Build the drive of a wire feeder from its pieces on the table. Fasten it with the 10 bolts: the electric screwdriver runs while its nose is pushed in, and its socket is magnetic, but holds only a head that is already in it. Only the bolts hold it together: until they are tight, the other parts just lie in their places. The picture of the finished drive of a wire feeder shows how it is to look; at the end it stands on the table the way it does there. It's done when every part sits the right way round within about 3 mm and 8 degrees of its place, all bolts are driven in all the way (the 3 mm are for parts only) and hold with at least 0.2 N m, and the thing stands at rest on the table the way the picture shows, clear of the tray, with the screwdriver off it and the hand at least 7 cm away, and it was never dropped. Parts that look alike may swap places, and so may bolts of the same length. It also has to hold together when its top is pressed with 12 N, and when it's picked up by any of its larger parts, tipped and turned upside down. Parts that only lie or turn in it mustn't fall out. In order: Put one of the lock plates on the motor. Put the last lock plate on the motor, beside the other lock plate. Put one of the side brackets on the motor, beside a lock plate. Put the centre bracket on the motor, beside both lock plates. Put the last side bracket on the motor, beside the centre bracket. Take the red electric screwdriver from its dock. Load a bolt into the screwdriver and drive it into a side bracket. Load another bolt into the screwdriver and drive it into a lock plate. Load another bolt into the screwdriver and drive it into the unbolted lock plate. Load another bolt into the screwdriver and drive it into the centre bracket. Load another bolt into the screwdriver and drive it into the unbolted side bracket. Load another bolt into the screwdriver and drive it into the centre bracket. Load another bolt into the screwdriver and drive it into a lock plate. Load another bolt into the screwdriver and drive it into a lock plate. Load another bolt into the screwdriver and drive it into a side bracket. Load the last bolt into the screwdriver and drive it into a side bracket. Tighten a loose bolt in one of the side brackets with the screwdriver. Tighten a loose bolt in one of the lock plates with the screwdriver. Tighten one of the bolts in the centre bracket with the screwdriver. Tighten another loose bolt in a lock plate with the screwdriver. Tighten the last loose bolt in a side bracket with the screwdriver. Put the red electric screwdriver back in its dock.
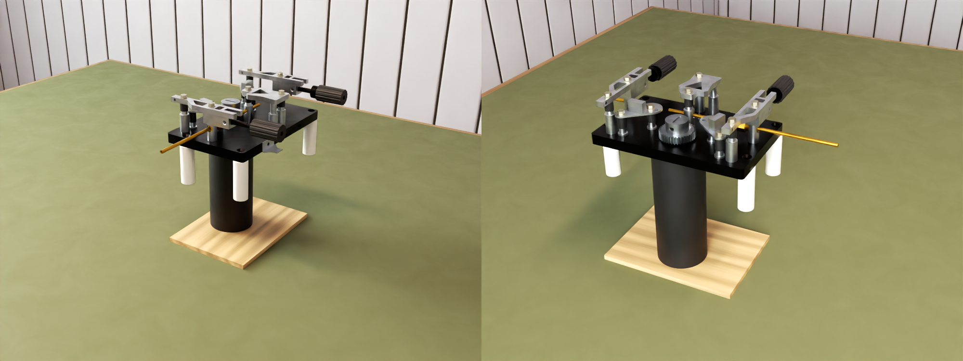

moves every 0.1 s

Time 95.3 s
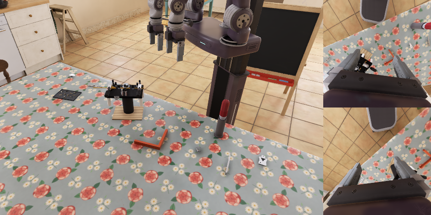C537 R493621553500600500544500410094e517501572 L516612500500600500544500410094e557498506

R501499500 L501499500
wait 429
B501500506
B503499517
B506498531
B508498544
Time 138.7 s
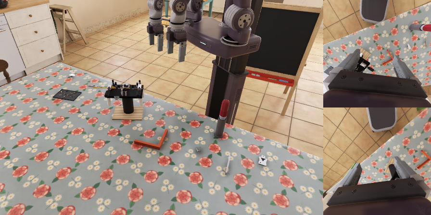C537 R493621550500600500547500412094e515501569 L518611498500600500547500412094e559498505

B510498556
B511498565
L501500500 B513498571
B514497574
B513497574
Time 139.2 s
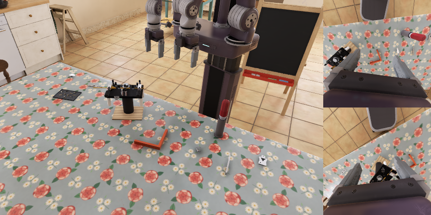C537 R492621526500600500568500427094e509501551 L529612481500600500568500427094e566498499

B512498571
B512498565
B510498556
L501499501 B508498546
B506498533
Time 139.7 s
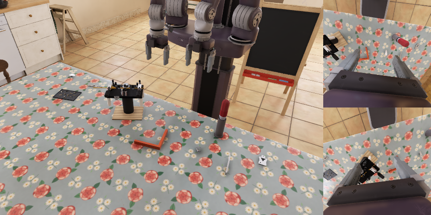C537 R496621506500600500582500443094e507501533 L542612471500600500582500443094e575498496

B504499519
hold
hold
hold
hold
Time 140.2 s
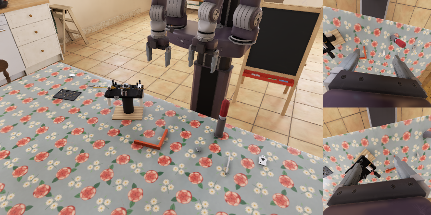C537 R497621502500600500585500447094e507501530 L545612469500600500585500447094e576498496

hold
hold
hold
hold
hold
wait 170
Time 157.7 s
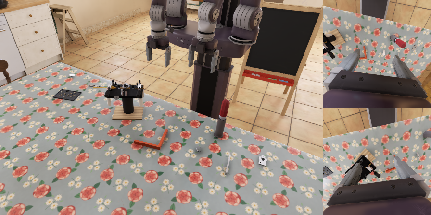C537 R497621502500600500585500447094e507501530 L545612469500600500585500447094e576498496

R497500504500501500500 L501502498
R492501509500503500500 L500506493500501500500
R482501517500506500500 L500514484500502500500
R472502526500509500500 L501522475500503500500
R464503532500512500500 L501527468499505500500
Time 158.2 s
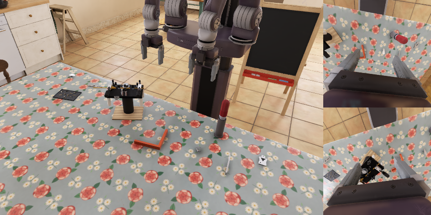C537 R488622510501600500578499438094e502501533 L545619460500600501583501444094e572502489

R461503535500513501500 L501530464499505500500
R460503536501513501500 L501534465499505500500
R459504537501513501500 L501537468499505500494
R459505538501513501500 L501539471499505500500
R460504537501513502500 L501541474499505501491
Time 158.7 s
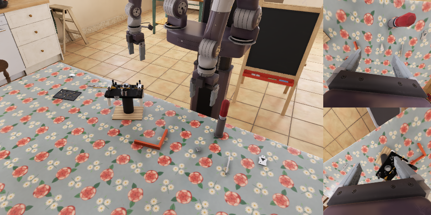C537 R468624527502600499563498423094e488502543 L545637444500600501578501437088e565518470

R462503535501513502500 L501545479498506501500
R464503533501512501500 L501547483498506500494
R472502526501510501500 L501547485499505500500
R482501517501507501500 L501546485499505501495
R491500509 L502546484499505501500
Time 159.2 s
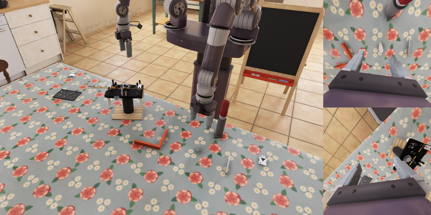C537 R451626541501600499547499412094e478505552 L545662434500600501571501429073e561541457

R497499504501501501500 L502546484499505501497
L502543486499504500500
L501539489498504500500
L501531493
L501521497
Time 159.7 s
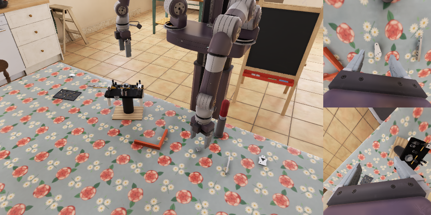C537 R450626542500600500546500411094e478505552 L545684427500600500566500425070e560562451

L501511500
hold
hold
hold
hold
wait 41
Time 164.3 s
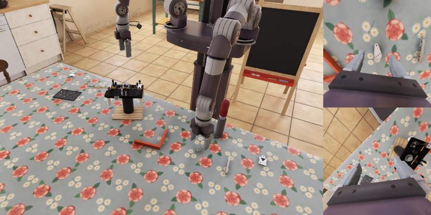C537 R450626542500600500546500411094e478505552 L545687427500600500566500424070e560565451

L501499500501500501495
L501500500503499503500
L503500499505497506485
L505499498509494511500
L505499497513492515485
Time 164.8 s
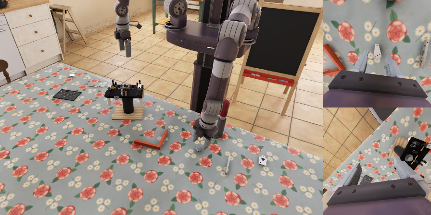C537 R450626542500600500546500411094e478505552 L546687427488599510569515430037e565566448

L505501496515491516500
L504503497513492514500
L501506499508495509500
L499507501
hold
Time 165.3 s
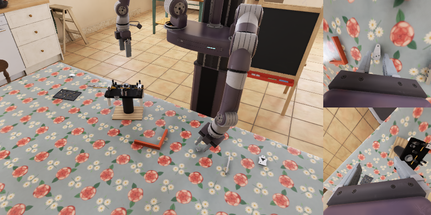C537 R450626542500600500546500411094e478505552 L547690426471593523571537440035e575575443

hold
hold
hold
hold
hold
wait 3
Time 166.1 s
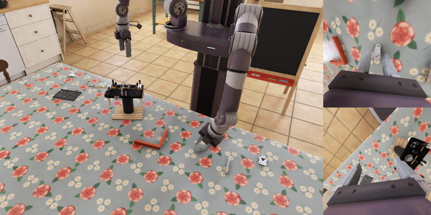C537 R450626542500600500546500411094e478505552 L547690426471593523571537440035e575575443

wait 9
L500501502
L499504502
L499505503
L499505503
L499506503
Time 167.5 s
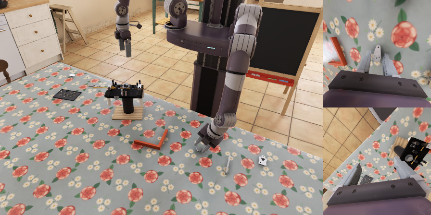C537 R450626542500600500546500411094e478505552 L546692426471593523571537440035e574577444

L498506502
L499504502
L500501501
hold
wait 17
L500498500
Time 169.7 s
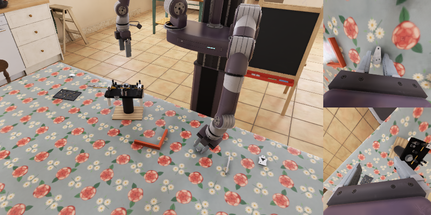C537 R450626542500600500546500411094e478505552 L546694427471593523571537440035e574579444

hold
L501499500500500499500
hold
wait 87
L500499501500500500465
hold
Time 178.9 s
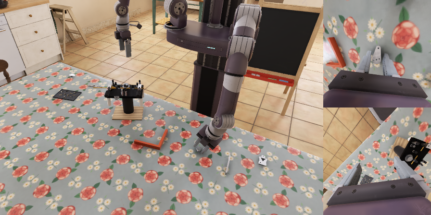C537 R450626542500600500546500411094e478505552 L546694427472593523572536440035e574579444

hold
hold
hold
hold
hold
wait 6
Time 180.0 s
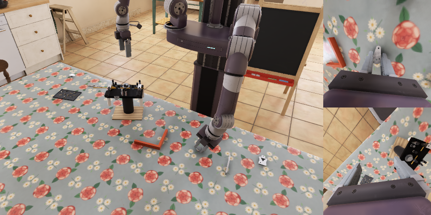C537 R450626542500600500546500411094e478505552 L546694427472593523572536440025e574579444

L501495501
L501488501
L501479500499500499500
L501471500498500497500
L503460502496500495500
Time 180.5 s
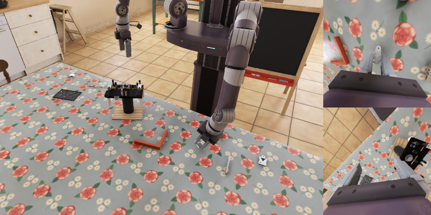C537 R450626542500600500546500411094e478505552 L546686427473594521572534440026e573570444

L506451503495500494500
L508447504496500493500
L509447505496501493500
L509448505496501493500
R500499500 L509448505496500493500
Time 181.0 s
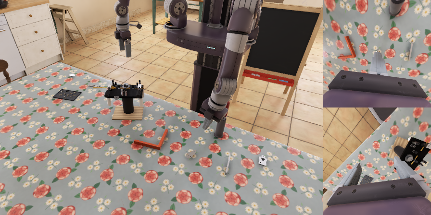C537 R450626542500600500546500411094e478505552 L550659428484598511575519437000e572541451

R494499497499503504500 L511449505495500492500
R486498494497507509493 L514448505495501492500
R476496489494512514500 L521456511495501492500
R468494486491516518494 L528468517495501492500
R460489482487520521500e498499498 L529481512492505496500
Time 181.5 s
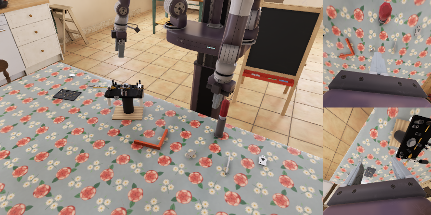C537 R442625538485599495534500406080e478505551 L557637432496600502577504436000e576518465

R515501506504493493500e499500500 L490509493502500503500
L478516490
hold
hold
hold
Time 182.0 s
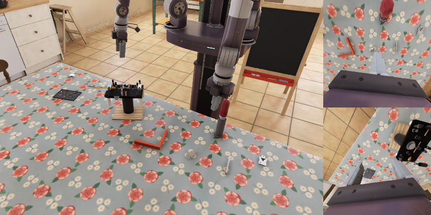C537 R444626539488599496537501407081e478505551 L556638431495600503576506436000e575521462

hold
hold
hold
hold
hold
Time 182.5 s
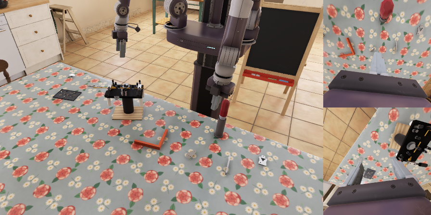C537 R444626539488599496536501407081e478505551 L556638431495600503576506436000e575521462

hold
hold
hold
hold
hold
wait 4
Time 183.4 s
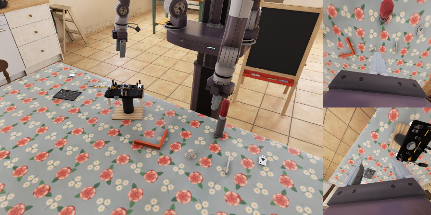C537 R444626539488599496536501407081e478505551 L556638431495600503576506436000e575521462

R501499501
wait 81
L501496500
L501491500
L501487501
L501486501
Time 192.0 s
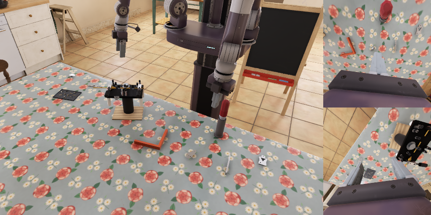C537 R444626539488599496536501407081e478505551 L556634431494600502576506436000e575519464

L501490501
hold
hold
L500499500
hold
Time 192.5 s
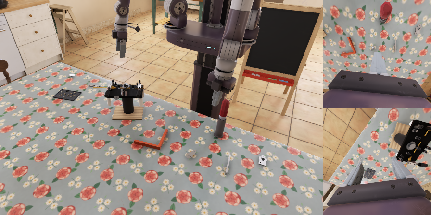C537 R444626539488599496536501407081e478505551 L556632431495600503576506436000e576517465

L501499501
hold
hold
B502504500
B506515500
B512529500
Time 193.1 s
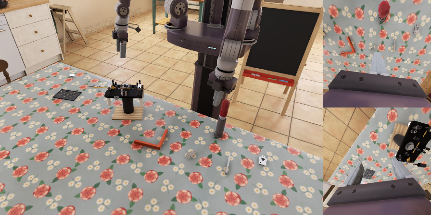C537 R445626537488599496536500407081e480505549 L558632429495600502576505436000e577517462

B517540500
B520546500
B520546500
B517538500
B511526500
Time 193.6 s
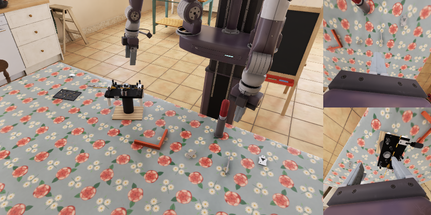C537 R460625515487599497537502407081e494505529 L572633407494600503576507436000e591517442

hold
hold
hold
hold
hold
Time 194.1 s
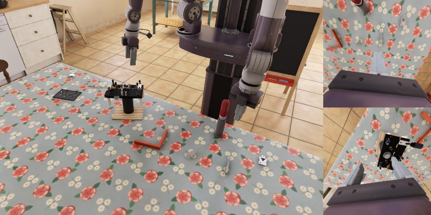C537 R460626516488599496536501407081e495505527 L572632408495600502576505436000e593517440

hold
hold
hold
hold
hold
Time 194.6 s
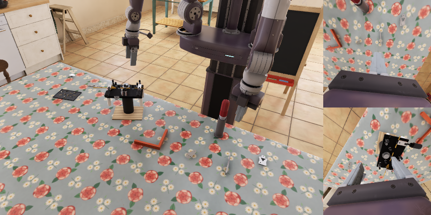C537 R461626515488599496536501407081e495505527 L573632407495600503576506436000e593517440

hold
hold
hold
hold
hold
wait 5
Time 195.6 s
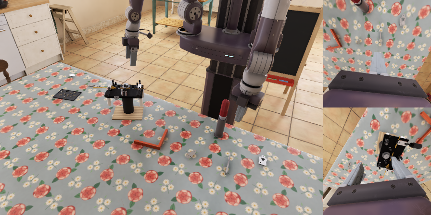C537 R461626515488599496536501407081e495505527 L573632407495600503576506436000e593517440

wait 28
L500501501500500500514
L496505502500501500507
L491512504500503500505
L484522507499504500500
L477531509499506499512
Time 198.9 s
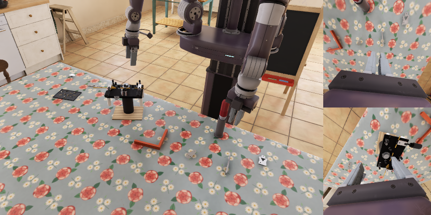C537 R461626515488599496536501407081e495505527 L569638408495600503574505433013e589521439

L473535511499507499500
L471537512499507500512
L470538513498508500500
L470538513498508500512
L470538512499508500500
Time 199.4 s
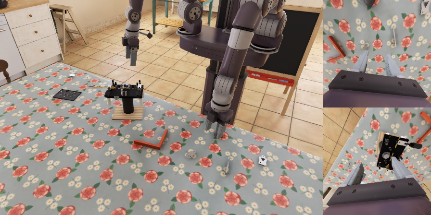C537 R461626515488599496536501407081e495505527 L553658414498600501564502423050e573538437

L471539511499507500512
L471539511499507500500
L473539511499508500508
L476536509499507500500
L482531507499505500500
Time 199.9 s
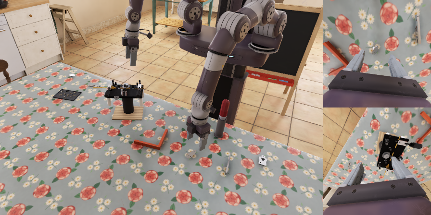C537 R461626515488599496536501407081e495505527 L539678419500600501554501416070e561559440

L491523504
L498515501
L501507500
L501501500
hold
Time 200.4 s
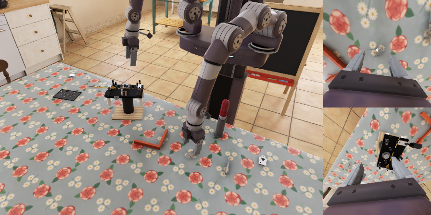C537 R461626515488599496536501407081e495505527 L535687420500600500552500414070e559567441

hold
hold
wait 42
L502499500502499502494
L504499499505498505500
L507499496511495508482
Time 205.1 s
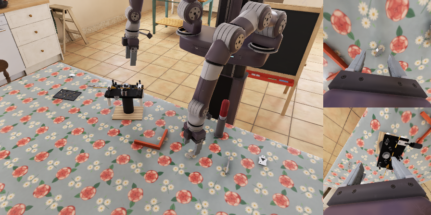C537 R461626515488599496536501407081e495505527 L536687420497600504553505415064e560567439

L509499494518492513500
L509499493523491518481
L508499493525490519500
L505500495521492515500
L502506500512496509500
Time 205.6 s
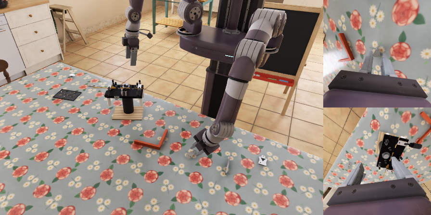C537 R461626514488599496536501407081e495505527 L540687417468587537558549434026e577577426

L500507503505498504500
L500504503
L500500501500500500503
hold
L501499501500500500495
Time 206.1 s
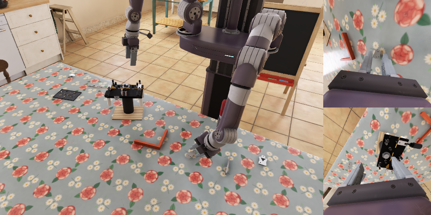C537 R461626515488599496536501407081e495505527 L539689418465585540557553437029e578582426

hold
hold
hold
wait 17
L500502501
L499504501
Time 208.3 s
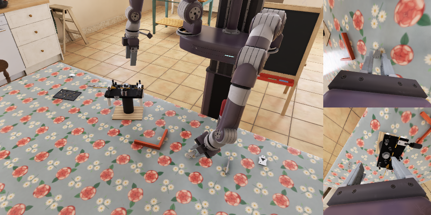C537 R461626515488599496536501407081e495505527 L539690418465585540557553438024e578582426

L498505502
L498505502
L499505503
L499504502
L500502501
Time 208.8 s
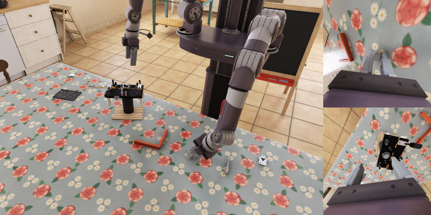C537 R461626515488599496536501407081e495505527 L538693419465585540557553438024e578585427

L501500501
hold
hold
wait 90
L501499501500500501475
hold
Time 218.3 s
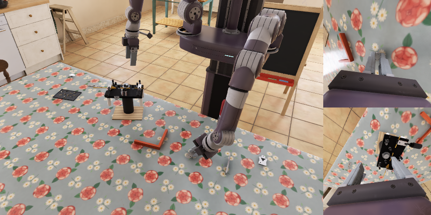C537 R461626515488599496536501407081e495505527 L538693419464584540557554438002e578585427

hold
hold
hold
hold
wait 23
L501497501
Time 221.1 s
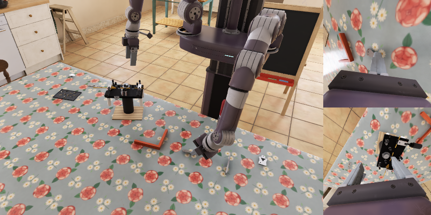C537 R461626515488599496536501407081e495505527 L538693419464584540557554438000e578585427

L501493501
L500488500498501499516
L498484501492503495500
L497485502486505491540
L497491503481507486526
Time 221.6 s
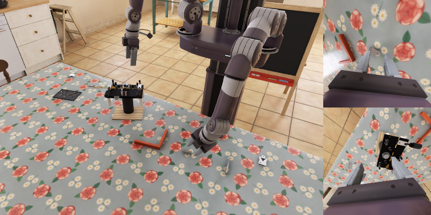C537 R461626515488599496536501407081e495505527 L537687419474592529558538428042e573575429

L498497502479508484523
L497500502480508484500
L497500502483507487506
L498499501488505491500
L499499500493503495500
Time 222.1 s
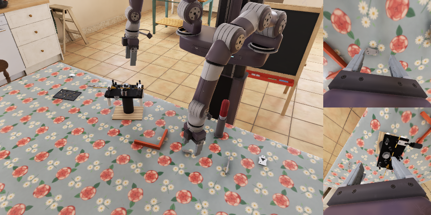C537 R460626515488599496536501407081e495505527 L535687420498600502553502415070e560567439

L501499500497501497500
L501499500
hold
hold
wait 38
L501499501499501501503
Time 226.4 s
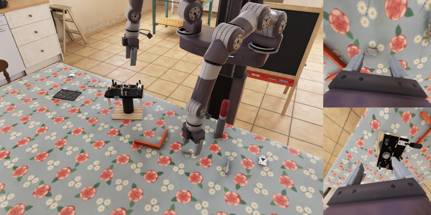C537 R461626515488599496536501407081e495505527 L535687420500600501553500415070e559567440

L501499501498505500500
L501500500496511499489
L502500501493519499500
L502499503490527498485
L502498504489532495500
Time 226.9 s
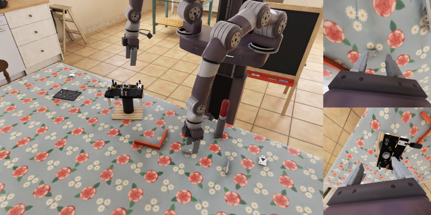C537 R461626515488599496536501407081e495505527 L536687420501600490527490404051e557566444

L502498503488533493491
L502498502488534492500
L501498502488534491491
L501498502488533489500
L501499502487533487493
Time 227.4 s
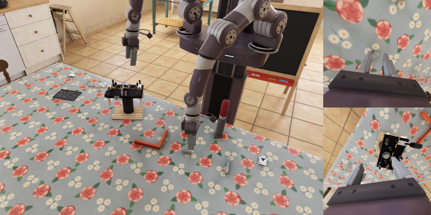C537 R461626515488599496536501407081e495505527 L536686422503595468464472411033e557568455

L501501501488531487500
L502504500490526488500
L502507498494516492500
L502508498497507496500
L502505498
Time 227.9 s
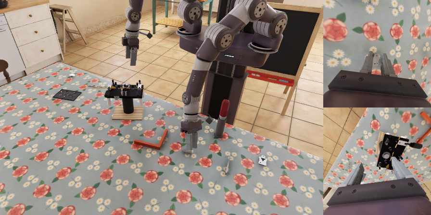C537 R461626515488599496536501407081e495505527 L536689421504588453428470437026e556574460

L502501500500501500503
hold
L501499500
L501499500500500500496
hold
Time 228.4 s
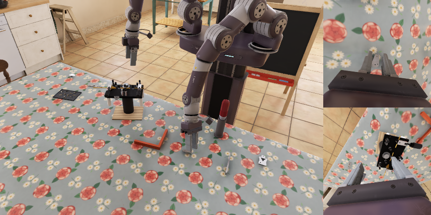C537 R461626515488599496536501407081e495505527 L536690421504588453427471438029e557574460

hold
hold
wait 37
L501501499
L501504498
L501505497500499500500
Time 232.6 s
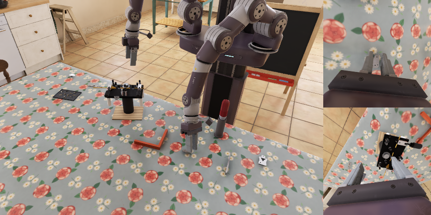C537 R461626515488599496536501407081e495505527 L536691421504588454427471438025e557575460

L501505497
L501505497
L502505498
L501503499
hold
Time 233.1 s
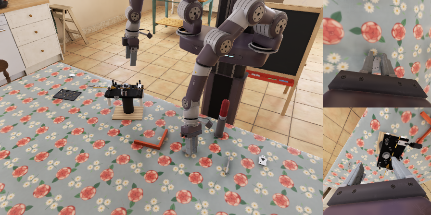C537 R461626515488599496536501407081e495505527 L536694419505588454428471437025e557578459

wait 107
L501499500500500500475
hold
hold
hold
hold
hold
hold
hold
L501497500
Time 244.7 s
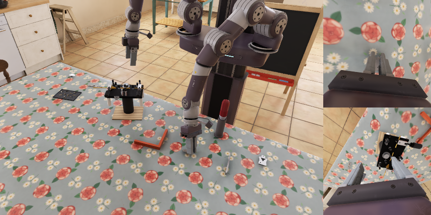C537 R461626515488599496536501407081e495505527 L536693419505588453428471437015e557578459

L501492500
L501485501502500500500
L502477502507500501500
L506469502512500501500
L512460501517500501500
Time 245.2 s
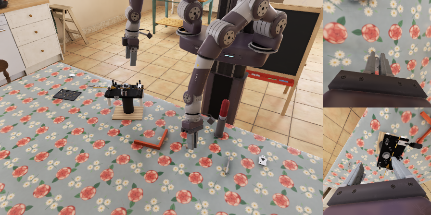C537 R461626515488599496536501407081e495505527 L537684420503592462428476435015e557566456

L517457501518500501500
L518460502517500501500
L517465503516499501500
R498499498500502500503 L518464502514499501500
R491499494499505499500 L522460500513499501500
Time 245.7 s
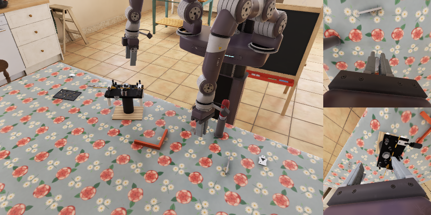C537 R460626514488599496535501406081e495505527 L545663420501599490429493430015e561540442

R483497488497510502494 L523457500511498501500
R473496482493514509500 L522455499507498501500
R465492476489517516490 L518456492501497502500
R460487470484519521500 L510459482494496505500
R459480466480520523495 L500464470488496509500
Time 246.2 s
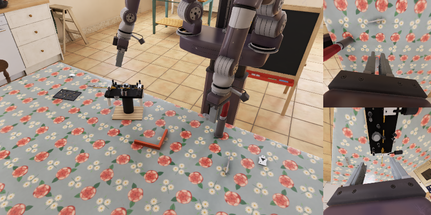C537 R444623503467594487511489401070e493507524 L554640416496600495432493427015e576520442

R461475464476519522500 L492470460483496513500
R469474468477515518494 L489477461482496513500
R481478476482511512500 L489483470485497511500e511500509
R489482484486508508500e501500496 L491487479488499509500e514508516
R491483487487506507500 L493488483490499507500e517514521
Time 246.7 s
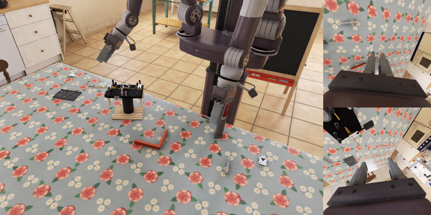C537 R430613489440574471493459409059e495509521 L549630400478593470440463429015e584517446

R491483487487506508495e497500495 L493487484490498507500e517516521
R493479482484505508500 L492484480488498508500e519521524
R494474474479503508500e496499493 L492480475485498510500e522528527
R497475473479501507500 L494481477485497510500e522533527
R499482483486500505500e496499495 L497486486490498507500
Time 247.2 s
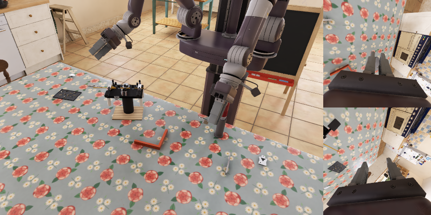C537 R425601477428553455493430429054e496509519 L543620387464577448452437440015e594529459

R501494494
L501498500
R503498495497499501495 L501498498498500502500
R508488483490496501500 L498487490494500505500
R512481474485494501500 L497481484491499507500e505507504
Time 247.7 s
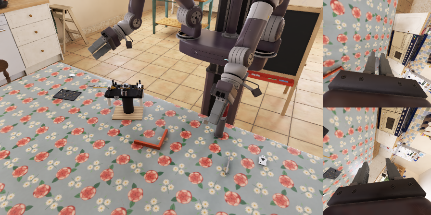C537 R427597472428546448496422437049e496509518 L542617384460571442456430444015e597533463

R514479470483492501496e502501497 L497477481488499509500e504505502
R523478463480488499500 L495472482485501511500
R532476456477483496497 L489464484483504513500e501492495
R542478456477479493500e499504494 L482462493483509514500e499489493
R548479461478477490496 L477461503484514514500e498487492
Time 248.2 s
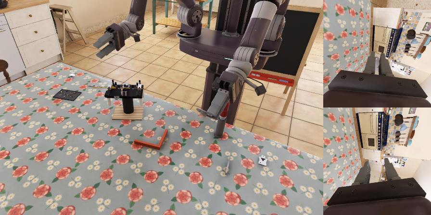C537 R438587454442527423502406466042e496509515 L538602375447547429469412464015e598531462

R554481468481475487500e502504498 L474465516487519514500e499488492
R559479473484473486497 L472464527489524514500
R564485479487472484500 L472472538492527513500
R566487485489471483496 L474473546494530513500
R567489491492470481500 L480478555496532512500
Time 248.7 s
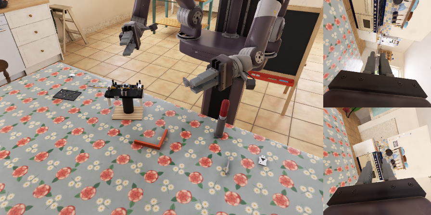C537 R471577438493508401482402494031e498510513 L523583390412515454486401495015e599527460

R568490497495469480496 L487481561498534510500
R567492506499468480500 L495484564499535508500
R565495515502466480496 L502488565500535506500
R563497522506466480500 L511492565501534504500
R561499527510466480496 L518494563501534502500
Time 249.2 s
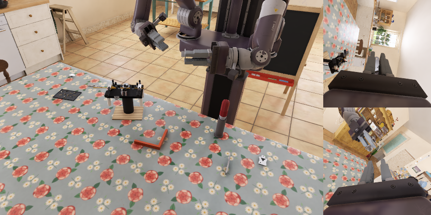C537 R506574442549500413455415475023e498511511 L521576423401501511499400501015e601526459

R554501530513468483500e497502490 L523496558501532501500
R545503530514471486500 L526500550501528500500
R533504526512477490500 L523502538501521500500
R522504520510483493500 L517501526501515500500
R512501512506490496500 L510500514
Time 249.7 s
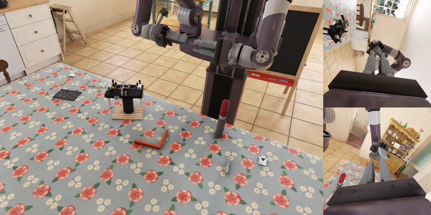C537 R527575456582500443457436437019e498512507 L532575445414500551500400500015e602525458

R505500505502496499503 L504500506500503500500
hold
R500499501499500500495
hold
R501499501500500500500
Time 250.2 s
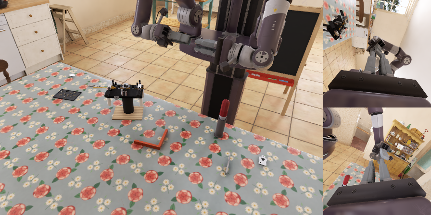C537 R528575457584500446458437434017e498512506 L532575446415500553500400500015e602525458

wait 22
R501500500
R504500497500499500500
R507499494501499499500
R510499492501499499500
R511500493
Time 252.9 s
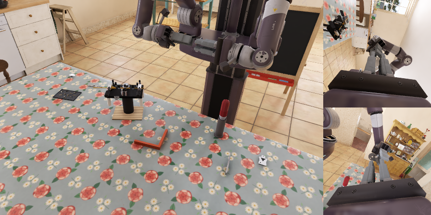C537 R529576455585500447458438433017e499513504 L532575447415500553500400500015e602525458

R511500495
R509499497
R508499497 L501499501
R506499498
R503499499
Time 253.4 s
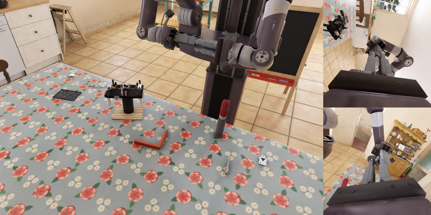C537 R534576452585500447458438433017e502512502 L533575446415500553500400500015e602525458

hold
hold
R501499501500500500483
hold
hold
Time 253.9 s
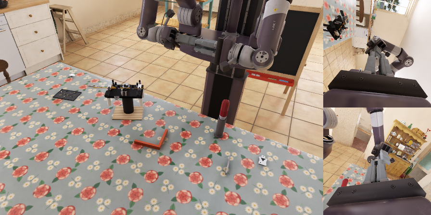C537 R535576451585500447458439433007e502512502 L533575446415500553500400500015e602525458

hold
hold
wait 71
L501499501500501500514
L501499501500501500508
L500499501500500500500
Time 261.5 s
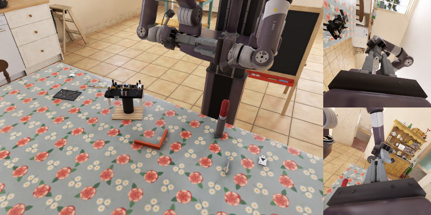C537 R535576451585500447458439433007e502512502 L533575446416500554500400500023e601525458

hold
L504500500
L509500496
L512499489501498499500
L514499481502495498500
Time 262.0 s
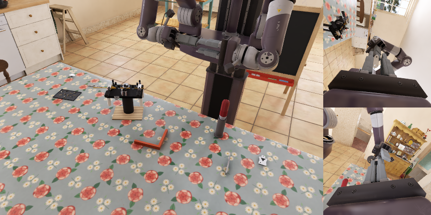C537 R535576451585500447458439433007e502512502 L536575443415500552499400499023e603525457

L508498469506487497500
L497497455510476496500
R496499498500502500500 L492497444513469495500
R488499493499506500500 L496499438514467496500
R478499485499512501500 L503501436513466497500
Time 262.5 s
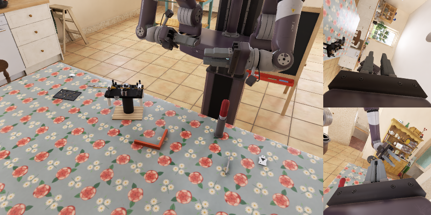C537 R531576449582499442454438436007e501513502 L536575415400500508498403477023e606524455

R470499478498517502500 L510502437513466497500
R461498474498522502500 L518503439513466497500
R452497471498526502500 L527506441513466497500
R445498473499529503500 L534509445513467498500
R442501477500529504500 L539510449513467499500e503493501
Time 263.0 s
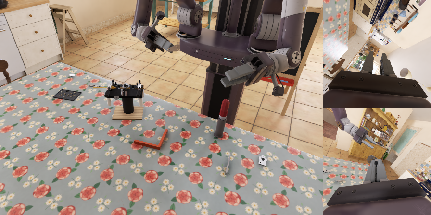C537 R507575434550501413435434462007e499513505 L548578383413509452514411457023e609522456

R439504483501529504500 L545512454513467499500
R438507489503528504500 L549515461514468499500
R438509495504528503500 L554519468515469501500
R438509500504528503500 L557519475515469502500
R438510506505528503500 L560521482517469502500e503492500
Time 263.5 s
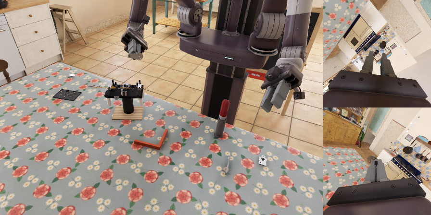C537 R477579430508507401428431490007e495513507 L573587366446524420539422450023e611520457

R439510511507527502500e500500506 L560523489518469503500
R440512516508527501500 L558526497519469504500e503494502
R442513522509527500500e501501507 L555530507521470506500
R444513527509526500500 L550529515523473507500e503492500
R448517533510526498500e500502507 L543535525525476508500
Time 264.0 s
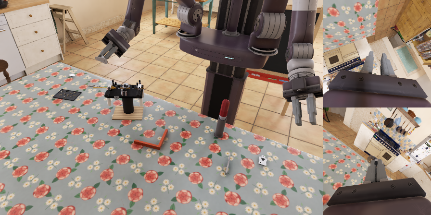C537 R442587440458522412431430516007e492513509 L605603367489556418573449455023e614517458

R452518536511525497500 L534533531525479509500e504493499
R455521540512525495500e499502505 L527535537526481509500
R460522542512524493500 L523531542527482508500e505490492
R468527545513523490500e499502505 L521529548528483508500
R476527546514521488500 L519522552528482508500e506488493
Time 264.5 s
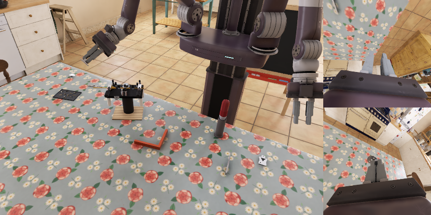C537 R421601461432546443431434529007e490513512 L617620388500588452593482467023e616514458

R486532546515517485500e499503507 L519520558529481507500
R494531542515513483500 L517513556527482505500e507490492
R504535536515508481500e496505507 L513510551525484504500
R510531532514504480500 L509503541521487503500e505495494
R517533532514503478500e496506507 L505503534517490502500
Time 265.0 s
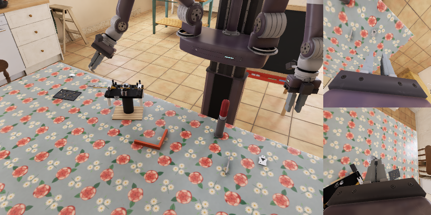C537 R421618481445578471417451526007e487515515 L623625413500600493600500491023e620510457

R521526532513503478500 L503500521511493501500e502497495
R527524531513502477500e497506506 L502501511
R529517531512501476500 Le500497495
R532515533512501475500e495507507
R530512529511501477500 Le500497496
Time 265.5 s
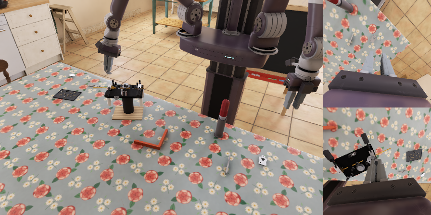C537 R436630497483598492403485521007e483516518 L624626417499600500600501496023e620510456

R527518526509502480500e490514502
R519520518506501486500 Le500497497
R511526510504500493500
R503522504
R502520501500500500500
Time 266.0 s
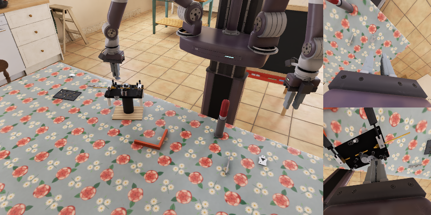C537 R442642503500600501402500522007e476524517 L624625417500600500600500496023e620510455

R501511501
R501504501
hold
hold
hold
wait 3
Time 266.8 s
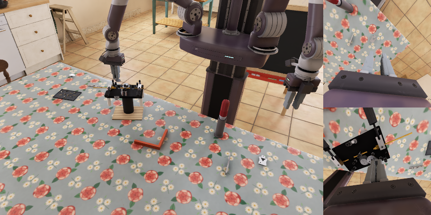C537 R442644503500600500402500522007e475526517 L624625417500600500600500496023e620510455

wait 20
R501500501
R500503501
R500507501
R500510500
R500510500
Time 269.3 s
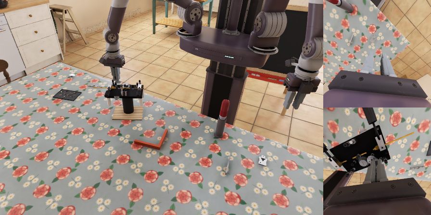C537 R442647503500600500402500522007e474529516 L624625417500600500600500496023e620510455

R501508500
R501505501
R501502501
hold
hold
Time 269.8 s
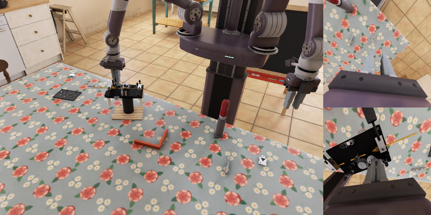C537 R442650503500600500402500522007e473531516 L624625417500600500600500496023e620510455

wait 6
R500500500
hold
R501500500
R501501501
hold
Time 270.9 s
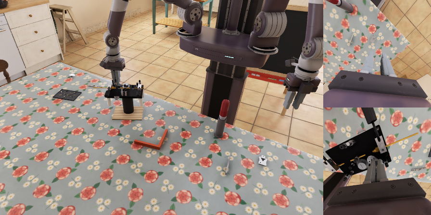C537 R442650503500600500402500522007e472531516 L624625417500600500600500496023e620510455

R501501501
R501499501
hold
hold
hold
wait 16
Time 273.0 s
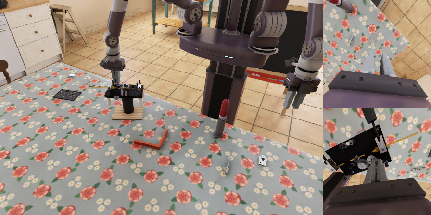C537 R442650503500600500402500522007e472531516 L624625417500600500600500496023e620510455

R501499501501500500514
R501499501501500500506
hold
hold
R500497501
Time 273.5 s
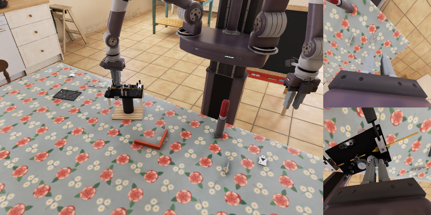C537 R442650503500600501402500522013e472531515 L624625417500600500600500496023e620510455

R501492501
R501487500
R500482500
R500476500
R501468501
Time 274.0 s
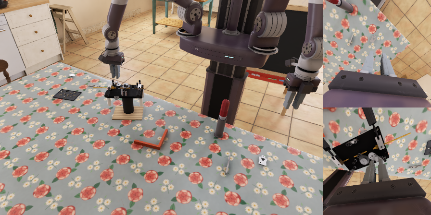C537 R442643503500600501402500522013e476526517 L624625417500600500600500496023e620510455

R501469501
R501477501
R500487500
hold
hold
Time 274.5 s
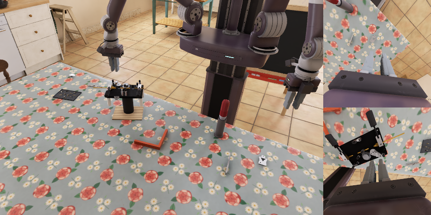C537 R442633503500600501402500522013e480519518 L624625417500600500600500496023e620510455

hold
hold
hold
hold
R501499501
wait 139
B500496500
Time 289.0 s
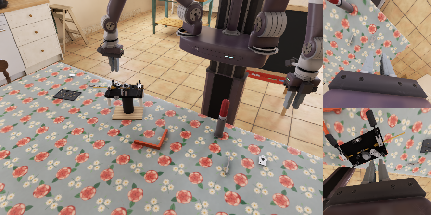C537 R442633503500600501402500522013e480519518 L624625417500600500600500496023e620510455

B500488500
B500479500
B501470500
B501461501
B501453501
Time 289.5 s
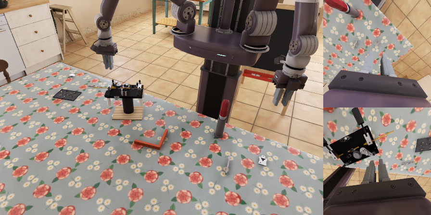C537 R431632509500600501402500522013e469519525 L613625424499600500600501496023e609509462

B501447501
B501442500
B501437500
B502433501
B502430501
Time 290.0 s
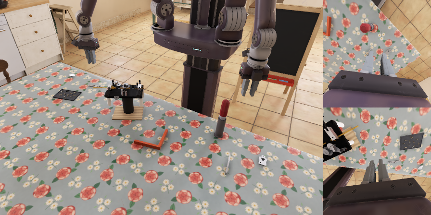C537 R404632526500600501402500522013e442519541 L586625440499600500600501496023e582510479

B502429501
B501430501
B501432501
B501435500
B502439500
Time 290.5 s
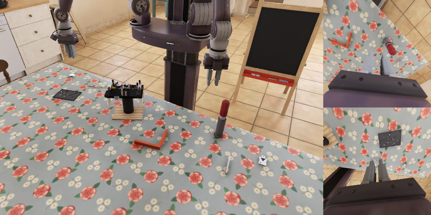C537 R374633543500600501402500521013e410519560 L557625458500600500600500496023e550510498

B502445501
B501451501
B500458500
B501465500
B501475500
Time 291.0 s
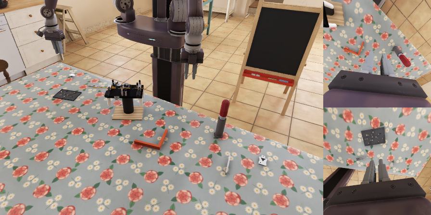C537 R350633557500600501402500521013e388519572 L532625473500600500600500496023e529510510

B500484500
hold
hold
hold
hold
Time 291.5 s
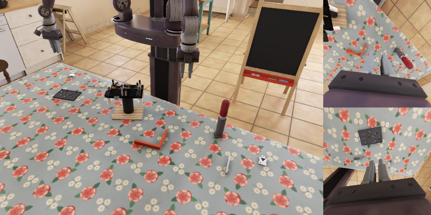C537 R347633559500600501402500521013e385519574 L529625474500600500600500496023e525510512

hold
hold
hold
hold
hold
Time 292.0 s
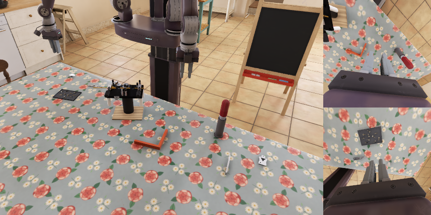C537 R346633559500600501402500521013e385519574 L529625474500600500600500496023e525510513

hold
hold
hold
hold
hold
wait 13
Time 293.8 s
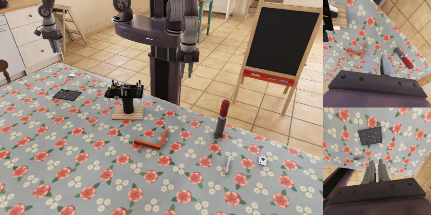C537 R347633559500600501402500521013e385519574 L529625474500600500600500496023e525510513

R501501503500499500503
R500506507500497500500
R499514513500494500509
R497524521500491500500
R496531529500488500510
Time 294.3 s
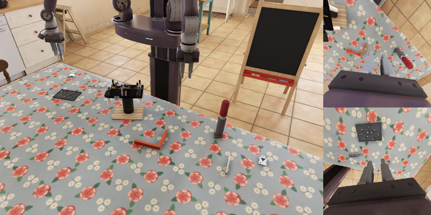C537 R346639564500600501401500513024e381523577 L529625474499600500600501496023e525510513

R496535534500485500500
R496537536500484501509
R496538537500485501500
R496538537500485501510
R496538537500485500500
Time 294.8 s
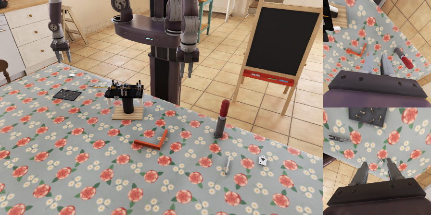C537 R343661585501600501402501482053e370538587 L529625474499600500600501496023e525510513

R495537536500484501510
R494537536500484501500
R494537534500486501507
R495536530500488501500
R497531522500491501500
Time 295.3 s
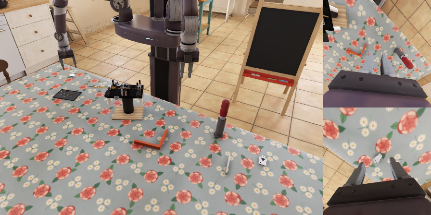C537 R339682602500600500409500458070e363557600 L529625475499600500600501496023e525510513

R499523511501495501500
R500513504
hold
R501500500
hold
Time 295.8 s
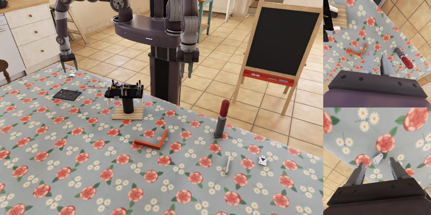C537 R339687604500600501411500455070e363564602 L529625474500600500600500496023e525510513

hold
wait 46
R500499500
R499499500 B499501500
R497499500 B497503500
R495499499 B496505500
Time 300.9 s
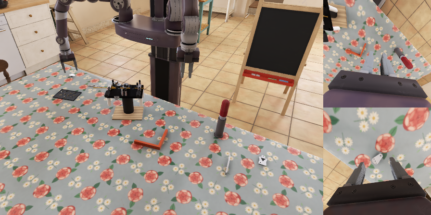C537 R339687604500600501411500455070e363564602 L530625475500600500600500496023e526510513

R493498499 B494507500
R491498499 B493508500
R489499498 B492509500
R488499498 B491510500
R487499498 B490511500
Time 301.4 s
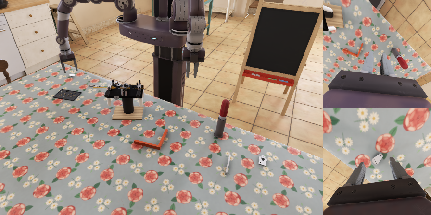C537 R339687604500600501411500455070e369567602 L536625476500600500600500496023e532510514

R486498498 B490511500
R486499498 B490511500
R485499498 B490512500
R486499498 B489512500
R486498498 B490511500
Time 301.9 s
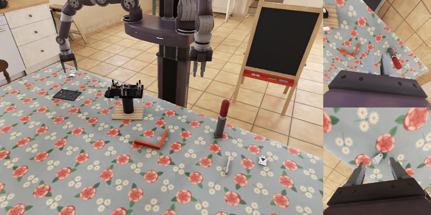C537 R339687604500600501411500455070e376571603 L545625477500600500600500496023e540510515

R488498498 B491510500
R488499498 B491510500
R489500498 B492509500
R492499499 B494507500
R493499499 B495506500
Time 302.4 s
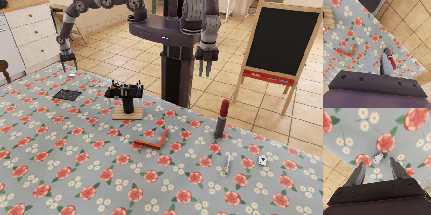C537 R339687604500600501411500455070e383575603 L551625478499600500600501496023e547510516

R495500499 B496504500
R498499500 B498502500
R499499500
hold
hold
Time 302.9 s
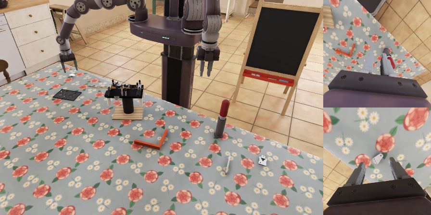C537 R339687604500600501411500455070e384577603 L552625479500600500600500496023e548510517

hold
hold
hold
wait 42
R501499500500501501497
R501499500499505502500
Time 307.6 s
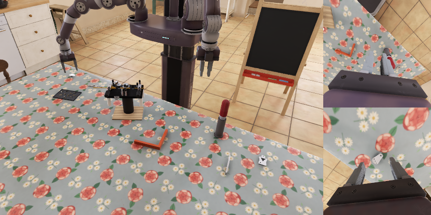C537 R339687604499600501410499456067e384577603 L552625479500600500600500496023e548510517

R501498498497510505488
R501498497494517508500
R502498495491522511488
R502498494488526512500
R501497495487527511488
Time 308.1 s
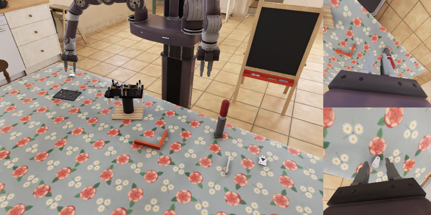C537 R339687601480597489402479495035e385571605 L552625479500600500600500496023e548510517

R501498497487526510500e520504507
R501498497486525509491
R501499495485524509500
R501502495486519507500
R500507495491511504500
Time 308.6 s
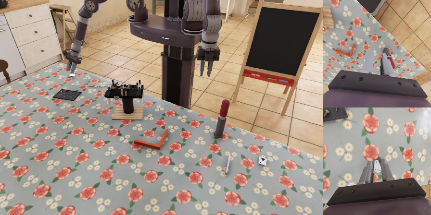C537 R338687599460589479413470539025e398576608 L552625479500600500600500496023e548510517

R499509496496505501500
hold
hold
hold
hold
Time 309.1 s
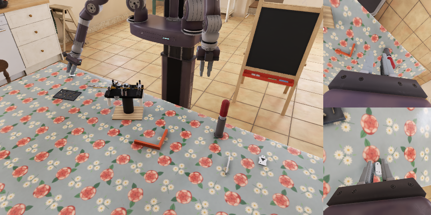C537 R338689598459589478414470542025e399579608 L552625479500600500600500496023e548510517

hold
hold
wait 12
R500500500
R499503500
R498505500
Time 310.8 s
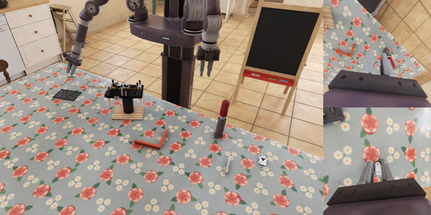C537 R337690598459589478414470542025e398580608 L552625479500600500600500496023e548510517

R498506499
R498505499
R499504499
R499503499499501501500
hold
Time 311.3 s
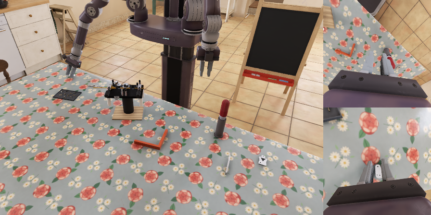C537 R336694597459588478415471543025e398584607 L552625479500600500600500496023e548510517

hold
hold
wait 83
R501499500500500500475
hold
R501499500
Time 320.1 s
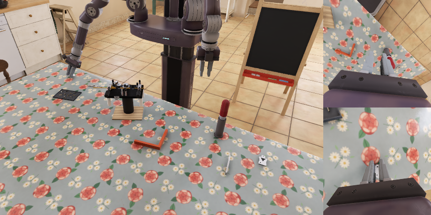C537 R336693597458588478415470543015e398584607 L552625479500600500600500496023e548510517

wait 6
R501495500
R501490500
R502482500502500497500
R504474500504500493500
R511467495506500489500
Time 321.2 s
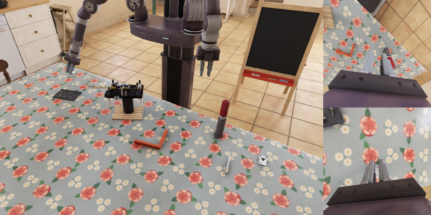C537 R337687597462590481414473542015e395575607 L552625479500600500600500496023e548510517

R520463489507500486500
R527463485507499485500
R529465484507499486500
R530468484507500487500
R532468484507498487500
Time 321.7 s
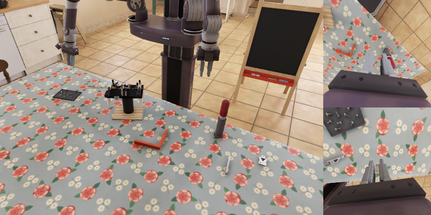C537 R347669591482598491409487539016e387548597 L552625478500600500600500496023e548510517

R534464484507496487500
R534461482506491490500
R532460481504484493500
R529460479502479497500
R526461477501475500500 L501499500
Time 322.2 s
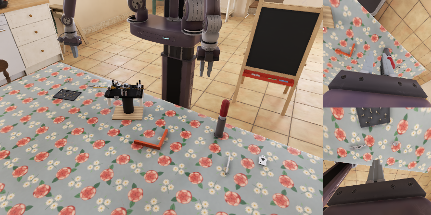C537 R365648580498600500402498518000e397528587 L552625478500600500600500496023e548510517

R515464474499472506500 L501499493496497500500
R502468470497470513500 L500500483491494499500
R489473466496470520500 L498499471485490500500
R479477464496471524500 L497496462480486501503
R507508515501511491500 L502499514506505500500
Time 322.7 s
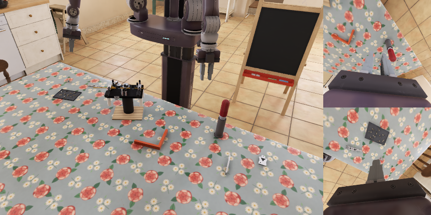C537 R364632563473596490411471466000e409515581 L551625467501598480599501511027e547511517

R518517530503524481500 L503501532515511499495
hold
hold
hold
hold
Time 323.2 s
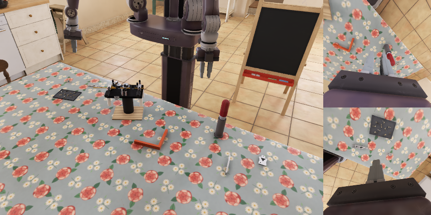C537 R368637570487599497402487485000e406518583 L552625475501600493600499501022e547510517

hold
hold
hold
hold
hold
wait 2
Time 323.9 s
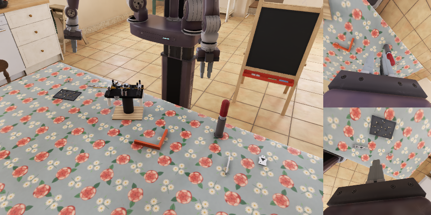C537 R368637570487599497402487485000e406518583 L552625474501600493600499501022e548510517

hold
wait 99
B503496500
B509488500
B514481500
B513481500
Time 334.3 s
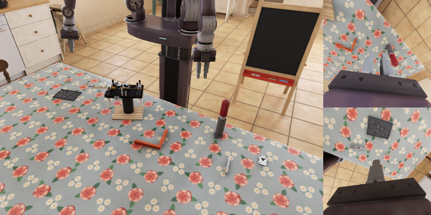C537 R362636570487599497402487485000e401518582 L545625474501600493600499501022e542510516

B507489500
hold
hold
hold
hold
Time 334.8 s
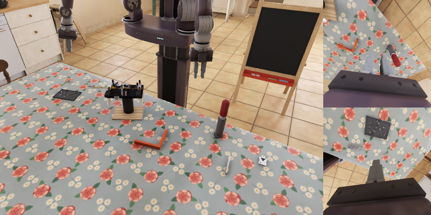C537 R360636570487599497402487485000e398518582 L544625474501600493600499501022e539510516

hold
hold
hold
hold
hold
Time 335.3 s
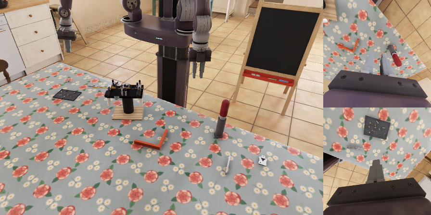C537 R359637570487599497402487485000e397518582 L543625474501600493600499501022e539510516

hold
hold
hold
hold
hold
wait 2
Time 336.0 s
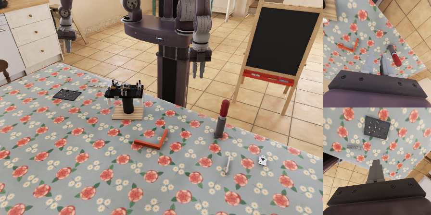C537 R359637570487599497402487485000e398518582 L543625474501600493600499501022e539510516

hold
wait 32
R500500501500498500514
R499502502501493500506
R498505503502486500503
R496509504503478500500
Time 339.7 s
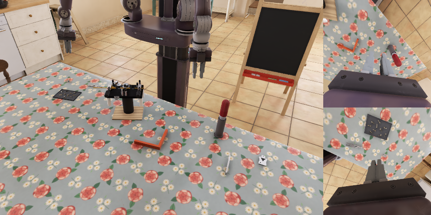C537 R358638570488599497404487474006e396519582 L543625474501600493600499501022e539510516

R495513505503472500506
R494515507504467500500
R493516508504464500506
R493516507504464500500
R494516506504464500506
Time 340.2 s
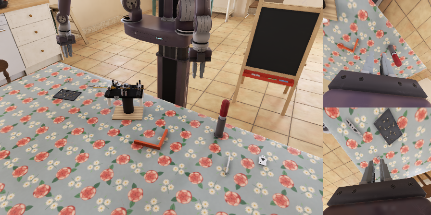C537 R355646573490600497436492423018e390527583 L543625474501600493600499501022e539510516

R494516506504463500500
R494517506503463500506
R494517506503464500500
R493516507503464500506
R493515507503463500500
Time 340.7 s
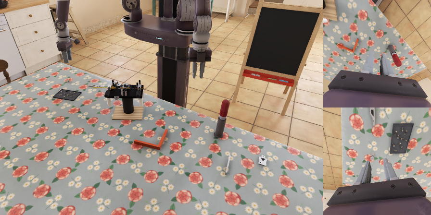C537 R351656576493600498499498400036e385536585 L543625474501600493600499501022e539510516

R493515506503463500505
R493515505503464499500
R493516506502464499506
R492516507502463500500
R492516507502463500506
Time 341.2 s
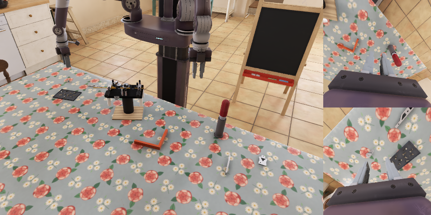C537 R347664579496600498557501418047e380546587 L543625474501600493600499501022e539510516

R493516507502463500500
R494515507502464500506
R494515506501464500500
R494516506501463499506
R494517506501463499500
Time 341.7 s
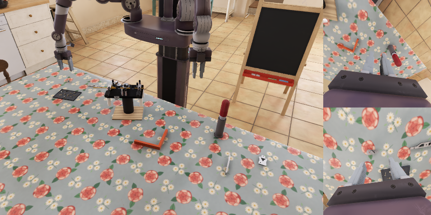C537 R342674582499600499598501480065e377557589 L543625474501600493600499501022e539510516

R493518506501464500505
R493519506501466500500
R495519505500473500500
R498518503500485500500
R499514501
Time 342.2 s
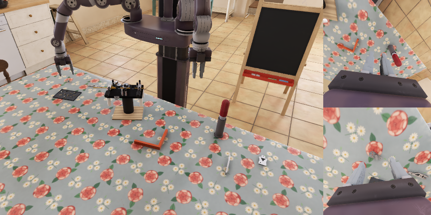C537 R339685585501600500595499533070e376569590 L543625474501600493600499501022e539510516

R500506500500499501500
R501500500
hold
hold
hold
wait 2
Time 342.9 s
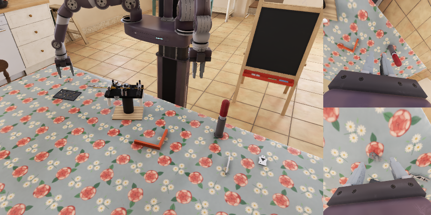C537 R339687585500600500594500534070e376571590 L543625474501600493600499501022e539510516

hold
hold
hold
hold
hold
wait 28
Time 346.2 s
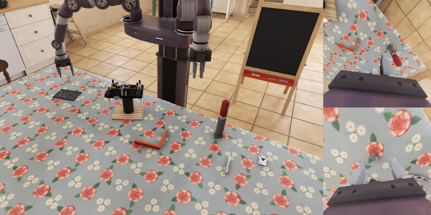C537 R339687585500600500594500534070e376571590 L543625474501600493600499501022e539510516

hold
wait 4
R501499500500500500493
hold
hold
hold
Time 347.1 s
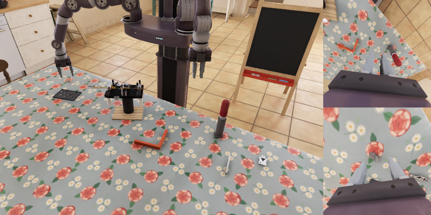C537 R339687585500600500594500534063e376571590 L543625474501600493600499501022e539510516

R502500501500500500479
R502501500
R502502500500500500478
R501505499
R501509499
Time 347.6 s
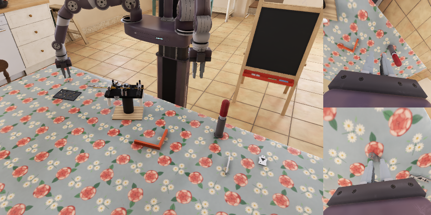C537 R339689584501600500594499533020e376572590 L543625474501600493600499501022e539510516

R501512500
R502514500
R502512500
R501509500500500501503
R501507500
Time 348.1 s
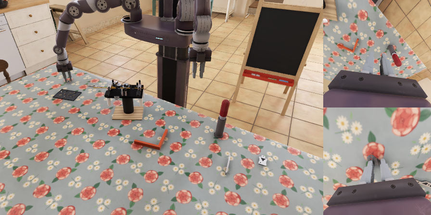C537 R339696584500600500594500533023e376579590 L543625474501600493600499501022e539510516

R501506501500500500497
R501503501
hold
hold
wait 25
R501499500500500500481
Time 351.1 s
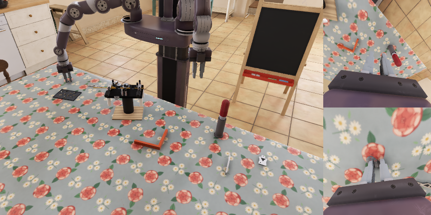C537 R340697584501600500594499533019e377581590 L543625474501600493600499501022e539510516

hold
hold
hold
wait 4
R501497501
R500491501
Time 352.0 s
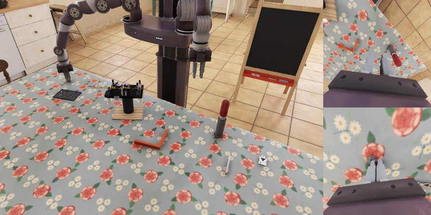C537 R340697584501600501594499533007e376581590 L543625474501600493600499501022e539510516

R502482500
R506470497500498500500
R513463491500496500500
R525464483500493500500
R536468477500491499500
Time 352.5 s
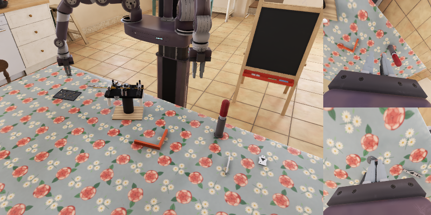C537 R347681579499600500591501540007e377563586 L543625474501600493600499501022e539510516

R540471476500489498500
R541473476500489498500
R541474476500489498500
R541474477500489498500
R540475477500488498500
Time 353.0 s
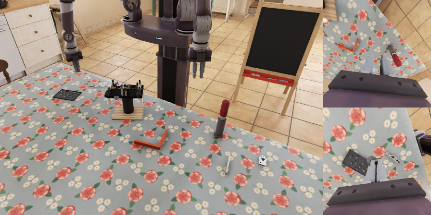C537 R368667566501600501581499558007e385545575 L543625474501600493600499501022e539510516

R539475475500488498500
R540475474500489498500e522474475
R540475475500489498500 Le500500500
R539475475500489499500
R540475475500489499500
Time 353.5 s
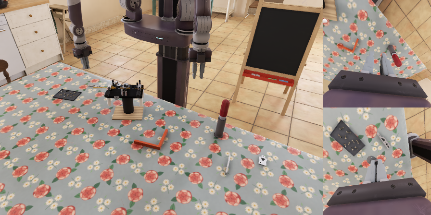C537 R387655554502600502569497572007e399530563 L543626474501600493600499501022e539510516

R540474475500489499500
R540476476500489500500
R540476476499488500500
R540477475499488500500
R541480474499489499500
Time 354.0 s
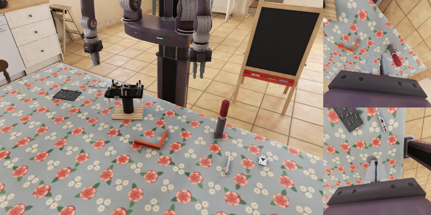C537 R410641539500600502551499586007e419518555 L543625474501600493600499501022e539510516

R543483474499489499500
R544487473499488499500
R544490473499488500500
R543493472499489499500
R543497472499489499500
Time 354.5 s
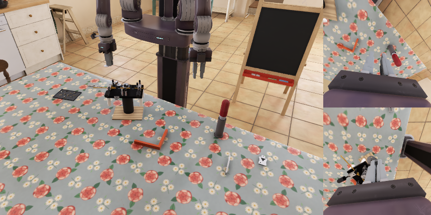C537 R430636526499600501534499594007e438514549 L543625474501600493600499501022e539510516

R544499472499488499500
R545499472499489499500
R545498471500489499500
R545498472500489499500
R544498473499489499500
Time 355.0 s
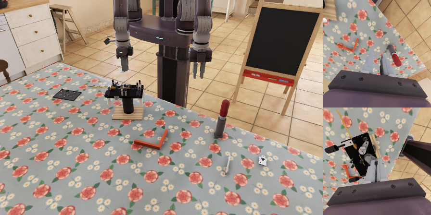C537 R456636510499600501512499599007e454517543 L543625474501600493600499501022e539510516

R541502475499489499500
R532512481500492499500
R521519487500495499500
R510518494499497499500
R503514499
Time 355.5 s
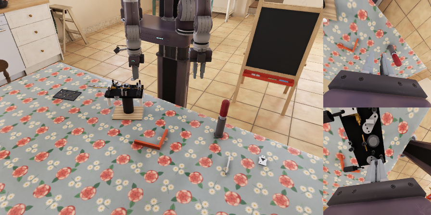C537 R468643502499600501500499600007e463525537 L543626474501600493600499501022e539510517

hold
R500501501
hold
hold
hold
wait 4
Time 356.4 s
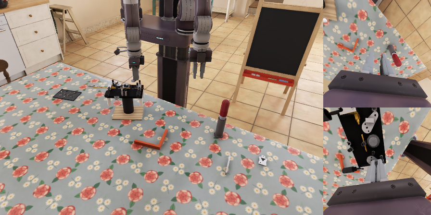C537 R468644502500600501500499600007e464526536 L543625474501600493600499501022e539510517

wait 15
R500501502
R498504503
R497508503
R497510503
R498510502
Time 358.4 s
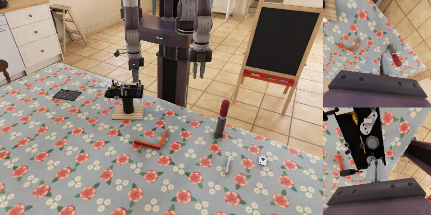C537 R467647502500600501500499600007e463529535 L543625474501600493600499501022e539510517

R499508502
R499506502
R499503502499501500500
hold
R500499502500500500500
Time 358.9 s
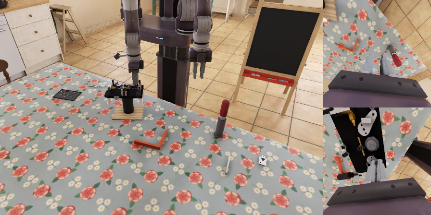C537 R467650503500600500501500600007e463531533 L543625474501600493600499501022e539510517

hold
R500499501
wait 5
R500500501
R499500501
R499501502
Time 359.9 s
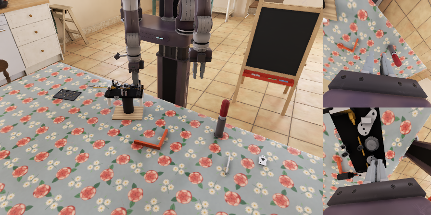C537 R467651502500600501501499600007e463531533 L543625474501600493600499501022e539510517

hold
R499500501
R499500501
hold
R499501501
R500499501
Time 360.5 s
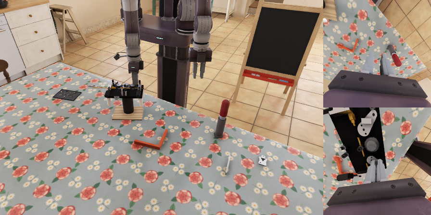C537 R467651502499600500501500600007e463531533 L543625474501600493600499501022e539510516

hold
hold
hold
hold
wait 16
R499499502500500500514
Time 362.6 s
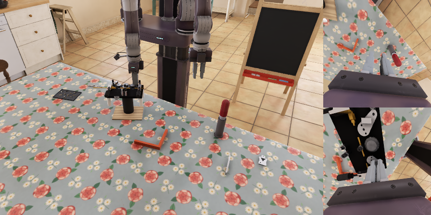C537 R467651502500600500501500600007e463531533 L543625474501600493600499501022e539510517

R499499502500500500506
hold
hold
R500497501
R499493502
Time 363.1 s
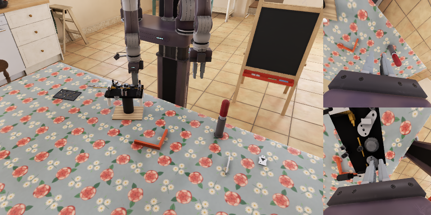C537 R467651503500600501501499600013e463531533 L543625474501600493600499501022e539510517

R499488502
R500483502
R501478501
R500471500
R500470500
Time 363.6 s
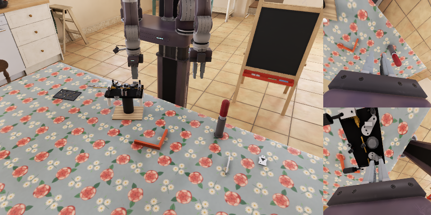C537 R467643503500600500501500600013e463523538 L543625474501600493600499501022e539510516

R499476501
R499485501
hold
hold
hold
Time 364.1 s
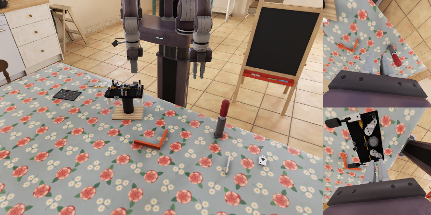C537 R467634502500600501501499600013e462519541 L543625474501600493600499501022e539510516

hold
hold
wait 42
B494506500
B484516500
B473526500
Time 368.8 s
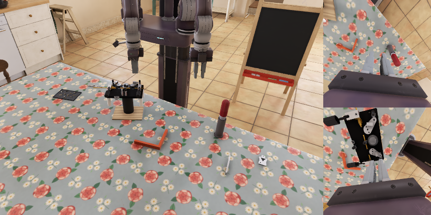C537 R469634503500600501501499600013e466519542 L545625474502600493600498501022e543510518

B466533500
B465535501
B469531501
B478522500
B489510500
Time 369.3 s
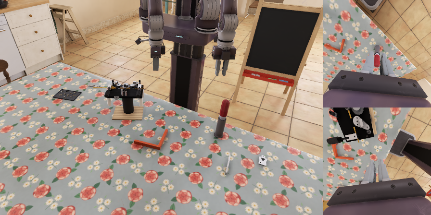C537 R495634509499600500501500600013e488519547 L571626481500600493600500501022e565510523

hold
R494500500
hold
hold
hold
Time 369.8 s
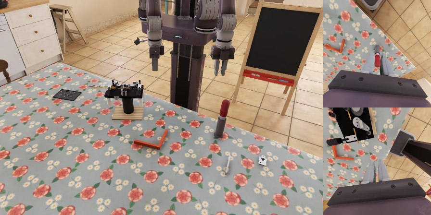C537 R493634509500600501501499600013e489519548 L570625480501600493600499501022e566510523

hold
hold
hold
hold
hold
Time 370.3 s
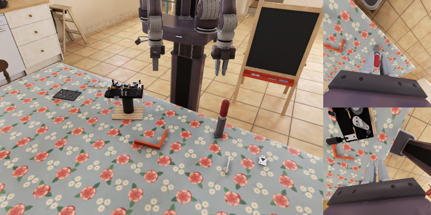C537 R493634509500600501501499600013e489519548 L570625481501600493600499501022e566510523

hold
hold
hold
hold
hold
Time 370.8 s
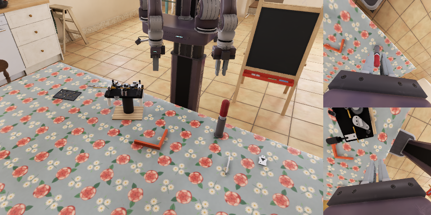C537 R494634509500600501501499600013e489519548 L570625481501600493600499501022e566510523

hold
hold
R496500503
R490500506
R480500513500501500500
R469499520500502500500
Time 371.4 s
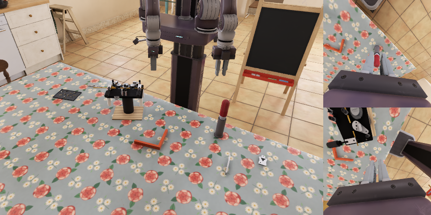C537 R491634510500600500501500600013e486518548 L570625481501600493600499501022e566510523

R460499525500503500500
R455499527500503500500
R453500528500503500500
R453500529500503501500
R454500529500503501500
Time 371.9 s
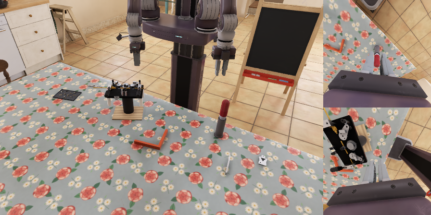C537 R466634525501600500507500600013e471514554 L570625481501600493600499501022e566510523

R455501528501503501500
R455502529501503501500
R456503528500503501503
R455505528500503501500
R454509527501503501506
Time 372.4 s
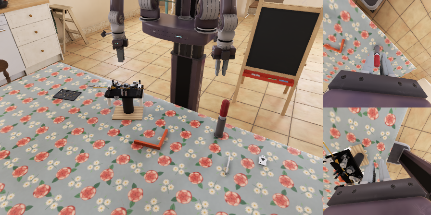C537 R445636538501600500512500599016e454514561 L570625481501600493600499501022e566510523

R455515526501503501500
R457521526500503501510
R460526525500503501500
R463530523501503501510
R466534521501503501500
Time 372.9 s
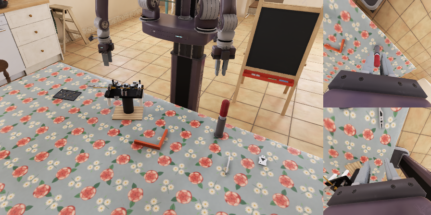C537 R420648552501600501518499598042e435524566 L570625481501600493600499501022e566510523

R466537520500503501510
R467538520500503501500
R467538520500503501511
R468537520500502501500
R470537520500502502507
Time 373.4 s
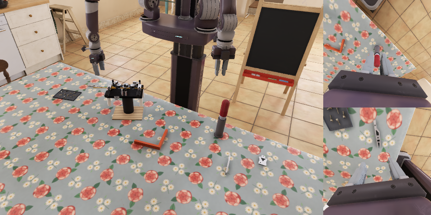C537 R402669562502600501523499597063e418544572 L570625481501600493600499501022e566510523

R472536518500503502500
R475535516
R483529511500502502500
R492521505
R497512501
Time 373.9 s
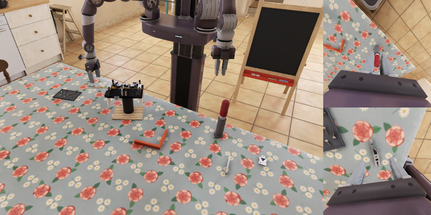C537 R391686569501600501526499596070e411562577 L570625481501600493600499501022e566510523

hold
hold
hold
hold
hold
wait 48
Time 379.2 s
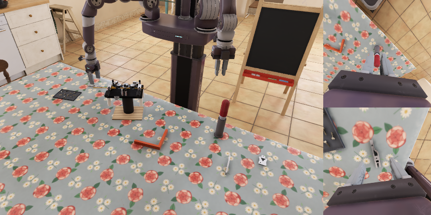C537 R391687569500600501526499596070e411563577 L570625481501600493600499501022e566510523

R502499500499500500491
R504500499
R507502498500500500474
R512504497500500499500
R514508497500500499493
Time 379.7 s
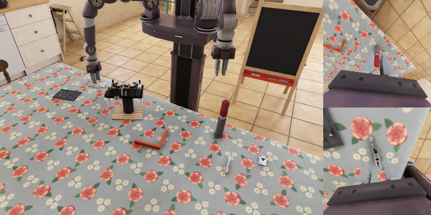C537 R394688568500600500526500596037e411564576 L570625481501600493600499501022e566510523

R511515498500500500500
R506518498
R503515499
R501512500
R500510500
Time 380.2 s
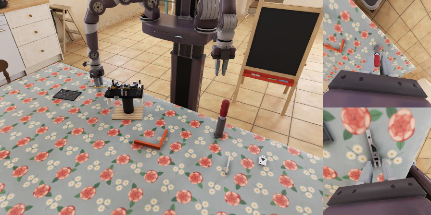C537 R397696567501600500526499596029e412571574 L570625481501600493600499501022e566510523

R501507500
hold
R501500501
hold
hold
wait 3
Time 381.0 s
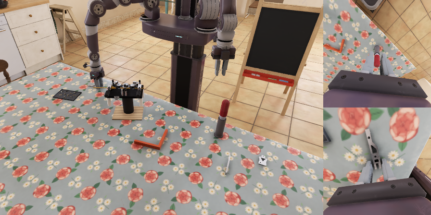C537 R397698567500600500526500596029e412573574 L570625481501600493600499501022e566510523

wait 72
R500500501500500500470
hold
hold
hold
hold
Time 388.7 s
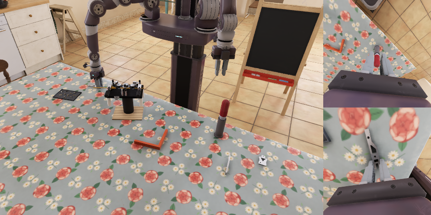C537 R397698567500600500526500596018e412573574 L570625481501600493600499501022e566510523

hold
hold
hold
R500499501
R500495501
R500488500
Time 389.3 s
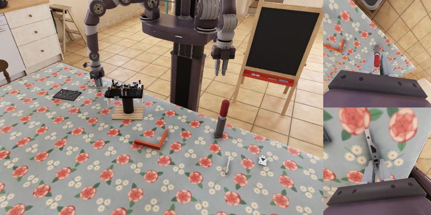C537 R397697567500600500526500596018e412573574 L570625481501600493600499501022e566510523

R501477500
R501469501500500499500
R500466501
R500468500500500500500
R500477500
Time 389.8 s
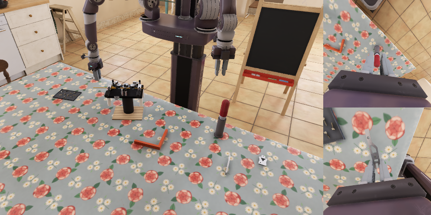C537 R397681567500600500527500596018e413558575 L570625481501600493600499501022e566510523

R501486501
hold
hold
R500499500
hold
hold
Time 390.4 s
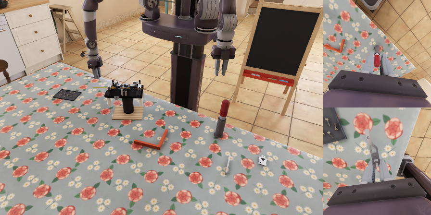C537 R397679567500600500526500596018e413555575 L570625481501600493600499501022e566510523

hold
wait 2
B503498500
B512492500
B525483500
B536476500
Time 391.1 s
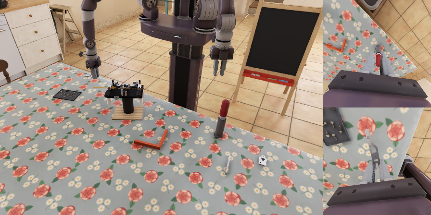C537 R393678565500600500526500596018e408555572 L566625479500600493600500501022e560510521

B541473500
B539475500
B531480500
B517489500
hold
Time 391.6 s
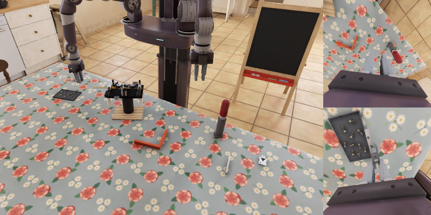C537 R372680555501600500526499596018e389554564 L544625469502600493600498501022e542510512

hold
hold
hold
hold
hold
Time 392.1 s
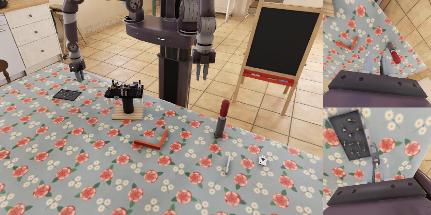C537 R373679555500600500526500596018e389555564 L546625470501600493600499501022e542510512

hold
hold
hold
hold
hold
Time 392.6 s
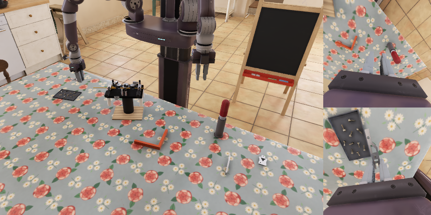C537 R373679555500600500526500596018e389555564 L546625470501600493600499501022e542510512

hold
hold
hold
hold
hold
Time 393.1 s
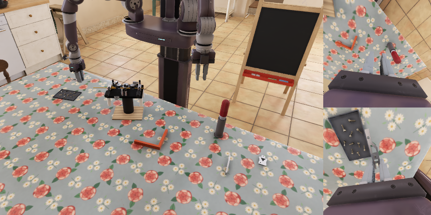C537 R373679555500600500526500596018e389555564 L546625469501600493600499501022e542510512

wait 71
R501498501
R501493500
R501487500
R501479500
R503471499
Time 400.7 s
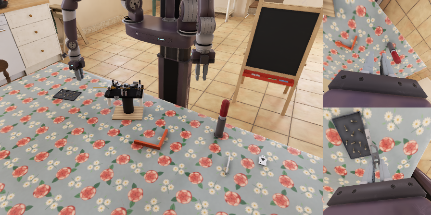C537 R373676555500600500526500596018e390550564 L546625469501600493600499501022e542510512

R510461495
R517455492
R522454491500502499500
R524455491500505499500 L501499499
R523455490500510499500 L500499491498501500500
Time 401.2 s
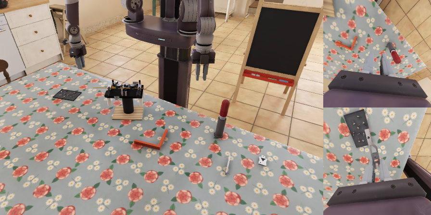C537 R381652551499600500530500595018e401528563 L546625469501600493600499501022e541510512

R518455488499514501500 L498499481495501500500
R503460480494519506500 L496498471489502499500
R488466472488522512500 L494494462482503499504
R477470466482523516500 L491488454476503499500
R471471464479521518500 L488482450472503499497
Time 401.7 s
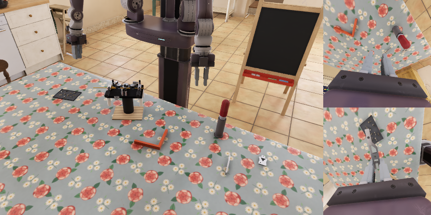C537 R380632538482597486559522578018e415513565 L543623451502595469600497498026e540512510

R469470463476519517500e509492499 L484476451470504500500
R470468462474517516500 L483472453470504500500e494505505
R474466463473515515500e506497498 L482468458472504501500
R478464466472514513500 L481465463473505502500e495505505
R482460468471512511500e503497497 L473461468473508503500
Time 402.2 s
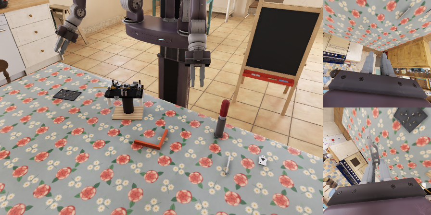C537 R366617521451577459566563541018e420511565 L535610429499571430600495493023e537514511

R488459469470508509500 L465462475475512503504e494506504
R498457466470502506500e502497497 L455460483477517505500
R510459464471495502500 L447466494480521506500e496505502
R523459461472489499500e501496497 L442468504482525507500
R534464461474484496500 L441475513485527507500e496506499
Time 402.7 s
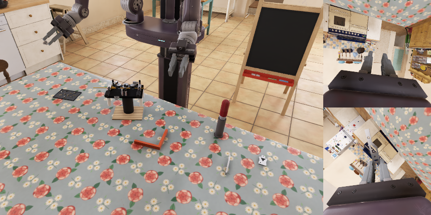C537 R365595502443543430561579498018e423509565 L513592419472537412595495468027e534515512

R542466464477480493500e500498497 L442476521488528508500
R549472470480477490500 L444480528491528508500e497504499
R554474477482475488500 L447479535493529508503
R557478483485474487500 L451482542494530508500
R560480490488473486500 L455482548495531508496
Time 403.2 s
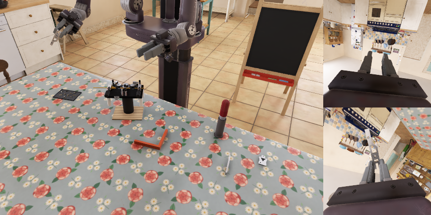C537 R393578485484515403578563497018e425508564 L480579435424514436564497423030e532516512

R563482496491472485500 L459485553497531508500
R565483502494471483500 L465488559498531507500
R566484508496470483500 L471490563498532506500
R564486515499470483500 L478493565499533505500
R561489522502469483500 L485496567500534504500
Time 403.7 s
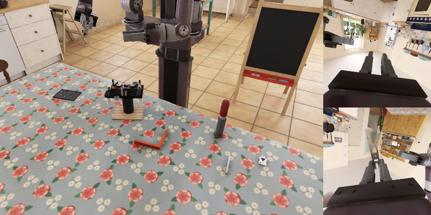C537 R427570486536503407586538534018e427507564 L463574465401502486514499401026e530516511

R559492530506469484500 L492499568501535503500
R556495535509469485500 L499501566501534501500
R550497536510471487500e499499494 L506501559501531500500
R541498534511474489500 L510501551500528500500e495505498
R528499527509480492500e499501495 L511502538500522500500
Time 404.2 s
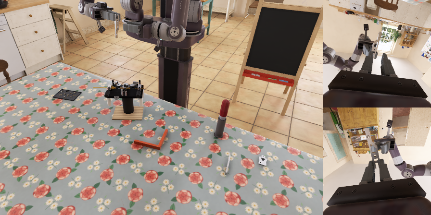C537 R454567503578500437563508577018e429506564 L462574497409500541459500409026e527517510

R517499519507486495500 L509502526500515500500
R508499510503493497500 L505500514500508500500
hold
R501499501500499500500
L501499501500501500500
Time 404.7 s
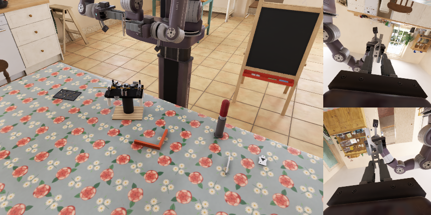C537 R458567508585500447553499585018e428506562 L464575503415500553447500415026e526518509

hold
hold
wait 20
L500499502
L497500504
L494501507
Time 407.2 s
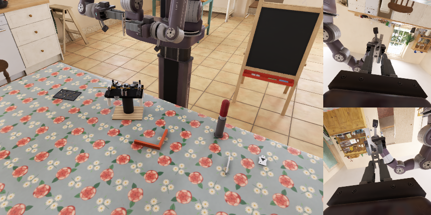C537 R458567508585500447553499585018e428506562 L464575504415500553447500415026e525518509

L491501509500499500500
L490501509
L491501508
L493500507
L495499505
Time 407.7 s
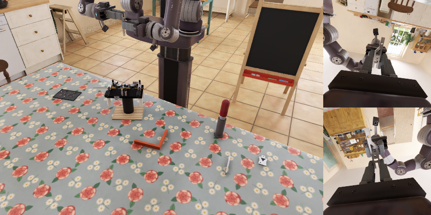C537 R458567508585500447553499585018e428506562 L459576508415500553447500415026e523518511

L497499504
hold
hold
L500499501499500500474
hold
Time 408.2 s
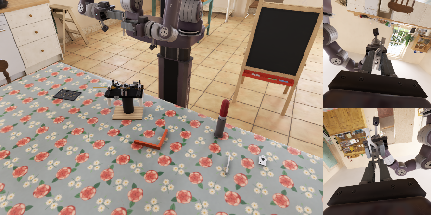C537 R458567508585500447553499585018e428506562 L458576508415500553447500415026e522518511

hold
hold
R501500501
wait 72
R501499501500500500515
R501499501500500500508
hold
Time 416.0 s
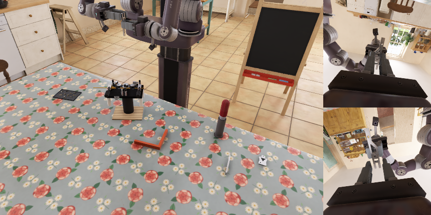C537 R458567508585500447553499585033e428506562 L458575508415500553447500415018e522517511

L501500501
hold
hold
R498499502
R493499505
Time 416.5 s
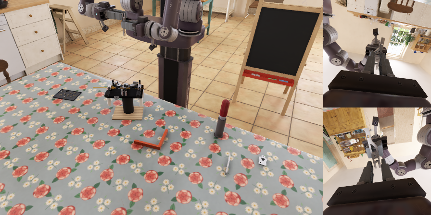C537 R458567508585500447553499585026e428506563 L458576508415500553447500415018e522518511

R486499506500502500500
R477499504500506500500
R468500494499513501500
R459500478499523501500
R451500469499530501500 L497499498501498499500
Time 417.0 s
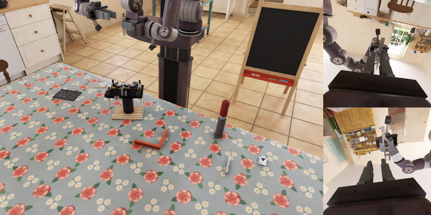C537 R443567505573500432568501573026e424506566 L457576508415500553447500415018e522518511

R445500469500533501500 L491498493503494498500
R441502475501534502500 L483497486505490498500
R438504482503534502500 L474498478507485497500
R437506490504533502500 L469498469509480496500
R436509497505532502500 L466499460510476496500e491502505
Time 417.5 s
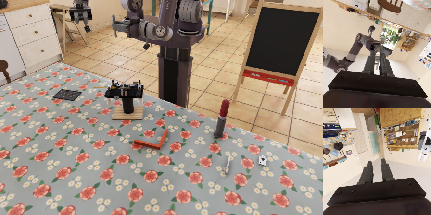C537 R412569493523504403597502523026e423506569 L446575498406500534467512407018e519517512

R437512504506532502500e498499503 L467501455511473496500
R438514511507531501500 L471503454512472496500e489501506
R440516518508531500500 L476505455512472495500
R443518524509530499500 L481509458513472495500
R446518531510530498500 L486510460513473494500
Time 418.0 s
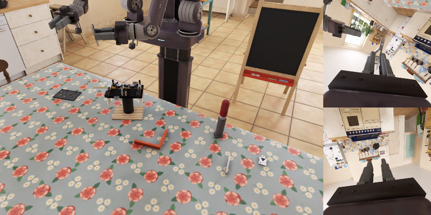C537 R379577499470517406595504470026e422506572 L431578474401506487514534407018e513518514

R450520537510529497500e496498502 L491514463513475494500
R455522543511528495500 L494518468514477493500
R461524547512527493500 L495521475515479493500
R470527550513526491500 L496524482515480492500
R479530553513525488500 L498526488516482491500
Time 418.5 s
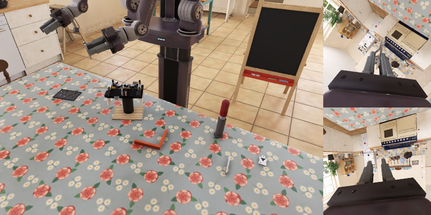C537 R355590521433538436571506430026e420505574 L426589459415526454553551432018e506519515

R490533552514521485500 L498528496517485491500
R501535548514517483500 L498530503518487491500
R511537543514513481500 L497530509518490490500
R519538538514508479500 L497531516518493489500
R527536535514505477500 L497532522519495487500
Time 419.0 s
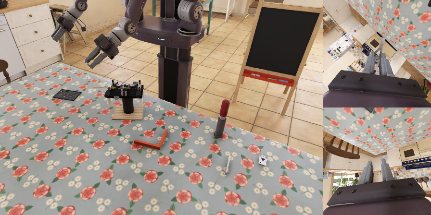C537 R356609545438571467552506415026e419505577 L424606461433556451574556463018e499520517

R533533536514504475500 L497530526519497486500
R539529536513504474500 L499529529518499485500
R544524536513504473500 L502528532518499485500e482501499
R545519534512503474500e495500504 L506527534518498483500e478498498
R543513530510502476500 L510524535517498482500
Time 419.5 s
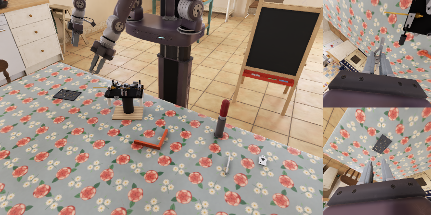C537 R376624563475596490549503413026e416504580 L424621476455585472589542484018e490521517

R538508525508502479500 L515522536516497480500
R530502518506502484500 L518513534514497480500
R521501512504501489500 L520512532513497479500
L520513528512497480500
R504499501 L516516521510497485500
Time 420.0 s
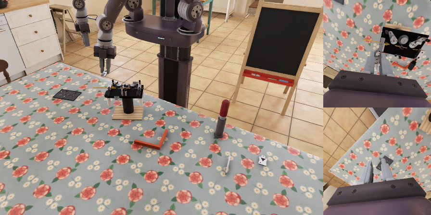C537 R388626572500600499547499412026e415505582 L433631494491599495600508497018e482525519

L510522513506498491500
L506524506
L503520502500500499500
L502512501
L501504501
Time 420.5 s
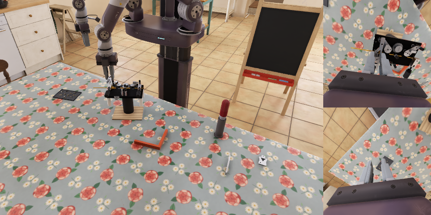C537 R388626571500600499547499412026e415505582 L435641497500600500600500499018e478533518

hold
hold
hold
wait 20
L501501500
L500504499
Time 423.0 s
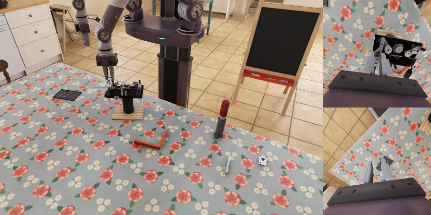C537 R388626572500600499547499412026e415505582 L435642497500600500600500499018e477533518

L500507498
L500508498
L501509499
L501508499
L502506500
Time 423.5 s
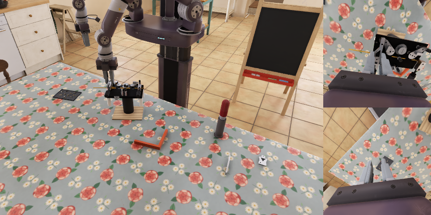C537 R388626572500600499547499412026e415505582 L435647496500600500600500499018e476537517

hold
hold
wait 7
L501500500
hold
L501500501
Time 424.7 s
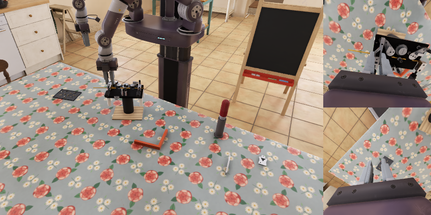C537 R388626572500600499547499412026e415505582 L435648496500600500600500499018e476537517

L502500501
L502501501
L501501500
L501499500
hold
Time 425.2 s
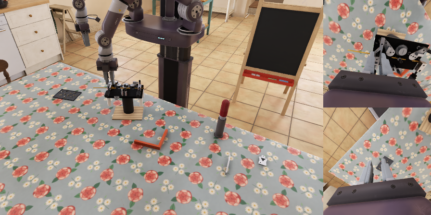C537 R388626572500600499547499412026e415505582 L435648496500600500600500499018e476538517

hold
hold
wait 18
L501499500500500501514
L501499500500500501505
hold
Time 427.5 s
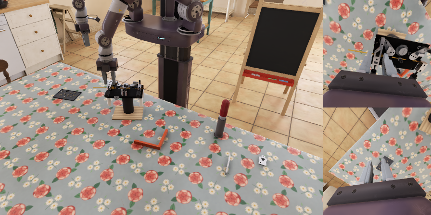C537 R388626572500600499547499412026e415505582 L435648496499600500600501499031e476537517

hold
hold
hold
L501497500
L501492501
L502487501
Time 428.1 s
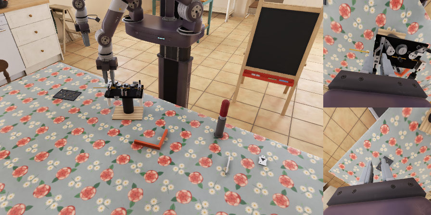C537 R388626571500600499547499412026e415505582 L435646496499600500600501499023e476536517

L502483501
L501476501
L501469501
L501469501
L502477500
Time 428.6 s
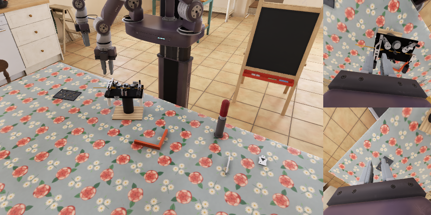C537 R388626572500600499547499412026e415505582 L435634497499600500600501499023e480528519

L503487500
L502495500
hold
hold
hold
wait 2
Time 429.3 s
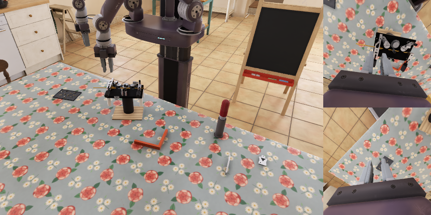C537 R388626572500600499547499412026e415505582 L435630497499600500600501499023e481526519

hold
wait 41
B500504500
B500514500
B499526500
L505499498500500500500 B499537500
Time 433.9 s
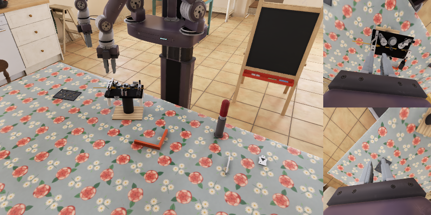C537 R394626568500600499547499412026e421505579 L441631493500600500600500499023e486526516

B499547500
B499556500
B498561500
B498564500
L501499501 B498565500
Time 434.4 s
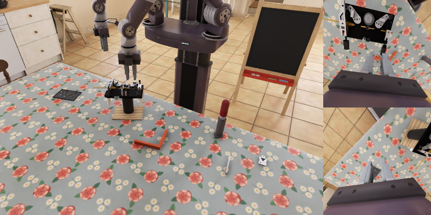C537 R422626552500600499547499412026e446505564 L469631477500600500600500499023e512526501

B499563500
B499558500
B499551500
B499543500
B499532500
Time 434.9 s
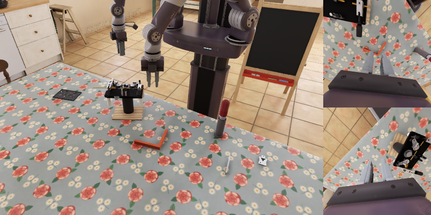C537 R447626537500600500547500412026e472505549 L493630462500600500600500499023e537526486

B499519500
hold
L497499503
hold
hold
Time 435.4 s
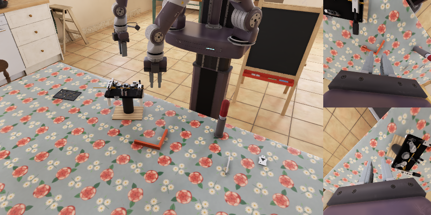C537 R448626537500600499547499412026e476505547 L495630462500600499600500499023e541526484

hold
hold
hold
hold
hold
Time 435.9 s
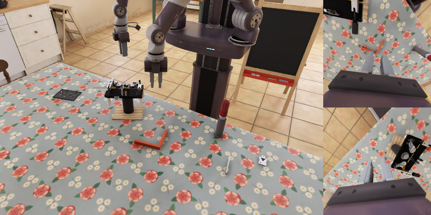C537 R449626536500600499547499412026e476505547 L495630461500600500600500499023e541526484

hold
hold
hold
hold
hold
hold
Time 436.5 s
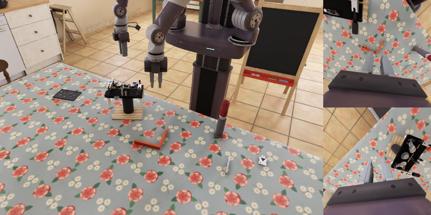C537 R449626536500600499547499412026e476505547 L495630461500600500600500499023e541526484

hold
hold
hold
L506499499500499500500
L512499496500498500500
L523500492500495500500
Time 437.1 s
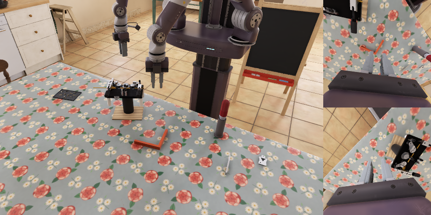C537 R449626536500600499547499412026e476505547 L497630461500600500600500500023e542525484

L535500488500493500500
L544500484500491500500
L549500483500489500500
L551501483500489500500
L551501482500489500500
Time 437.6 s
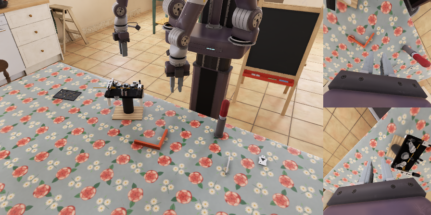C537 R449626536500600499547499412026e476505547 L520631452499600500598501517023e554518478

L551501481500489499500
L552501480500489499500
L552500480500489499500
L552499480499489499500
L552500481499489499500
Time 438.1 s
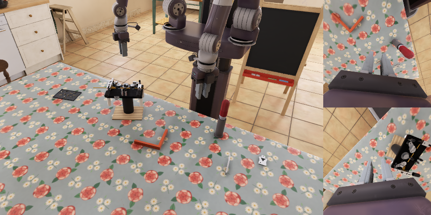C537 R449626536500600499547499412026e476505547 L544631443499600500594501535023e569515471

L551501481500489499500
L551502481500489499500
L551502480500489499505
L550504480500489499500
L550508480499488499500
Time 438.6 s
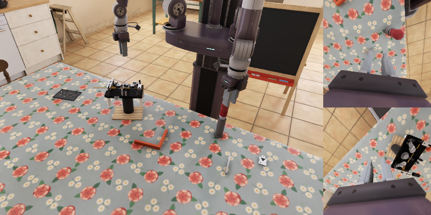C537 R449626536500600499547499412026e476505547 L571633432499600500585501553028e584515464

L548515481499488499500
L546521482500488499509
L543527483500488499500
L540533485499488499509
L537537487499488499500
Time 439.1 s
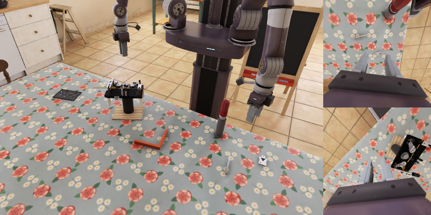C537 R449626536500600499547499412026e476505547 L596646422499600500569501572046e598526453

L534539488499489499509
L532540487499489499500
L530540487499489499509
L529539488499489499500
L529540489499489499506
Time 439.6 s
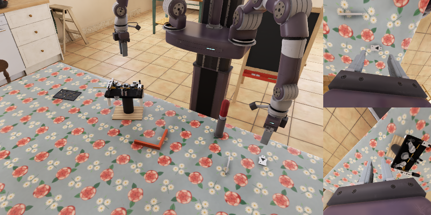C537 R449626536500600499547499412026e476505547 L613667415499600501553500585064e609546443

L527540490499490500500
L524538492499491500500
L517531495499494499500
L508523499499497499500
L502513500
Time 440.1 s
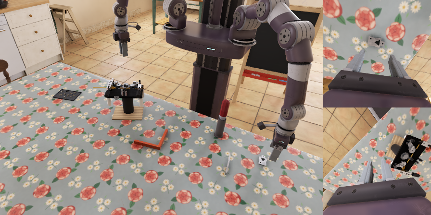C537 R449626536500600499547500412026e476505547 L623685412499600500541500591070e617565440

hold
L500500501
hold
hold
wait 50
L500499501500500500503
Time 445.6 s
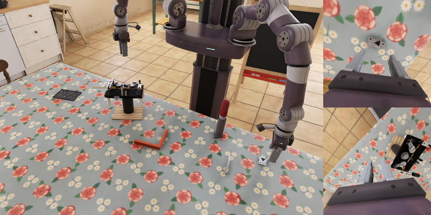C537 R449626536500600499547500412026e476505547 L623687412500600500541500591070e617566440

L497503500
L493507498500501500496
L493513498
L495518499
L498517500
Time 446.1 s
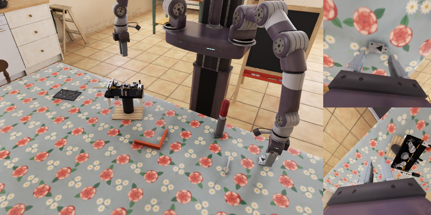C537 R449626536500600499547500412026e476505547 L621693411500600500542500591067e615572439

L500513501
L500510501
L500508501
L500504501
hold
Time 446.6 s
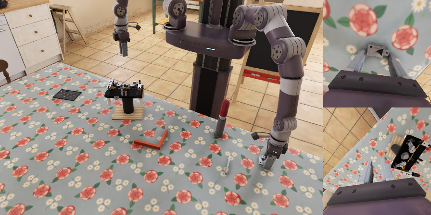C537 R449626536500600499547500412026e476505547 L621698411500600500542500591067e615578439

hold
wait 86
L500499501500500500460
L500499501500500500460
L500499501499500500460
L500500501499500500490
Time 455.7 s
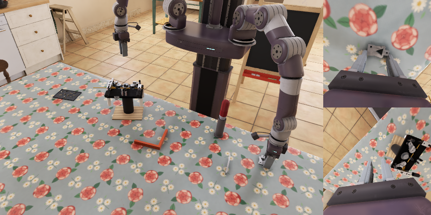C537 R449626536500600499547500412026e476505547 L621698411500600500542500591056e615577439

L501499501500500500490
L501499501500500500490
hold
hold
hold
L500494501
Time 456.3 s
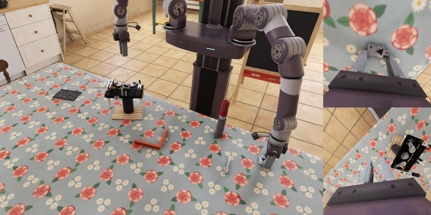C537 R449626536500600499547500412026e476505547 L621698411500600500542500591056e615577439

L500487501
L500478502
L498470503
L492461506
L484455510
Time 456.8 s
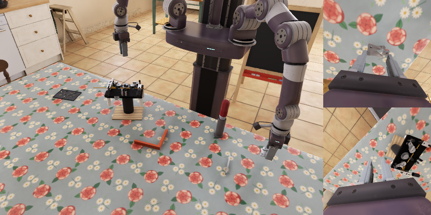C537 R449626536500600499547500412026e476505547 L619683412500600499542501591056e614564440

L479452514
L478451516
L477452517501502501500
L477454516501504501500
L477454514502508500500
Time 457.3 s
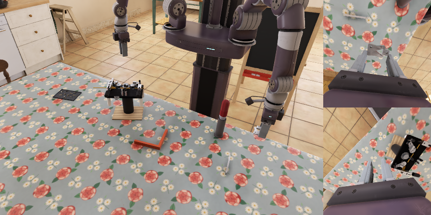C537 R449626536500600499547500412026e476505547 L607658420500600498546501589056e605538447

R499499500500500501505 L477454513501511500500
R492500496498499505500 L477454508498513500500
R483500491496499509500 L477457501495515500500
R474498485495499514500 L478463485488517499500
R466495479493498519500 L478468469480518499500
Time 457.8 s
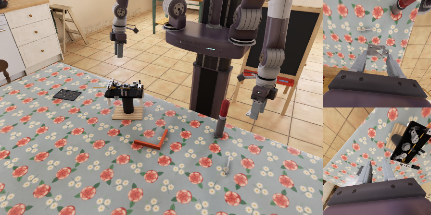C537 R440626531484598494548502412031e476505545 L595636418500599485568511572056e597519459

R460491472491497523500 L479471458475517499500
R458487467489497525505 L480472455473515499500e494498520
R465483469489497523500e501503492 L481474461475513499500e496511531
R473481474490497520500 L483476470478510499500e499522539
R477480478491498517503e498500493 L485477475480508499500e500525536
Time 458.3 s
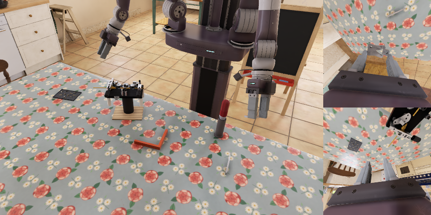C537 R421619516449582476551507414039e477508542 L585623397494584446583535544056e594521473

R484485484493498513500 L489483482485506499500
R489487487495499510500 L492485487489505499500
R493491489496499507500 L493489491492504499500
R494490491496499507500 L493488492492504500500e500512513
R493490492496499507500e500502498 L494489492492503500500e500508508
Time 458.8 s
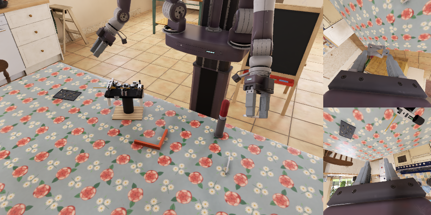C537 R416613509437571468551507414039e477508541 L580616391490572432587540530056e594529483

R493489492496499507500 L495488492492503499500e499504503
R493486488495497508503 L493484490490504498500e498498500
R493480476492494512500 L483477488484509498500e497496500
R495468463488489517503 L472464486478514498500e496489498
R504467455486484517500e500504493 L460461491477520499500e495487494
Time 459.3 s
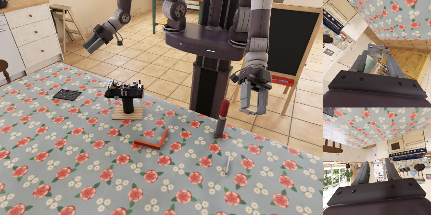C537 R412603498429553454558507419045e476508538 L573605385482555418590542508056e593528483

R514469451486479515503 L452462499478525499500e495486491
R525472450487476512500e500506494 L446465509480528500500e494485489
R535474450487474510500 L445467518482529502500e494483486
R544479455488472507500e501506494 L446473527485529503500e494488488
R551480460489471505504 L447474533486529503500
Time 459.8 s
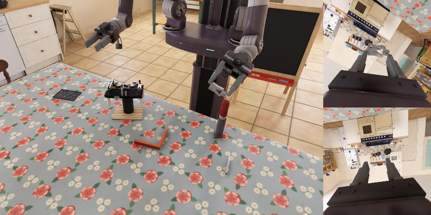C537 R426589472449525418585506448048e477510534 L545586390442525422580535452056e590519478

R556483467489471503500 L451478541488530503500
R559483473490470502500 L455477547489531504500e496494496
R561486479491469501500e498504494 L461483553490530504500
R563487484492469500505 L467487556491530504500e497499497
R566489492493468498500e501505496 L471488560492531504500
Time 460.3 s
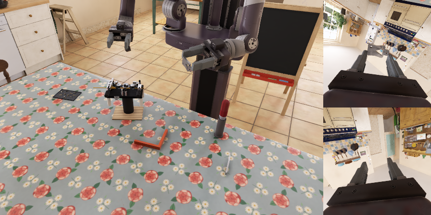C537 R461580457503507400600503503057e478512531 L520576418407507464537523410056e588518479

R566490500494468498500 L476487562492531504500
R567494509495467498500 L484490565492532504500
R566494516496466498505 L491491566493532503500
R563498523498466498500 L497495567493532503500
R558502528499466498500 L501497567493532503500e493496494
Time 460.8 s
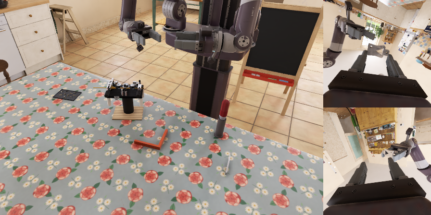C537 R492578463553500416584501553062e478514528 L514572448401500513487512402056e587517480

R550503530500469499500e499506491 L506499562493530502500
R540503529501473500503 L510500553494527502500e494499497
R529503525501479500500 L511500539495520502500
R519502519500485500500 L510499524497513502500
R510502511500492500500 L506501512499507501500
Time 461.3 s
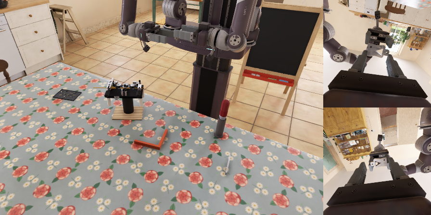C537 R511580476584499447553500584065e478515524 L518571473415499552448501415056e584516480

R504500504500497500500
hold
hold
hold
hold
hold
L501499501
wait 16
R503499499
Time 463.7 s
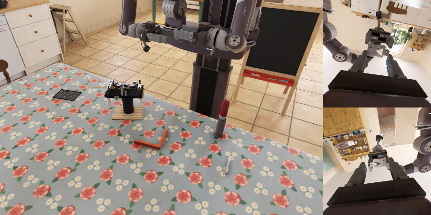C537 R512580477585499448552500585065e478516523 L518571473415499553447501415056e584517479

R506499497
R509500495500500501500
R511500495
R511499495501500501500
R510499496
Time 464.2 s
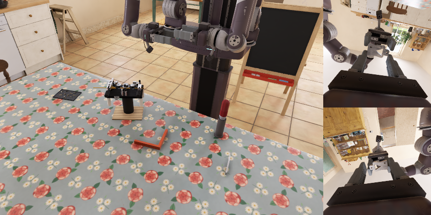C537 R516580474585501448552500585065e481515521 L518571473415499553447501415056e584517479

R508499497
R506499498
R504500499
R502500500
hold
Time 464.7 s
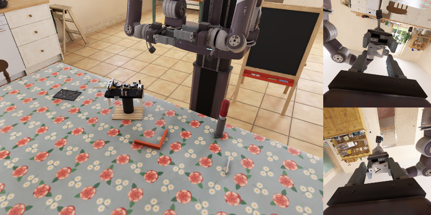C537 R519580472585501448552499585065e483515520 L518571473415499553447501415056e584517479

R501499501499500500460
R501499501499500500460
R500499500500500500460
R500499500500500500490
R501499501500500500490
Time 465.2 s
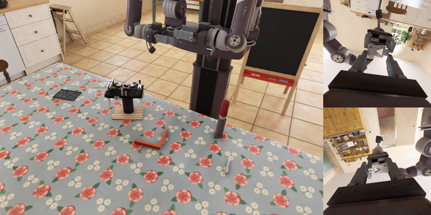C537 R519580472585501448552500585056e483515520 L518571473415499553447500415056e584516479

R501499501500500500490
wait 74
L501499502500501500515
L501499502500501500508
hold
hold
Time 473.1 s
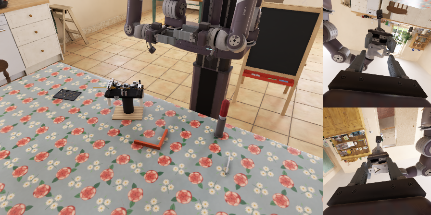C537 R519580472585501448552500585056e483515520 L518571473415499553447501415064e584517479

hold
L504500499
L510500495
L513499487499497500500
L514498478499493500500
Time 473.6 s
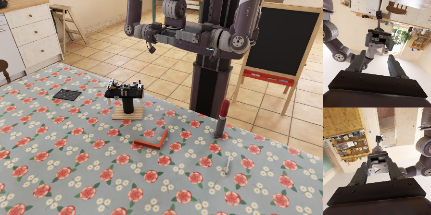C537 R519580472585501448552500585056e483515520 L521571470414500552448500414064e586517478

L506497464499484500500
L495497450499475500500
R496499495501504500500 L493498441499469500500
R490498486502508499500 L498500437499467499500
R482497477503513497500 L505503436499467498500
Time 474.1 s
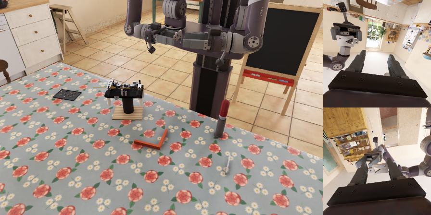C537 R517580469583501444556498582056e483515520 L521571443401501511489499401064e590516477

R474497469504519496500 L512506435499466497500
R463497463505525495500 L519508438500467496500
R453496460505528495500 L527509442501468495500
R447498463506530495500 L534511446501468493500e504495501
R444501468506532494500e503499502 L540513450502468493500
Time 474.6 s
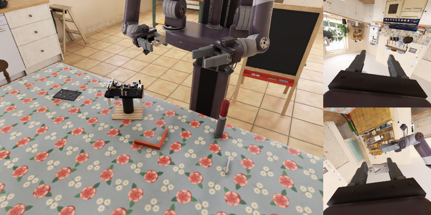C537 R496579450552501414585485551056e482514520 L532576411411508455545497411064e592515477

R441505475507532494500 L545515455504469493500e503497502
R438508482508532494500e503500503 L548516461505470492500
R436510489509533494500 L553516466507471492500e503495502
R437515497509533492500 L557520473509471492500
R438516504510533491500 L558521480510472492500e502494498
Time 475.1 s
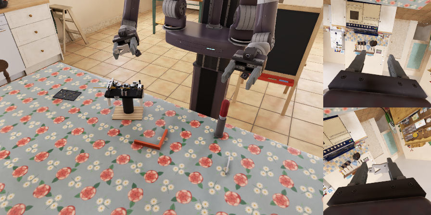C537 R463584440498512401595471494056e482514520 L559584390448525419583496445064e594514478

R439521511511533489500e504500502 L558527488512473492500
R444525518513532487500 L557529497514474493500e502496498
R451531525513531485500e503501501 L555532507517476493500
R462533528514528484500 L548532515520480494500e503493498
R474537529514525482500e502502499 L540536524523484495500
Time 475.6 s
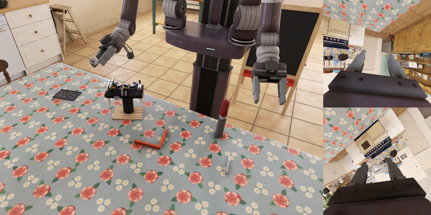C537 R435599450454539421568458440056e482514519 L587601390489553416598494483064e596513478

R488534528514520481500 L532533531525489496500e504493498
R503537527515515479500e503500501 L525535537526493497500
R512533526516511478500 L521529542527495498500e505493497
R519534528516509478500e502500501 L519529548528496499500
R523529530517508478500 L517525552529497499500e506492492
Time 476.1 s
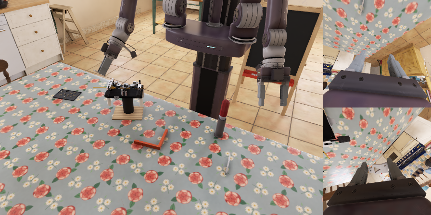C537 R436617463458575449532460414056e482513519 L600617409501586448600495493064e599510478

R527528533518508478500e501501501 L515523556530497500500
R528521534519508478500 L513514553528497501500e507494492
R530519536521508478500e500503500 L509510550525497502500
R530514536520509479500 L506503540520498502500e504497495
R530515537520508482500e498508497 L503503532516498501500
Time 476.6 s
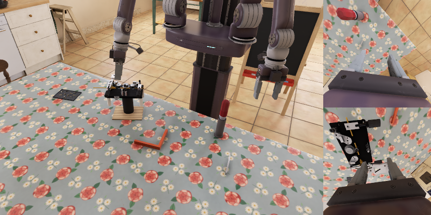C537 R452630481487598485506485401056e482514518 L606625434500600492600500496064e602509476

R521517526514506487500 L501500519510499500500e501498494
R513526515509503493500
R505523506503501497500
R502519503
R500509501
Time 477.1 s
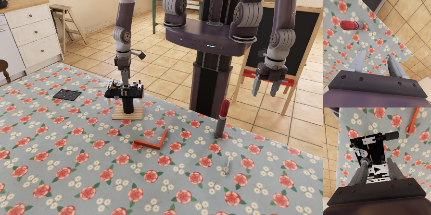C537 R458641488500600500499500400056e478521513 L606626439500600500600500497064e602508475

hold
R501499502
hold
hold
hold
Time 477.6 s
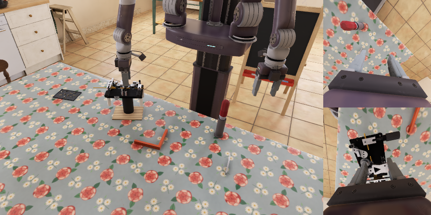C537 R458642489500600499499499400056e477522513 L606626439500600500600500497064e602508475

hold
hold
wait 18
R500500501
R500503501
R501507501500501500500
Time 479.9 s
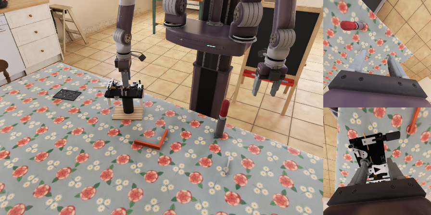C537 R458643489500600499499499400056e477522513 L606626439500600500600500497064e602508475

R501510500
R501510500
R501508501500500499500
R501506502
R501502501500500500500
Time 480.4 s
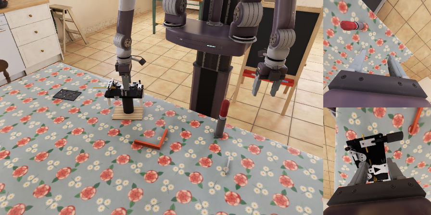C537 R458647489501600500498500400056e476526511 L606626439500600500600500497064e602508475

R501500501
hold
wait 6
R500500501
R499500501
R499501501
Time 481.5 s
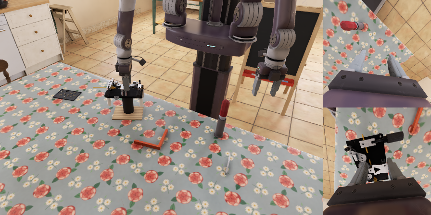C537 R458648489501600500498500400056e476526511 L606626439500600500600500497064e602508475

hold
R500501501
R500501501
R500499501
hold
hold
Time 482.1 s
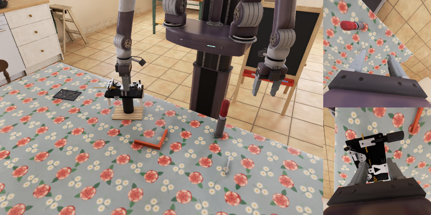C537 R458648489500600500498500400056e475527510 L606626439500600500600500497064e602508475

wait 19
R501499501500500500515
R501499501500500500505
hold
hold
hold
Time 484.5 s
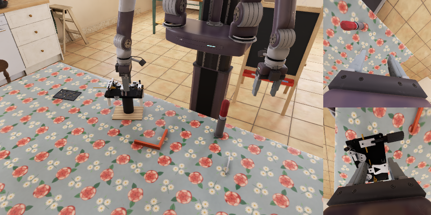C537 R458648489501600500498500400061e476527510 L606626439500600500600500497064e602508475

R500496501
R500492502
R500486502
R500482501
R501475501
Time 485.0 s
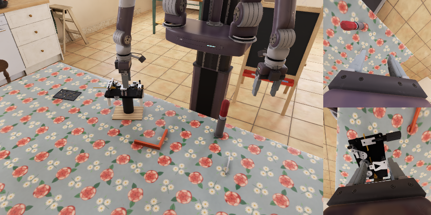C537 R458643489500600500498500400061e477523512 L606626439500600500600500497064e602508475

R501468501
R501470501
R500478501
R500489501
R500496501
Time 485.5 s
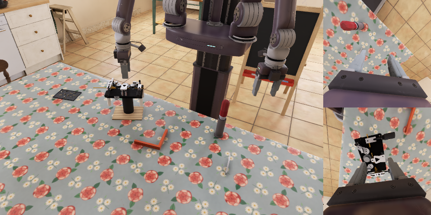C537 R458631489500600500498500400061e481514517 L606626439500600500600500497064e602508475

hold
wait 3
R500499501
hold
hold
hold
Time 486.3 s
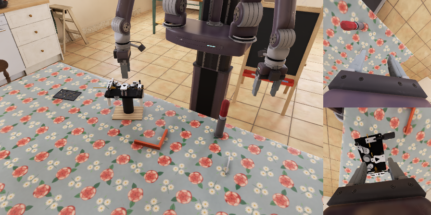C537 R458631489501600500498500400061e481514517 L606626439500600500600500497064e602508475

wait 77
L498503499
L494507496500501500500
L485511488500503500500
L476514481500505500504
L470515475500506500500
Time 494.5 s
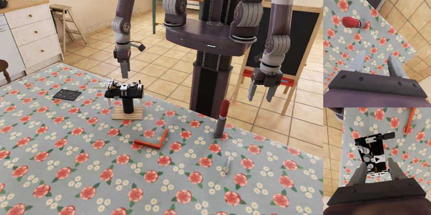C537 R458630489500600500498500400061e481514517 L600630434500600501600500493064e599513469

L466514472499506501505
L467520473499506501500
L469528476499506501504
L472533478499506501500
L474536479499507501505
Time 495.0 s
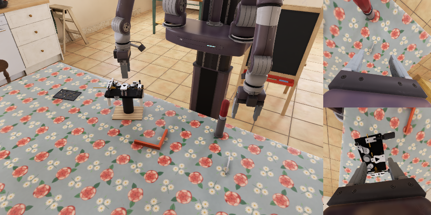C537 R458631489500600500498500400061e481514517 L583644420500600501598500482073e589527455

L476538479499507500500
L477540479499506500505
L477540481499506501500
L478538481498506501504
L478538481498506501500
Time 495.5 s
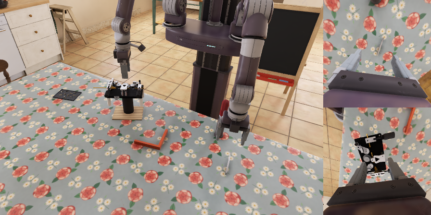C537 R458631489500600500498500400061e481514517 L570665408501600501596500470087e580549445

L478538483499506501503
L480537485499505501500
L483534487498504501500
L490527493499503501500
L496518498
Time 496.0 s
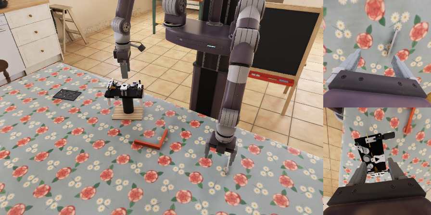C537 R458631489500600500498500400061e481514517 L561684401500600501593500462090e575572442

L500509500
hold
L500499500499500500500
L500499501
hold
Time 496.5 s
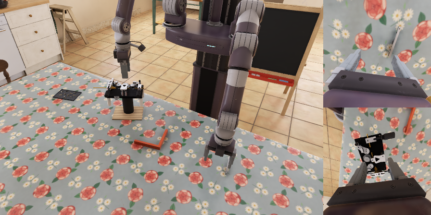C537 R458631489501600500498500400061e481514517 L561687401500600501593500462090e575575442

hold
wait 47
L501499500500500500493
L503500499
L507500498500500500479
L511500497
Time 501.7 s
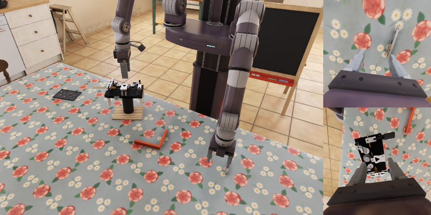C537 R458631489501600500498500400061e481514517 L562687400500600501593500462062e576575442

L515501495499500500473
L517502493
L516504493500501500481
L515507495
L511509496
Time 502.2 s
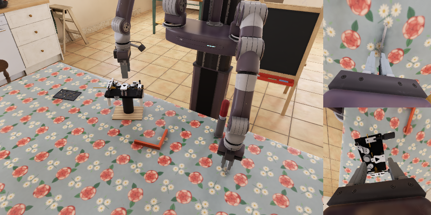C537 R458631489501600500498500400061e481514517 L570689397500600501592501461016e581579440

L504510498
L500508500
L500504501
L500500501
hold
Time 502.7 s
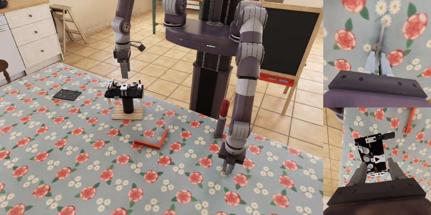C537 R458631489501600500498500400061e481514517 L571693396500600500592500461016e582583440

hold
hold
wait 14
L500500501
L501503501
L501505501
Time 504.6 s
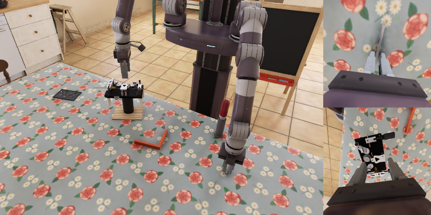C537 R458631489501600500498500400061e481514517 L571694396500600500592500461016e582584440

L500506501
L500506502
L500505501
L501504501
hold
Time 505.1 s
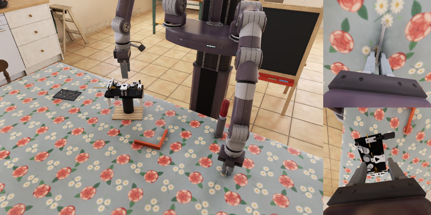C537 R458631489501600500498500400061e481514517 L572698396500600501592500461016e582588441

hold
hold
hold
hold
hold
hold
L500499501
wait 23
L500499501500500500484
hold
hold
hold
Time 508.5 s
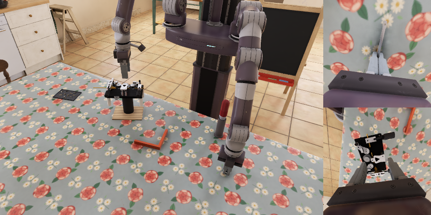C537 R458631489501600500498500400061e481514517 L571698396500600500592500461005e582588441

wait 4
L500496501
L501490501
L500481502500498500500
L498468506501494501500
L495459512502487503500
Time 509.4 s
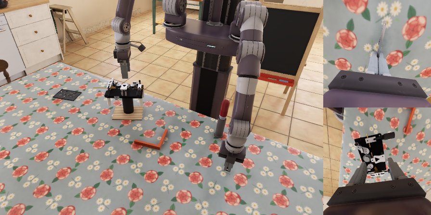C537 R458631489501600500498500400061e481514517 L571690397499600500594501465005e582578440

L491455518505477505500
L488456523507469506500
L486459525509466506500
L485461526510465506500
L485461527511465506500
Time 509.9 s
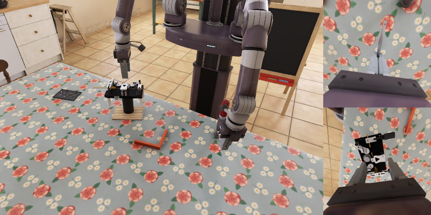C537 R458631489501600500498500400061e481514517 L565668408487599507598511519005e582554443

L486461528512465505500
L486462528513466504500
R502499501499499500503 L485462527514466504500
R506497500498496498500 L485463527515466503500
R514494499496491495492 L485464528516466502500
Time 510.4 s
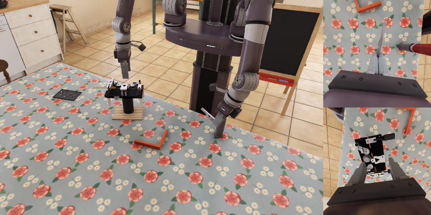C537 R459630489501600499500499400064e481513518 L558650420475596515570508571005e582535449

R524490499493485491500 L484466529517467502500
R532487499489480488487 L483469531518468502500
R538485498486476486500 L481474534519468501500
R542483498484475486494 L480481537520468500500
R542482497482475487500 L479489540521469499500
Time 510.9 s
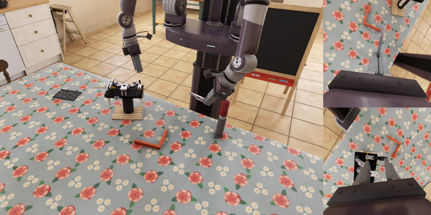C537 R474624487522597486531479407041e485508523 L548634436461589524516481597005e581523457

R541481497480475487493 L479495542521470499500
R541480498478476488500 L481497544521470498500
R542482498477478489494 L483498545522471498500
R543486497477480491500 L484499546524472497500
R542493494480483493500 L485500547524473497500
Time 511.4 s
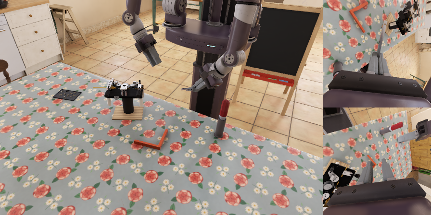C537 R498615486552578466558438447028e488508528 L537632462448579533460443572005e577521462

R535504491487489495500 L485500546523475497500
R529513490493494497500 L484498542520480497500
R523518490496498498500 L479495534513487498500
R519519491498500499503 L477494525507493499500e485499519
R513514494e503512487 L481495517
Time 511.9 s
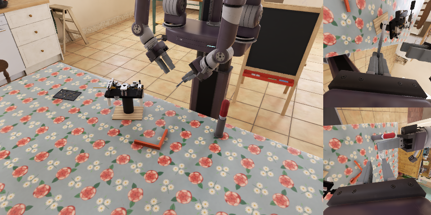C537 R513622480560571462560429463031e491516522 L527631481441572537439430538005e569522469

R509508497500500500496 L488496510
R504503499 L494497504
hold
hold
hold
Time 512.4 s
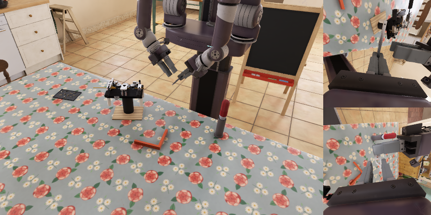C537 R515624479560571462560429463027e491517519 L523631483440571538440429537005e566522471

hold
hold
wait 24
R503501499
R505504497
R508507496 L501499501
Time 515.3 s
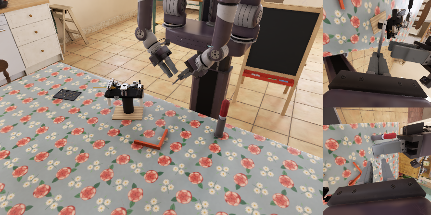C537 R516625478560571463560429463027e491518518 L523631483440571537440430537005e566522471

R509508495500501500500
R509508495
R507506496
R505505498500500500500
R504504499
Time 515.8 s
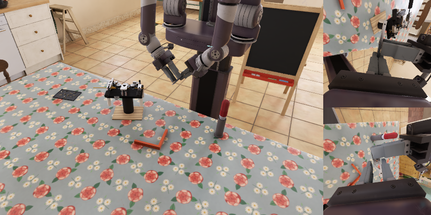C537 R520629475560571463560429462027e493522515 L524630483440571537440429537005e566522471

R503503499
hold
hold
R500499501500500500473
hold
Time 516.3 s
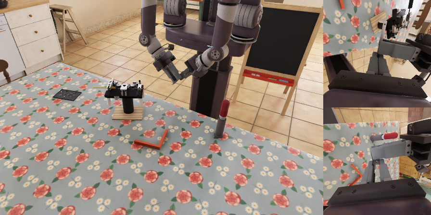C537 R520630475560571462560429462018e494523514 L523631483440571538440429537006e566522471

hold
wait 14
L501499501500500500515
L501499501500500500507
hold
hold
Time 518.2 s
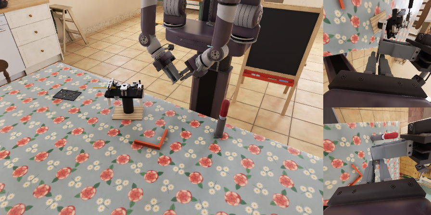C537 R520630475560571463560429462018e493523514 L524631483440571538440429537012e566522471

L502497499
L505494497
L511489494498501500500
L518485491495504501500
L524487488491509502500
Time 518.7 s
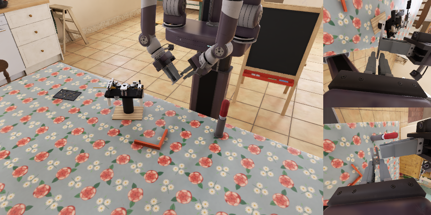C537 R520630475560571463560429462018e493523514 L527627481441571537440430539012e571517471

L530493485484517502500
R500499501501502500500 L534499483478524502500
R497500502505505499500 L535501483477527502500
R492501504510509499500 L535501483477527502500
R487502507515515498500 L535501483478528501500
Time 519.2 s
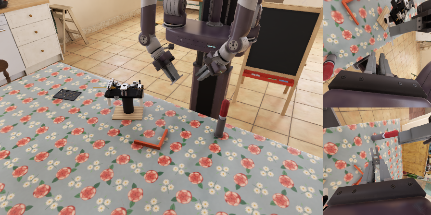C537 R518630475558573464556432452018e493522514 L545625471451581531470451582012e582512472

R484503509519520498500 L535501483479529500500
R481504510522524498500 L534502483480530500500
R480504511522527498500 L534502483480530500500
R479504511522528498500 L535501482481531499500
R479504511522529499500 L535499483483532497500
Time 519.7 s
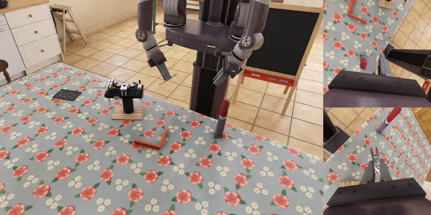C537 R508632480547583470521457412018e490518514 L564626462464591522521485597012e590509474

R479504510521529500500 L535500483484532497500
R479504510519530501500 L535501482484532497500
R479504511518530501500 L536501481485532496500
R479504512517531502500 L536500481487533495500
R478504512516532502500 L535500481488533494500
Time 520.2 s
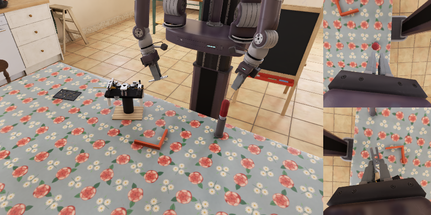C537 R498635485534592479474488404018e488515513 L581626453477596514567505574012e597508475

R478503511516532503500 L535500482488534493500
R478502511515533504500 L535499483489534493500e507502503
R479502512513533505500 L533498483491532493500
R479502512512533505500 L531499485493530493500
R479503511511533506500 L526500487495525493500
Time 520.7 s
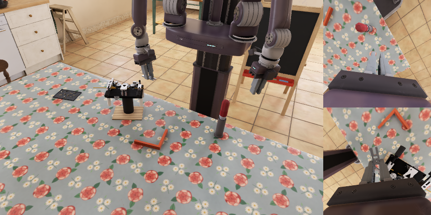C537 R486636491518598489423507436018e485512512 L599626443493600504598506521012e601508476

R479504511510534507500 L519500490496518494500
R479504511509533507500 L512500495497512496500
R481505510507530507500
R485507509505525506500 L501499501
R491509506503515504500
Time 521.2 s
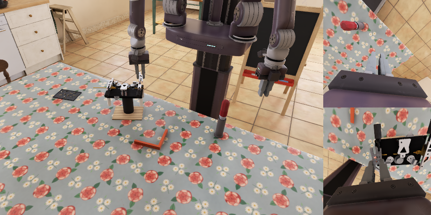C537 R474639496502600499400502495018e483514510 L606626439500600500600500497012e602509475

R496509504501507503500
R499505502
hold
hold
hold
hold
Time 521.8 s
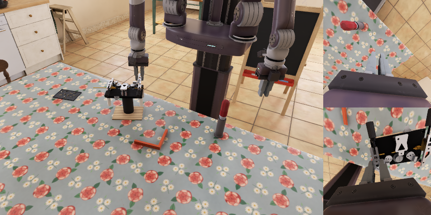C537 R473641496500600500400500501018e482516509 L606626439500600500600500497012e602509475

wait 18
R500500501
R500504502
R501508503501500499500
R501510502
R500511501
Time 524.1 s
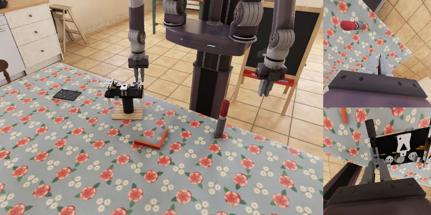C537 R473645497501600501400501501018e481519507 L606626439500600500600500497012e602509475

R500509501
R501506502
hold
hold
R500499501
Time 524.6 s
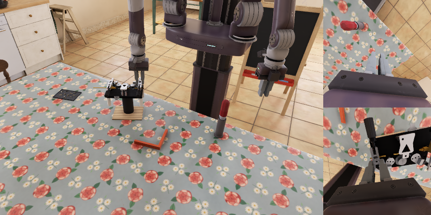C537 R473648497501600501400501501018e480521506 L606626439500600500600500497012e602509475

hold
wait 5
R500500501
R500501501
R501501501
R501501501
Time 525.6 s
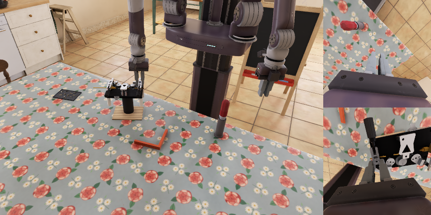C537 R473648497501600501400501501018e479522506 L606626439500600500600500497012e602509475

R500501501
R500501500
R500499501
hold
hold
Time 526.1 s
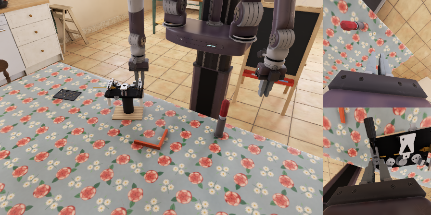C537 R473648497501600501400501501018e479522506 L606626439500600500600500497012e602509475

hold
hold
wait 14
R500500501500500500514
R500500500500500500505
hold
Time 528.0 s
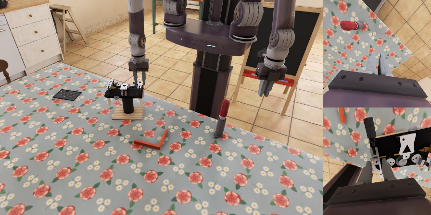C537 R473648497501600501400501501023e479522505 L606626439500600500600500497012e602509475

R500499501
R500498501
R500494501
R500489501
R500483502501500500500
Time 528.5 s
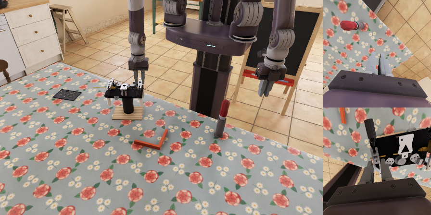C537 R473646497500600501400500501023e480520507 L606626439500600500600500497012e602509475

R501479502502500499500
R500472501500500500500
R500468501
R500473501499500501500
R500483501
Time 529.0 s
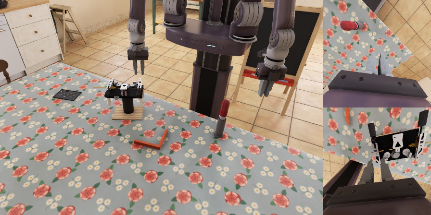C537 R473632497500600501400500501023e486509514 L606626439500600500600500497012e602509475

R500493501
hold
hold
hold
hold
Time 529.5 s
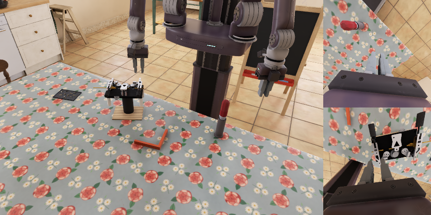C537 R473631497500600501400500501023e486507515 L606626439500600500600500497012e602509475

hold
hold
R500499501
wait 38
R500498501 L500498501
R500492501e499493500 L500492501e500493500
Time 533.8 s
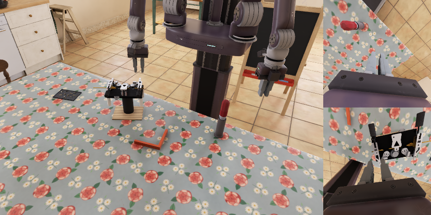C537 R473630497500600501400500501023e486507515 L606626439500600500600500497012e602509475

R500485502e499486500 L500485501e500486499
R500483502e499483499 L500482501e500483498
R501487501 L500486502
R501493501
hold
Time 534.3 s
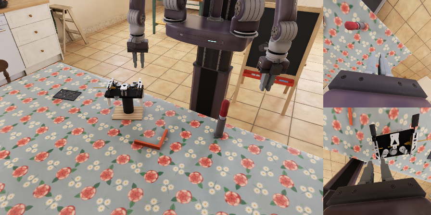C537 R473624497500600501400500501023e487501516 L606619439500600500600500497012e602503476

hold
hold
hold
R500499501
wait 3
B501495500
B502487500
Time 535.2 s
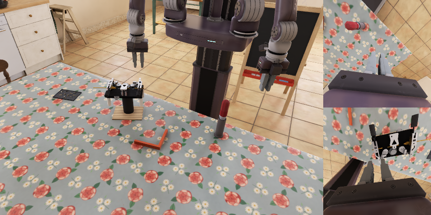C537 R473624497499600501400499501023e486501516 L605620439500600500600500497012e601503476

B503476500
B504466500
B505457500
B506449500
B507442500
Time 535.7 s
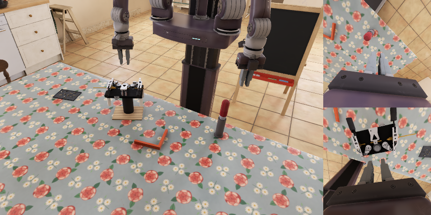C537 R452624507500600501400500501023e468501524 L584619449500600500600500497012e583502484

B508437499
B509434499
B509433500
B509433500
L501499501 B508435500
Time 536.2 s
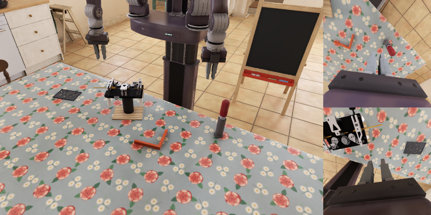C537 R419624521500600501400500501023e436501539 L551619463500600500600500497012e551503499

B508439500
B507444499
B506450499
B505458500
R502499500500500500500 B504467500
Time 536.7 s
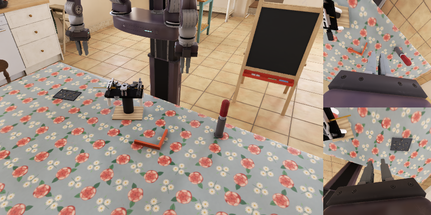C537 R395624533500600501400500502023e409501551 L527619474500600500600500497012e525503511

B503477500
B502488500
hold
hold
hold
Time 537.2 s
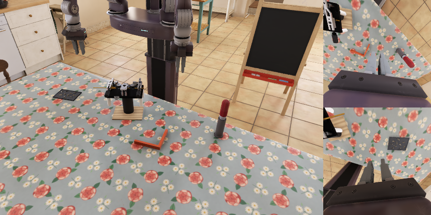C537 R390624535500600501400500501023e404501554 L522619476500600500600500497012e519503513

hold
hold
hold
hold
hold
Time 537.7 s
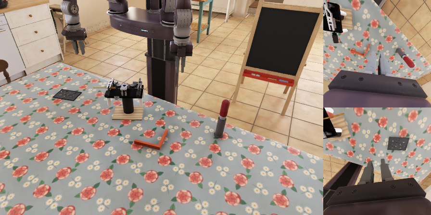C537 R390624535500600501400500502023e403501554 L522619477500600500600500497012e519503513

hold
R501499501
hold
hold
hold
hold
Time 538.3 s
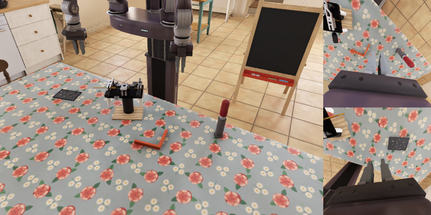C537 R390624535500600501400500502023e404501554 L522619477500600500600500497012e519503513

hold
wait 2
L505500499500499500500
L511502496500497500500
L521506492500493500500
L531509488500490500505
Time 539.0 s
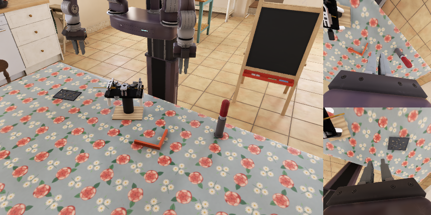C537 R390624535500600501400500502023e404501554 L527621474500600500600500502012e522504511

L538510485500488500500
L542510483499486499508
L544510482499486499500
L544510482500486499512
L544511482500486499500
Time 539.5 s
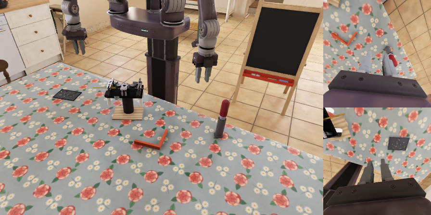C537 R390624535500600501400500502023e404501554 L549627465499600501597501526034e534513503

L544512482499486499513
L545512482499486499500
L544511483499486499509
L539512486499488499500
L532515489499490499500
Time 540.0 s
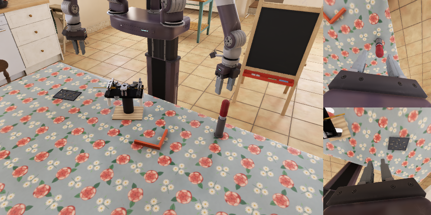C537 R390624535500600501400500502023e404501554 L572634455499600500587501549056e548525496

L518515494500494499500
L506512498
L500506501
L499501501499500499500
hold
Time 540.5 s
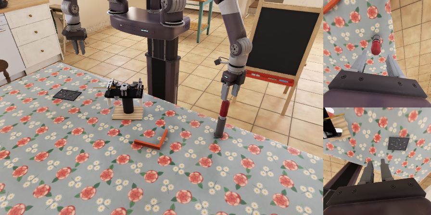C537 R390624535500600501400500502023e403501554 L577639454500600500584500554056e551531494

hold
hold
hold
hold
hold
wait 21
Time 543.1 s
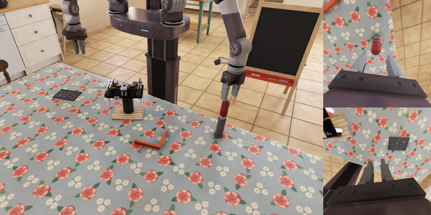C537 R390624535500600501400500502023e404501554 L577639453500600500584500554056e551531494

L499500502500497500500
L498502502500494500500
L498506502500488500500
L497510502500480500500
L497515502500478500500
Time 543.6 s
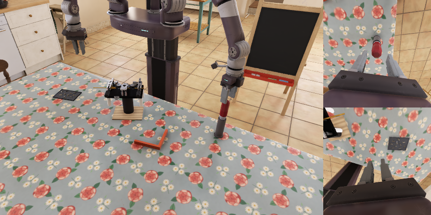C537 R390624535500600501400500502023e404501554 L576643454500600500570500572056e551533493

L498520502499483500500
L498524502499490500500
L498527502
L499524502500499499500
L499519502
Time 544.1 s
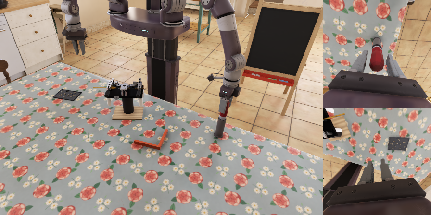C537 R390624535500600501400500502023e404501554 L575657454500600501559499580056e552543490

L499514501
R499500502 L499511502
L500507502
hold
hold
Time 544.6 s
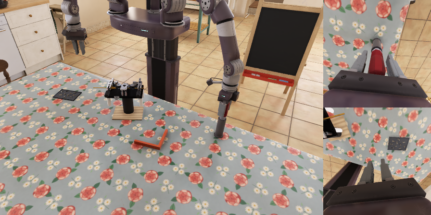C537 R390624535500600501400500502023e403501554 L575661454500600500560500580056e553548489

hold
hold
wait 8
L499499501500500500460
L499499501500500500460
L500499501499500500461
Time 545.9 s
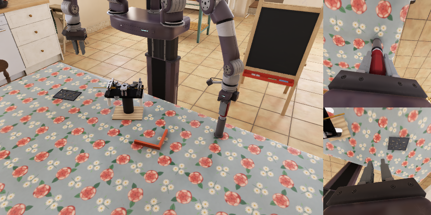C537 R390624535500600501400500502023e403501554 L575661454500600500560500580034e553548489

hold
hold
hold
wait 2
L500496502
L500491501
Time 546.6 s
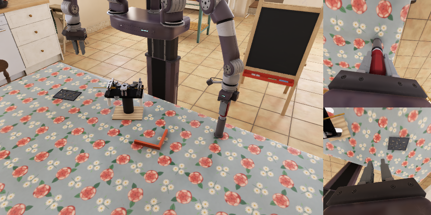C537 R390624535500600501400500502023e403501554 L575661454500600499560500580033e553547490

L500485501
L500480501
L500474501
L500466502
L500458502
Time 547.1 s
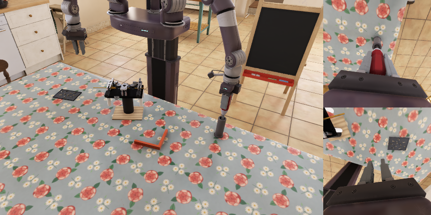C537 R390624535500600501400500502023e403501554 L575650454500600499560500580033e552538492

L500454503
L500452503
L501450501
L499451503
L495454508
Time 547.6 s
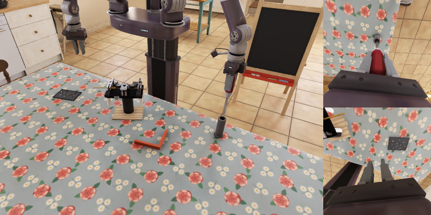C537 R390624535500600501400500502023e403501554 L575625455501600499560500580033e548520498

L490456515
L486458521
L484462525
L483465526
L486471523
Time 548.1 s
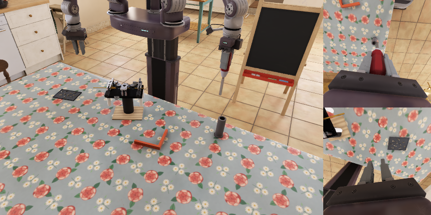C537 R390624535500600501400500502023e403501554 L569607464501600499560500580033e539503511

L490480517
L495489510
L498495505
hold
hold
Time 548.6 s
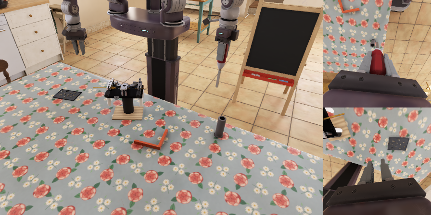C537 R390624535500600501400500502023e403501554 L565600469500600500560500580033e536499516

hold
L499497502500500500500
hold
hold
hold
hold
L500498502
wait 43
R499500502500499500500 L498498502500501500500
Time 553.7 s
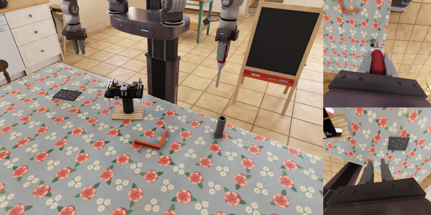C537 R390624535500600501400500502023e403501554 L565600469500600500560500580033e536499516

R496502502500496500500 L492498504500505500500
R493505502501491500503 L484497505500509500500
R488511503501484499500 L476496506500514500500
R482515503501478498495 L471496507500518500500
R478518503501474498500 L465496508500522500500
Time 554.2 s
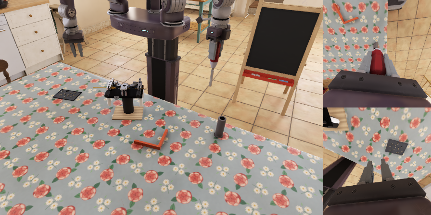C537 R385628535501600503402502479019e398506552 L556599471501600500575500567033e531497519

R477520503500471498500 L461496509500525501500
R478520503500470498500 L459497510500527501500
R478520503499469498497 L458497510500527501500e483491508
R478520503499469499500 L457497510500527501500
R478520503499469499500 L457498510500527501500e484490505
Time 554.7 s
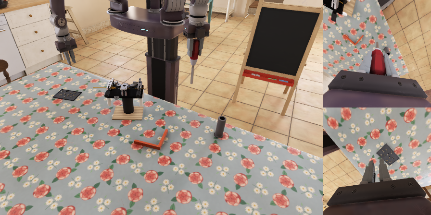C537 R374638536504600504425505434016e387517550 L536598475501600500596500529032e522492524

R478520503498468499500e484522502 L457498510500527500500
R477519502498468499496 L458496509501527500500e486493505
R477519503498468500500 L459496510501527501500
R476518503497468500500 L459496508500527502500
R477521503498468500500 L458498509500527501500
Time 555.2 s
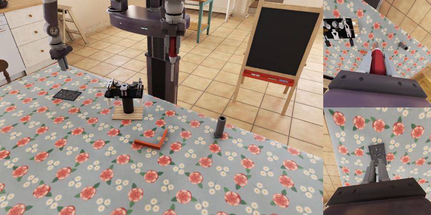C537 R361651537504600503480504402012e377528551 L511598479501600500597499474032e514489527

R476520501498468501497 L457497510500527501500
R477519501498468501507 L458498510501527501500
R478518501497468501500 L458499509501527501500
R479517501497470502500 L458498509500527501500
R482515501498473502500 L458498510500527501500
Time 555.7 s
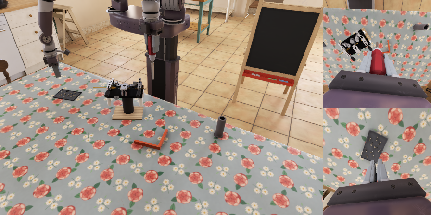C537 R348662537502600501538500408009e371541554 L488597484501600500572499430032e506489528

R486511502499479502500 L459497509501527501500
R491507501499486502503 L459497507501527501500
R497503500500493501503 L460498507500527501500
R500500500500498501496 L460498507500527501500
L459498508500527501500
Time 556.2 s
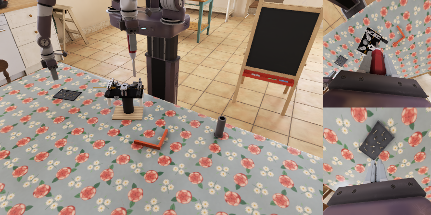C537 R343666537500600500559500419006e369546555 L466597488501600500529499404032e497491527

R501499501500500500500 L459498508501527501500
L458498508501527501500
L458497508500526501500
L463497508500524501500
L469498507500521501500
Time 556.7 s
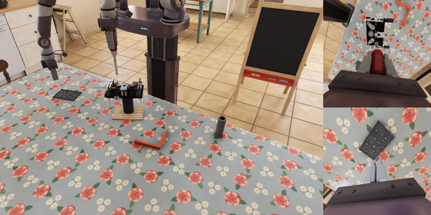C537 R343666537500600500559500419006e369546555 L444597492502600500481500402032e485494526

R502498501 L476498505500516501500
L483498503500512501500
L491498501500507501500
hold
hold
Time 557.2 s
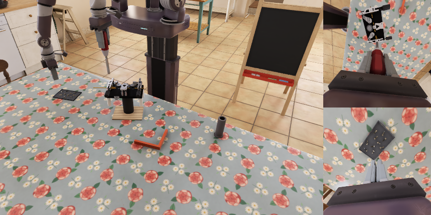C537 R343666537500600500559500419006e369545555 L435597494501600500463500407032e481496525

hold
hold
L501498501
hold
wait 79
R501500500498503500500
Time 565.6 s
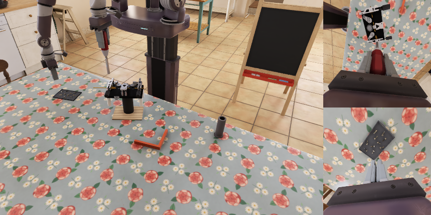C537 R343666537500600500559500419006e369545555 L435597494501600500463500407032e481496526

R501502500496507499500
R500506500492513499500
R499509500490519499500
R498511501490523500500
R496512502492525502500
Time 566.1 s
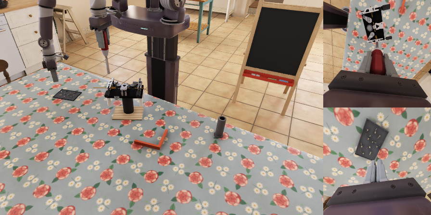C537 R343669537501599488539489408006e366549559 L435597494501600500463500407032e481496526

R495513504496522505500
R495513505502516508500
R495513506507508512500
R494513505511503515500
R495514505510509514500
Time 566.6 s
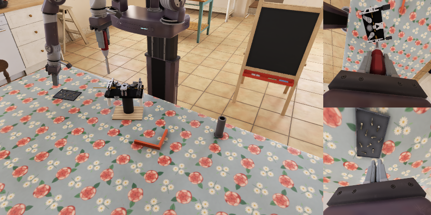C537 R339678539480598493512496401006e368555555 L435597494501600500463500407032e481496525

R497516507506519511500
R497519505501522508500
R498523504500518507500
R500521502500511505500
R501516500
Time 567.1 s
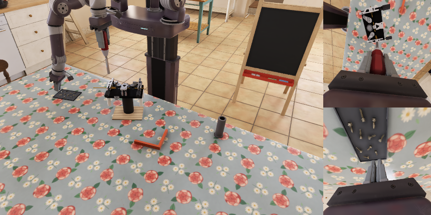C537 R337688542467594507482501402006e373568551 L435597494501600500463500407032e481496526

R501509499
hold
hold
hold
hold
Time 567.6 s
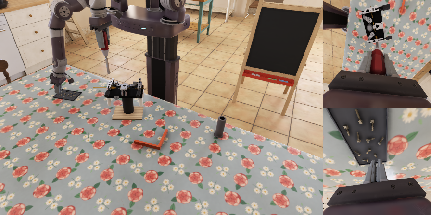C537 R337692542466594507481500402006e373571551 L435597494501600500463500407032e481496526

hold
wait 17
R501500501499499500500
R501502501499498500500
R501504501500497500500
R502504501500497500500
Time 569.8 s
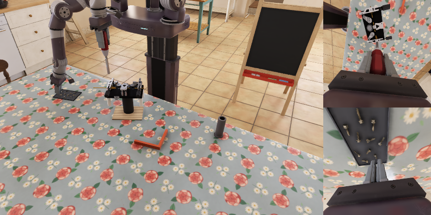C537 R337693542466594505483500401006e373572551 L435597494501600500463500407032e481496526

R502504500
R502504500500499501500
R501504500
R501503500
R501501500
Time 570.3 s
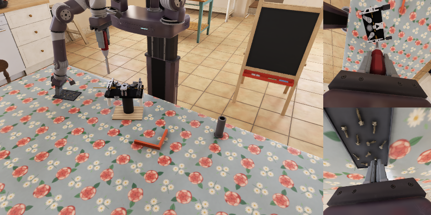C537 R337696542466594505486500401006e373575551 L435597494501600500463500407032e481496526

R502501501
R502501501
R501501501
R501499501
hold
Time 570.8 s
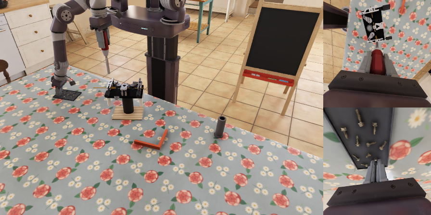C537 R337696542466594505486500401006e374576552 L436597494501600500463500407032e481496526

hold
hold
hold
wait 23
R501499500500500500494
L502499503501500502500
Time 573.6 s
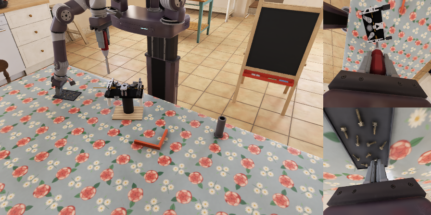C537 R337696542466594505486500401003e374576552 L435597494501600500463500407032e481496526

L502500505503500504500
L502502511506500509500
L501504517509500515500
L502506521512500519500
L502506523513500520500
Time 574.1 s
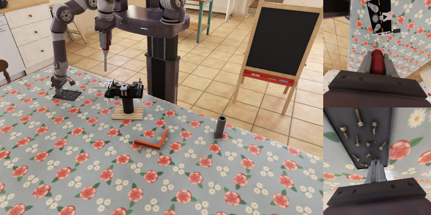C537 R337696542466594505486500401003e374576552 L435599501480597513463504407032e486495526

R501495501 L501507522513500520500
R502489501 L498509521511500518500
R505480501499501499500 L496511516508500513500
R510473500499502497500 L496511509
R521470498497506493500 L497507504501500502500
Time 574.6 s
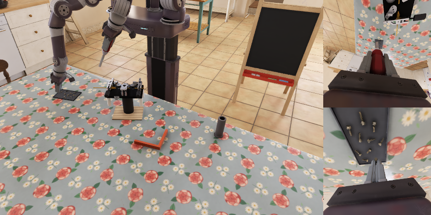C537 R339689541467594504484499401003e373568551 L433605509456585528461510408032e489501524

R535472495494512489500 L499502502
R545473493493512485500
R548473493493508483500
R548473493493504481500
R550473494494501480500
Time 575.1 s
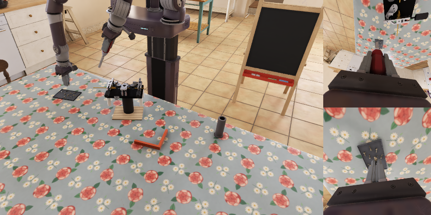C537 R359675537493600496468494405003e374549548 L433606510456585528461509408032e489502523

R550474494494503481500
R551474494494509482500
R550473494494513482500
R549472492495514483500
R548472491495514484500 L502498501
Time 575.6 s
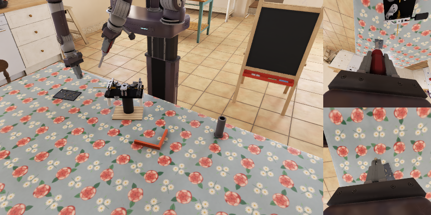C537 R382662533520597486454496411003e378536548 L433606510456585528461510408032e489502523

R546473491495514484500
R542474491496511487500
R537476491497505491500
R531479490497499495500
R526483488497494498500
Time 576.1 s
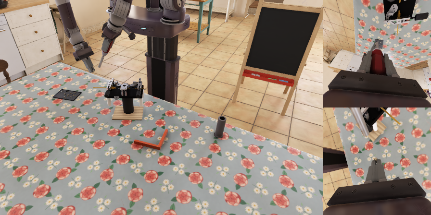C537 R405647528537590475440502420003e386527545 L433606510456585528461510408032e489502523

R521487489498493499500
R516490492498494500500
R510494496
hold
R501499500
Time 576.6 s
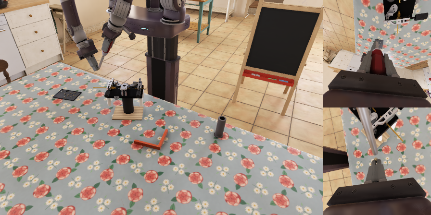C537 R412643524539589476447500415003e392523542 L433606510456585528461509408032e489502523

hold
hold
R501499501
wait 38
R502498500
R503497499
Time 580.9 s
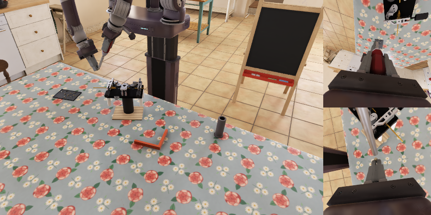C537 R412643524539589476447500415003e392523542 L433606510456585528461509408032e489502523

R503496498
R503495498500499500500
R503495498
R503495498
R503496499
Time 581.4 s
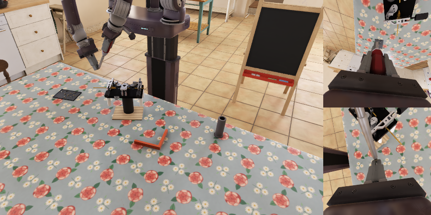C537 R413641522539589476448500415003e394521542 L433606510456585528461510408032e489502523

R503496500
R502497500
R502497500
R502497500
R501499501
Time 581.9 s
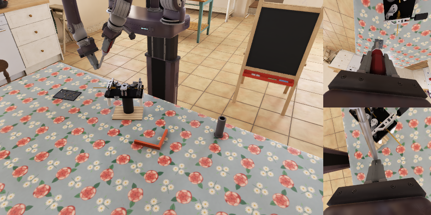C537 R414640522539589476447500415003e395520542 L433606510456585528461510408032e489501523

hold
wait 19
R501499500
hold
hold
R502499501
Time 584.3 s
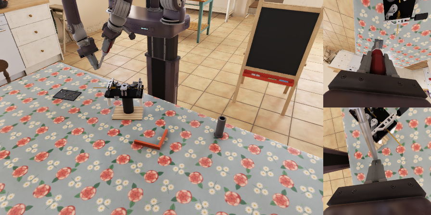C537 R414640522539589476448500415003e395520542 L433606510456585528461509408032e489502523

R503499502
R502499500
R501500499
R502500500
hold
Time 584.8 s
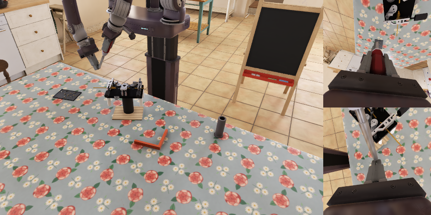C537 R414641521539589476447500415003e395520541 L433606510456586527461509408032e489501524

R502499500
hold
R501498500
R500498501
hold
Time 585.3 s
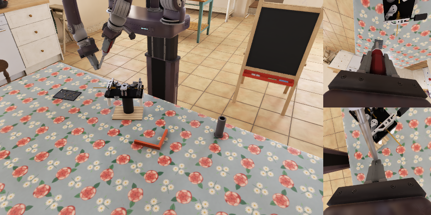C537 R414640521539589476448500415003e396520542 L433606510456586527461509408032e489501524

hold
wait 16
R502498500
R502496500
R503495500
R504494499
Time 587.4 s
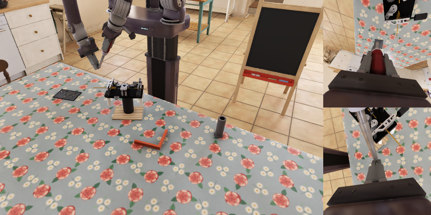C537 R414640521538589476447500415003e396519542 L433606509456585527461509408032e489501524

R504495499
hold
R502497500
hold
R501499501
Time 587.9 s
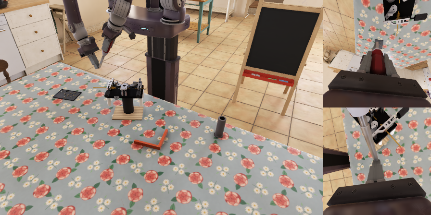C537 R415639521538589476447500415000e397519542 L433606509456585527461509408032e489501523

R500500501 L500501502
R500500501 L500500502
R501500501
hold
hold
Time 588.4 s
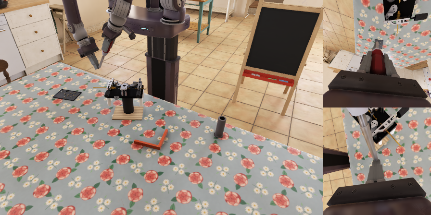C537 R414639521539589476447500415000e396519542 L433606510456585527461509408032e489501524

hold
hold
hold
hold
hold
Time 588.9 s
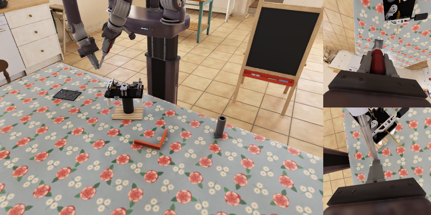C537 R414640521539589476447500415000e396519542 L433606510456585527461509408032e489502524

hold
hold
hold
hold
hold
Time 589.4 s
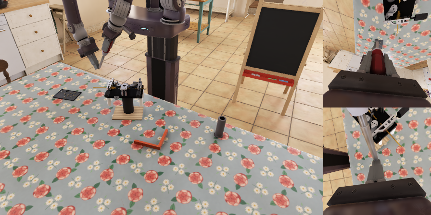C537 R414640521539589476448500415000e396519542 L433606510456585527461509408032e489501524

hold
hold
hold
hold
hold
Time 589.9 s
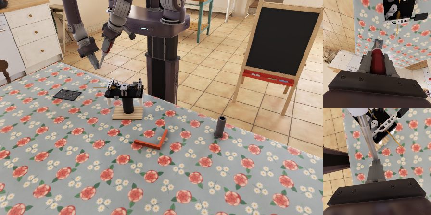C537 R415640521539589476448500415000e396519542 L433606510456585527461509408032e489501524

hold
hold
hold
hold
hold
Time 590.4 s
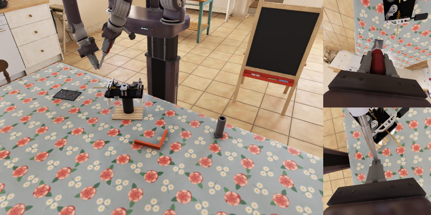C537 R414640521539589476447500415001e396519542 L433606510456585527461509408032e489502523

hold
hold
hold
hold
hold
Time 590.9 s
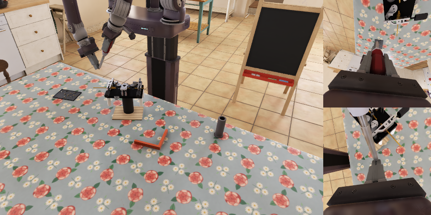C537 R415640521539589476447500415001e396519542 L433606510456585527461509408032e489502524

hold
hold
hold
hold
hold
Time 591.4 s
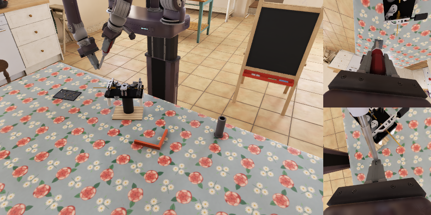C537 R415639521539589476448500415002e396519542 L433606510456585527461509408032e489502524

hold
R501499501500500500514
R501500500500500500507
hold
hold
hold
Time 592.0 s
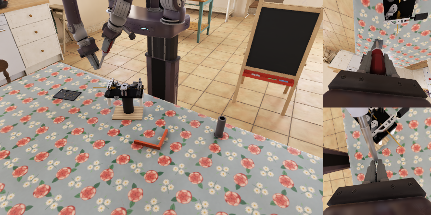C537 R415640521539589476448500415008e396519542 L433606510456585527461509408032e489502524

hold
hold
R498502503500501500500
R495507505501503500500
R486511510503504502500 L502494500
R475511516505504505500 L504489497500500499500
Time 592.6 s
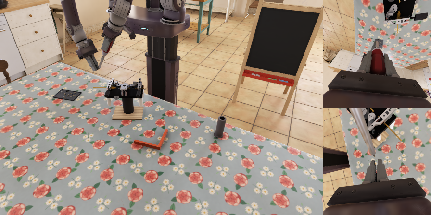C537 R410643524537590477444502417008e393522542 L433605509456585528461510408032e489501524

R465512522507502510500 L505488492497500494500
R457514524509499515500 L504490486492500487500
R453520521510496518500 L502493480488501481500
R452528515511494520500 L499495476486501478500
R455534510511495520500 L498497476486500479500
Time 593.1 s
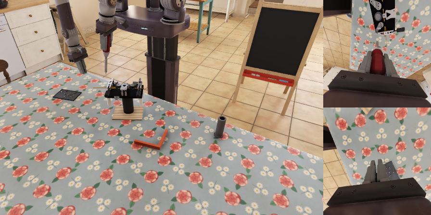C537 R389653533514599492447500415008e386527544 L435601501481597514462506408032e484496524

R457536506511497520500 L498500478487500482500
R459536505510496520500 L500504486490500487500
R460536505510494520500 L501509494
R460535504510494520500 L502508499498500499500
R461535504510493520500
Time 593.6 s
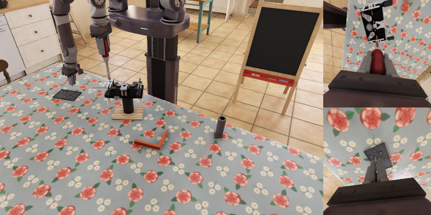C537 R364676537476596512456500410008e385549539 L435605494500600500463501407032e476500523

R468535502508494517500 L501499501
R478533500505496512500
R489528500503497508500
R496520500
R500511499499499502500
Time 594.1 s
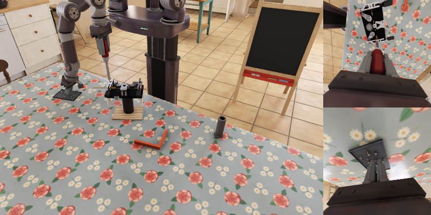C537 R356690537462591518461501408008e387570538 L434605494501600500463501407032e476500523

R501504499
hold
hold
hold
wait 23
L501499500
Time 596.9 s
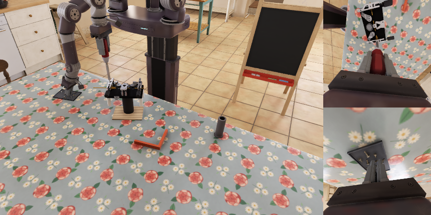C537 R356691537461590517461500408008e387571538 L434605494500600500463501407032e476500523

L501500500
L501501500
hold
L501500500
hold
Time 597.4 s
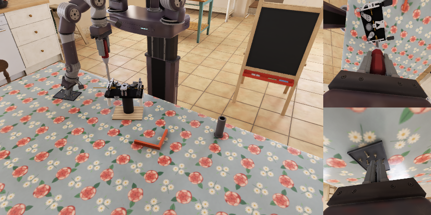C537 R356691537461590517461500408008e387571538 L434606494500600500463500407032e476501523

L502500501
hold
L502500501
L501500501
L501500501
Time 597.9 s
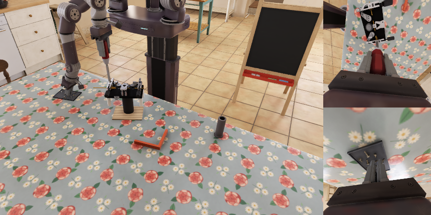C537 R356691537461590517461500408008e387571538 L434607494500600500463501407032e475501522

L501500500
L501500500
L501500501
L502500501
hold
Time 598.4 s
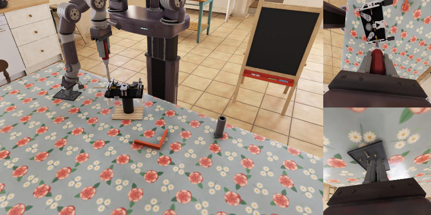C537 R356691537461590517461500408008e387571538 L434608494501600500463501407032e475501522

hold
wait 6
L501499501
L501499502
L501499502
L501500502
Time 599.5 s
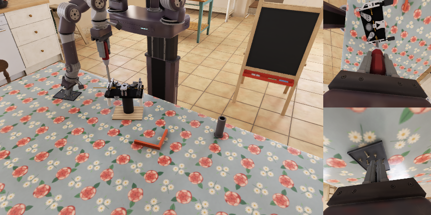C537 R356691537461590517461500408008e387571538 L434608494500600500463500407032e475502522

L501501501
hold
L501500501
L501500501
L501501501
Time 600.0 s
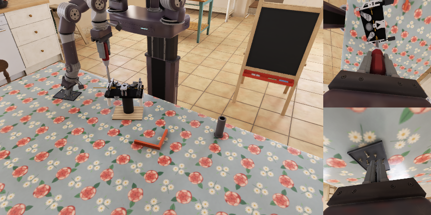C537 R356691537461590517461500408008e387571538 L434609495501600500463501407032e474502522

L501498501
hold
hold
hold
hold
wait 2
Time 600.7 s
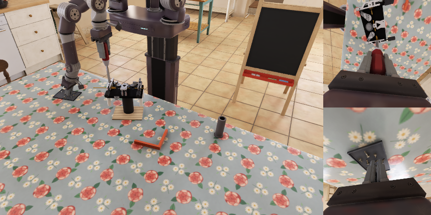C537 R356691537461590517461500408008e387571538 L434609495501600500463501407032e474502522

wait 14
L502499500
L502500500
L503502500
L502503500
L502503500
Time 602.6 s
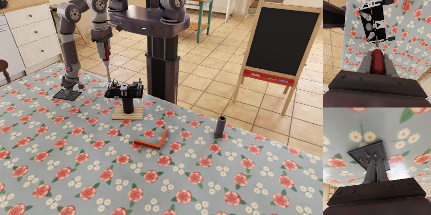C537 R356691537461590517461500408008e387571538 L434610494500600501463501407032e474502522

L502503500
L502504500
hold
hold
hold
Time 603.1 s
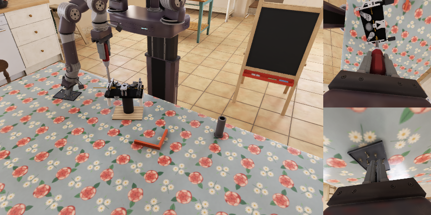C537 R356691537461590517461500408008e387571538 L434610494500600501463501407032e474503521

hold
hold
hold
hold
hold
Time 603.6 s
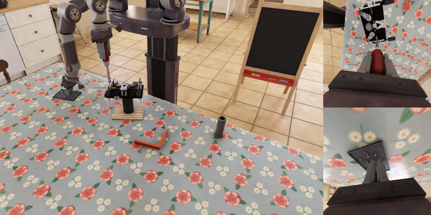C537 R356691537461590517461500408008e387571538 L434610494500600501463501407032e474503521

hold
hold
hold
hold
hold
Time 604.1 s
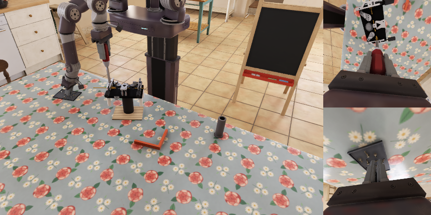C537 R356691537461590517461500408008e387571538 L434611494500600501463501407032e474503521

hold
hold
hold
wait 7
R501500500
R501503500500501500500
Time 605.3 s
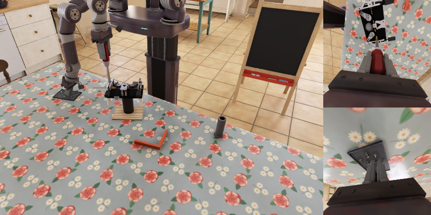C537 R356692537461591517461500408008e387571538 L434611494500600501463501407032e474503521

R501504501500502500500
R501504501500503500500
R501504501
R501504500500501500500
R501504500
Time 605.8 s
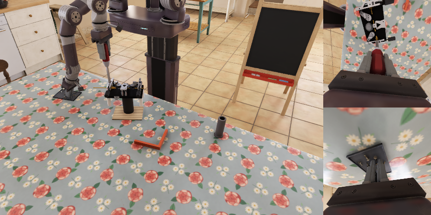C537 R356695537462591518458500409008e388574538 L434611494500600501463501407032e474503521

R501503500
R501502500
R501502500
R501502501
R501499500 L501498500500500500500
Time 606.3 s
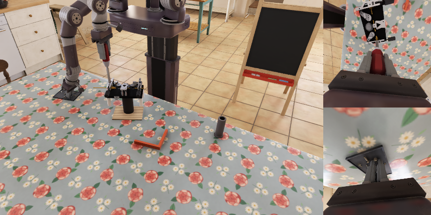C537 R356696537462591518458500409008e388576539 L434610494500600501463501407032e474503521

R501499501
hold
hold
R501499501
hold
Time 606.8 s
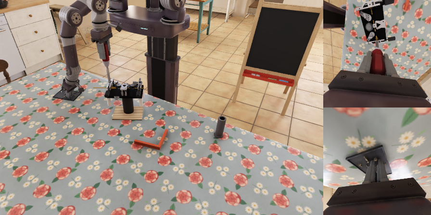C537 R356696537462591518458500409008e388576539 L434610494500600501463501407032e474503521

hold
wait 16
R501498501
R500497502
hold
R500499501
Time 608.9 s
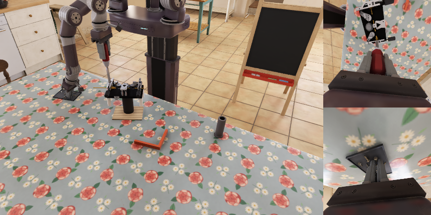C537 R355696537462591518458500409008e388576539 L434610494500600501463501407032e474503521

R501500501
R501501501
R501501500
R501499501 L501498501
hold
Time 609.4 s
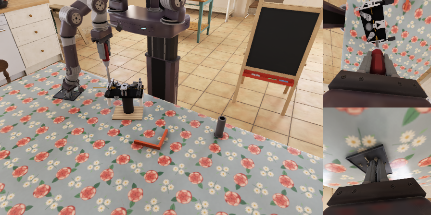C537 R355696537462591518458500409008e388576539 L434610494500600501463501407032e474503522

hold
hold
hold
hold
hold
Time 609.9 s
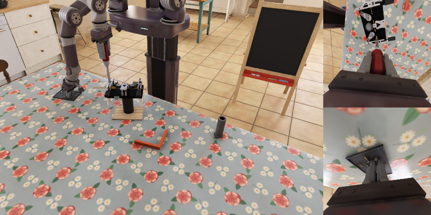C537 R355696537462591518458500409008e388576539 L434610494500600501463501407032e474503522

hold
hold
hold
hold
hold
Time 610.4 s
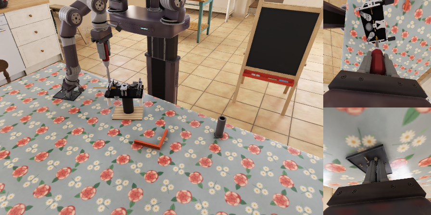C537 R355696537462591518458500409008e388576539 L434610494500600501463501407032e474503522

hold
hold
hold
hold
hold
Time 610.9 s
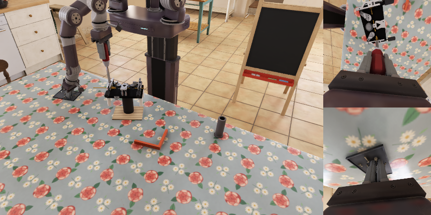C537 R355696537462591518458500409008e388576539 L434610494500600501463501407032e474503522

hold
hold
hold
hold
hold
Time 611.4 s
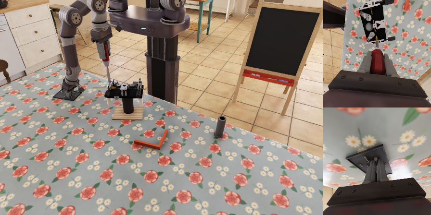C537 R355696537462591518458500409008e388576539 L434610494500600501463501407032e474503522

hold
hold
hold
hold
hold
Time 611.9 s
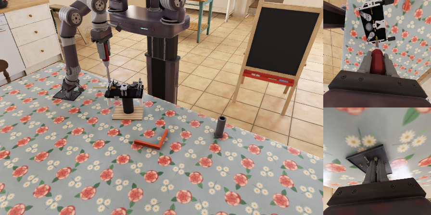C537 R355696537462591518458500409008e388576539 L434610494500600501463501407032e474503522

hold
R500499500500500500492
L502495500
L502490500
L501484501
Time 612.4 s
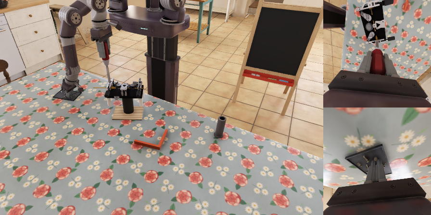C537 R355696537462591518458500409003e387576539 L434608494500600501463501407032e475502522

L502482502501500501500
L502485508505500508500
L502489516510500516500
R501494501 L504492522513500520500
R502487501 L505493523514500522500
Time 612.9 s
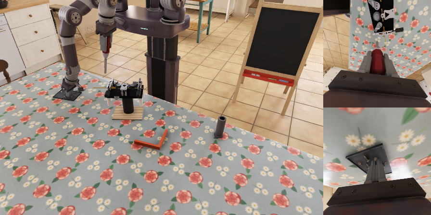C537 R355695537462591518458500409003e387575539 L435602501477596516462506408032e484496524

R506477500499500498500 L503497523513500522500
R513470500498501494500 L500501522512500520500
R525467499495504488500 L497506516508500513500
R538467497492507483500 L495509509503500506500
R544466495490508480500 L496507505
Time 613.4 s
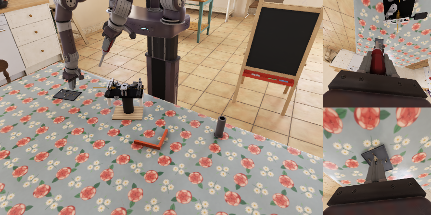C537 R365680536476596512453500412003e386556538 L434604509455585528460509409032e489500523

R546465495489507479500
R546464494487505479500
R547464495487504479500
R547464495487506480500
R546464494488509480500 L501499501
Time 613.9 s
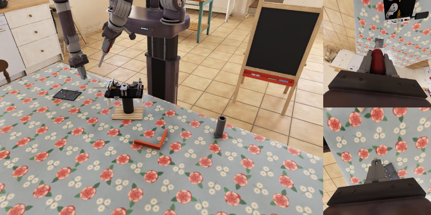C537 R388661531512599491444499417003e387535543 L433605510455584528460509409032e489501523

R542467492491507482500
R538472490493503486500
R534477489495498491500
R529481488496494496500
R523485489497492499500
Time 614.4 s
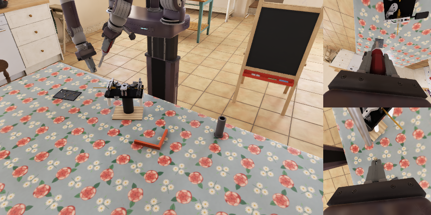C537 R407647526531593480442502418003e392525543 L433605510455584528460509409032e489501523

R517489492498493500500
R509494496
R503497499499499500500
hold
hold
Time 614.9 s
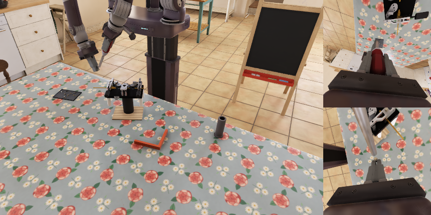C537 R411644524532592480447500415003e396522542 L433605510455584528460509409032e489501523

hold
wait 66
R502498500
R502496499
R503495499
R504495499
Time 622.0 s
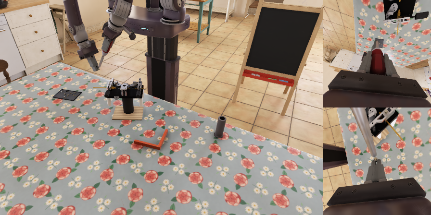C537 R412643523532592480447500415003e397521542 L433605510455584528460509409032e489501523

R504495499
R503495500
R503494500
R503495500
R502496500
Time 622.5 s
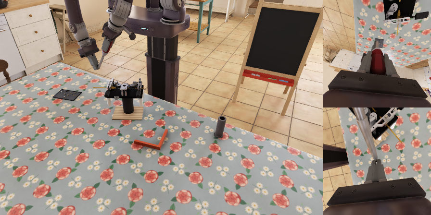C537 R413641522532592480447500415003e399519542 L433605510455584528460509409032e489501523

R502497500
R502497500
R502498500
R501499501
hold
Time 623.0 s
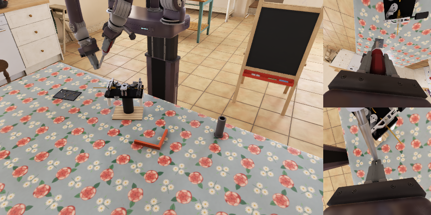C537 R413640522532592480448500415003e400518542 L433605510455584528460509409032e489501523

hold
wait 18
R501499500
R502498500
R503496499
R503494499
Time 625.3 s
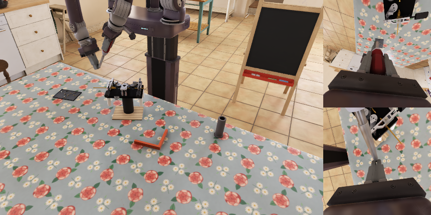C537 R414640522532593480447500415003e400518542 L433605509455585528460509409032e489501523

R503494499
R503495499
hold
R502496500
R501497500
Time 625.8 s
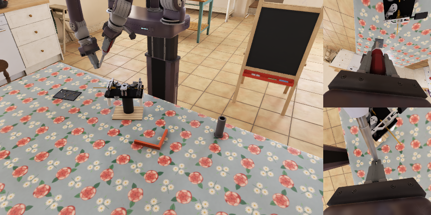C537 R414639521532593480447500415003e401517542 L433605509455585528460509409032e489500523

R501499501
R500501502
hold
hold
hold
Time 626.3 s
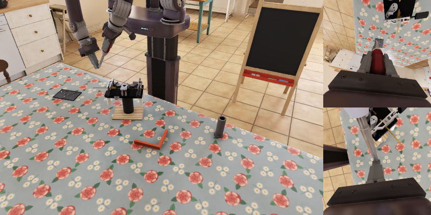C537 R414639522532592480448500415000e400517542 L433605510454584528460509409032e489501523

hold
hold
hold
hold
R501499501
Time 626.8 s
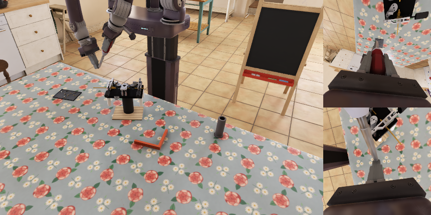C537 R414639522532592480447500415000e400517542 L433605510454584528461509409032e489501523

hold
hold
hold
hold
hold
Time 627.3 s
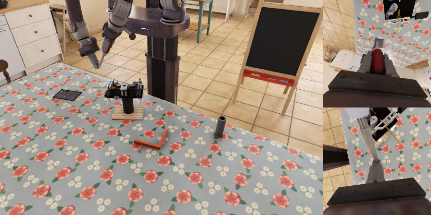C537 R414639522532592480447500415000e400517542 L433605510454584528461509409032e489501523

hold
hold
hold
hold
hold
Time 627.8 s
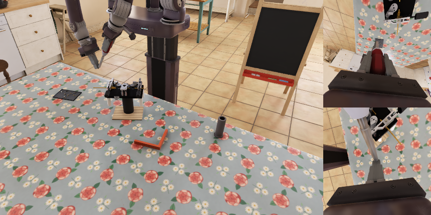C537 R414639522532592480447500415000e400517542 L433605510455584528460509409032e489501523

hold
hold
hold
hold
hold
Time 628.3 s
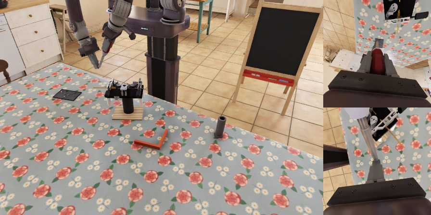C537 R414639522532592480447500415000e400517542 L433605510455584528460509409032e489501523

hold
hold
hold
hold
L501499501
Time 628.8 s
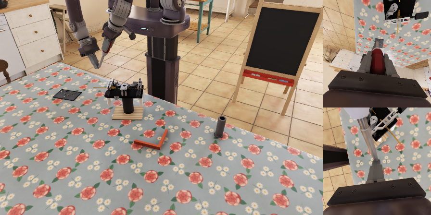C537 R414639522532592480447500415000e400517542 L433605509455584528460509409032e489501523

hold
hold
hold
hold
hold
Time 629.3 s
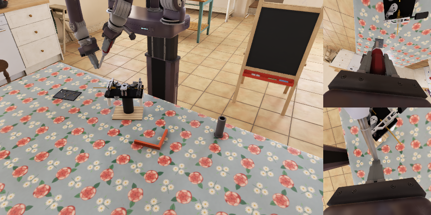C537 R414639522532592480447500415000e400517542 L433605509454584528461509409032e489501523

hold
hold
hold
R501500501500500500514
R501500501500500500510
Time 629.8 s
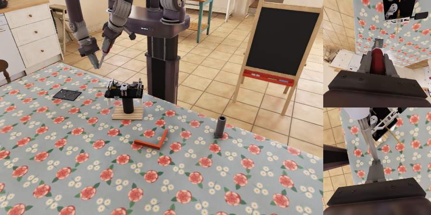C537 R414639522532592480448500415000e400517542 L433605509454585528461509409032e489501523

hold
L501498501
hold
R498503503500501500500
R494508505501502500500
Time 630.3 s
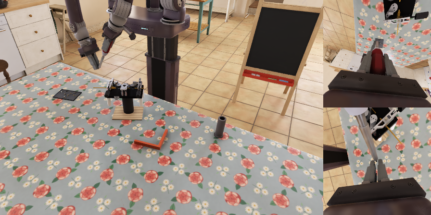C537 R413641522532592480447500415010e400518542 L433605510454584528460509409032e489501523

R488510509500498501500 L502494500
R483510512497492502500 L504489498499500499500
R482507512494485503500 L509489495496500493500
R482503512492478504500 L514491491492500487500
R483501511491474506500 L516494487489500482500
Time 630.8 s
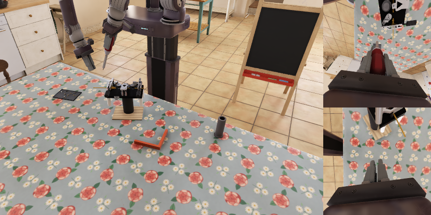C537 R405644527533592480466492406010e391522546 L437602507464590523461508408032e490496525

R484501510491473506500 L516496485487500479500
R485503509490473506500 L515500485487500480500
R485506509490472506500 L514503486488500482500
R486508508490471506500 L510509490491500487500
R487510507491471506500 L506515494495500492500
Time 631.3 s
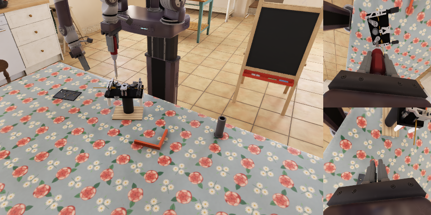C537 R396647531534592480518472406010e384526551 L444603500496600503463502407032e484494526

R488512506491470507500 L503516498
R488513505490470507500 L502513500499500499500
R488514505490469506500 L502506501
R489514505490469506500 L502501502
R488515504490469507500
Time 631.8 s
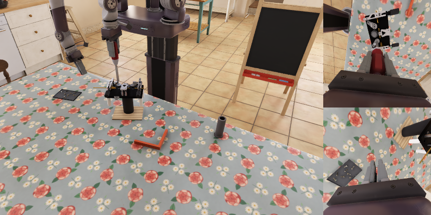C537 R388656534535592483573462443010e379534554 L444610499500600501463501407032e480497524

R488515503490468507503
R488516503490468506500
R487516503490468506500
R488517503491468507496
R488517503491468507500e494517498
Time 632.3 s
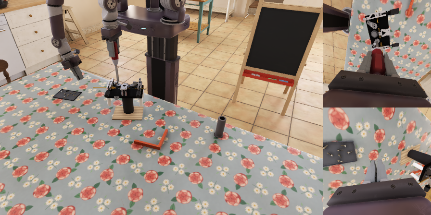C537 R381665535534593487594466503008e376544555 L444610499500600501463501407032e480497524

R489516503490468507500
R489516503490467506500
R488516503491467506500
R487516504491467506500
R487516504491467507500
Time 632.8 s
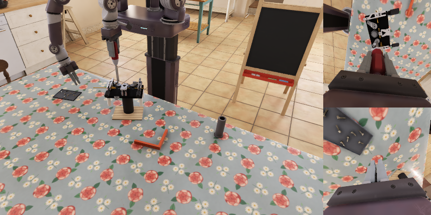C537 R374675537532594490576481563008e374553556 L444610499500600501463501407032e480497524

R488516504491467507500
R489516503492466506500
R489517503493467506500
R490521504494472505500
R493525504495479504500
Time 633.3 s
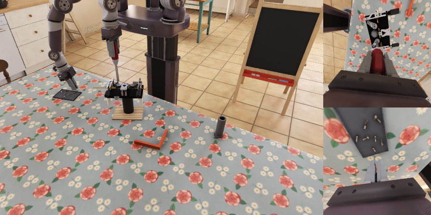C537 R368684539528596495533496594008e373564557 L444610499500600501463501407032e480497524

R497523502496488503500
R500518500498496502500
R502510500
R502503501500500501500
hold
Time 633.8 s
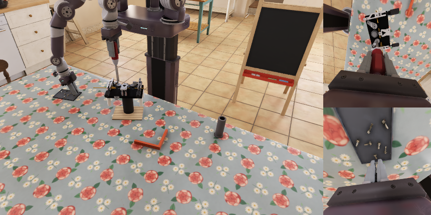C537 R367693539526596495522500598008e374573558 L444610499500600501463501407032e480497524

hold
hold
hold
hold
hold
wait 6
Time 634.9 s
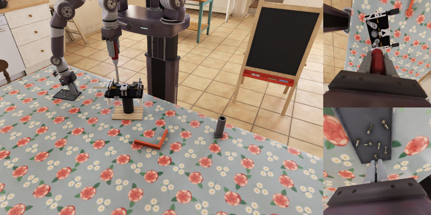C537 R367692539526596494522500598008e374573558 L444610499500600501463501407032e480497524

hold
hold
hold
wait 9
L501499500
L501500500
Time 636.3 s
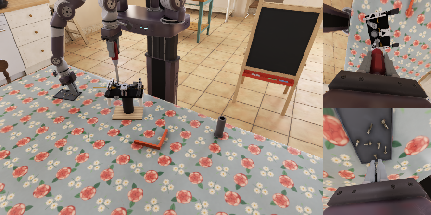C537 R367692539526596494522500598008e374573558 L444610499500600501463501407032e480497524

L501500500
L501500500
hold
L502500500
hold
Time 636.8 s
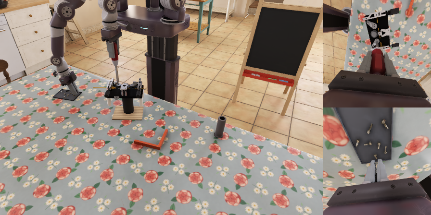C537 R367692539526596494522500598008e374573558 L444611499500600501463501407032e479498523

L502499500
L502499500
L502500500
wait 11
L502498501
hold
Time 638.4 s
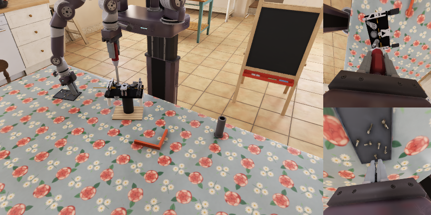C537 R367692539526596494522500598008e374573558 L445611499500600501463501407032e479498523

L501498501
L501499501
L501500501
hold
L501501500
hold
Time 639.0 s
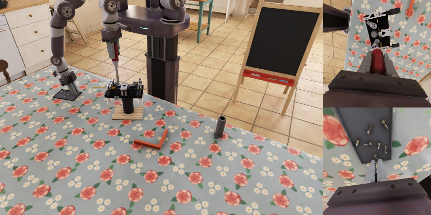C537 R367692539526596494522500598008e374573558 L444612499500600501463501407032e479499523

L502501501
L502500501
L502500501
L501500500
L501501500
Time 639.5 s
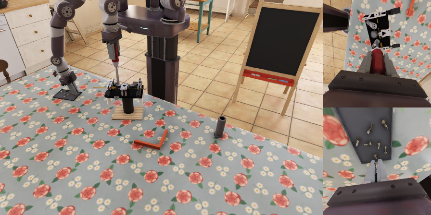C537 R367692539526596494522500598008e374573558 L444613499500600501463501407032e478499523

hold
L502500501
L502500501
L502498501
hold
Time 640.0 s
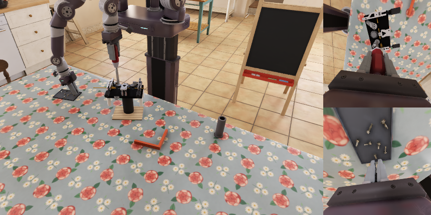C537 R367692539526596494522500598008e374573558 L444613499500600501463501407032e478499523

hold
hold
hold
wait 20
L502499500
L502501500
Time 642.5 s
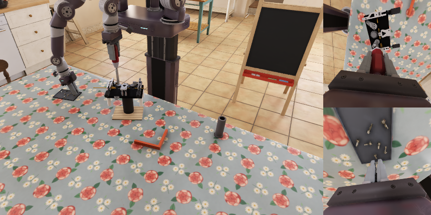C537 R367692539526596494522500598008e374573558 L444613499499600501463501407032e478499522

L502502501
L502503501
L502503501
L503504500
hold
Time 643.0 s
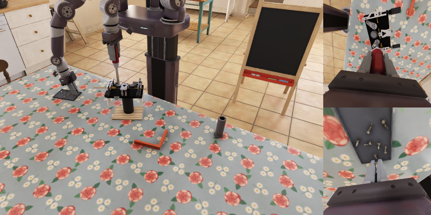C537 R367692539526596494522500598008e374573558 L445614499499600501463501407032e478500522

hold
L502502501
hold
hold
hold
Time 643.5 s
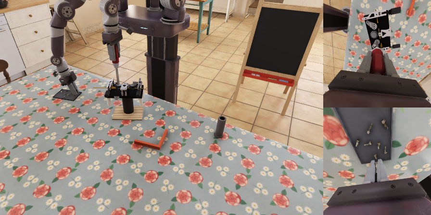C537 R367692539526596494522500598008e374573558 L445614499499600501463501407032e478500522

hold
hold
hold
hold
hold
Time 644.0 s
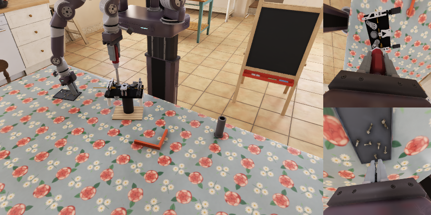C537 R367692539526596494522500598008e374573558 L445614499499600501463501407032e478500522

hold
hold
hold
hold
hold
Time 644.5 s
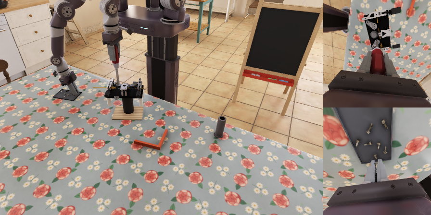C537 R367692539526596494522500598008e374573558 L445615499499600501463501407032e478500522

hold
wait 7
R501501500500498500500
R501503501500496500500
R502505501500496500500
R502505501500497501500
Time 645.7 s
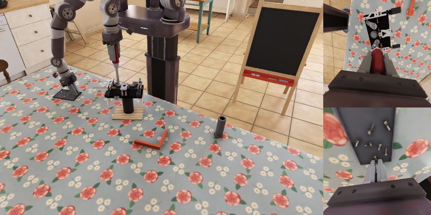C537 R367694539526596496517500598008e374575557 L445614499499600501463501407032e478500522

R501504500500498501500
R501504500
R501503500500499500500
R501502501
R502502501
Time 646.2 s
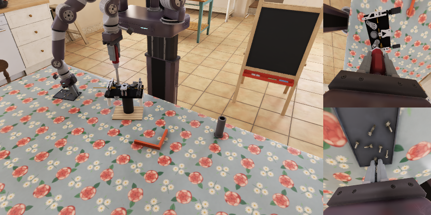C537 R367697539526596496515500599008e375577557 L445614499499600501463501407032e478500522

hold
R501499500 L501498500500500500500
hold
hold
L502500501
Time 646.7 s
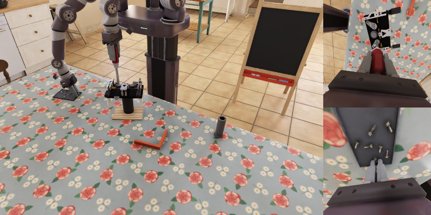C537 R367697539526597496515500599008e375577557 L444614499499600501463501407032e478500522

hold
hold
hold
hold
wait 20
R501499501500500500492 L502498500
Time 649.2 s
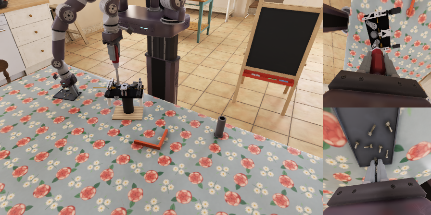C537 R367697539526597496515500599008e375577558 L445614499499600501463501407032e478500522

L502495501
L501491501
R502499500 L501485501
L500481502501500501500
L498476504502500504500
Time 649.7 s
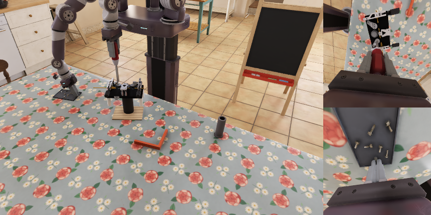C537 R367697539526596496515500599003e375577557 L444609499499600502463501407032e480497524

R501496501 L496476507505500509500
R501490501 L492482511509500515500
R502483500501502499500 L489489513512500519500
R505477499503510498500 L488494513513500521500
R509475498504519496500 L488497513513500520500
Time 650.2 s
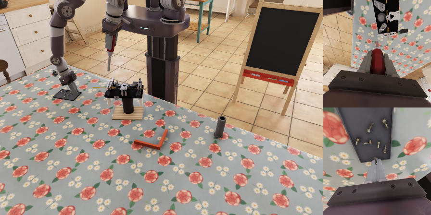C537 R368690539527596496522498598003e374570557 L439602505472594518462506408032e489494525

R511478497506528495500 L488500513511500518500
R513483497507533494500 L488504511508500514500
R514486497508535493500 L492507507
R514487497508534493500 L496507504
R514487497509534493500 L499504502
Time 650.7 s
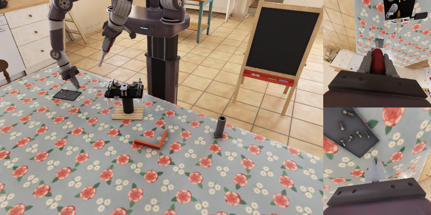C537 R374681537533594491571481568003e374561556 L433604509455585529460510409032e488499522

R513486497509534493500
R514486497509534492500 L502499501500500501500
R514486497510534492500
R514486497510534492500
R513486497510533492500
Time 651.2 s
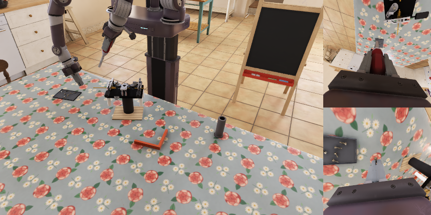C537 R381674535538591485593463507003e374555555 L433605510454584529460510409032e488500522

R512486497510533492500
R513486497511533491500
R514486497511532491500
R513486496511532491500
R513486497511532490500
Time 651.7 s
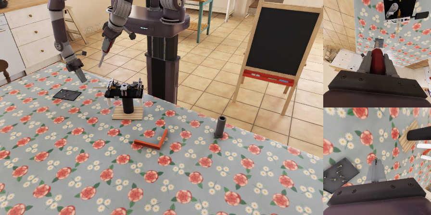C537 R388667533541589480571455445003e375548554 L433605510454584529460510409032e488500522

R513486497512532490500
R513486497512532490500
R512486496512532490500
R512486496512531490500
R512486496512531490500
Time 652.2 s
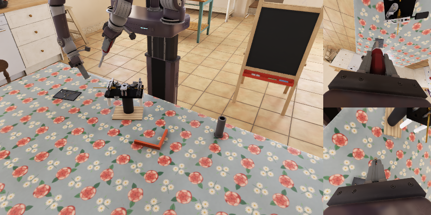C537 R394660531543587475517464408003e377541553 L433605510454584529460510409032e488500522

R513486497512531489500
R514486497512531489500
R515485497512530489500
R516484496512528490500
R518484494512526490500
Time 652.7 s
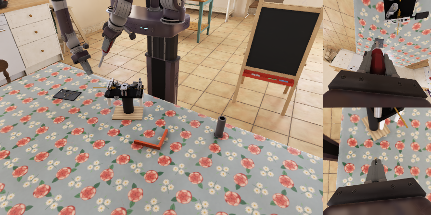C537 R401652529543585470459489410003e381534552 L433605510454584529460510409032e488500522

R520483492510520492500
R522483490
R522484489501499499500
R518488491500495500500
R512492494499495500500e507494491
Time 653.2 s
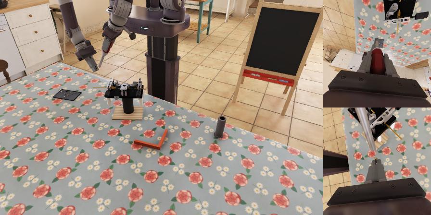C537 R411645524544585472445501416003e390527546 L433605510454584529460510409032e488500522

R506496498 Le500500500
hold
hold
hold
hold
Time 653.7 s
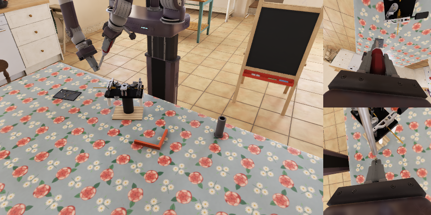C537 R412644523545585472447500415003e390526545 L433605510454584528461509409032e488500522

hold
hold
hold
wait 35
R502498500
R503497500
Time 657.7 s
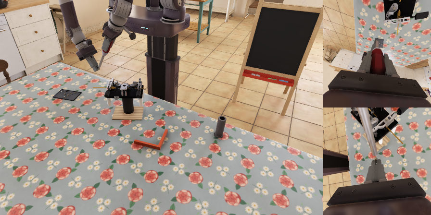C537 R413644523545585472447500415003e390526545 L433605510454584529460510409032e488500522

R504496499
R504495498
R503494499
R502495500
R502496500
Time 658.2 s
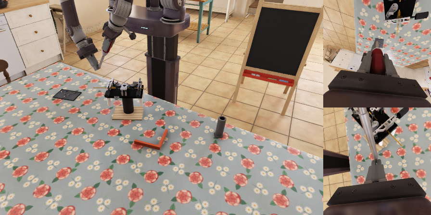C537 R414641522545585472447500415003e392524545 L433605510454584529460510409032e488500522

R503497500
R502497500
R502497500
R501499501
hold
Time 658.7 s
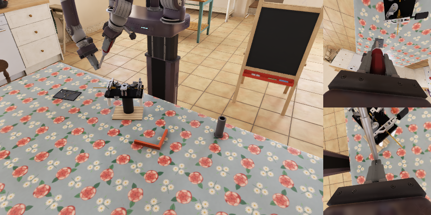C537 R414641522545585472447500415003e393523545 L433605510454584529460510409032e488500522

hold
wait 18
R501499500
R501498500
R501497500
R501498499
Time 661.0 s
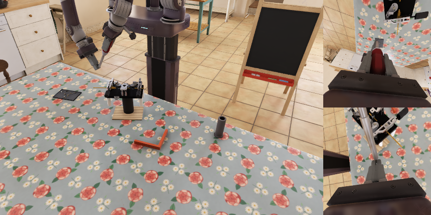C537 R414641522545585472447500415003e393523545 L433605509454584529460509409032e488500522

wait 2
R500498500
hold
R501499500
R501499500
R500498501
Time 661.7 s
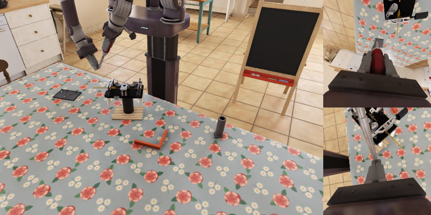C537 R414641521545585472447500415003e393523545 L433605509454584528461509409032e488500522

hold
R501499501
R502499501
hold
hold
hold
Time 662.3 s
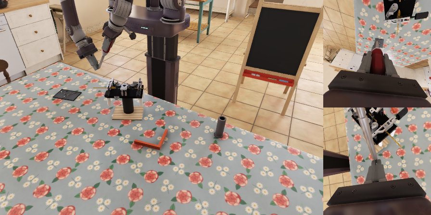C537 R414641522545585472447500415003e393523545 L433605510454584529460510409032e488500522

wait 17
R501499501
R501500501
hold
R500499502
R500498502
R502499501
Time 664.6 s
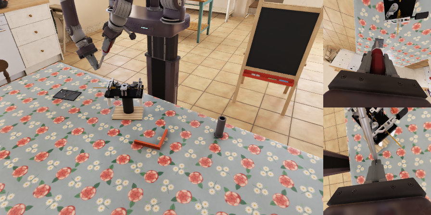C537 R414641522545585472447500415003e392523545 L433605510454584529460509409032e488500522

hold
R501499501
R500498502
R501499502
R502500501
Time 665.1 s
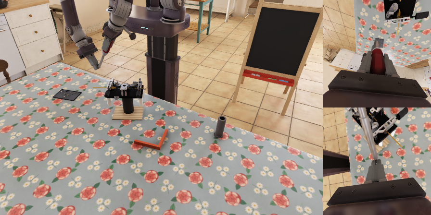C537 R414641522545585472447500415003e392523545 L433605510454584529460510409032e488500522

hold
R501499500
hold
hold
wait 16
R501498501
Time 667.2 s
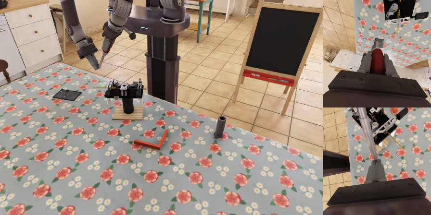C537 R414641522545585472447500415003e393523545 L433605510454584529460510409032e488500522

R502497500
R503496499
R504495499
R504494499
hold
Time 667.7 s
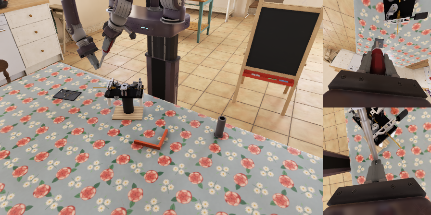C537 R415639521545585472447500415003e394522545 L434605509455584529460510409032e489500522

R502496500
R502497500
hold
R500500501
R500501501
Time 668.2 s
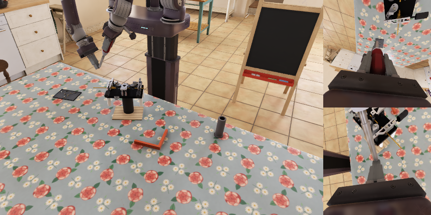C537 R415639521545585472448500415000e394522545 L433605510454584529460510409032e488500522

hold
hold
hold
hold
hold
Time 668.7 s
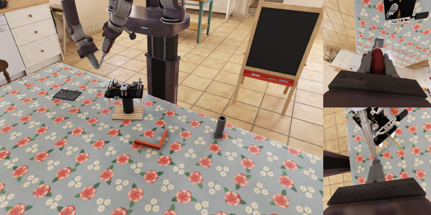C537 R415640521545585472447500415000e393522545 L433605510454584529460510409032e488500522

hold
hold
hold
hold
hold
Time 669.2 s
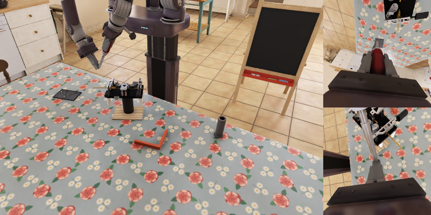C537 R415640521545585472447500415000e393522545 L433605510454584529460510409032e488500522

hold
hold
hold
hold
hold
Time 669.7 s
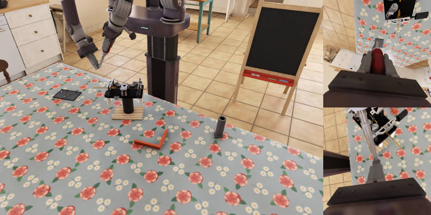C537 R415640521545585472447500415000e393522545 L433605510454584528461509409032e488500522

hold
hold
hold
hold
hold
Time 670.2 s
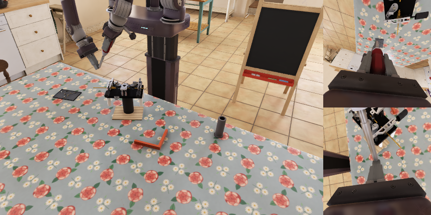C537 R415640521545585472447500415000e393522545 L433605510454584529460510409032e488500522

hold
hold
hold
hold
hold
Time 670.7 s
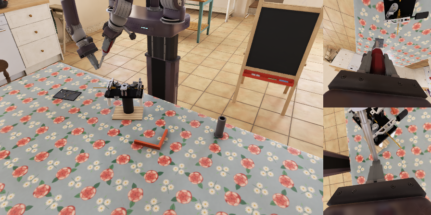C537 R415640521545585472447500415000e393522545 L433605510454584529460510409032e488500522

hold
hold
hold
hold
hold
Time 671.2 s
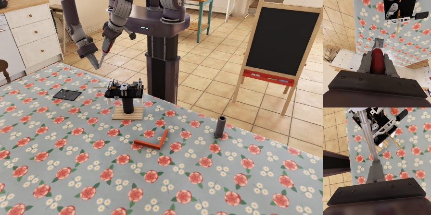C537 R415640521545585472447500415000e393522545 L433605510454584528461509409032e488500522

hold
hold
R501499501500500500514
R501499501500500500510
hold
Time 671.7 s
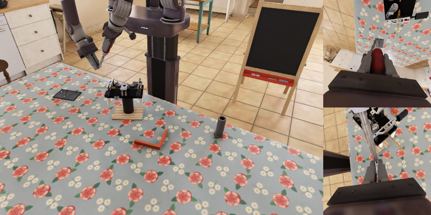C537 R415640521545585472447500415010e393522545 L433605510454584529460509409032e488500522

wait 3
R500500501
R498504503500501500500
R494508506501503499500
R485510511504508498500 L503493500
R476511515507513496500 L506488498499500499500
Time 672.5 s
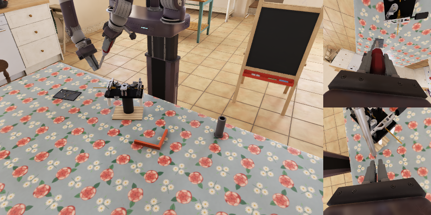C537 R411643524545585472443503418010e390525546 L434604509454584529461509409032e489499522

R467510521511519494500 L519488494496500493500
R461509525514522493500 L532491490492500486500
R459513524516522494500 L541494486488500481500
R459519520518521496500 L545496485486500478500
R460524517518519499500 L545499484487500478500
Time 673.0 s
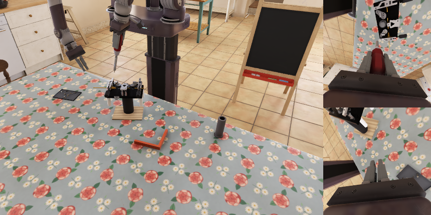C537 R393649534545586475421526445010e374532556 L448600504474595516462505408032e494490527

R460526516518517502500 L542503485488500480500
R460527515518515504500 L529510490492500487500
R459529516518515505500 L515516496496500493500
R458529517518516508500 L506516499
R458528517518516510500 L502513500
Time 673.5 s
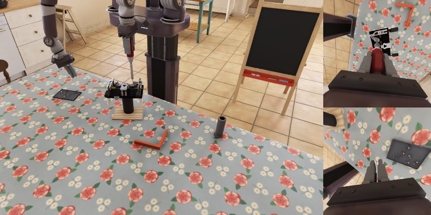C537 R368666544536593494407535487010e367546559 L463607499499600501463501407032e491491526

R458527517517516512500 L501506501
R458527516516517514500 L502501501
R458527515514517516500
R459527514513516517500
R469528510509512515500
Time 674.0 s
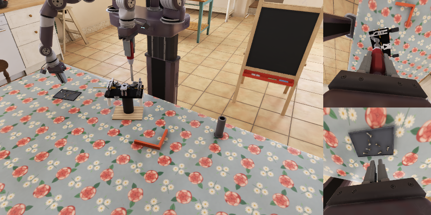C537 R346681552515598513403511523010e365563561 L463608499499600501463501407032e490492525

R482529506505508511500
R493523502502503507500
R499516499
R501508498
R501502499500500501500
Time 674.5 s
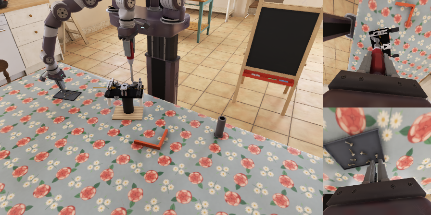C537 R341692554506598517405501530010e367575561 L463609499499600501463501407032e490492525

hold
hold
hold
hold
hold
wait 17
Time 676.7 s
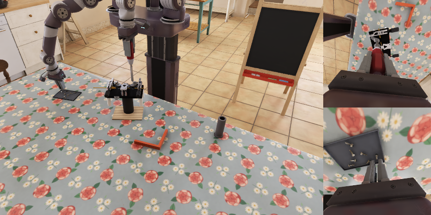C537 R341692553506598517405500530010e368575561 L463609499499600501463501407032e490492525

hold
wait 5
L501499500
L501500500
L501501500
L502501500
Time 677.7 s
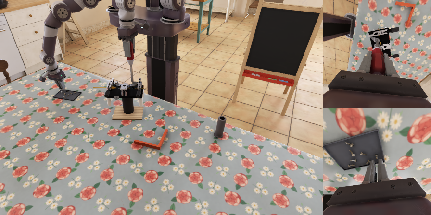C537 R341692553506598517405500530010e368575561 L463609499499600501463501407032e490493524

L502501500
hold
L501499500
L501499500
L501500500
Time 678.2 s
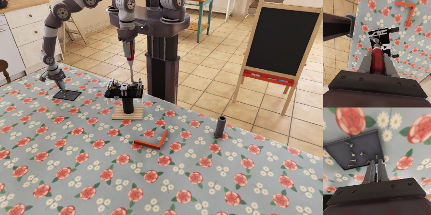C537 R341692553506598517405500530010e368575561 L463610498499600501463501407032e489493524

hold
L502500501
L502500501
L502500500
L501500500
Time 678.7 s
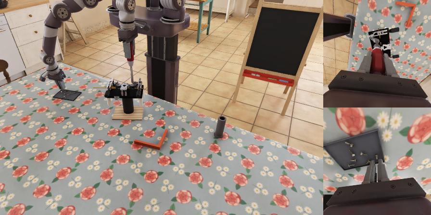C537 R341692554506598517405500530010e368575561 L463611498499600502463501407032e489494523

L501498500
hold
hold
L502499501
hold
hold
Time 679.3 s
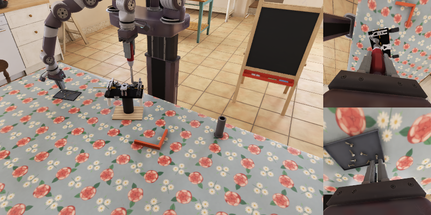C537 R341692554506598517405500530010e368575561 L463611498499600501463501407032e489494523

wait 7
L501498501
L501499501
L502500501
L501498501
hold
hold
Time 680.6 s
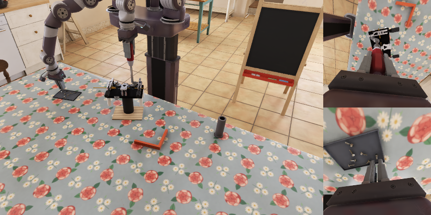C537 R341692554506598517405500530010e368575561 L463611499499600501463501407032e489493523

L502499500
hold
hold
hold
hold
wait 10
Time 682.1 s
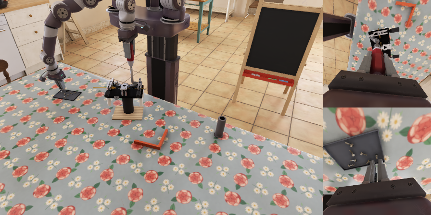C537 R341692553506598517405500530010e368575561 L463611499499600501463501407032e489494523

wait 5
L502497501
hold
L501498501
L501500501
L501501501
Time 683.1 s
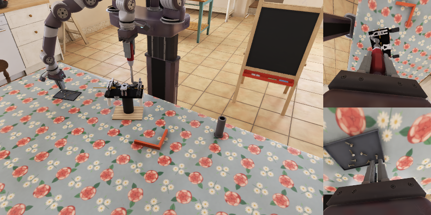C537 R341692554506598517405500530010e368575561 L463611499499600501463501407032e489493523

hold
hold
hold
L502499501
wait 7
L501499500
L501500501
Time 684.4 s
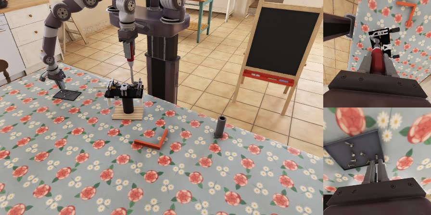C537 R341692553506598517405500530010e368575561 L463611499499600501463501407032e489494523

L501500501
L502500500
L502500500
L502501500
hold
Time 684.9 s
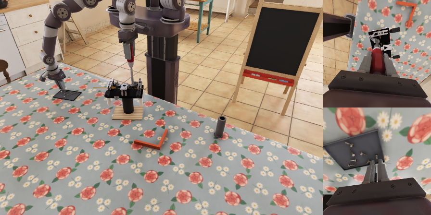C537 R341692553506598517405500530010e368575561 L463613499499600501463501407032e488494523

L501500501
L501500501
L501501500
L502498500
hold
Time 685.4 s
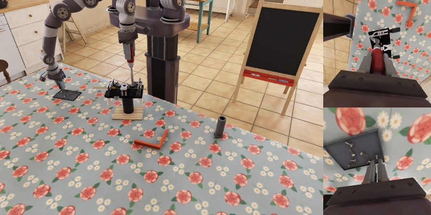C537 R341692554506598517405500530010e368575561 L463613499499600502463501407032e488495522

hold
L501499501
hold
hold
hold
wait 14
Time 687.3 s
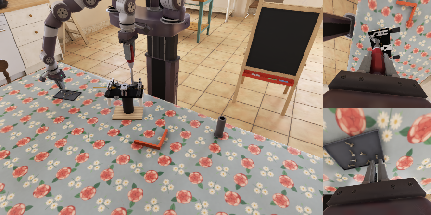C537 R341692553506598517405500530010e368575561 L463613499499600501463501407032e488495522

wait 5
L502500500
L502501501
L502502501
L502503501
L502503500
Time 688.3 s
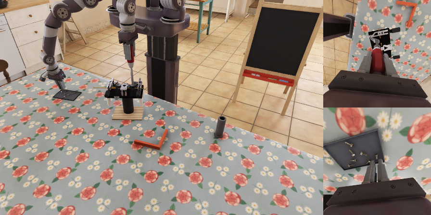C537 R341692554506598517405500530010e368575561 L463613499499600501463501407032e488495522

L501503500
L501503500
hold
hold
hold
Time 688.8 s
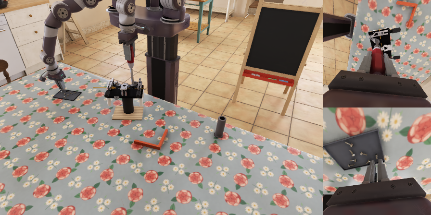C537 R341692554506598517405500530010e368575561 L463614499500600502463501407032e487495522

hold
hold
hold
hold
hold
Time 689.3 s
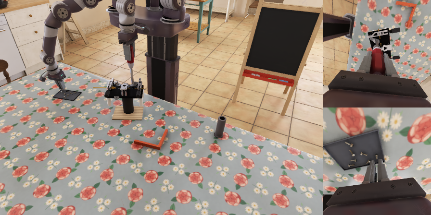C537 R341692554506598517405500530010e368575561 L463614499500600501463501407032e487495522

L502502502
hold
hold
hold
hold
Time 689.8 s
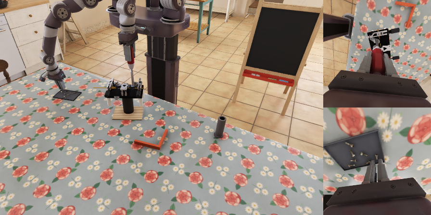C537 R341692553506598517405500530010e368575561 L463614498500600500463500407032e487496522

hold
hold
hold
hold
hold
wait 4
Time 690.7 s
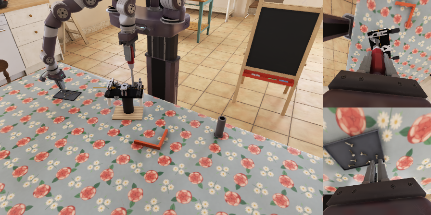C537 R341692553506598517405500530010e368575561 L463614498500600500463500407032e487495522

R501501501
R501503502500501500500
R501504502
R500504501
R501505501
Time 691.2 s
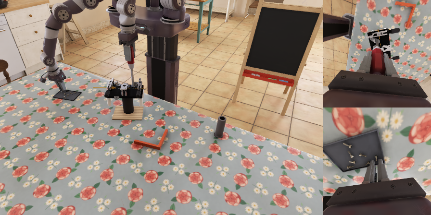C537 R341694554506598517405500531010e368577561 L463614498500600500463500407032e487495522

R502505501500501500500
R501504500
R500502500
R501502500
hold
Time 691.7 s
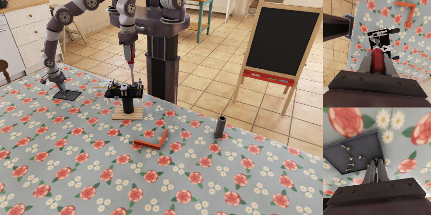C537 R341697554506598517405501532010e369581562 L463614498500600500463500407032e487496522

R501501500
R501501500
R501499501 L501498501500500500500
hold
hold
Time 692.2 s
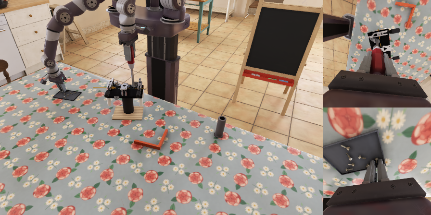C537 R341697554506598517405501532010e369581562 L463614499500600500463500407032e487496522

hold
hold
hold
hold
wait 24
R501499500500500501490 L501497501
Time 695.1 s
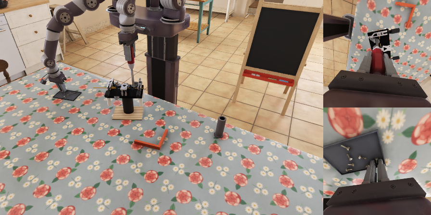C537 R341697554506598517405500532010e369581562 L463614499500600500463500407032e487496522

L501494501
L501490500
L501486500
L499481501501500502500
L494474503502500504500
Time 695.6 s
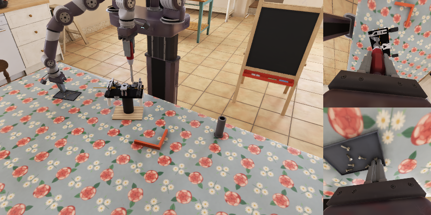C537 R341697554506598517405500532003e369581562 L462607499498600501463500407032e490492525

R501497501 L486473505505500508500
R502492501500500499500 L474483510509500514500
R503485500500499498500 L464491514512500519500
R508477498499496495500 L460494515513500522500
R516472494496492491500 L460495514512500522500
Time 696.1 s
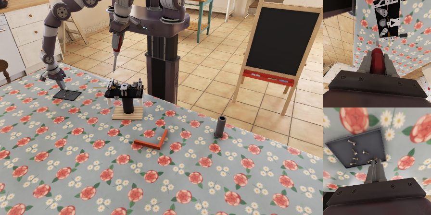C537 R343690553509598516404505528003e367574561 L445601505469593519462506408032e493492526

R531471489491486485500 L465500513510499519500
R542473485486482482500 L473504511508499514500
R546472482482480482500 L484507508
R547471482479480483500 L493508505
R547470482478481486500 L499505502500500501500
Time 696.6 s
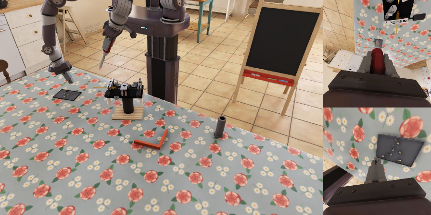C537 R365675544535594496407534488003e366558560 L434605509455585527462508408032e489498522

R546471482477482489500
R545471483476483492500
R544471483476484494500
R543471484477484498500
R542472484477483501500
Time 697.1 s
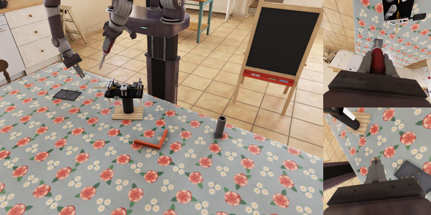C537 R388660535548583472420528447003e369545559 L434605509454585527461508408032e489499522

R541473484479482504500
R540473484482482506500
R536476484486483506500
R532479485489485505500
R528481486493487503500
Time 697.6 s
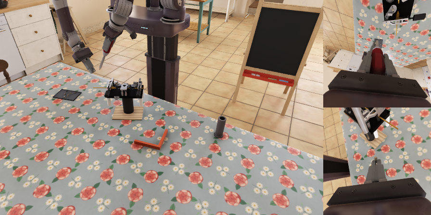C537 R405649528549580465437505422003e380534552 L434605509454585527461508408032e489499522

R524484488496489502500
R519488490498492501500
R513492493499495501500
hold
hold
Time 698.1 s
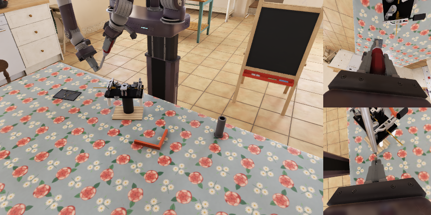C537 R413644523551580469447500415003e388529547 L434605509454585527461508408032e489499522

R501499501
hold
hold
hold
hold
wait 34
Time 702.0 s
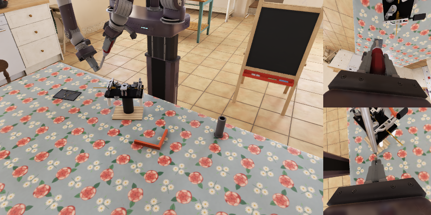C537 R413644523551580468447500415003e388529547 L434605509454585527461508408032e489499522

hold
hold
hold
hold
hold
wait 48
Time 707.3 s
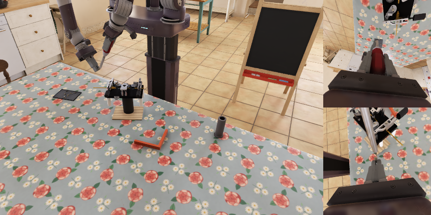C537 R413644523551580468447500415003e388529547 L434605509454585527461508408032e489499522

hold
hold
hold
hold
hold
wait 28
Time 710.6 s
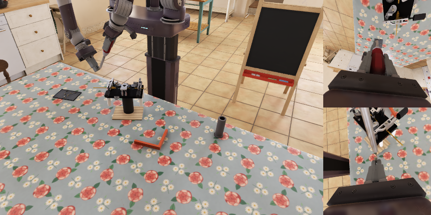C537 R413644523551580468447500415003e388529547 L434605509454585527461508408032e489499522

hold
hold
hold
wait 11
L502496501
L503492500
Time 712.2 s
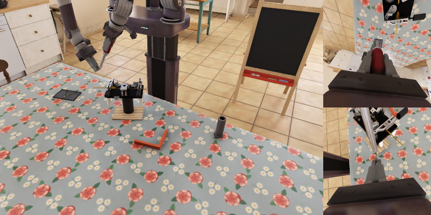C537 R413644523551580468447500415003e388529547 L434604509454585527461508408032e489499522

L508489498499500498500
L519489494496500493500
L530491490492500487500
L538494488489500482500
L542496487488500480500
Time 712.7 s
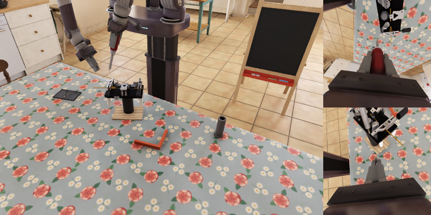C537 R413644523551580468447500415003e388529547 L446600505470594517463505407032e493491526

L542497486488500480500
L537499487489500482500
L528504490491500486500
L518509494494500491500
L509511498
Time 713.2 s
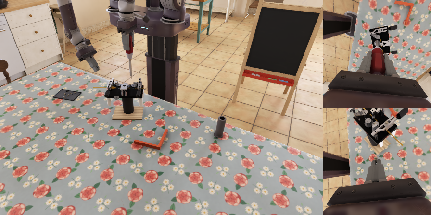C537 R413644523551580468447500415003e388529547 L462601499497600501463500407032e493488528

L503509500
hold
hold
hold
hold
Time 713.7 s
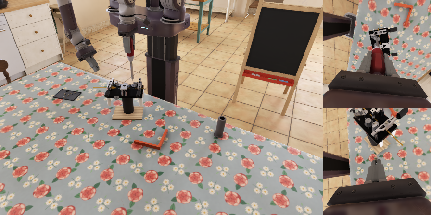C537 R413644523551580468447500415003e388529547 L463604499499600500463500407032e492490527

hold
hold
hold
hold
hold
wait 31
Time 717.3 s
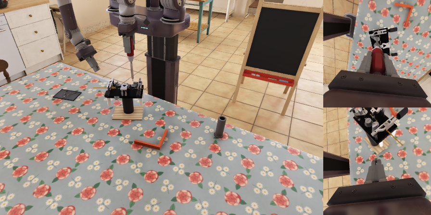C537 R413644523551580468447500415003e388529547 L463604499499600500463500407032e492490527

hold
hold
hold
hold
hold
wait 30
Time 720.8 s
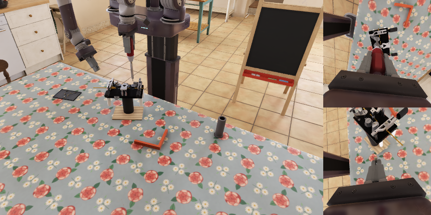C537 R413644523551580468447500415003e388529547 L463604499499600500463500407032e492490527

hold
hold
hold
hold
hold
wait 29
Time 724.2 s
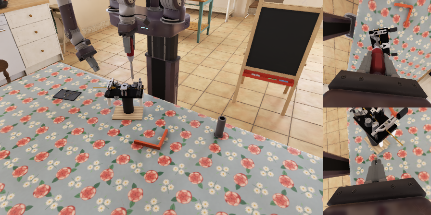C537 R413644523551580468447500415003e388529547 L463604499499600500463500407032e492490527

hold
hold
hold
hold
hold
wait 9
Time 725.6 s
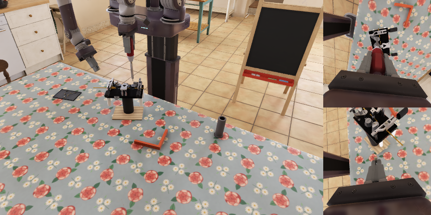C537 R413644523551580468447500415003e388529547 L463604499499600500463500407032e492490527

hold
hold
hold
hold
hold
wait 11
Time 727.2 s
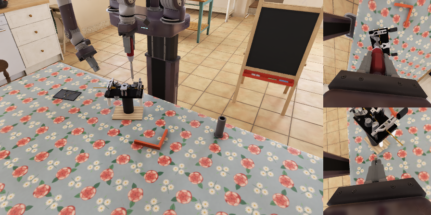C537 R413644523551580468447500415003e388529547 L463604499499600500463500407032e492490527

hold
hold
hold
hold
hold
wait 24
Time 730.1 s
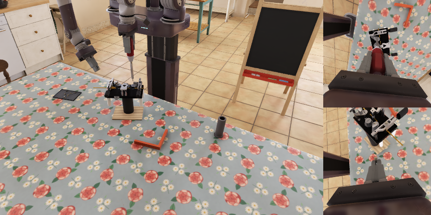C537 R413644523551580468447500415003e388529547 L463604499499600500463500407032e492490527

hold
hold
hold
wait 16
L503499500
L505500498
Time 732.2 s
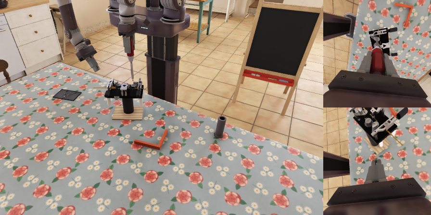C537 R413644523551580468447500415003e388529547 L464605499499600500463500407032e492490527

L507501495499500500500
L508501494
L507501495
L506501495
L505502497
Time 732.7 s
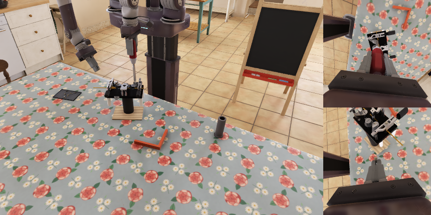C537 R413644523551580468447500415003e388529547 L467606496499600500463499407032e493490525

L503503499
L502504500
L501504501
L500503501
L501502501
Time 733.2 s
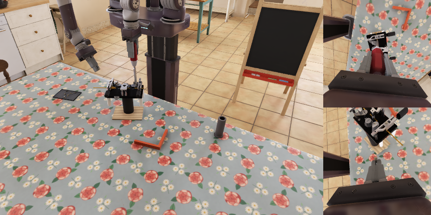C537 R413644523551580468447500415003e388529547 L467609495499600499463499407032e492492523

L501501501
hold
L501499501
hold
hold
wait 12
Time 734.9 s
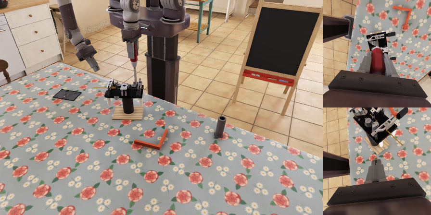C537 R413644523551580468447500415003e388529547 L468610495499600500463499407032e492492522

hold
hold
hold
hold
hold
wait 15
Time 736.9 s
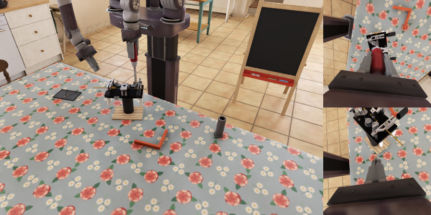C537 R413644523551580468447500415003e388529547 L468610495499600500463499407032e492492522

hold
hold
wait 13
L501499502
L501500502
L500501502
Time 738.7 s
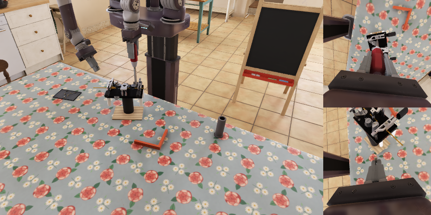C537 R413644523551580468447500415003e388529547 L468610495499600500463499407032e491492522

hold
L501500501
L501501501
L501501501
L501500501
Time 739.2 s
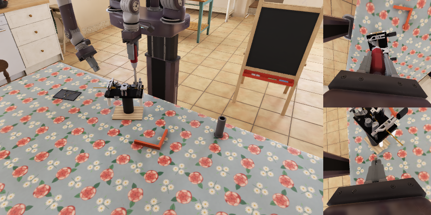C537 R413644523551580468447500415003e388529547 L467611496499600500463499407032e491493522

hold
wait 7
L500499501
hold
L499498501
hold
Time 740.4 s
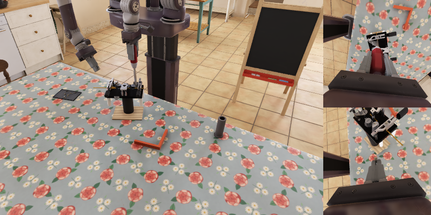C537 R413644523551580468447500415003e388529547 L467612496499600500463499407032e490493521

L500498502
L500498503
L499498503
L499498503
hold
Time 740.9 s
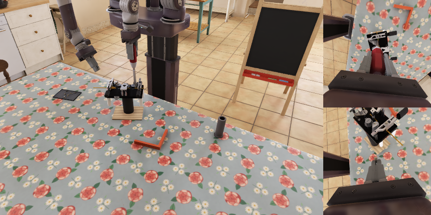C537 R413644523551580468447500415003e388529547 L466612496499600499463499407032e490493522

L499498502
hold
L500499502
hold
hold
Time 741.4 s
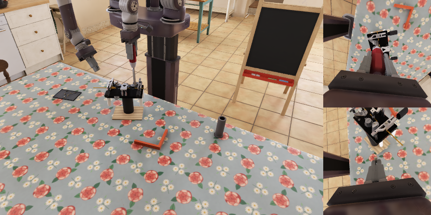C537 R413644523551580468447500415003e388529547 L466612497499600499463499407032e490493522

hold
hold
hold
L500498501
hold
hold
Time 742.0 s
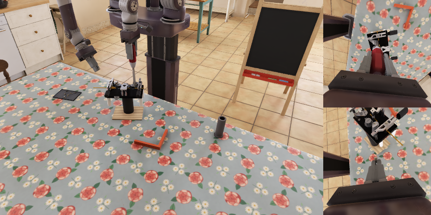C537 R413644523551580468447500415003e388529547 L466612497499600499463499407032e490493522

hold
hold
hold
hold
hold
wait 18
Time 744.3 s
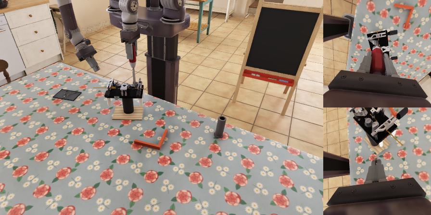C537 R413644523551580468447500415003e388529547 L466612497499600500463499407032e490493522

hold
hold
hold
hold
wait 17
L501498500
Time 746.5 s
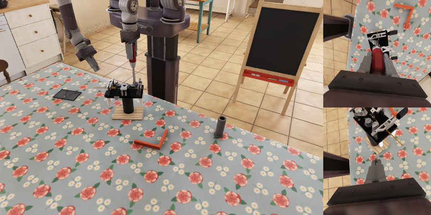C537 R413644523551580468447500415003e388529547 L466612497499600500463499407032e490493522

L501498498
L500498497
L499498497
L498498498
L497499499
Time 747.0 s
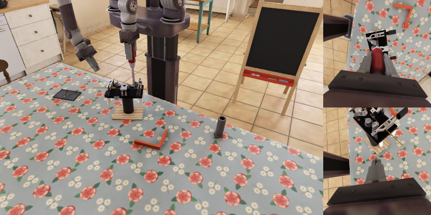C537 R413644523551580468447500415003e388529547 L465611495499600500463499407032e489494521

L497499500
L497498500
L498498501
L499498502
hold
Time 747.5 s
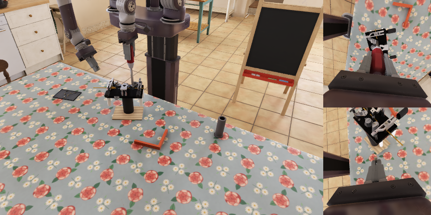C537 R413644523551580468447500415003e388529547 L463612495499600499463499407032e488494521

L500498502
hold
L500498502
hold
L501499502
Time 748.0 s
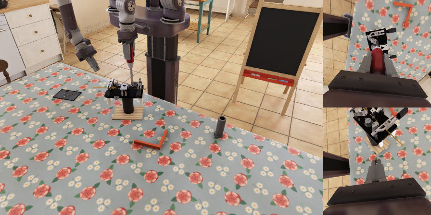C537 R413644523551580468447500415003e388529547 L463611496499600499463499407032e488494522

hold
hold
hold
hold
hold
hold
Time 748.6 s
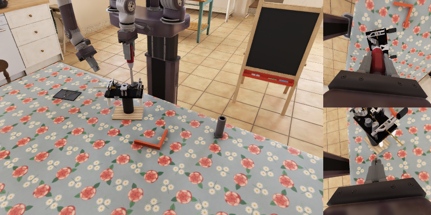C537 R413644523551580468447500415003e388529547 L463612496499600500463499407032e488494522

hold
hold
hold
hold
hold
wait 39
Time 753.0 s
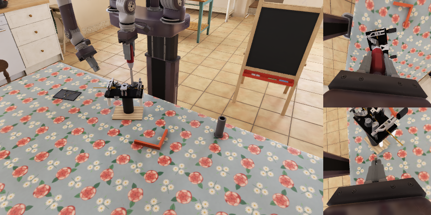C537 R413644523551580468447500415003e388529547 L463612496499600500463499407032e488494522

hold
hold
hold
L501498502
hold
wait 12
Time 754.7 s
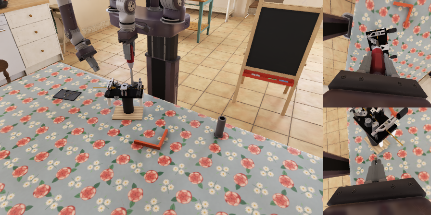C537 R413644523551580468447500415003e388529547 L463612496499600500463499407032e488494522

hold
hold
hold
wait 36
L501498500
L501497499
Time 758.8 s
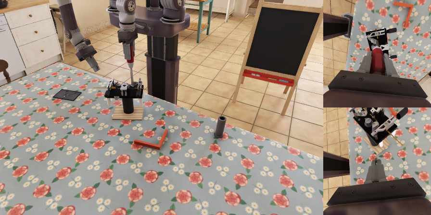C537 R413644523551580468447500415003e388529547 L463612496499600500463499407032e488494522

L500495499
L500493500
L501493502
L501493504
L501495506
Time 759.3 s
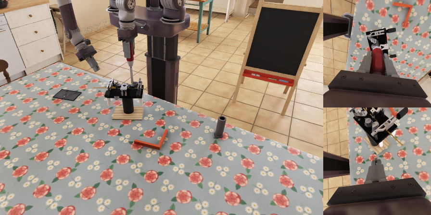C537 R413644523551580468447500415003e388529547 L463609496499600500463499407032e489492523

L500497508
L500498509
L500498509
L501499507
hold
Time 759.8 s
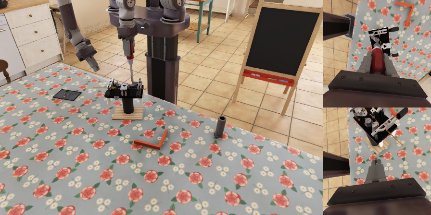C537 R413644523551580468447500415003e388529547 L463609500499600499463499407032e490492525

L501498501
hold
hold
hold
hold
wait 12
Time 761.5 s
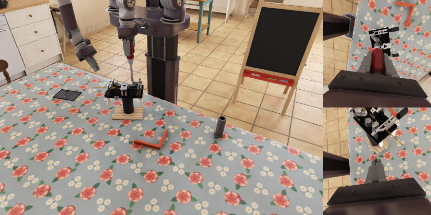C537 R413644523551580468447500415003e388529547 L463609500499600500463499407032e490492525

hold
hold
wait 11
L501499501
L501500500
L501501500
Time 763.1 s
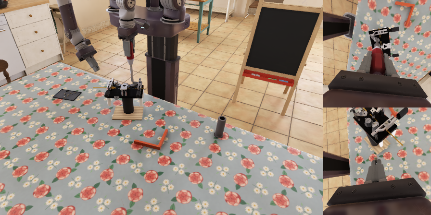C537 R413644523551580468447500415003e388529547 L463609500499600500463499407032e489492525

L501501501
L501501501
hold
hold
hold
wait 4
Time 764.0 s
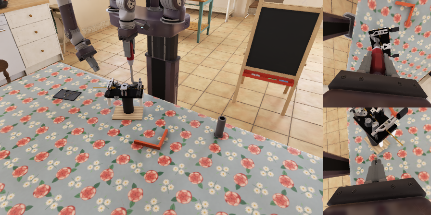C537 R413644523551580468447500415003e388529547 L463610500499600500463499407032e489492524

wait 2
L500499501
L500500501
L501500500
hold
L501499501
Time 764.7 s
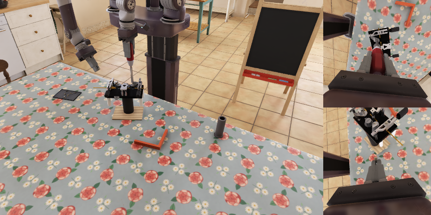C537 R413644523551580468447500415003e388529547 L462611499499600500463499407032e489493524

hold
L501499501
hold
L501498501
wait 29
L501498501
L501497501
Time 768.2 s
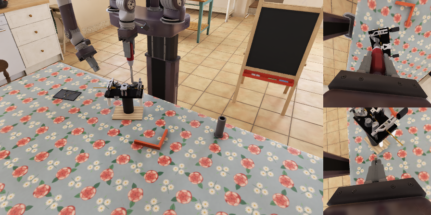C537 R413644523551580468447500415003e388529547 L463611500499600500463499407032e489493524

hold
hold
hold
hold
hold
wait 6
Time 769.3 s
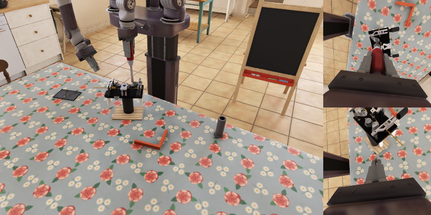C537 R413644523551580468447500415003e388529547 L463610500499600500463499407032e489493524

hold
L501499501
hold
L501499501
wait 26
L501498501
hold
hold
L501498501
hold
hold
hold
hold
hold
hold
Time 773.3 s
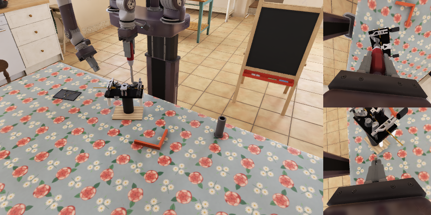C537 R413644523551580468447500415003e388529547 L463610500499600500463499407032e489493524

hold
L501499501
L501500501
hold
hold
hold
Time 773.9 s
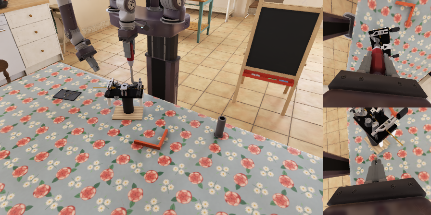C537 R413644523551580468447500415003e388529547 L463611500499600500463499407032e488493524

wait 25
L500498502
hold
hold
L501499501
hold
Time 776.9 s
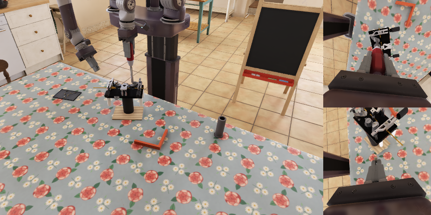C537 R413644523551580468447500415003e388529547 L462611500499600499463499407032e488493524

hold
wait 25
L501499501
L501500500
L501500500
L501500500
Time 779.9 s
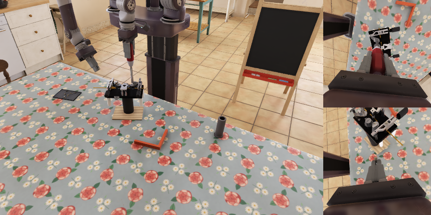C537 R413644523551580468447500415003e388529547 L462611500499600500463499407032e488493524

L501500501
L501501501
L501501501
hold
L500500501
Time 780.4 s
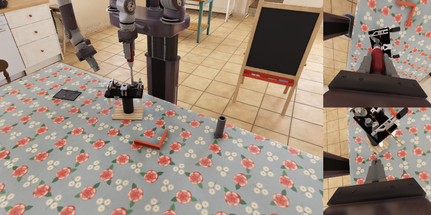C537 R413644523551580468447500415003e388529547 L462612500499600500463499407032e487494523

L501500501
L501500501
L501500501
hold
L501498501
hold
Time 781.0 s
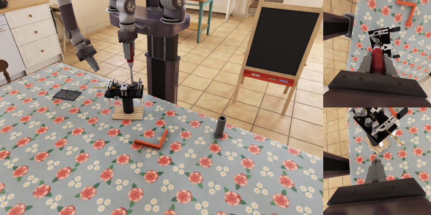C537 R413644523551580468447500415003e388529547 L462613500499600499463499407032e487494523

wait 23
L501500501
L501501501
L501502501
L501503501
L501503501
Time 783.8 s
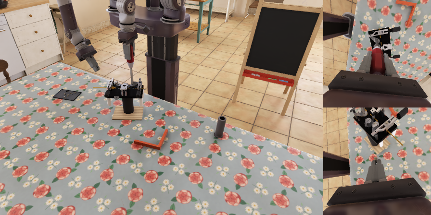C537 R413644523551580468447500415003e388529547 L462613500499600499463499407032e487494523

L501503501
L501503501
hold
hold
hold
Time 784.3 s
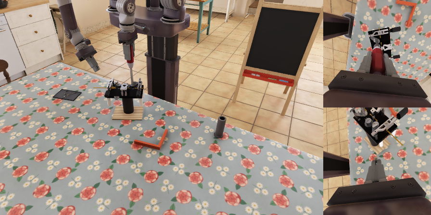C537 R413644523551580468447500415003e388529547 L462614500499600499463499407032e486495523

hold
hold
hold
hold
hold
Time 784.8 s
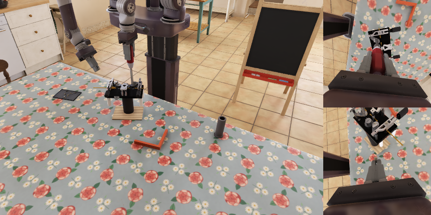C537 R413644523551580468447500415003e388529547 L462614500499600499463499407032e486495522

hold
hold
hold
hold
hold
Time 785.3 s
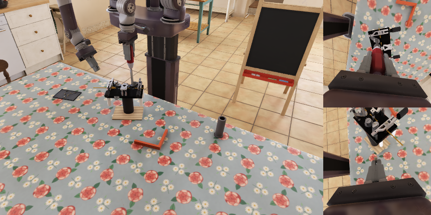C537 R413644523551580468447500415003e388529547 L462614500499600499463499407032e486495522

hold
hold
hold
hold
hold
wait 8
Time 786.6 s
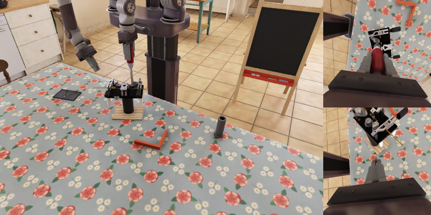C537 R413644523551580468447500415003e388529547 L462614500499600499463499407032e486495522

hold
hold
hold
hold
hold
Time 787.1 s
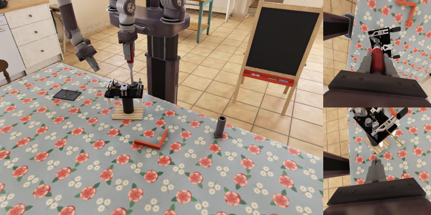C537 R413644523551580468447500415003e388529547 L462614500499600499463499407032e486495522

hold
hold
hold
hold
hold
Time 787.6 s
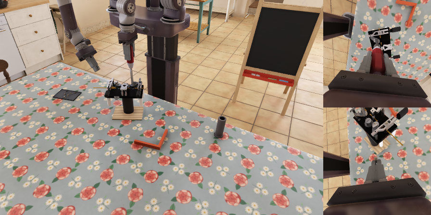C537 R413644523551580468447500415003e388529547 L462614500499600499463499407032e486495522

hold
hold
hold
hold
hold
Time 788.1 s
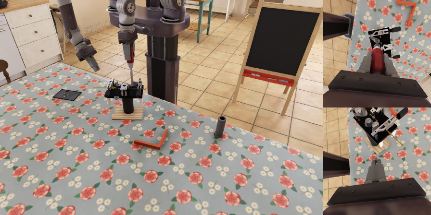C537 R413644523551580468447500415003e388529547 L462614500499600499463499407032e486495522

hold
hold
hold
hold
hold
hold
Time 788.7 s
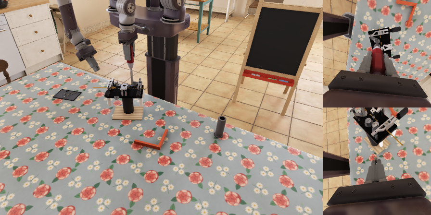C537 R413644523551580468447500415003e388529547 L462614500499600499463499407032e486495522

hold
hold
hold
hold
hold
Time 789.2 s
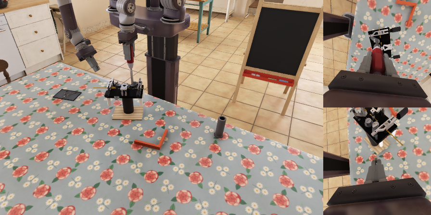C537 R413644523551580468447500415003e388529547 L462614500499600499463499407032e486495522

hold
hold
hold
hold
hold
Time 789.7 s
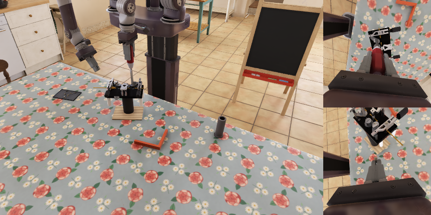C537 R413644523551580468447500415003e388529547 L462614500499600499463499407032e486495522

hold
hold
hold
hold
hold
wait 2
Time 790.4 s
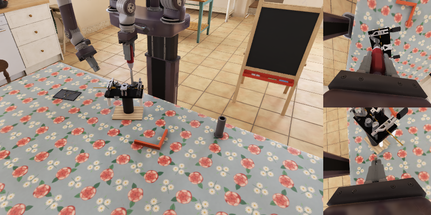C537 R413644523551580468447500415003e388529547 L462614500499600499463499407032e486495522

hold
hold
hold
hold
hold
L501500501
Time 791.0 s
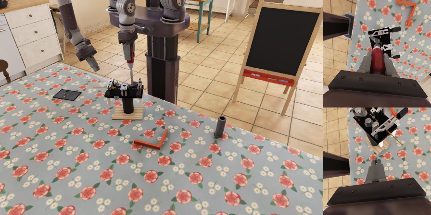C537 R413644523551580468447500415003e388529547 L462614500499600499463499407032e486495522

L501497502
L501493502
L501487501
L500481501501500500500
L495475503502500503500
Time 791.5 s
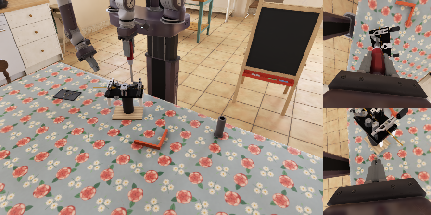C537 R413644523551580468447500415003e388529547 L462609500499600500463500407032e489492525

L488472505504500507500
L476479508508500513500
L465490511512501519500
L460494511514501522500
L461494511513500522500
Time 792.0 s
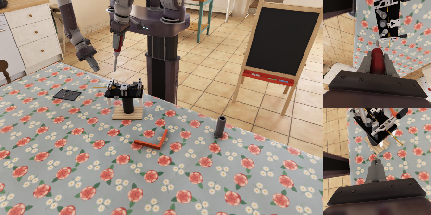C537 R413644523551580468447500415003e388529547 L446601505470593519462506408032e492491525

L464498511511499520500
L470503511509499516500
L480506509505500510500
L490508506
L497505504
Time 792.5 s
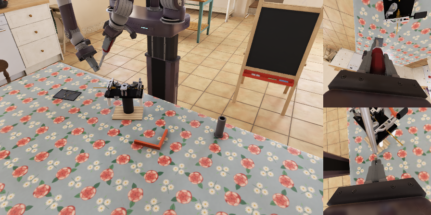C537 R413644523551580468447500415003e388529547 L434604509453584528461509408032e489498522

L500501502
hold
hold
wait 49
R502497499
R503496498
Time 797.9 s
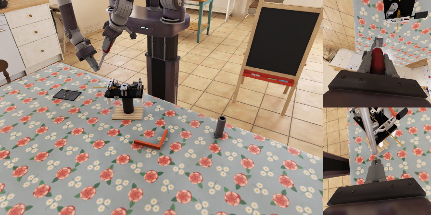C537 R413643523551580468447500415003e388528547 L434604509453584528461509408032e488499522

R504495498
R503495499
R503496499
R503497499
R503497499
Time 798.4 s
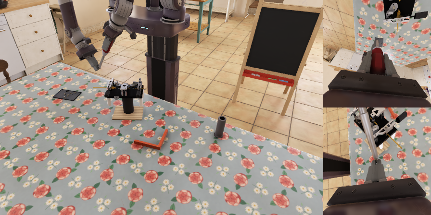C537 R414641522551580468447500415003e390527546 L434604509453584528461509408032e488499522

R502497500
R502497500
R501498501
R501499501
hold
hold
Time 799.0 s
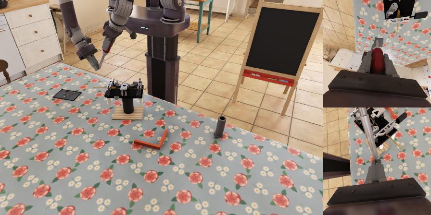C537 R415641521551580468447500415003e390526546 L434604509453584528461509408032e488499522

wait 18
R501499500
R500498500
hold
R501499500
R502500500
R501499500
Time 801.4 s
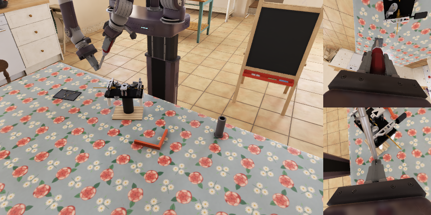C537 R415641521551580468447500415003e390526546 L434604509453584528461509408032e488499522

R500498501
R501499500
hold
R501499500
R500498500
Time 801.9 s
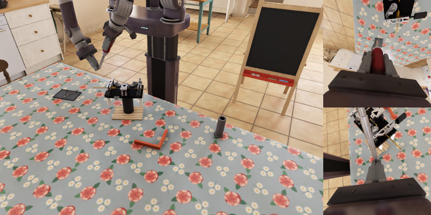C537 R415641521551580469447500415003e390526546 L434604509453584527461508408032e488498522

R501498501
hold
hold
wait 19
R502498501
R502496500
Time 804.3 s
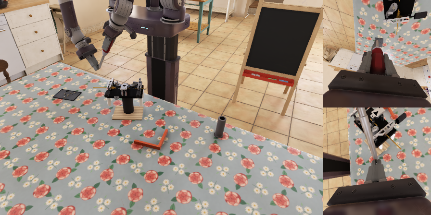C537 R415641521551580469447500415003e390526546 L434604509453584528461509408032e489498522

R503495500
R504494499
R504495499
R503496499
hold
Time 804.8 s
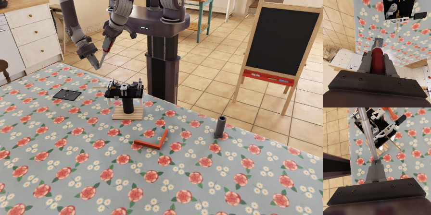C537 R415639521550581469447500415002e391524546 L434604509453584528461509408032e489498522

R502497500
R502499501
R500501501
R500501501
hold
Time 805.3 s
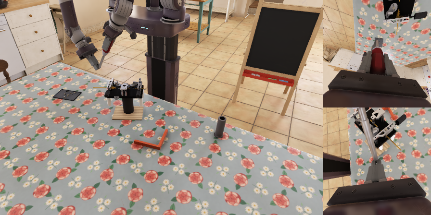C537 R415640521551580468447500415003e391525546 L434604509453584528461508408032e488498522

hold
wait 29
R501500501500500500515
R501500501500500500507
hold
hold
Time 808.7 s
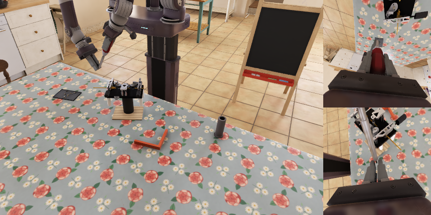C537 R415640521551580469447500415010e391525546 L434604509453584528461509408032e488499522

hold
R498503503500502500500
R492508506502504499500
R483510511505506497500 L502494500
R474511516508508496500 L505489497499500499500
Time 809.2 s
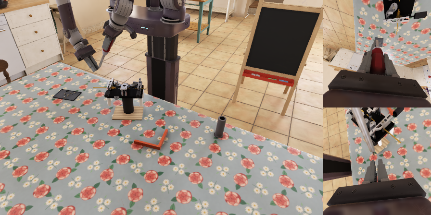C537 R410644524551580469442506419010e387528548 L434603509453584528461509408032e489498522

R464511522513509496500 L512488489497500495500
R459512526518508497500 L520490480494500490500
R457518524521505501500 L525494472491500485500
R458525521523501506500 L527497468489500482500
R457530518525499510500 L528498465488500482500
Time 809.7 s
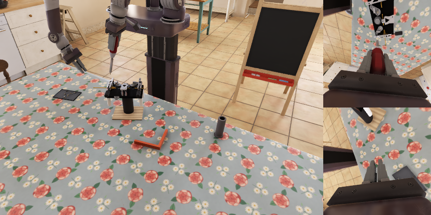C537 R387654536548587494434532432010e375536552 L446600496476596515462505407032e491493522

R456532516525499515500 L529498465488500482500
R456532515524499519500 L526501469489500484500
R455530515523499523500 L521504475491500487500
R455530514521500527500 L512507487494500493500
R454531512518500529500 L505508496
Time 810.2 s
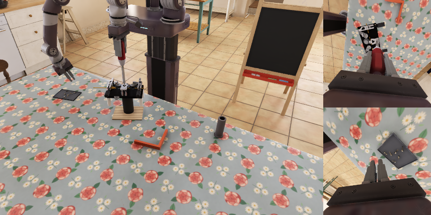C537 R363672544514594532421530446010e376552546 L455603483497600500463499407032e488493519

R454530510514501532500 L502505501
R457529509511501532500
R468530506506500526500
R479529503502500518500
R490523500500499510500
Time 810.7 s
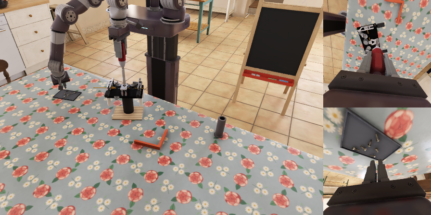C537 R345688547478587545413503451010e381575544 L456604484497600500463499407032e488494518

R498516500499499505500
R501508500
R501502500
hold
hold
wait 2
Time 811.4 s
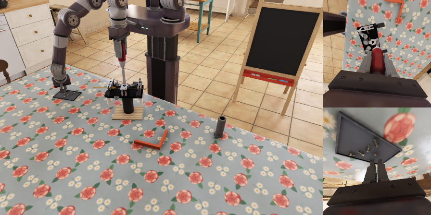C537 R345691547475586544413500450010e382580545 L456604484497600500463499407032e488494518

hold
hold
hold
hold
hold
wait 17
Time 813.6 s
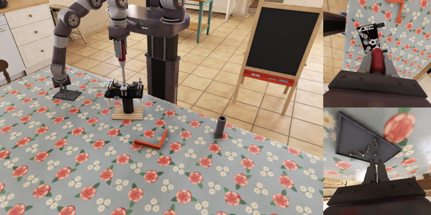C537 R345691547475586544413500450010e382580545 L456604484497600500463499407032e488494518

hold
hold
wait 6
L502499501
L503500502
L503501502
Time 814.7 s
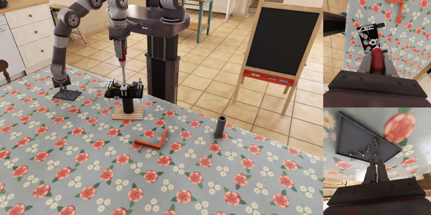C537 R345691547475586544413500450010e382580545 L456604484497600500463499407032e488494518

L503501502500500499500
L502501501
L501501501
hold
hold
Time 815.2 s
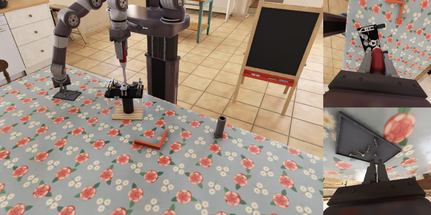C537 R345691547475586544413500450010e382580545 L456605484498600500463499407032e487494518

hold
hold
L501498501
hold
hold
hold
hold
L500498501
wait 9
L501499500
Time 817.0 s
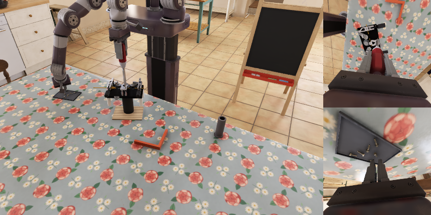C537 R345691547475586544413500450010e382580545 L456605484498600500463499407032e487494518

hold
L501499500
L501499501
L501500501
hold
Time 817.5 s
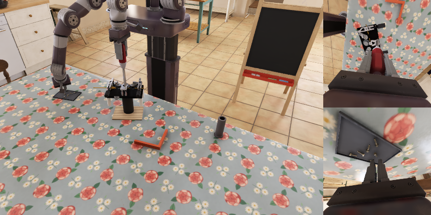C537 R345691547475586544413500450010e382580545 L456606484498600500463499407032e487495518

L501498501
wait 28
L501497500
hold
hold
hold
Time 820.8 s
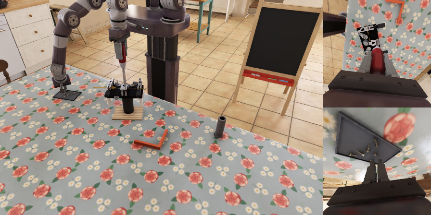C537 R345691547475586544413500450010e382580545 L456606484498600500463499407032e487495518

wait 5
L501498502
hold
L502499502
hold
hold
hold
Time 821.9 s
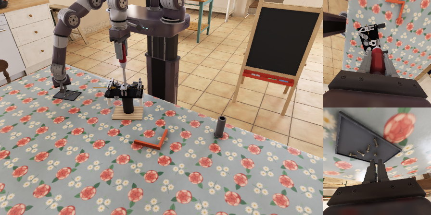C537 R345691547475586544413500450010e382580545 L456606484498600500463499407032e487495518

hold
hold
hold
hold
L500498500
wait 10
L501499500
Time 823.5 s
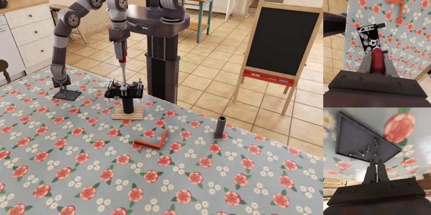C537 R345691547475586544413500450010e382580545 L456606484498600500463499407032e487495518

hold
hold
L501499501
L501500501
hold
L501499501
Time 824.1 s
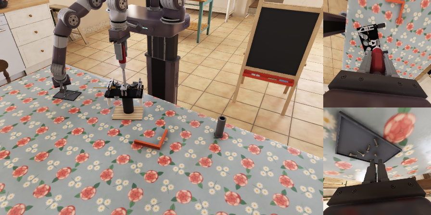C537 R345691547475586544413500450010e382580545 L456607484498600500463499407032e487495517

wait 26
L501499501
hold
L501499502
hold
hold
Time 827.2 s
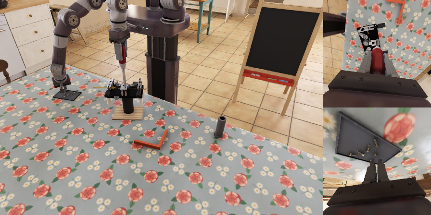C537 R345691547475586544413500450010e382580545 L456607484498600500463499407032e486495517

hold
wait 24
L501499501
hold
L501500501
hold
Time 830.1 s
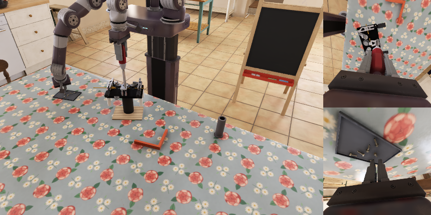C537 R345691547475586544413500450010e382580545 L456607484498600500463499407032e486495517

L501500500
L501500500
L501500501
L501500501
L501500501
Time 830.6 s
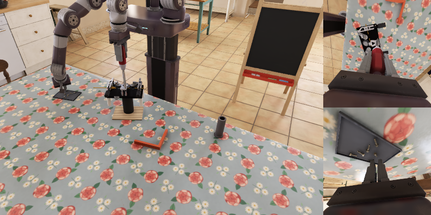C537 R345691547475586544413500450010e382580545 L455608484498600500463499407032e486496517

hold
hold
hold
hold
hold
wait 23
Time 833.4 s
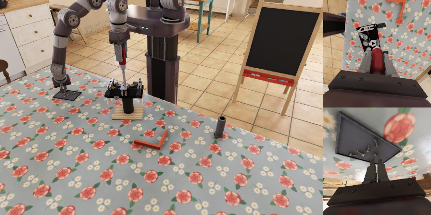C537 R345691547475586544413500450010e382580545 L455608484498600500463499407032e486496517

hold
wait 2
L501500501
L501502501
L501503501
L501504500
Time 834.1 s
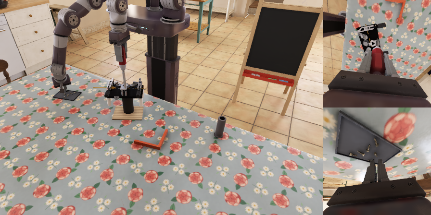C537 R345691547475586544413500450010e382580545 L455609484498600500463499407032e485496516

L501504500
hold
L502503501
hold
hold
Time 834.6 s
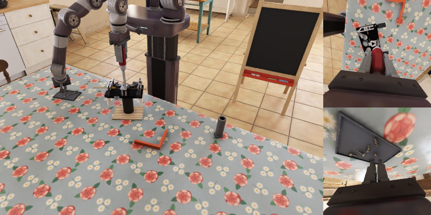C537 R345691547475586544413500450010e382580545 L455609484498600500463499407032e485497516

hold
hold
hold
hold
hold
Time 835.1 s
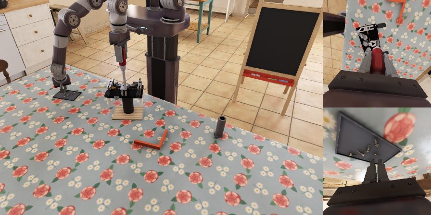C537 R345691547475586544413500450010e382580545 L455609484498600500463499407032e485497516

hold
hold
hold
hold
hold
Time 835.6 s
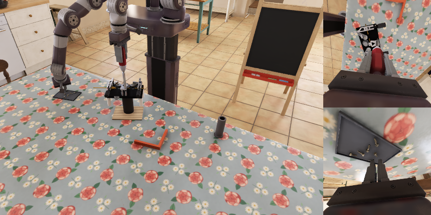C537 R345691547475586544413500450010e382580545 L455609484498600500463499407032e485497516

hold
hold
hold
hold
hold
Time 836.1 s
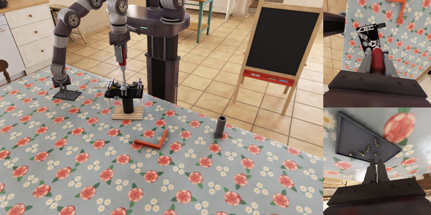C537 R345691547475586544413500450010e382580545 L455610484498600500463499407032e485497516

hold
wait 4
R501501501500501500500
R501503501500503500500
R501504501500504500500
R501504501500504500500
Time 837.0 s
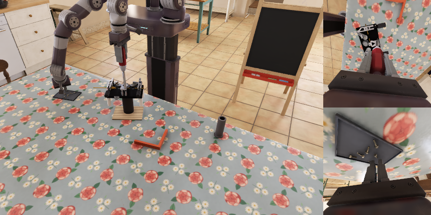C537 R345693547477586545411500454010e383582546 L455609484498600500463499407032e485497516

R501504501500503500500
R500504501
R500504500499501500500
R501503500
R501502501
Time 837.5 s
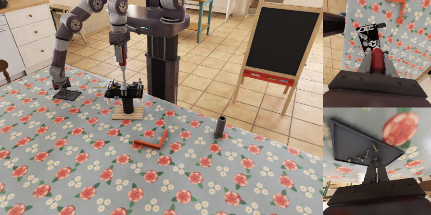C537 R345695548478587545410500457010e383586547 L455610484498600500463499407032e485497516

R501502501
R501501500
R501501500
R501499500 L501498500
hold
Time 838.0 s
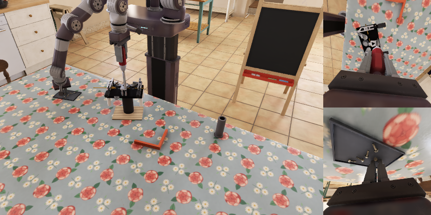C537 R345696548478587545410500457010e383587547 L455609484498600500463500407032e485497516

hold
hold
hold
L501500501
hold
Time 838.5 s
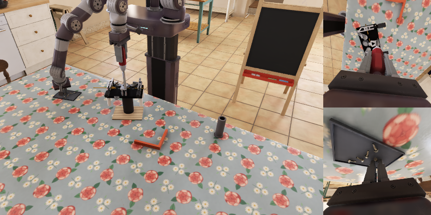C537 R345696548478587545410500456010e383587547 L455609484498600500463499407032e485497516

hold
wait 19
R501499501500500500490 L501499500
L501496500
L502492501
R501499500500500501500 L502486501
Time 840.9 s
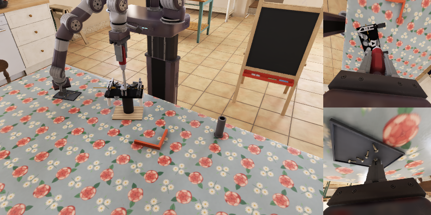C537 R345696548478587545410500456002e383587547 L456608484498600500463499407032e486496517

L500484502500500501500
L494484509503500505500
R501498501 L487485518506500510500
R501493501 L480491528510500515500
R502486500501500499500 L475495534512500518500
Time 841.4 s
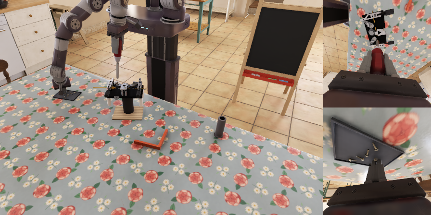C537 R345694548478586545410500456003e383585547 L449601493481598511463503407032e490492521

R506479499500500494500 L473495535513500521500
R513474499498501489500 L473495534513500521500
R527473495492501479500 L476498530511500517500
R539474490486502471500 L480503526508500513500
R543474487481502471500 L486506517
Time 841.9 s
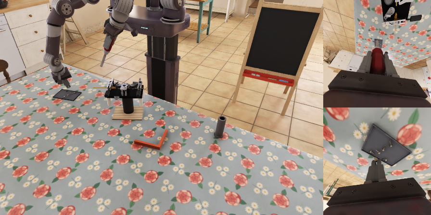C537 R358681544508594532413522455003e377567546 L435602508454585527461509408033e490496522

R544474486477502474500 L492508509501500503500
R543474485476502478500 L498505503
R541473485476502483500 L501501501
R540473485478501489500
R540472486481499494500
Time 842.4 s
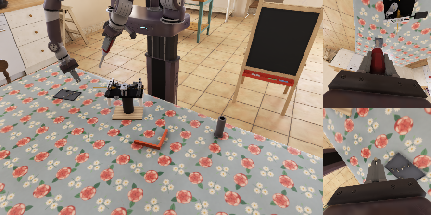C537 R379668536536593494421527445003e373548551 L434604510453584528461508408033e488498522

R539472487484496499500
R539472488487493503500
R538473489491489507500
R536475491494486509500
R533478491496485509500
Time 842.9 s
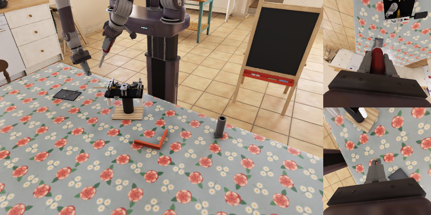C537 R398654530528594483431507428003e387532548 L434604510453584528461508408033e488498521

R529480490497485507500
R526483489498487504500
R523485489498490502500
R518489491498492501500
R513492494498495500500
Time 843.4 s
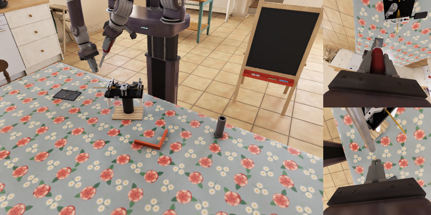C537 R410646524525596484446500416003e402523545 L434604509453584528461508408033e488498521

R507495498499497500500
hold
hold
hold
hold
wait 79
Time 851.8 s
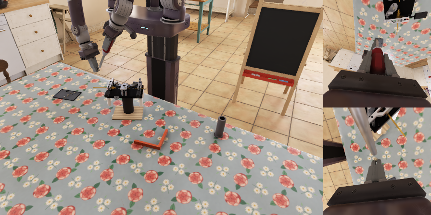C537 R411646524525595484447500415003e403522544 L434604510453584528461508408033e488498521

R502498500
R503497499
R503496499
R503495499
R503495499
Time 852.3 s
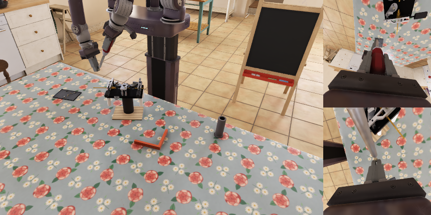C537 R412644523525596484447500415003e404521544 L434604510453584528461508408033e488498521

R504495499
R504495499
R503495499
R503494500
R503495500
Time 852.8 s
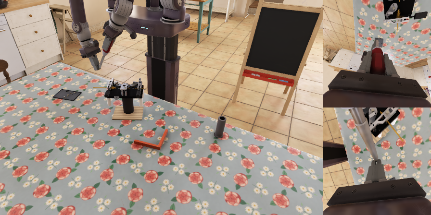C537 R414641522525596484447500415003e405519544 L434604510453584528461508408033e488498521

R502496499
R502497500
R502497500
R502497500
R501498501
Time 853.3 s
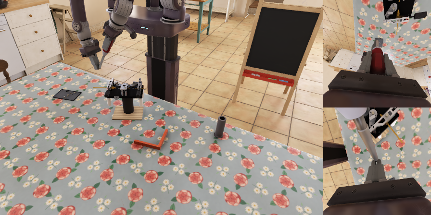C537 R414640522525596484447500415003e406517544 L434604509453584528461508408033e488498522

R501499501
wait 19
R502498500
R503496499
R503494499
R503493499
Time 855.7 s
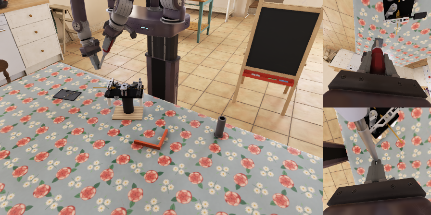C537 R414640522525596485447500415003e407517544 L434604509454584527461508408033e488498522

R503494499
hold
hold
L499501502
R501499501
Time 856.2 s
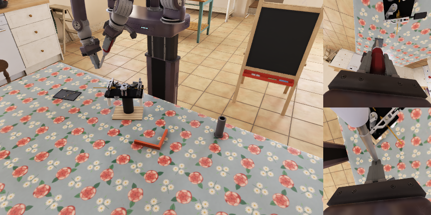C537 R415639521525596484447500415002e407516544 L434604509454584528461508408032e488498521

R500501501
R500501501
hold
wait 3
L501498501
hold
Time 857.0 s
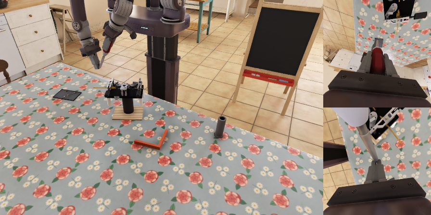C537 R415639521525595484447500415003e407517544 L434604509453584527461508408032e488498521

hold
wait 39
R501500501500500500515
R501501501500500500507
L501498501
hold
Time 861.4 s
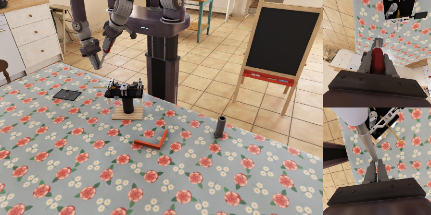C537 R415640521525595484447500415010e407517544 L434604509453584528461508408032e488498521

hold
R498502503500501500500
R495507505501503500500
R487510510 L502494500
R478511516502500499500 L504489499
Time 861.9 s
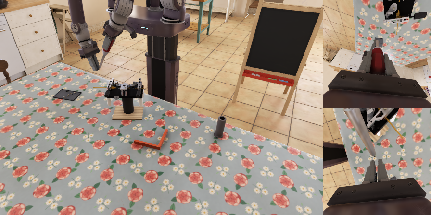C537 R410643524525596485445501416010e404519544 L434603509453584528461508408032e489498522

R468510520500495500500 L515488495497500496500
R460508522498489502500 L530490490494500490500
R457512519497484504500 L541493486491500486500
R456520513497480505500 L546497483490500484500
R457527508497477506500 L547500481490500483500
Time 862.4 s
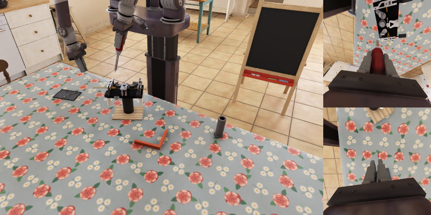C537 R388652533525596488469496405010e386527550 L453600502473595515462504408032e495490526

R457530504498476507500 L547499480489500483500
R458531503498475508500 L545499482489500483500
R458531503498474509500 L543501484491500484500
R458531503498473510500 L531506489493500489500
R457532502499472511500 L516510496
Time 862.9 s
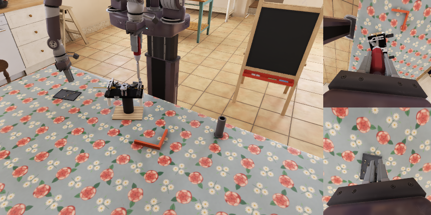C537 R368667534518598494513491401010e375545552 L472601494497600501462499407032e498487527

R457532501500472511500 L505509501499500498500
R457532500501472512504
R465532500502477511500
R477532499501485508497
R488528499500492506500 L502498501
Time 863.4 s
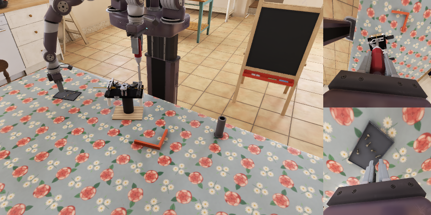C537 R347687534502600500555499417011e372566553 L473604494498600500462499407032e497488525

R496520499
R500511499
R501504499
hold
hold
hold
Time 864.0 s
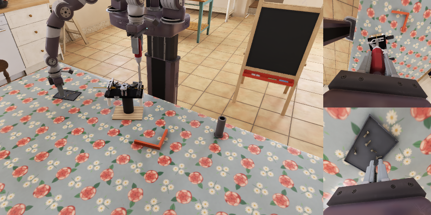C537 R347691534500600500556500417011e373572554 L473604494498600500462499407032e497488525

hold
hold
hold
hold
hold
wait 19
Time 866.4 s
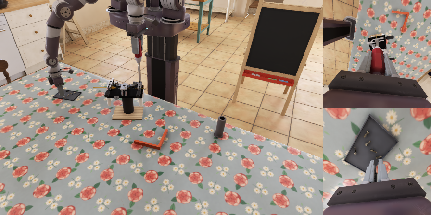C537 R347691534500600500556500417011e373572554 L473604494498600500462499407032e497488525

hold
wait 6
L501499501
L500500502
L499501502
L500501502
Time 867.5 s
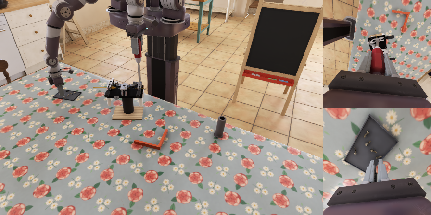C537 R347691534500600500556500417011e373572554 L473604495498600500462499407032e497488525

L500501501
L501501501
hold
hold
hold
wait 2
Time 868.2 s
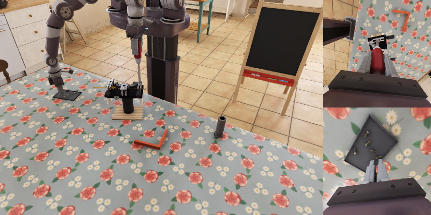C537 R347691534500600500556500417011e373572554 L472605495498600500462499407032e496489525

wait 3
L501499501
hold
L501500501
hold
L501500500
L501500501
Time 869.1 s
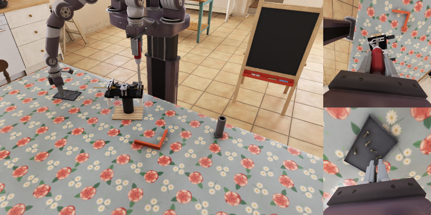C537 R347691534500600500556500417011e373572554 L472606495498600500462499407032e496489524

L502500501
hold
L502499501
L502500501
hold
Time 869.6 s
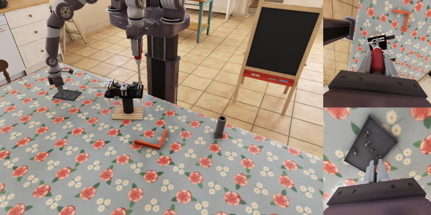C537 R347691534500600500556500417011e373572554 L473607495498600500462499407032e496489524

L501499500
L501499500
hold
hold
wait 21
L500498501
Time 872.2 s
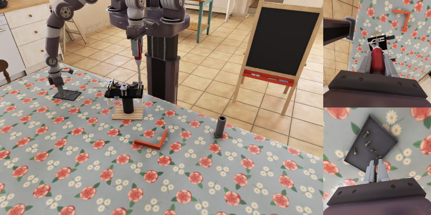C537 R347691534500600500556500417011e373572554 L473607495498600500462499407032e496490524

hold
L500498501
L500498501
hold
L501498501
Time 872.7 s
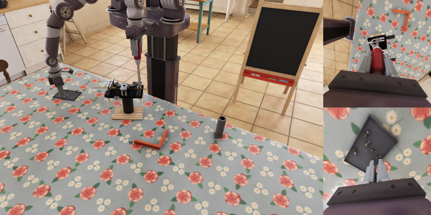C537 R347691534500600500556500417011e373572554 L472607495498600500462499407032e495490524

hold
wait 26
L501499501
L501500501
L501500500
hold
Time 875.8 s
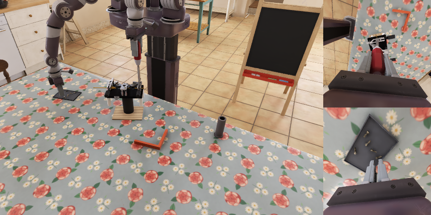C537 R347691534500600500556500417011e373572554 L472607495498600500462499407032e495490523

L502500501
hold
L501500501
hold
L501500501
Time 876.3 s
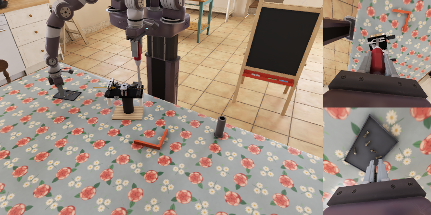C537 R347691534500600500556500417011e373572554 L472608495498600500462499407032e495490523

hold
hold
L501499501
L501500501
L501500500
L501498501
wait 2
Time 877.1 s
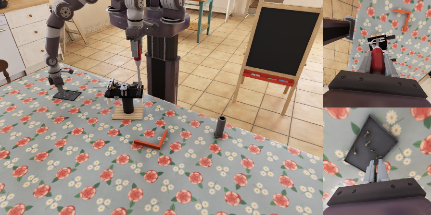C537 R347691534500600500556500417011e373572554 L472608495499600500462499407032e495490523

hold
hold
hold
L501499500
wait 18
L501499501
L501501501
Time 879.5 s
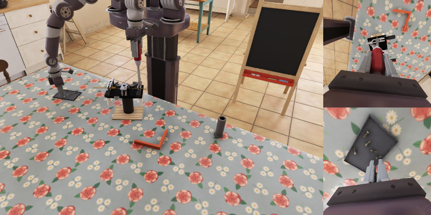C537 R347691534500600500556500417011e373572554 L472608495499600500462499407032e494490523

L501502501
L501503500
L501503500
L501503500
L501503501
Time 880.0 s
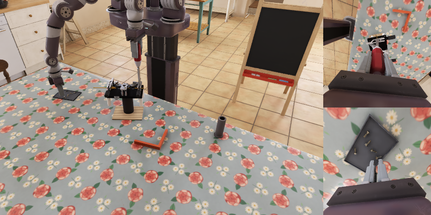C537 R347691534500600500556500417011e373572554 L472609495499600500463500407032e494491522

L502503501
hold
hold
hold
hold
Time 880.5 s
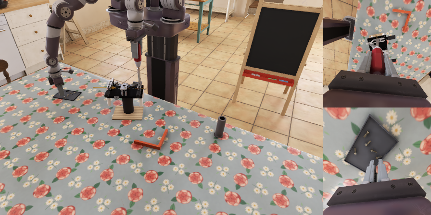C537 R347691534500600500556500417011e373572554 L472609495498600500463499407032e494491522

hold
hold
hold
hold
hold
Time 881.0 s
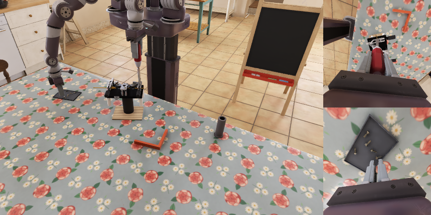C537 R347691534500600500556500417011e373572554 L472609495498600500463499407032e494491522

hold
hold
hold
hold
L501501501
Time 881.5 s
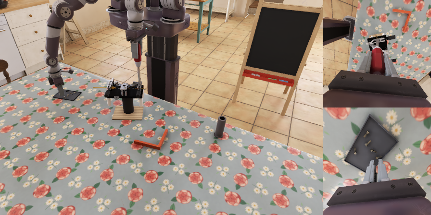C537 R347691534500600500556500417011e373572554 L472609495499600500463499407032e494491522

hold
hold
hold
hold
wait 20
R502500501500499500500
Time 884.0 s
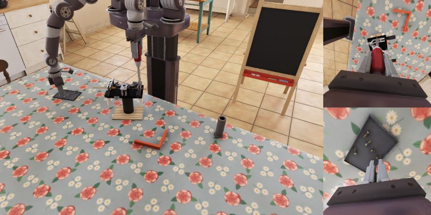C537 R347691534500600500556500417011e373572554 L472609495499600500463499407032e494491522

R504501502
R505502503500498500500
R504503502
R504503502500498500500
R504503502
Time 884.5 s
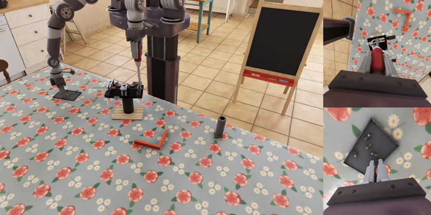C537 R349693535500600500559500419011e374573554 L472609495499600500463499407032e494491522

R503504502
R501504501
R500503500
R500502500
R501502501
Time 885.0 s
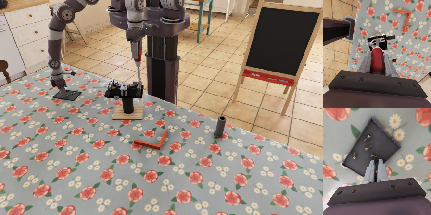C537 R349695535500600500559500419011e374576554 L472609495499600500463499407032e494491522

R502502501
hold
R501501500
hold
R501499500 L501499500
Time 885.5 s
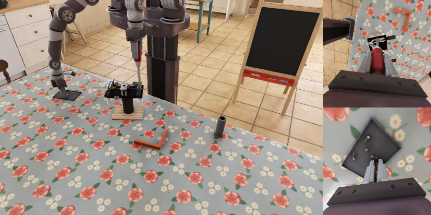C537 R349696535500600500559500419011e374577554 L472609495498600500462499407032e494491522

hold
hold
hold
R501499501
L501500501
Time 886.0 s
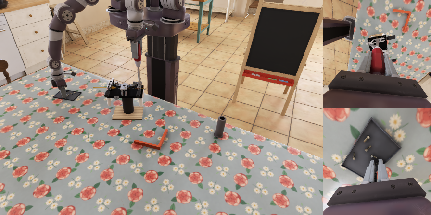C537 R349696535500600500559500419011e374576554 L472609495499600500462500407032e494491522

hold
hold
hold
R501499500500500500489
hold
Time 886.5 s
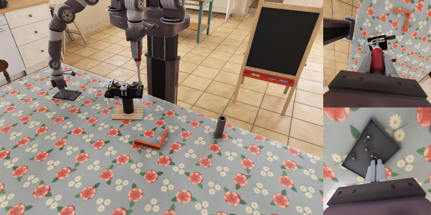C537 R349696535500600500559500419002e374576554 L472609495499600500462499407032e494491522

hold
hold
R500500501
hold
hold
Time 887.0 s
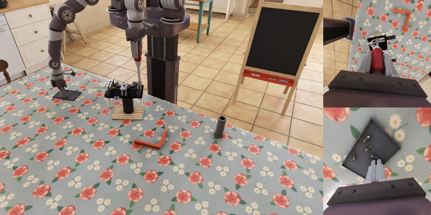C537 R349696535500600500559500419003e374576554 L472609495499600500462499407032e494491522

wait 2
R501496501
R501492501
R499491503500505500500
R498492505500512500500
R496494508500521500500
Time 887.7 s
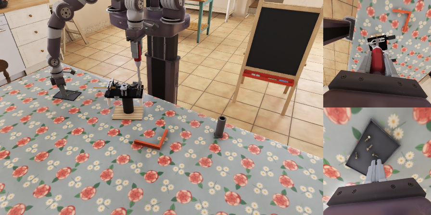C537 R348693536500600500552500415003e373573555 L472609495499600500462499407032e494491522

R495496510500527500500
R494499511500528500500
R495501510500524500500
R497503507500516501500
R499504504500509501500
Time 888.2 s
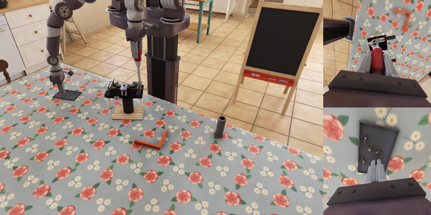C537 R345693541500600500511500401003e371573558 L472609495499600500463499407032e494491522

R500506502
R501506500
R501504500
hold
hold
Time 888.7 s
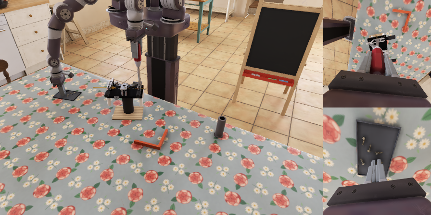C537 R345696541500600500508500400003e371576558 L472609495499600500463499407032e494491522

hold
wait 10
R501499500500500500514
R501499500500500500508
hold
hold
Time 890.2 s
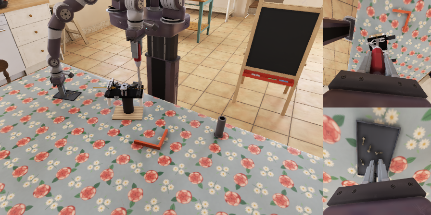C537 R345696541500600500508500400011e371576558 L472609495499600500462499407032e494491522

R501497501
R501492501
R501487500500498500500
R500486498498488499503
R501488497495476498503
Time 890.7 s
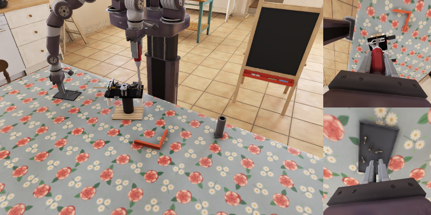C537 R345692541500600498515498401014e370571558 L472609495499600500462499407032e494491522

R502492497494469499495
R502495497493466500500
R502497497493465501500
R501498496492465503500
R501498496492465504500
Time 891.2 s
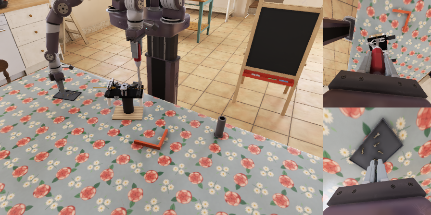C537 R346690539504599487569488429009e369570562 L472609495499600500462499407032e494491522

R501498497492464505500
R501499497493464507500
R501499497493465508500
R501499497494467509500
R501501498495471508500
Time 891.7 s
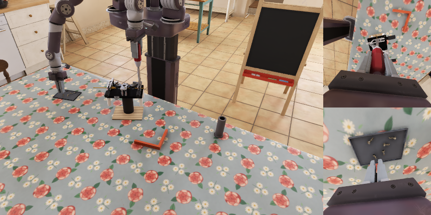C537 R346689537503597477599493487009e372572566 L472609495499600500463499407032e494491522

R501504499497480506500
R501506500498489504500
R501504500
hold
hold
hold
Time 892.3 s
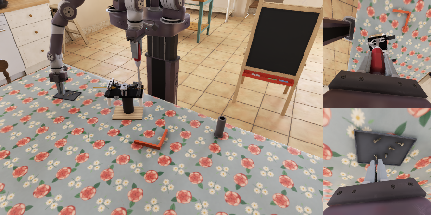C537 R346692537502597474600499507009e374575567 L472609495499600500462499407032e494491522

hold
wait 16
R501501500
R501503499
R501504499
R502504499
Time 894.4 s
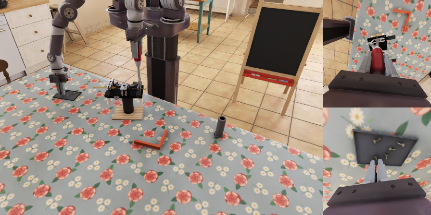C537 R346694536503597474600499507009e374577567 L472609495499600500462499407032e494491522

R502504499
R501504499
R501504500
R501503500
R500502500
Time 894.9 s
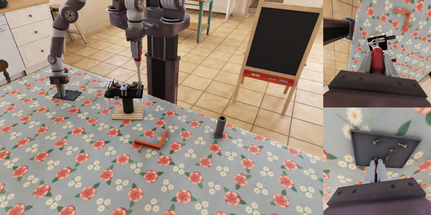C537 R346696536502597474600499507009e374579567 L472609495499600500462499407032e494491522

R501502500
R501502501
R501502501
R501499500 L501498500
hold
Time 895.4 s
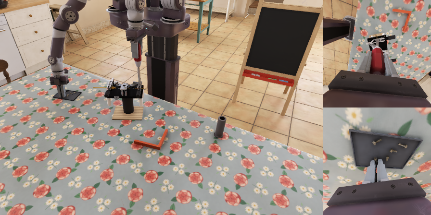C537 R346697535502597474600500507009e374580567 L472609495498600500463499407032e494491522

hold
R501499501
hold
hold
R501499501
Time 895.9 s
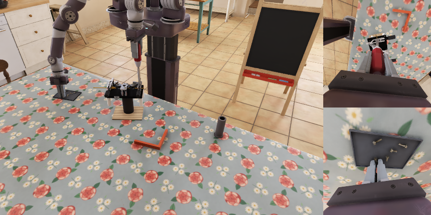C537 R346697536502597474600500507009e374580567 L472609495498600500462499407032e494491522

hold
hold
hold
hold
hold
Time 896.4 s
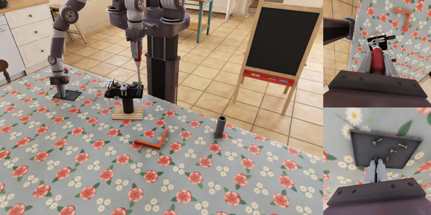C537 R346697536502597474600500507009e374580567 L472609495499600500462500407032e494491522

hold
hold
hold
hold
hold
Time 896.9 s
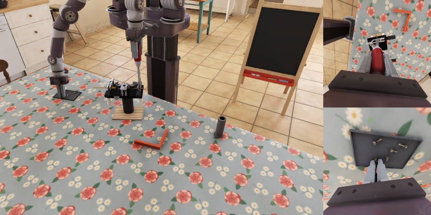C537 R346697536502597474600500507009e374580567 L472609495499600500462500407032e494491522

hold
hold
hold
hold
hold
hold
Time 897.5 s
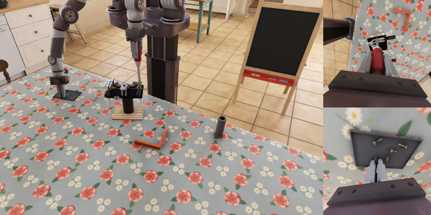C537 R346697536502597474600500507009e374580567 L472609495499600500462500407032e494491522

hold
hold
R501499501500500500491
L501496501
L502491501
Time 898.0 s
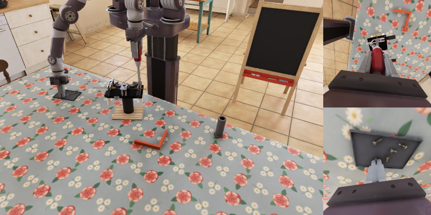C537 R346697536502597474600499507003e374580567 L472609495499600500463499407032e494491522

L502486501
L501483501
L491484505503500504500
L474487511507500510500
R501495500 L461493516510500515500
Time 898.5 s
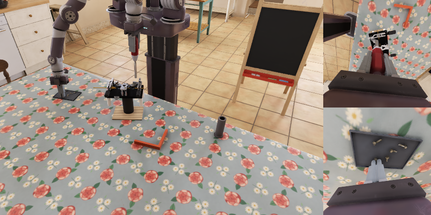C537 R346697536502597474600499507003e374580567 L467602497492600504463501407032e497488526

R501489499 L456496518511500518500
R504480499500504498500 L455496518511500519500
R510473499500511494500 L455495518511500519500
R518472499500519490500 L459497517510500518500
R525476498501526486500 L462501515509500516500
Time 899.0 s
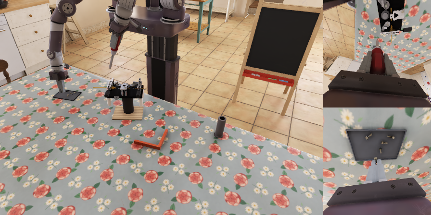C537 R350686535505596473599492491003e374569566 L442601506461589523461507408032e492493524

R529480497502530483500 L472506511506500511500
R531480496503532483500 L484509508503500505500
R531480496504532483500 L495507504
R530480497504532483500 L500503502
R530480497505531483500
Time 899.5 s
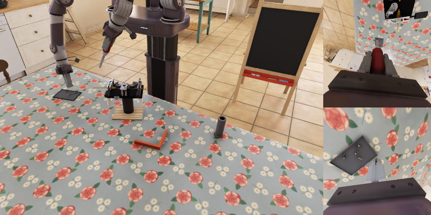C537 R364676533518594472572468438003e375556562 L434604510453584528461509408032e488498521

R531480497506531483500
R530480496506531483500
R529481496507531483500
R529480496508530484500
R530480495508530484500
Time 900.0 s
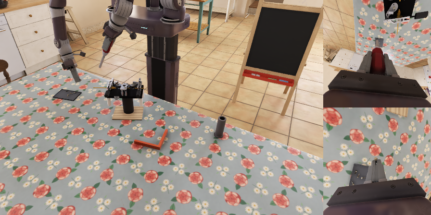C537 R378667532528591471522464409003e377546559 L434604510453584528461509408032e488498521

R530480495509529483500
R530480497509529483500
R530480498510529484500
R530480498511528484500
R530478495510524485500
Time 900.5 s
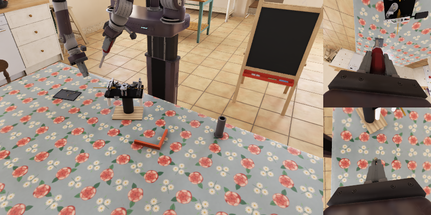C537 R393657530537587469462484409003e381537555 L434605510453584528461509408032e488498521

R533477493509519487500
R532478491506511491500
R529481489503501496500
R523485490500495499500
R517489492499494500500
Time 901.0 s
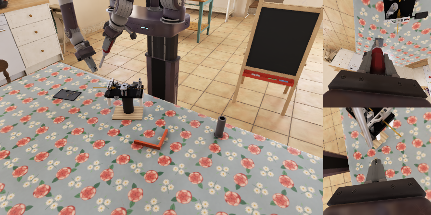C537 R410645524544585471444501417003e391528549 L434605510453584528461509408032e488498521

R511493495499495500500
R505496498 L501498501
hold
R500499501499500500500
hold
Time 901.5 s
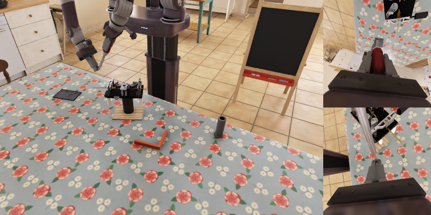C537 R412644523546585472447501415003e393526548 L434604510453584528461509408032e488498521

hold
hold
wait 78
R502499500
R504498499
R505497499
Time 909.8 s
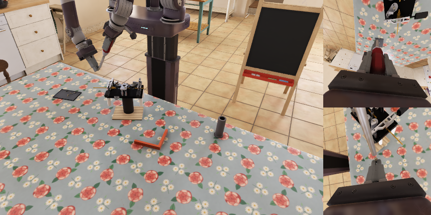C537 R413643522545585472447500415003e393526548 L434604510453584528461509408032e488498521

R505496499
R504496499
R503495499
R502496499
R502496500
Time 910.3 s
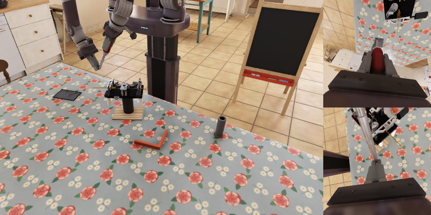C537 R415642522545585472447500415003e395524547 L434604510453584528461509408032e488498521

R502497500
R502497500
R501498501
R501499501
hold
hold
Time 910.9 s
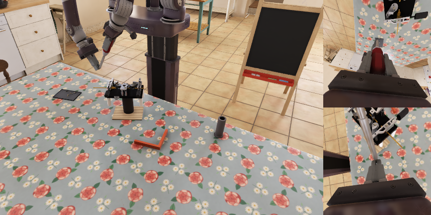C537 R415641522545585472447500415003e395524547 L434604510453584528461509408032e488498521

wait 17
R501499500
hold
R502499500
R502499501
R502499502
R501499501
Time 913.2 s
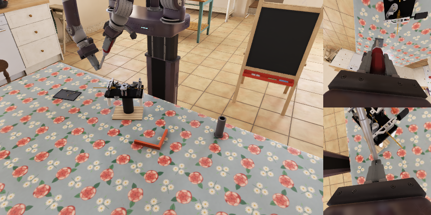C537 R415641522545585472447500415003e396524547 L434604510454584528461509408032e488498521

R501500499
R502500500
R503499502
R502499501
R501499499
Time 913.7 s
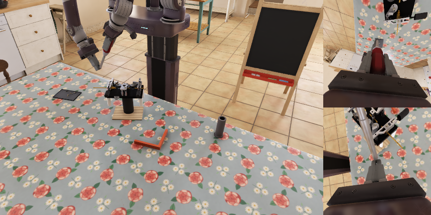C537 R415641521545585472447500415003e396524547 L434604510454584528461508408032e488498521

R501499500
R501499501
hold
hold
R501499501
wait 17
R502497500
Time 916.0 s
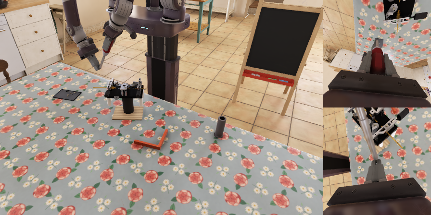C537 R415641521545585472447500415003e396524547 L434604510454584528461509408032e488498521

R503495499
R504494499
R503494499
R503495499
R502496499
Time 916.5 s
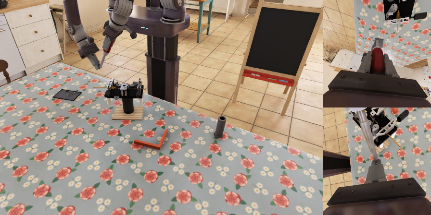C537 R416640521545585472447500415002e397522547 L434604509454584528461509409032e488498521

hold
R501497500
R500500501
R500501501
hold
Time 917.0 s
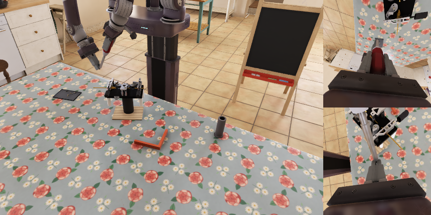C537 R416640521545585472447500415003e396523547 L434604510454584528461508408032e488498521

R500500501
hold
hold
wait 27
R501500500500500500515
R501500500500500500507
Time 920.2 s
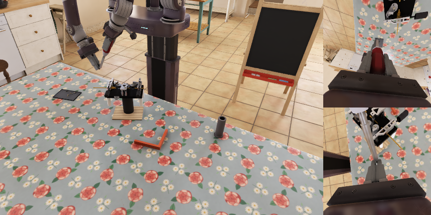C537 R416640521546584472447500415018e396523547 L434604510453584528461508408032e488498521

hold
hold
R499501502500501500500
R496506504501502500500
R490510508500502501500 L502496500
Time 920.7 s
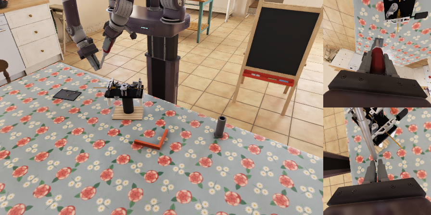C537 R415642521545585472446501416010e395524547 L434604510453584528461509408032e488498521

R481511512498498504500 L504490499
R473509516494492508500 L510487494497500496500
R469506518491486512500 L520489487492500488500
R468507518489481515500 L528493482489500481500
R470511514490477516500 L531496478487500478500
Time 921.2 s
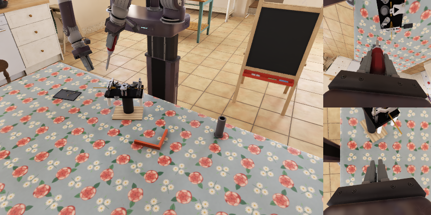C537 R400647529537587468463482409010e387528556 L442600505468593520462506408032e490492524

R471515510491475517500 L531498476486500478500
R469518507491473518500 L528501477487500480500
R469521505492472518500 L521505483490500485500
R470522504493472517500 L510509492494500492500
R471523504493471517500 L504509499
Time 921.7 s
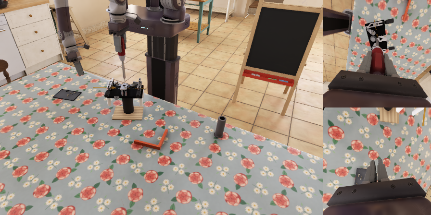C537 R384657533526592469519464409010e382537561 L454602495497600501463500407032e487490524

R472524504494470518500 L502504501
R472525504495470518500
R472525504496470518500
R471524505497469518503
R470523504498469518503
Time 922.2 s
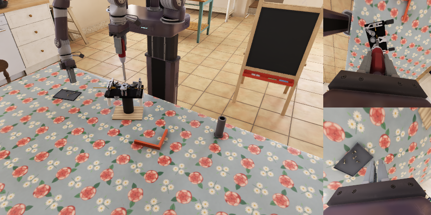C537 R368671535513595471574471440013e380551564 L454604495498600501463500407032e487491523

R471524503499469518496
R472524503499468518500
R475525502500471516500
R480528502500479513500
R488527501500487509500
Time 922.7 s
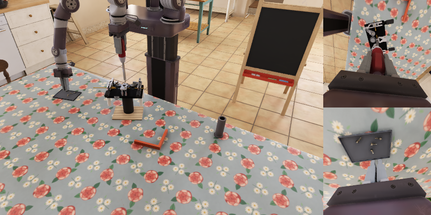C537 R354686536501597474599495487007e379567567 L454604495498600501463500407032e487491523

R495521501500494505500
R499513500
hold
hold
R501499500
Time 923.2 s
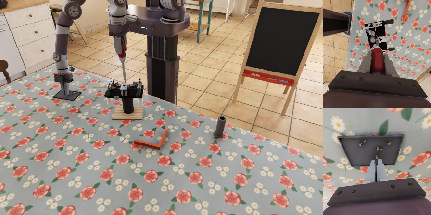C537 R352692536499597474600499492007e380574567 L454604495498600501463500407032e487491523

hold
hold
hold
hold
hold
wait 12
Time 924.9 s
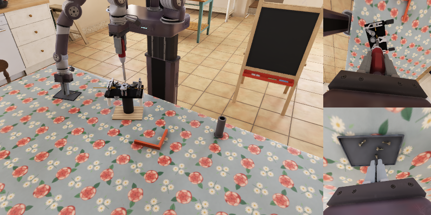C537 R352693536498597474600500492007e380575567 L454604495498600501463500407032e487491523

hold
hold
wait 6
L501499501
L500500500
L499501500
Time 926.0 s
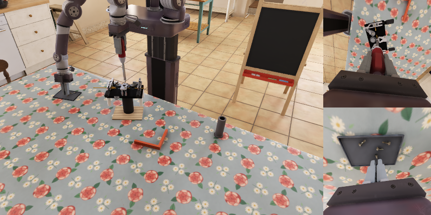C537 R352693536498597474600500492007e380575567 L454604495498600501463500407032e486491523

L499501501
L500500501499500500500
L501500501
hold
hold
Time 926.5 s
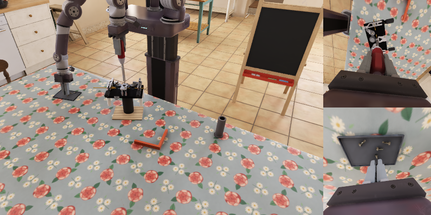C537 R352693536498597474600500492007e380575567 L453605495498600500463499407032e485492523

hold
hold
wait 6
L502499502
hold
hold
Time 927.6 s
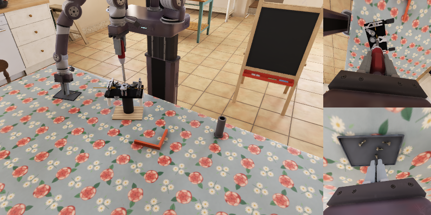C537 R352693536498597474600500492007e380575567 L453605495498600500463499407032e485492523

hold
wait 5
L501498501
hold
L501498500
L501498500
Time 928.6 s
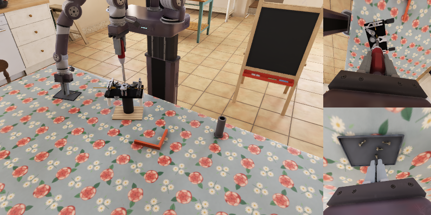C537 R352693536498597474600500492007e380575567 L453605495498600500463499407032e485492523

hold
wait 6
L502499501
hold
L502500500
L501500500
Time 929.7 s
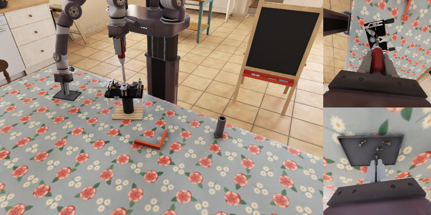C537 R352693536498597474600500492007e380575567 L453606495498600500463499407032e485492523

L501500500
L501500501
L502500501
L502500501
hold
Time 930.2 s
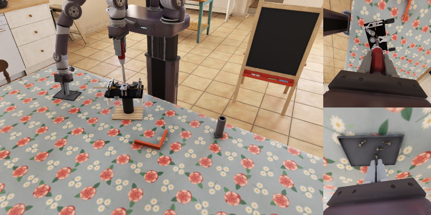C537 R352693536498597474600500492007e380575567 L453607495498600500463499407032e485493523

L501500500
hold
L501500500
hold
L501500501
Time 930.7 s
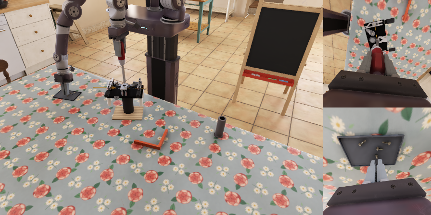C537 R352693536498597474600500492007e380575567 L453607495498600500463499407032e484493522

hold
L502500500
L502500500
L502500500
L501498500
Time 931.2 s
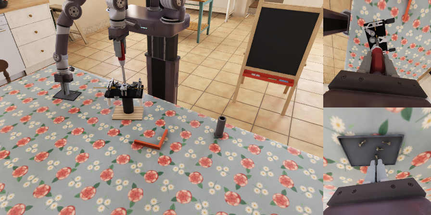C537 R352693536498597474600500492007e380575567 L453608495498600500463500407032e484493522

hold
hold
hold
hold
hold
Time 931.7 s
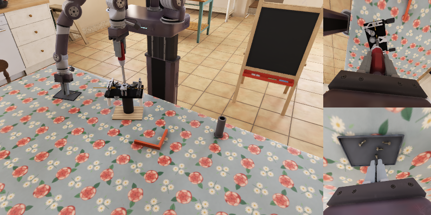C537 R352693536498597474600500492007e380575567 L453608495498600500463500407032e484493522

hold
hold
hold
hold
hold
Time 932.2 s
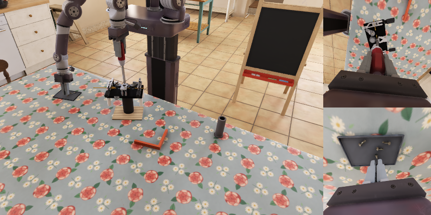C537 R352693536498597474600500492007e380575567 L453608495498600500463500407032e484493522

hold
hold
hold
hold
hold
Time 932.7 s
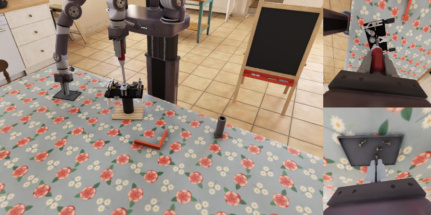C537 R352693536498597474600500492007e380575567 L453608495498600500463500407032e484493522

hold
hold
hold
hold
hold
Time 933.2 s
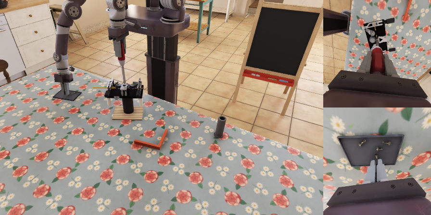C537 R352693536498597474600500492007e380575567 L453608495498600500463500407032e484493522

hold
hold
hold
hold
hold
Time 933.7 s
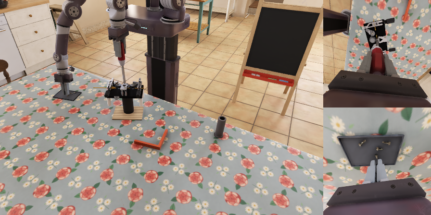C537 R352693536498597474600500492007e380575567 L453608495498600500463500407032e484493522

L502500501
L502502501
L502504501
hold
L501503501
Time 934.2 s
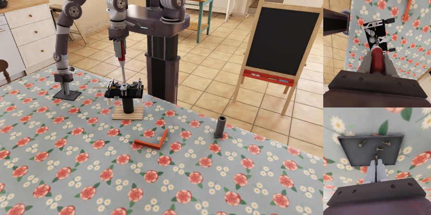C537 R352692536498596474600500492007e380575567 L453609495498600500463499407032e484494521

hold
L502502500
hold
hold
hold
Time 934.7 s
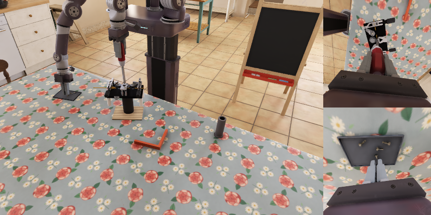C537 R352693536498596474600500492007e380575567 L453609495498600500463499407032e484494521

hold
L502502500
L502503500
hold
hold
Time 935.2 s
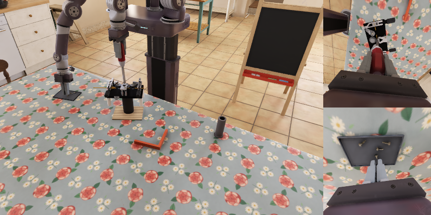C537 R352693536498596474600500492007e380575567 L453609495498600500463500407032e483494521

L502503501
hold
hold
L502503500
hold
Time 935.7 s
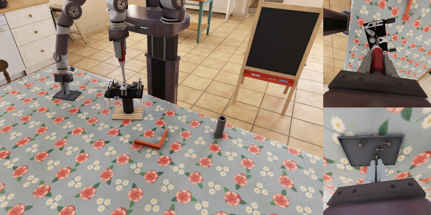C537 R352693536498596474600500492007e380575567 L453610495498600500463499407032e483494521

L501503500
hold
L502503501
hold
L502503500
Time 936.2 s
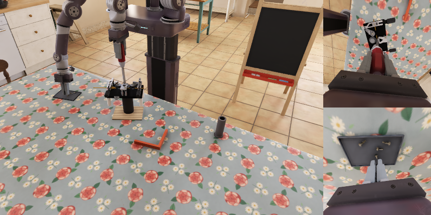C537 R352693536498596474600500492007e380575567 L453610495498600500463499407032e483495521

hold
L502503500
L502504501
hold
hold
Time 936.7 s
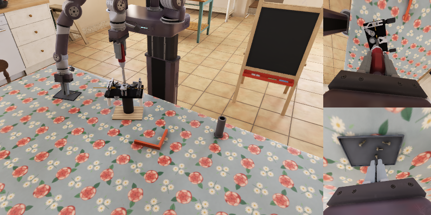C537 R352693536498596474600500492007e380575567 L453610495498600500463499407032e483495521

R501501500
R501503500
R501504500 L502503500
R501504500 L501504500
R501504500
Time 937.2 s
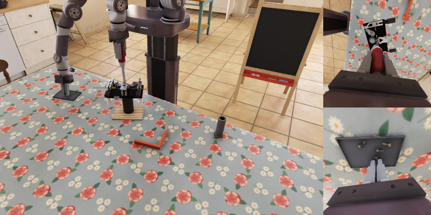C537 R352694536498596474600500492007e380577567 L453610495498600500463500407032e483495520

R501504500 L502503501
R501504500
R501502500
R501502501
hold
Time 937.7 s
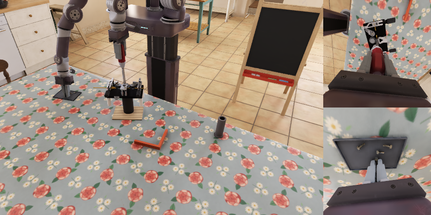C537 R352697536498596474600500492007e380579567 L453610495498600500463499407032e483495521

R501499500 L502504500
hold
L501504501
hold
hold
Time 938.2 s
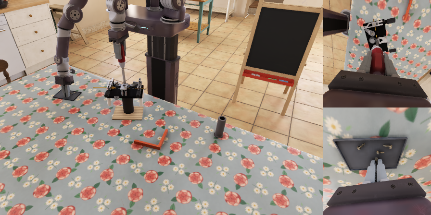C537 R352697536498596474600500492007e380579567 L453610495499600500463500407032e482495521

hold
hold
hold
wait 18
R501499501500501500493 L502502500
L502499501
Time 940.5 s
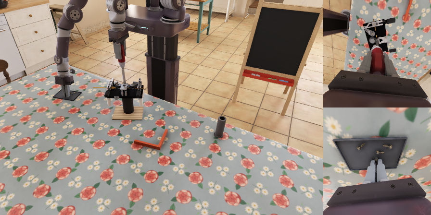C537 R352697536498596474600500492003e380579567 L453610495498600500463500407032e483495520

L502494501
L502490501
L499484502501500502500
L494477506503500505500
R501496501 L489479511507500510500
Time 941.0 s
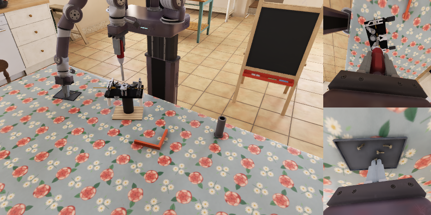C537 R352697536498597474600500491003e380579567 L452605496496600501463500407032e486491524

R501491501500499500500 L483487516511500516500
R503484500499501499500 L478493519512500520500
R508476498499507496500 L477496520513500521500
R514473497500515492500 L478497519512500520500
R522476497500523487500 L480501517510500518500
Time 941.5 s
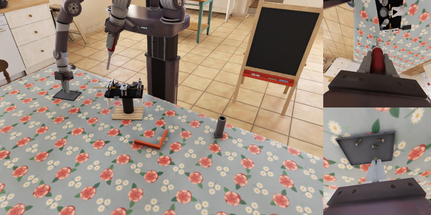C537 R355687536501596473598494480003e380569567 L439601506463590522462507408032e490493523

R526479497500528484500 L483505513507500513500
R527480496501530483500 L490508508
R527480496502530483500 L496507504501500502500
R527480496503530483500
R527480496503530483500
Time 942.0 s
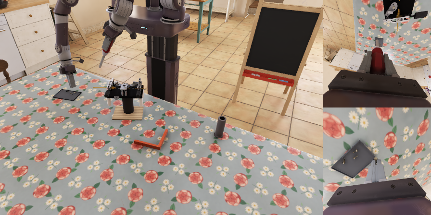C537 R367678534512595472573472437003e380556563 L434604509453584528461508408032e488498521

R527480497504529483500
R527480497505529483500
R526480497506529483500 L501499501
R526480496506529483500
R527481496507528483500
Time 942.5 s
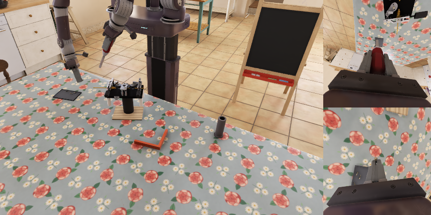C537 R382666532526592470513466407003e381546560 L434604509453584528461508408032e488498521

R527481496508528483500
R526479496508528483500
R527479496509527483500
R527478496510526483500
R528478495510523484500
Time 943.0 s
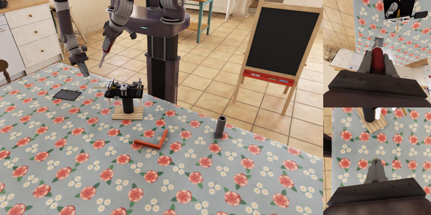C537 R395656530537587469457487411003e383537556 L434604509453584528461508408032e488498521

R530478493509518487500
R531479490506511490500
R528481488502502495500
R523484489500496499500
R518488491499494500500
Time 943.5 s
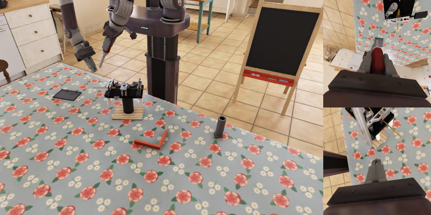C537 R409646525544585471442502418003e392528550 L434604509453584528461508408032e488498521

R511493494498495500500
R505497498
hold
hold
hold
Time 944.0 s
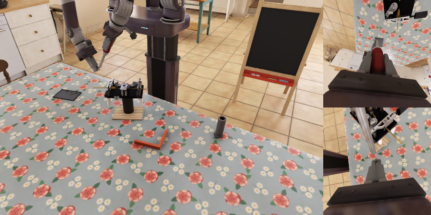C537 R412644522546584472447500415003e394527549 L434604509453584528461508408032e488498521

hold
R501499501
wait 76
R503498500
R504497499
R505496499
R505496498
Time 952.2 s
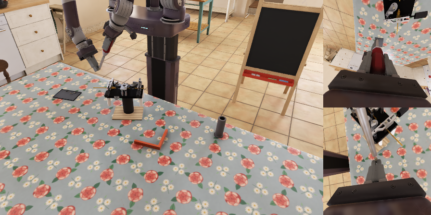C537 R414643522545585472447500415003e395526549 L434604509453584528461508408032e488498521

R504496499
R503496499
R503496500
R502497500
R502497500
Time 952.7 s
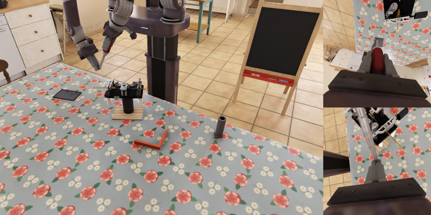C537 R415641521545585472447500415003e396525548 L434604509453584528461508408032e488498521

R502496500
R502496500
R501499501
hold
hold
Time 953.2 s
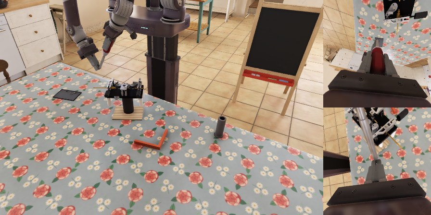C537 R415641521545584472447500415003e397524549 L434604509453584528461508408032e488498521

hold
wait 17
R502497500
R503496500
R503494500
R503494499
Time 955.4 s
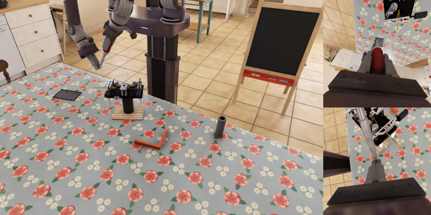C537 R415640521545585472447500415003e397523549 L434604509453584528460509409032e488497521

R503495499
hold
R502497500
hold
R501499500
R500500501
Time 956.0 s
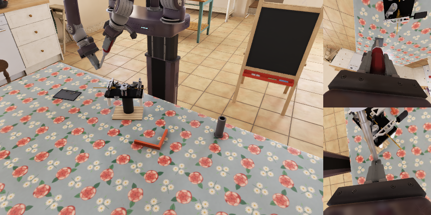C537 R416640521545585472447500415003e398523548 L434604509453584528461509409032e488497521

R500500501
hold
hold
hold
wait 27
R501499501500500500514
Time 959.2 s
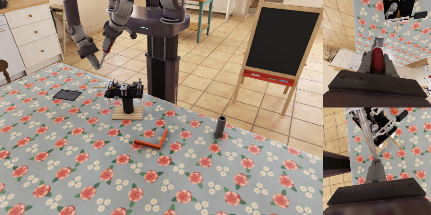C537 R415640521545585472447500415003e397523549 L434604509453584528461508408032e488498521

R501499501500500500507
hold
hold
R500500501
R497504503501501500500
R492509506502504500500 L501497501
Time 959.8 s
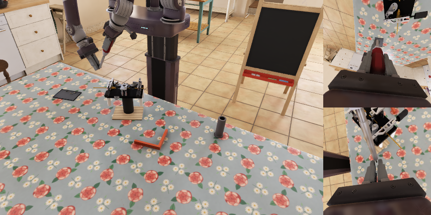C537 R415641521545585472446501416010e396524548 L434604509453584528461508408032e488498521

R482511512507510499500 L503494500
R473512519512515499500 L505490499499500498500
R464512524517521502500 L506489497495500492500
R459513526521525504500 L507491497491500485500
R459519525522527506500 L507494497488500481500
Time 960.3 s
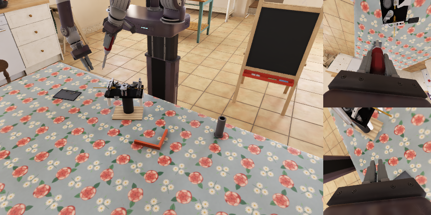C537 R399648531537591481423518439010e386527551 L437601508464591522462507408032e488493524

R462528524522526508500 L507497497487500480500
R463536521520526509500 L506500496488500481500
R463539520517527511500 L505504496489500483500
R464540520513528512500 L503510497492500488500
R465539520510529513500 L502515499495500494500
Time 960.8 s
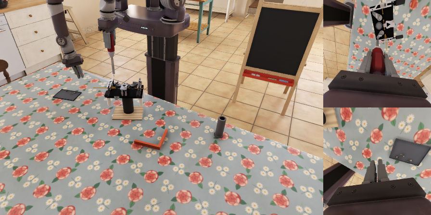C537 R378667542518598499402518490010e376541550 L439603506495600503463501407032e480491528

R466539518506530513500 L502514500498500498500
R468538515503529512504 L502511500499500499500
R477536511501523509500
R486532506500515506497 L502500500
R493525503500507504500
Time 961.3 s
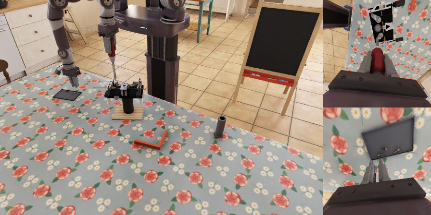C537 R364687549502600501406502534011e370560554 L439608506498600500463499407032e476494527

R498517501
R500508500
hold
hold
hold
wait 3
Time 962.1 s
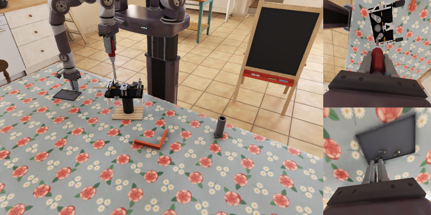C537 R363692549500600501407500536011e370565554 L439608506498600500463499407032e476494527

hold
hold
hold
hold
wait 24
L501499502
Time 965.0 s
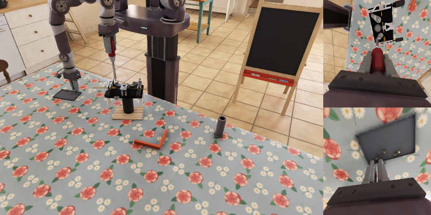C537 R363692549500600501407500536011e370565554 L439608506497600500463499407032e476494527

L500500503
L501501504
L501501503
L502501502
L502501501
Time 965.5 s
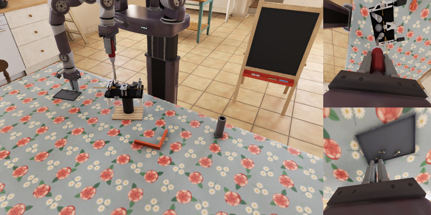C537 R363692549500600501407500536011e370565554 L439609507497600500463499407032e476495527

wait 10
L501499500
hold
hold
hold
hold
hold
hold
hold
hold
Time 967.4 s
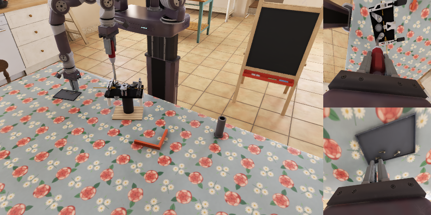C537 R363692549500600501407500536011e370565554 L439610507498600500463499407032e475495527

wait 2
L502499500
L502500500
L501500500
hold
L501499501
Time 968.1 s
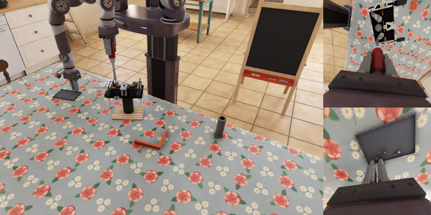C537 R363692549500600501407500536011e370565554 L439610507498600500463499407032e475496526

hold
hold
hold
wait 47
L501498500
hold
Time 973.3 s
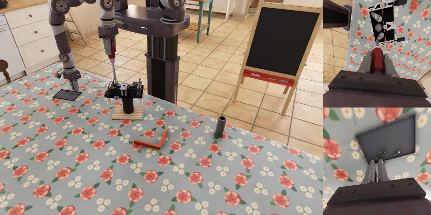C537 R363692549500600501407500536011e370565554 L439610507498600500463499407032e475496526

L501499500
hold
hold
hold
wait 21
L501499500
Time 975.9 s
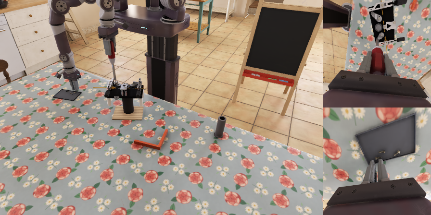C537 R363692549500600501407500536011e370565554 L438611507498600500463499407032e475496526

L501500500
L501501500
L501501501
L501500501
L502500500
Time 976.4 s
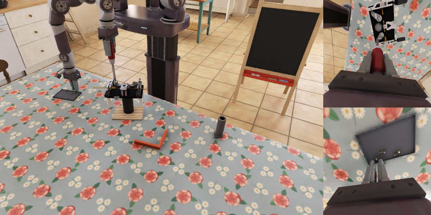C537 R363692549500600501407500536011e370565554 L438612507498600500463499407032e474497526

L502500500
hold
L501499501
hold
L502500501
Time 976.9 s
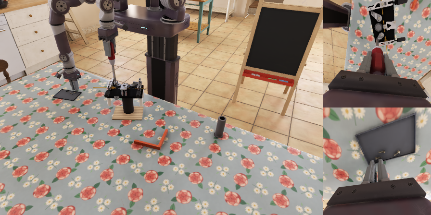C537 R363692549500600501407500536011e370565554 L438612507498600500463499407032e473497526

hold
L502498500
hold
hold
hold
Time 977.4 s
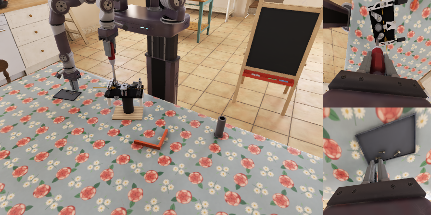C537 R363692549500600501407500536011e370565554 L438612506498600500463499407032e474497526

hold
hold
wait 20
L502501501
L502503501
L502504501
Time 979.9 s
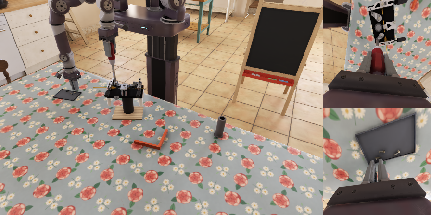C537 R363692549500600501407500536011e370565554 L438613507497600500463499407032e473497526

L502504501
hold
hold
hold
hold
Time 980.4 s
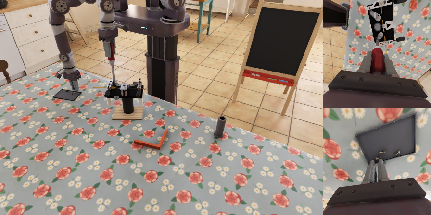C537 R363692549500600501407500536011e370565554 L438614506496600498463497407032e473497526

L504503502
L504500502
hold
L503501503
L503503503
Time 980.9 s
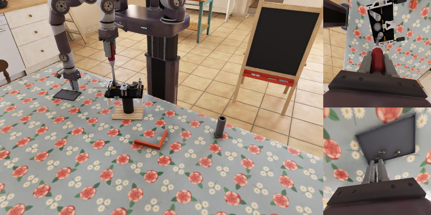C537 R363692549500600501407500536011e370565554 L438614506496600498463497407032e473497526

hold
hold
L503503502
hold
L504503502
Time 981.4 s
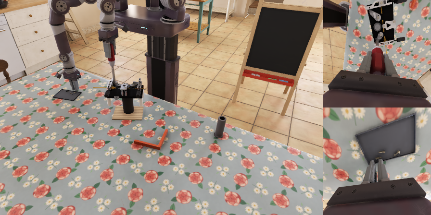C537 R363692549500600501407500536011e370565554 L438614506497600498463497407032e473498526

hold
L503503502
L503504502
hold
hold
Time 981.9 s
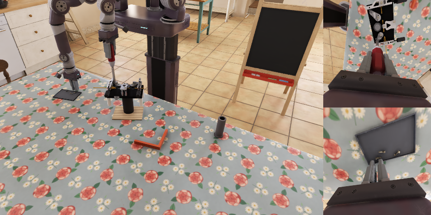C537 R363692549500600501407500536011e370565554 L438615506496600498463497407032e472498525

hold
hold
L504504503
hold
hold
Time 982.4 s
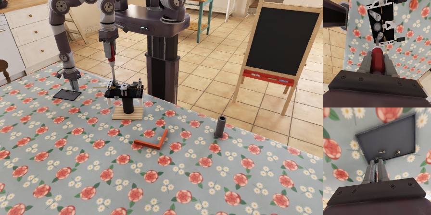C537 R363692549500600501407500536011e370565554 L438615506496600498463497407032e472498525

hold
hold
hold
hold
hold
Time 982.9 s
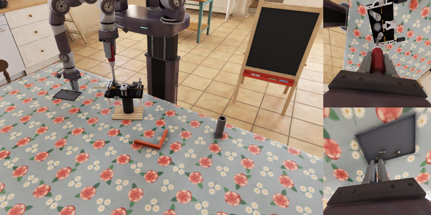C537 R363692549500600501407500536011e370565554 L438615506496600498463497407032e472498525

hold
hold
hold
hold
hold
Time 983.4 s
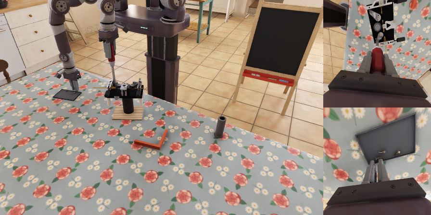C537 R363692549500600501407500536011e370565554 L438615506496600498463497407032e472498525

hold
hold
hold
hold
hold
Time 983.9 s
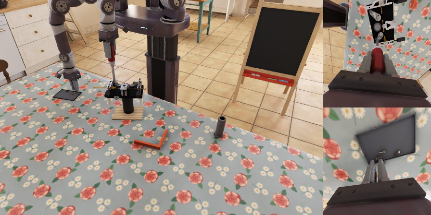C537 R363692549500600501407500536011e370565554 L438615506496600498463497407032e472498525

hold
hold
hold
hold
L503504502
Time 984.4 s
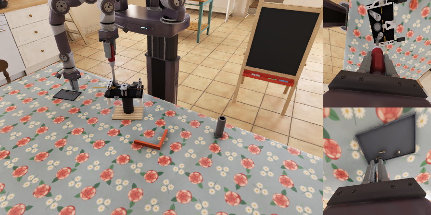C537 R363692549500600501407500536011e370565554 L438615506496600498463497407032e472498525

hold
hold
hold
hold
hold
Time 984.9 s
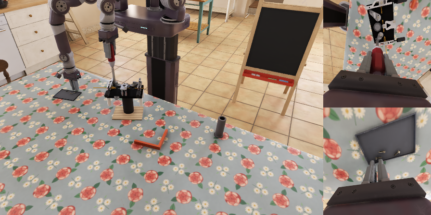C537 R363692549500600501407500536011e370565554 L438615506496600498463497407032e472498525

hold
hold
hold
hold
hold
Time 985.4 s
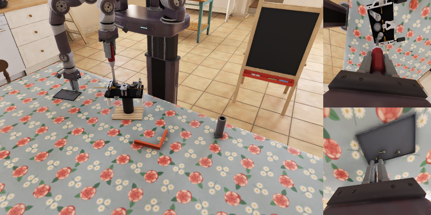C537 R363692549500600501407500536011e370565554 L438615506496600498463497407032e472498525

hold
hold
hold
hold
hold
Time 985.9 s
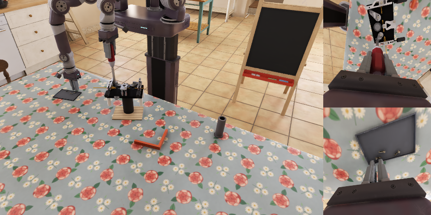C537 R363692549500600501407500536011e370565554 L438615506497600498463497407032e472498525

hold
hold
hold
hold
hold
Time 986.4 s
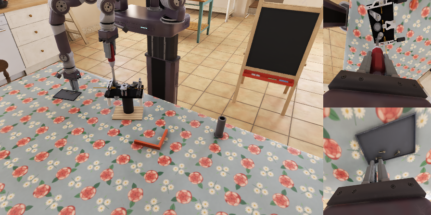C537 R363692549500600501407500536011e370565554 L438615506496600498463497407032e472498525

hold
hold
hold
hold
hold
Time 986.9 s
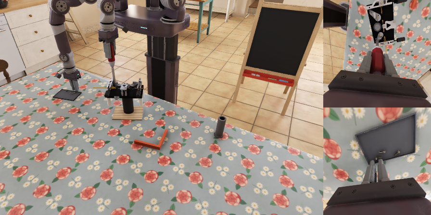C537 R363692549500600501407500536011e370565554 L438615506496600498463497407032e472498525

hold
hold
hold
hold
hold
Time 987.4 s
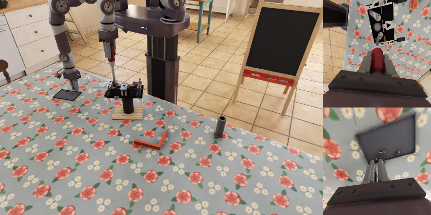C537 R363692549500600501407500536011e370565554 L438615506496600498463497407032e472498525

hold
hold
hold
hold
hold
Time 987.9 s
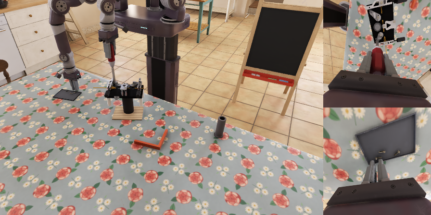C537 R363692549500600501407500536011e370565554 L438615506496600498463497407032e472498525

hold
hold
hold
hold
hold
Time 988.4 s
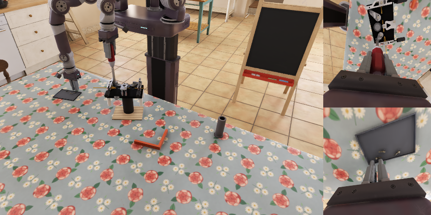C537 R363692549500600501407500536011e370565554 L438615506496600498463497407032e472498525

hold
hold
hold
hold
L504503503
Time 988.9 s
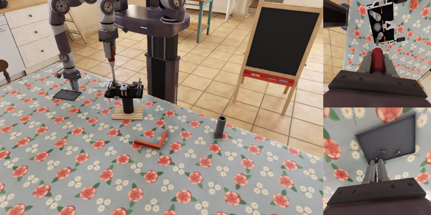C537 R363692549500600501407500536011e370565554 L438615506496600498463497407032e472498525

L504501503
L503500503
L503499503
hold
hold
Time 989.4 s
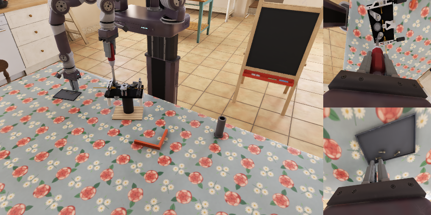C537 R363692549500600501407500536011e370565554 L438614506496600498463497407032e473497526

hold
hold
hold
hold
hold
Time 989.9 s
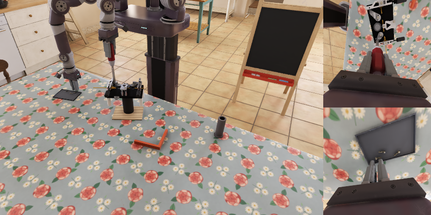C537 R363692549500600501407500536011e370565554 L438614506496600498463497407032e473497526

hold
L503502503
L503503503
hold
L503503503
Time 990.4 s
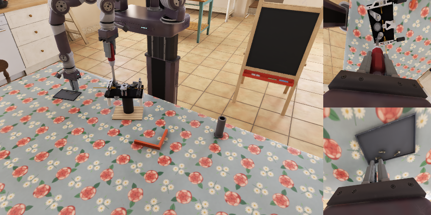C537 R363692549500600501407500536011e370565554 L438614506497600498463497407032e473498526

L503504503
hold
hold
hold
L504504502
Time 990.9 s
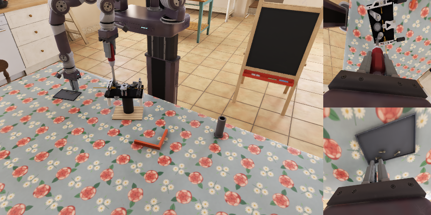C537 R363692549500600501407500536011e370565554 L438614506497600498463497407032e472498526

hold
hold
L503504503
hold
hold
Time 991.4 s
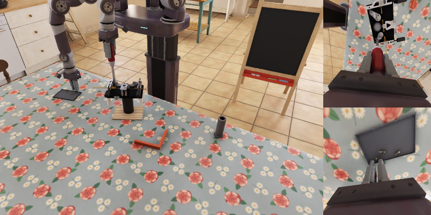C537 R363692549500600501407500536011e370565554 L438615506497600498463497407032e472498526

hold
hold
hold
hold
hold
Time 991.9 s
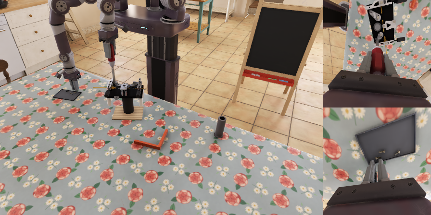C537 R363692549500600501407500536011e370565554 L438615506497600498463497407032e472498526

hold
hold
hold
hold
hold
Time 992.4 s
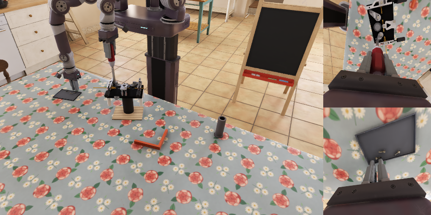C537 R363692549500600501407500536011e370565554 L438615506497600498463497407032e472498526

hold
hold
hold
hold
hold
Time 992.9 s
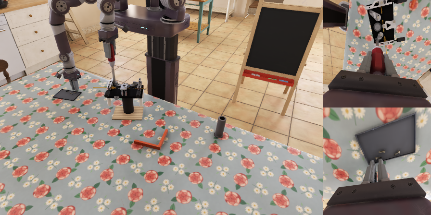C537 R363692549500600501407500536011e370565554 L438615506497600498463497407032e472498526

hold
hold
hold
hold
hold
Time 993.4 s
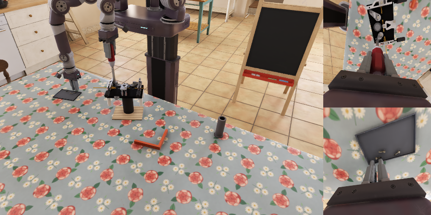C537 R363692549500600501407500536011e370565554 L438615506497600498463497407032e472498526

hold
hold
hold
hold
hold
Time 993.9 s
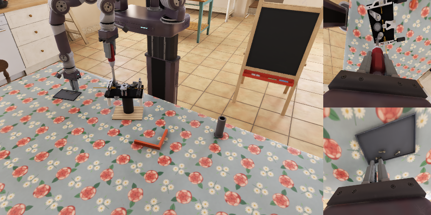C537 R363692549500600501407500536011e370565554 L438615506497600498463497407032e472498526

hold
hold
hold
hold
hold
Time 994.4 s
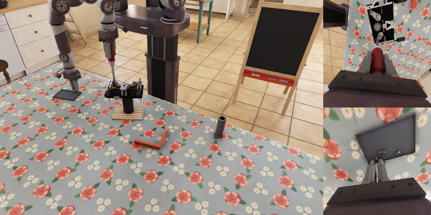C537 R363692549500600501407500536011e370565554 L438615506497600498463497407032e472498526

hold
hold
hold
hold
hold
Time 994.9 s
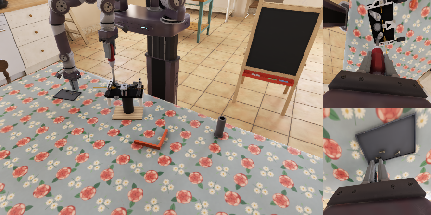C537 R363692549500600501407500536011e370565554 L438615506497600498463497407032e472498526

hold
hold
hold
hold
hold
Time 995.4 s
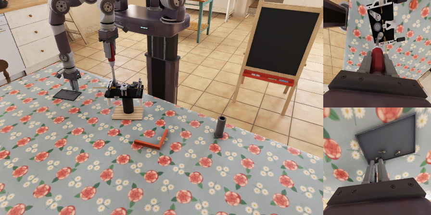C537 R363692549500600501407500536011e370565554 L438615506497600498463497407032e472498526

hold
hold
hold
hold
hold
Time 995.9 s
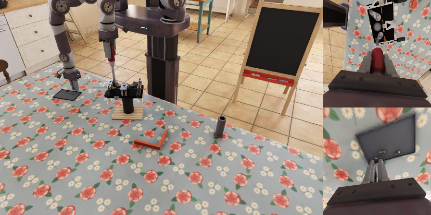C537 R363692549500600501407500536011e370565554 L438615506496600498463497407032e472498526

hold
hold
hold
hold
hold
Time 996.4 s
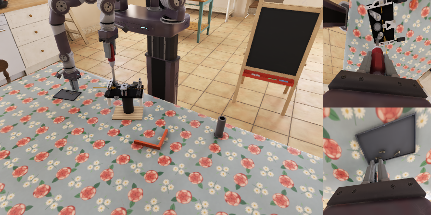C537 R363692549500600501407500536011e370565554 L438615506496600498463497407032e472498526

hold
hold
hold
hold
hold
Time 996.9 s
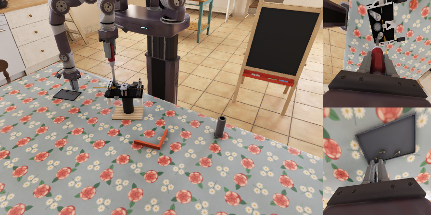C537 R363692549500600501407500536011e370565554 L438615506496600498463497407032e472498526

hold
hold
hold
hold
L504505503
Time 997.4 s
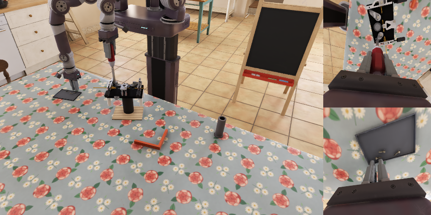C537 R363692549500600501407500536011e370565554 L438615506496600498463497407032e472498526

L504504503
hold
hold
hold
hold
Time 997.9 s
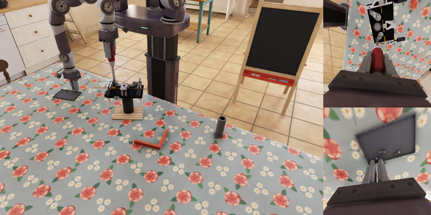C537 R363692549500600501407500536011e370565554 L438615506496600498463497407032e472498526

hold
hold
hold
hold
hold
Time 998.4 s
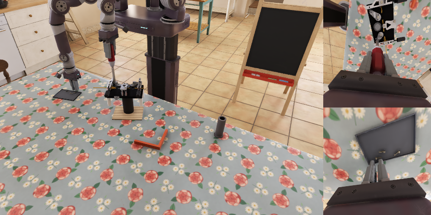C537 R363692549500600501407500536011e370565554 L438615506496600498463497407032e472498526

hold
hold
hold
hold
hold
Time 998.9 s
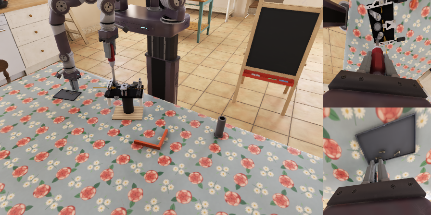C537 R363692549500600501407500536011e370565554 L438615506496600498463497407032e472498526

hold
hold
hold
hold
hold
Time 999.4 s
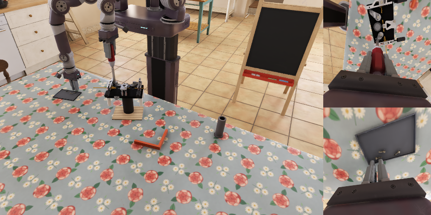C537 R363692549500600501407500536011e370565554 L438615506496600498463497407032e472498526

hold
hold
hold
hold
hold
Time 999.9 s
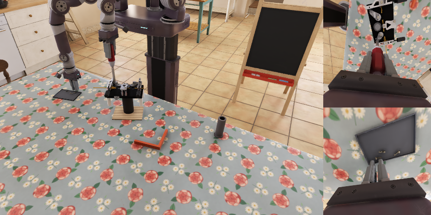C537 R363692549500600501407500536011e370565554 L438615506496600498463497407032e472498526

hold
hold
hold
hold
hold
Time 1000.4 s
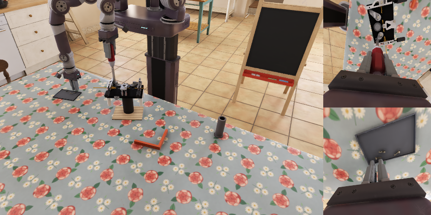C537 R363692549500600501407500536011e370565554 L438615506496600498463497407032e472498526

hold
hold
hold
hold
hold
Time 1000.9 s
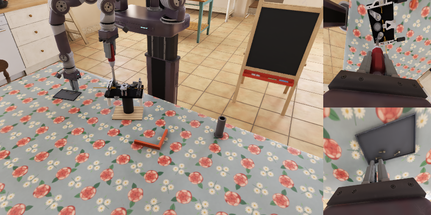C537 R363692549500600501407500536011e370565554 L438615506496600498463497407032e472498526

hold
hold
hold
hold
hold
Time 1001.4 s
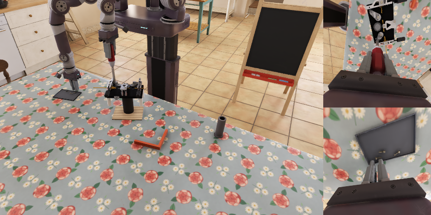C537 R363692549500600501407500536011e370565554 L438615506496600498463497407032e472498526

hold
hold
hold
hold
hold
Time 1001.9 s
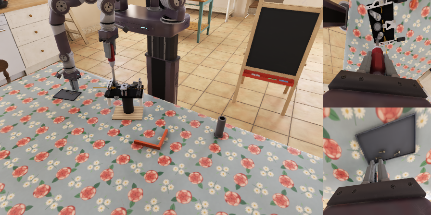C537 R363692549500600501407500536011e370565554 L438615506496600498463497407032e472498526

hold
hold
hold
hold
hold
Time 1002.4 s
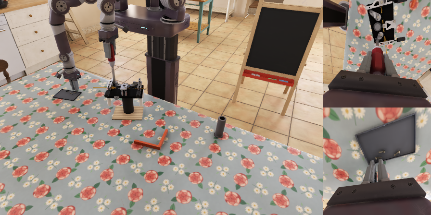C537 R363692549500600501407500536011e370565554 L438615506496600498463497407032e472498526

hold
hold
hold
hold
hold
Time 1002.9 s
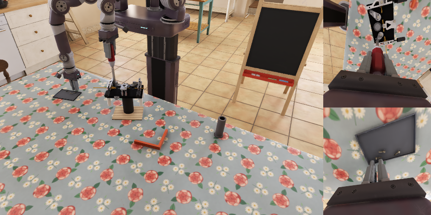C537 R363692549500600501407500536011e370565554 L438615506496600498463497407032e472498526

hold
hold
hold
hold
hold
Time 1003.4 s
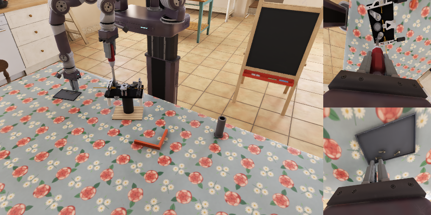C537 R363692549500600501407500536011e370565554 L438615506496600498463497407032e472498526

hold
hold
hold
hold
hold
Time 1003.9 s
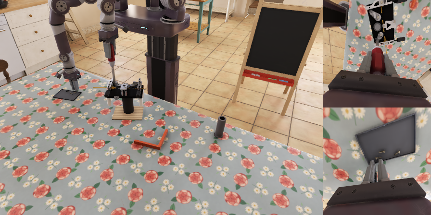C537 R363692549500600501407500536011e370565554 L438615506496600498463497407032e472498526

hold
hold
hold
hold
hold
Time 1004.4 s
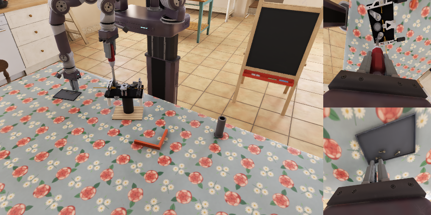C537 R363692549500600501407500536011e370565554 L438615506496600498463497407032e472498526

hold
hold
hold
hold
hold
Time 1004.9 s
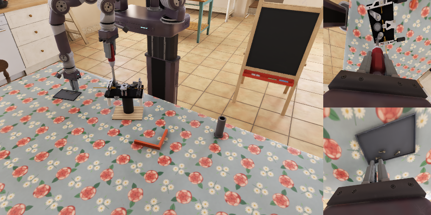C537 R363692549500600501407500536011e370565554 L438615506496600498463497407032e472498526

hold
hold
hold
hold
hold
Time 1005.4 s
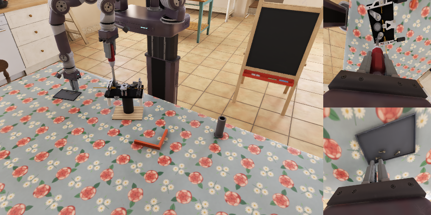C537 R363692549500600501407500536011e370565554 L438615506496600498463497407032e472498526

hold
hold
hold
hold
hold
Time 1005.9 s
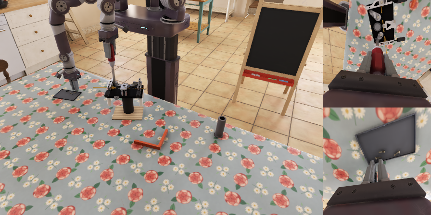C537 R363692549500600501407500536011e370565554 L438615506496600498463497407032e472498526

hold
hold
hold
hold
hold
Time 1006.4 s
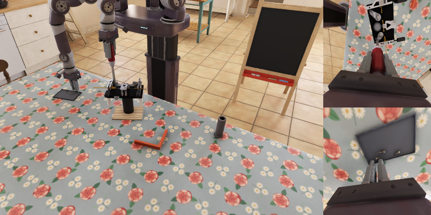C537 R363692549500600501407500536011e370565554 L438615506496600498463497407032e472498526

hold
hold
hold
hold
L504505503
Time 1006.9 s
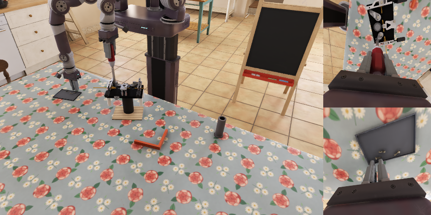C537 R363692549500600501407500536011e370565554 L438615506496600498463497407032e472498526

hold
hold
hold
hold
hold
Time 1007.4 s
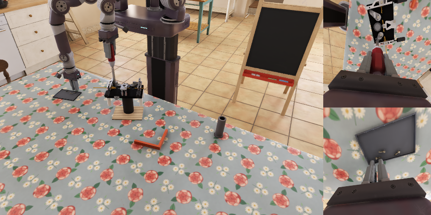C537 R363692549500600501407500536011e370565554 L438615506496600498463497407032e472498526

hold
hold
hold
hold
hold
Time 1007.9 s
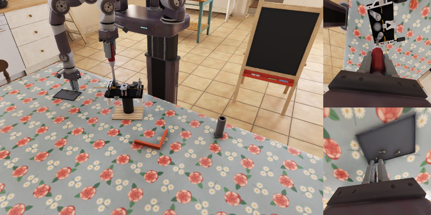C537 R363692549500600501407500536011e370565554 L438615506496600498463497407032e472498526

hold
hold
hold
hold
hold
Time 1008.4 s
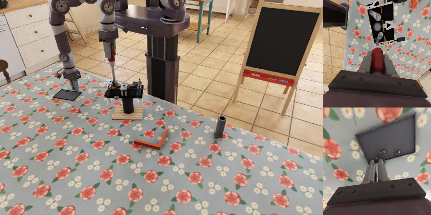C537 R363692549500600501407500536011e370565554 L438615506496600498463497407032e472498526

hold
hold
hold
hold
hold
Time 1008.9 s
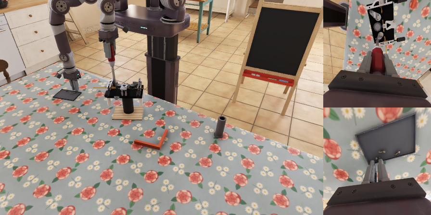C537 R363692549500600501407500536011e370565554 L438615506496600498463497407032e472498526

hold
hold
hold
hold
hold
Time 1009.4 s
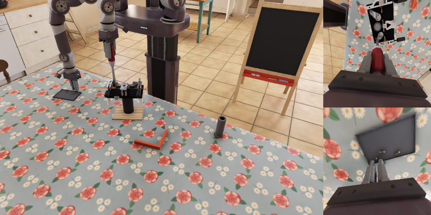C537 R363692549500600501407500536011e370565554 L438615506496600498463497407032e472498526

hold
hold
hold
hold
L504504502
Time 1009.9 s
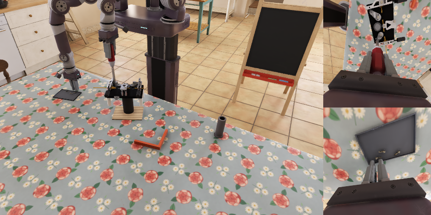C537 R363692549500600501407500536011e370565554 L438615506496600498463497407032e472498526

hold
hold
hold
hold
hold
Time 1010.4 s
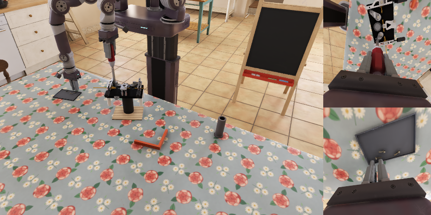C537 R363692549500600501407500536011e370565554 L438615506496600498463497407032e472498525

hold
hold
hold
hold
hold
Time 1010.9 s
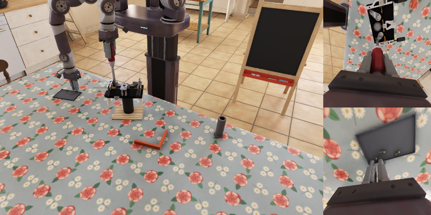C537 R363692549500600501407500536011e370565554 L438615506496600498463497407032e472498525

hold
hold
hold
hold
hold
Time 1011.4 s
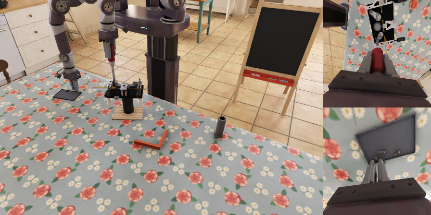C537 R363692549500600501407500536011e370565554 L438615506496600498463497407032e472498525

hold
hold
hold
hold
hold
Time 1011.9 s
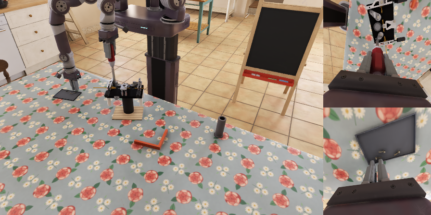C537 R363692549500600501407500536011e370565554 L438615506496600498463497407032e472498525

hold
hold
hold
hold
hold
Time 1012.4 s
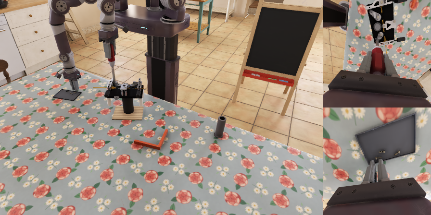C537 R363692549500600501407500536011e370565554 L438615506496600498463497407032e472498525

hold
hold
L503503502
L503502502
L503502501
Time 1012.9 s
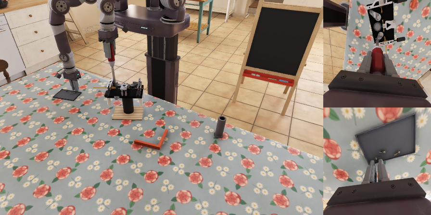C537 R363692549500600501407500536011e370565554 L438615506496600499463497407032e472498525

L503501501
L503500501
L502500502
L502500502
L502500501
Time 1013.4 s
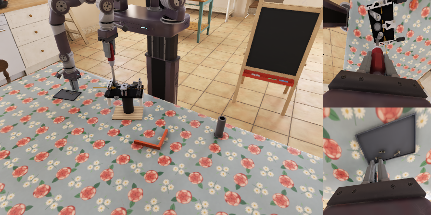C537 R363692549500600501407500536011e370565554 L437614506497600499463498407032e472498525

hold
hold
L502501502
hold
hold
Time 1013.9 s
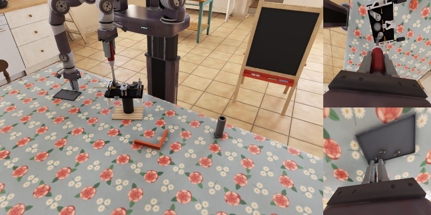C537 R363692549500600501407500536011e370565554 L437614506497600499463498407032e472498525

hold
hold
hold
hold
hold
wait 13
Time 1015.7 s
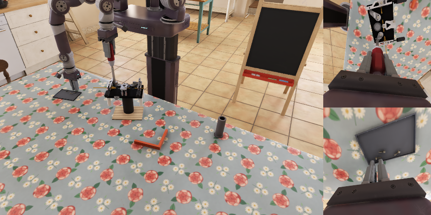C537 R363692549500600501407500536011e370565554 L437614506497600499463498407032e472498525

hold
hold
hold
hold
hold
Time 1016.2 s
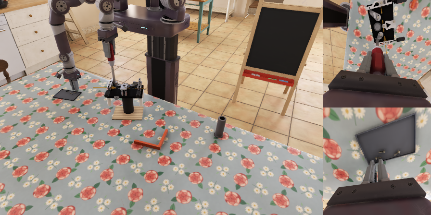C537 R363692549500600501407500536011e370565554 L437614506497600499463498407032e472498525

hold
hold
hold
hold
hold
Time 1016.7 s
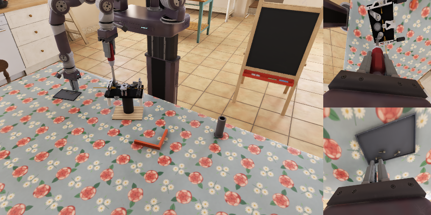C537 R363692549500600501407500536011e370565554 L437614506497600499463498407032e472498525

hold
hold
hold
hold
hold
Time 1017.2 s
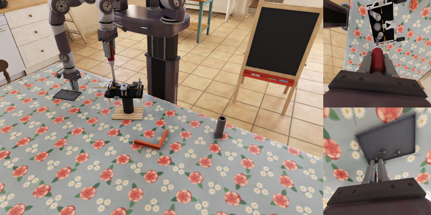C537 R363692549500600501407500536011e370565554 L437614506497600499463498407032e472498525

hold
hold
hold
hold
hold
hold
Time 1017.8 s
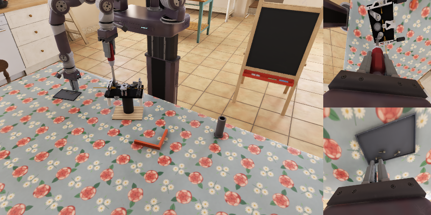C537 R363692549500600501407500536011e370565554 L437614506497600499463498407032e472498525

hold
hold
hold
hold
hold
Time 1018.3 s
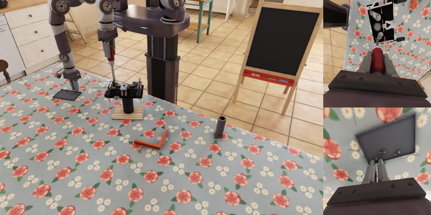C537 R363692549500600501407500536011e370565554 L437614506497600499463498407032e472498525

hold
hold
hold
hold
L503500501
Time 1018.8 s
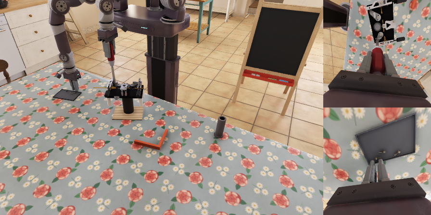C537 R363692549500600501407500536011e370565554 L437614506497600499463498407032e472498525

L503499501
hold
L502498502
L502497502
L502496502
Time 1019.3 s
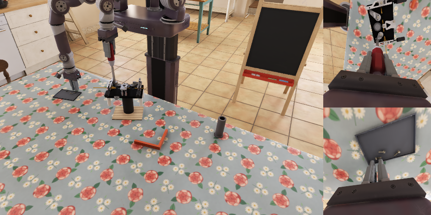C537 R363692549500600501407500536011e370565554 L438614506497600499463498407032e473498526

L502496502
L502496502
L503496501
L503496501
L503496501
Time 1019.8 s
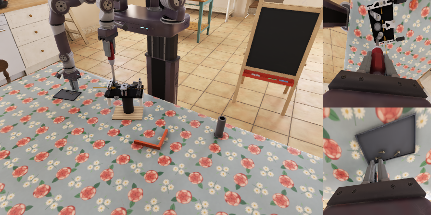C537 R363692549500600501407500536011e370565554 L438612506497600499463498407032e474497526

hold
hold
hold
hold
hold
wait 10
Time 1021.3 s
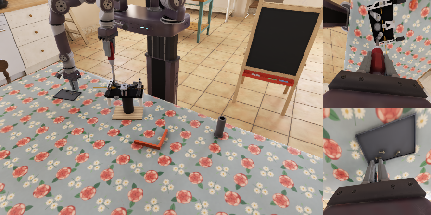C537 R363692549500600501407500536011e370565554 L438612506497600499463498407032e474497526

hold
hold
hold
hold
hold
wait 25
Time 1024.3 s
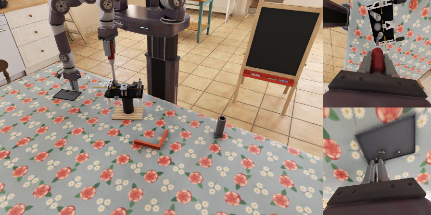C537 R363692549500600501407500536011e370565554 L438612506497600499463498407032e474497526

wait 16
L502498501
hold
L502497501
hold
L502496501
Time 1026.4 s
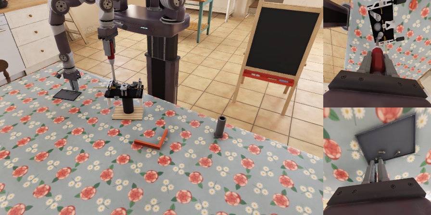C537 R363692549500600501407500536011e370565554 L438612506497600500463498407032e474496526

L502496501
L501496502
hold
L502497501
hold
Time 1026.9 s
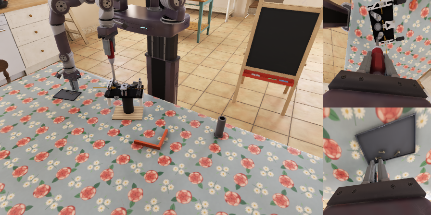C537 R363692549500600501407500536011e370565554 L438611506498600500463499407032e474496526

hold
hold
hold
hold
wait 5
L501499501
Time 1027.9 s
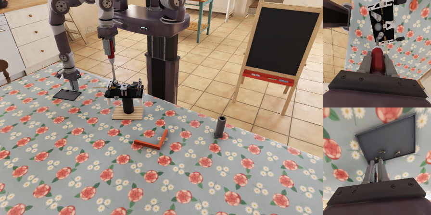C537 R363692549500600501407500536011e370565554 L438611506498600500463499407032e474496526

hold
hold
hold
hold
hold
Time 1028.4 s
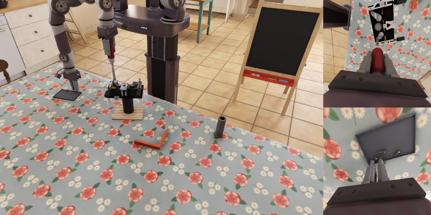C537 R363692549500600501407500536011e370565554 L438611506498600500463499407032e474496526

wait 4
L503499501
hold
L503498501
hold
L503498502
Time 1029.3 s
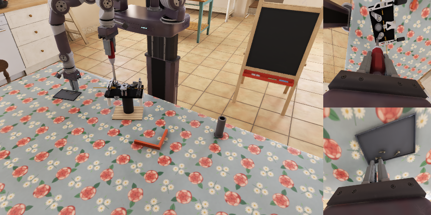C537 R363692549500600501407500536011e370565554 L438611507497600500463499407032e474496526

hold
hold
L502498501
hold
L502498501
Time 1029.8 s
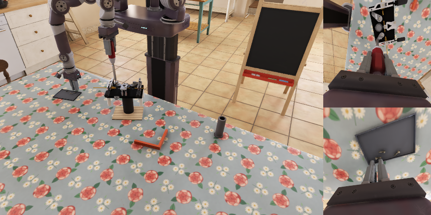C537 R363692549500600501407500536011e370565554 L439611507498600500463499407032e475496527

hold
hold
hold
hold
hold
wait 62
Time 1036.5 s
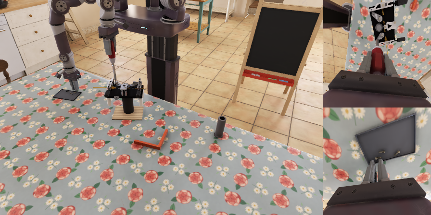C537 R363692549500600501407500536011e370565554 L439611507498600500463499407032e475496527

L501498500
L501498499
hold
hold
hold
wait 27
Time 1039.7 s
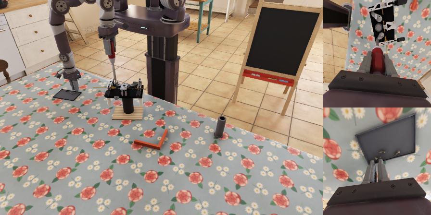C537 R363692549500600501407500536011e370565554 L438611507498600500463499407032e475496526

L501500501
hold
L502501500
L502501500
L502501501
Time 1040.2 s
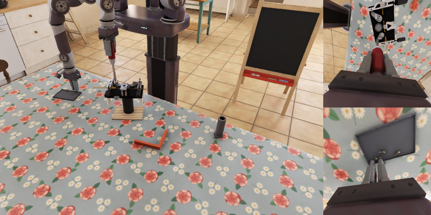C537 R363692549500600501407500536011e370565554 L438612507497600500463499407032e474496526

L502500501
hold
L501500500
hold
L501500500
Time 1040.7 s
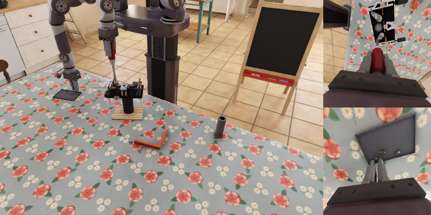C537 R363692549500600501407500536011e370565554 L438613507498600500463499407032e473497526

L501498500
L502498501
hold
hold
hold
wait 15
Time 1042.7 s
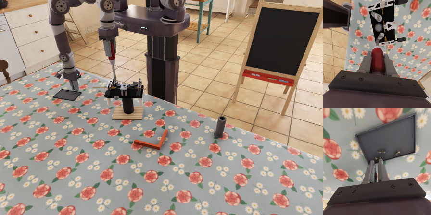C537 R363692549500600501407500536011e370565554 L438613507497600500463499407032e474497526

hold
hold
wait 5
L501499500
L501501500
L502503501
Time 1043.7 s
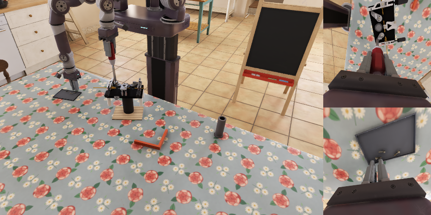C537 R363692549500600501407500536011e370565554 L438613507498600500463499407032e473497526

L502505501
hold
hold
hold
hold
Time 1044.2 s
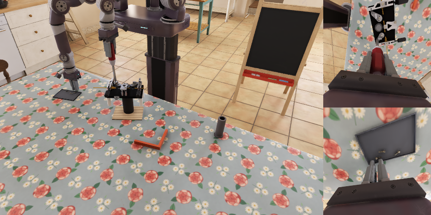C537 R363692549500600501407500536011e370565554 L438613507498600500463499407032e473498526

hold
hold
hold
hold
L502503501
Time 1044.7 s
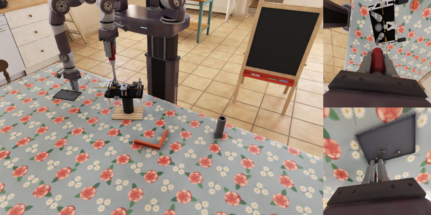C537 R363692549500600501407500536011e370565554 L438614507498600500463499407032e473498526

hold
hold
L502503501
hold
hold
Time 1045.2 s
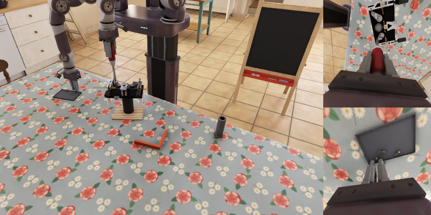C537 R363692549500600501407500536011e370565554 L438614507498600500463499407032e473498526

L501503501
hold
L502503500
L502503500
L502503501
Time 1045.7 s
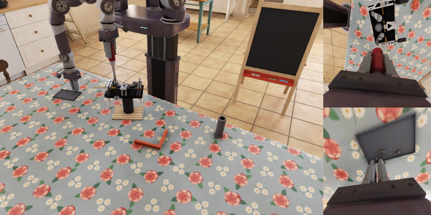C537 R363692549500600501407500536011e370565554 L438614507498600500463499407032e472498525

hold
L502503501
hold
L502504501
hold
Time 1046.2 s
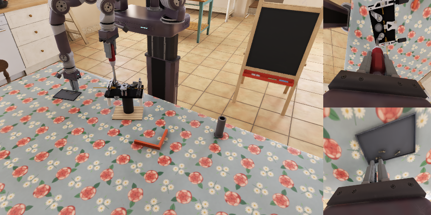C537 R363692549500600501407500536011e370565554 L438615507498600500463499407032e472498525

hold
hold
hold
L501503501
hold
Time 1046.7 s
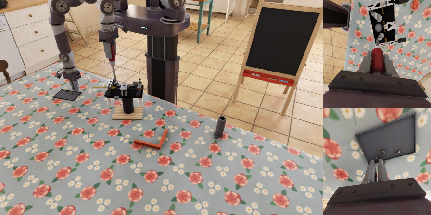C537 R363692549500600501407500536011e370565554 L438615507498600500463499407032e472498525

L502503501
hold
L502504501
hold
hold
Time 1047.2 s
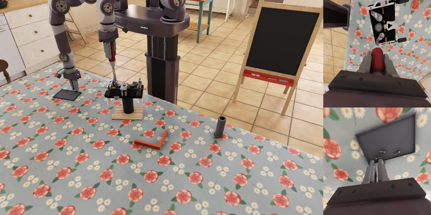C537 R363692549500600501407500536011e370565554 L438615507498600500463499407033e472499525

hold
hold
hold
L502503501
L502500501
L502495501
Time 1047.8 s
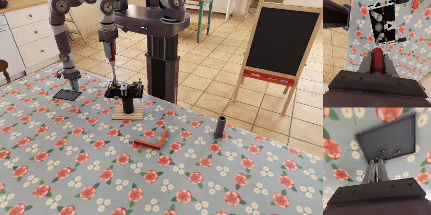C537 R363692549500600501407500536011e370565554 L438615507498600500463499407033e472498525

L502491501
L502486501
L502475501
L502471501
L501475501
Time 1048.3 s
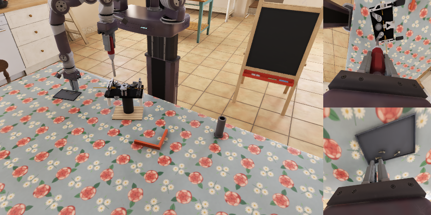C537 R363692549500600501407500536011e370565554 L438604507497600500463499407033e477493528

L501483501
L502492500
hold
hold
L501498501
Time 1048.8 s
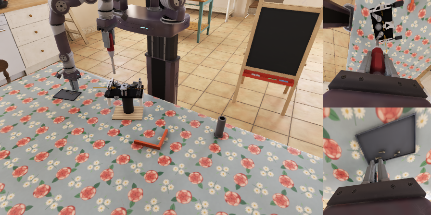C537 R363692549500600501407500536011e370565554 L438602507498600500463499407033e479491529

hold
hold
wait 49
R500498501500499501500
R498498501501498503500
R493498503503497505500
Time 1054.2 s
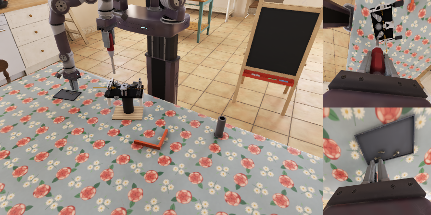C537 R363692549499600501406498535011e370565553 L438602507498600500463499407033e479491529

R489497505505496507500
R488497504500501502500
R489497502491509492500
R487496502488504490500
R486495503492489494500
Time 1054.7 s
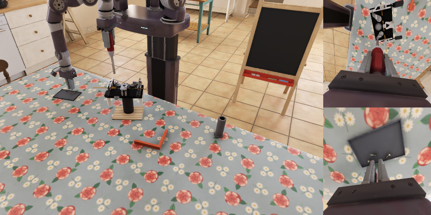C537 R356691551502600494407504537011e365564560 L438602507497600500463499407033e479491529

R486496504497475499500
R486496505501468502500
R486496505503466504500
R486498505505467505500
R489502504505473504500
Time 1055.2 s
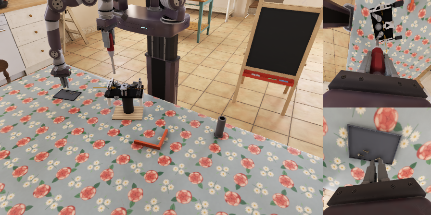C537 R347689553502600497401502483011e364565563 L438602507497600500463499407033e479491529

R494505503503484503500
R498505501501493502500
hold
hold
hold
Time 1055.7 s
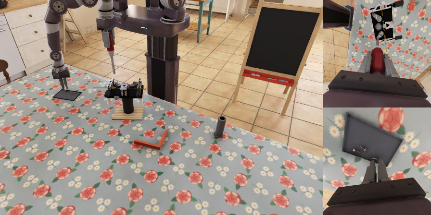C537 R345691553500600500405500468011e364567563 L438602507497600500463499407033e479491529

hold
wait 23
R501500499
R502501497
R503501496
R502502497500501500500
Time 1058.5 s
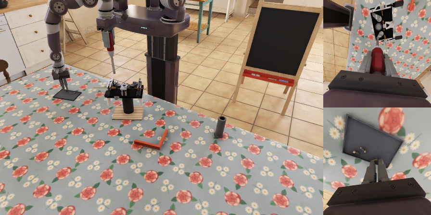C537 R346692552500600500405500468011e365568562 L438602507498600500463499407033e479491529

R502503498
R502503498
R502503499
R501504500
R501503500
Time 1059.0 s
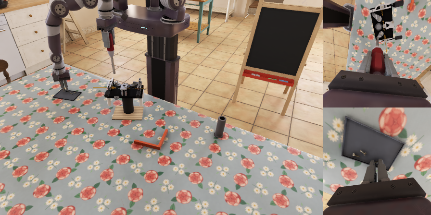C537 R346695551500600501405500469011e366571562 L438602507497600500463499407033e479491529

R501502501
R501502501
hold
R501501500
hold
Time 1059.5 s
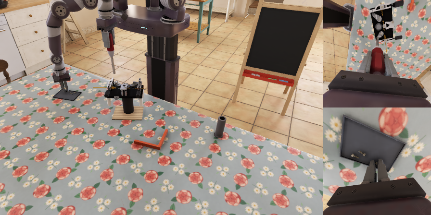C537 R346696551500600500405500469011e366573562 L438602507498600500463499407033e479491529

R501499500
hold
hold
hold
hold
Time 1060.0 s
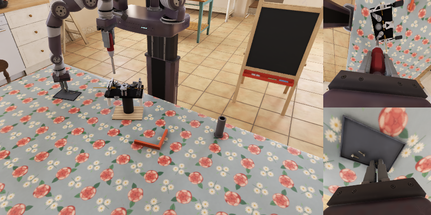C537 R346696551500600500405500469011e366573562 L438602507497600500463499407033e479491529

hold
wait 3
R501499501500500500489
hold
R501499500
hold
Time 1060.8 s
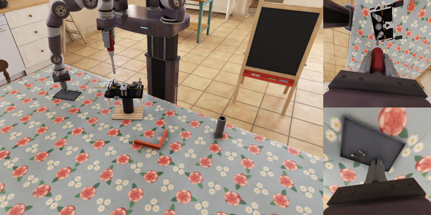C537 R346696551500600500405500469003e366572562 L438602507497600500463499407033e479491529

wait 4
R502499500
R502495500500499500500
R501491500500497500500
R500491500500489500500
R500493499500480500500
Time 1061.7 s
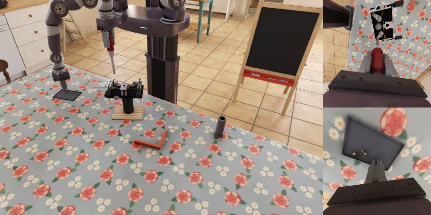C537 R346694551500600500406500465003e366570562 L438602507498600500463499407033e479491529

R500495498500472500500
R500497497500466500500
R499498496500464500500
R499499496500464500500
R499500497500466500500
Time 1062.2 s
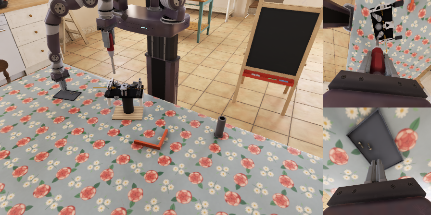C537 R345693549500600500446500416003e366569561 L438602507498600500463499407033e479491529

R500501498500469500500
R500503498500477500500
R501505499500486500500
R501505500
R502504500499498501500
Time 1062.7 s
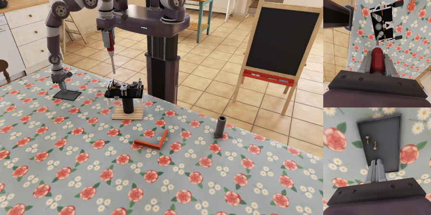C537 R345695548500600501479501402003e367573561 L438602507497600500463499407033e479491529

R501502500
hold
R501499501
hold
hold
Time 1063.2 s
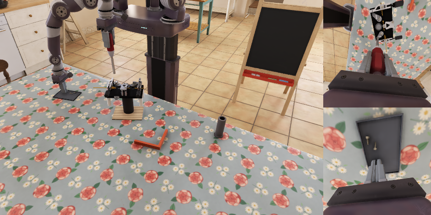C537 R345696549499600500480500402003e367573561 L438602507497600500463499407033e479491529

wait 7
R501499500500500500514
R501499500500500500508
hold
hold
R501496500
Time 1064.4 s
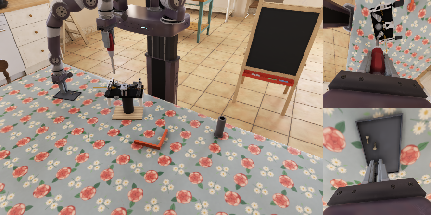C537 R345696548500600500480500402011e367573561 L438602507498600500463499407033e479491529

R501491500
R501487501501504500500
R502486502502513499500
R502488503503522498503
R502492503504528498500
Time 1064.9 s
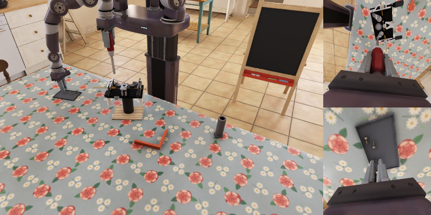C537 R345691549501600502463502407011e366568560 L438602507498600500463499407033e479491529

R502496503505530499500
R503497504506531500495
R503498504506531501500
R502498504506531502500
R501498504507531502500
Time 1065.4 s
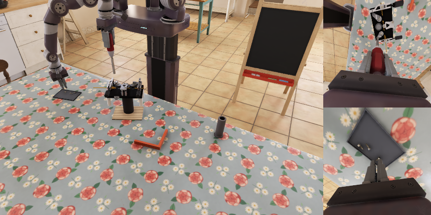C537 R345690551505599511418510443009e367569559 L438602507498600500463499407033e479491529

R501498504507531503500
R502499504507531504500
R502499503508531506500
R502499503508529506500
R501500504507527506500
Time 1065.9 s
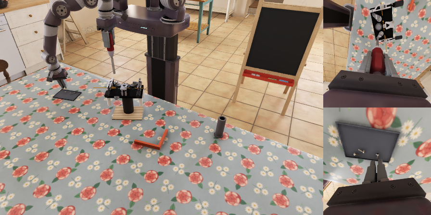C537 R345690552506598521401508493009e369571557 L438602507498600500463499407033e479491529

R501502503506521506500
R501505502503512504500
R501505501501505502500
hold
R501499500500500501500
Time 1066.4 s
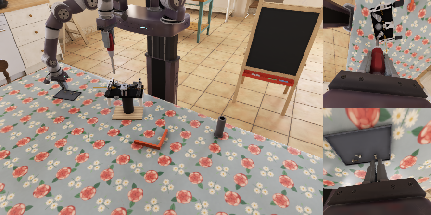C537 R346692554506596526402501520009e370575557 L438602507498600500463499407033e479491529

hold
hold
hold
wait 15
R501500501
R502502501
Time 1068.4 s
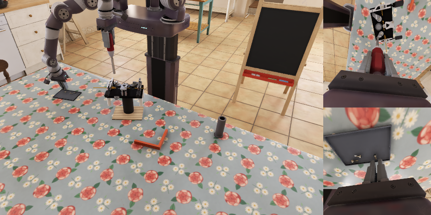C537 R345692554505596526402500520009e370575557 L438602507497600500463499407033e479491529

R502503501500501500500
R502504501
R502504502
R502504501
R501504501
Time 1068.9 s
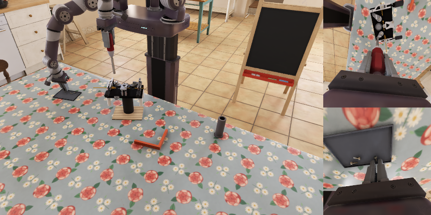C537 R346695554506596526402500521009e370578557 L438602507497600500463499407033e479491529

R501503500
R501502500
R502502500
R502502500
hold
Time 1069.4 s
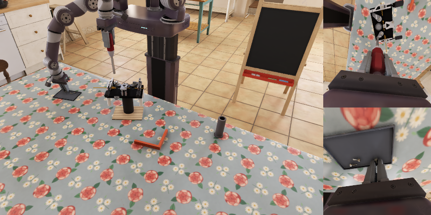C537 R346697554506596526402500521009e371580557 L438601507497600500463499407033e479491529

R501499500
hold
hold
hold
hold
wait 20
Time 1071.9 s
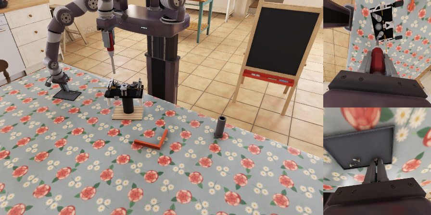C537 R346697554506596526402500521009e371580557 L438602507497600500463499407033e479491529

R501499500500500500491
L501498501502500503500
L501498501504500506500
L501497502507500511500
L500496502510500515500
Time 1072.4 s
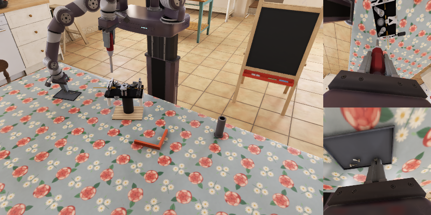C537 R346697554506596526402500521003e371580557 L438601508485599508463502407033e482490528

L499495502513500519500
R502498500 L498496502514500521500
R501494501 L496498503513500521500
R501487501501499499500 L495501504512500519500
R505479499500498496500 L495505504507500512500
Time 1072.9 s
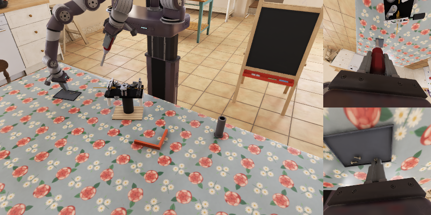C537 R346694554506596526402501520003e370578557 L435601509455585529461510409032e489495521

R511473497498496493500 L495508503
R523471492492491487500 L498505503
R536471487486486480500
R543472483481485479500 L502498501
R544472481479485481500
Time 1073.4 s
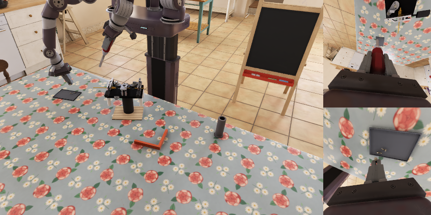C537 R359680548526596512403526499003e368561556 L434604510452583530460510409032e487497520

R543471480477485484500
R543471480476485487500
R542471479475486490500
R541471480476486494500
R541471481477485498500
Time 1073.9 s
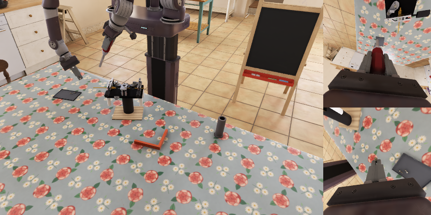C537 R383664537545587481417533455003e369547556 L433604510452583530460510409032e487497520

R541471482478484501500
R539472484481483505500
R538473486483482507500
R535476487486482507500
R532480486490484507500
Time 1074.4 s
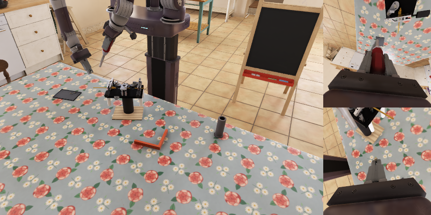C537 R402650528544584469434507425003e378534550 L434604510452583530460510409032e487497520

R528483487494486505500
R525485489497489502500
R519487491498492501500
R514491493498494501500
R508495497
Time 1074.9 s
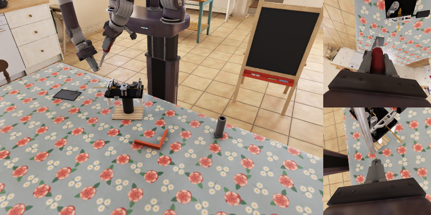C537 R412644523545585472447500415003e389526544 L434604510452582530460510409032e487497520

hold
hold
hold
R501499500
hold
hold
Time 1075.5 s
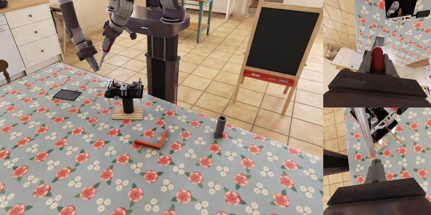C537 R413644523545585472447500415003e390526544 L434604510452582530460510409032e487497520

hold
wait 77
R502497501
R503495501
R504495500
R504495500
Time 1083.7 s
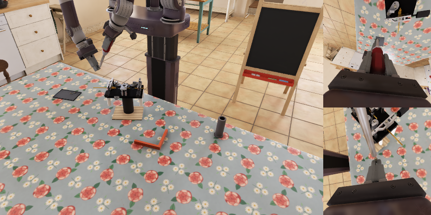C537 R414642523545585472447500415003e391525544 L434604510452582530460510409032e487497520

R504495499
R503495499
R503495500
R503496500
R502497500
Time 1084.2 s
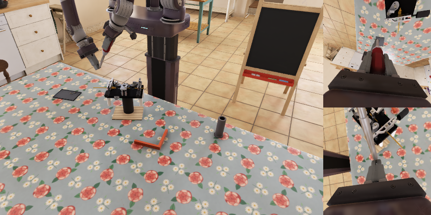C537 R415640522545585472447500415003e392522544 L434604510452582530460510409032e487497520

R502497500
hold
R501499501
hold
hold
hold
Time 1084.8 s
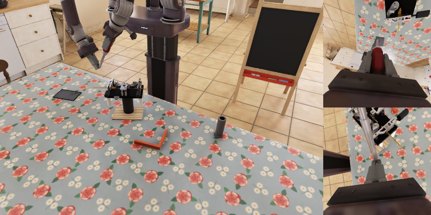C537 R415640522545585472447500415003e393522544 L434604510452583530460510409032e487497520

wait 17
R501498501
R502497500
R503496499
R504494499
R504494500
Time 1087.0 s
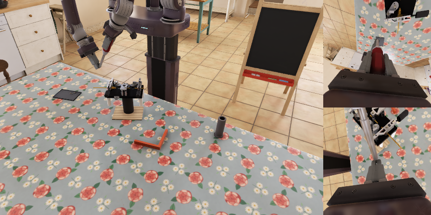C537 R415639522544585472447500415003e394521544 L434603509452583530460510409032e488497520

R503495500
hold
L500501502
R501499501 L500500502
R500500501
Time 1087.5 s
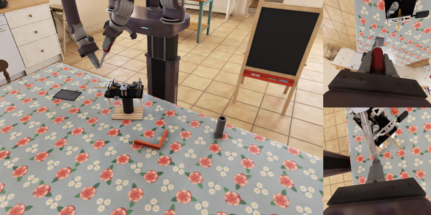C537 R416639522545585472447500415000e394521544 L434603510452583529460510409032e488497520

R500501502
L500499501
hold
hold
hold
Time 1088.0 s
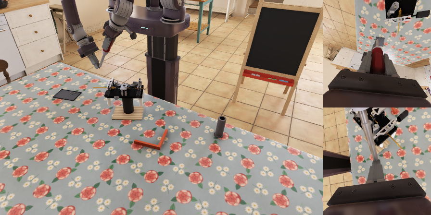C537 R415639522545585472447500415000e393521544 L434604510452583530460510409032e487497520

hold
hold
hold
hold
hold
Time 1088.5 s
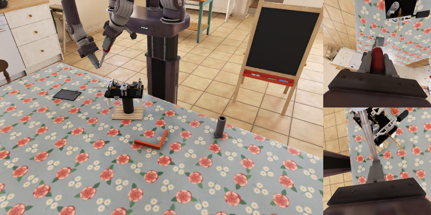C537 R415639522545585472447500415000e393521544 L434604510452583530460510409032e487497520

hold
hold
hold
hold
hold
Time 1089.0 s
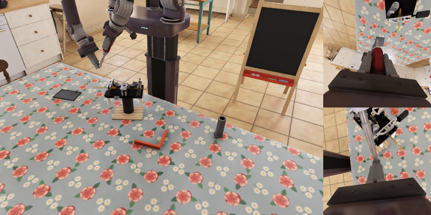C537 R415639522545585472447500415000e393521544 L434604510453583530460510409032e487497520

hold
hold
hold
hold
hold
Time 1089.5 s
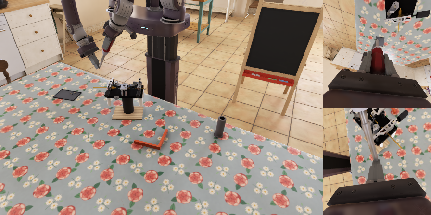C537 R415639522545585472447500415000e393521544 L434604510452583530460510409032e487497520

hold
hold
hold
hold
hold
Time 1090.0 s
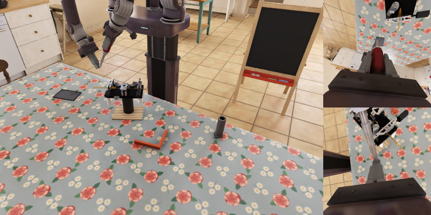C537 R415639522545585472447500415000e393521544 L434603510452583530460510409032e487497520

hold
hold
hold
hold
R501499500500500500514
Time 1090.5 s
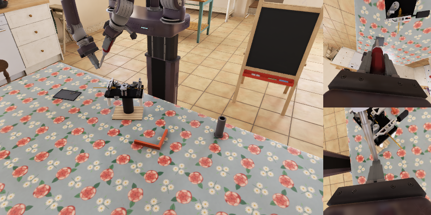C537 R415639522545585472447500415000e393521544 L434603510452583530460510409032e487497520

R501499500500500500510
hold
R501499501
hold
hold
R499502502
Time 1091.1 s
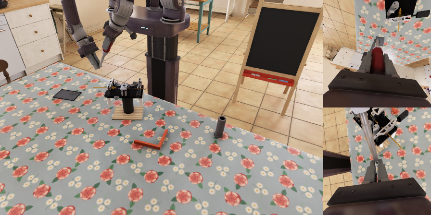C537 R415639522545585472447500415010e393521544 L434604510452582530460510409032e487497520

R496506504500502500500
R490509507503505499500 L502496500
R482511512507510498500 L504490499
R473511518511516498500 L514487498498500496500
R465509524517522499500 L530490498493500489500
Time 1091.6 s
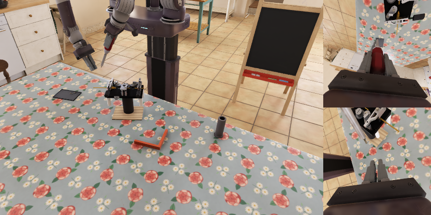C537 R405645528543587475432512427010e386525547 L438600509456585528461509408032e490495521

R461511525520525501500 L544493497489500483500
R461518523521524503500 L551495496488500480500
R463525520521523505500 L552498495487500479500
R463530516519523507500 L551501494487500479500
R463533514517524508500 L541506495490500483500
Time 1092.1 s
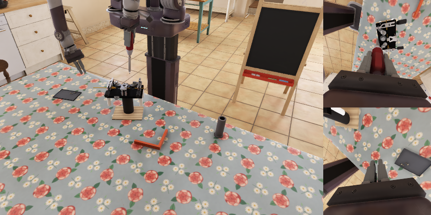C537 R385657538529595492408526471010e377532550 L464599506490599506463502407032e497485530

R462533514515524510500 L524513497494500490500
R460533515512525512500 L510518500497501496500
R461533514509526512500 L503516502
R463534513507526512500 L501510501500500499500
R464534512504527513500 L502504501
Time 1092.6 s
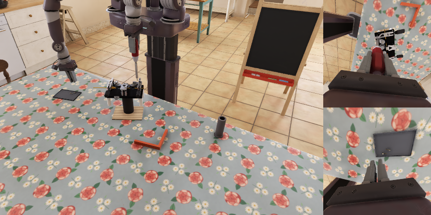C537 R364676546510599501403510521010e370549553 L468607506497600503463502407032e493488527

R470533509502524512504 L502500501
R481531506500516508500
R491527503499508505500
R496520501500503503497
R500512500
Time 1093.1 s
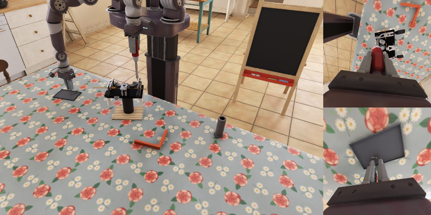C537 R356690548501600501409500541011e368564556 L468607506496600503463502407032e493488527

hold
R501500500
hold
hold
hold
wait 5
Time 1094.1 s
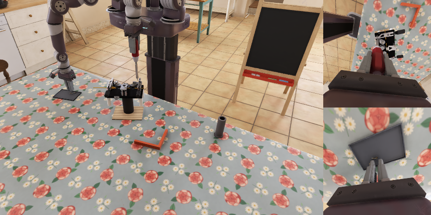C537 R356691548500600501409500541011e369566556 L468607506496600503463502407032e493488527

hold
hold
hold
hold
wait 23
L501499500
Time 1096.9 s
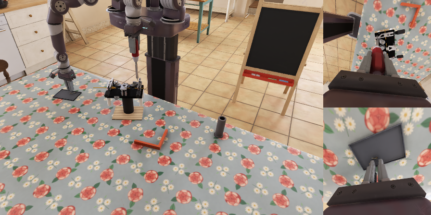C537 R356691548500600501409500541011e369566556 L468607506496600503463502407032e493488527

L501501499
L501502499
L501502499
L501501500499500500500
L501501501
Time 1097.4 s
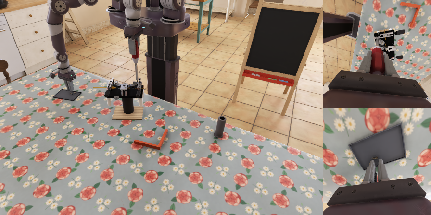C537 R356691548500600501409500541011e369566556 L468609505497600502463501407032e492489525

hold
L502500501
hold
hold
L501498500
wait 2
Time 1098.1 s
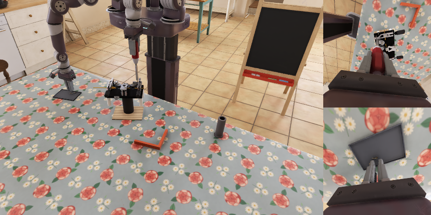C537 R356691548500600501409500541011e369566556 L468610505497600502463501407032e491489525

hold
hold
L501498501
hold
hold
L502498501
hold
L501498501
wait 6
L501499501
L501500501
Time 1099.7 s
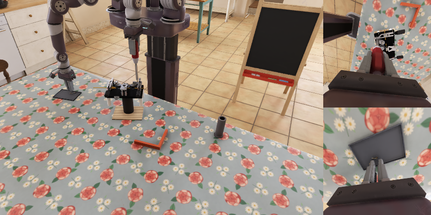C537 R356691548500600501409500541011e369566556 L468609505497600502463501407032e491489525

L501500500
hold
L501499500
L501500501
hold
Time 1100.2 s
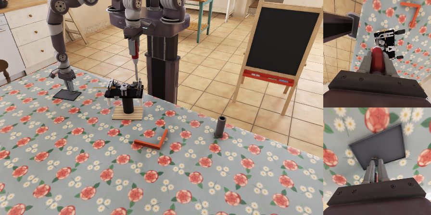C537 R356691548500600501409500541011e369566556 L468610505497600502463501407032e491490525

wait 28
L501499501
hold
hold
hold
hold
hold
hold
hold
hold
hold
hold
hold
hold
hold
hold
hold
hold
hold
hold
hold
hold
hold
hold
hold
hold
hold
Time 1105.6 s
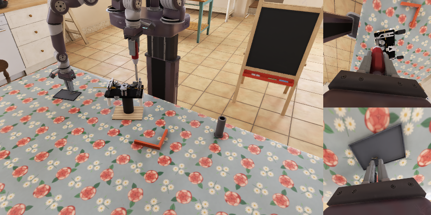C537 R356691548500600501409500541011e369566556 L468610505497600502463501407032e490490525

L501498501
L501498502
hold
hold
hold
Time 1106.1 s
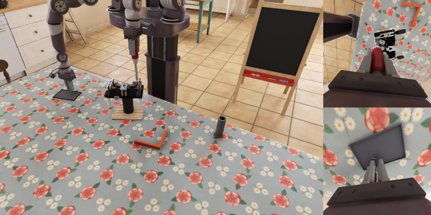C537 R356691548500600501409500541011e369566556 L468610506497600502463501407032e491490525

hold
hold
hold
hold
hold
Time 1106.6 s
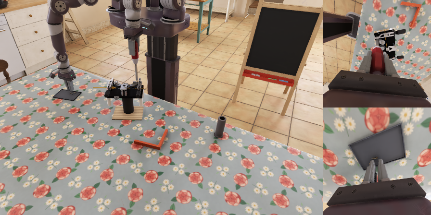C537 R356691548500600501409500541011e369566556 L468610506497600502463501407032e491490525

hold
hold
hold
hold
hold
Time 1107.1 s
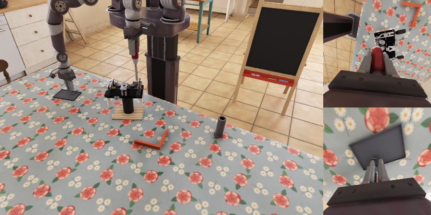C537 R356691548500600501409500541011e369566556 L468610506497600502463501407032e491490525

hold
hold
hold
hold
hold
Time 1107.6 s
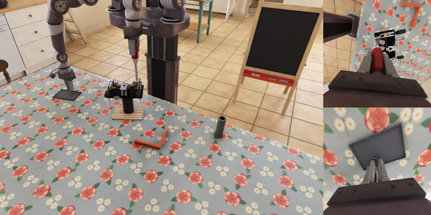C537 R356691548500600501409500541011e369566556 L468610506497600502463501407032e491490525

hold
hold
hold
hold
hold
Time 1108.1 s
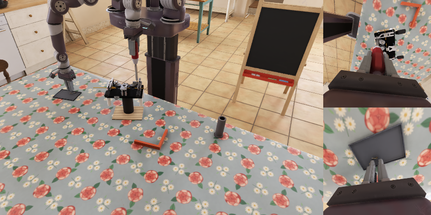C537 R356691548500600501409500541011e369566556 L468610506497600502463501407032e491490525

hold
L502499500
L502500500
L502501501
L501501501
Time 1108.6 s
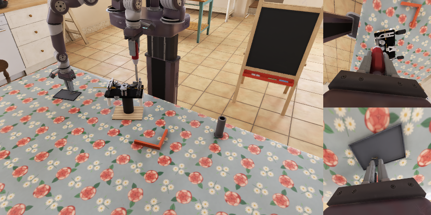C537 R356691548500600501409500541011e369566556 L468611506497600502463501407032e490490525

L501500501
L502500501
L502500501
L502500501
L501500500
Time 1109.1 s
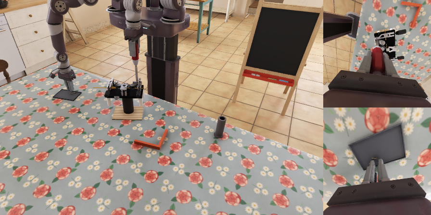C537 R356691548500600501409500541011e369566556 L468612506496600502463501407032e490490524

hold
L501500501
L501498501
hold
hold
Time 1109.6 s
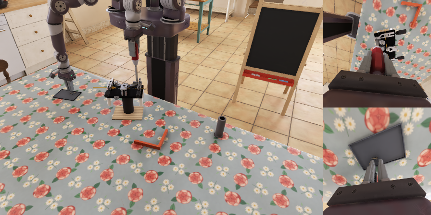C537 R356691548500600501409500541011e369566556 L468612506497600502463501407032e490491524

hold
hold
hold
hold
hold
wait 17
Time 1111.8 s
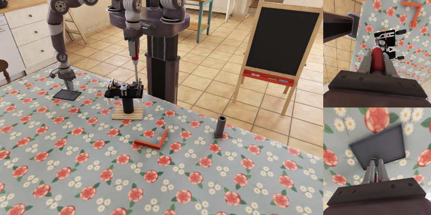C537 R356691548500600501409500541011e369566556 L468612506497600502463501407032e490491524

L502500501
L502502501
L502503501
L502504500
hold
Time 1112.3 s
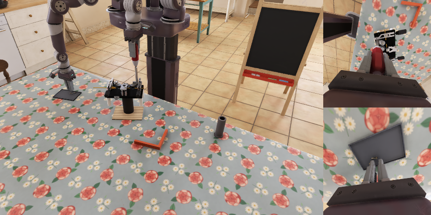C537 R356691548500600501409500541011e369566556 L468613506496600502463501407032e489491523

hold
L502502501
hold
hold
hold
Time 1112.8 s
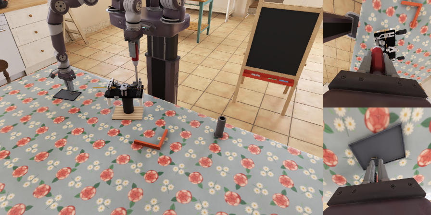C537 R356691548500600501409500541011e369566556 L468613506496600502463501407032e489491523

hold
L502502501
hold
L502503501
hold
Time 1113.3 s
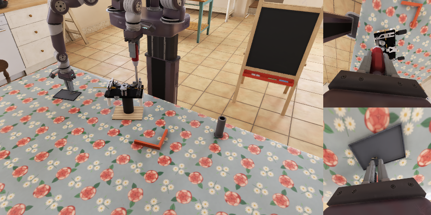C537 R356691548500600501409500541011e369566556 L468613506496600502463501407032e489492523

hold
L502502501
L501503501
hold
hold
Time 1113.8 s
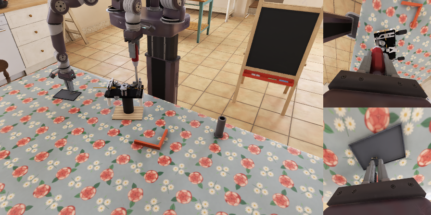C537 R356691548500600501409500541011e369566556 L468614506497600502463501407032e488492523

L502502501
L502503501
hold
hold
hold
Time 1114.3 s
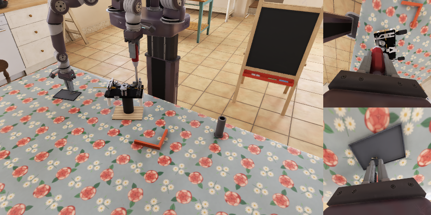C537 R356691548500600501409500541011e369566556 L468614506497600502463501407032e488492523

L502503501
hold
L502503501
hold
hold
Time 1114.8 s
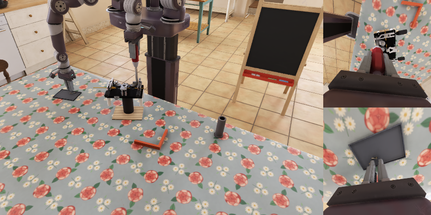C537 R356691548500600501409500541011e369566556 L468614506496600502463500407032e488492523

hold
hold
L501503501
hold
hold
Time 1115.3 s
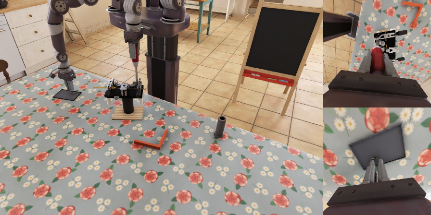C537 R356691548500600501409500541011e369566556 L468615506497600502464501407033e488492522

hold
hold
L502503501
hold
hold
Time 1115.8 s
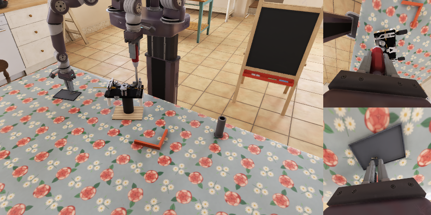C537 R356691548500600501409500541011e369566556 L468615506496600502463500407033e488492522

hold
hold
L502499501
L502494501
L502490501
L502485501
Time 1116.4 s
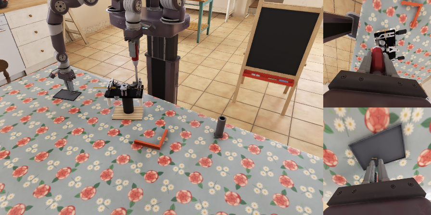C537 R356691548500600501409500541011e369566556 L468613506496600502463501407032e489491524

L502475501
L502471501
L501476500
L501485500
hold
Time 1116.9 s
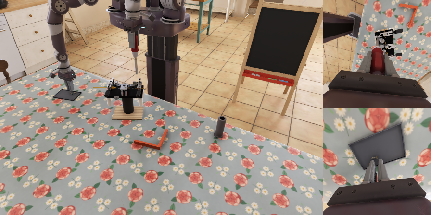C537 R356691548500600501409500541011e369566556 L468601506497600502463501407032e496485531

L501497500
hold
hold
hold
hold
hold
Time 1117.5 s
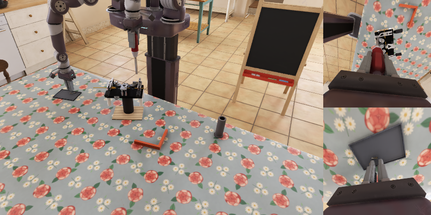C537 R356691548500600501409500541011e369565556 L468601506497600502463501407032e496485531

hold
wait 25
R501500499
R500501498500499500500
R499502497
R499502497500499500500
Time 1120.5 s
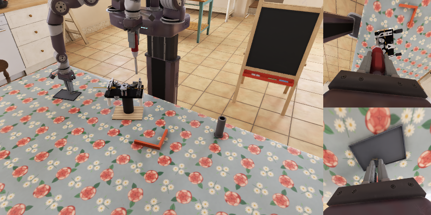C537 R356692547500600501408500540011e369567555 L468601506497600502463501407032e496485531

R499503497
R500503498499499501500
R500504499
R500504500
R500503500500500500500
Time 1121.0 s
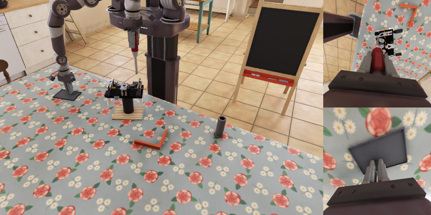C537 R355694546500600500408500539011e369569555 L468601506497600502463501407032e496485531

R501502500
R501502500
R501501501
R501501501
R501501501
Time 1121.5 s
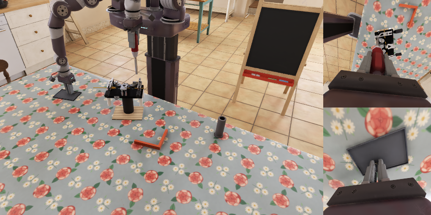C537 R355696546500600500408500539011e370571555 L468601506497600502463501407032e496485531

hold
R501499500
hold
hold
hold
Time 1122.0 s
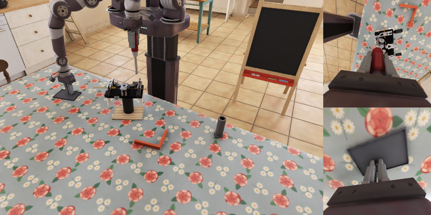C537 R355696546500600500408500539011e370571555 L468601506497600502463501407032e496485531

hold
hold
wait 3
R501499501500500500489
hold
hold
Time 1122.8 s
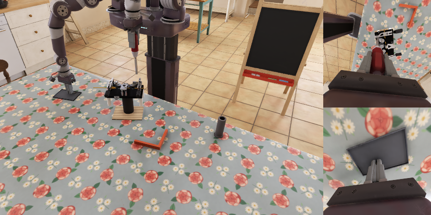C537 R355696546500600500408500539003e370571555 L468601506497600502463501407032e496485531

hold
hold
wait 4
R501496500
R500493500
R497491496
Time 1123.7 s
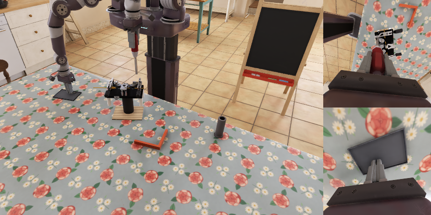C537 R355694545500600500408500539003e370570555 L468601506497600502463501407032e496485531

R494491493500501499500
R489494488500502500500
R487499486
R491503491
R497506497
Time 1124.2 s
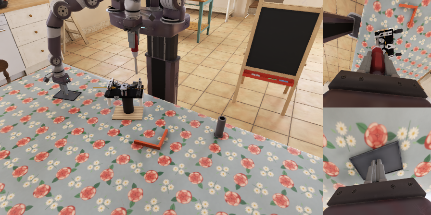C537 R350694540501600501408500540003e370571554 L468601506497600502463501407032e496485531

R500506500
R501505500
R501502500
hold
R501500501
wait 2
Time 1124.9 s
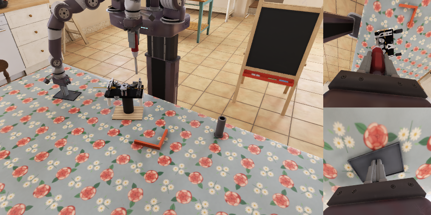C537 R350696540500600500408500540003e371574555 L468601506497600502463501407032e496485531

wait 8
R501500501500501500515
R501500501500501500508
hold
R501499500
hold
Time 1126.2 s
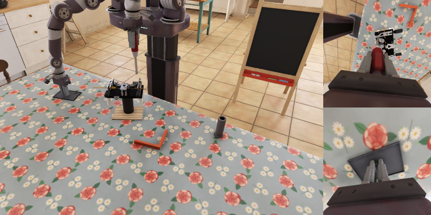C537 R350696540500600500409500541011e371574555 L468601506497600502463501407032e496485531

R501494500500499500500
R501488501501498500500
R501487500501490499500
R502490500500478499500
R502493501500470498500
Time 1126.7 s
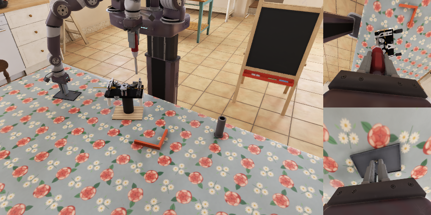C537 R350692540501600501403501525011e370569554 L468601506497600502463501407032e496485531

R502495501500466498503
R502497500499465498500
R502497500498465498496
R502497500498466498500
R502497500498465498500
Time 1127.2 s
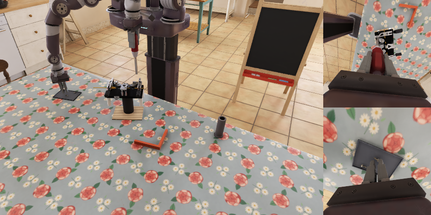C537 R350690540504600501408504462010e370568554 L468601506497600502463501407032e496485531

R502498500498465498500
R502498500498465498500
R502498500498465498500
R502498500497465498500
R502499500496465498500
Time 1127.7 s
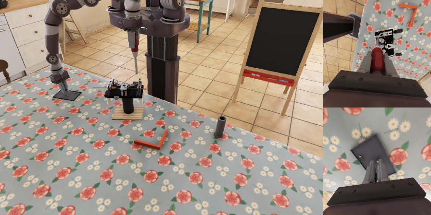C537 R351690539507600500450504413010e370568555 L468601506497600502463501407032e496485531

R502499500496465499500
R502498500496465499500
R502498500496465499503
R502498500496465499500
R502498500496465499496
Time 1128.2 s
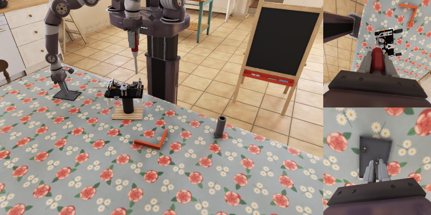C537 R352690539510600499507498400013e369569556 L468601506497600502463501407032e496485531

R502498500495465498500
R502499500495465498500
R502499500495465499500
R503498500494465500500
R503498500494466500500
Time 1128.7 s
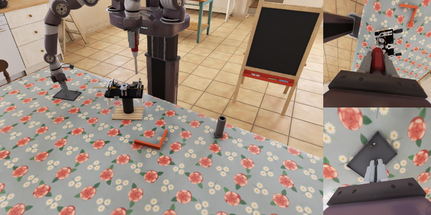C537 R352689539514599497571488431009e369569557 L468601506497600502463501407032e496485531

R502499500494466499500
R502499500493465499500
R503499500493465500500
R502499500493466500500
R502499500493466500500
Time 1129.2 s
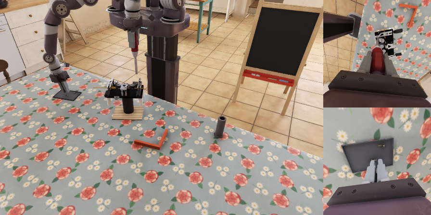C537 R353689539518598495598482489009e368570558 L468601506497600502463501407032e496485531

R502499500492466500500
R502499500491466501503
R503499500491466501503
R502499499492466501496
R502499499492466501500
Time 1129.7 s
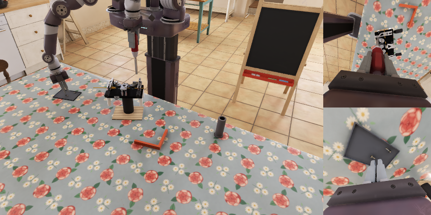C537 R354689538521597492584486552007e368571559 L468601506497600502463501407032e496485531

R502500500491466501500
R502500500491468501500
R503501500491471501500
R502503500493479502500
R501505501496489502500
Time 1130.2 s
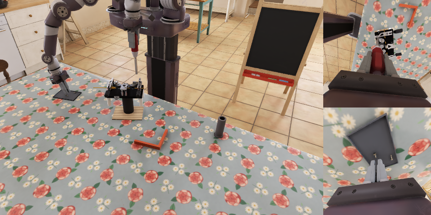C537 R354690538524596490547497588007e368573560 L468601506497600502463501407032e496485531

R501504501498496501500
R501501501500499500500
hold
R501498500500500500500
hold
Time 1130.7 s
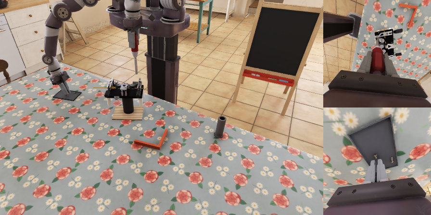C537 R354692538524596490541500591007e368575561 L468601506497600502463501407032e496485531

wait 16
R501500501
R501502500
R501504500500499500500
R502504500
R502504500
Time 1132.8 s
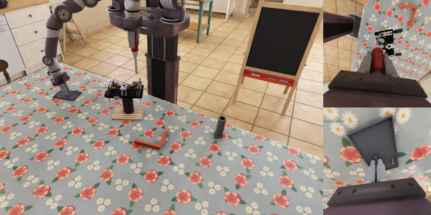C537 R354693538525596490540499592007e369577561 L468601506497600502463501407032e496485531

R501504500
R501504500
R501504500
R501503501
R501501501
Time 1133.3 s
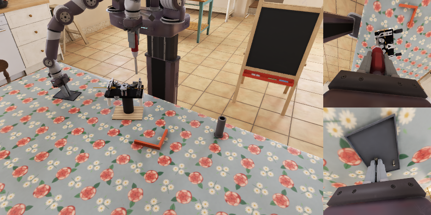C537 R355696538525596490540499592007e369580561 L468601506497600502463501407032e496485531

R501501501
R501501500
R501499500
hold
hold
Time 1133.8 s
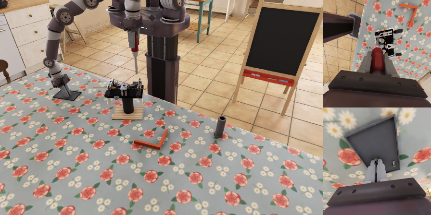C537 R354697538524596490540499592007e370580561 L468601506497600502463501407032e496485531

hold
hold
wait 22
R501499501500499500493 L499498501501500501500
L492498501502500504500
L482498502505500509500
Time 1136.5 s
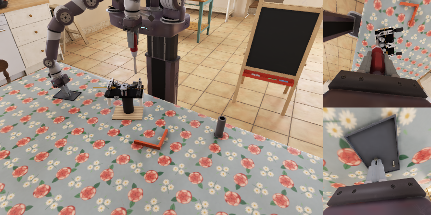C537 R354697538525596490539499592003e370581561 L467601506495600503463501407032e496485530

L469498505509500514500
L459497506512500519500
R501499500 L452495505513500522500
R501496500 L453495504512500522500
R501490501500500499500 L457499505510500519500
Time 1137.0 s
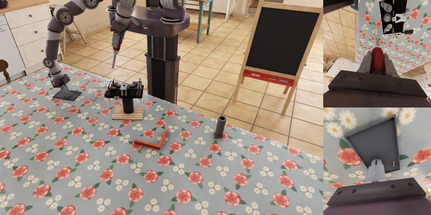C537 R354696538525596490539499592003e369580561 L444600508463590524461508408032e492491524

R503483501501503498500 L467504504508499515500
R507477500502510496500 L481507504
R511475498504518494500 L493507503
R515478497505526492500
R518482497506531491500
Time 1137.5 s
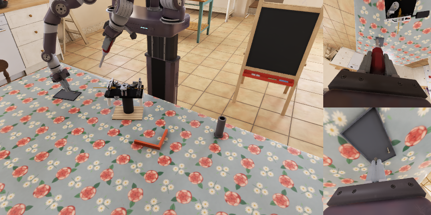C537 R358686537529595488561491579003e367569560 L434604510452583529461510408032e487497520

R518485497507533490500 L502499501
R518486496508533490500
R518485496508533490500
R518485496508533490500
R518486497509532489500
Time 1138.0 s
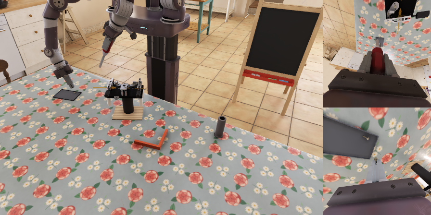C537 R366679535536592482590472533003e367561559 L434604510452583529461510408032e487497520

R518486498509531489500
R519485498510531489500
R519485498510531489500
R518485496511531489500
R517485496511531489500
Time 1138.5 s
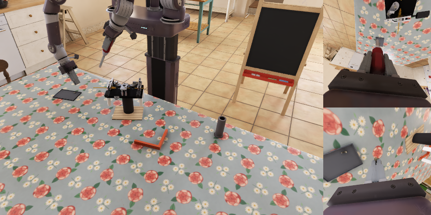C537 R376672534541588476584453472003e368553558 L434604510452583529461510408032e487497520

R518486497511530489500
R518486498512530489500
R518485498512530489500
R518485497512529489500
R519486498512528489500
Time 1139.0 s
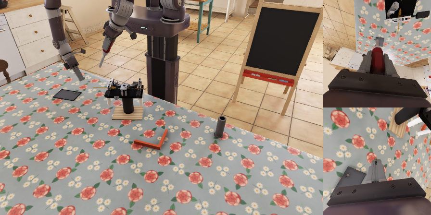C537 R385664532543586471538454420003e370546556 L434604510452583529461510408032e487497520

R519486498513529489500
R518486497513529489500
R517486497512528489500
R517486498512527489500
R517486497513527489500
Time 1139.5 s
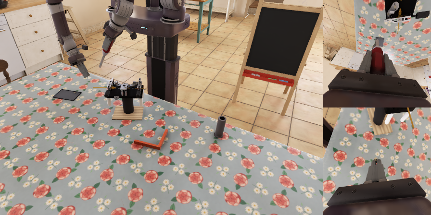C537 R394657530543584468487471405003e374539553 L434604510452583529461510408032e487497520

R519486497513527490500
R521485495513525491500
R522483494512521492500
R524482492509513494500
R524483490504503497500
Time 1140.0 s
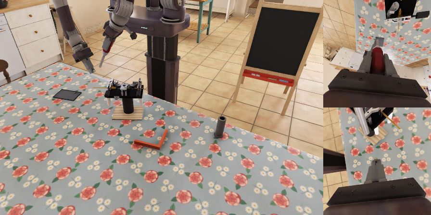C537 R405648527543585470442500418003e382530547 L434604510452583529461510408032e487497520

R522485490500496499500
R517488491499495500500
R511492495499496501500
R505496498
R502499500499499500500 L501498501
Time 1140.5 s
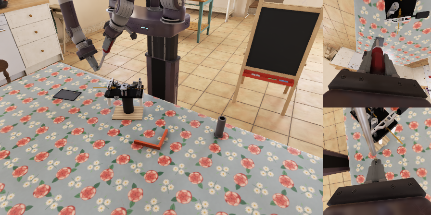C537 R413643523545585472447500415003e390525543 L434604510452583529461510408032e487497520

hold
hold
hold
hold
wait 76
R502499501
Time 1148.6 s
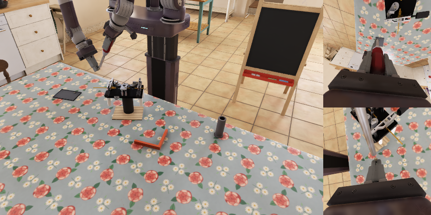C537 R413643523545585472447500415003e389525543 L434604510452583529461510408032e487497520

R503498500
R504496500
R504496499
R504496499
R503496500
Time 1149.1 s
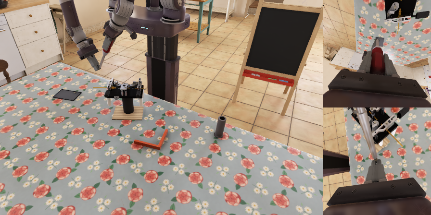C537 R414642522545585472447500415003e391524543 L434604510452583529461510408032e487497520

R503496500
R503497500
R502497500
R502497500
R502497500
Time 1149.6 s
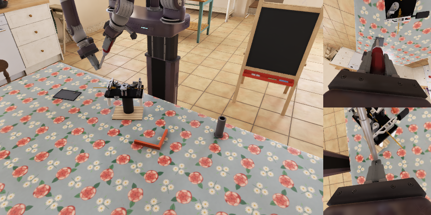C537 R415641522545585472447500415003e392523543 L434604510452583529461510408032e487497520

R501498501
hold
hold
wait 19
R502497500
R503495499
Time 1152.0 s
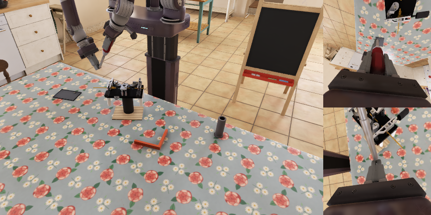C537 R415641522545585472447500415003e392522543 L434604510452583529461510408032e488497520

R504494499
R504494499
hold
R503496500
hold
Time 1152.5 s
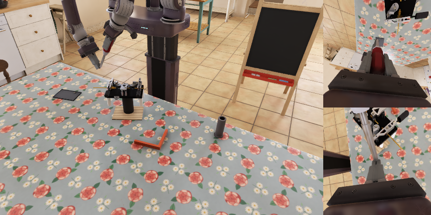C537 R416639521544585472447500415001e394521543 L434603510452583529461510409032e488497520

R501498501
R500500501
R500501502
hold
hold
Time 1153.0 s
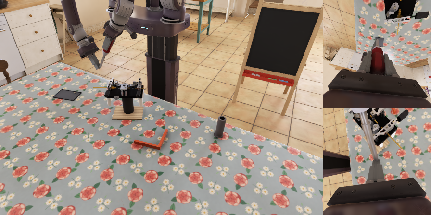C537 R415640522544585472447500415000e393521543 L434604510452583529461509408032e487497520

hold
hold
hold
hold
hold
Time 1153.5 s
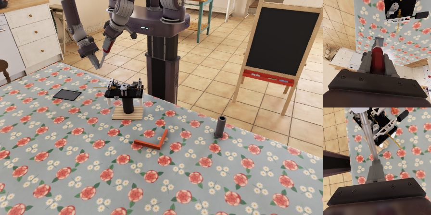C537 R416640522545585472447500415000e393521543 L434604510452583529461509408032e488497520

hold
hold
hold
hold
hold
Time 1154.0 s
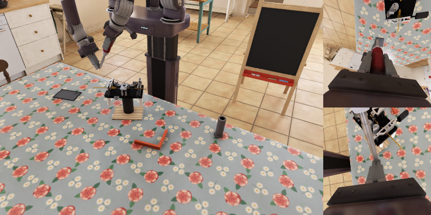C537 R416640522545585472447500415000e393521543 L434604510453583529461509408032e487497520

hold
hold
hold
hold
hold
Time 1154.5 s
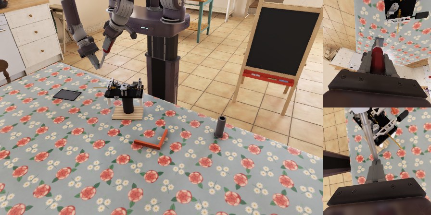C537 R415640522545585472447500415001e393521543 L434604510453583529461509408032e488497520

hold
hold
hold
R501499500
hold
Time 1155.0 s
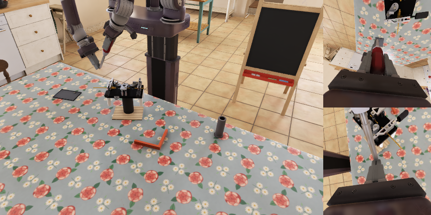C537 R415640522545585472447500415001e393521543 L434604510453583529461509408032e488497520

hold
hold
hold
hold
hold
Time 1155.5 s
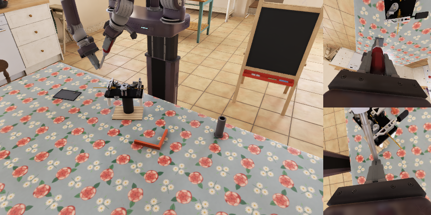C537 R415640522545585472447500415001e393521543 L434604510453583529461509408032e488497520

R501500501500500500514
R501500501500500500508
hold
hold
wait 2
R500501501
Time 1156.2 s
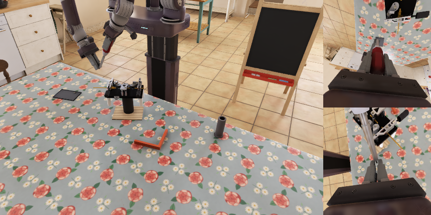C537 R416640522545585472447500415009e393522543 L434604510452583529461510408032e487497520

R497505503501502500500
R490509508503506499500 L502496500
R481511514506511497500 L504491499499500499500
R473511519511517496500 L504488499497500495500
R466509523517523495500 L503489498493500488500
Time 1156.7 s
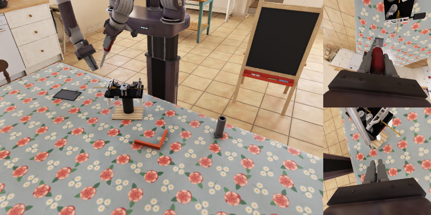C537 R408645527544586473435510425009e385526546 L435601509455585527461509408032e489495522

R463511524520526495500 L503493498489500482500
R464518521522525497500 L502496497487500479500
R466526518522524500500 L500498497487500479500
R468532517522522503500 L500500496488500481500
R469534517521522505500 L501503497490500486500
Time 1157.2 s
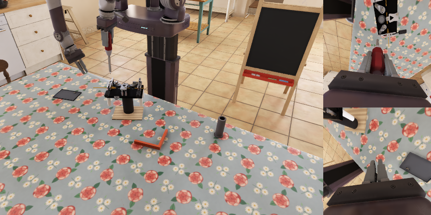C537 R389656537539591489411534470009e375535551 L436600507490599507463503407032e481490528

R468534516520522508500 L501507499494500493500
R468535515519522510500 L501508500
R468535514517523512500 L502504501
R469535513514523513505
R471534512511522513500
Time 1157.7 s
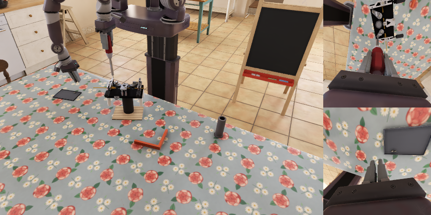C537 R371676545523597507404522519015e371552552 L436603507496600502463501407032e477492528

R476529509508517511496
R487520504504509507500
R496512501501503504500
hold
hold
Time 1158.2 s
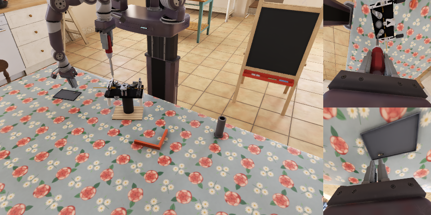C537 R364686548515598510407510536011e370562552 L436603507496600502463501407032e477492528

hold
hold
hold
hold
hold
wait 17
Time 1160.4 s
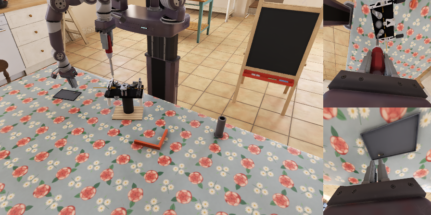C537 R364686548514598510407510536011e370562552 L436603507496600502463501407032e477492528

hold
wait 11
L501499500
L499500499
L499501499
L500502499
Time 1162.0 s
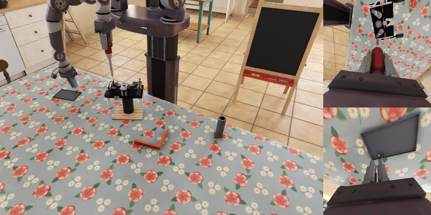C537 R364686548514598510407510536011e370562552 L435604507496600502463501407032e476493528

L501501500
hold
hold
hold
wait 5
L502499500
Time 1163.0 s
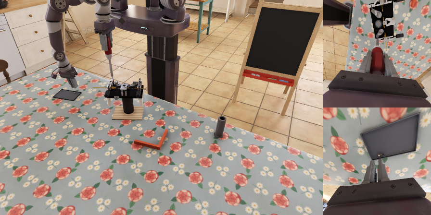C537 R364686548514598510407510536011e370562552 L435605506496600502463501407032e476493527

L501500500
hold
L501499501
L502498501
hold
L502498500
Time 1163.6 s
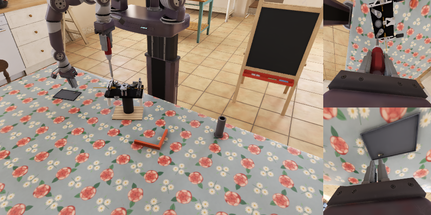C537 R364686548514598510407510536011e370562552 L435605506496600502463501407032e476494527

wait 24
L501497501
hold
hold
L502498500
hold
hold
hold
hold
hold
hold
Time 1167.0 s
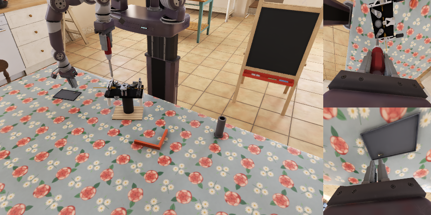C537 R364686548514598510407510536011e370562552 L435605506496600502463501407032e476493527

hold
L502498501
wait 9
L502499500
L502500500
hold
L502500501
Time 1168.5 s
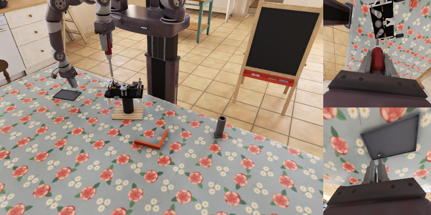C537 R364686548514598510407510536011e370562552 L435605506496600502463501407032e476494527

L502498501
hold
L501498500
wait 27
L502499500
hold
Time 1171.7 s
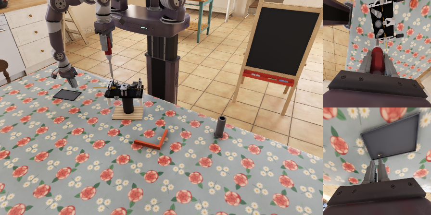C537 R364686548514598510407510536011e370562552 L435605506496600502463501407032e476494527

hold
L502499502
L501499502
hold
L501499500
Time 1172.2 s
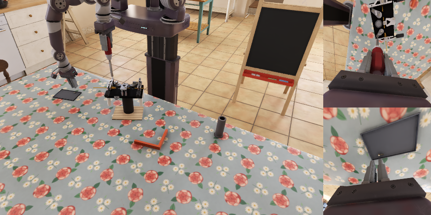C537 R364686548514598510407510536011e370562552 L435605507497600502463500407032e475494527

L501499499500500500500
L502499500
hold
hold
hold
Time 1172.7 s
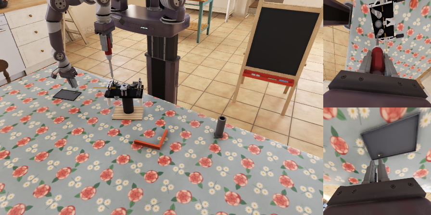C537 R364686548514598510407510536011e370562552 L435605507497600502463501407032e475494527

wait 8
L502499500
hold
hold
L501499501
hold
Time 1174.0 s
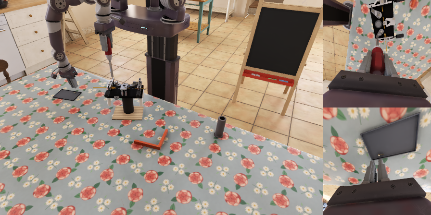C537 R364686548514598510407510536011e370562552 L435606506497600502463501407032e475494527

hold
hold
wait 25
L502499500
hold
L502500500
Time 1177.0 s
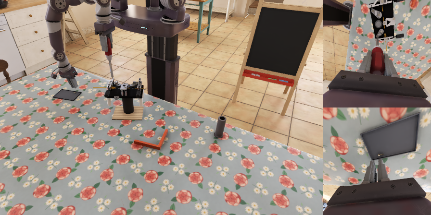C537 R364686548514598510407510536011e370562552 L435606506497600502463501407032e475494527

hold
L501500501
hold
hold
L502500500
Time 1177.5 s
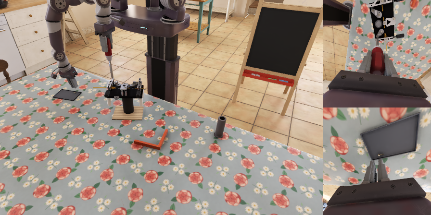C537 R364686548514598510407510536011e370562552 L435607507497600502463501407032e475494527

hold
L502500500
hold
L502500501
L502498501
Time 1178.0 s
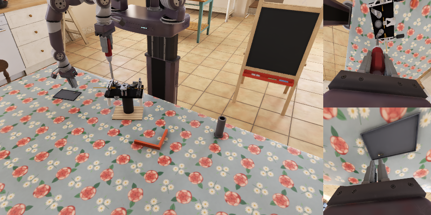C537 R364686548514598510407510536011e370562552 L435607506497600502463500407032e474495527

hold
L501498500
hold
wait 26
L502500500
L502502501
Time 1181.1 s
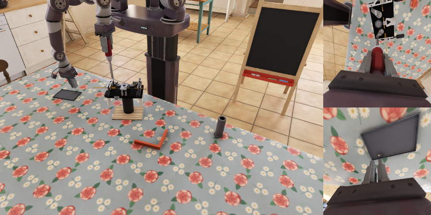C537 R364686548514598510407510536011e370562552 L435607506497600502463501407032e474495527

L502504501
hold
L501503500
L502503500
hold
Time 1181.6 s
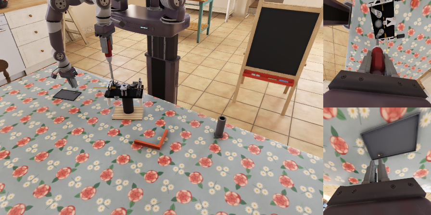C537 R364686548514598510407510536011e370562552 L435608506497600502463501407032e474495526

hold
L502502501
hold
hold
L502503500
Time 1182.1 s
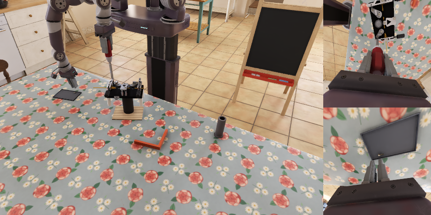C537 R364686548514598510407510536011e370562552 L435608507497600502463500407032e474495526

hold
L502503501
hold
L502503501
hold
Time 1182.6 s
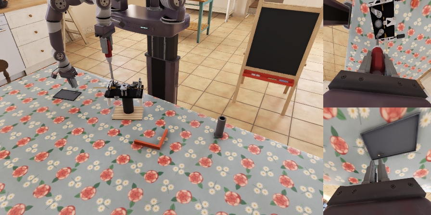C537 R364686548514598510407510536011e370562552 L435609507497600502463500407032e473496526

L502503500
hold
L502503501
L502504501
hold
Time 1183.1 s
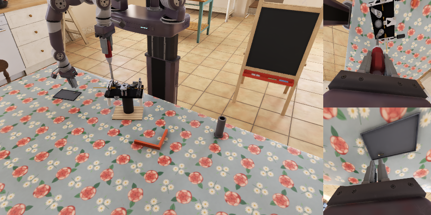C537 R364686548514598510407510536011e370562552 L435609507497600502463501407032e473496526

hold
hold
hold
L502504501
hold
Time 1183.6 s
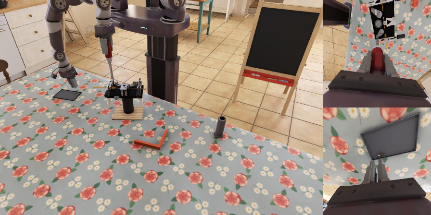C537 R364686548514598510407510536011e370562552 L435609507497600502463501407032e473496526

hold
hold
hold
L502503500
L502504500
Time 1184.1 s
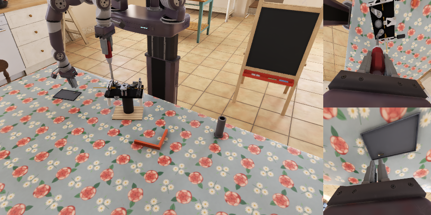C537 R364686548514598510407510536011e370562552 L435610506497600502463501407032e473496526

hold
L502503501
hold
hold
L502504501
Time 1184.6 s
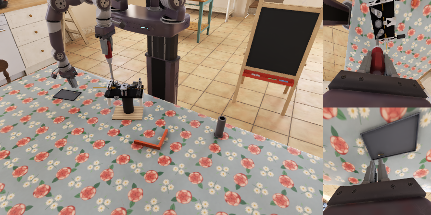C537 R364686548514598510407510536011e370562552 L435610507497600502463500407032e473496526

hold
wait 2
L502502500
L502498500
L502492500
L502486501
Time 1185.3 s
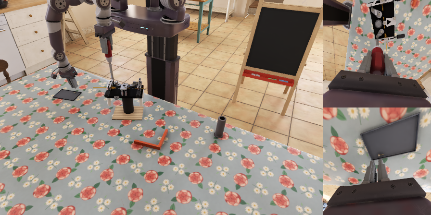C537 R364686548514598510407510536011e370562552 L435608506497600502463501407032e474495526

L502481501
L503480501
L502485501
L502492500
L501497500
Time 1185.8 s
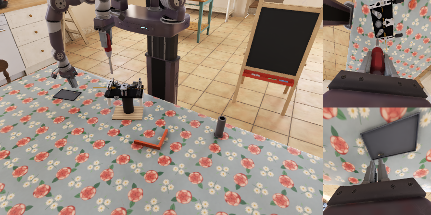C537 R364686548514598510407510536011e370562552 L435601507497600502463501407032e478492528

hold
hold
hold
hold
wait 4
Re505502503
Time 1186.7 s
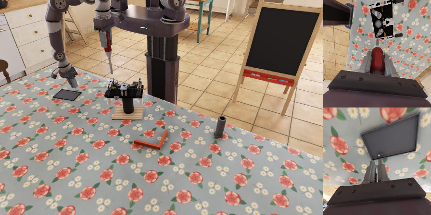C537 R364686548514598510407510536011e370562552 L435601507497600502463501407032e478492528

Le500501500
Re509503506
Re510505507 Le503504501
Re511503507
Re510506507
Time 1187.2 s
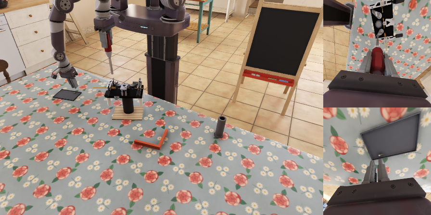C537 R364686548514598510407510536011e375564555 L435602507497600502463501407032e477492528

Re511505508 Le501501500
hold
Re505503503
hold
hold
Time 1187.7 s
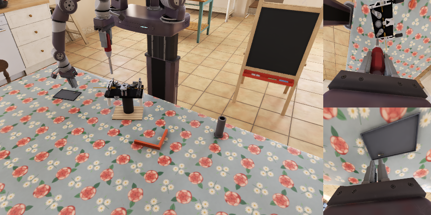C537 R364686548514598510407510536011e378565558 L435601507497600502463501407032e478492528

hold
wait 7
R501499501499500501500
R501499501499500502500
R501498501497500504500
R502499502495500506500
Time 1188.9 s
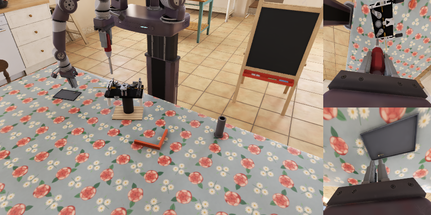C537 R364686548511599508407508536011e379564558 L435601507497600502463501407032e478492528

R501502503495500508500
R501506504495500508500
R501509503495500506500
R502511503
R501509501
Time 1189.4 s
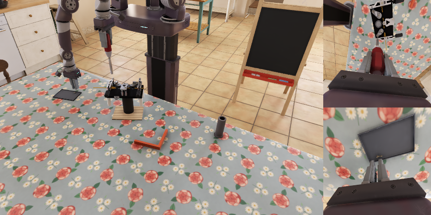C537 R364690549501600500407501536011e380565560 L435601507497600502463501407032e478492528

R501504500500500501500
hold
hold
hold
hold
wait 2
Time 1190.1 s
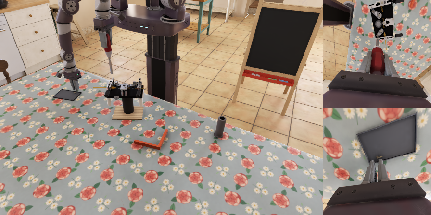C537 R364691549500600500407500536011e380566560 L435601507497600502463501407032e478492528

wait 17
R500499500
R500501499500501500500
R499502498
R499502497500502500500
R499502497
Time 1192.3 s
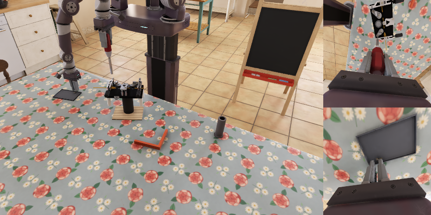C537 R364692548501600500407500537011e380568560 L435601507497600502463501407032e478492528

R499503497
R500504498500501500500
R501504499
R500503500
R501503500
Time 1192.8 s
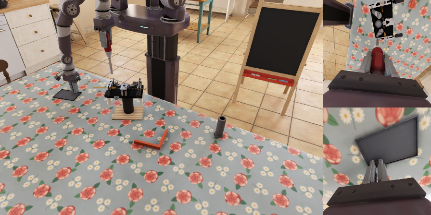C537 R363695547501600500408501539011e380571560 L435601507497600502463501407032e478492528

R501502500
R501501500
R501501500
R501501500
hold
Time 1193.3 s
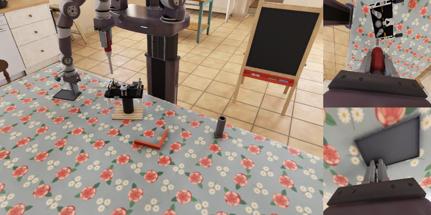C537 R363696547501600500408501539011e380572560 L435601507497600502463501407032e478492528

hold
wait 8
R501499501500500500489
hold
hold
R501499500
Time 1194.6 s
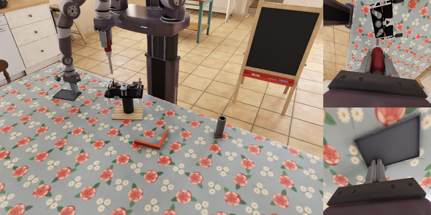C537 R363696547501600500408501539003e380572560 L435601507497600502463501407032e478492528

hold
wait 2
R501496500
R501492500
R500490495500499501500
R498491487500498501500
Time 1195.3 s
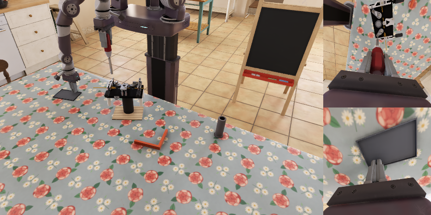C537 R363694546500600500408500538003e380570559 L435601507497600502463501407032e478492528

R498497486500498500500
R498504491500498500500
R500507496
R501506499
R501503500499500500500
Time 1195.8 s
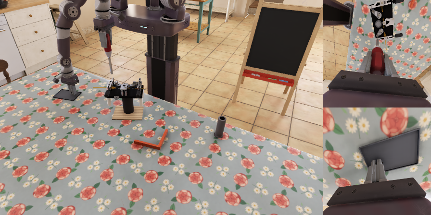C537 R362696542500600500407500536003e381573557 L435601507497600502463501407032e478492528

hold
hold
hold
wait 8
R501499501500500500514
R501499501500500500508
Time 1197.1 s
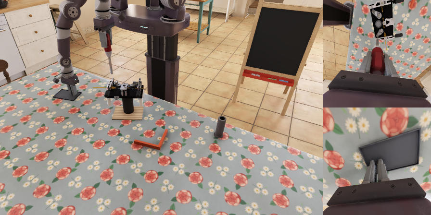C537 R362696542500600500407500536010e381573557 L435601507497600502463501407032e478492528

hold
R501499500
R501497500
R501492500
R502487500499498500500
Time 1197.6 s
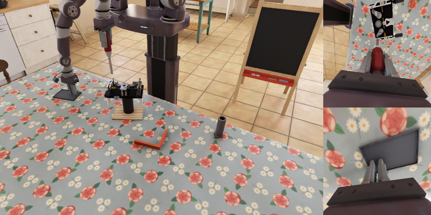C537 R362694542500600500406501535011e381572557 L435601507497600502463501407032e478492528

R500486500497492500500
R500489500495486499503
R499493500494483500500
R499496500494481501495
R499497500494479502500
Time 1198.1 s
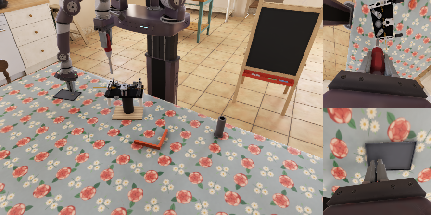C537 R361690542501600491400502507009e381568561 L435601507497600502463501407032e478492528

R499497500495479504500
R499497500496478505500
R499498500498478507500
R498499502503481510500
R497500502506485511500
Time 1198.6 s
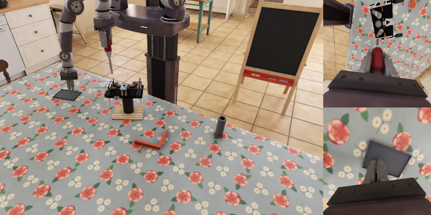C537 R360690542495599488404491473009e385568564 L435601507497600502463501407032e478492528

R497499500506489510500
R499498501506492508500
R501497503506493507500
R500498504506494507500
R500498504507488506500
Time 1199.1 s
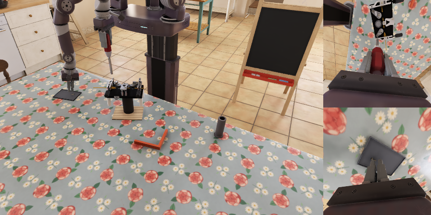C537 R358689543480598497413481454009e377564551 L435601506497600502463501407032e478492528

R500498504510478505500
R499499502512472503500
R499500502513470501500
R500500502512470500500
R500500502511472499500
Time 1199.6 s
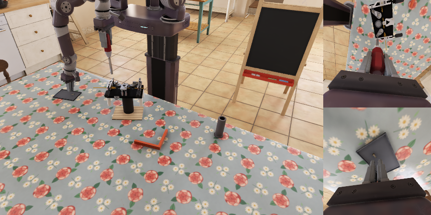C537 R357690544476597506449493414009e377565546 L435601506497600502463501407032e478492528

R501502502509478499503
R502505502506487499503
R501505501503494500496
R501502500
hold
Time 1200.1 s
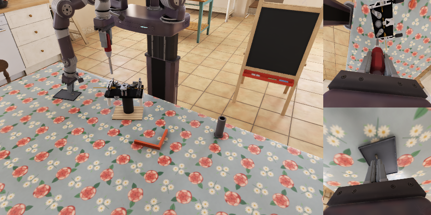C537 R357692544476596510465501406006e378567545 L435601507497600502463501407032e478492528

hold
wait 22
R501500501
R500502500500501500500
R500504500
R500504500499501500500
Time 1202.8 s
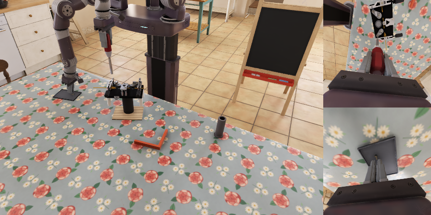C537 R357693544476597510464501407006e378569545 L435601507497600502463501407032e478492528

R501504500499501500500
R501505501500501500500
R501504501
R501503501
R501502500
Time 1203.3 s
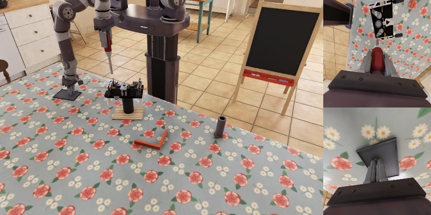C537 R356696544476597510463501407006e378572546 L435601507497600502463501407032e478492528

R501501500
R501501501
R501501501
R501499501
hold
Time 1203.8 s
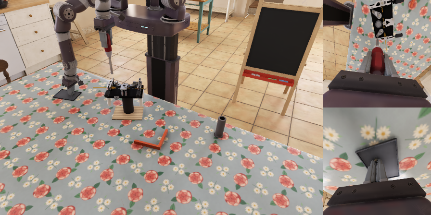C537 R356697544476597510463500407006e378572546 L435601507497600502463501407032e478492528

hold
hold
hold
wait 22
R501499501500500500494 L501498501501500501500
L502498501502500503500
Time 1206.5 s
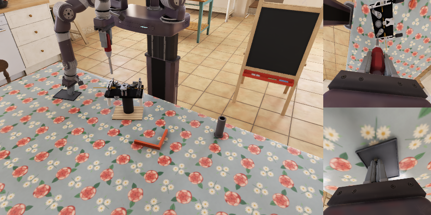C537 R356697544476597510463501407003e378572546 L435601507496600502463501407032e478492528

L502498502504500507500
L503497503508500513500
L504496502511500518500
L504496502513500520500
R502496501 L503496502513500520500
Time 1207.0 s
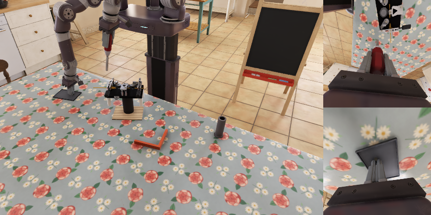C537 R356697544476597510463501407003e378572546 L436601508472594518462506408032e485491525

R501490501 L501499503512500520500
R503482500500500499500 L498502504509500516500
R510473499500502495500 L497507505504499508500
R520466496497504491500 L497507505
R533464492494506485500 L499503504
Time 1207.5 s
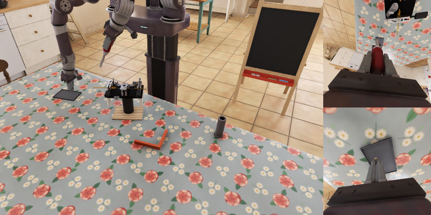C537 R359688543481598510461501408003e377560544 L435603509452583529461510408032e488497520

R543464489491506481500
R547464487489505479500
R549464488488505478500
R550464489488508479500 L501499500
R550463488488510479500 L501499500500500501500
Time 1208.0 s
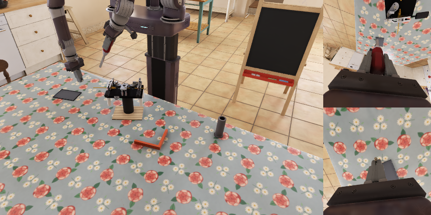C537 R383667535517598490450500413003e378541546 L434604510452583529461510408032e488497520

R547462487488511479500
R543463488489510480500
R539467487491506484500 L501498501
R534472485493501489500
R529478485495496494500
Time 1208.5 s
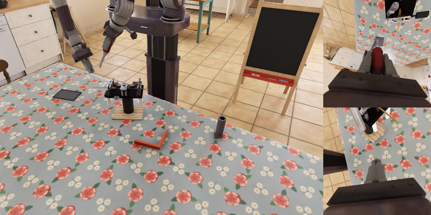C537 R404649528542586471440502420003e381530547 L434604510452583529461510408032e488497520

R524484487497493498500
R519488490498493500500
R514492494498495500500
R507496497499497500500
hold
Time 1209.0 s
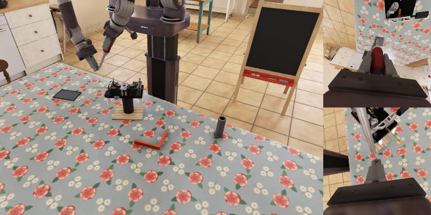C537 R412643523546584472447500415003e388525542 L434604509452583529461510408032e488497520

hold
hold
R501499501
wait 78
R502499500
R503498500
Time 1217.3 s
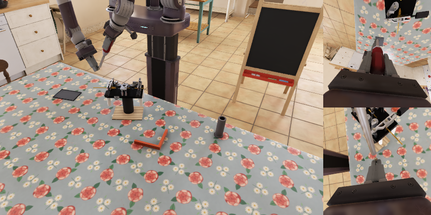C537 R413643523546584472448500415003e388525542 L434604510452583529461510408032e488497520

R504497499
R505496499
R504496499
R503495500
hold
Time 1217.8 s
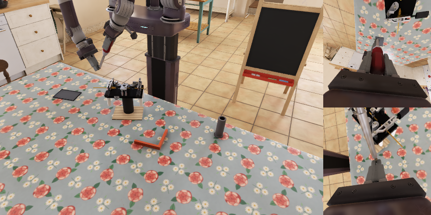C537 R414642522546584472448500415003e390524542 L434604510452583529461510408032e488497520

R502497501
R503497500
R503497500
R503498500
R503497500
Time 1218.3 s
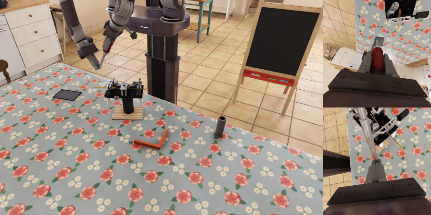C537 R415641522546584472448500415003e391523542 L434603510452583529461510408032e488497520

R501499501
hold
hold
hold
hold
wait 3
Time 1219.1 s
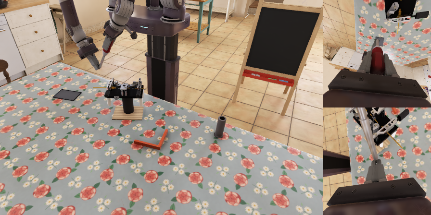C537 R415641522546584472448500415003e391523542 L434603510452583529461510408032e488497520

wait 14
R502498500
R503496500
R503495499
R503494499
R503494499
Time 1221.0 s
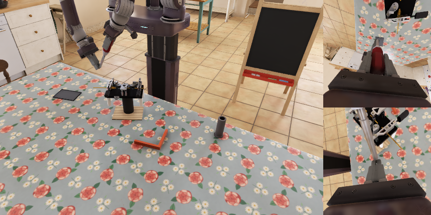C537 R415640521545585473448500415003e392522541 L434603509452583529461510408032e488497520

R503495499
R503496500
hold
R501499501
R500500501
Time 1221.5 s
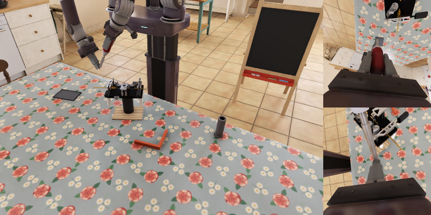C537 R416639521546585473448500415000e392521541 L434603509452583529461509408032e488497520

R500500501
R501500501
hold
R501499501
hold
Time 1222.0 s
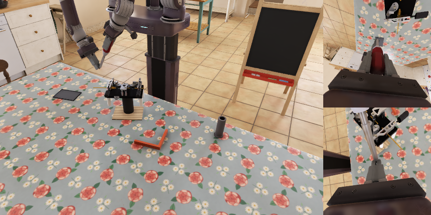C537 R416640521546584472448500415003e392522542 L434603510452583529461509408032e488497520

hold
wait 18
R501499500499500500515
R501500500499500500507
hold
hold
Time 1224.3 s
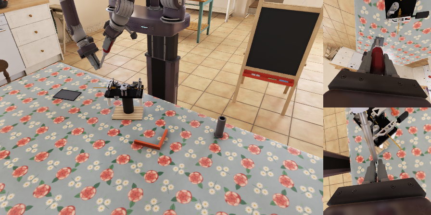C537 R416640521546584472448500415010e391522542 L434604510452583529461510408032e488497520

R501499501
R499501503501501500500
R495506505502502500500
R488510508 L502495500
R480512513501498502500 L504491499
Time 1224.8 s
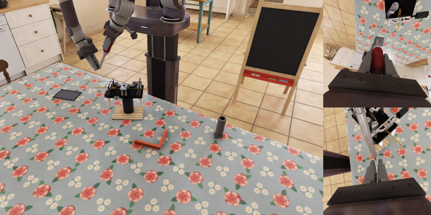C537 R413642523546585472446501416010e389524542 L434603509452583529461510408032e488497520

R472509520500492505500 L514489498498500496500
R465502526500484509503 L528490498494500491500
R464495532500479512500 L540493498491500487500
R467489535500477514504 L546496498490500484500
R470485537501476514500 L548498498490500482500
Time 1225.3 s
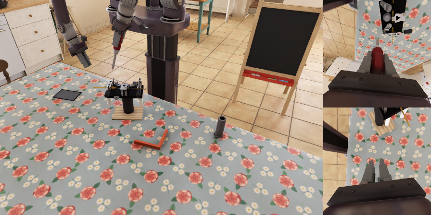C537 R397643535539590482469495405017e380521552 L447599508465591520463506407032e495488526

R471483538501475513504 L547497497489500482500
R471483538502475513500 L544499497490500483500
R471483538502476513504 L539503497491500485500
R472483539501477513500 L528506498493500490500
R472483540501478513504 L513510499497500495500
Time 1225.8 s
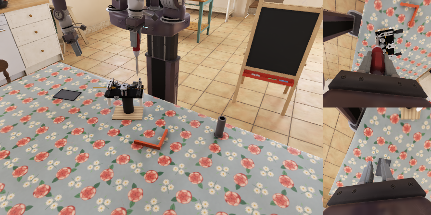C537 R380635555522598496514493401025e379509566 L470600506493600503464501407032e499483531

R473483538501480513500 L505507501
R475484534501482512500 L502502501
R481487527501486510500
R489491519501491507500
R495494511
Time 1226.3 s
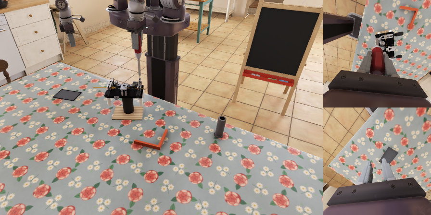C537 R367627572502600500545499411029e380501578 L472603506496600502464501407032e497484530

R499497505500498501504
hold
hold
R501499500500500500497
hold
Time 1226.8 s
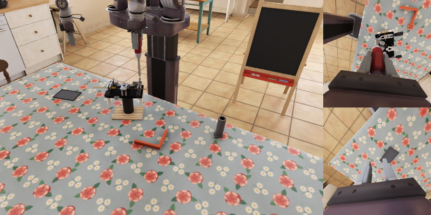C537 R366626573501600500548499412032e380500579 L472603506496600502464501407032e497485530

hold
hold
hold
hold
hold
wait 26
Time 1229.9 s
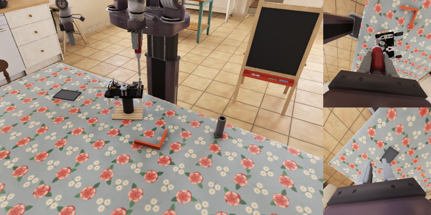C537 R366626573501600500548499412030e380500579 L472603506496600502464501407032e497485530

hold
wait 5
L501500500
L500502500
L500503500
L501502500
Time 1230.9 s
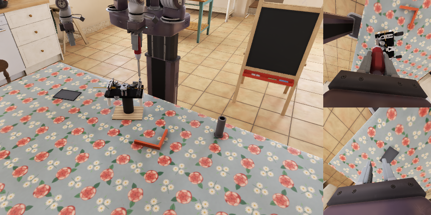C537 R366626573501600500548499412030e380500579 L471604506496600502464500407032e496485529

hold
hold
hold
hold
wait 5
L502499502
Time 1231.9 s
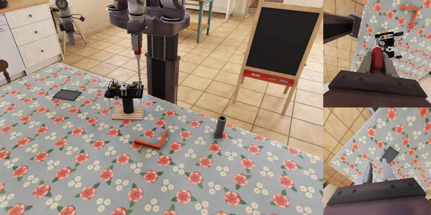C537 R366626573501600500548499412030e380500579 L471604506496600502464500407032e496485528

hold
hold
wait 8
L501499501
L501500501
hold
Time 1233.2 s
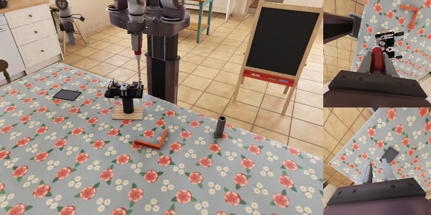C537 R366626573501600500548499412030e380500579 L471605506496600502464501407032e496486528

hold
L502499500
L502500500
hold
L501498501
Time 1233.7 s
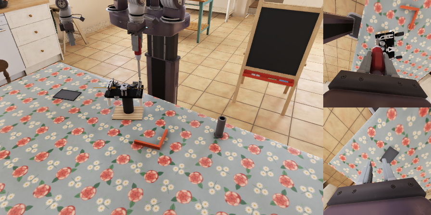C537 R366626573501600500548499412030e380500579 L471605506496600502464501407032e496486528

hold
hold
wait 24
L502498501
L502497501
hold
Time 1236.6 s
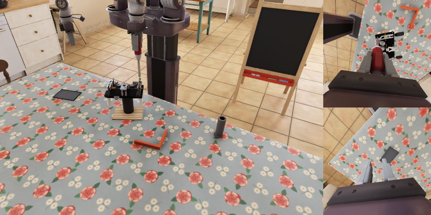C537 R366626573501600500548499412030e380500579 L471605506496600502464500407032e496485529

hold
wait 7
L502498500
hold
hold
L501499500
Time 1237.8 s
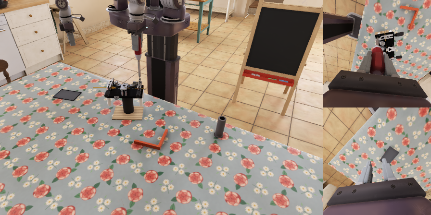C537 R366626573501600500548499412030e380500579 L472604506496600502464501407032e496485529

hold
hold
hold
hold
hold
hold
L501498501
hold
hold
L501499501
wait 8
L501499501
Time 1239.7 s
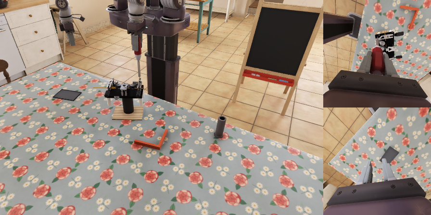C537 R366626573501600500548499412030e380500579 L471605506496600502464501407032e496486528

L501500501
L502500501
L502500500
L502500500
hold
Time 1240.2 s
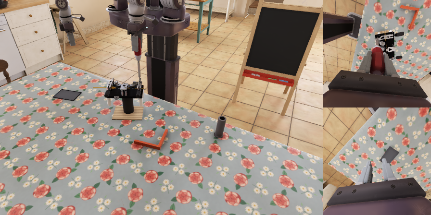C537 R366626573501600500548499412030e380500579 L471606506496600502464501407032e495486528

L501500501
hold
L501500501
hold
hold
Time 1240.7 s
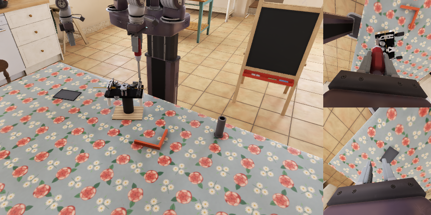C537 R366626573501600500548499412030e380500579 L471606506496600502464500407032e495486527

L501500501
hold
L501500501
L501500501
L502500501
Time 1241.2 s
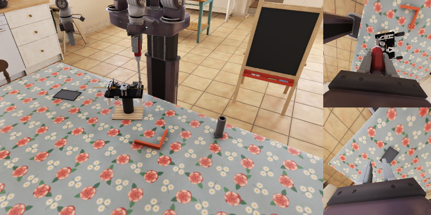C537 R366626573501600500548499412030e380500579 L471607506496600502464500407032e494487527

L502500501
L502500500
L502500501
L502498501
hold
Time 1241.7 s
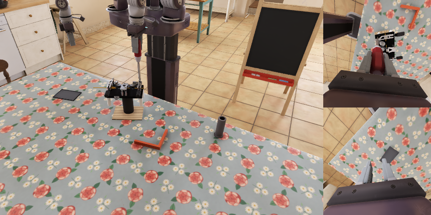C537 R366626573501600500548499412030e380500579 L471607506495600502464500407032e494487527

hold
hold
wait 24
L501500501
L501502501
L502503501
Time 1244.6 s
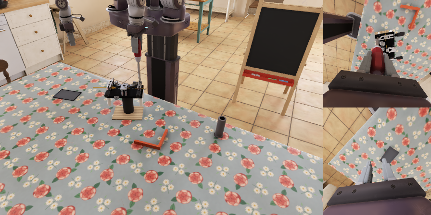C537 R366626573501600500548499412030e380500579 L471608506496600502464500407032e494487527

L502503501
hold
L501502500
hold
L502502501
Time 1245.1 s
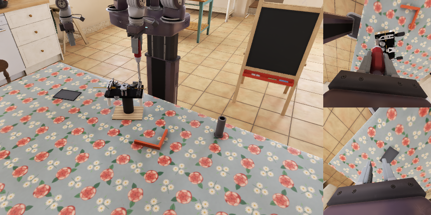C537 R366626574501600500548499412030e380501579 L471608506496600502464500407032e493487526

L502502501
hold
hold
hold
L501503501
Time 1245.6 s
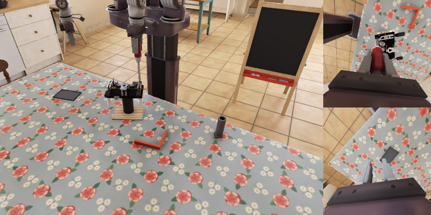C537 R366626574501600500548499412030e380500579 L471608506496600502464500407032e493488526

hold
hold
hold
L502502501
L502503501
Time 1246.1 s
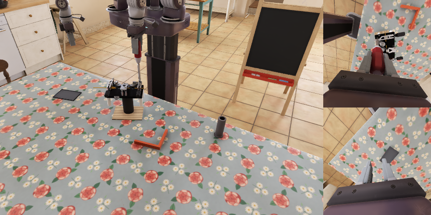C537 R366626574501600500548499412030e380500579 L471609506496600502464500407032e493488526

hold
hold
hold
L501503501
hold
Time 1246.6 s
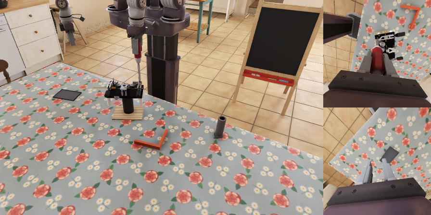C537 R366626574501600500548499412030e380500579 L471609506496600502464500407032e493488526

hold
hold
L502503500
hold
hold
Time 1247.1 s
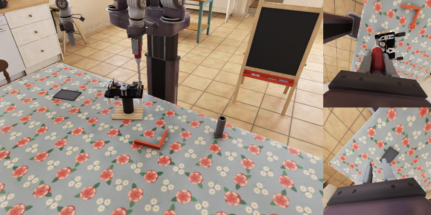C537 R366626574501600500548499412030e380500579 L471609506496600502464500407032e493488525

L501502501
hold
L502503501
hold
hold
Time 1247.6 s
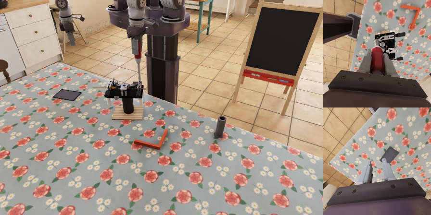C537 R366626574501600500548499412030e380500579 L471610506496600502465500406033e493488525

L501502501500501500500
L501503501
hold
hold
hold
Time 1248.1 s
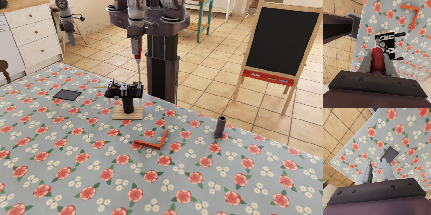C537 R366626574501600500548499412030e380500579 L471610506496600501463500407032e492488525

hold
hold
L501503500
hold
hold
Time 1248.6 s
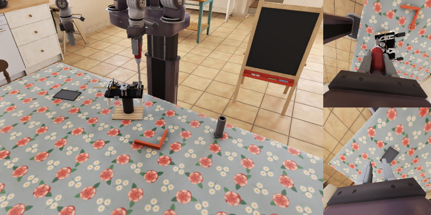C537 R366626574501600500548499412030e380500579 L471610506496600501464500407032e492488525

L501504501
L501503500
L501502501
L501497501
L501492501
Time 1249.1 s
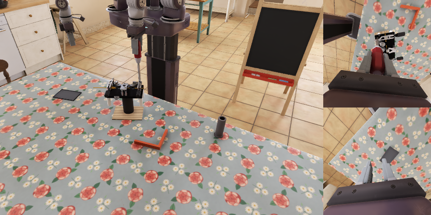C537 R366626573501600500548499412030e380501579 L471609506496600501463500407032e493488526

L501489501
L502487496
L503487486
L503491477
L503497473
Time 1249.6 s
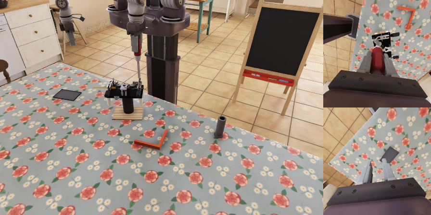C537 R366626574501600500548499412030e380500579 L471604501496600502463500407032e496486526

L503502477
L503506487
L502506497
hold
hold
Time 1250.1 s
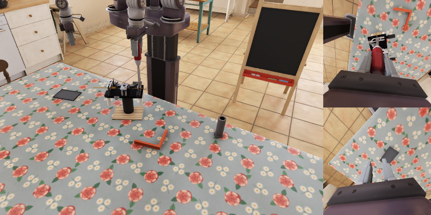C537 R366626573501600500548499412030e380500579 L472606495496600502463500407032e495488521

hold
hold
hold
hold
L502499501
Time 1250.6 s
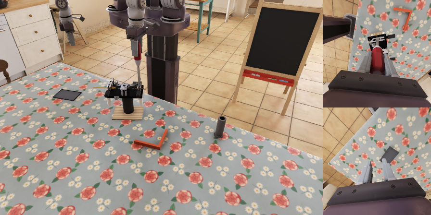C537 R366626573501600500548499412030e380500579 L472607494496600502463500407032e495488521

hold
hold
hold
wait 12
L501501501
L501503501
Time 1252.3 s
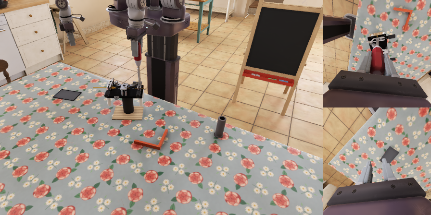C537 R366626573501600500548499412030e380500579 L472607495496600502463500407032e494489521

L501503501
L501503501
L501504500
L501502500
hold
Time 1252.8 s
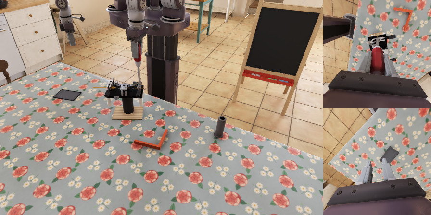C537 R366626573501600500548499412030e380501579 L472608495496600502463500407032e494489520

L501501501
L501502501
L501502501
L501502501
hold
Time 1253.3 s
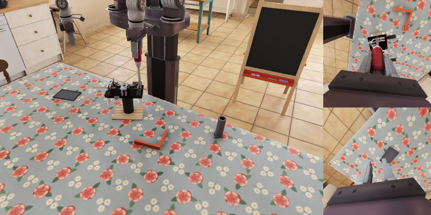C537 R366626574501600500548499412030e380500579 L472609495496600502463500407032e493490520

L501503501
hold
hold
hold
hold
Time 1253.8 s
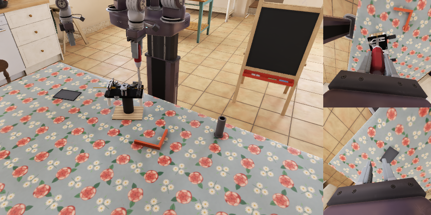C537 R366626574501600500548499412030e380500579 L472609495496600501463500407032e493490519

hold
hold
hold
hold
L501502501
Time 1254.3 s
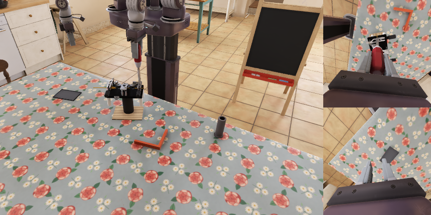C537 R366626574501600500548499412030e380500579 L472609495496600501463500407032e493490519

L501503501
hold
L501502500
hold
L501503501
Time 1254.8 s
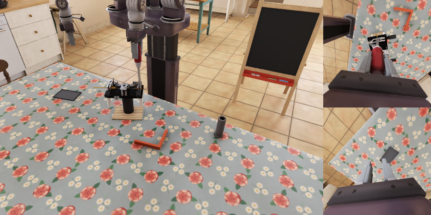C537 R366626574501600500548499412030e380500579 L472610495496600502463500407033e493490519

hold
hold
hold
L501503501
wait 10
L502498501
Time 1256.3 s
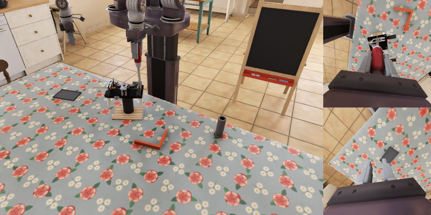C537 R366626574501600500548499412030e380500579 L472610495496600502463500407033e493490519

L502493501
L501488501
L497484503
L486487509
L478495513
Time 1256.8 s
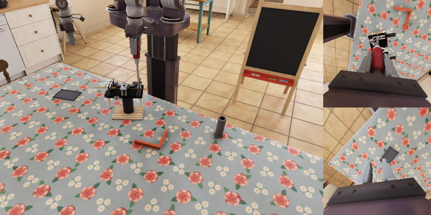C537 R366626573500600500548500412030e380500579 L469605496496600502463500407033e494487523

L478502511
L484507507
L493510503
L499510501
L502509501
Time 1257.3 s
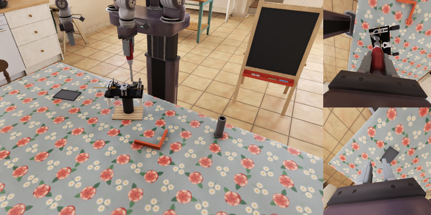C537 R366626573501600500548499412030e380500579 L462608499496600502463500407033e488490522

L502507501
L502504501
hold
hold
hold
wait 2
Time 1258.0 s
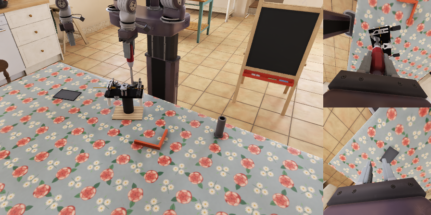C537 R366626573501600500548499412030e380500579 L462611500496600502463500407033e487492521

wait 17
L501500501
L501502501
L501504500
L501504500
hold
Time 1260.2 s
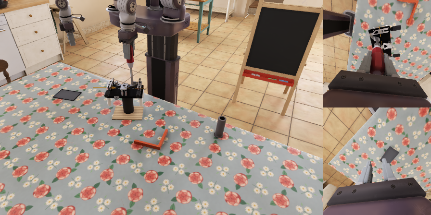C537 R366626574501600500548499412030e380500579 L462612500496600502463500407033e486493520

L502503501
L501503501
hold
hold
L502502501
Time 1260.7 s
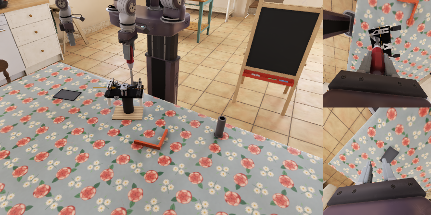C537 R366626574501600500548499412030e380500579 L462613500496600502463500407032e486493520

L502503501
hold
hold
hold
L501503500
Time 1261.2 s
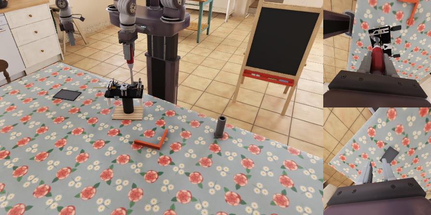C537 R366626574501600500548499412030e380500579 L462614500496600502463500407032e485493520

hold
hold
hold
hold
hold
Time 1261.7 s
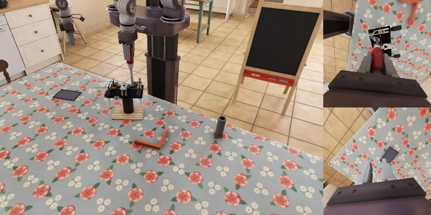C537 R366626574501600500548499412030e380500579 L462614500496600502463500407032e485494519

Le502504502
L501502501
hold
L502502501
L501504501
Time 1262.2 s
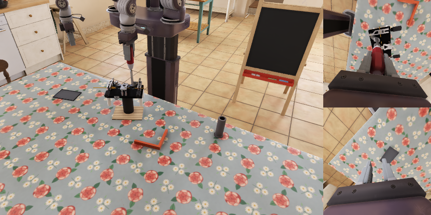C537 R366626574501600500548499412030e381501579 L462614500496600501465500406033e486494520

L501502501
L501502501
hold
L501503501
hold
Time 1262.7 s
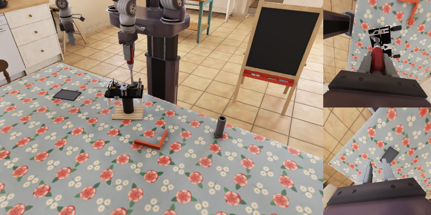C537 R366626574501600500548499412030e381501579 L462614500496600502463500407033e486494520

hold
hold
hold
L501503501
hold
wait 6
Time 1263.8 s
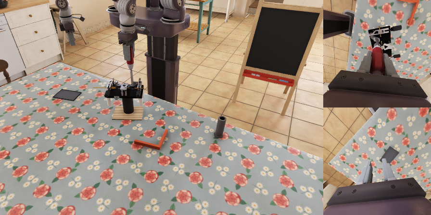C537 R366626574501600500548499412030e381501579 L462614500496600502463500407033e486494520

L502501500
L502497500
L502492501
L502488501
L500481498
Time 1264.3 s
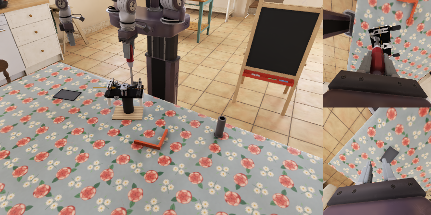C537 R366626573501600500548499412030e381501579 L462612499496600502463500407033e488493522

L497475493
L493478485
L490490477
L487497473
L487499472
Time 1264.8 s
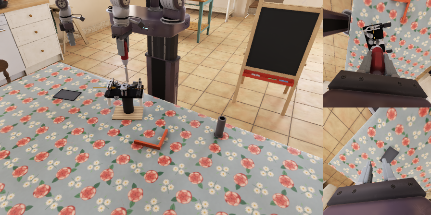C537 R366626573501600500548499412030e381501579 L456604489496600502463501407032e488491520

L491502479
L496506490
L500505498
hold
L502499501
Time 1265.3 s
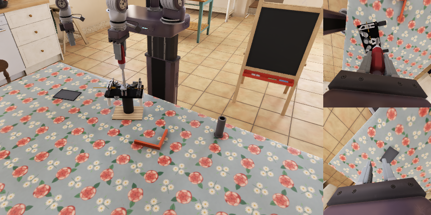C537 R366626574500600500548499412030e381501580 L454606485496600502463500407032e486494516

hold
hold
hold
hold
hold
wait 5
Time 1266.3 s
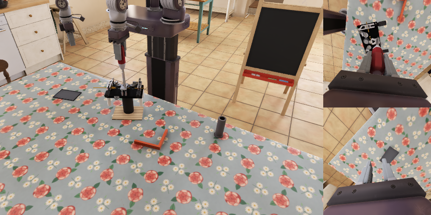C537 R366626573501600500548499412030e381501579 L454607484496600502463500407032e486494516

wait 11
L502501500
L503503499
L502504500
L501504501
L501504501
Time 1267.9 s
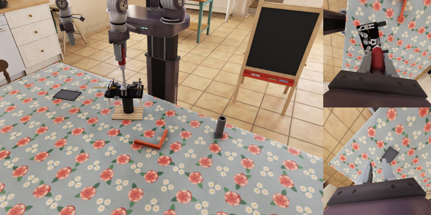C537 R366626574501600500548499412030e381501579 L455608484496600502463500407032e485495515

hold
L501503500
hold
hold
L502503501
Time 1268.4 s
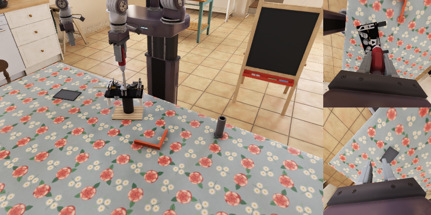C537 R366626573501600500548499412030e381501579 L455609484497600502463500407032e485496515

hold
hold
L501502501
hold
L501503501
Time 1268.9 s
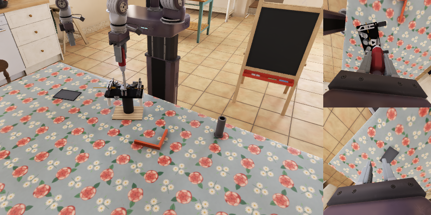C537 R366626573501600500548499412030e381501579 L455609484496600502463500407032e485496514

hold
hold
hold
hold
hold
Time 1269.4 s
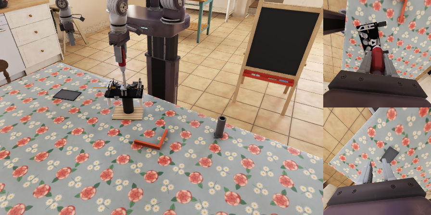C537 R366626573501600500548499412030e381501579 L455609484496600502464500407032e484496514

hold
L501503501
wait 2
L501503501
hold
L501503501
hold
L501504501
hold
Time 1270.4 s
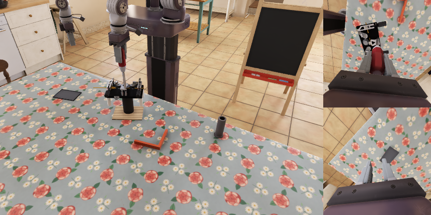C537 R366626574501600500548499412030e381501579 L455610484496600502463500407032e484496514

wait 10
L501502501
L501499501
L501495501
L501490501
L499487504
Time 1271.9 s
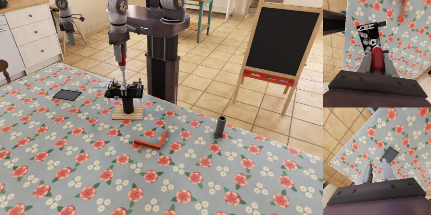C537 R366626573501600500548499412030e381501579 L455609484496600502463500407032e485495515

L493486512
L488491521
L484495525
L483498525
L484499524
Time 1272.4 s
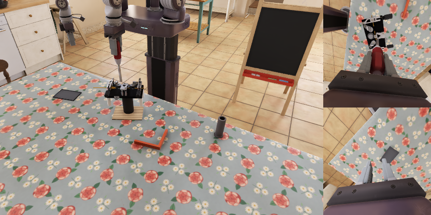C537 R366626574501600500548499412030e381501579 L449604493496600501463500407032e483493522

L486501521
L492505514
L497508507
L500510502
L502510500
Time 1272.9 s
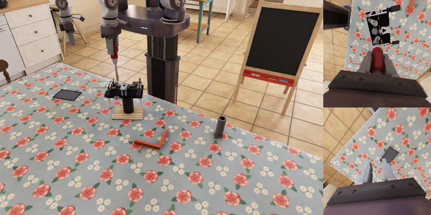C537 R366626574501600500548499412030e381501579 L443608500496600502463500407032e479495523

L502508499
L501505500
hold
hold
hold
hold
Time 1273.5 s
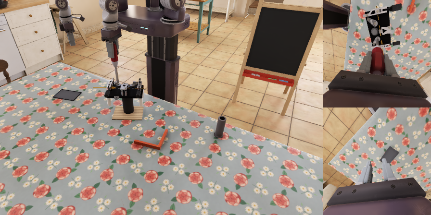C537 R366626574501600500548499412030e381501579 L443611500496600502463500407032e478496522

hold
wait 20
L502500500
L503502500
L503504500
L502504500
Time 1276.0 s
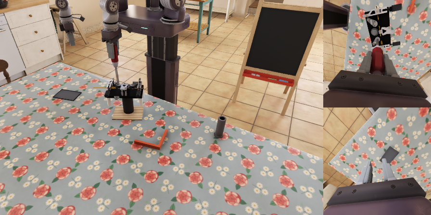C537 R366626574501600500548499412030e381501579 L443612500496600502463500407032e477497522

L502504500
L502503500
hold
L502503500
hold
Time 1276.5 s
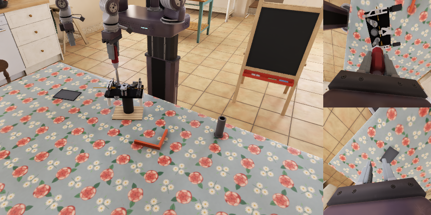C537 R366626573501600500548499412030e381501579 L443613500496600502463500407032e477498521

L501502501
hold
L501503501
hold
hold
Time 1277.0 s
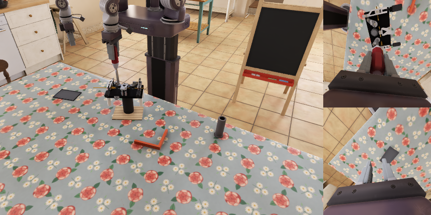C537 R366626574501600500548499412030e381501579 L443614500497600502463500407032e476498521

L502503501
hold
hold
L501502500
hold
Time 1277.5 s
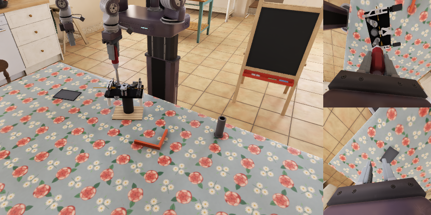C537 R366626574501600500548499412030e381501579 L443614500496600502463500407032e476498521

hold
hold
L501502501
L501503501
hold
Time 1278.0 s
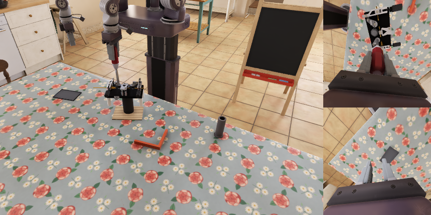C537 R366626574501600500548499412030e381501579 L443614500497600502463500407032e476498521

hold
hold
L501503501
hold
L501503501
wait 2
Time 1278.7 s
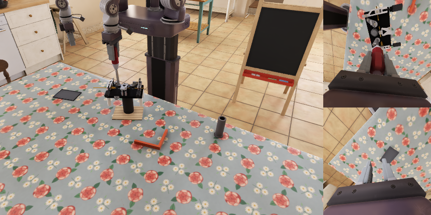C537 R366626574501600500548499412030e381501579 L443614500497600502463500407033e476498521

L501503500
hold
hold
hold
hold
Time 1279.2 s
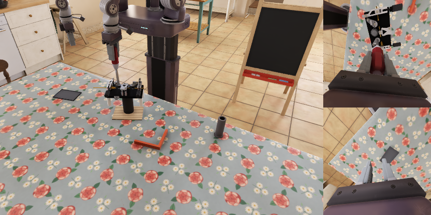C537 R366626574501600500548499412030e381501579 L443614500497600502463500407033e476498521

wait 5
L501501501
L501496501
L501491501
L501486501
L497479499
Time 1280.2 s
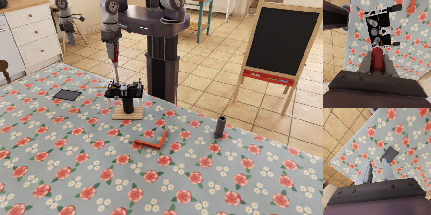C537 R366626573501600500548499412030e381501579 L443611500496600502463500407033e478496522

L490476496
L483481492
L477491490
L481501491
L490506495
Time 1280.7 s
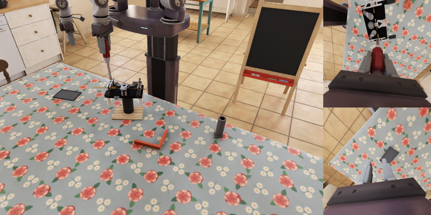C537 R366626573501600500548499412030e381501579 L434605496497600502463501407033e475497522

L498505499
L501501501
hold
hold
hold
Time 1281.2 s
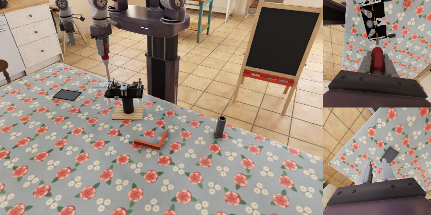C537 R366626574501600500548499412030e381501580 L433607496496600502463500407033e474498521

hold
hold
hold
hold
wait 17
L502499501
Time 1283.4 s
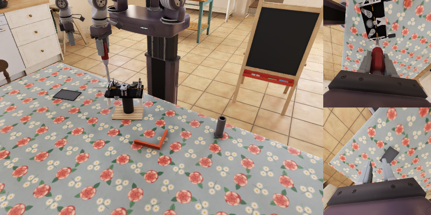C537 R366626573501600500548499412030e381501579 L433607495496600502463500407033e474498521

L503501500
L503503500
L503504500
L502504500
L502504500
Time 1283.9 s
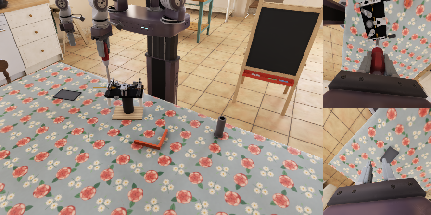C537 R366626574501600500548499412030e381501579 L433608495496600502463500407033e474498521

hold
hold
L501502501
hold
L502502501
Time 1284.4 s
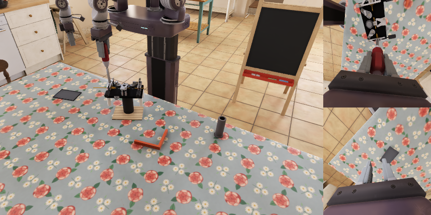C537 R366626574501600500548499412030e381501579 L433609495496600502463500407032e473499521

L502503501
hold
hold
L501503501
hold
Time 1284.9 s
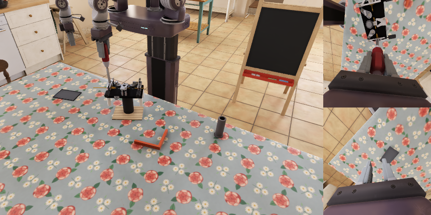C537 R366626573501600500548499412030e381501579 L433609495496600502463500407032e473499520

hold
L502503501
hold
hold
hold
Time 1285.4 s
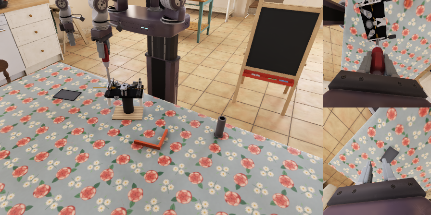C537 R366626574501600500548499412030e381501579 L433609495496600502463500407032e473499520

Le501504501
hold
L502503501
hold
hold
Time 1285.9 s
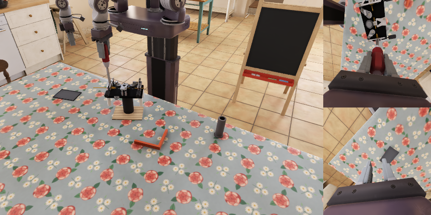C537 R366626574500600500548499412030e382501580 L433610495496600502464500407033e474500521

L501503501
hold
hold
L502504501
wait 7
L502501501
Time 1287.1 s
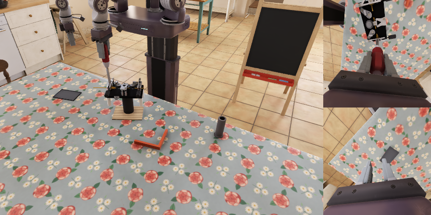C537 R366626574501600500548499412030e381501580 L433610495496600502463500407033e473500521

L502497501
L502493501
L502490501
L501482502
L502476502
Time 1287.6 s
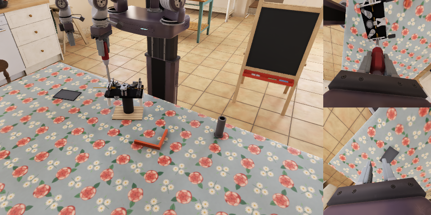C537 R366626573501600500548499412030e382501580 L433606495496600502463500407033e476498522

L502476501
L502482500
L501489500
hold
hold
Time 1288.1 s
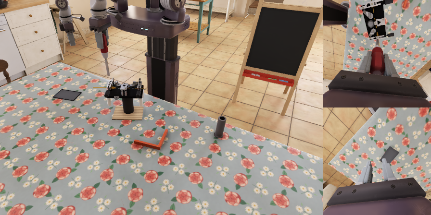C537 R366626573501600500548499412030e382501580 L433598496496600502463500407033e479494524

hold
hold
hold
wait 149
L502498500
L508498498500496500500
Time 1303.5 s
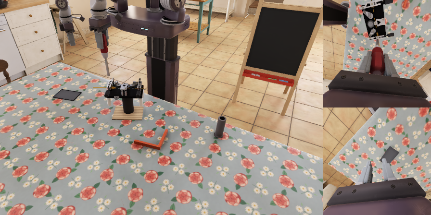C537 R366626573501600500548499412030e382501580 L433598495496600502464500407033e479494524

L517499495500492500500
L528500493500487499500
L537500491500483499500
L545500488500479499500
L551499485500476498500
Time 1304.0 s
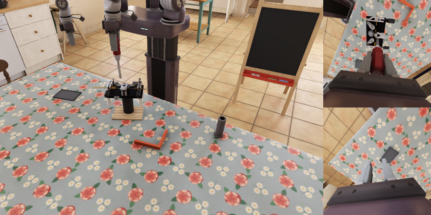C537 R366626573501600500548499412030e382501580 L451599490496600501494501400033e487491523

L553499485500474498500
L553499486500473498500
L554499486500473498500
L554499486500474498500
L553500486500474498500
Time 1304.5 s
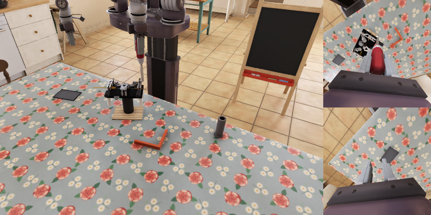C537 R366626573501600500548499412030e381501580 L479599482498600500542501409033e500488522

L550500485500474498500
L550500485500474499500
L551500486499474499500
L552499486499473498500
L553499485499473498500
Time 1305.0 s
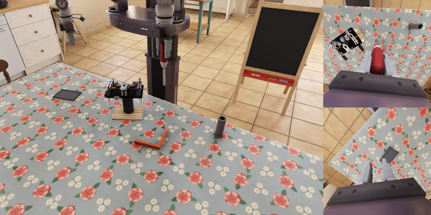C537 R366626573501600500548499412030e381501580 L506600474499600499579500439032e511488519

L553500484499474498500
L553500484499474499500
L553500485499474499500
L553499488499474499500
L553500487499473499500
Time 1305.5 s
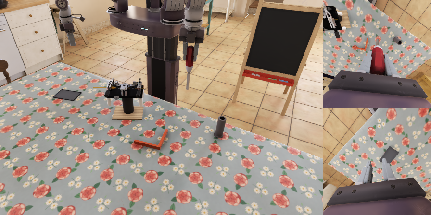C537 R366626573501600500548499412030e381501580 L534600466500600498599500483032e522491513

L553501485499473499500
L553501485499474499500
L552500486498474499500
L551499488498474499500
L551499488498474499500
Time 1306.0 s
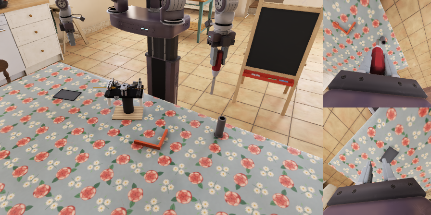C537 R366626573501600500548499412030e381501580 L561601458501600497595500531032e536497507

L545506489499477499500
L538515489499481499500
L524523492499488499500
L511527497499494500500
L502528500
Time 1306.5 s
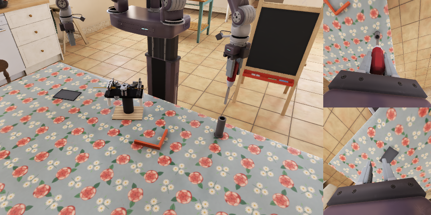C537 R366626573500600500548500412030e381501580 L575613454502600496584500554032e546507500

L500528501
L500523501
L500517501
L500508501
L500502501
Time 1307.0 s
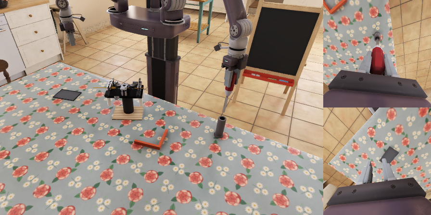C537 R366626573500600500548500412030e381501580 L576623454503600496584500554032e549514496

hold
hold
hold
hold
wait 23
L499503502
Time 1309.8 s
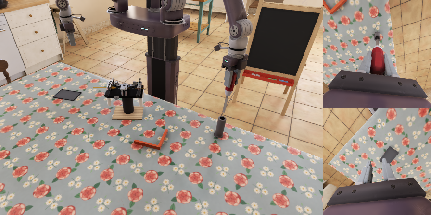C537 R366626573500600500548500412030e381501580 L576623454503600496584500554032e549514496

L499508502
L499513501
L500515501
L500517501
L499519502
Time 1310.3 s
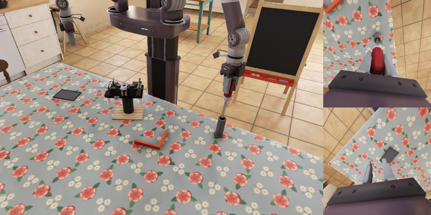C537 R366626573500600500548500412030e381501580 L575632454502600496584500554032e551520493

L499524501
L499528501
L499530501
L500528502
L500522502
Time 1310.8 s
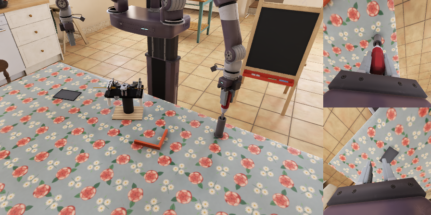C537 R366626573500600500548500412030e381501580 L575647453502600496584500554032e553532489

L500516502
L500511502
L499508502
L499503501
hold
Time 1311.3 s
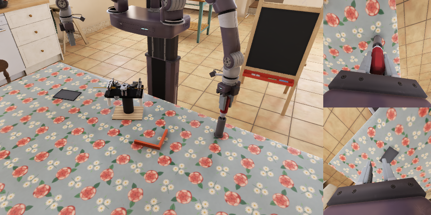C537 R366626573500600500548500412030e381501580 L575654454503600496584500554032e554537488

hold
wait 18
L500499501
L501501501
L501502501
L500503501
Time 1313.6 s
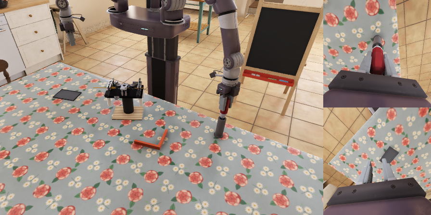C537 R366626573500600500548500412030e381501580 L575655454503600496584500554032e554538487

L500503501
L500502501
L500502501
L500502502
L500501502
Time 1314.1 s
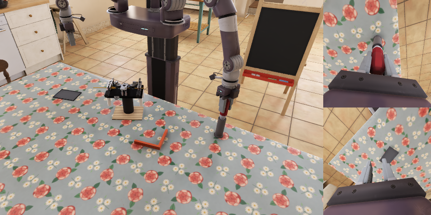C537 R366626573500600500548500412030e381501580 L575657453503600496584500554032e555541487

L500501502
L499502501
L499502502
L499501502
L500498501
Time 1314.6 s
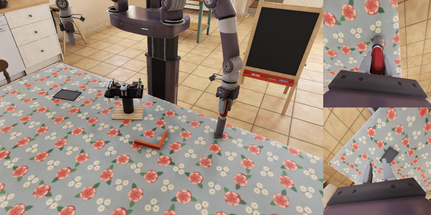C537 R366626573500600500548500412030e381501580 L575659453503600496584500554032e555542487

L500498502500500500500
hold
hold
hold
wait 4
L499499502500500500517
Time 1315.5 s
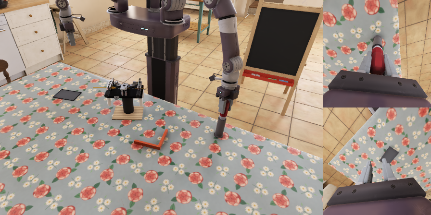C537 R366626573500600500548500412030e381501580 L575659453503600495584500554032e555542487

hold
hold
hold
L500498501
L500493501
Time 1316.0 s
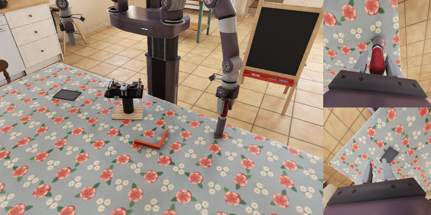C537 R366626573500600500548500412030e381501580 L575658454503600496584500554049e555542487

L500487501
L500480502
L500475502
L500467502
L501460501
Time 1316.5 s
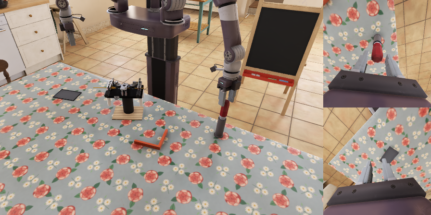C537 R366626573500600500548500412030e381501580 L575647454503600495584500554049e553532489

L501456501
L500458500
L500468500
L499480501
L500490501
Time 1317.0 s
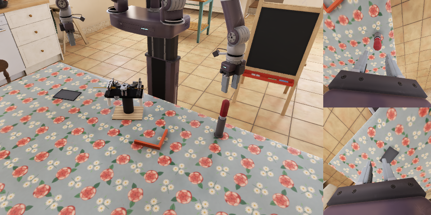C537 R366626573500600500548500412030e381501580 L575629454503600495584500554049e550518494

hold
hold
hold
hold
hold
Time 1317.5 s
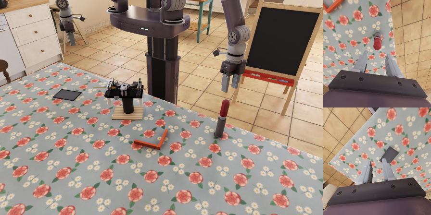C537 R366626573500600500548500412030e381501580 L575629453503600496584500554049e550518494

hold
hold
hold
hold
hold
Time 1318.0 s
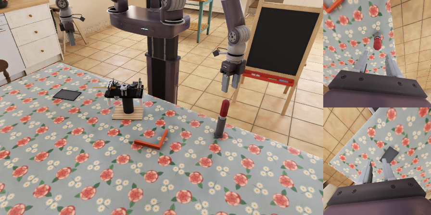C537 R366626573500600500548500412030e381501580 L575629454503600496584500554049e550518494

done
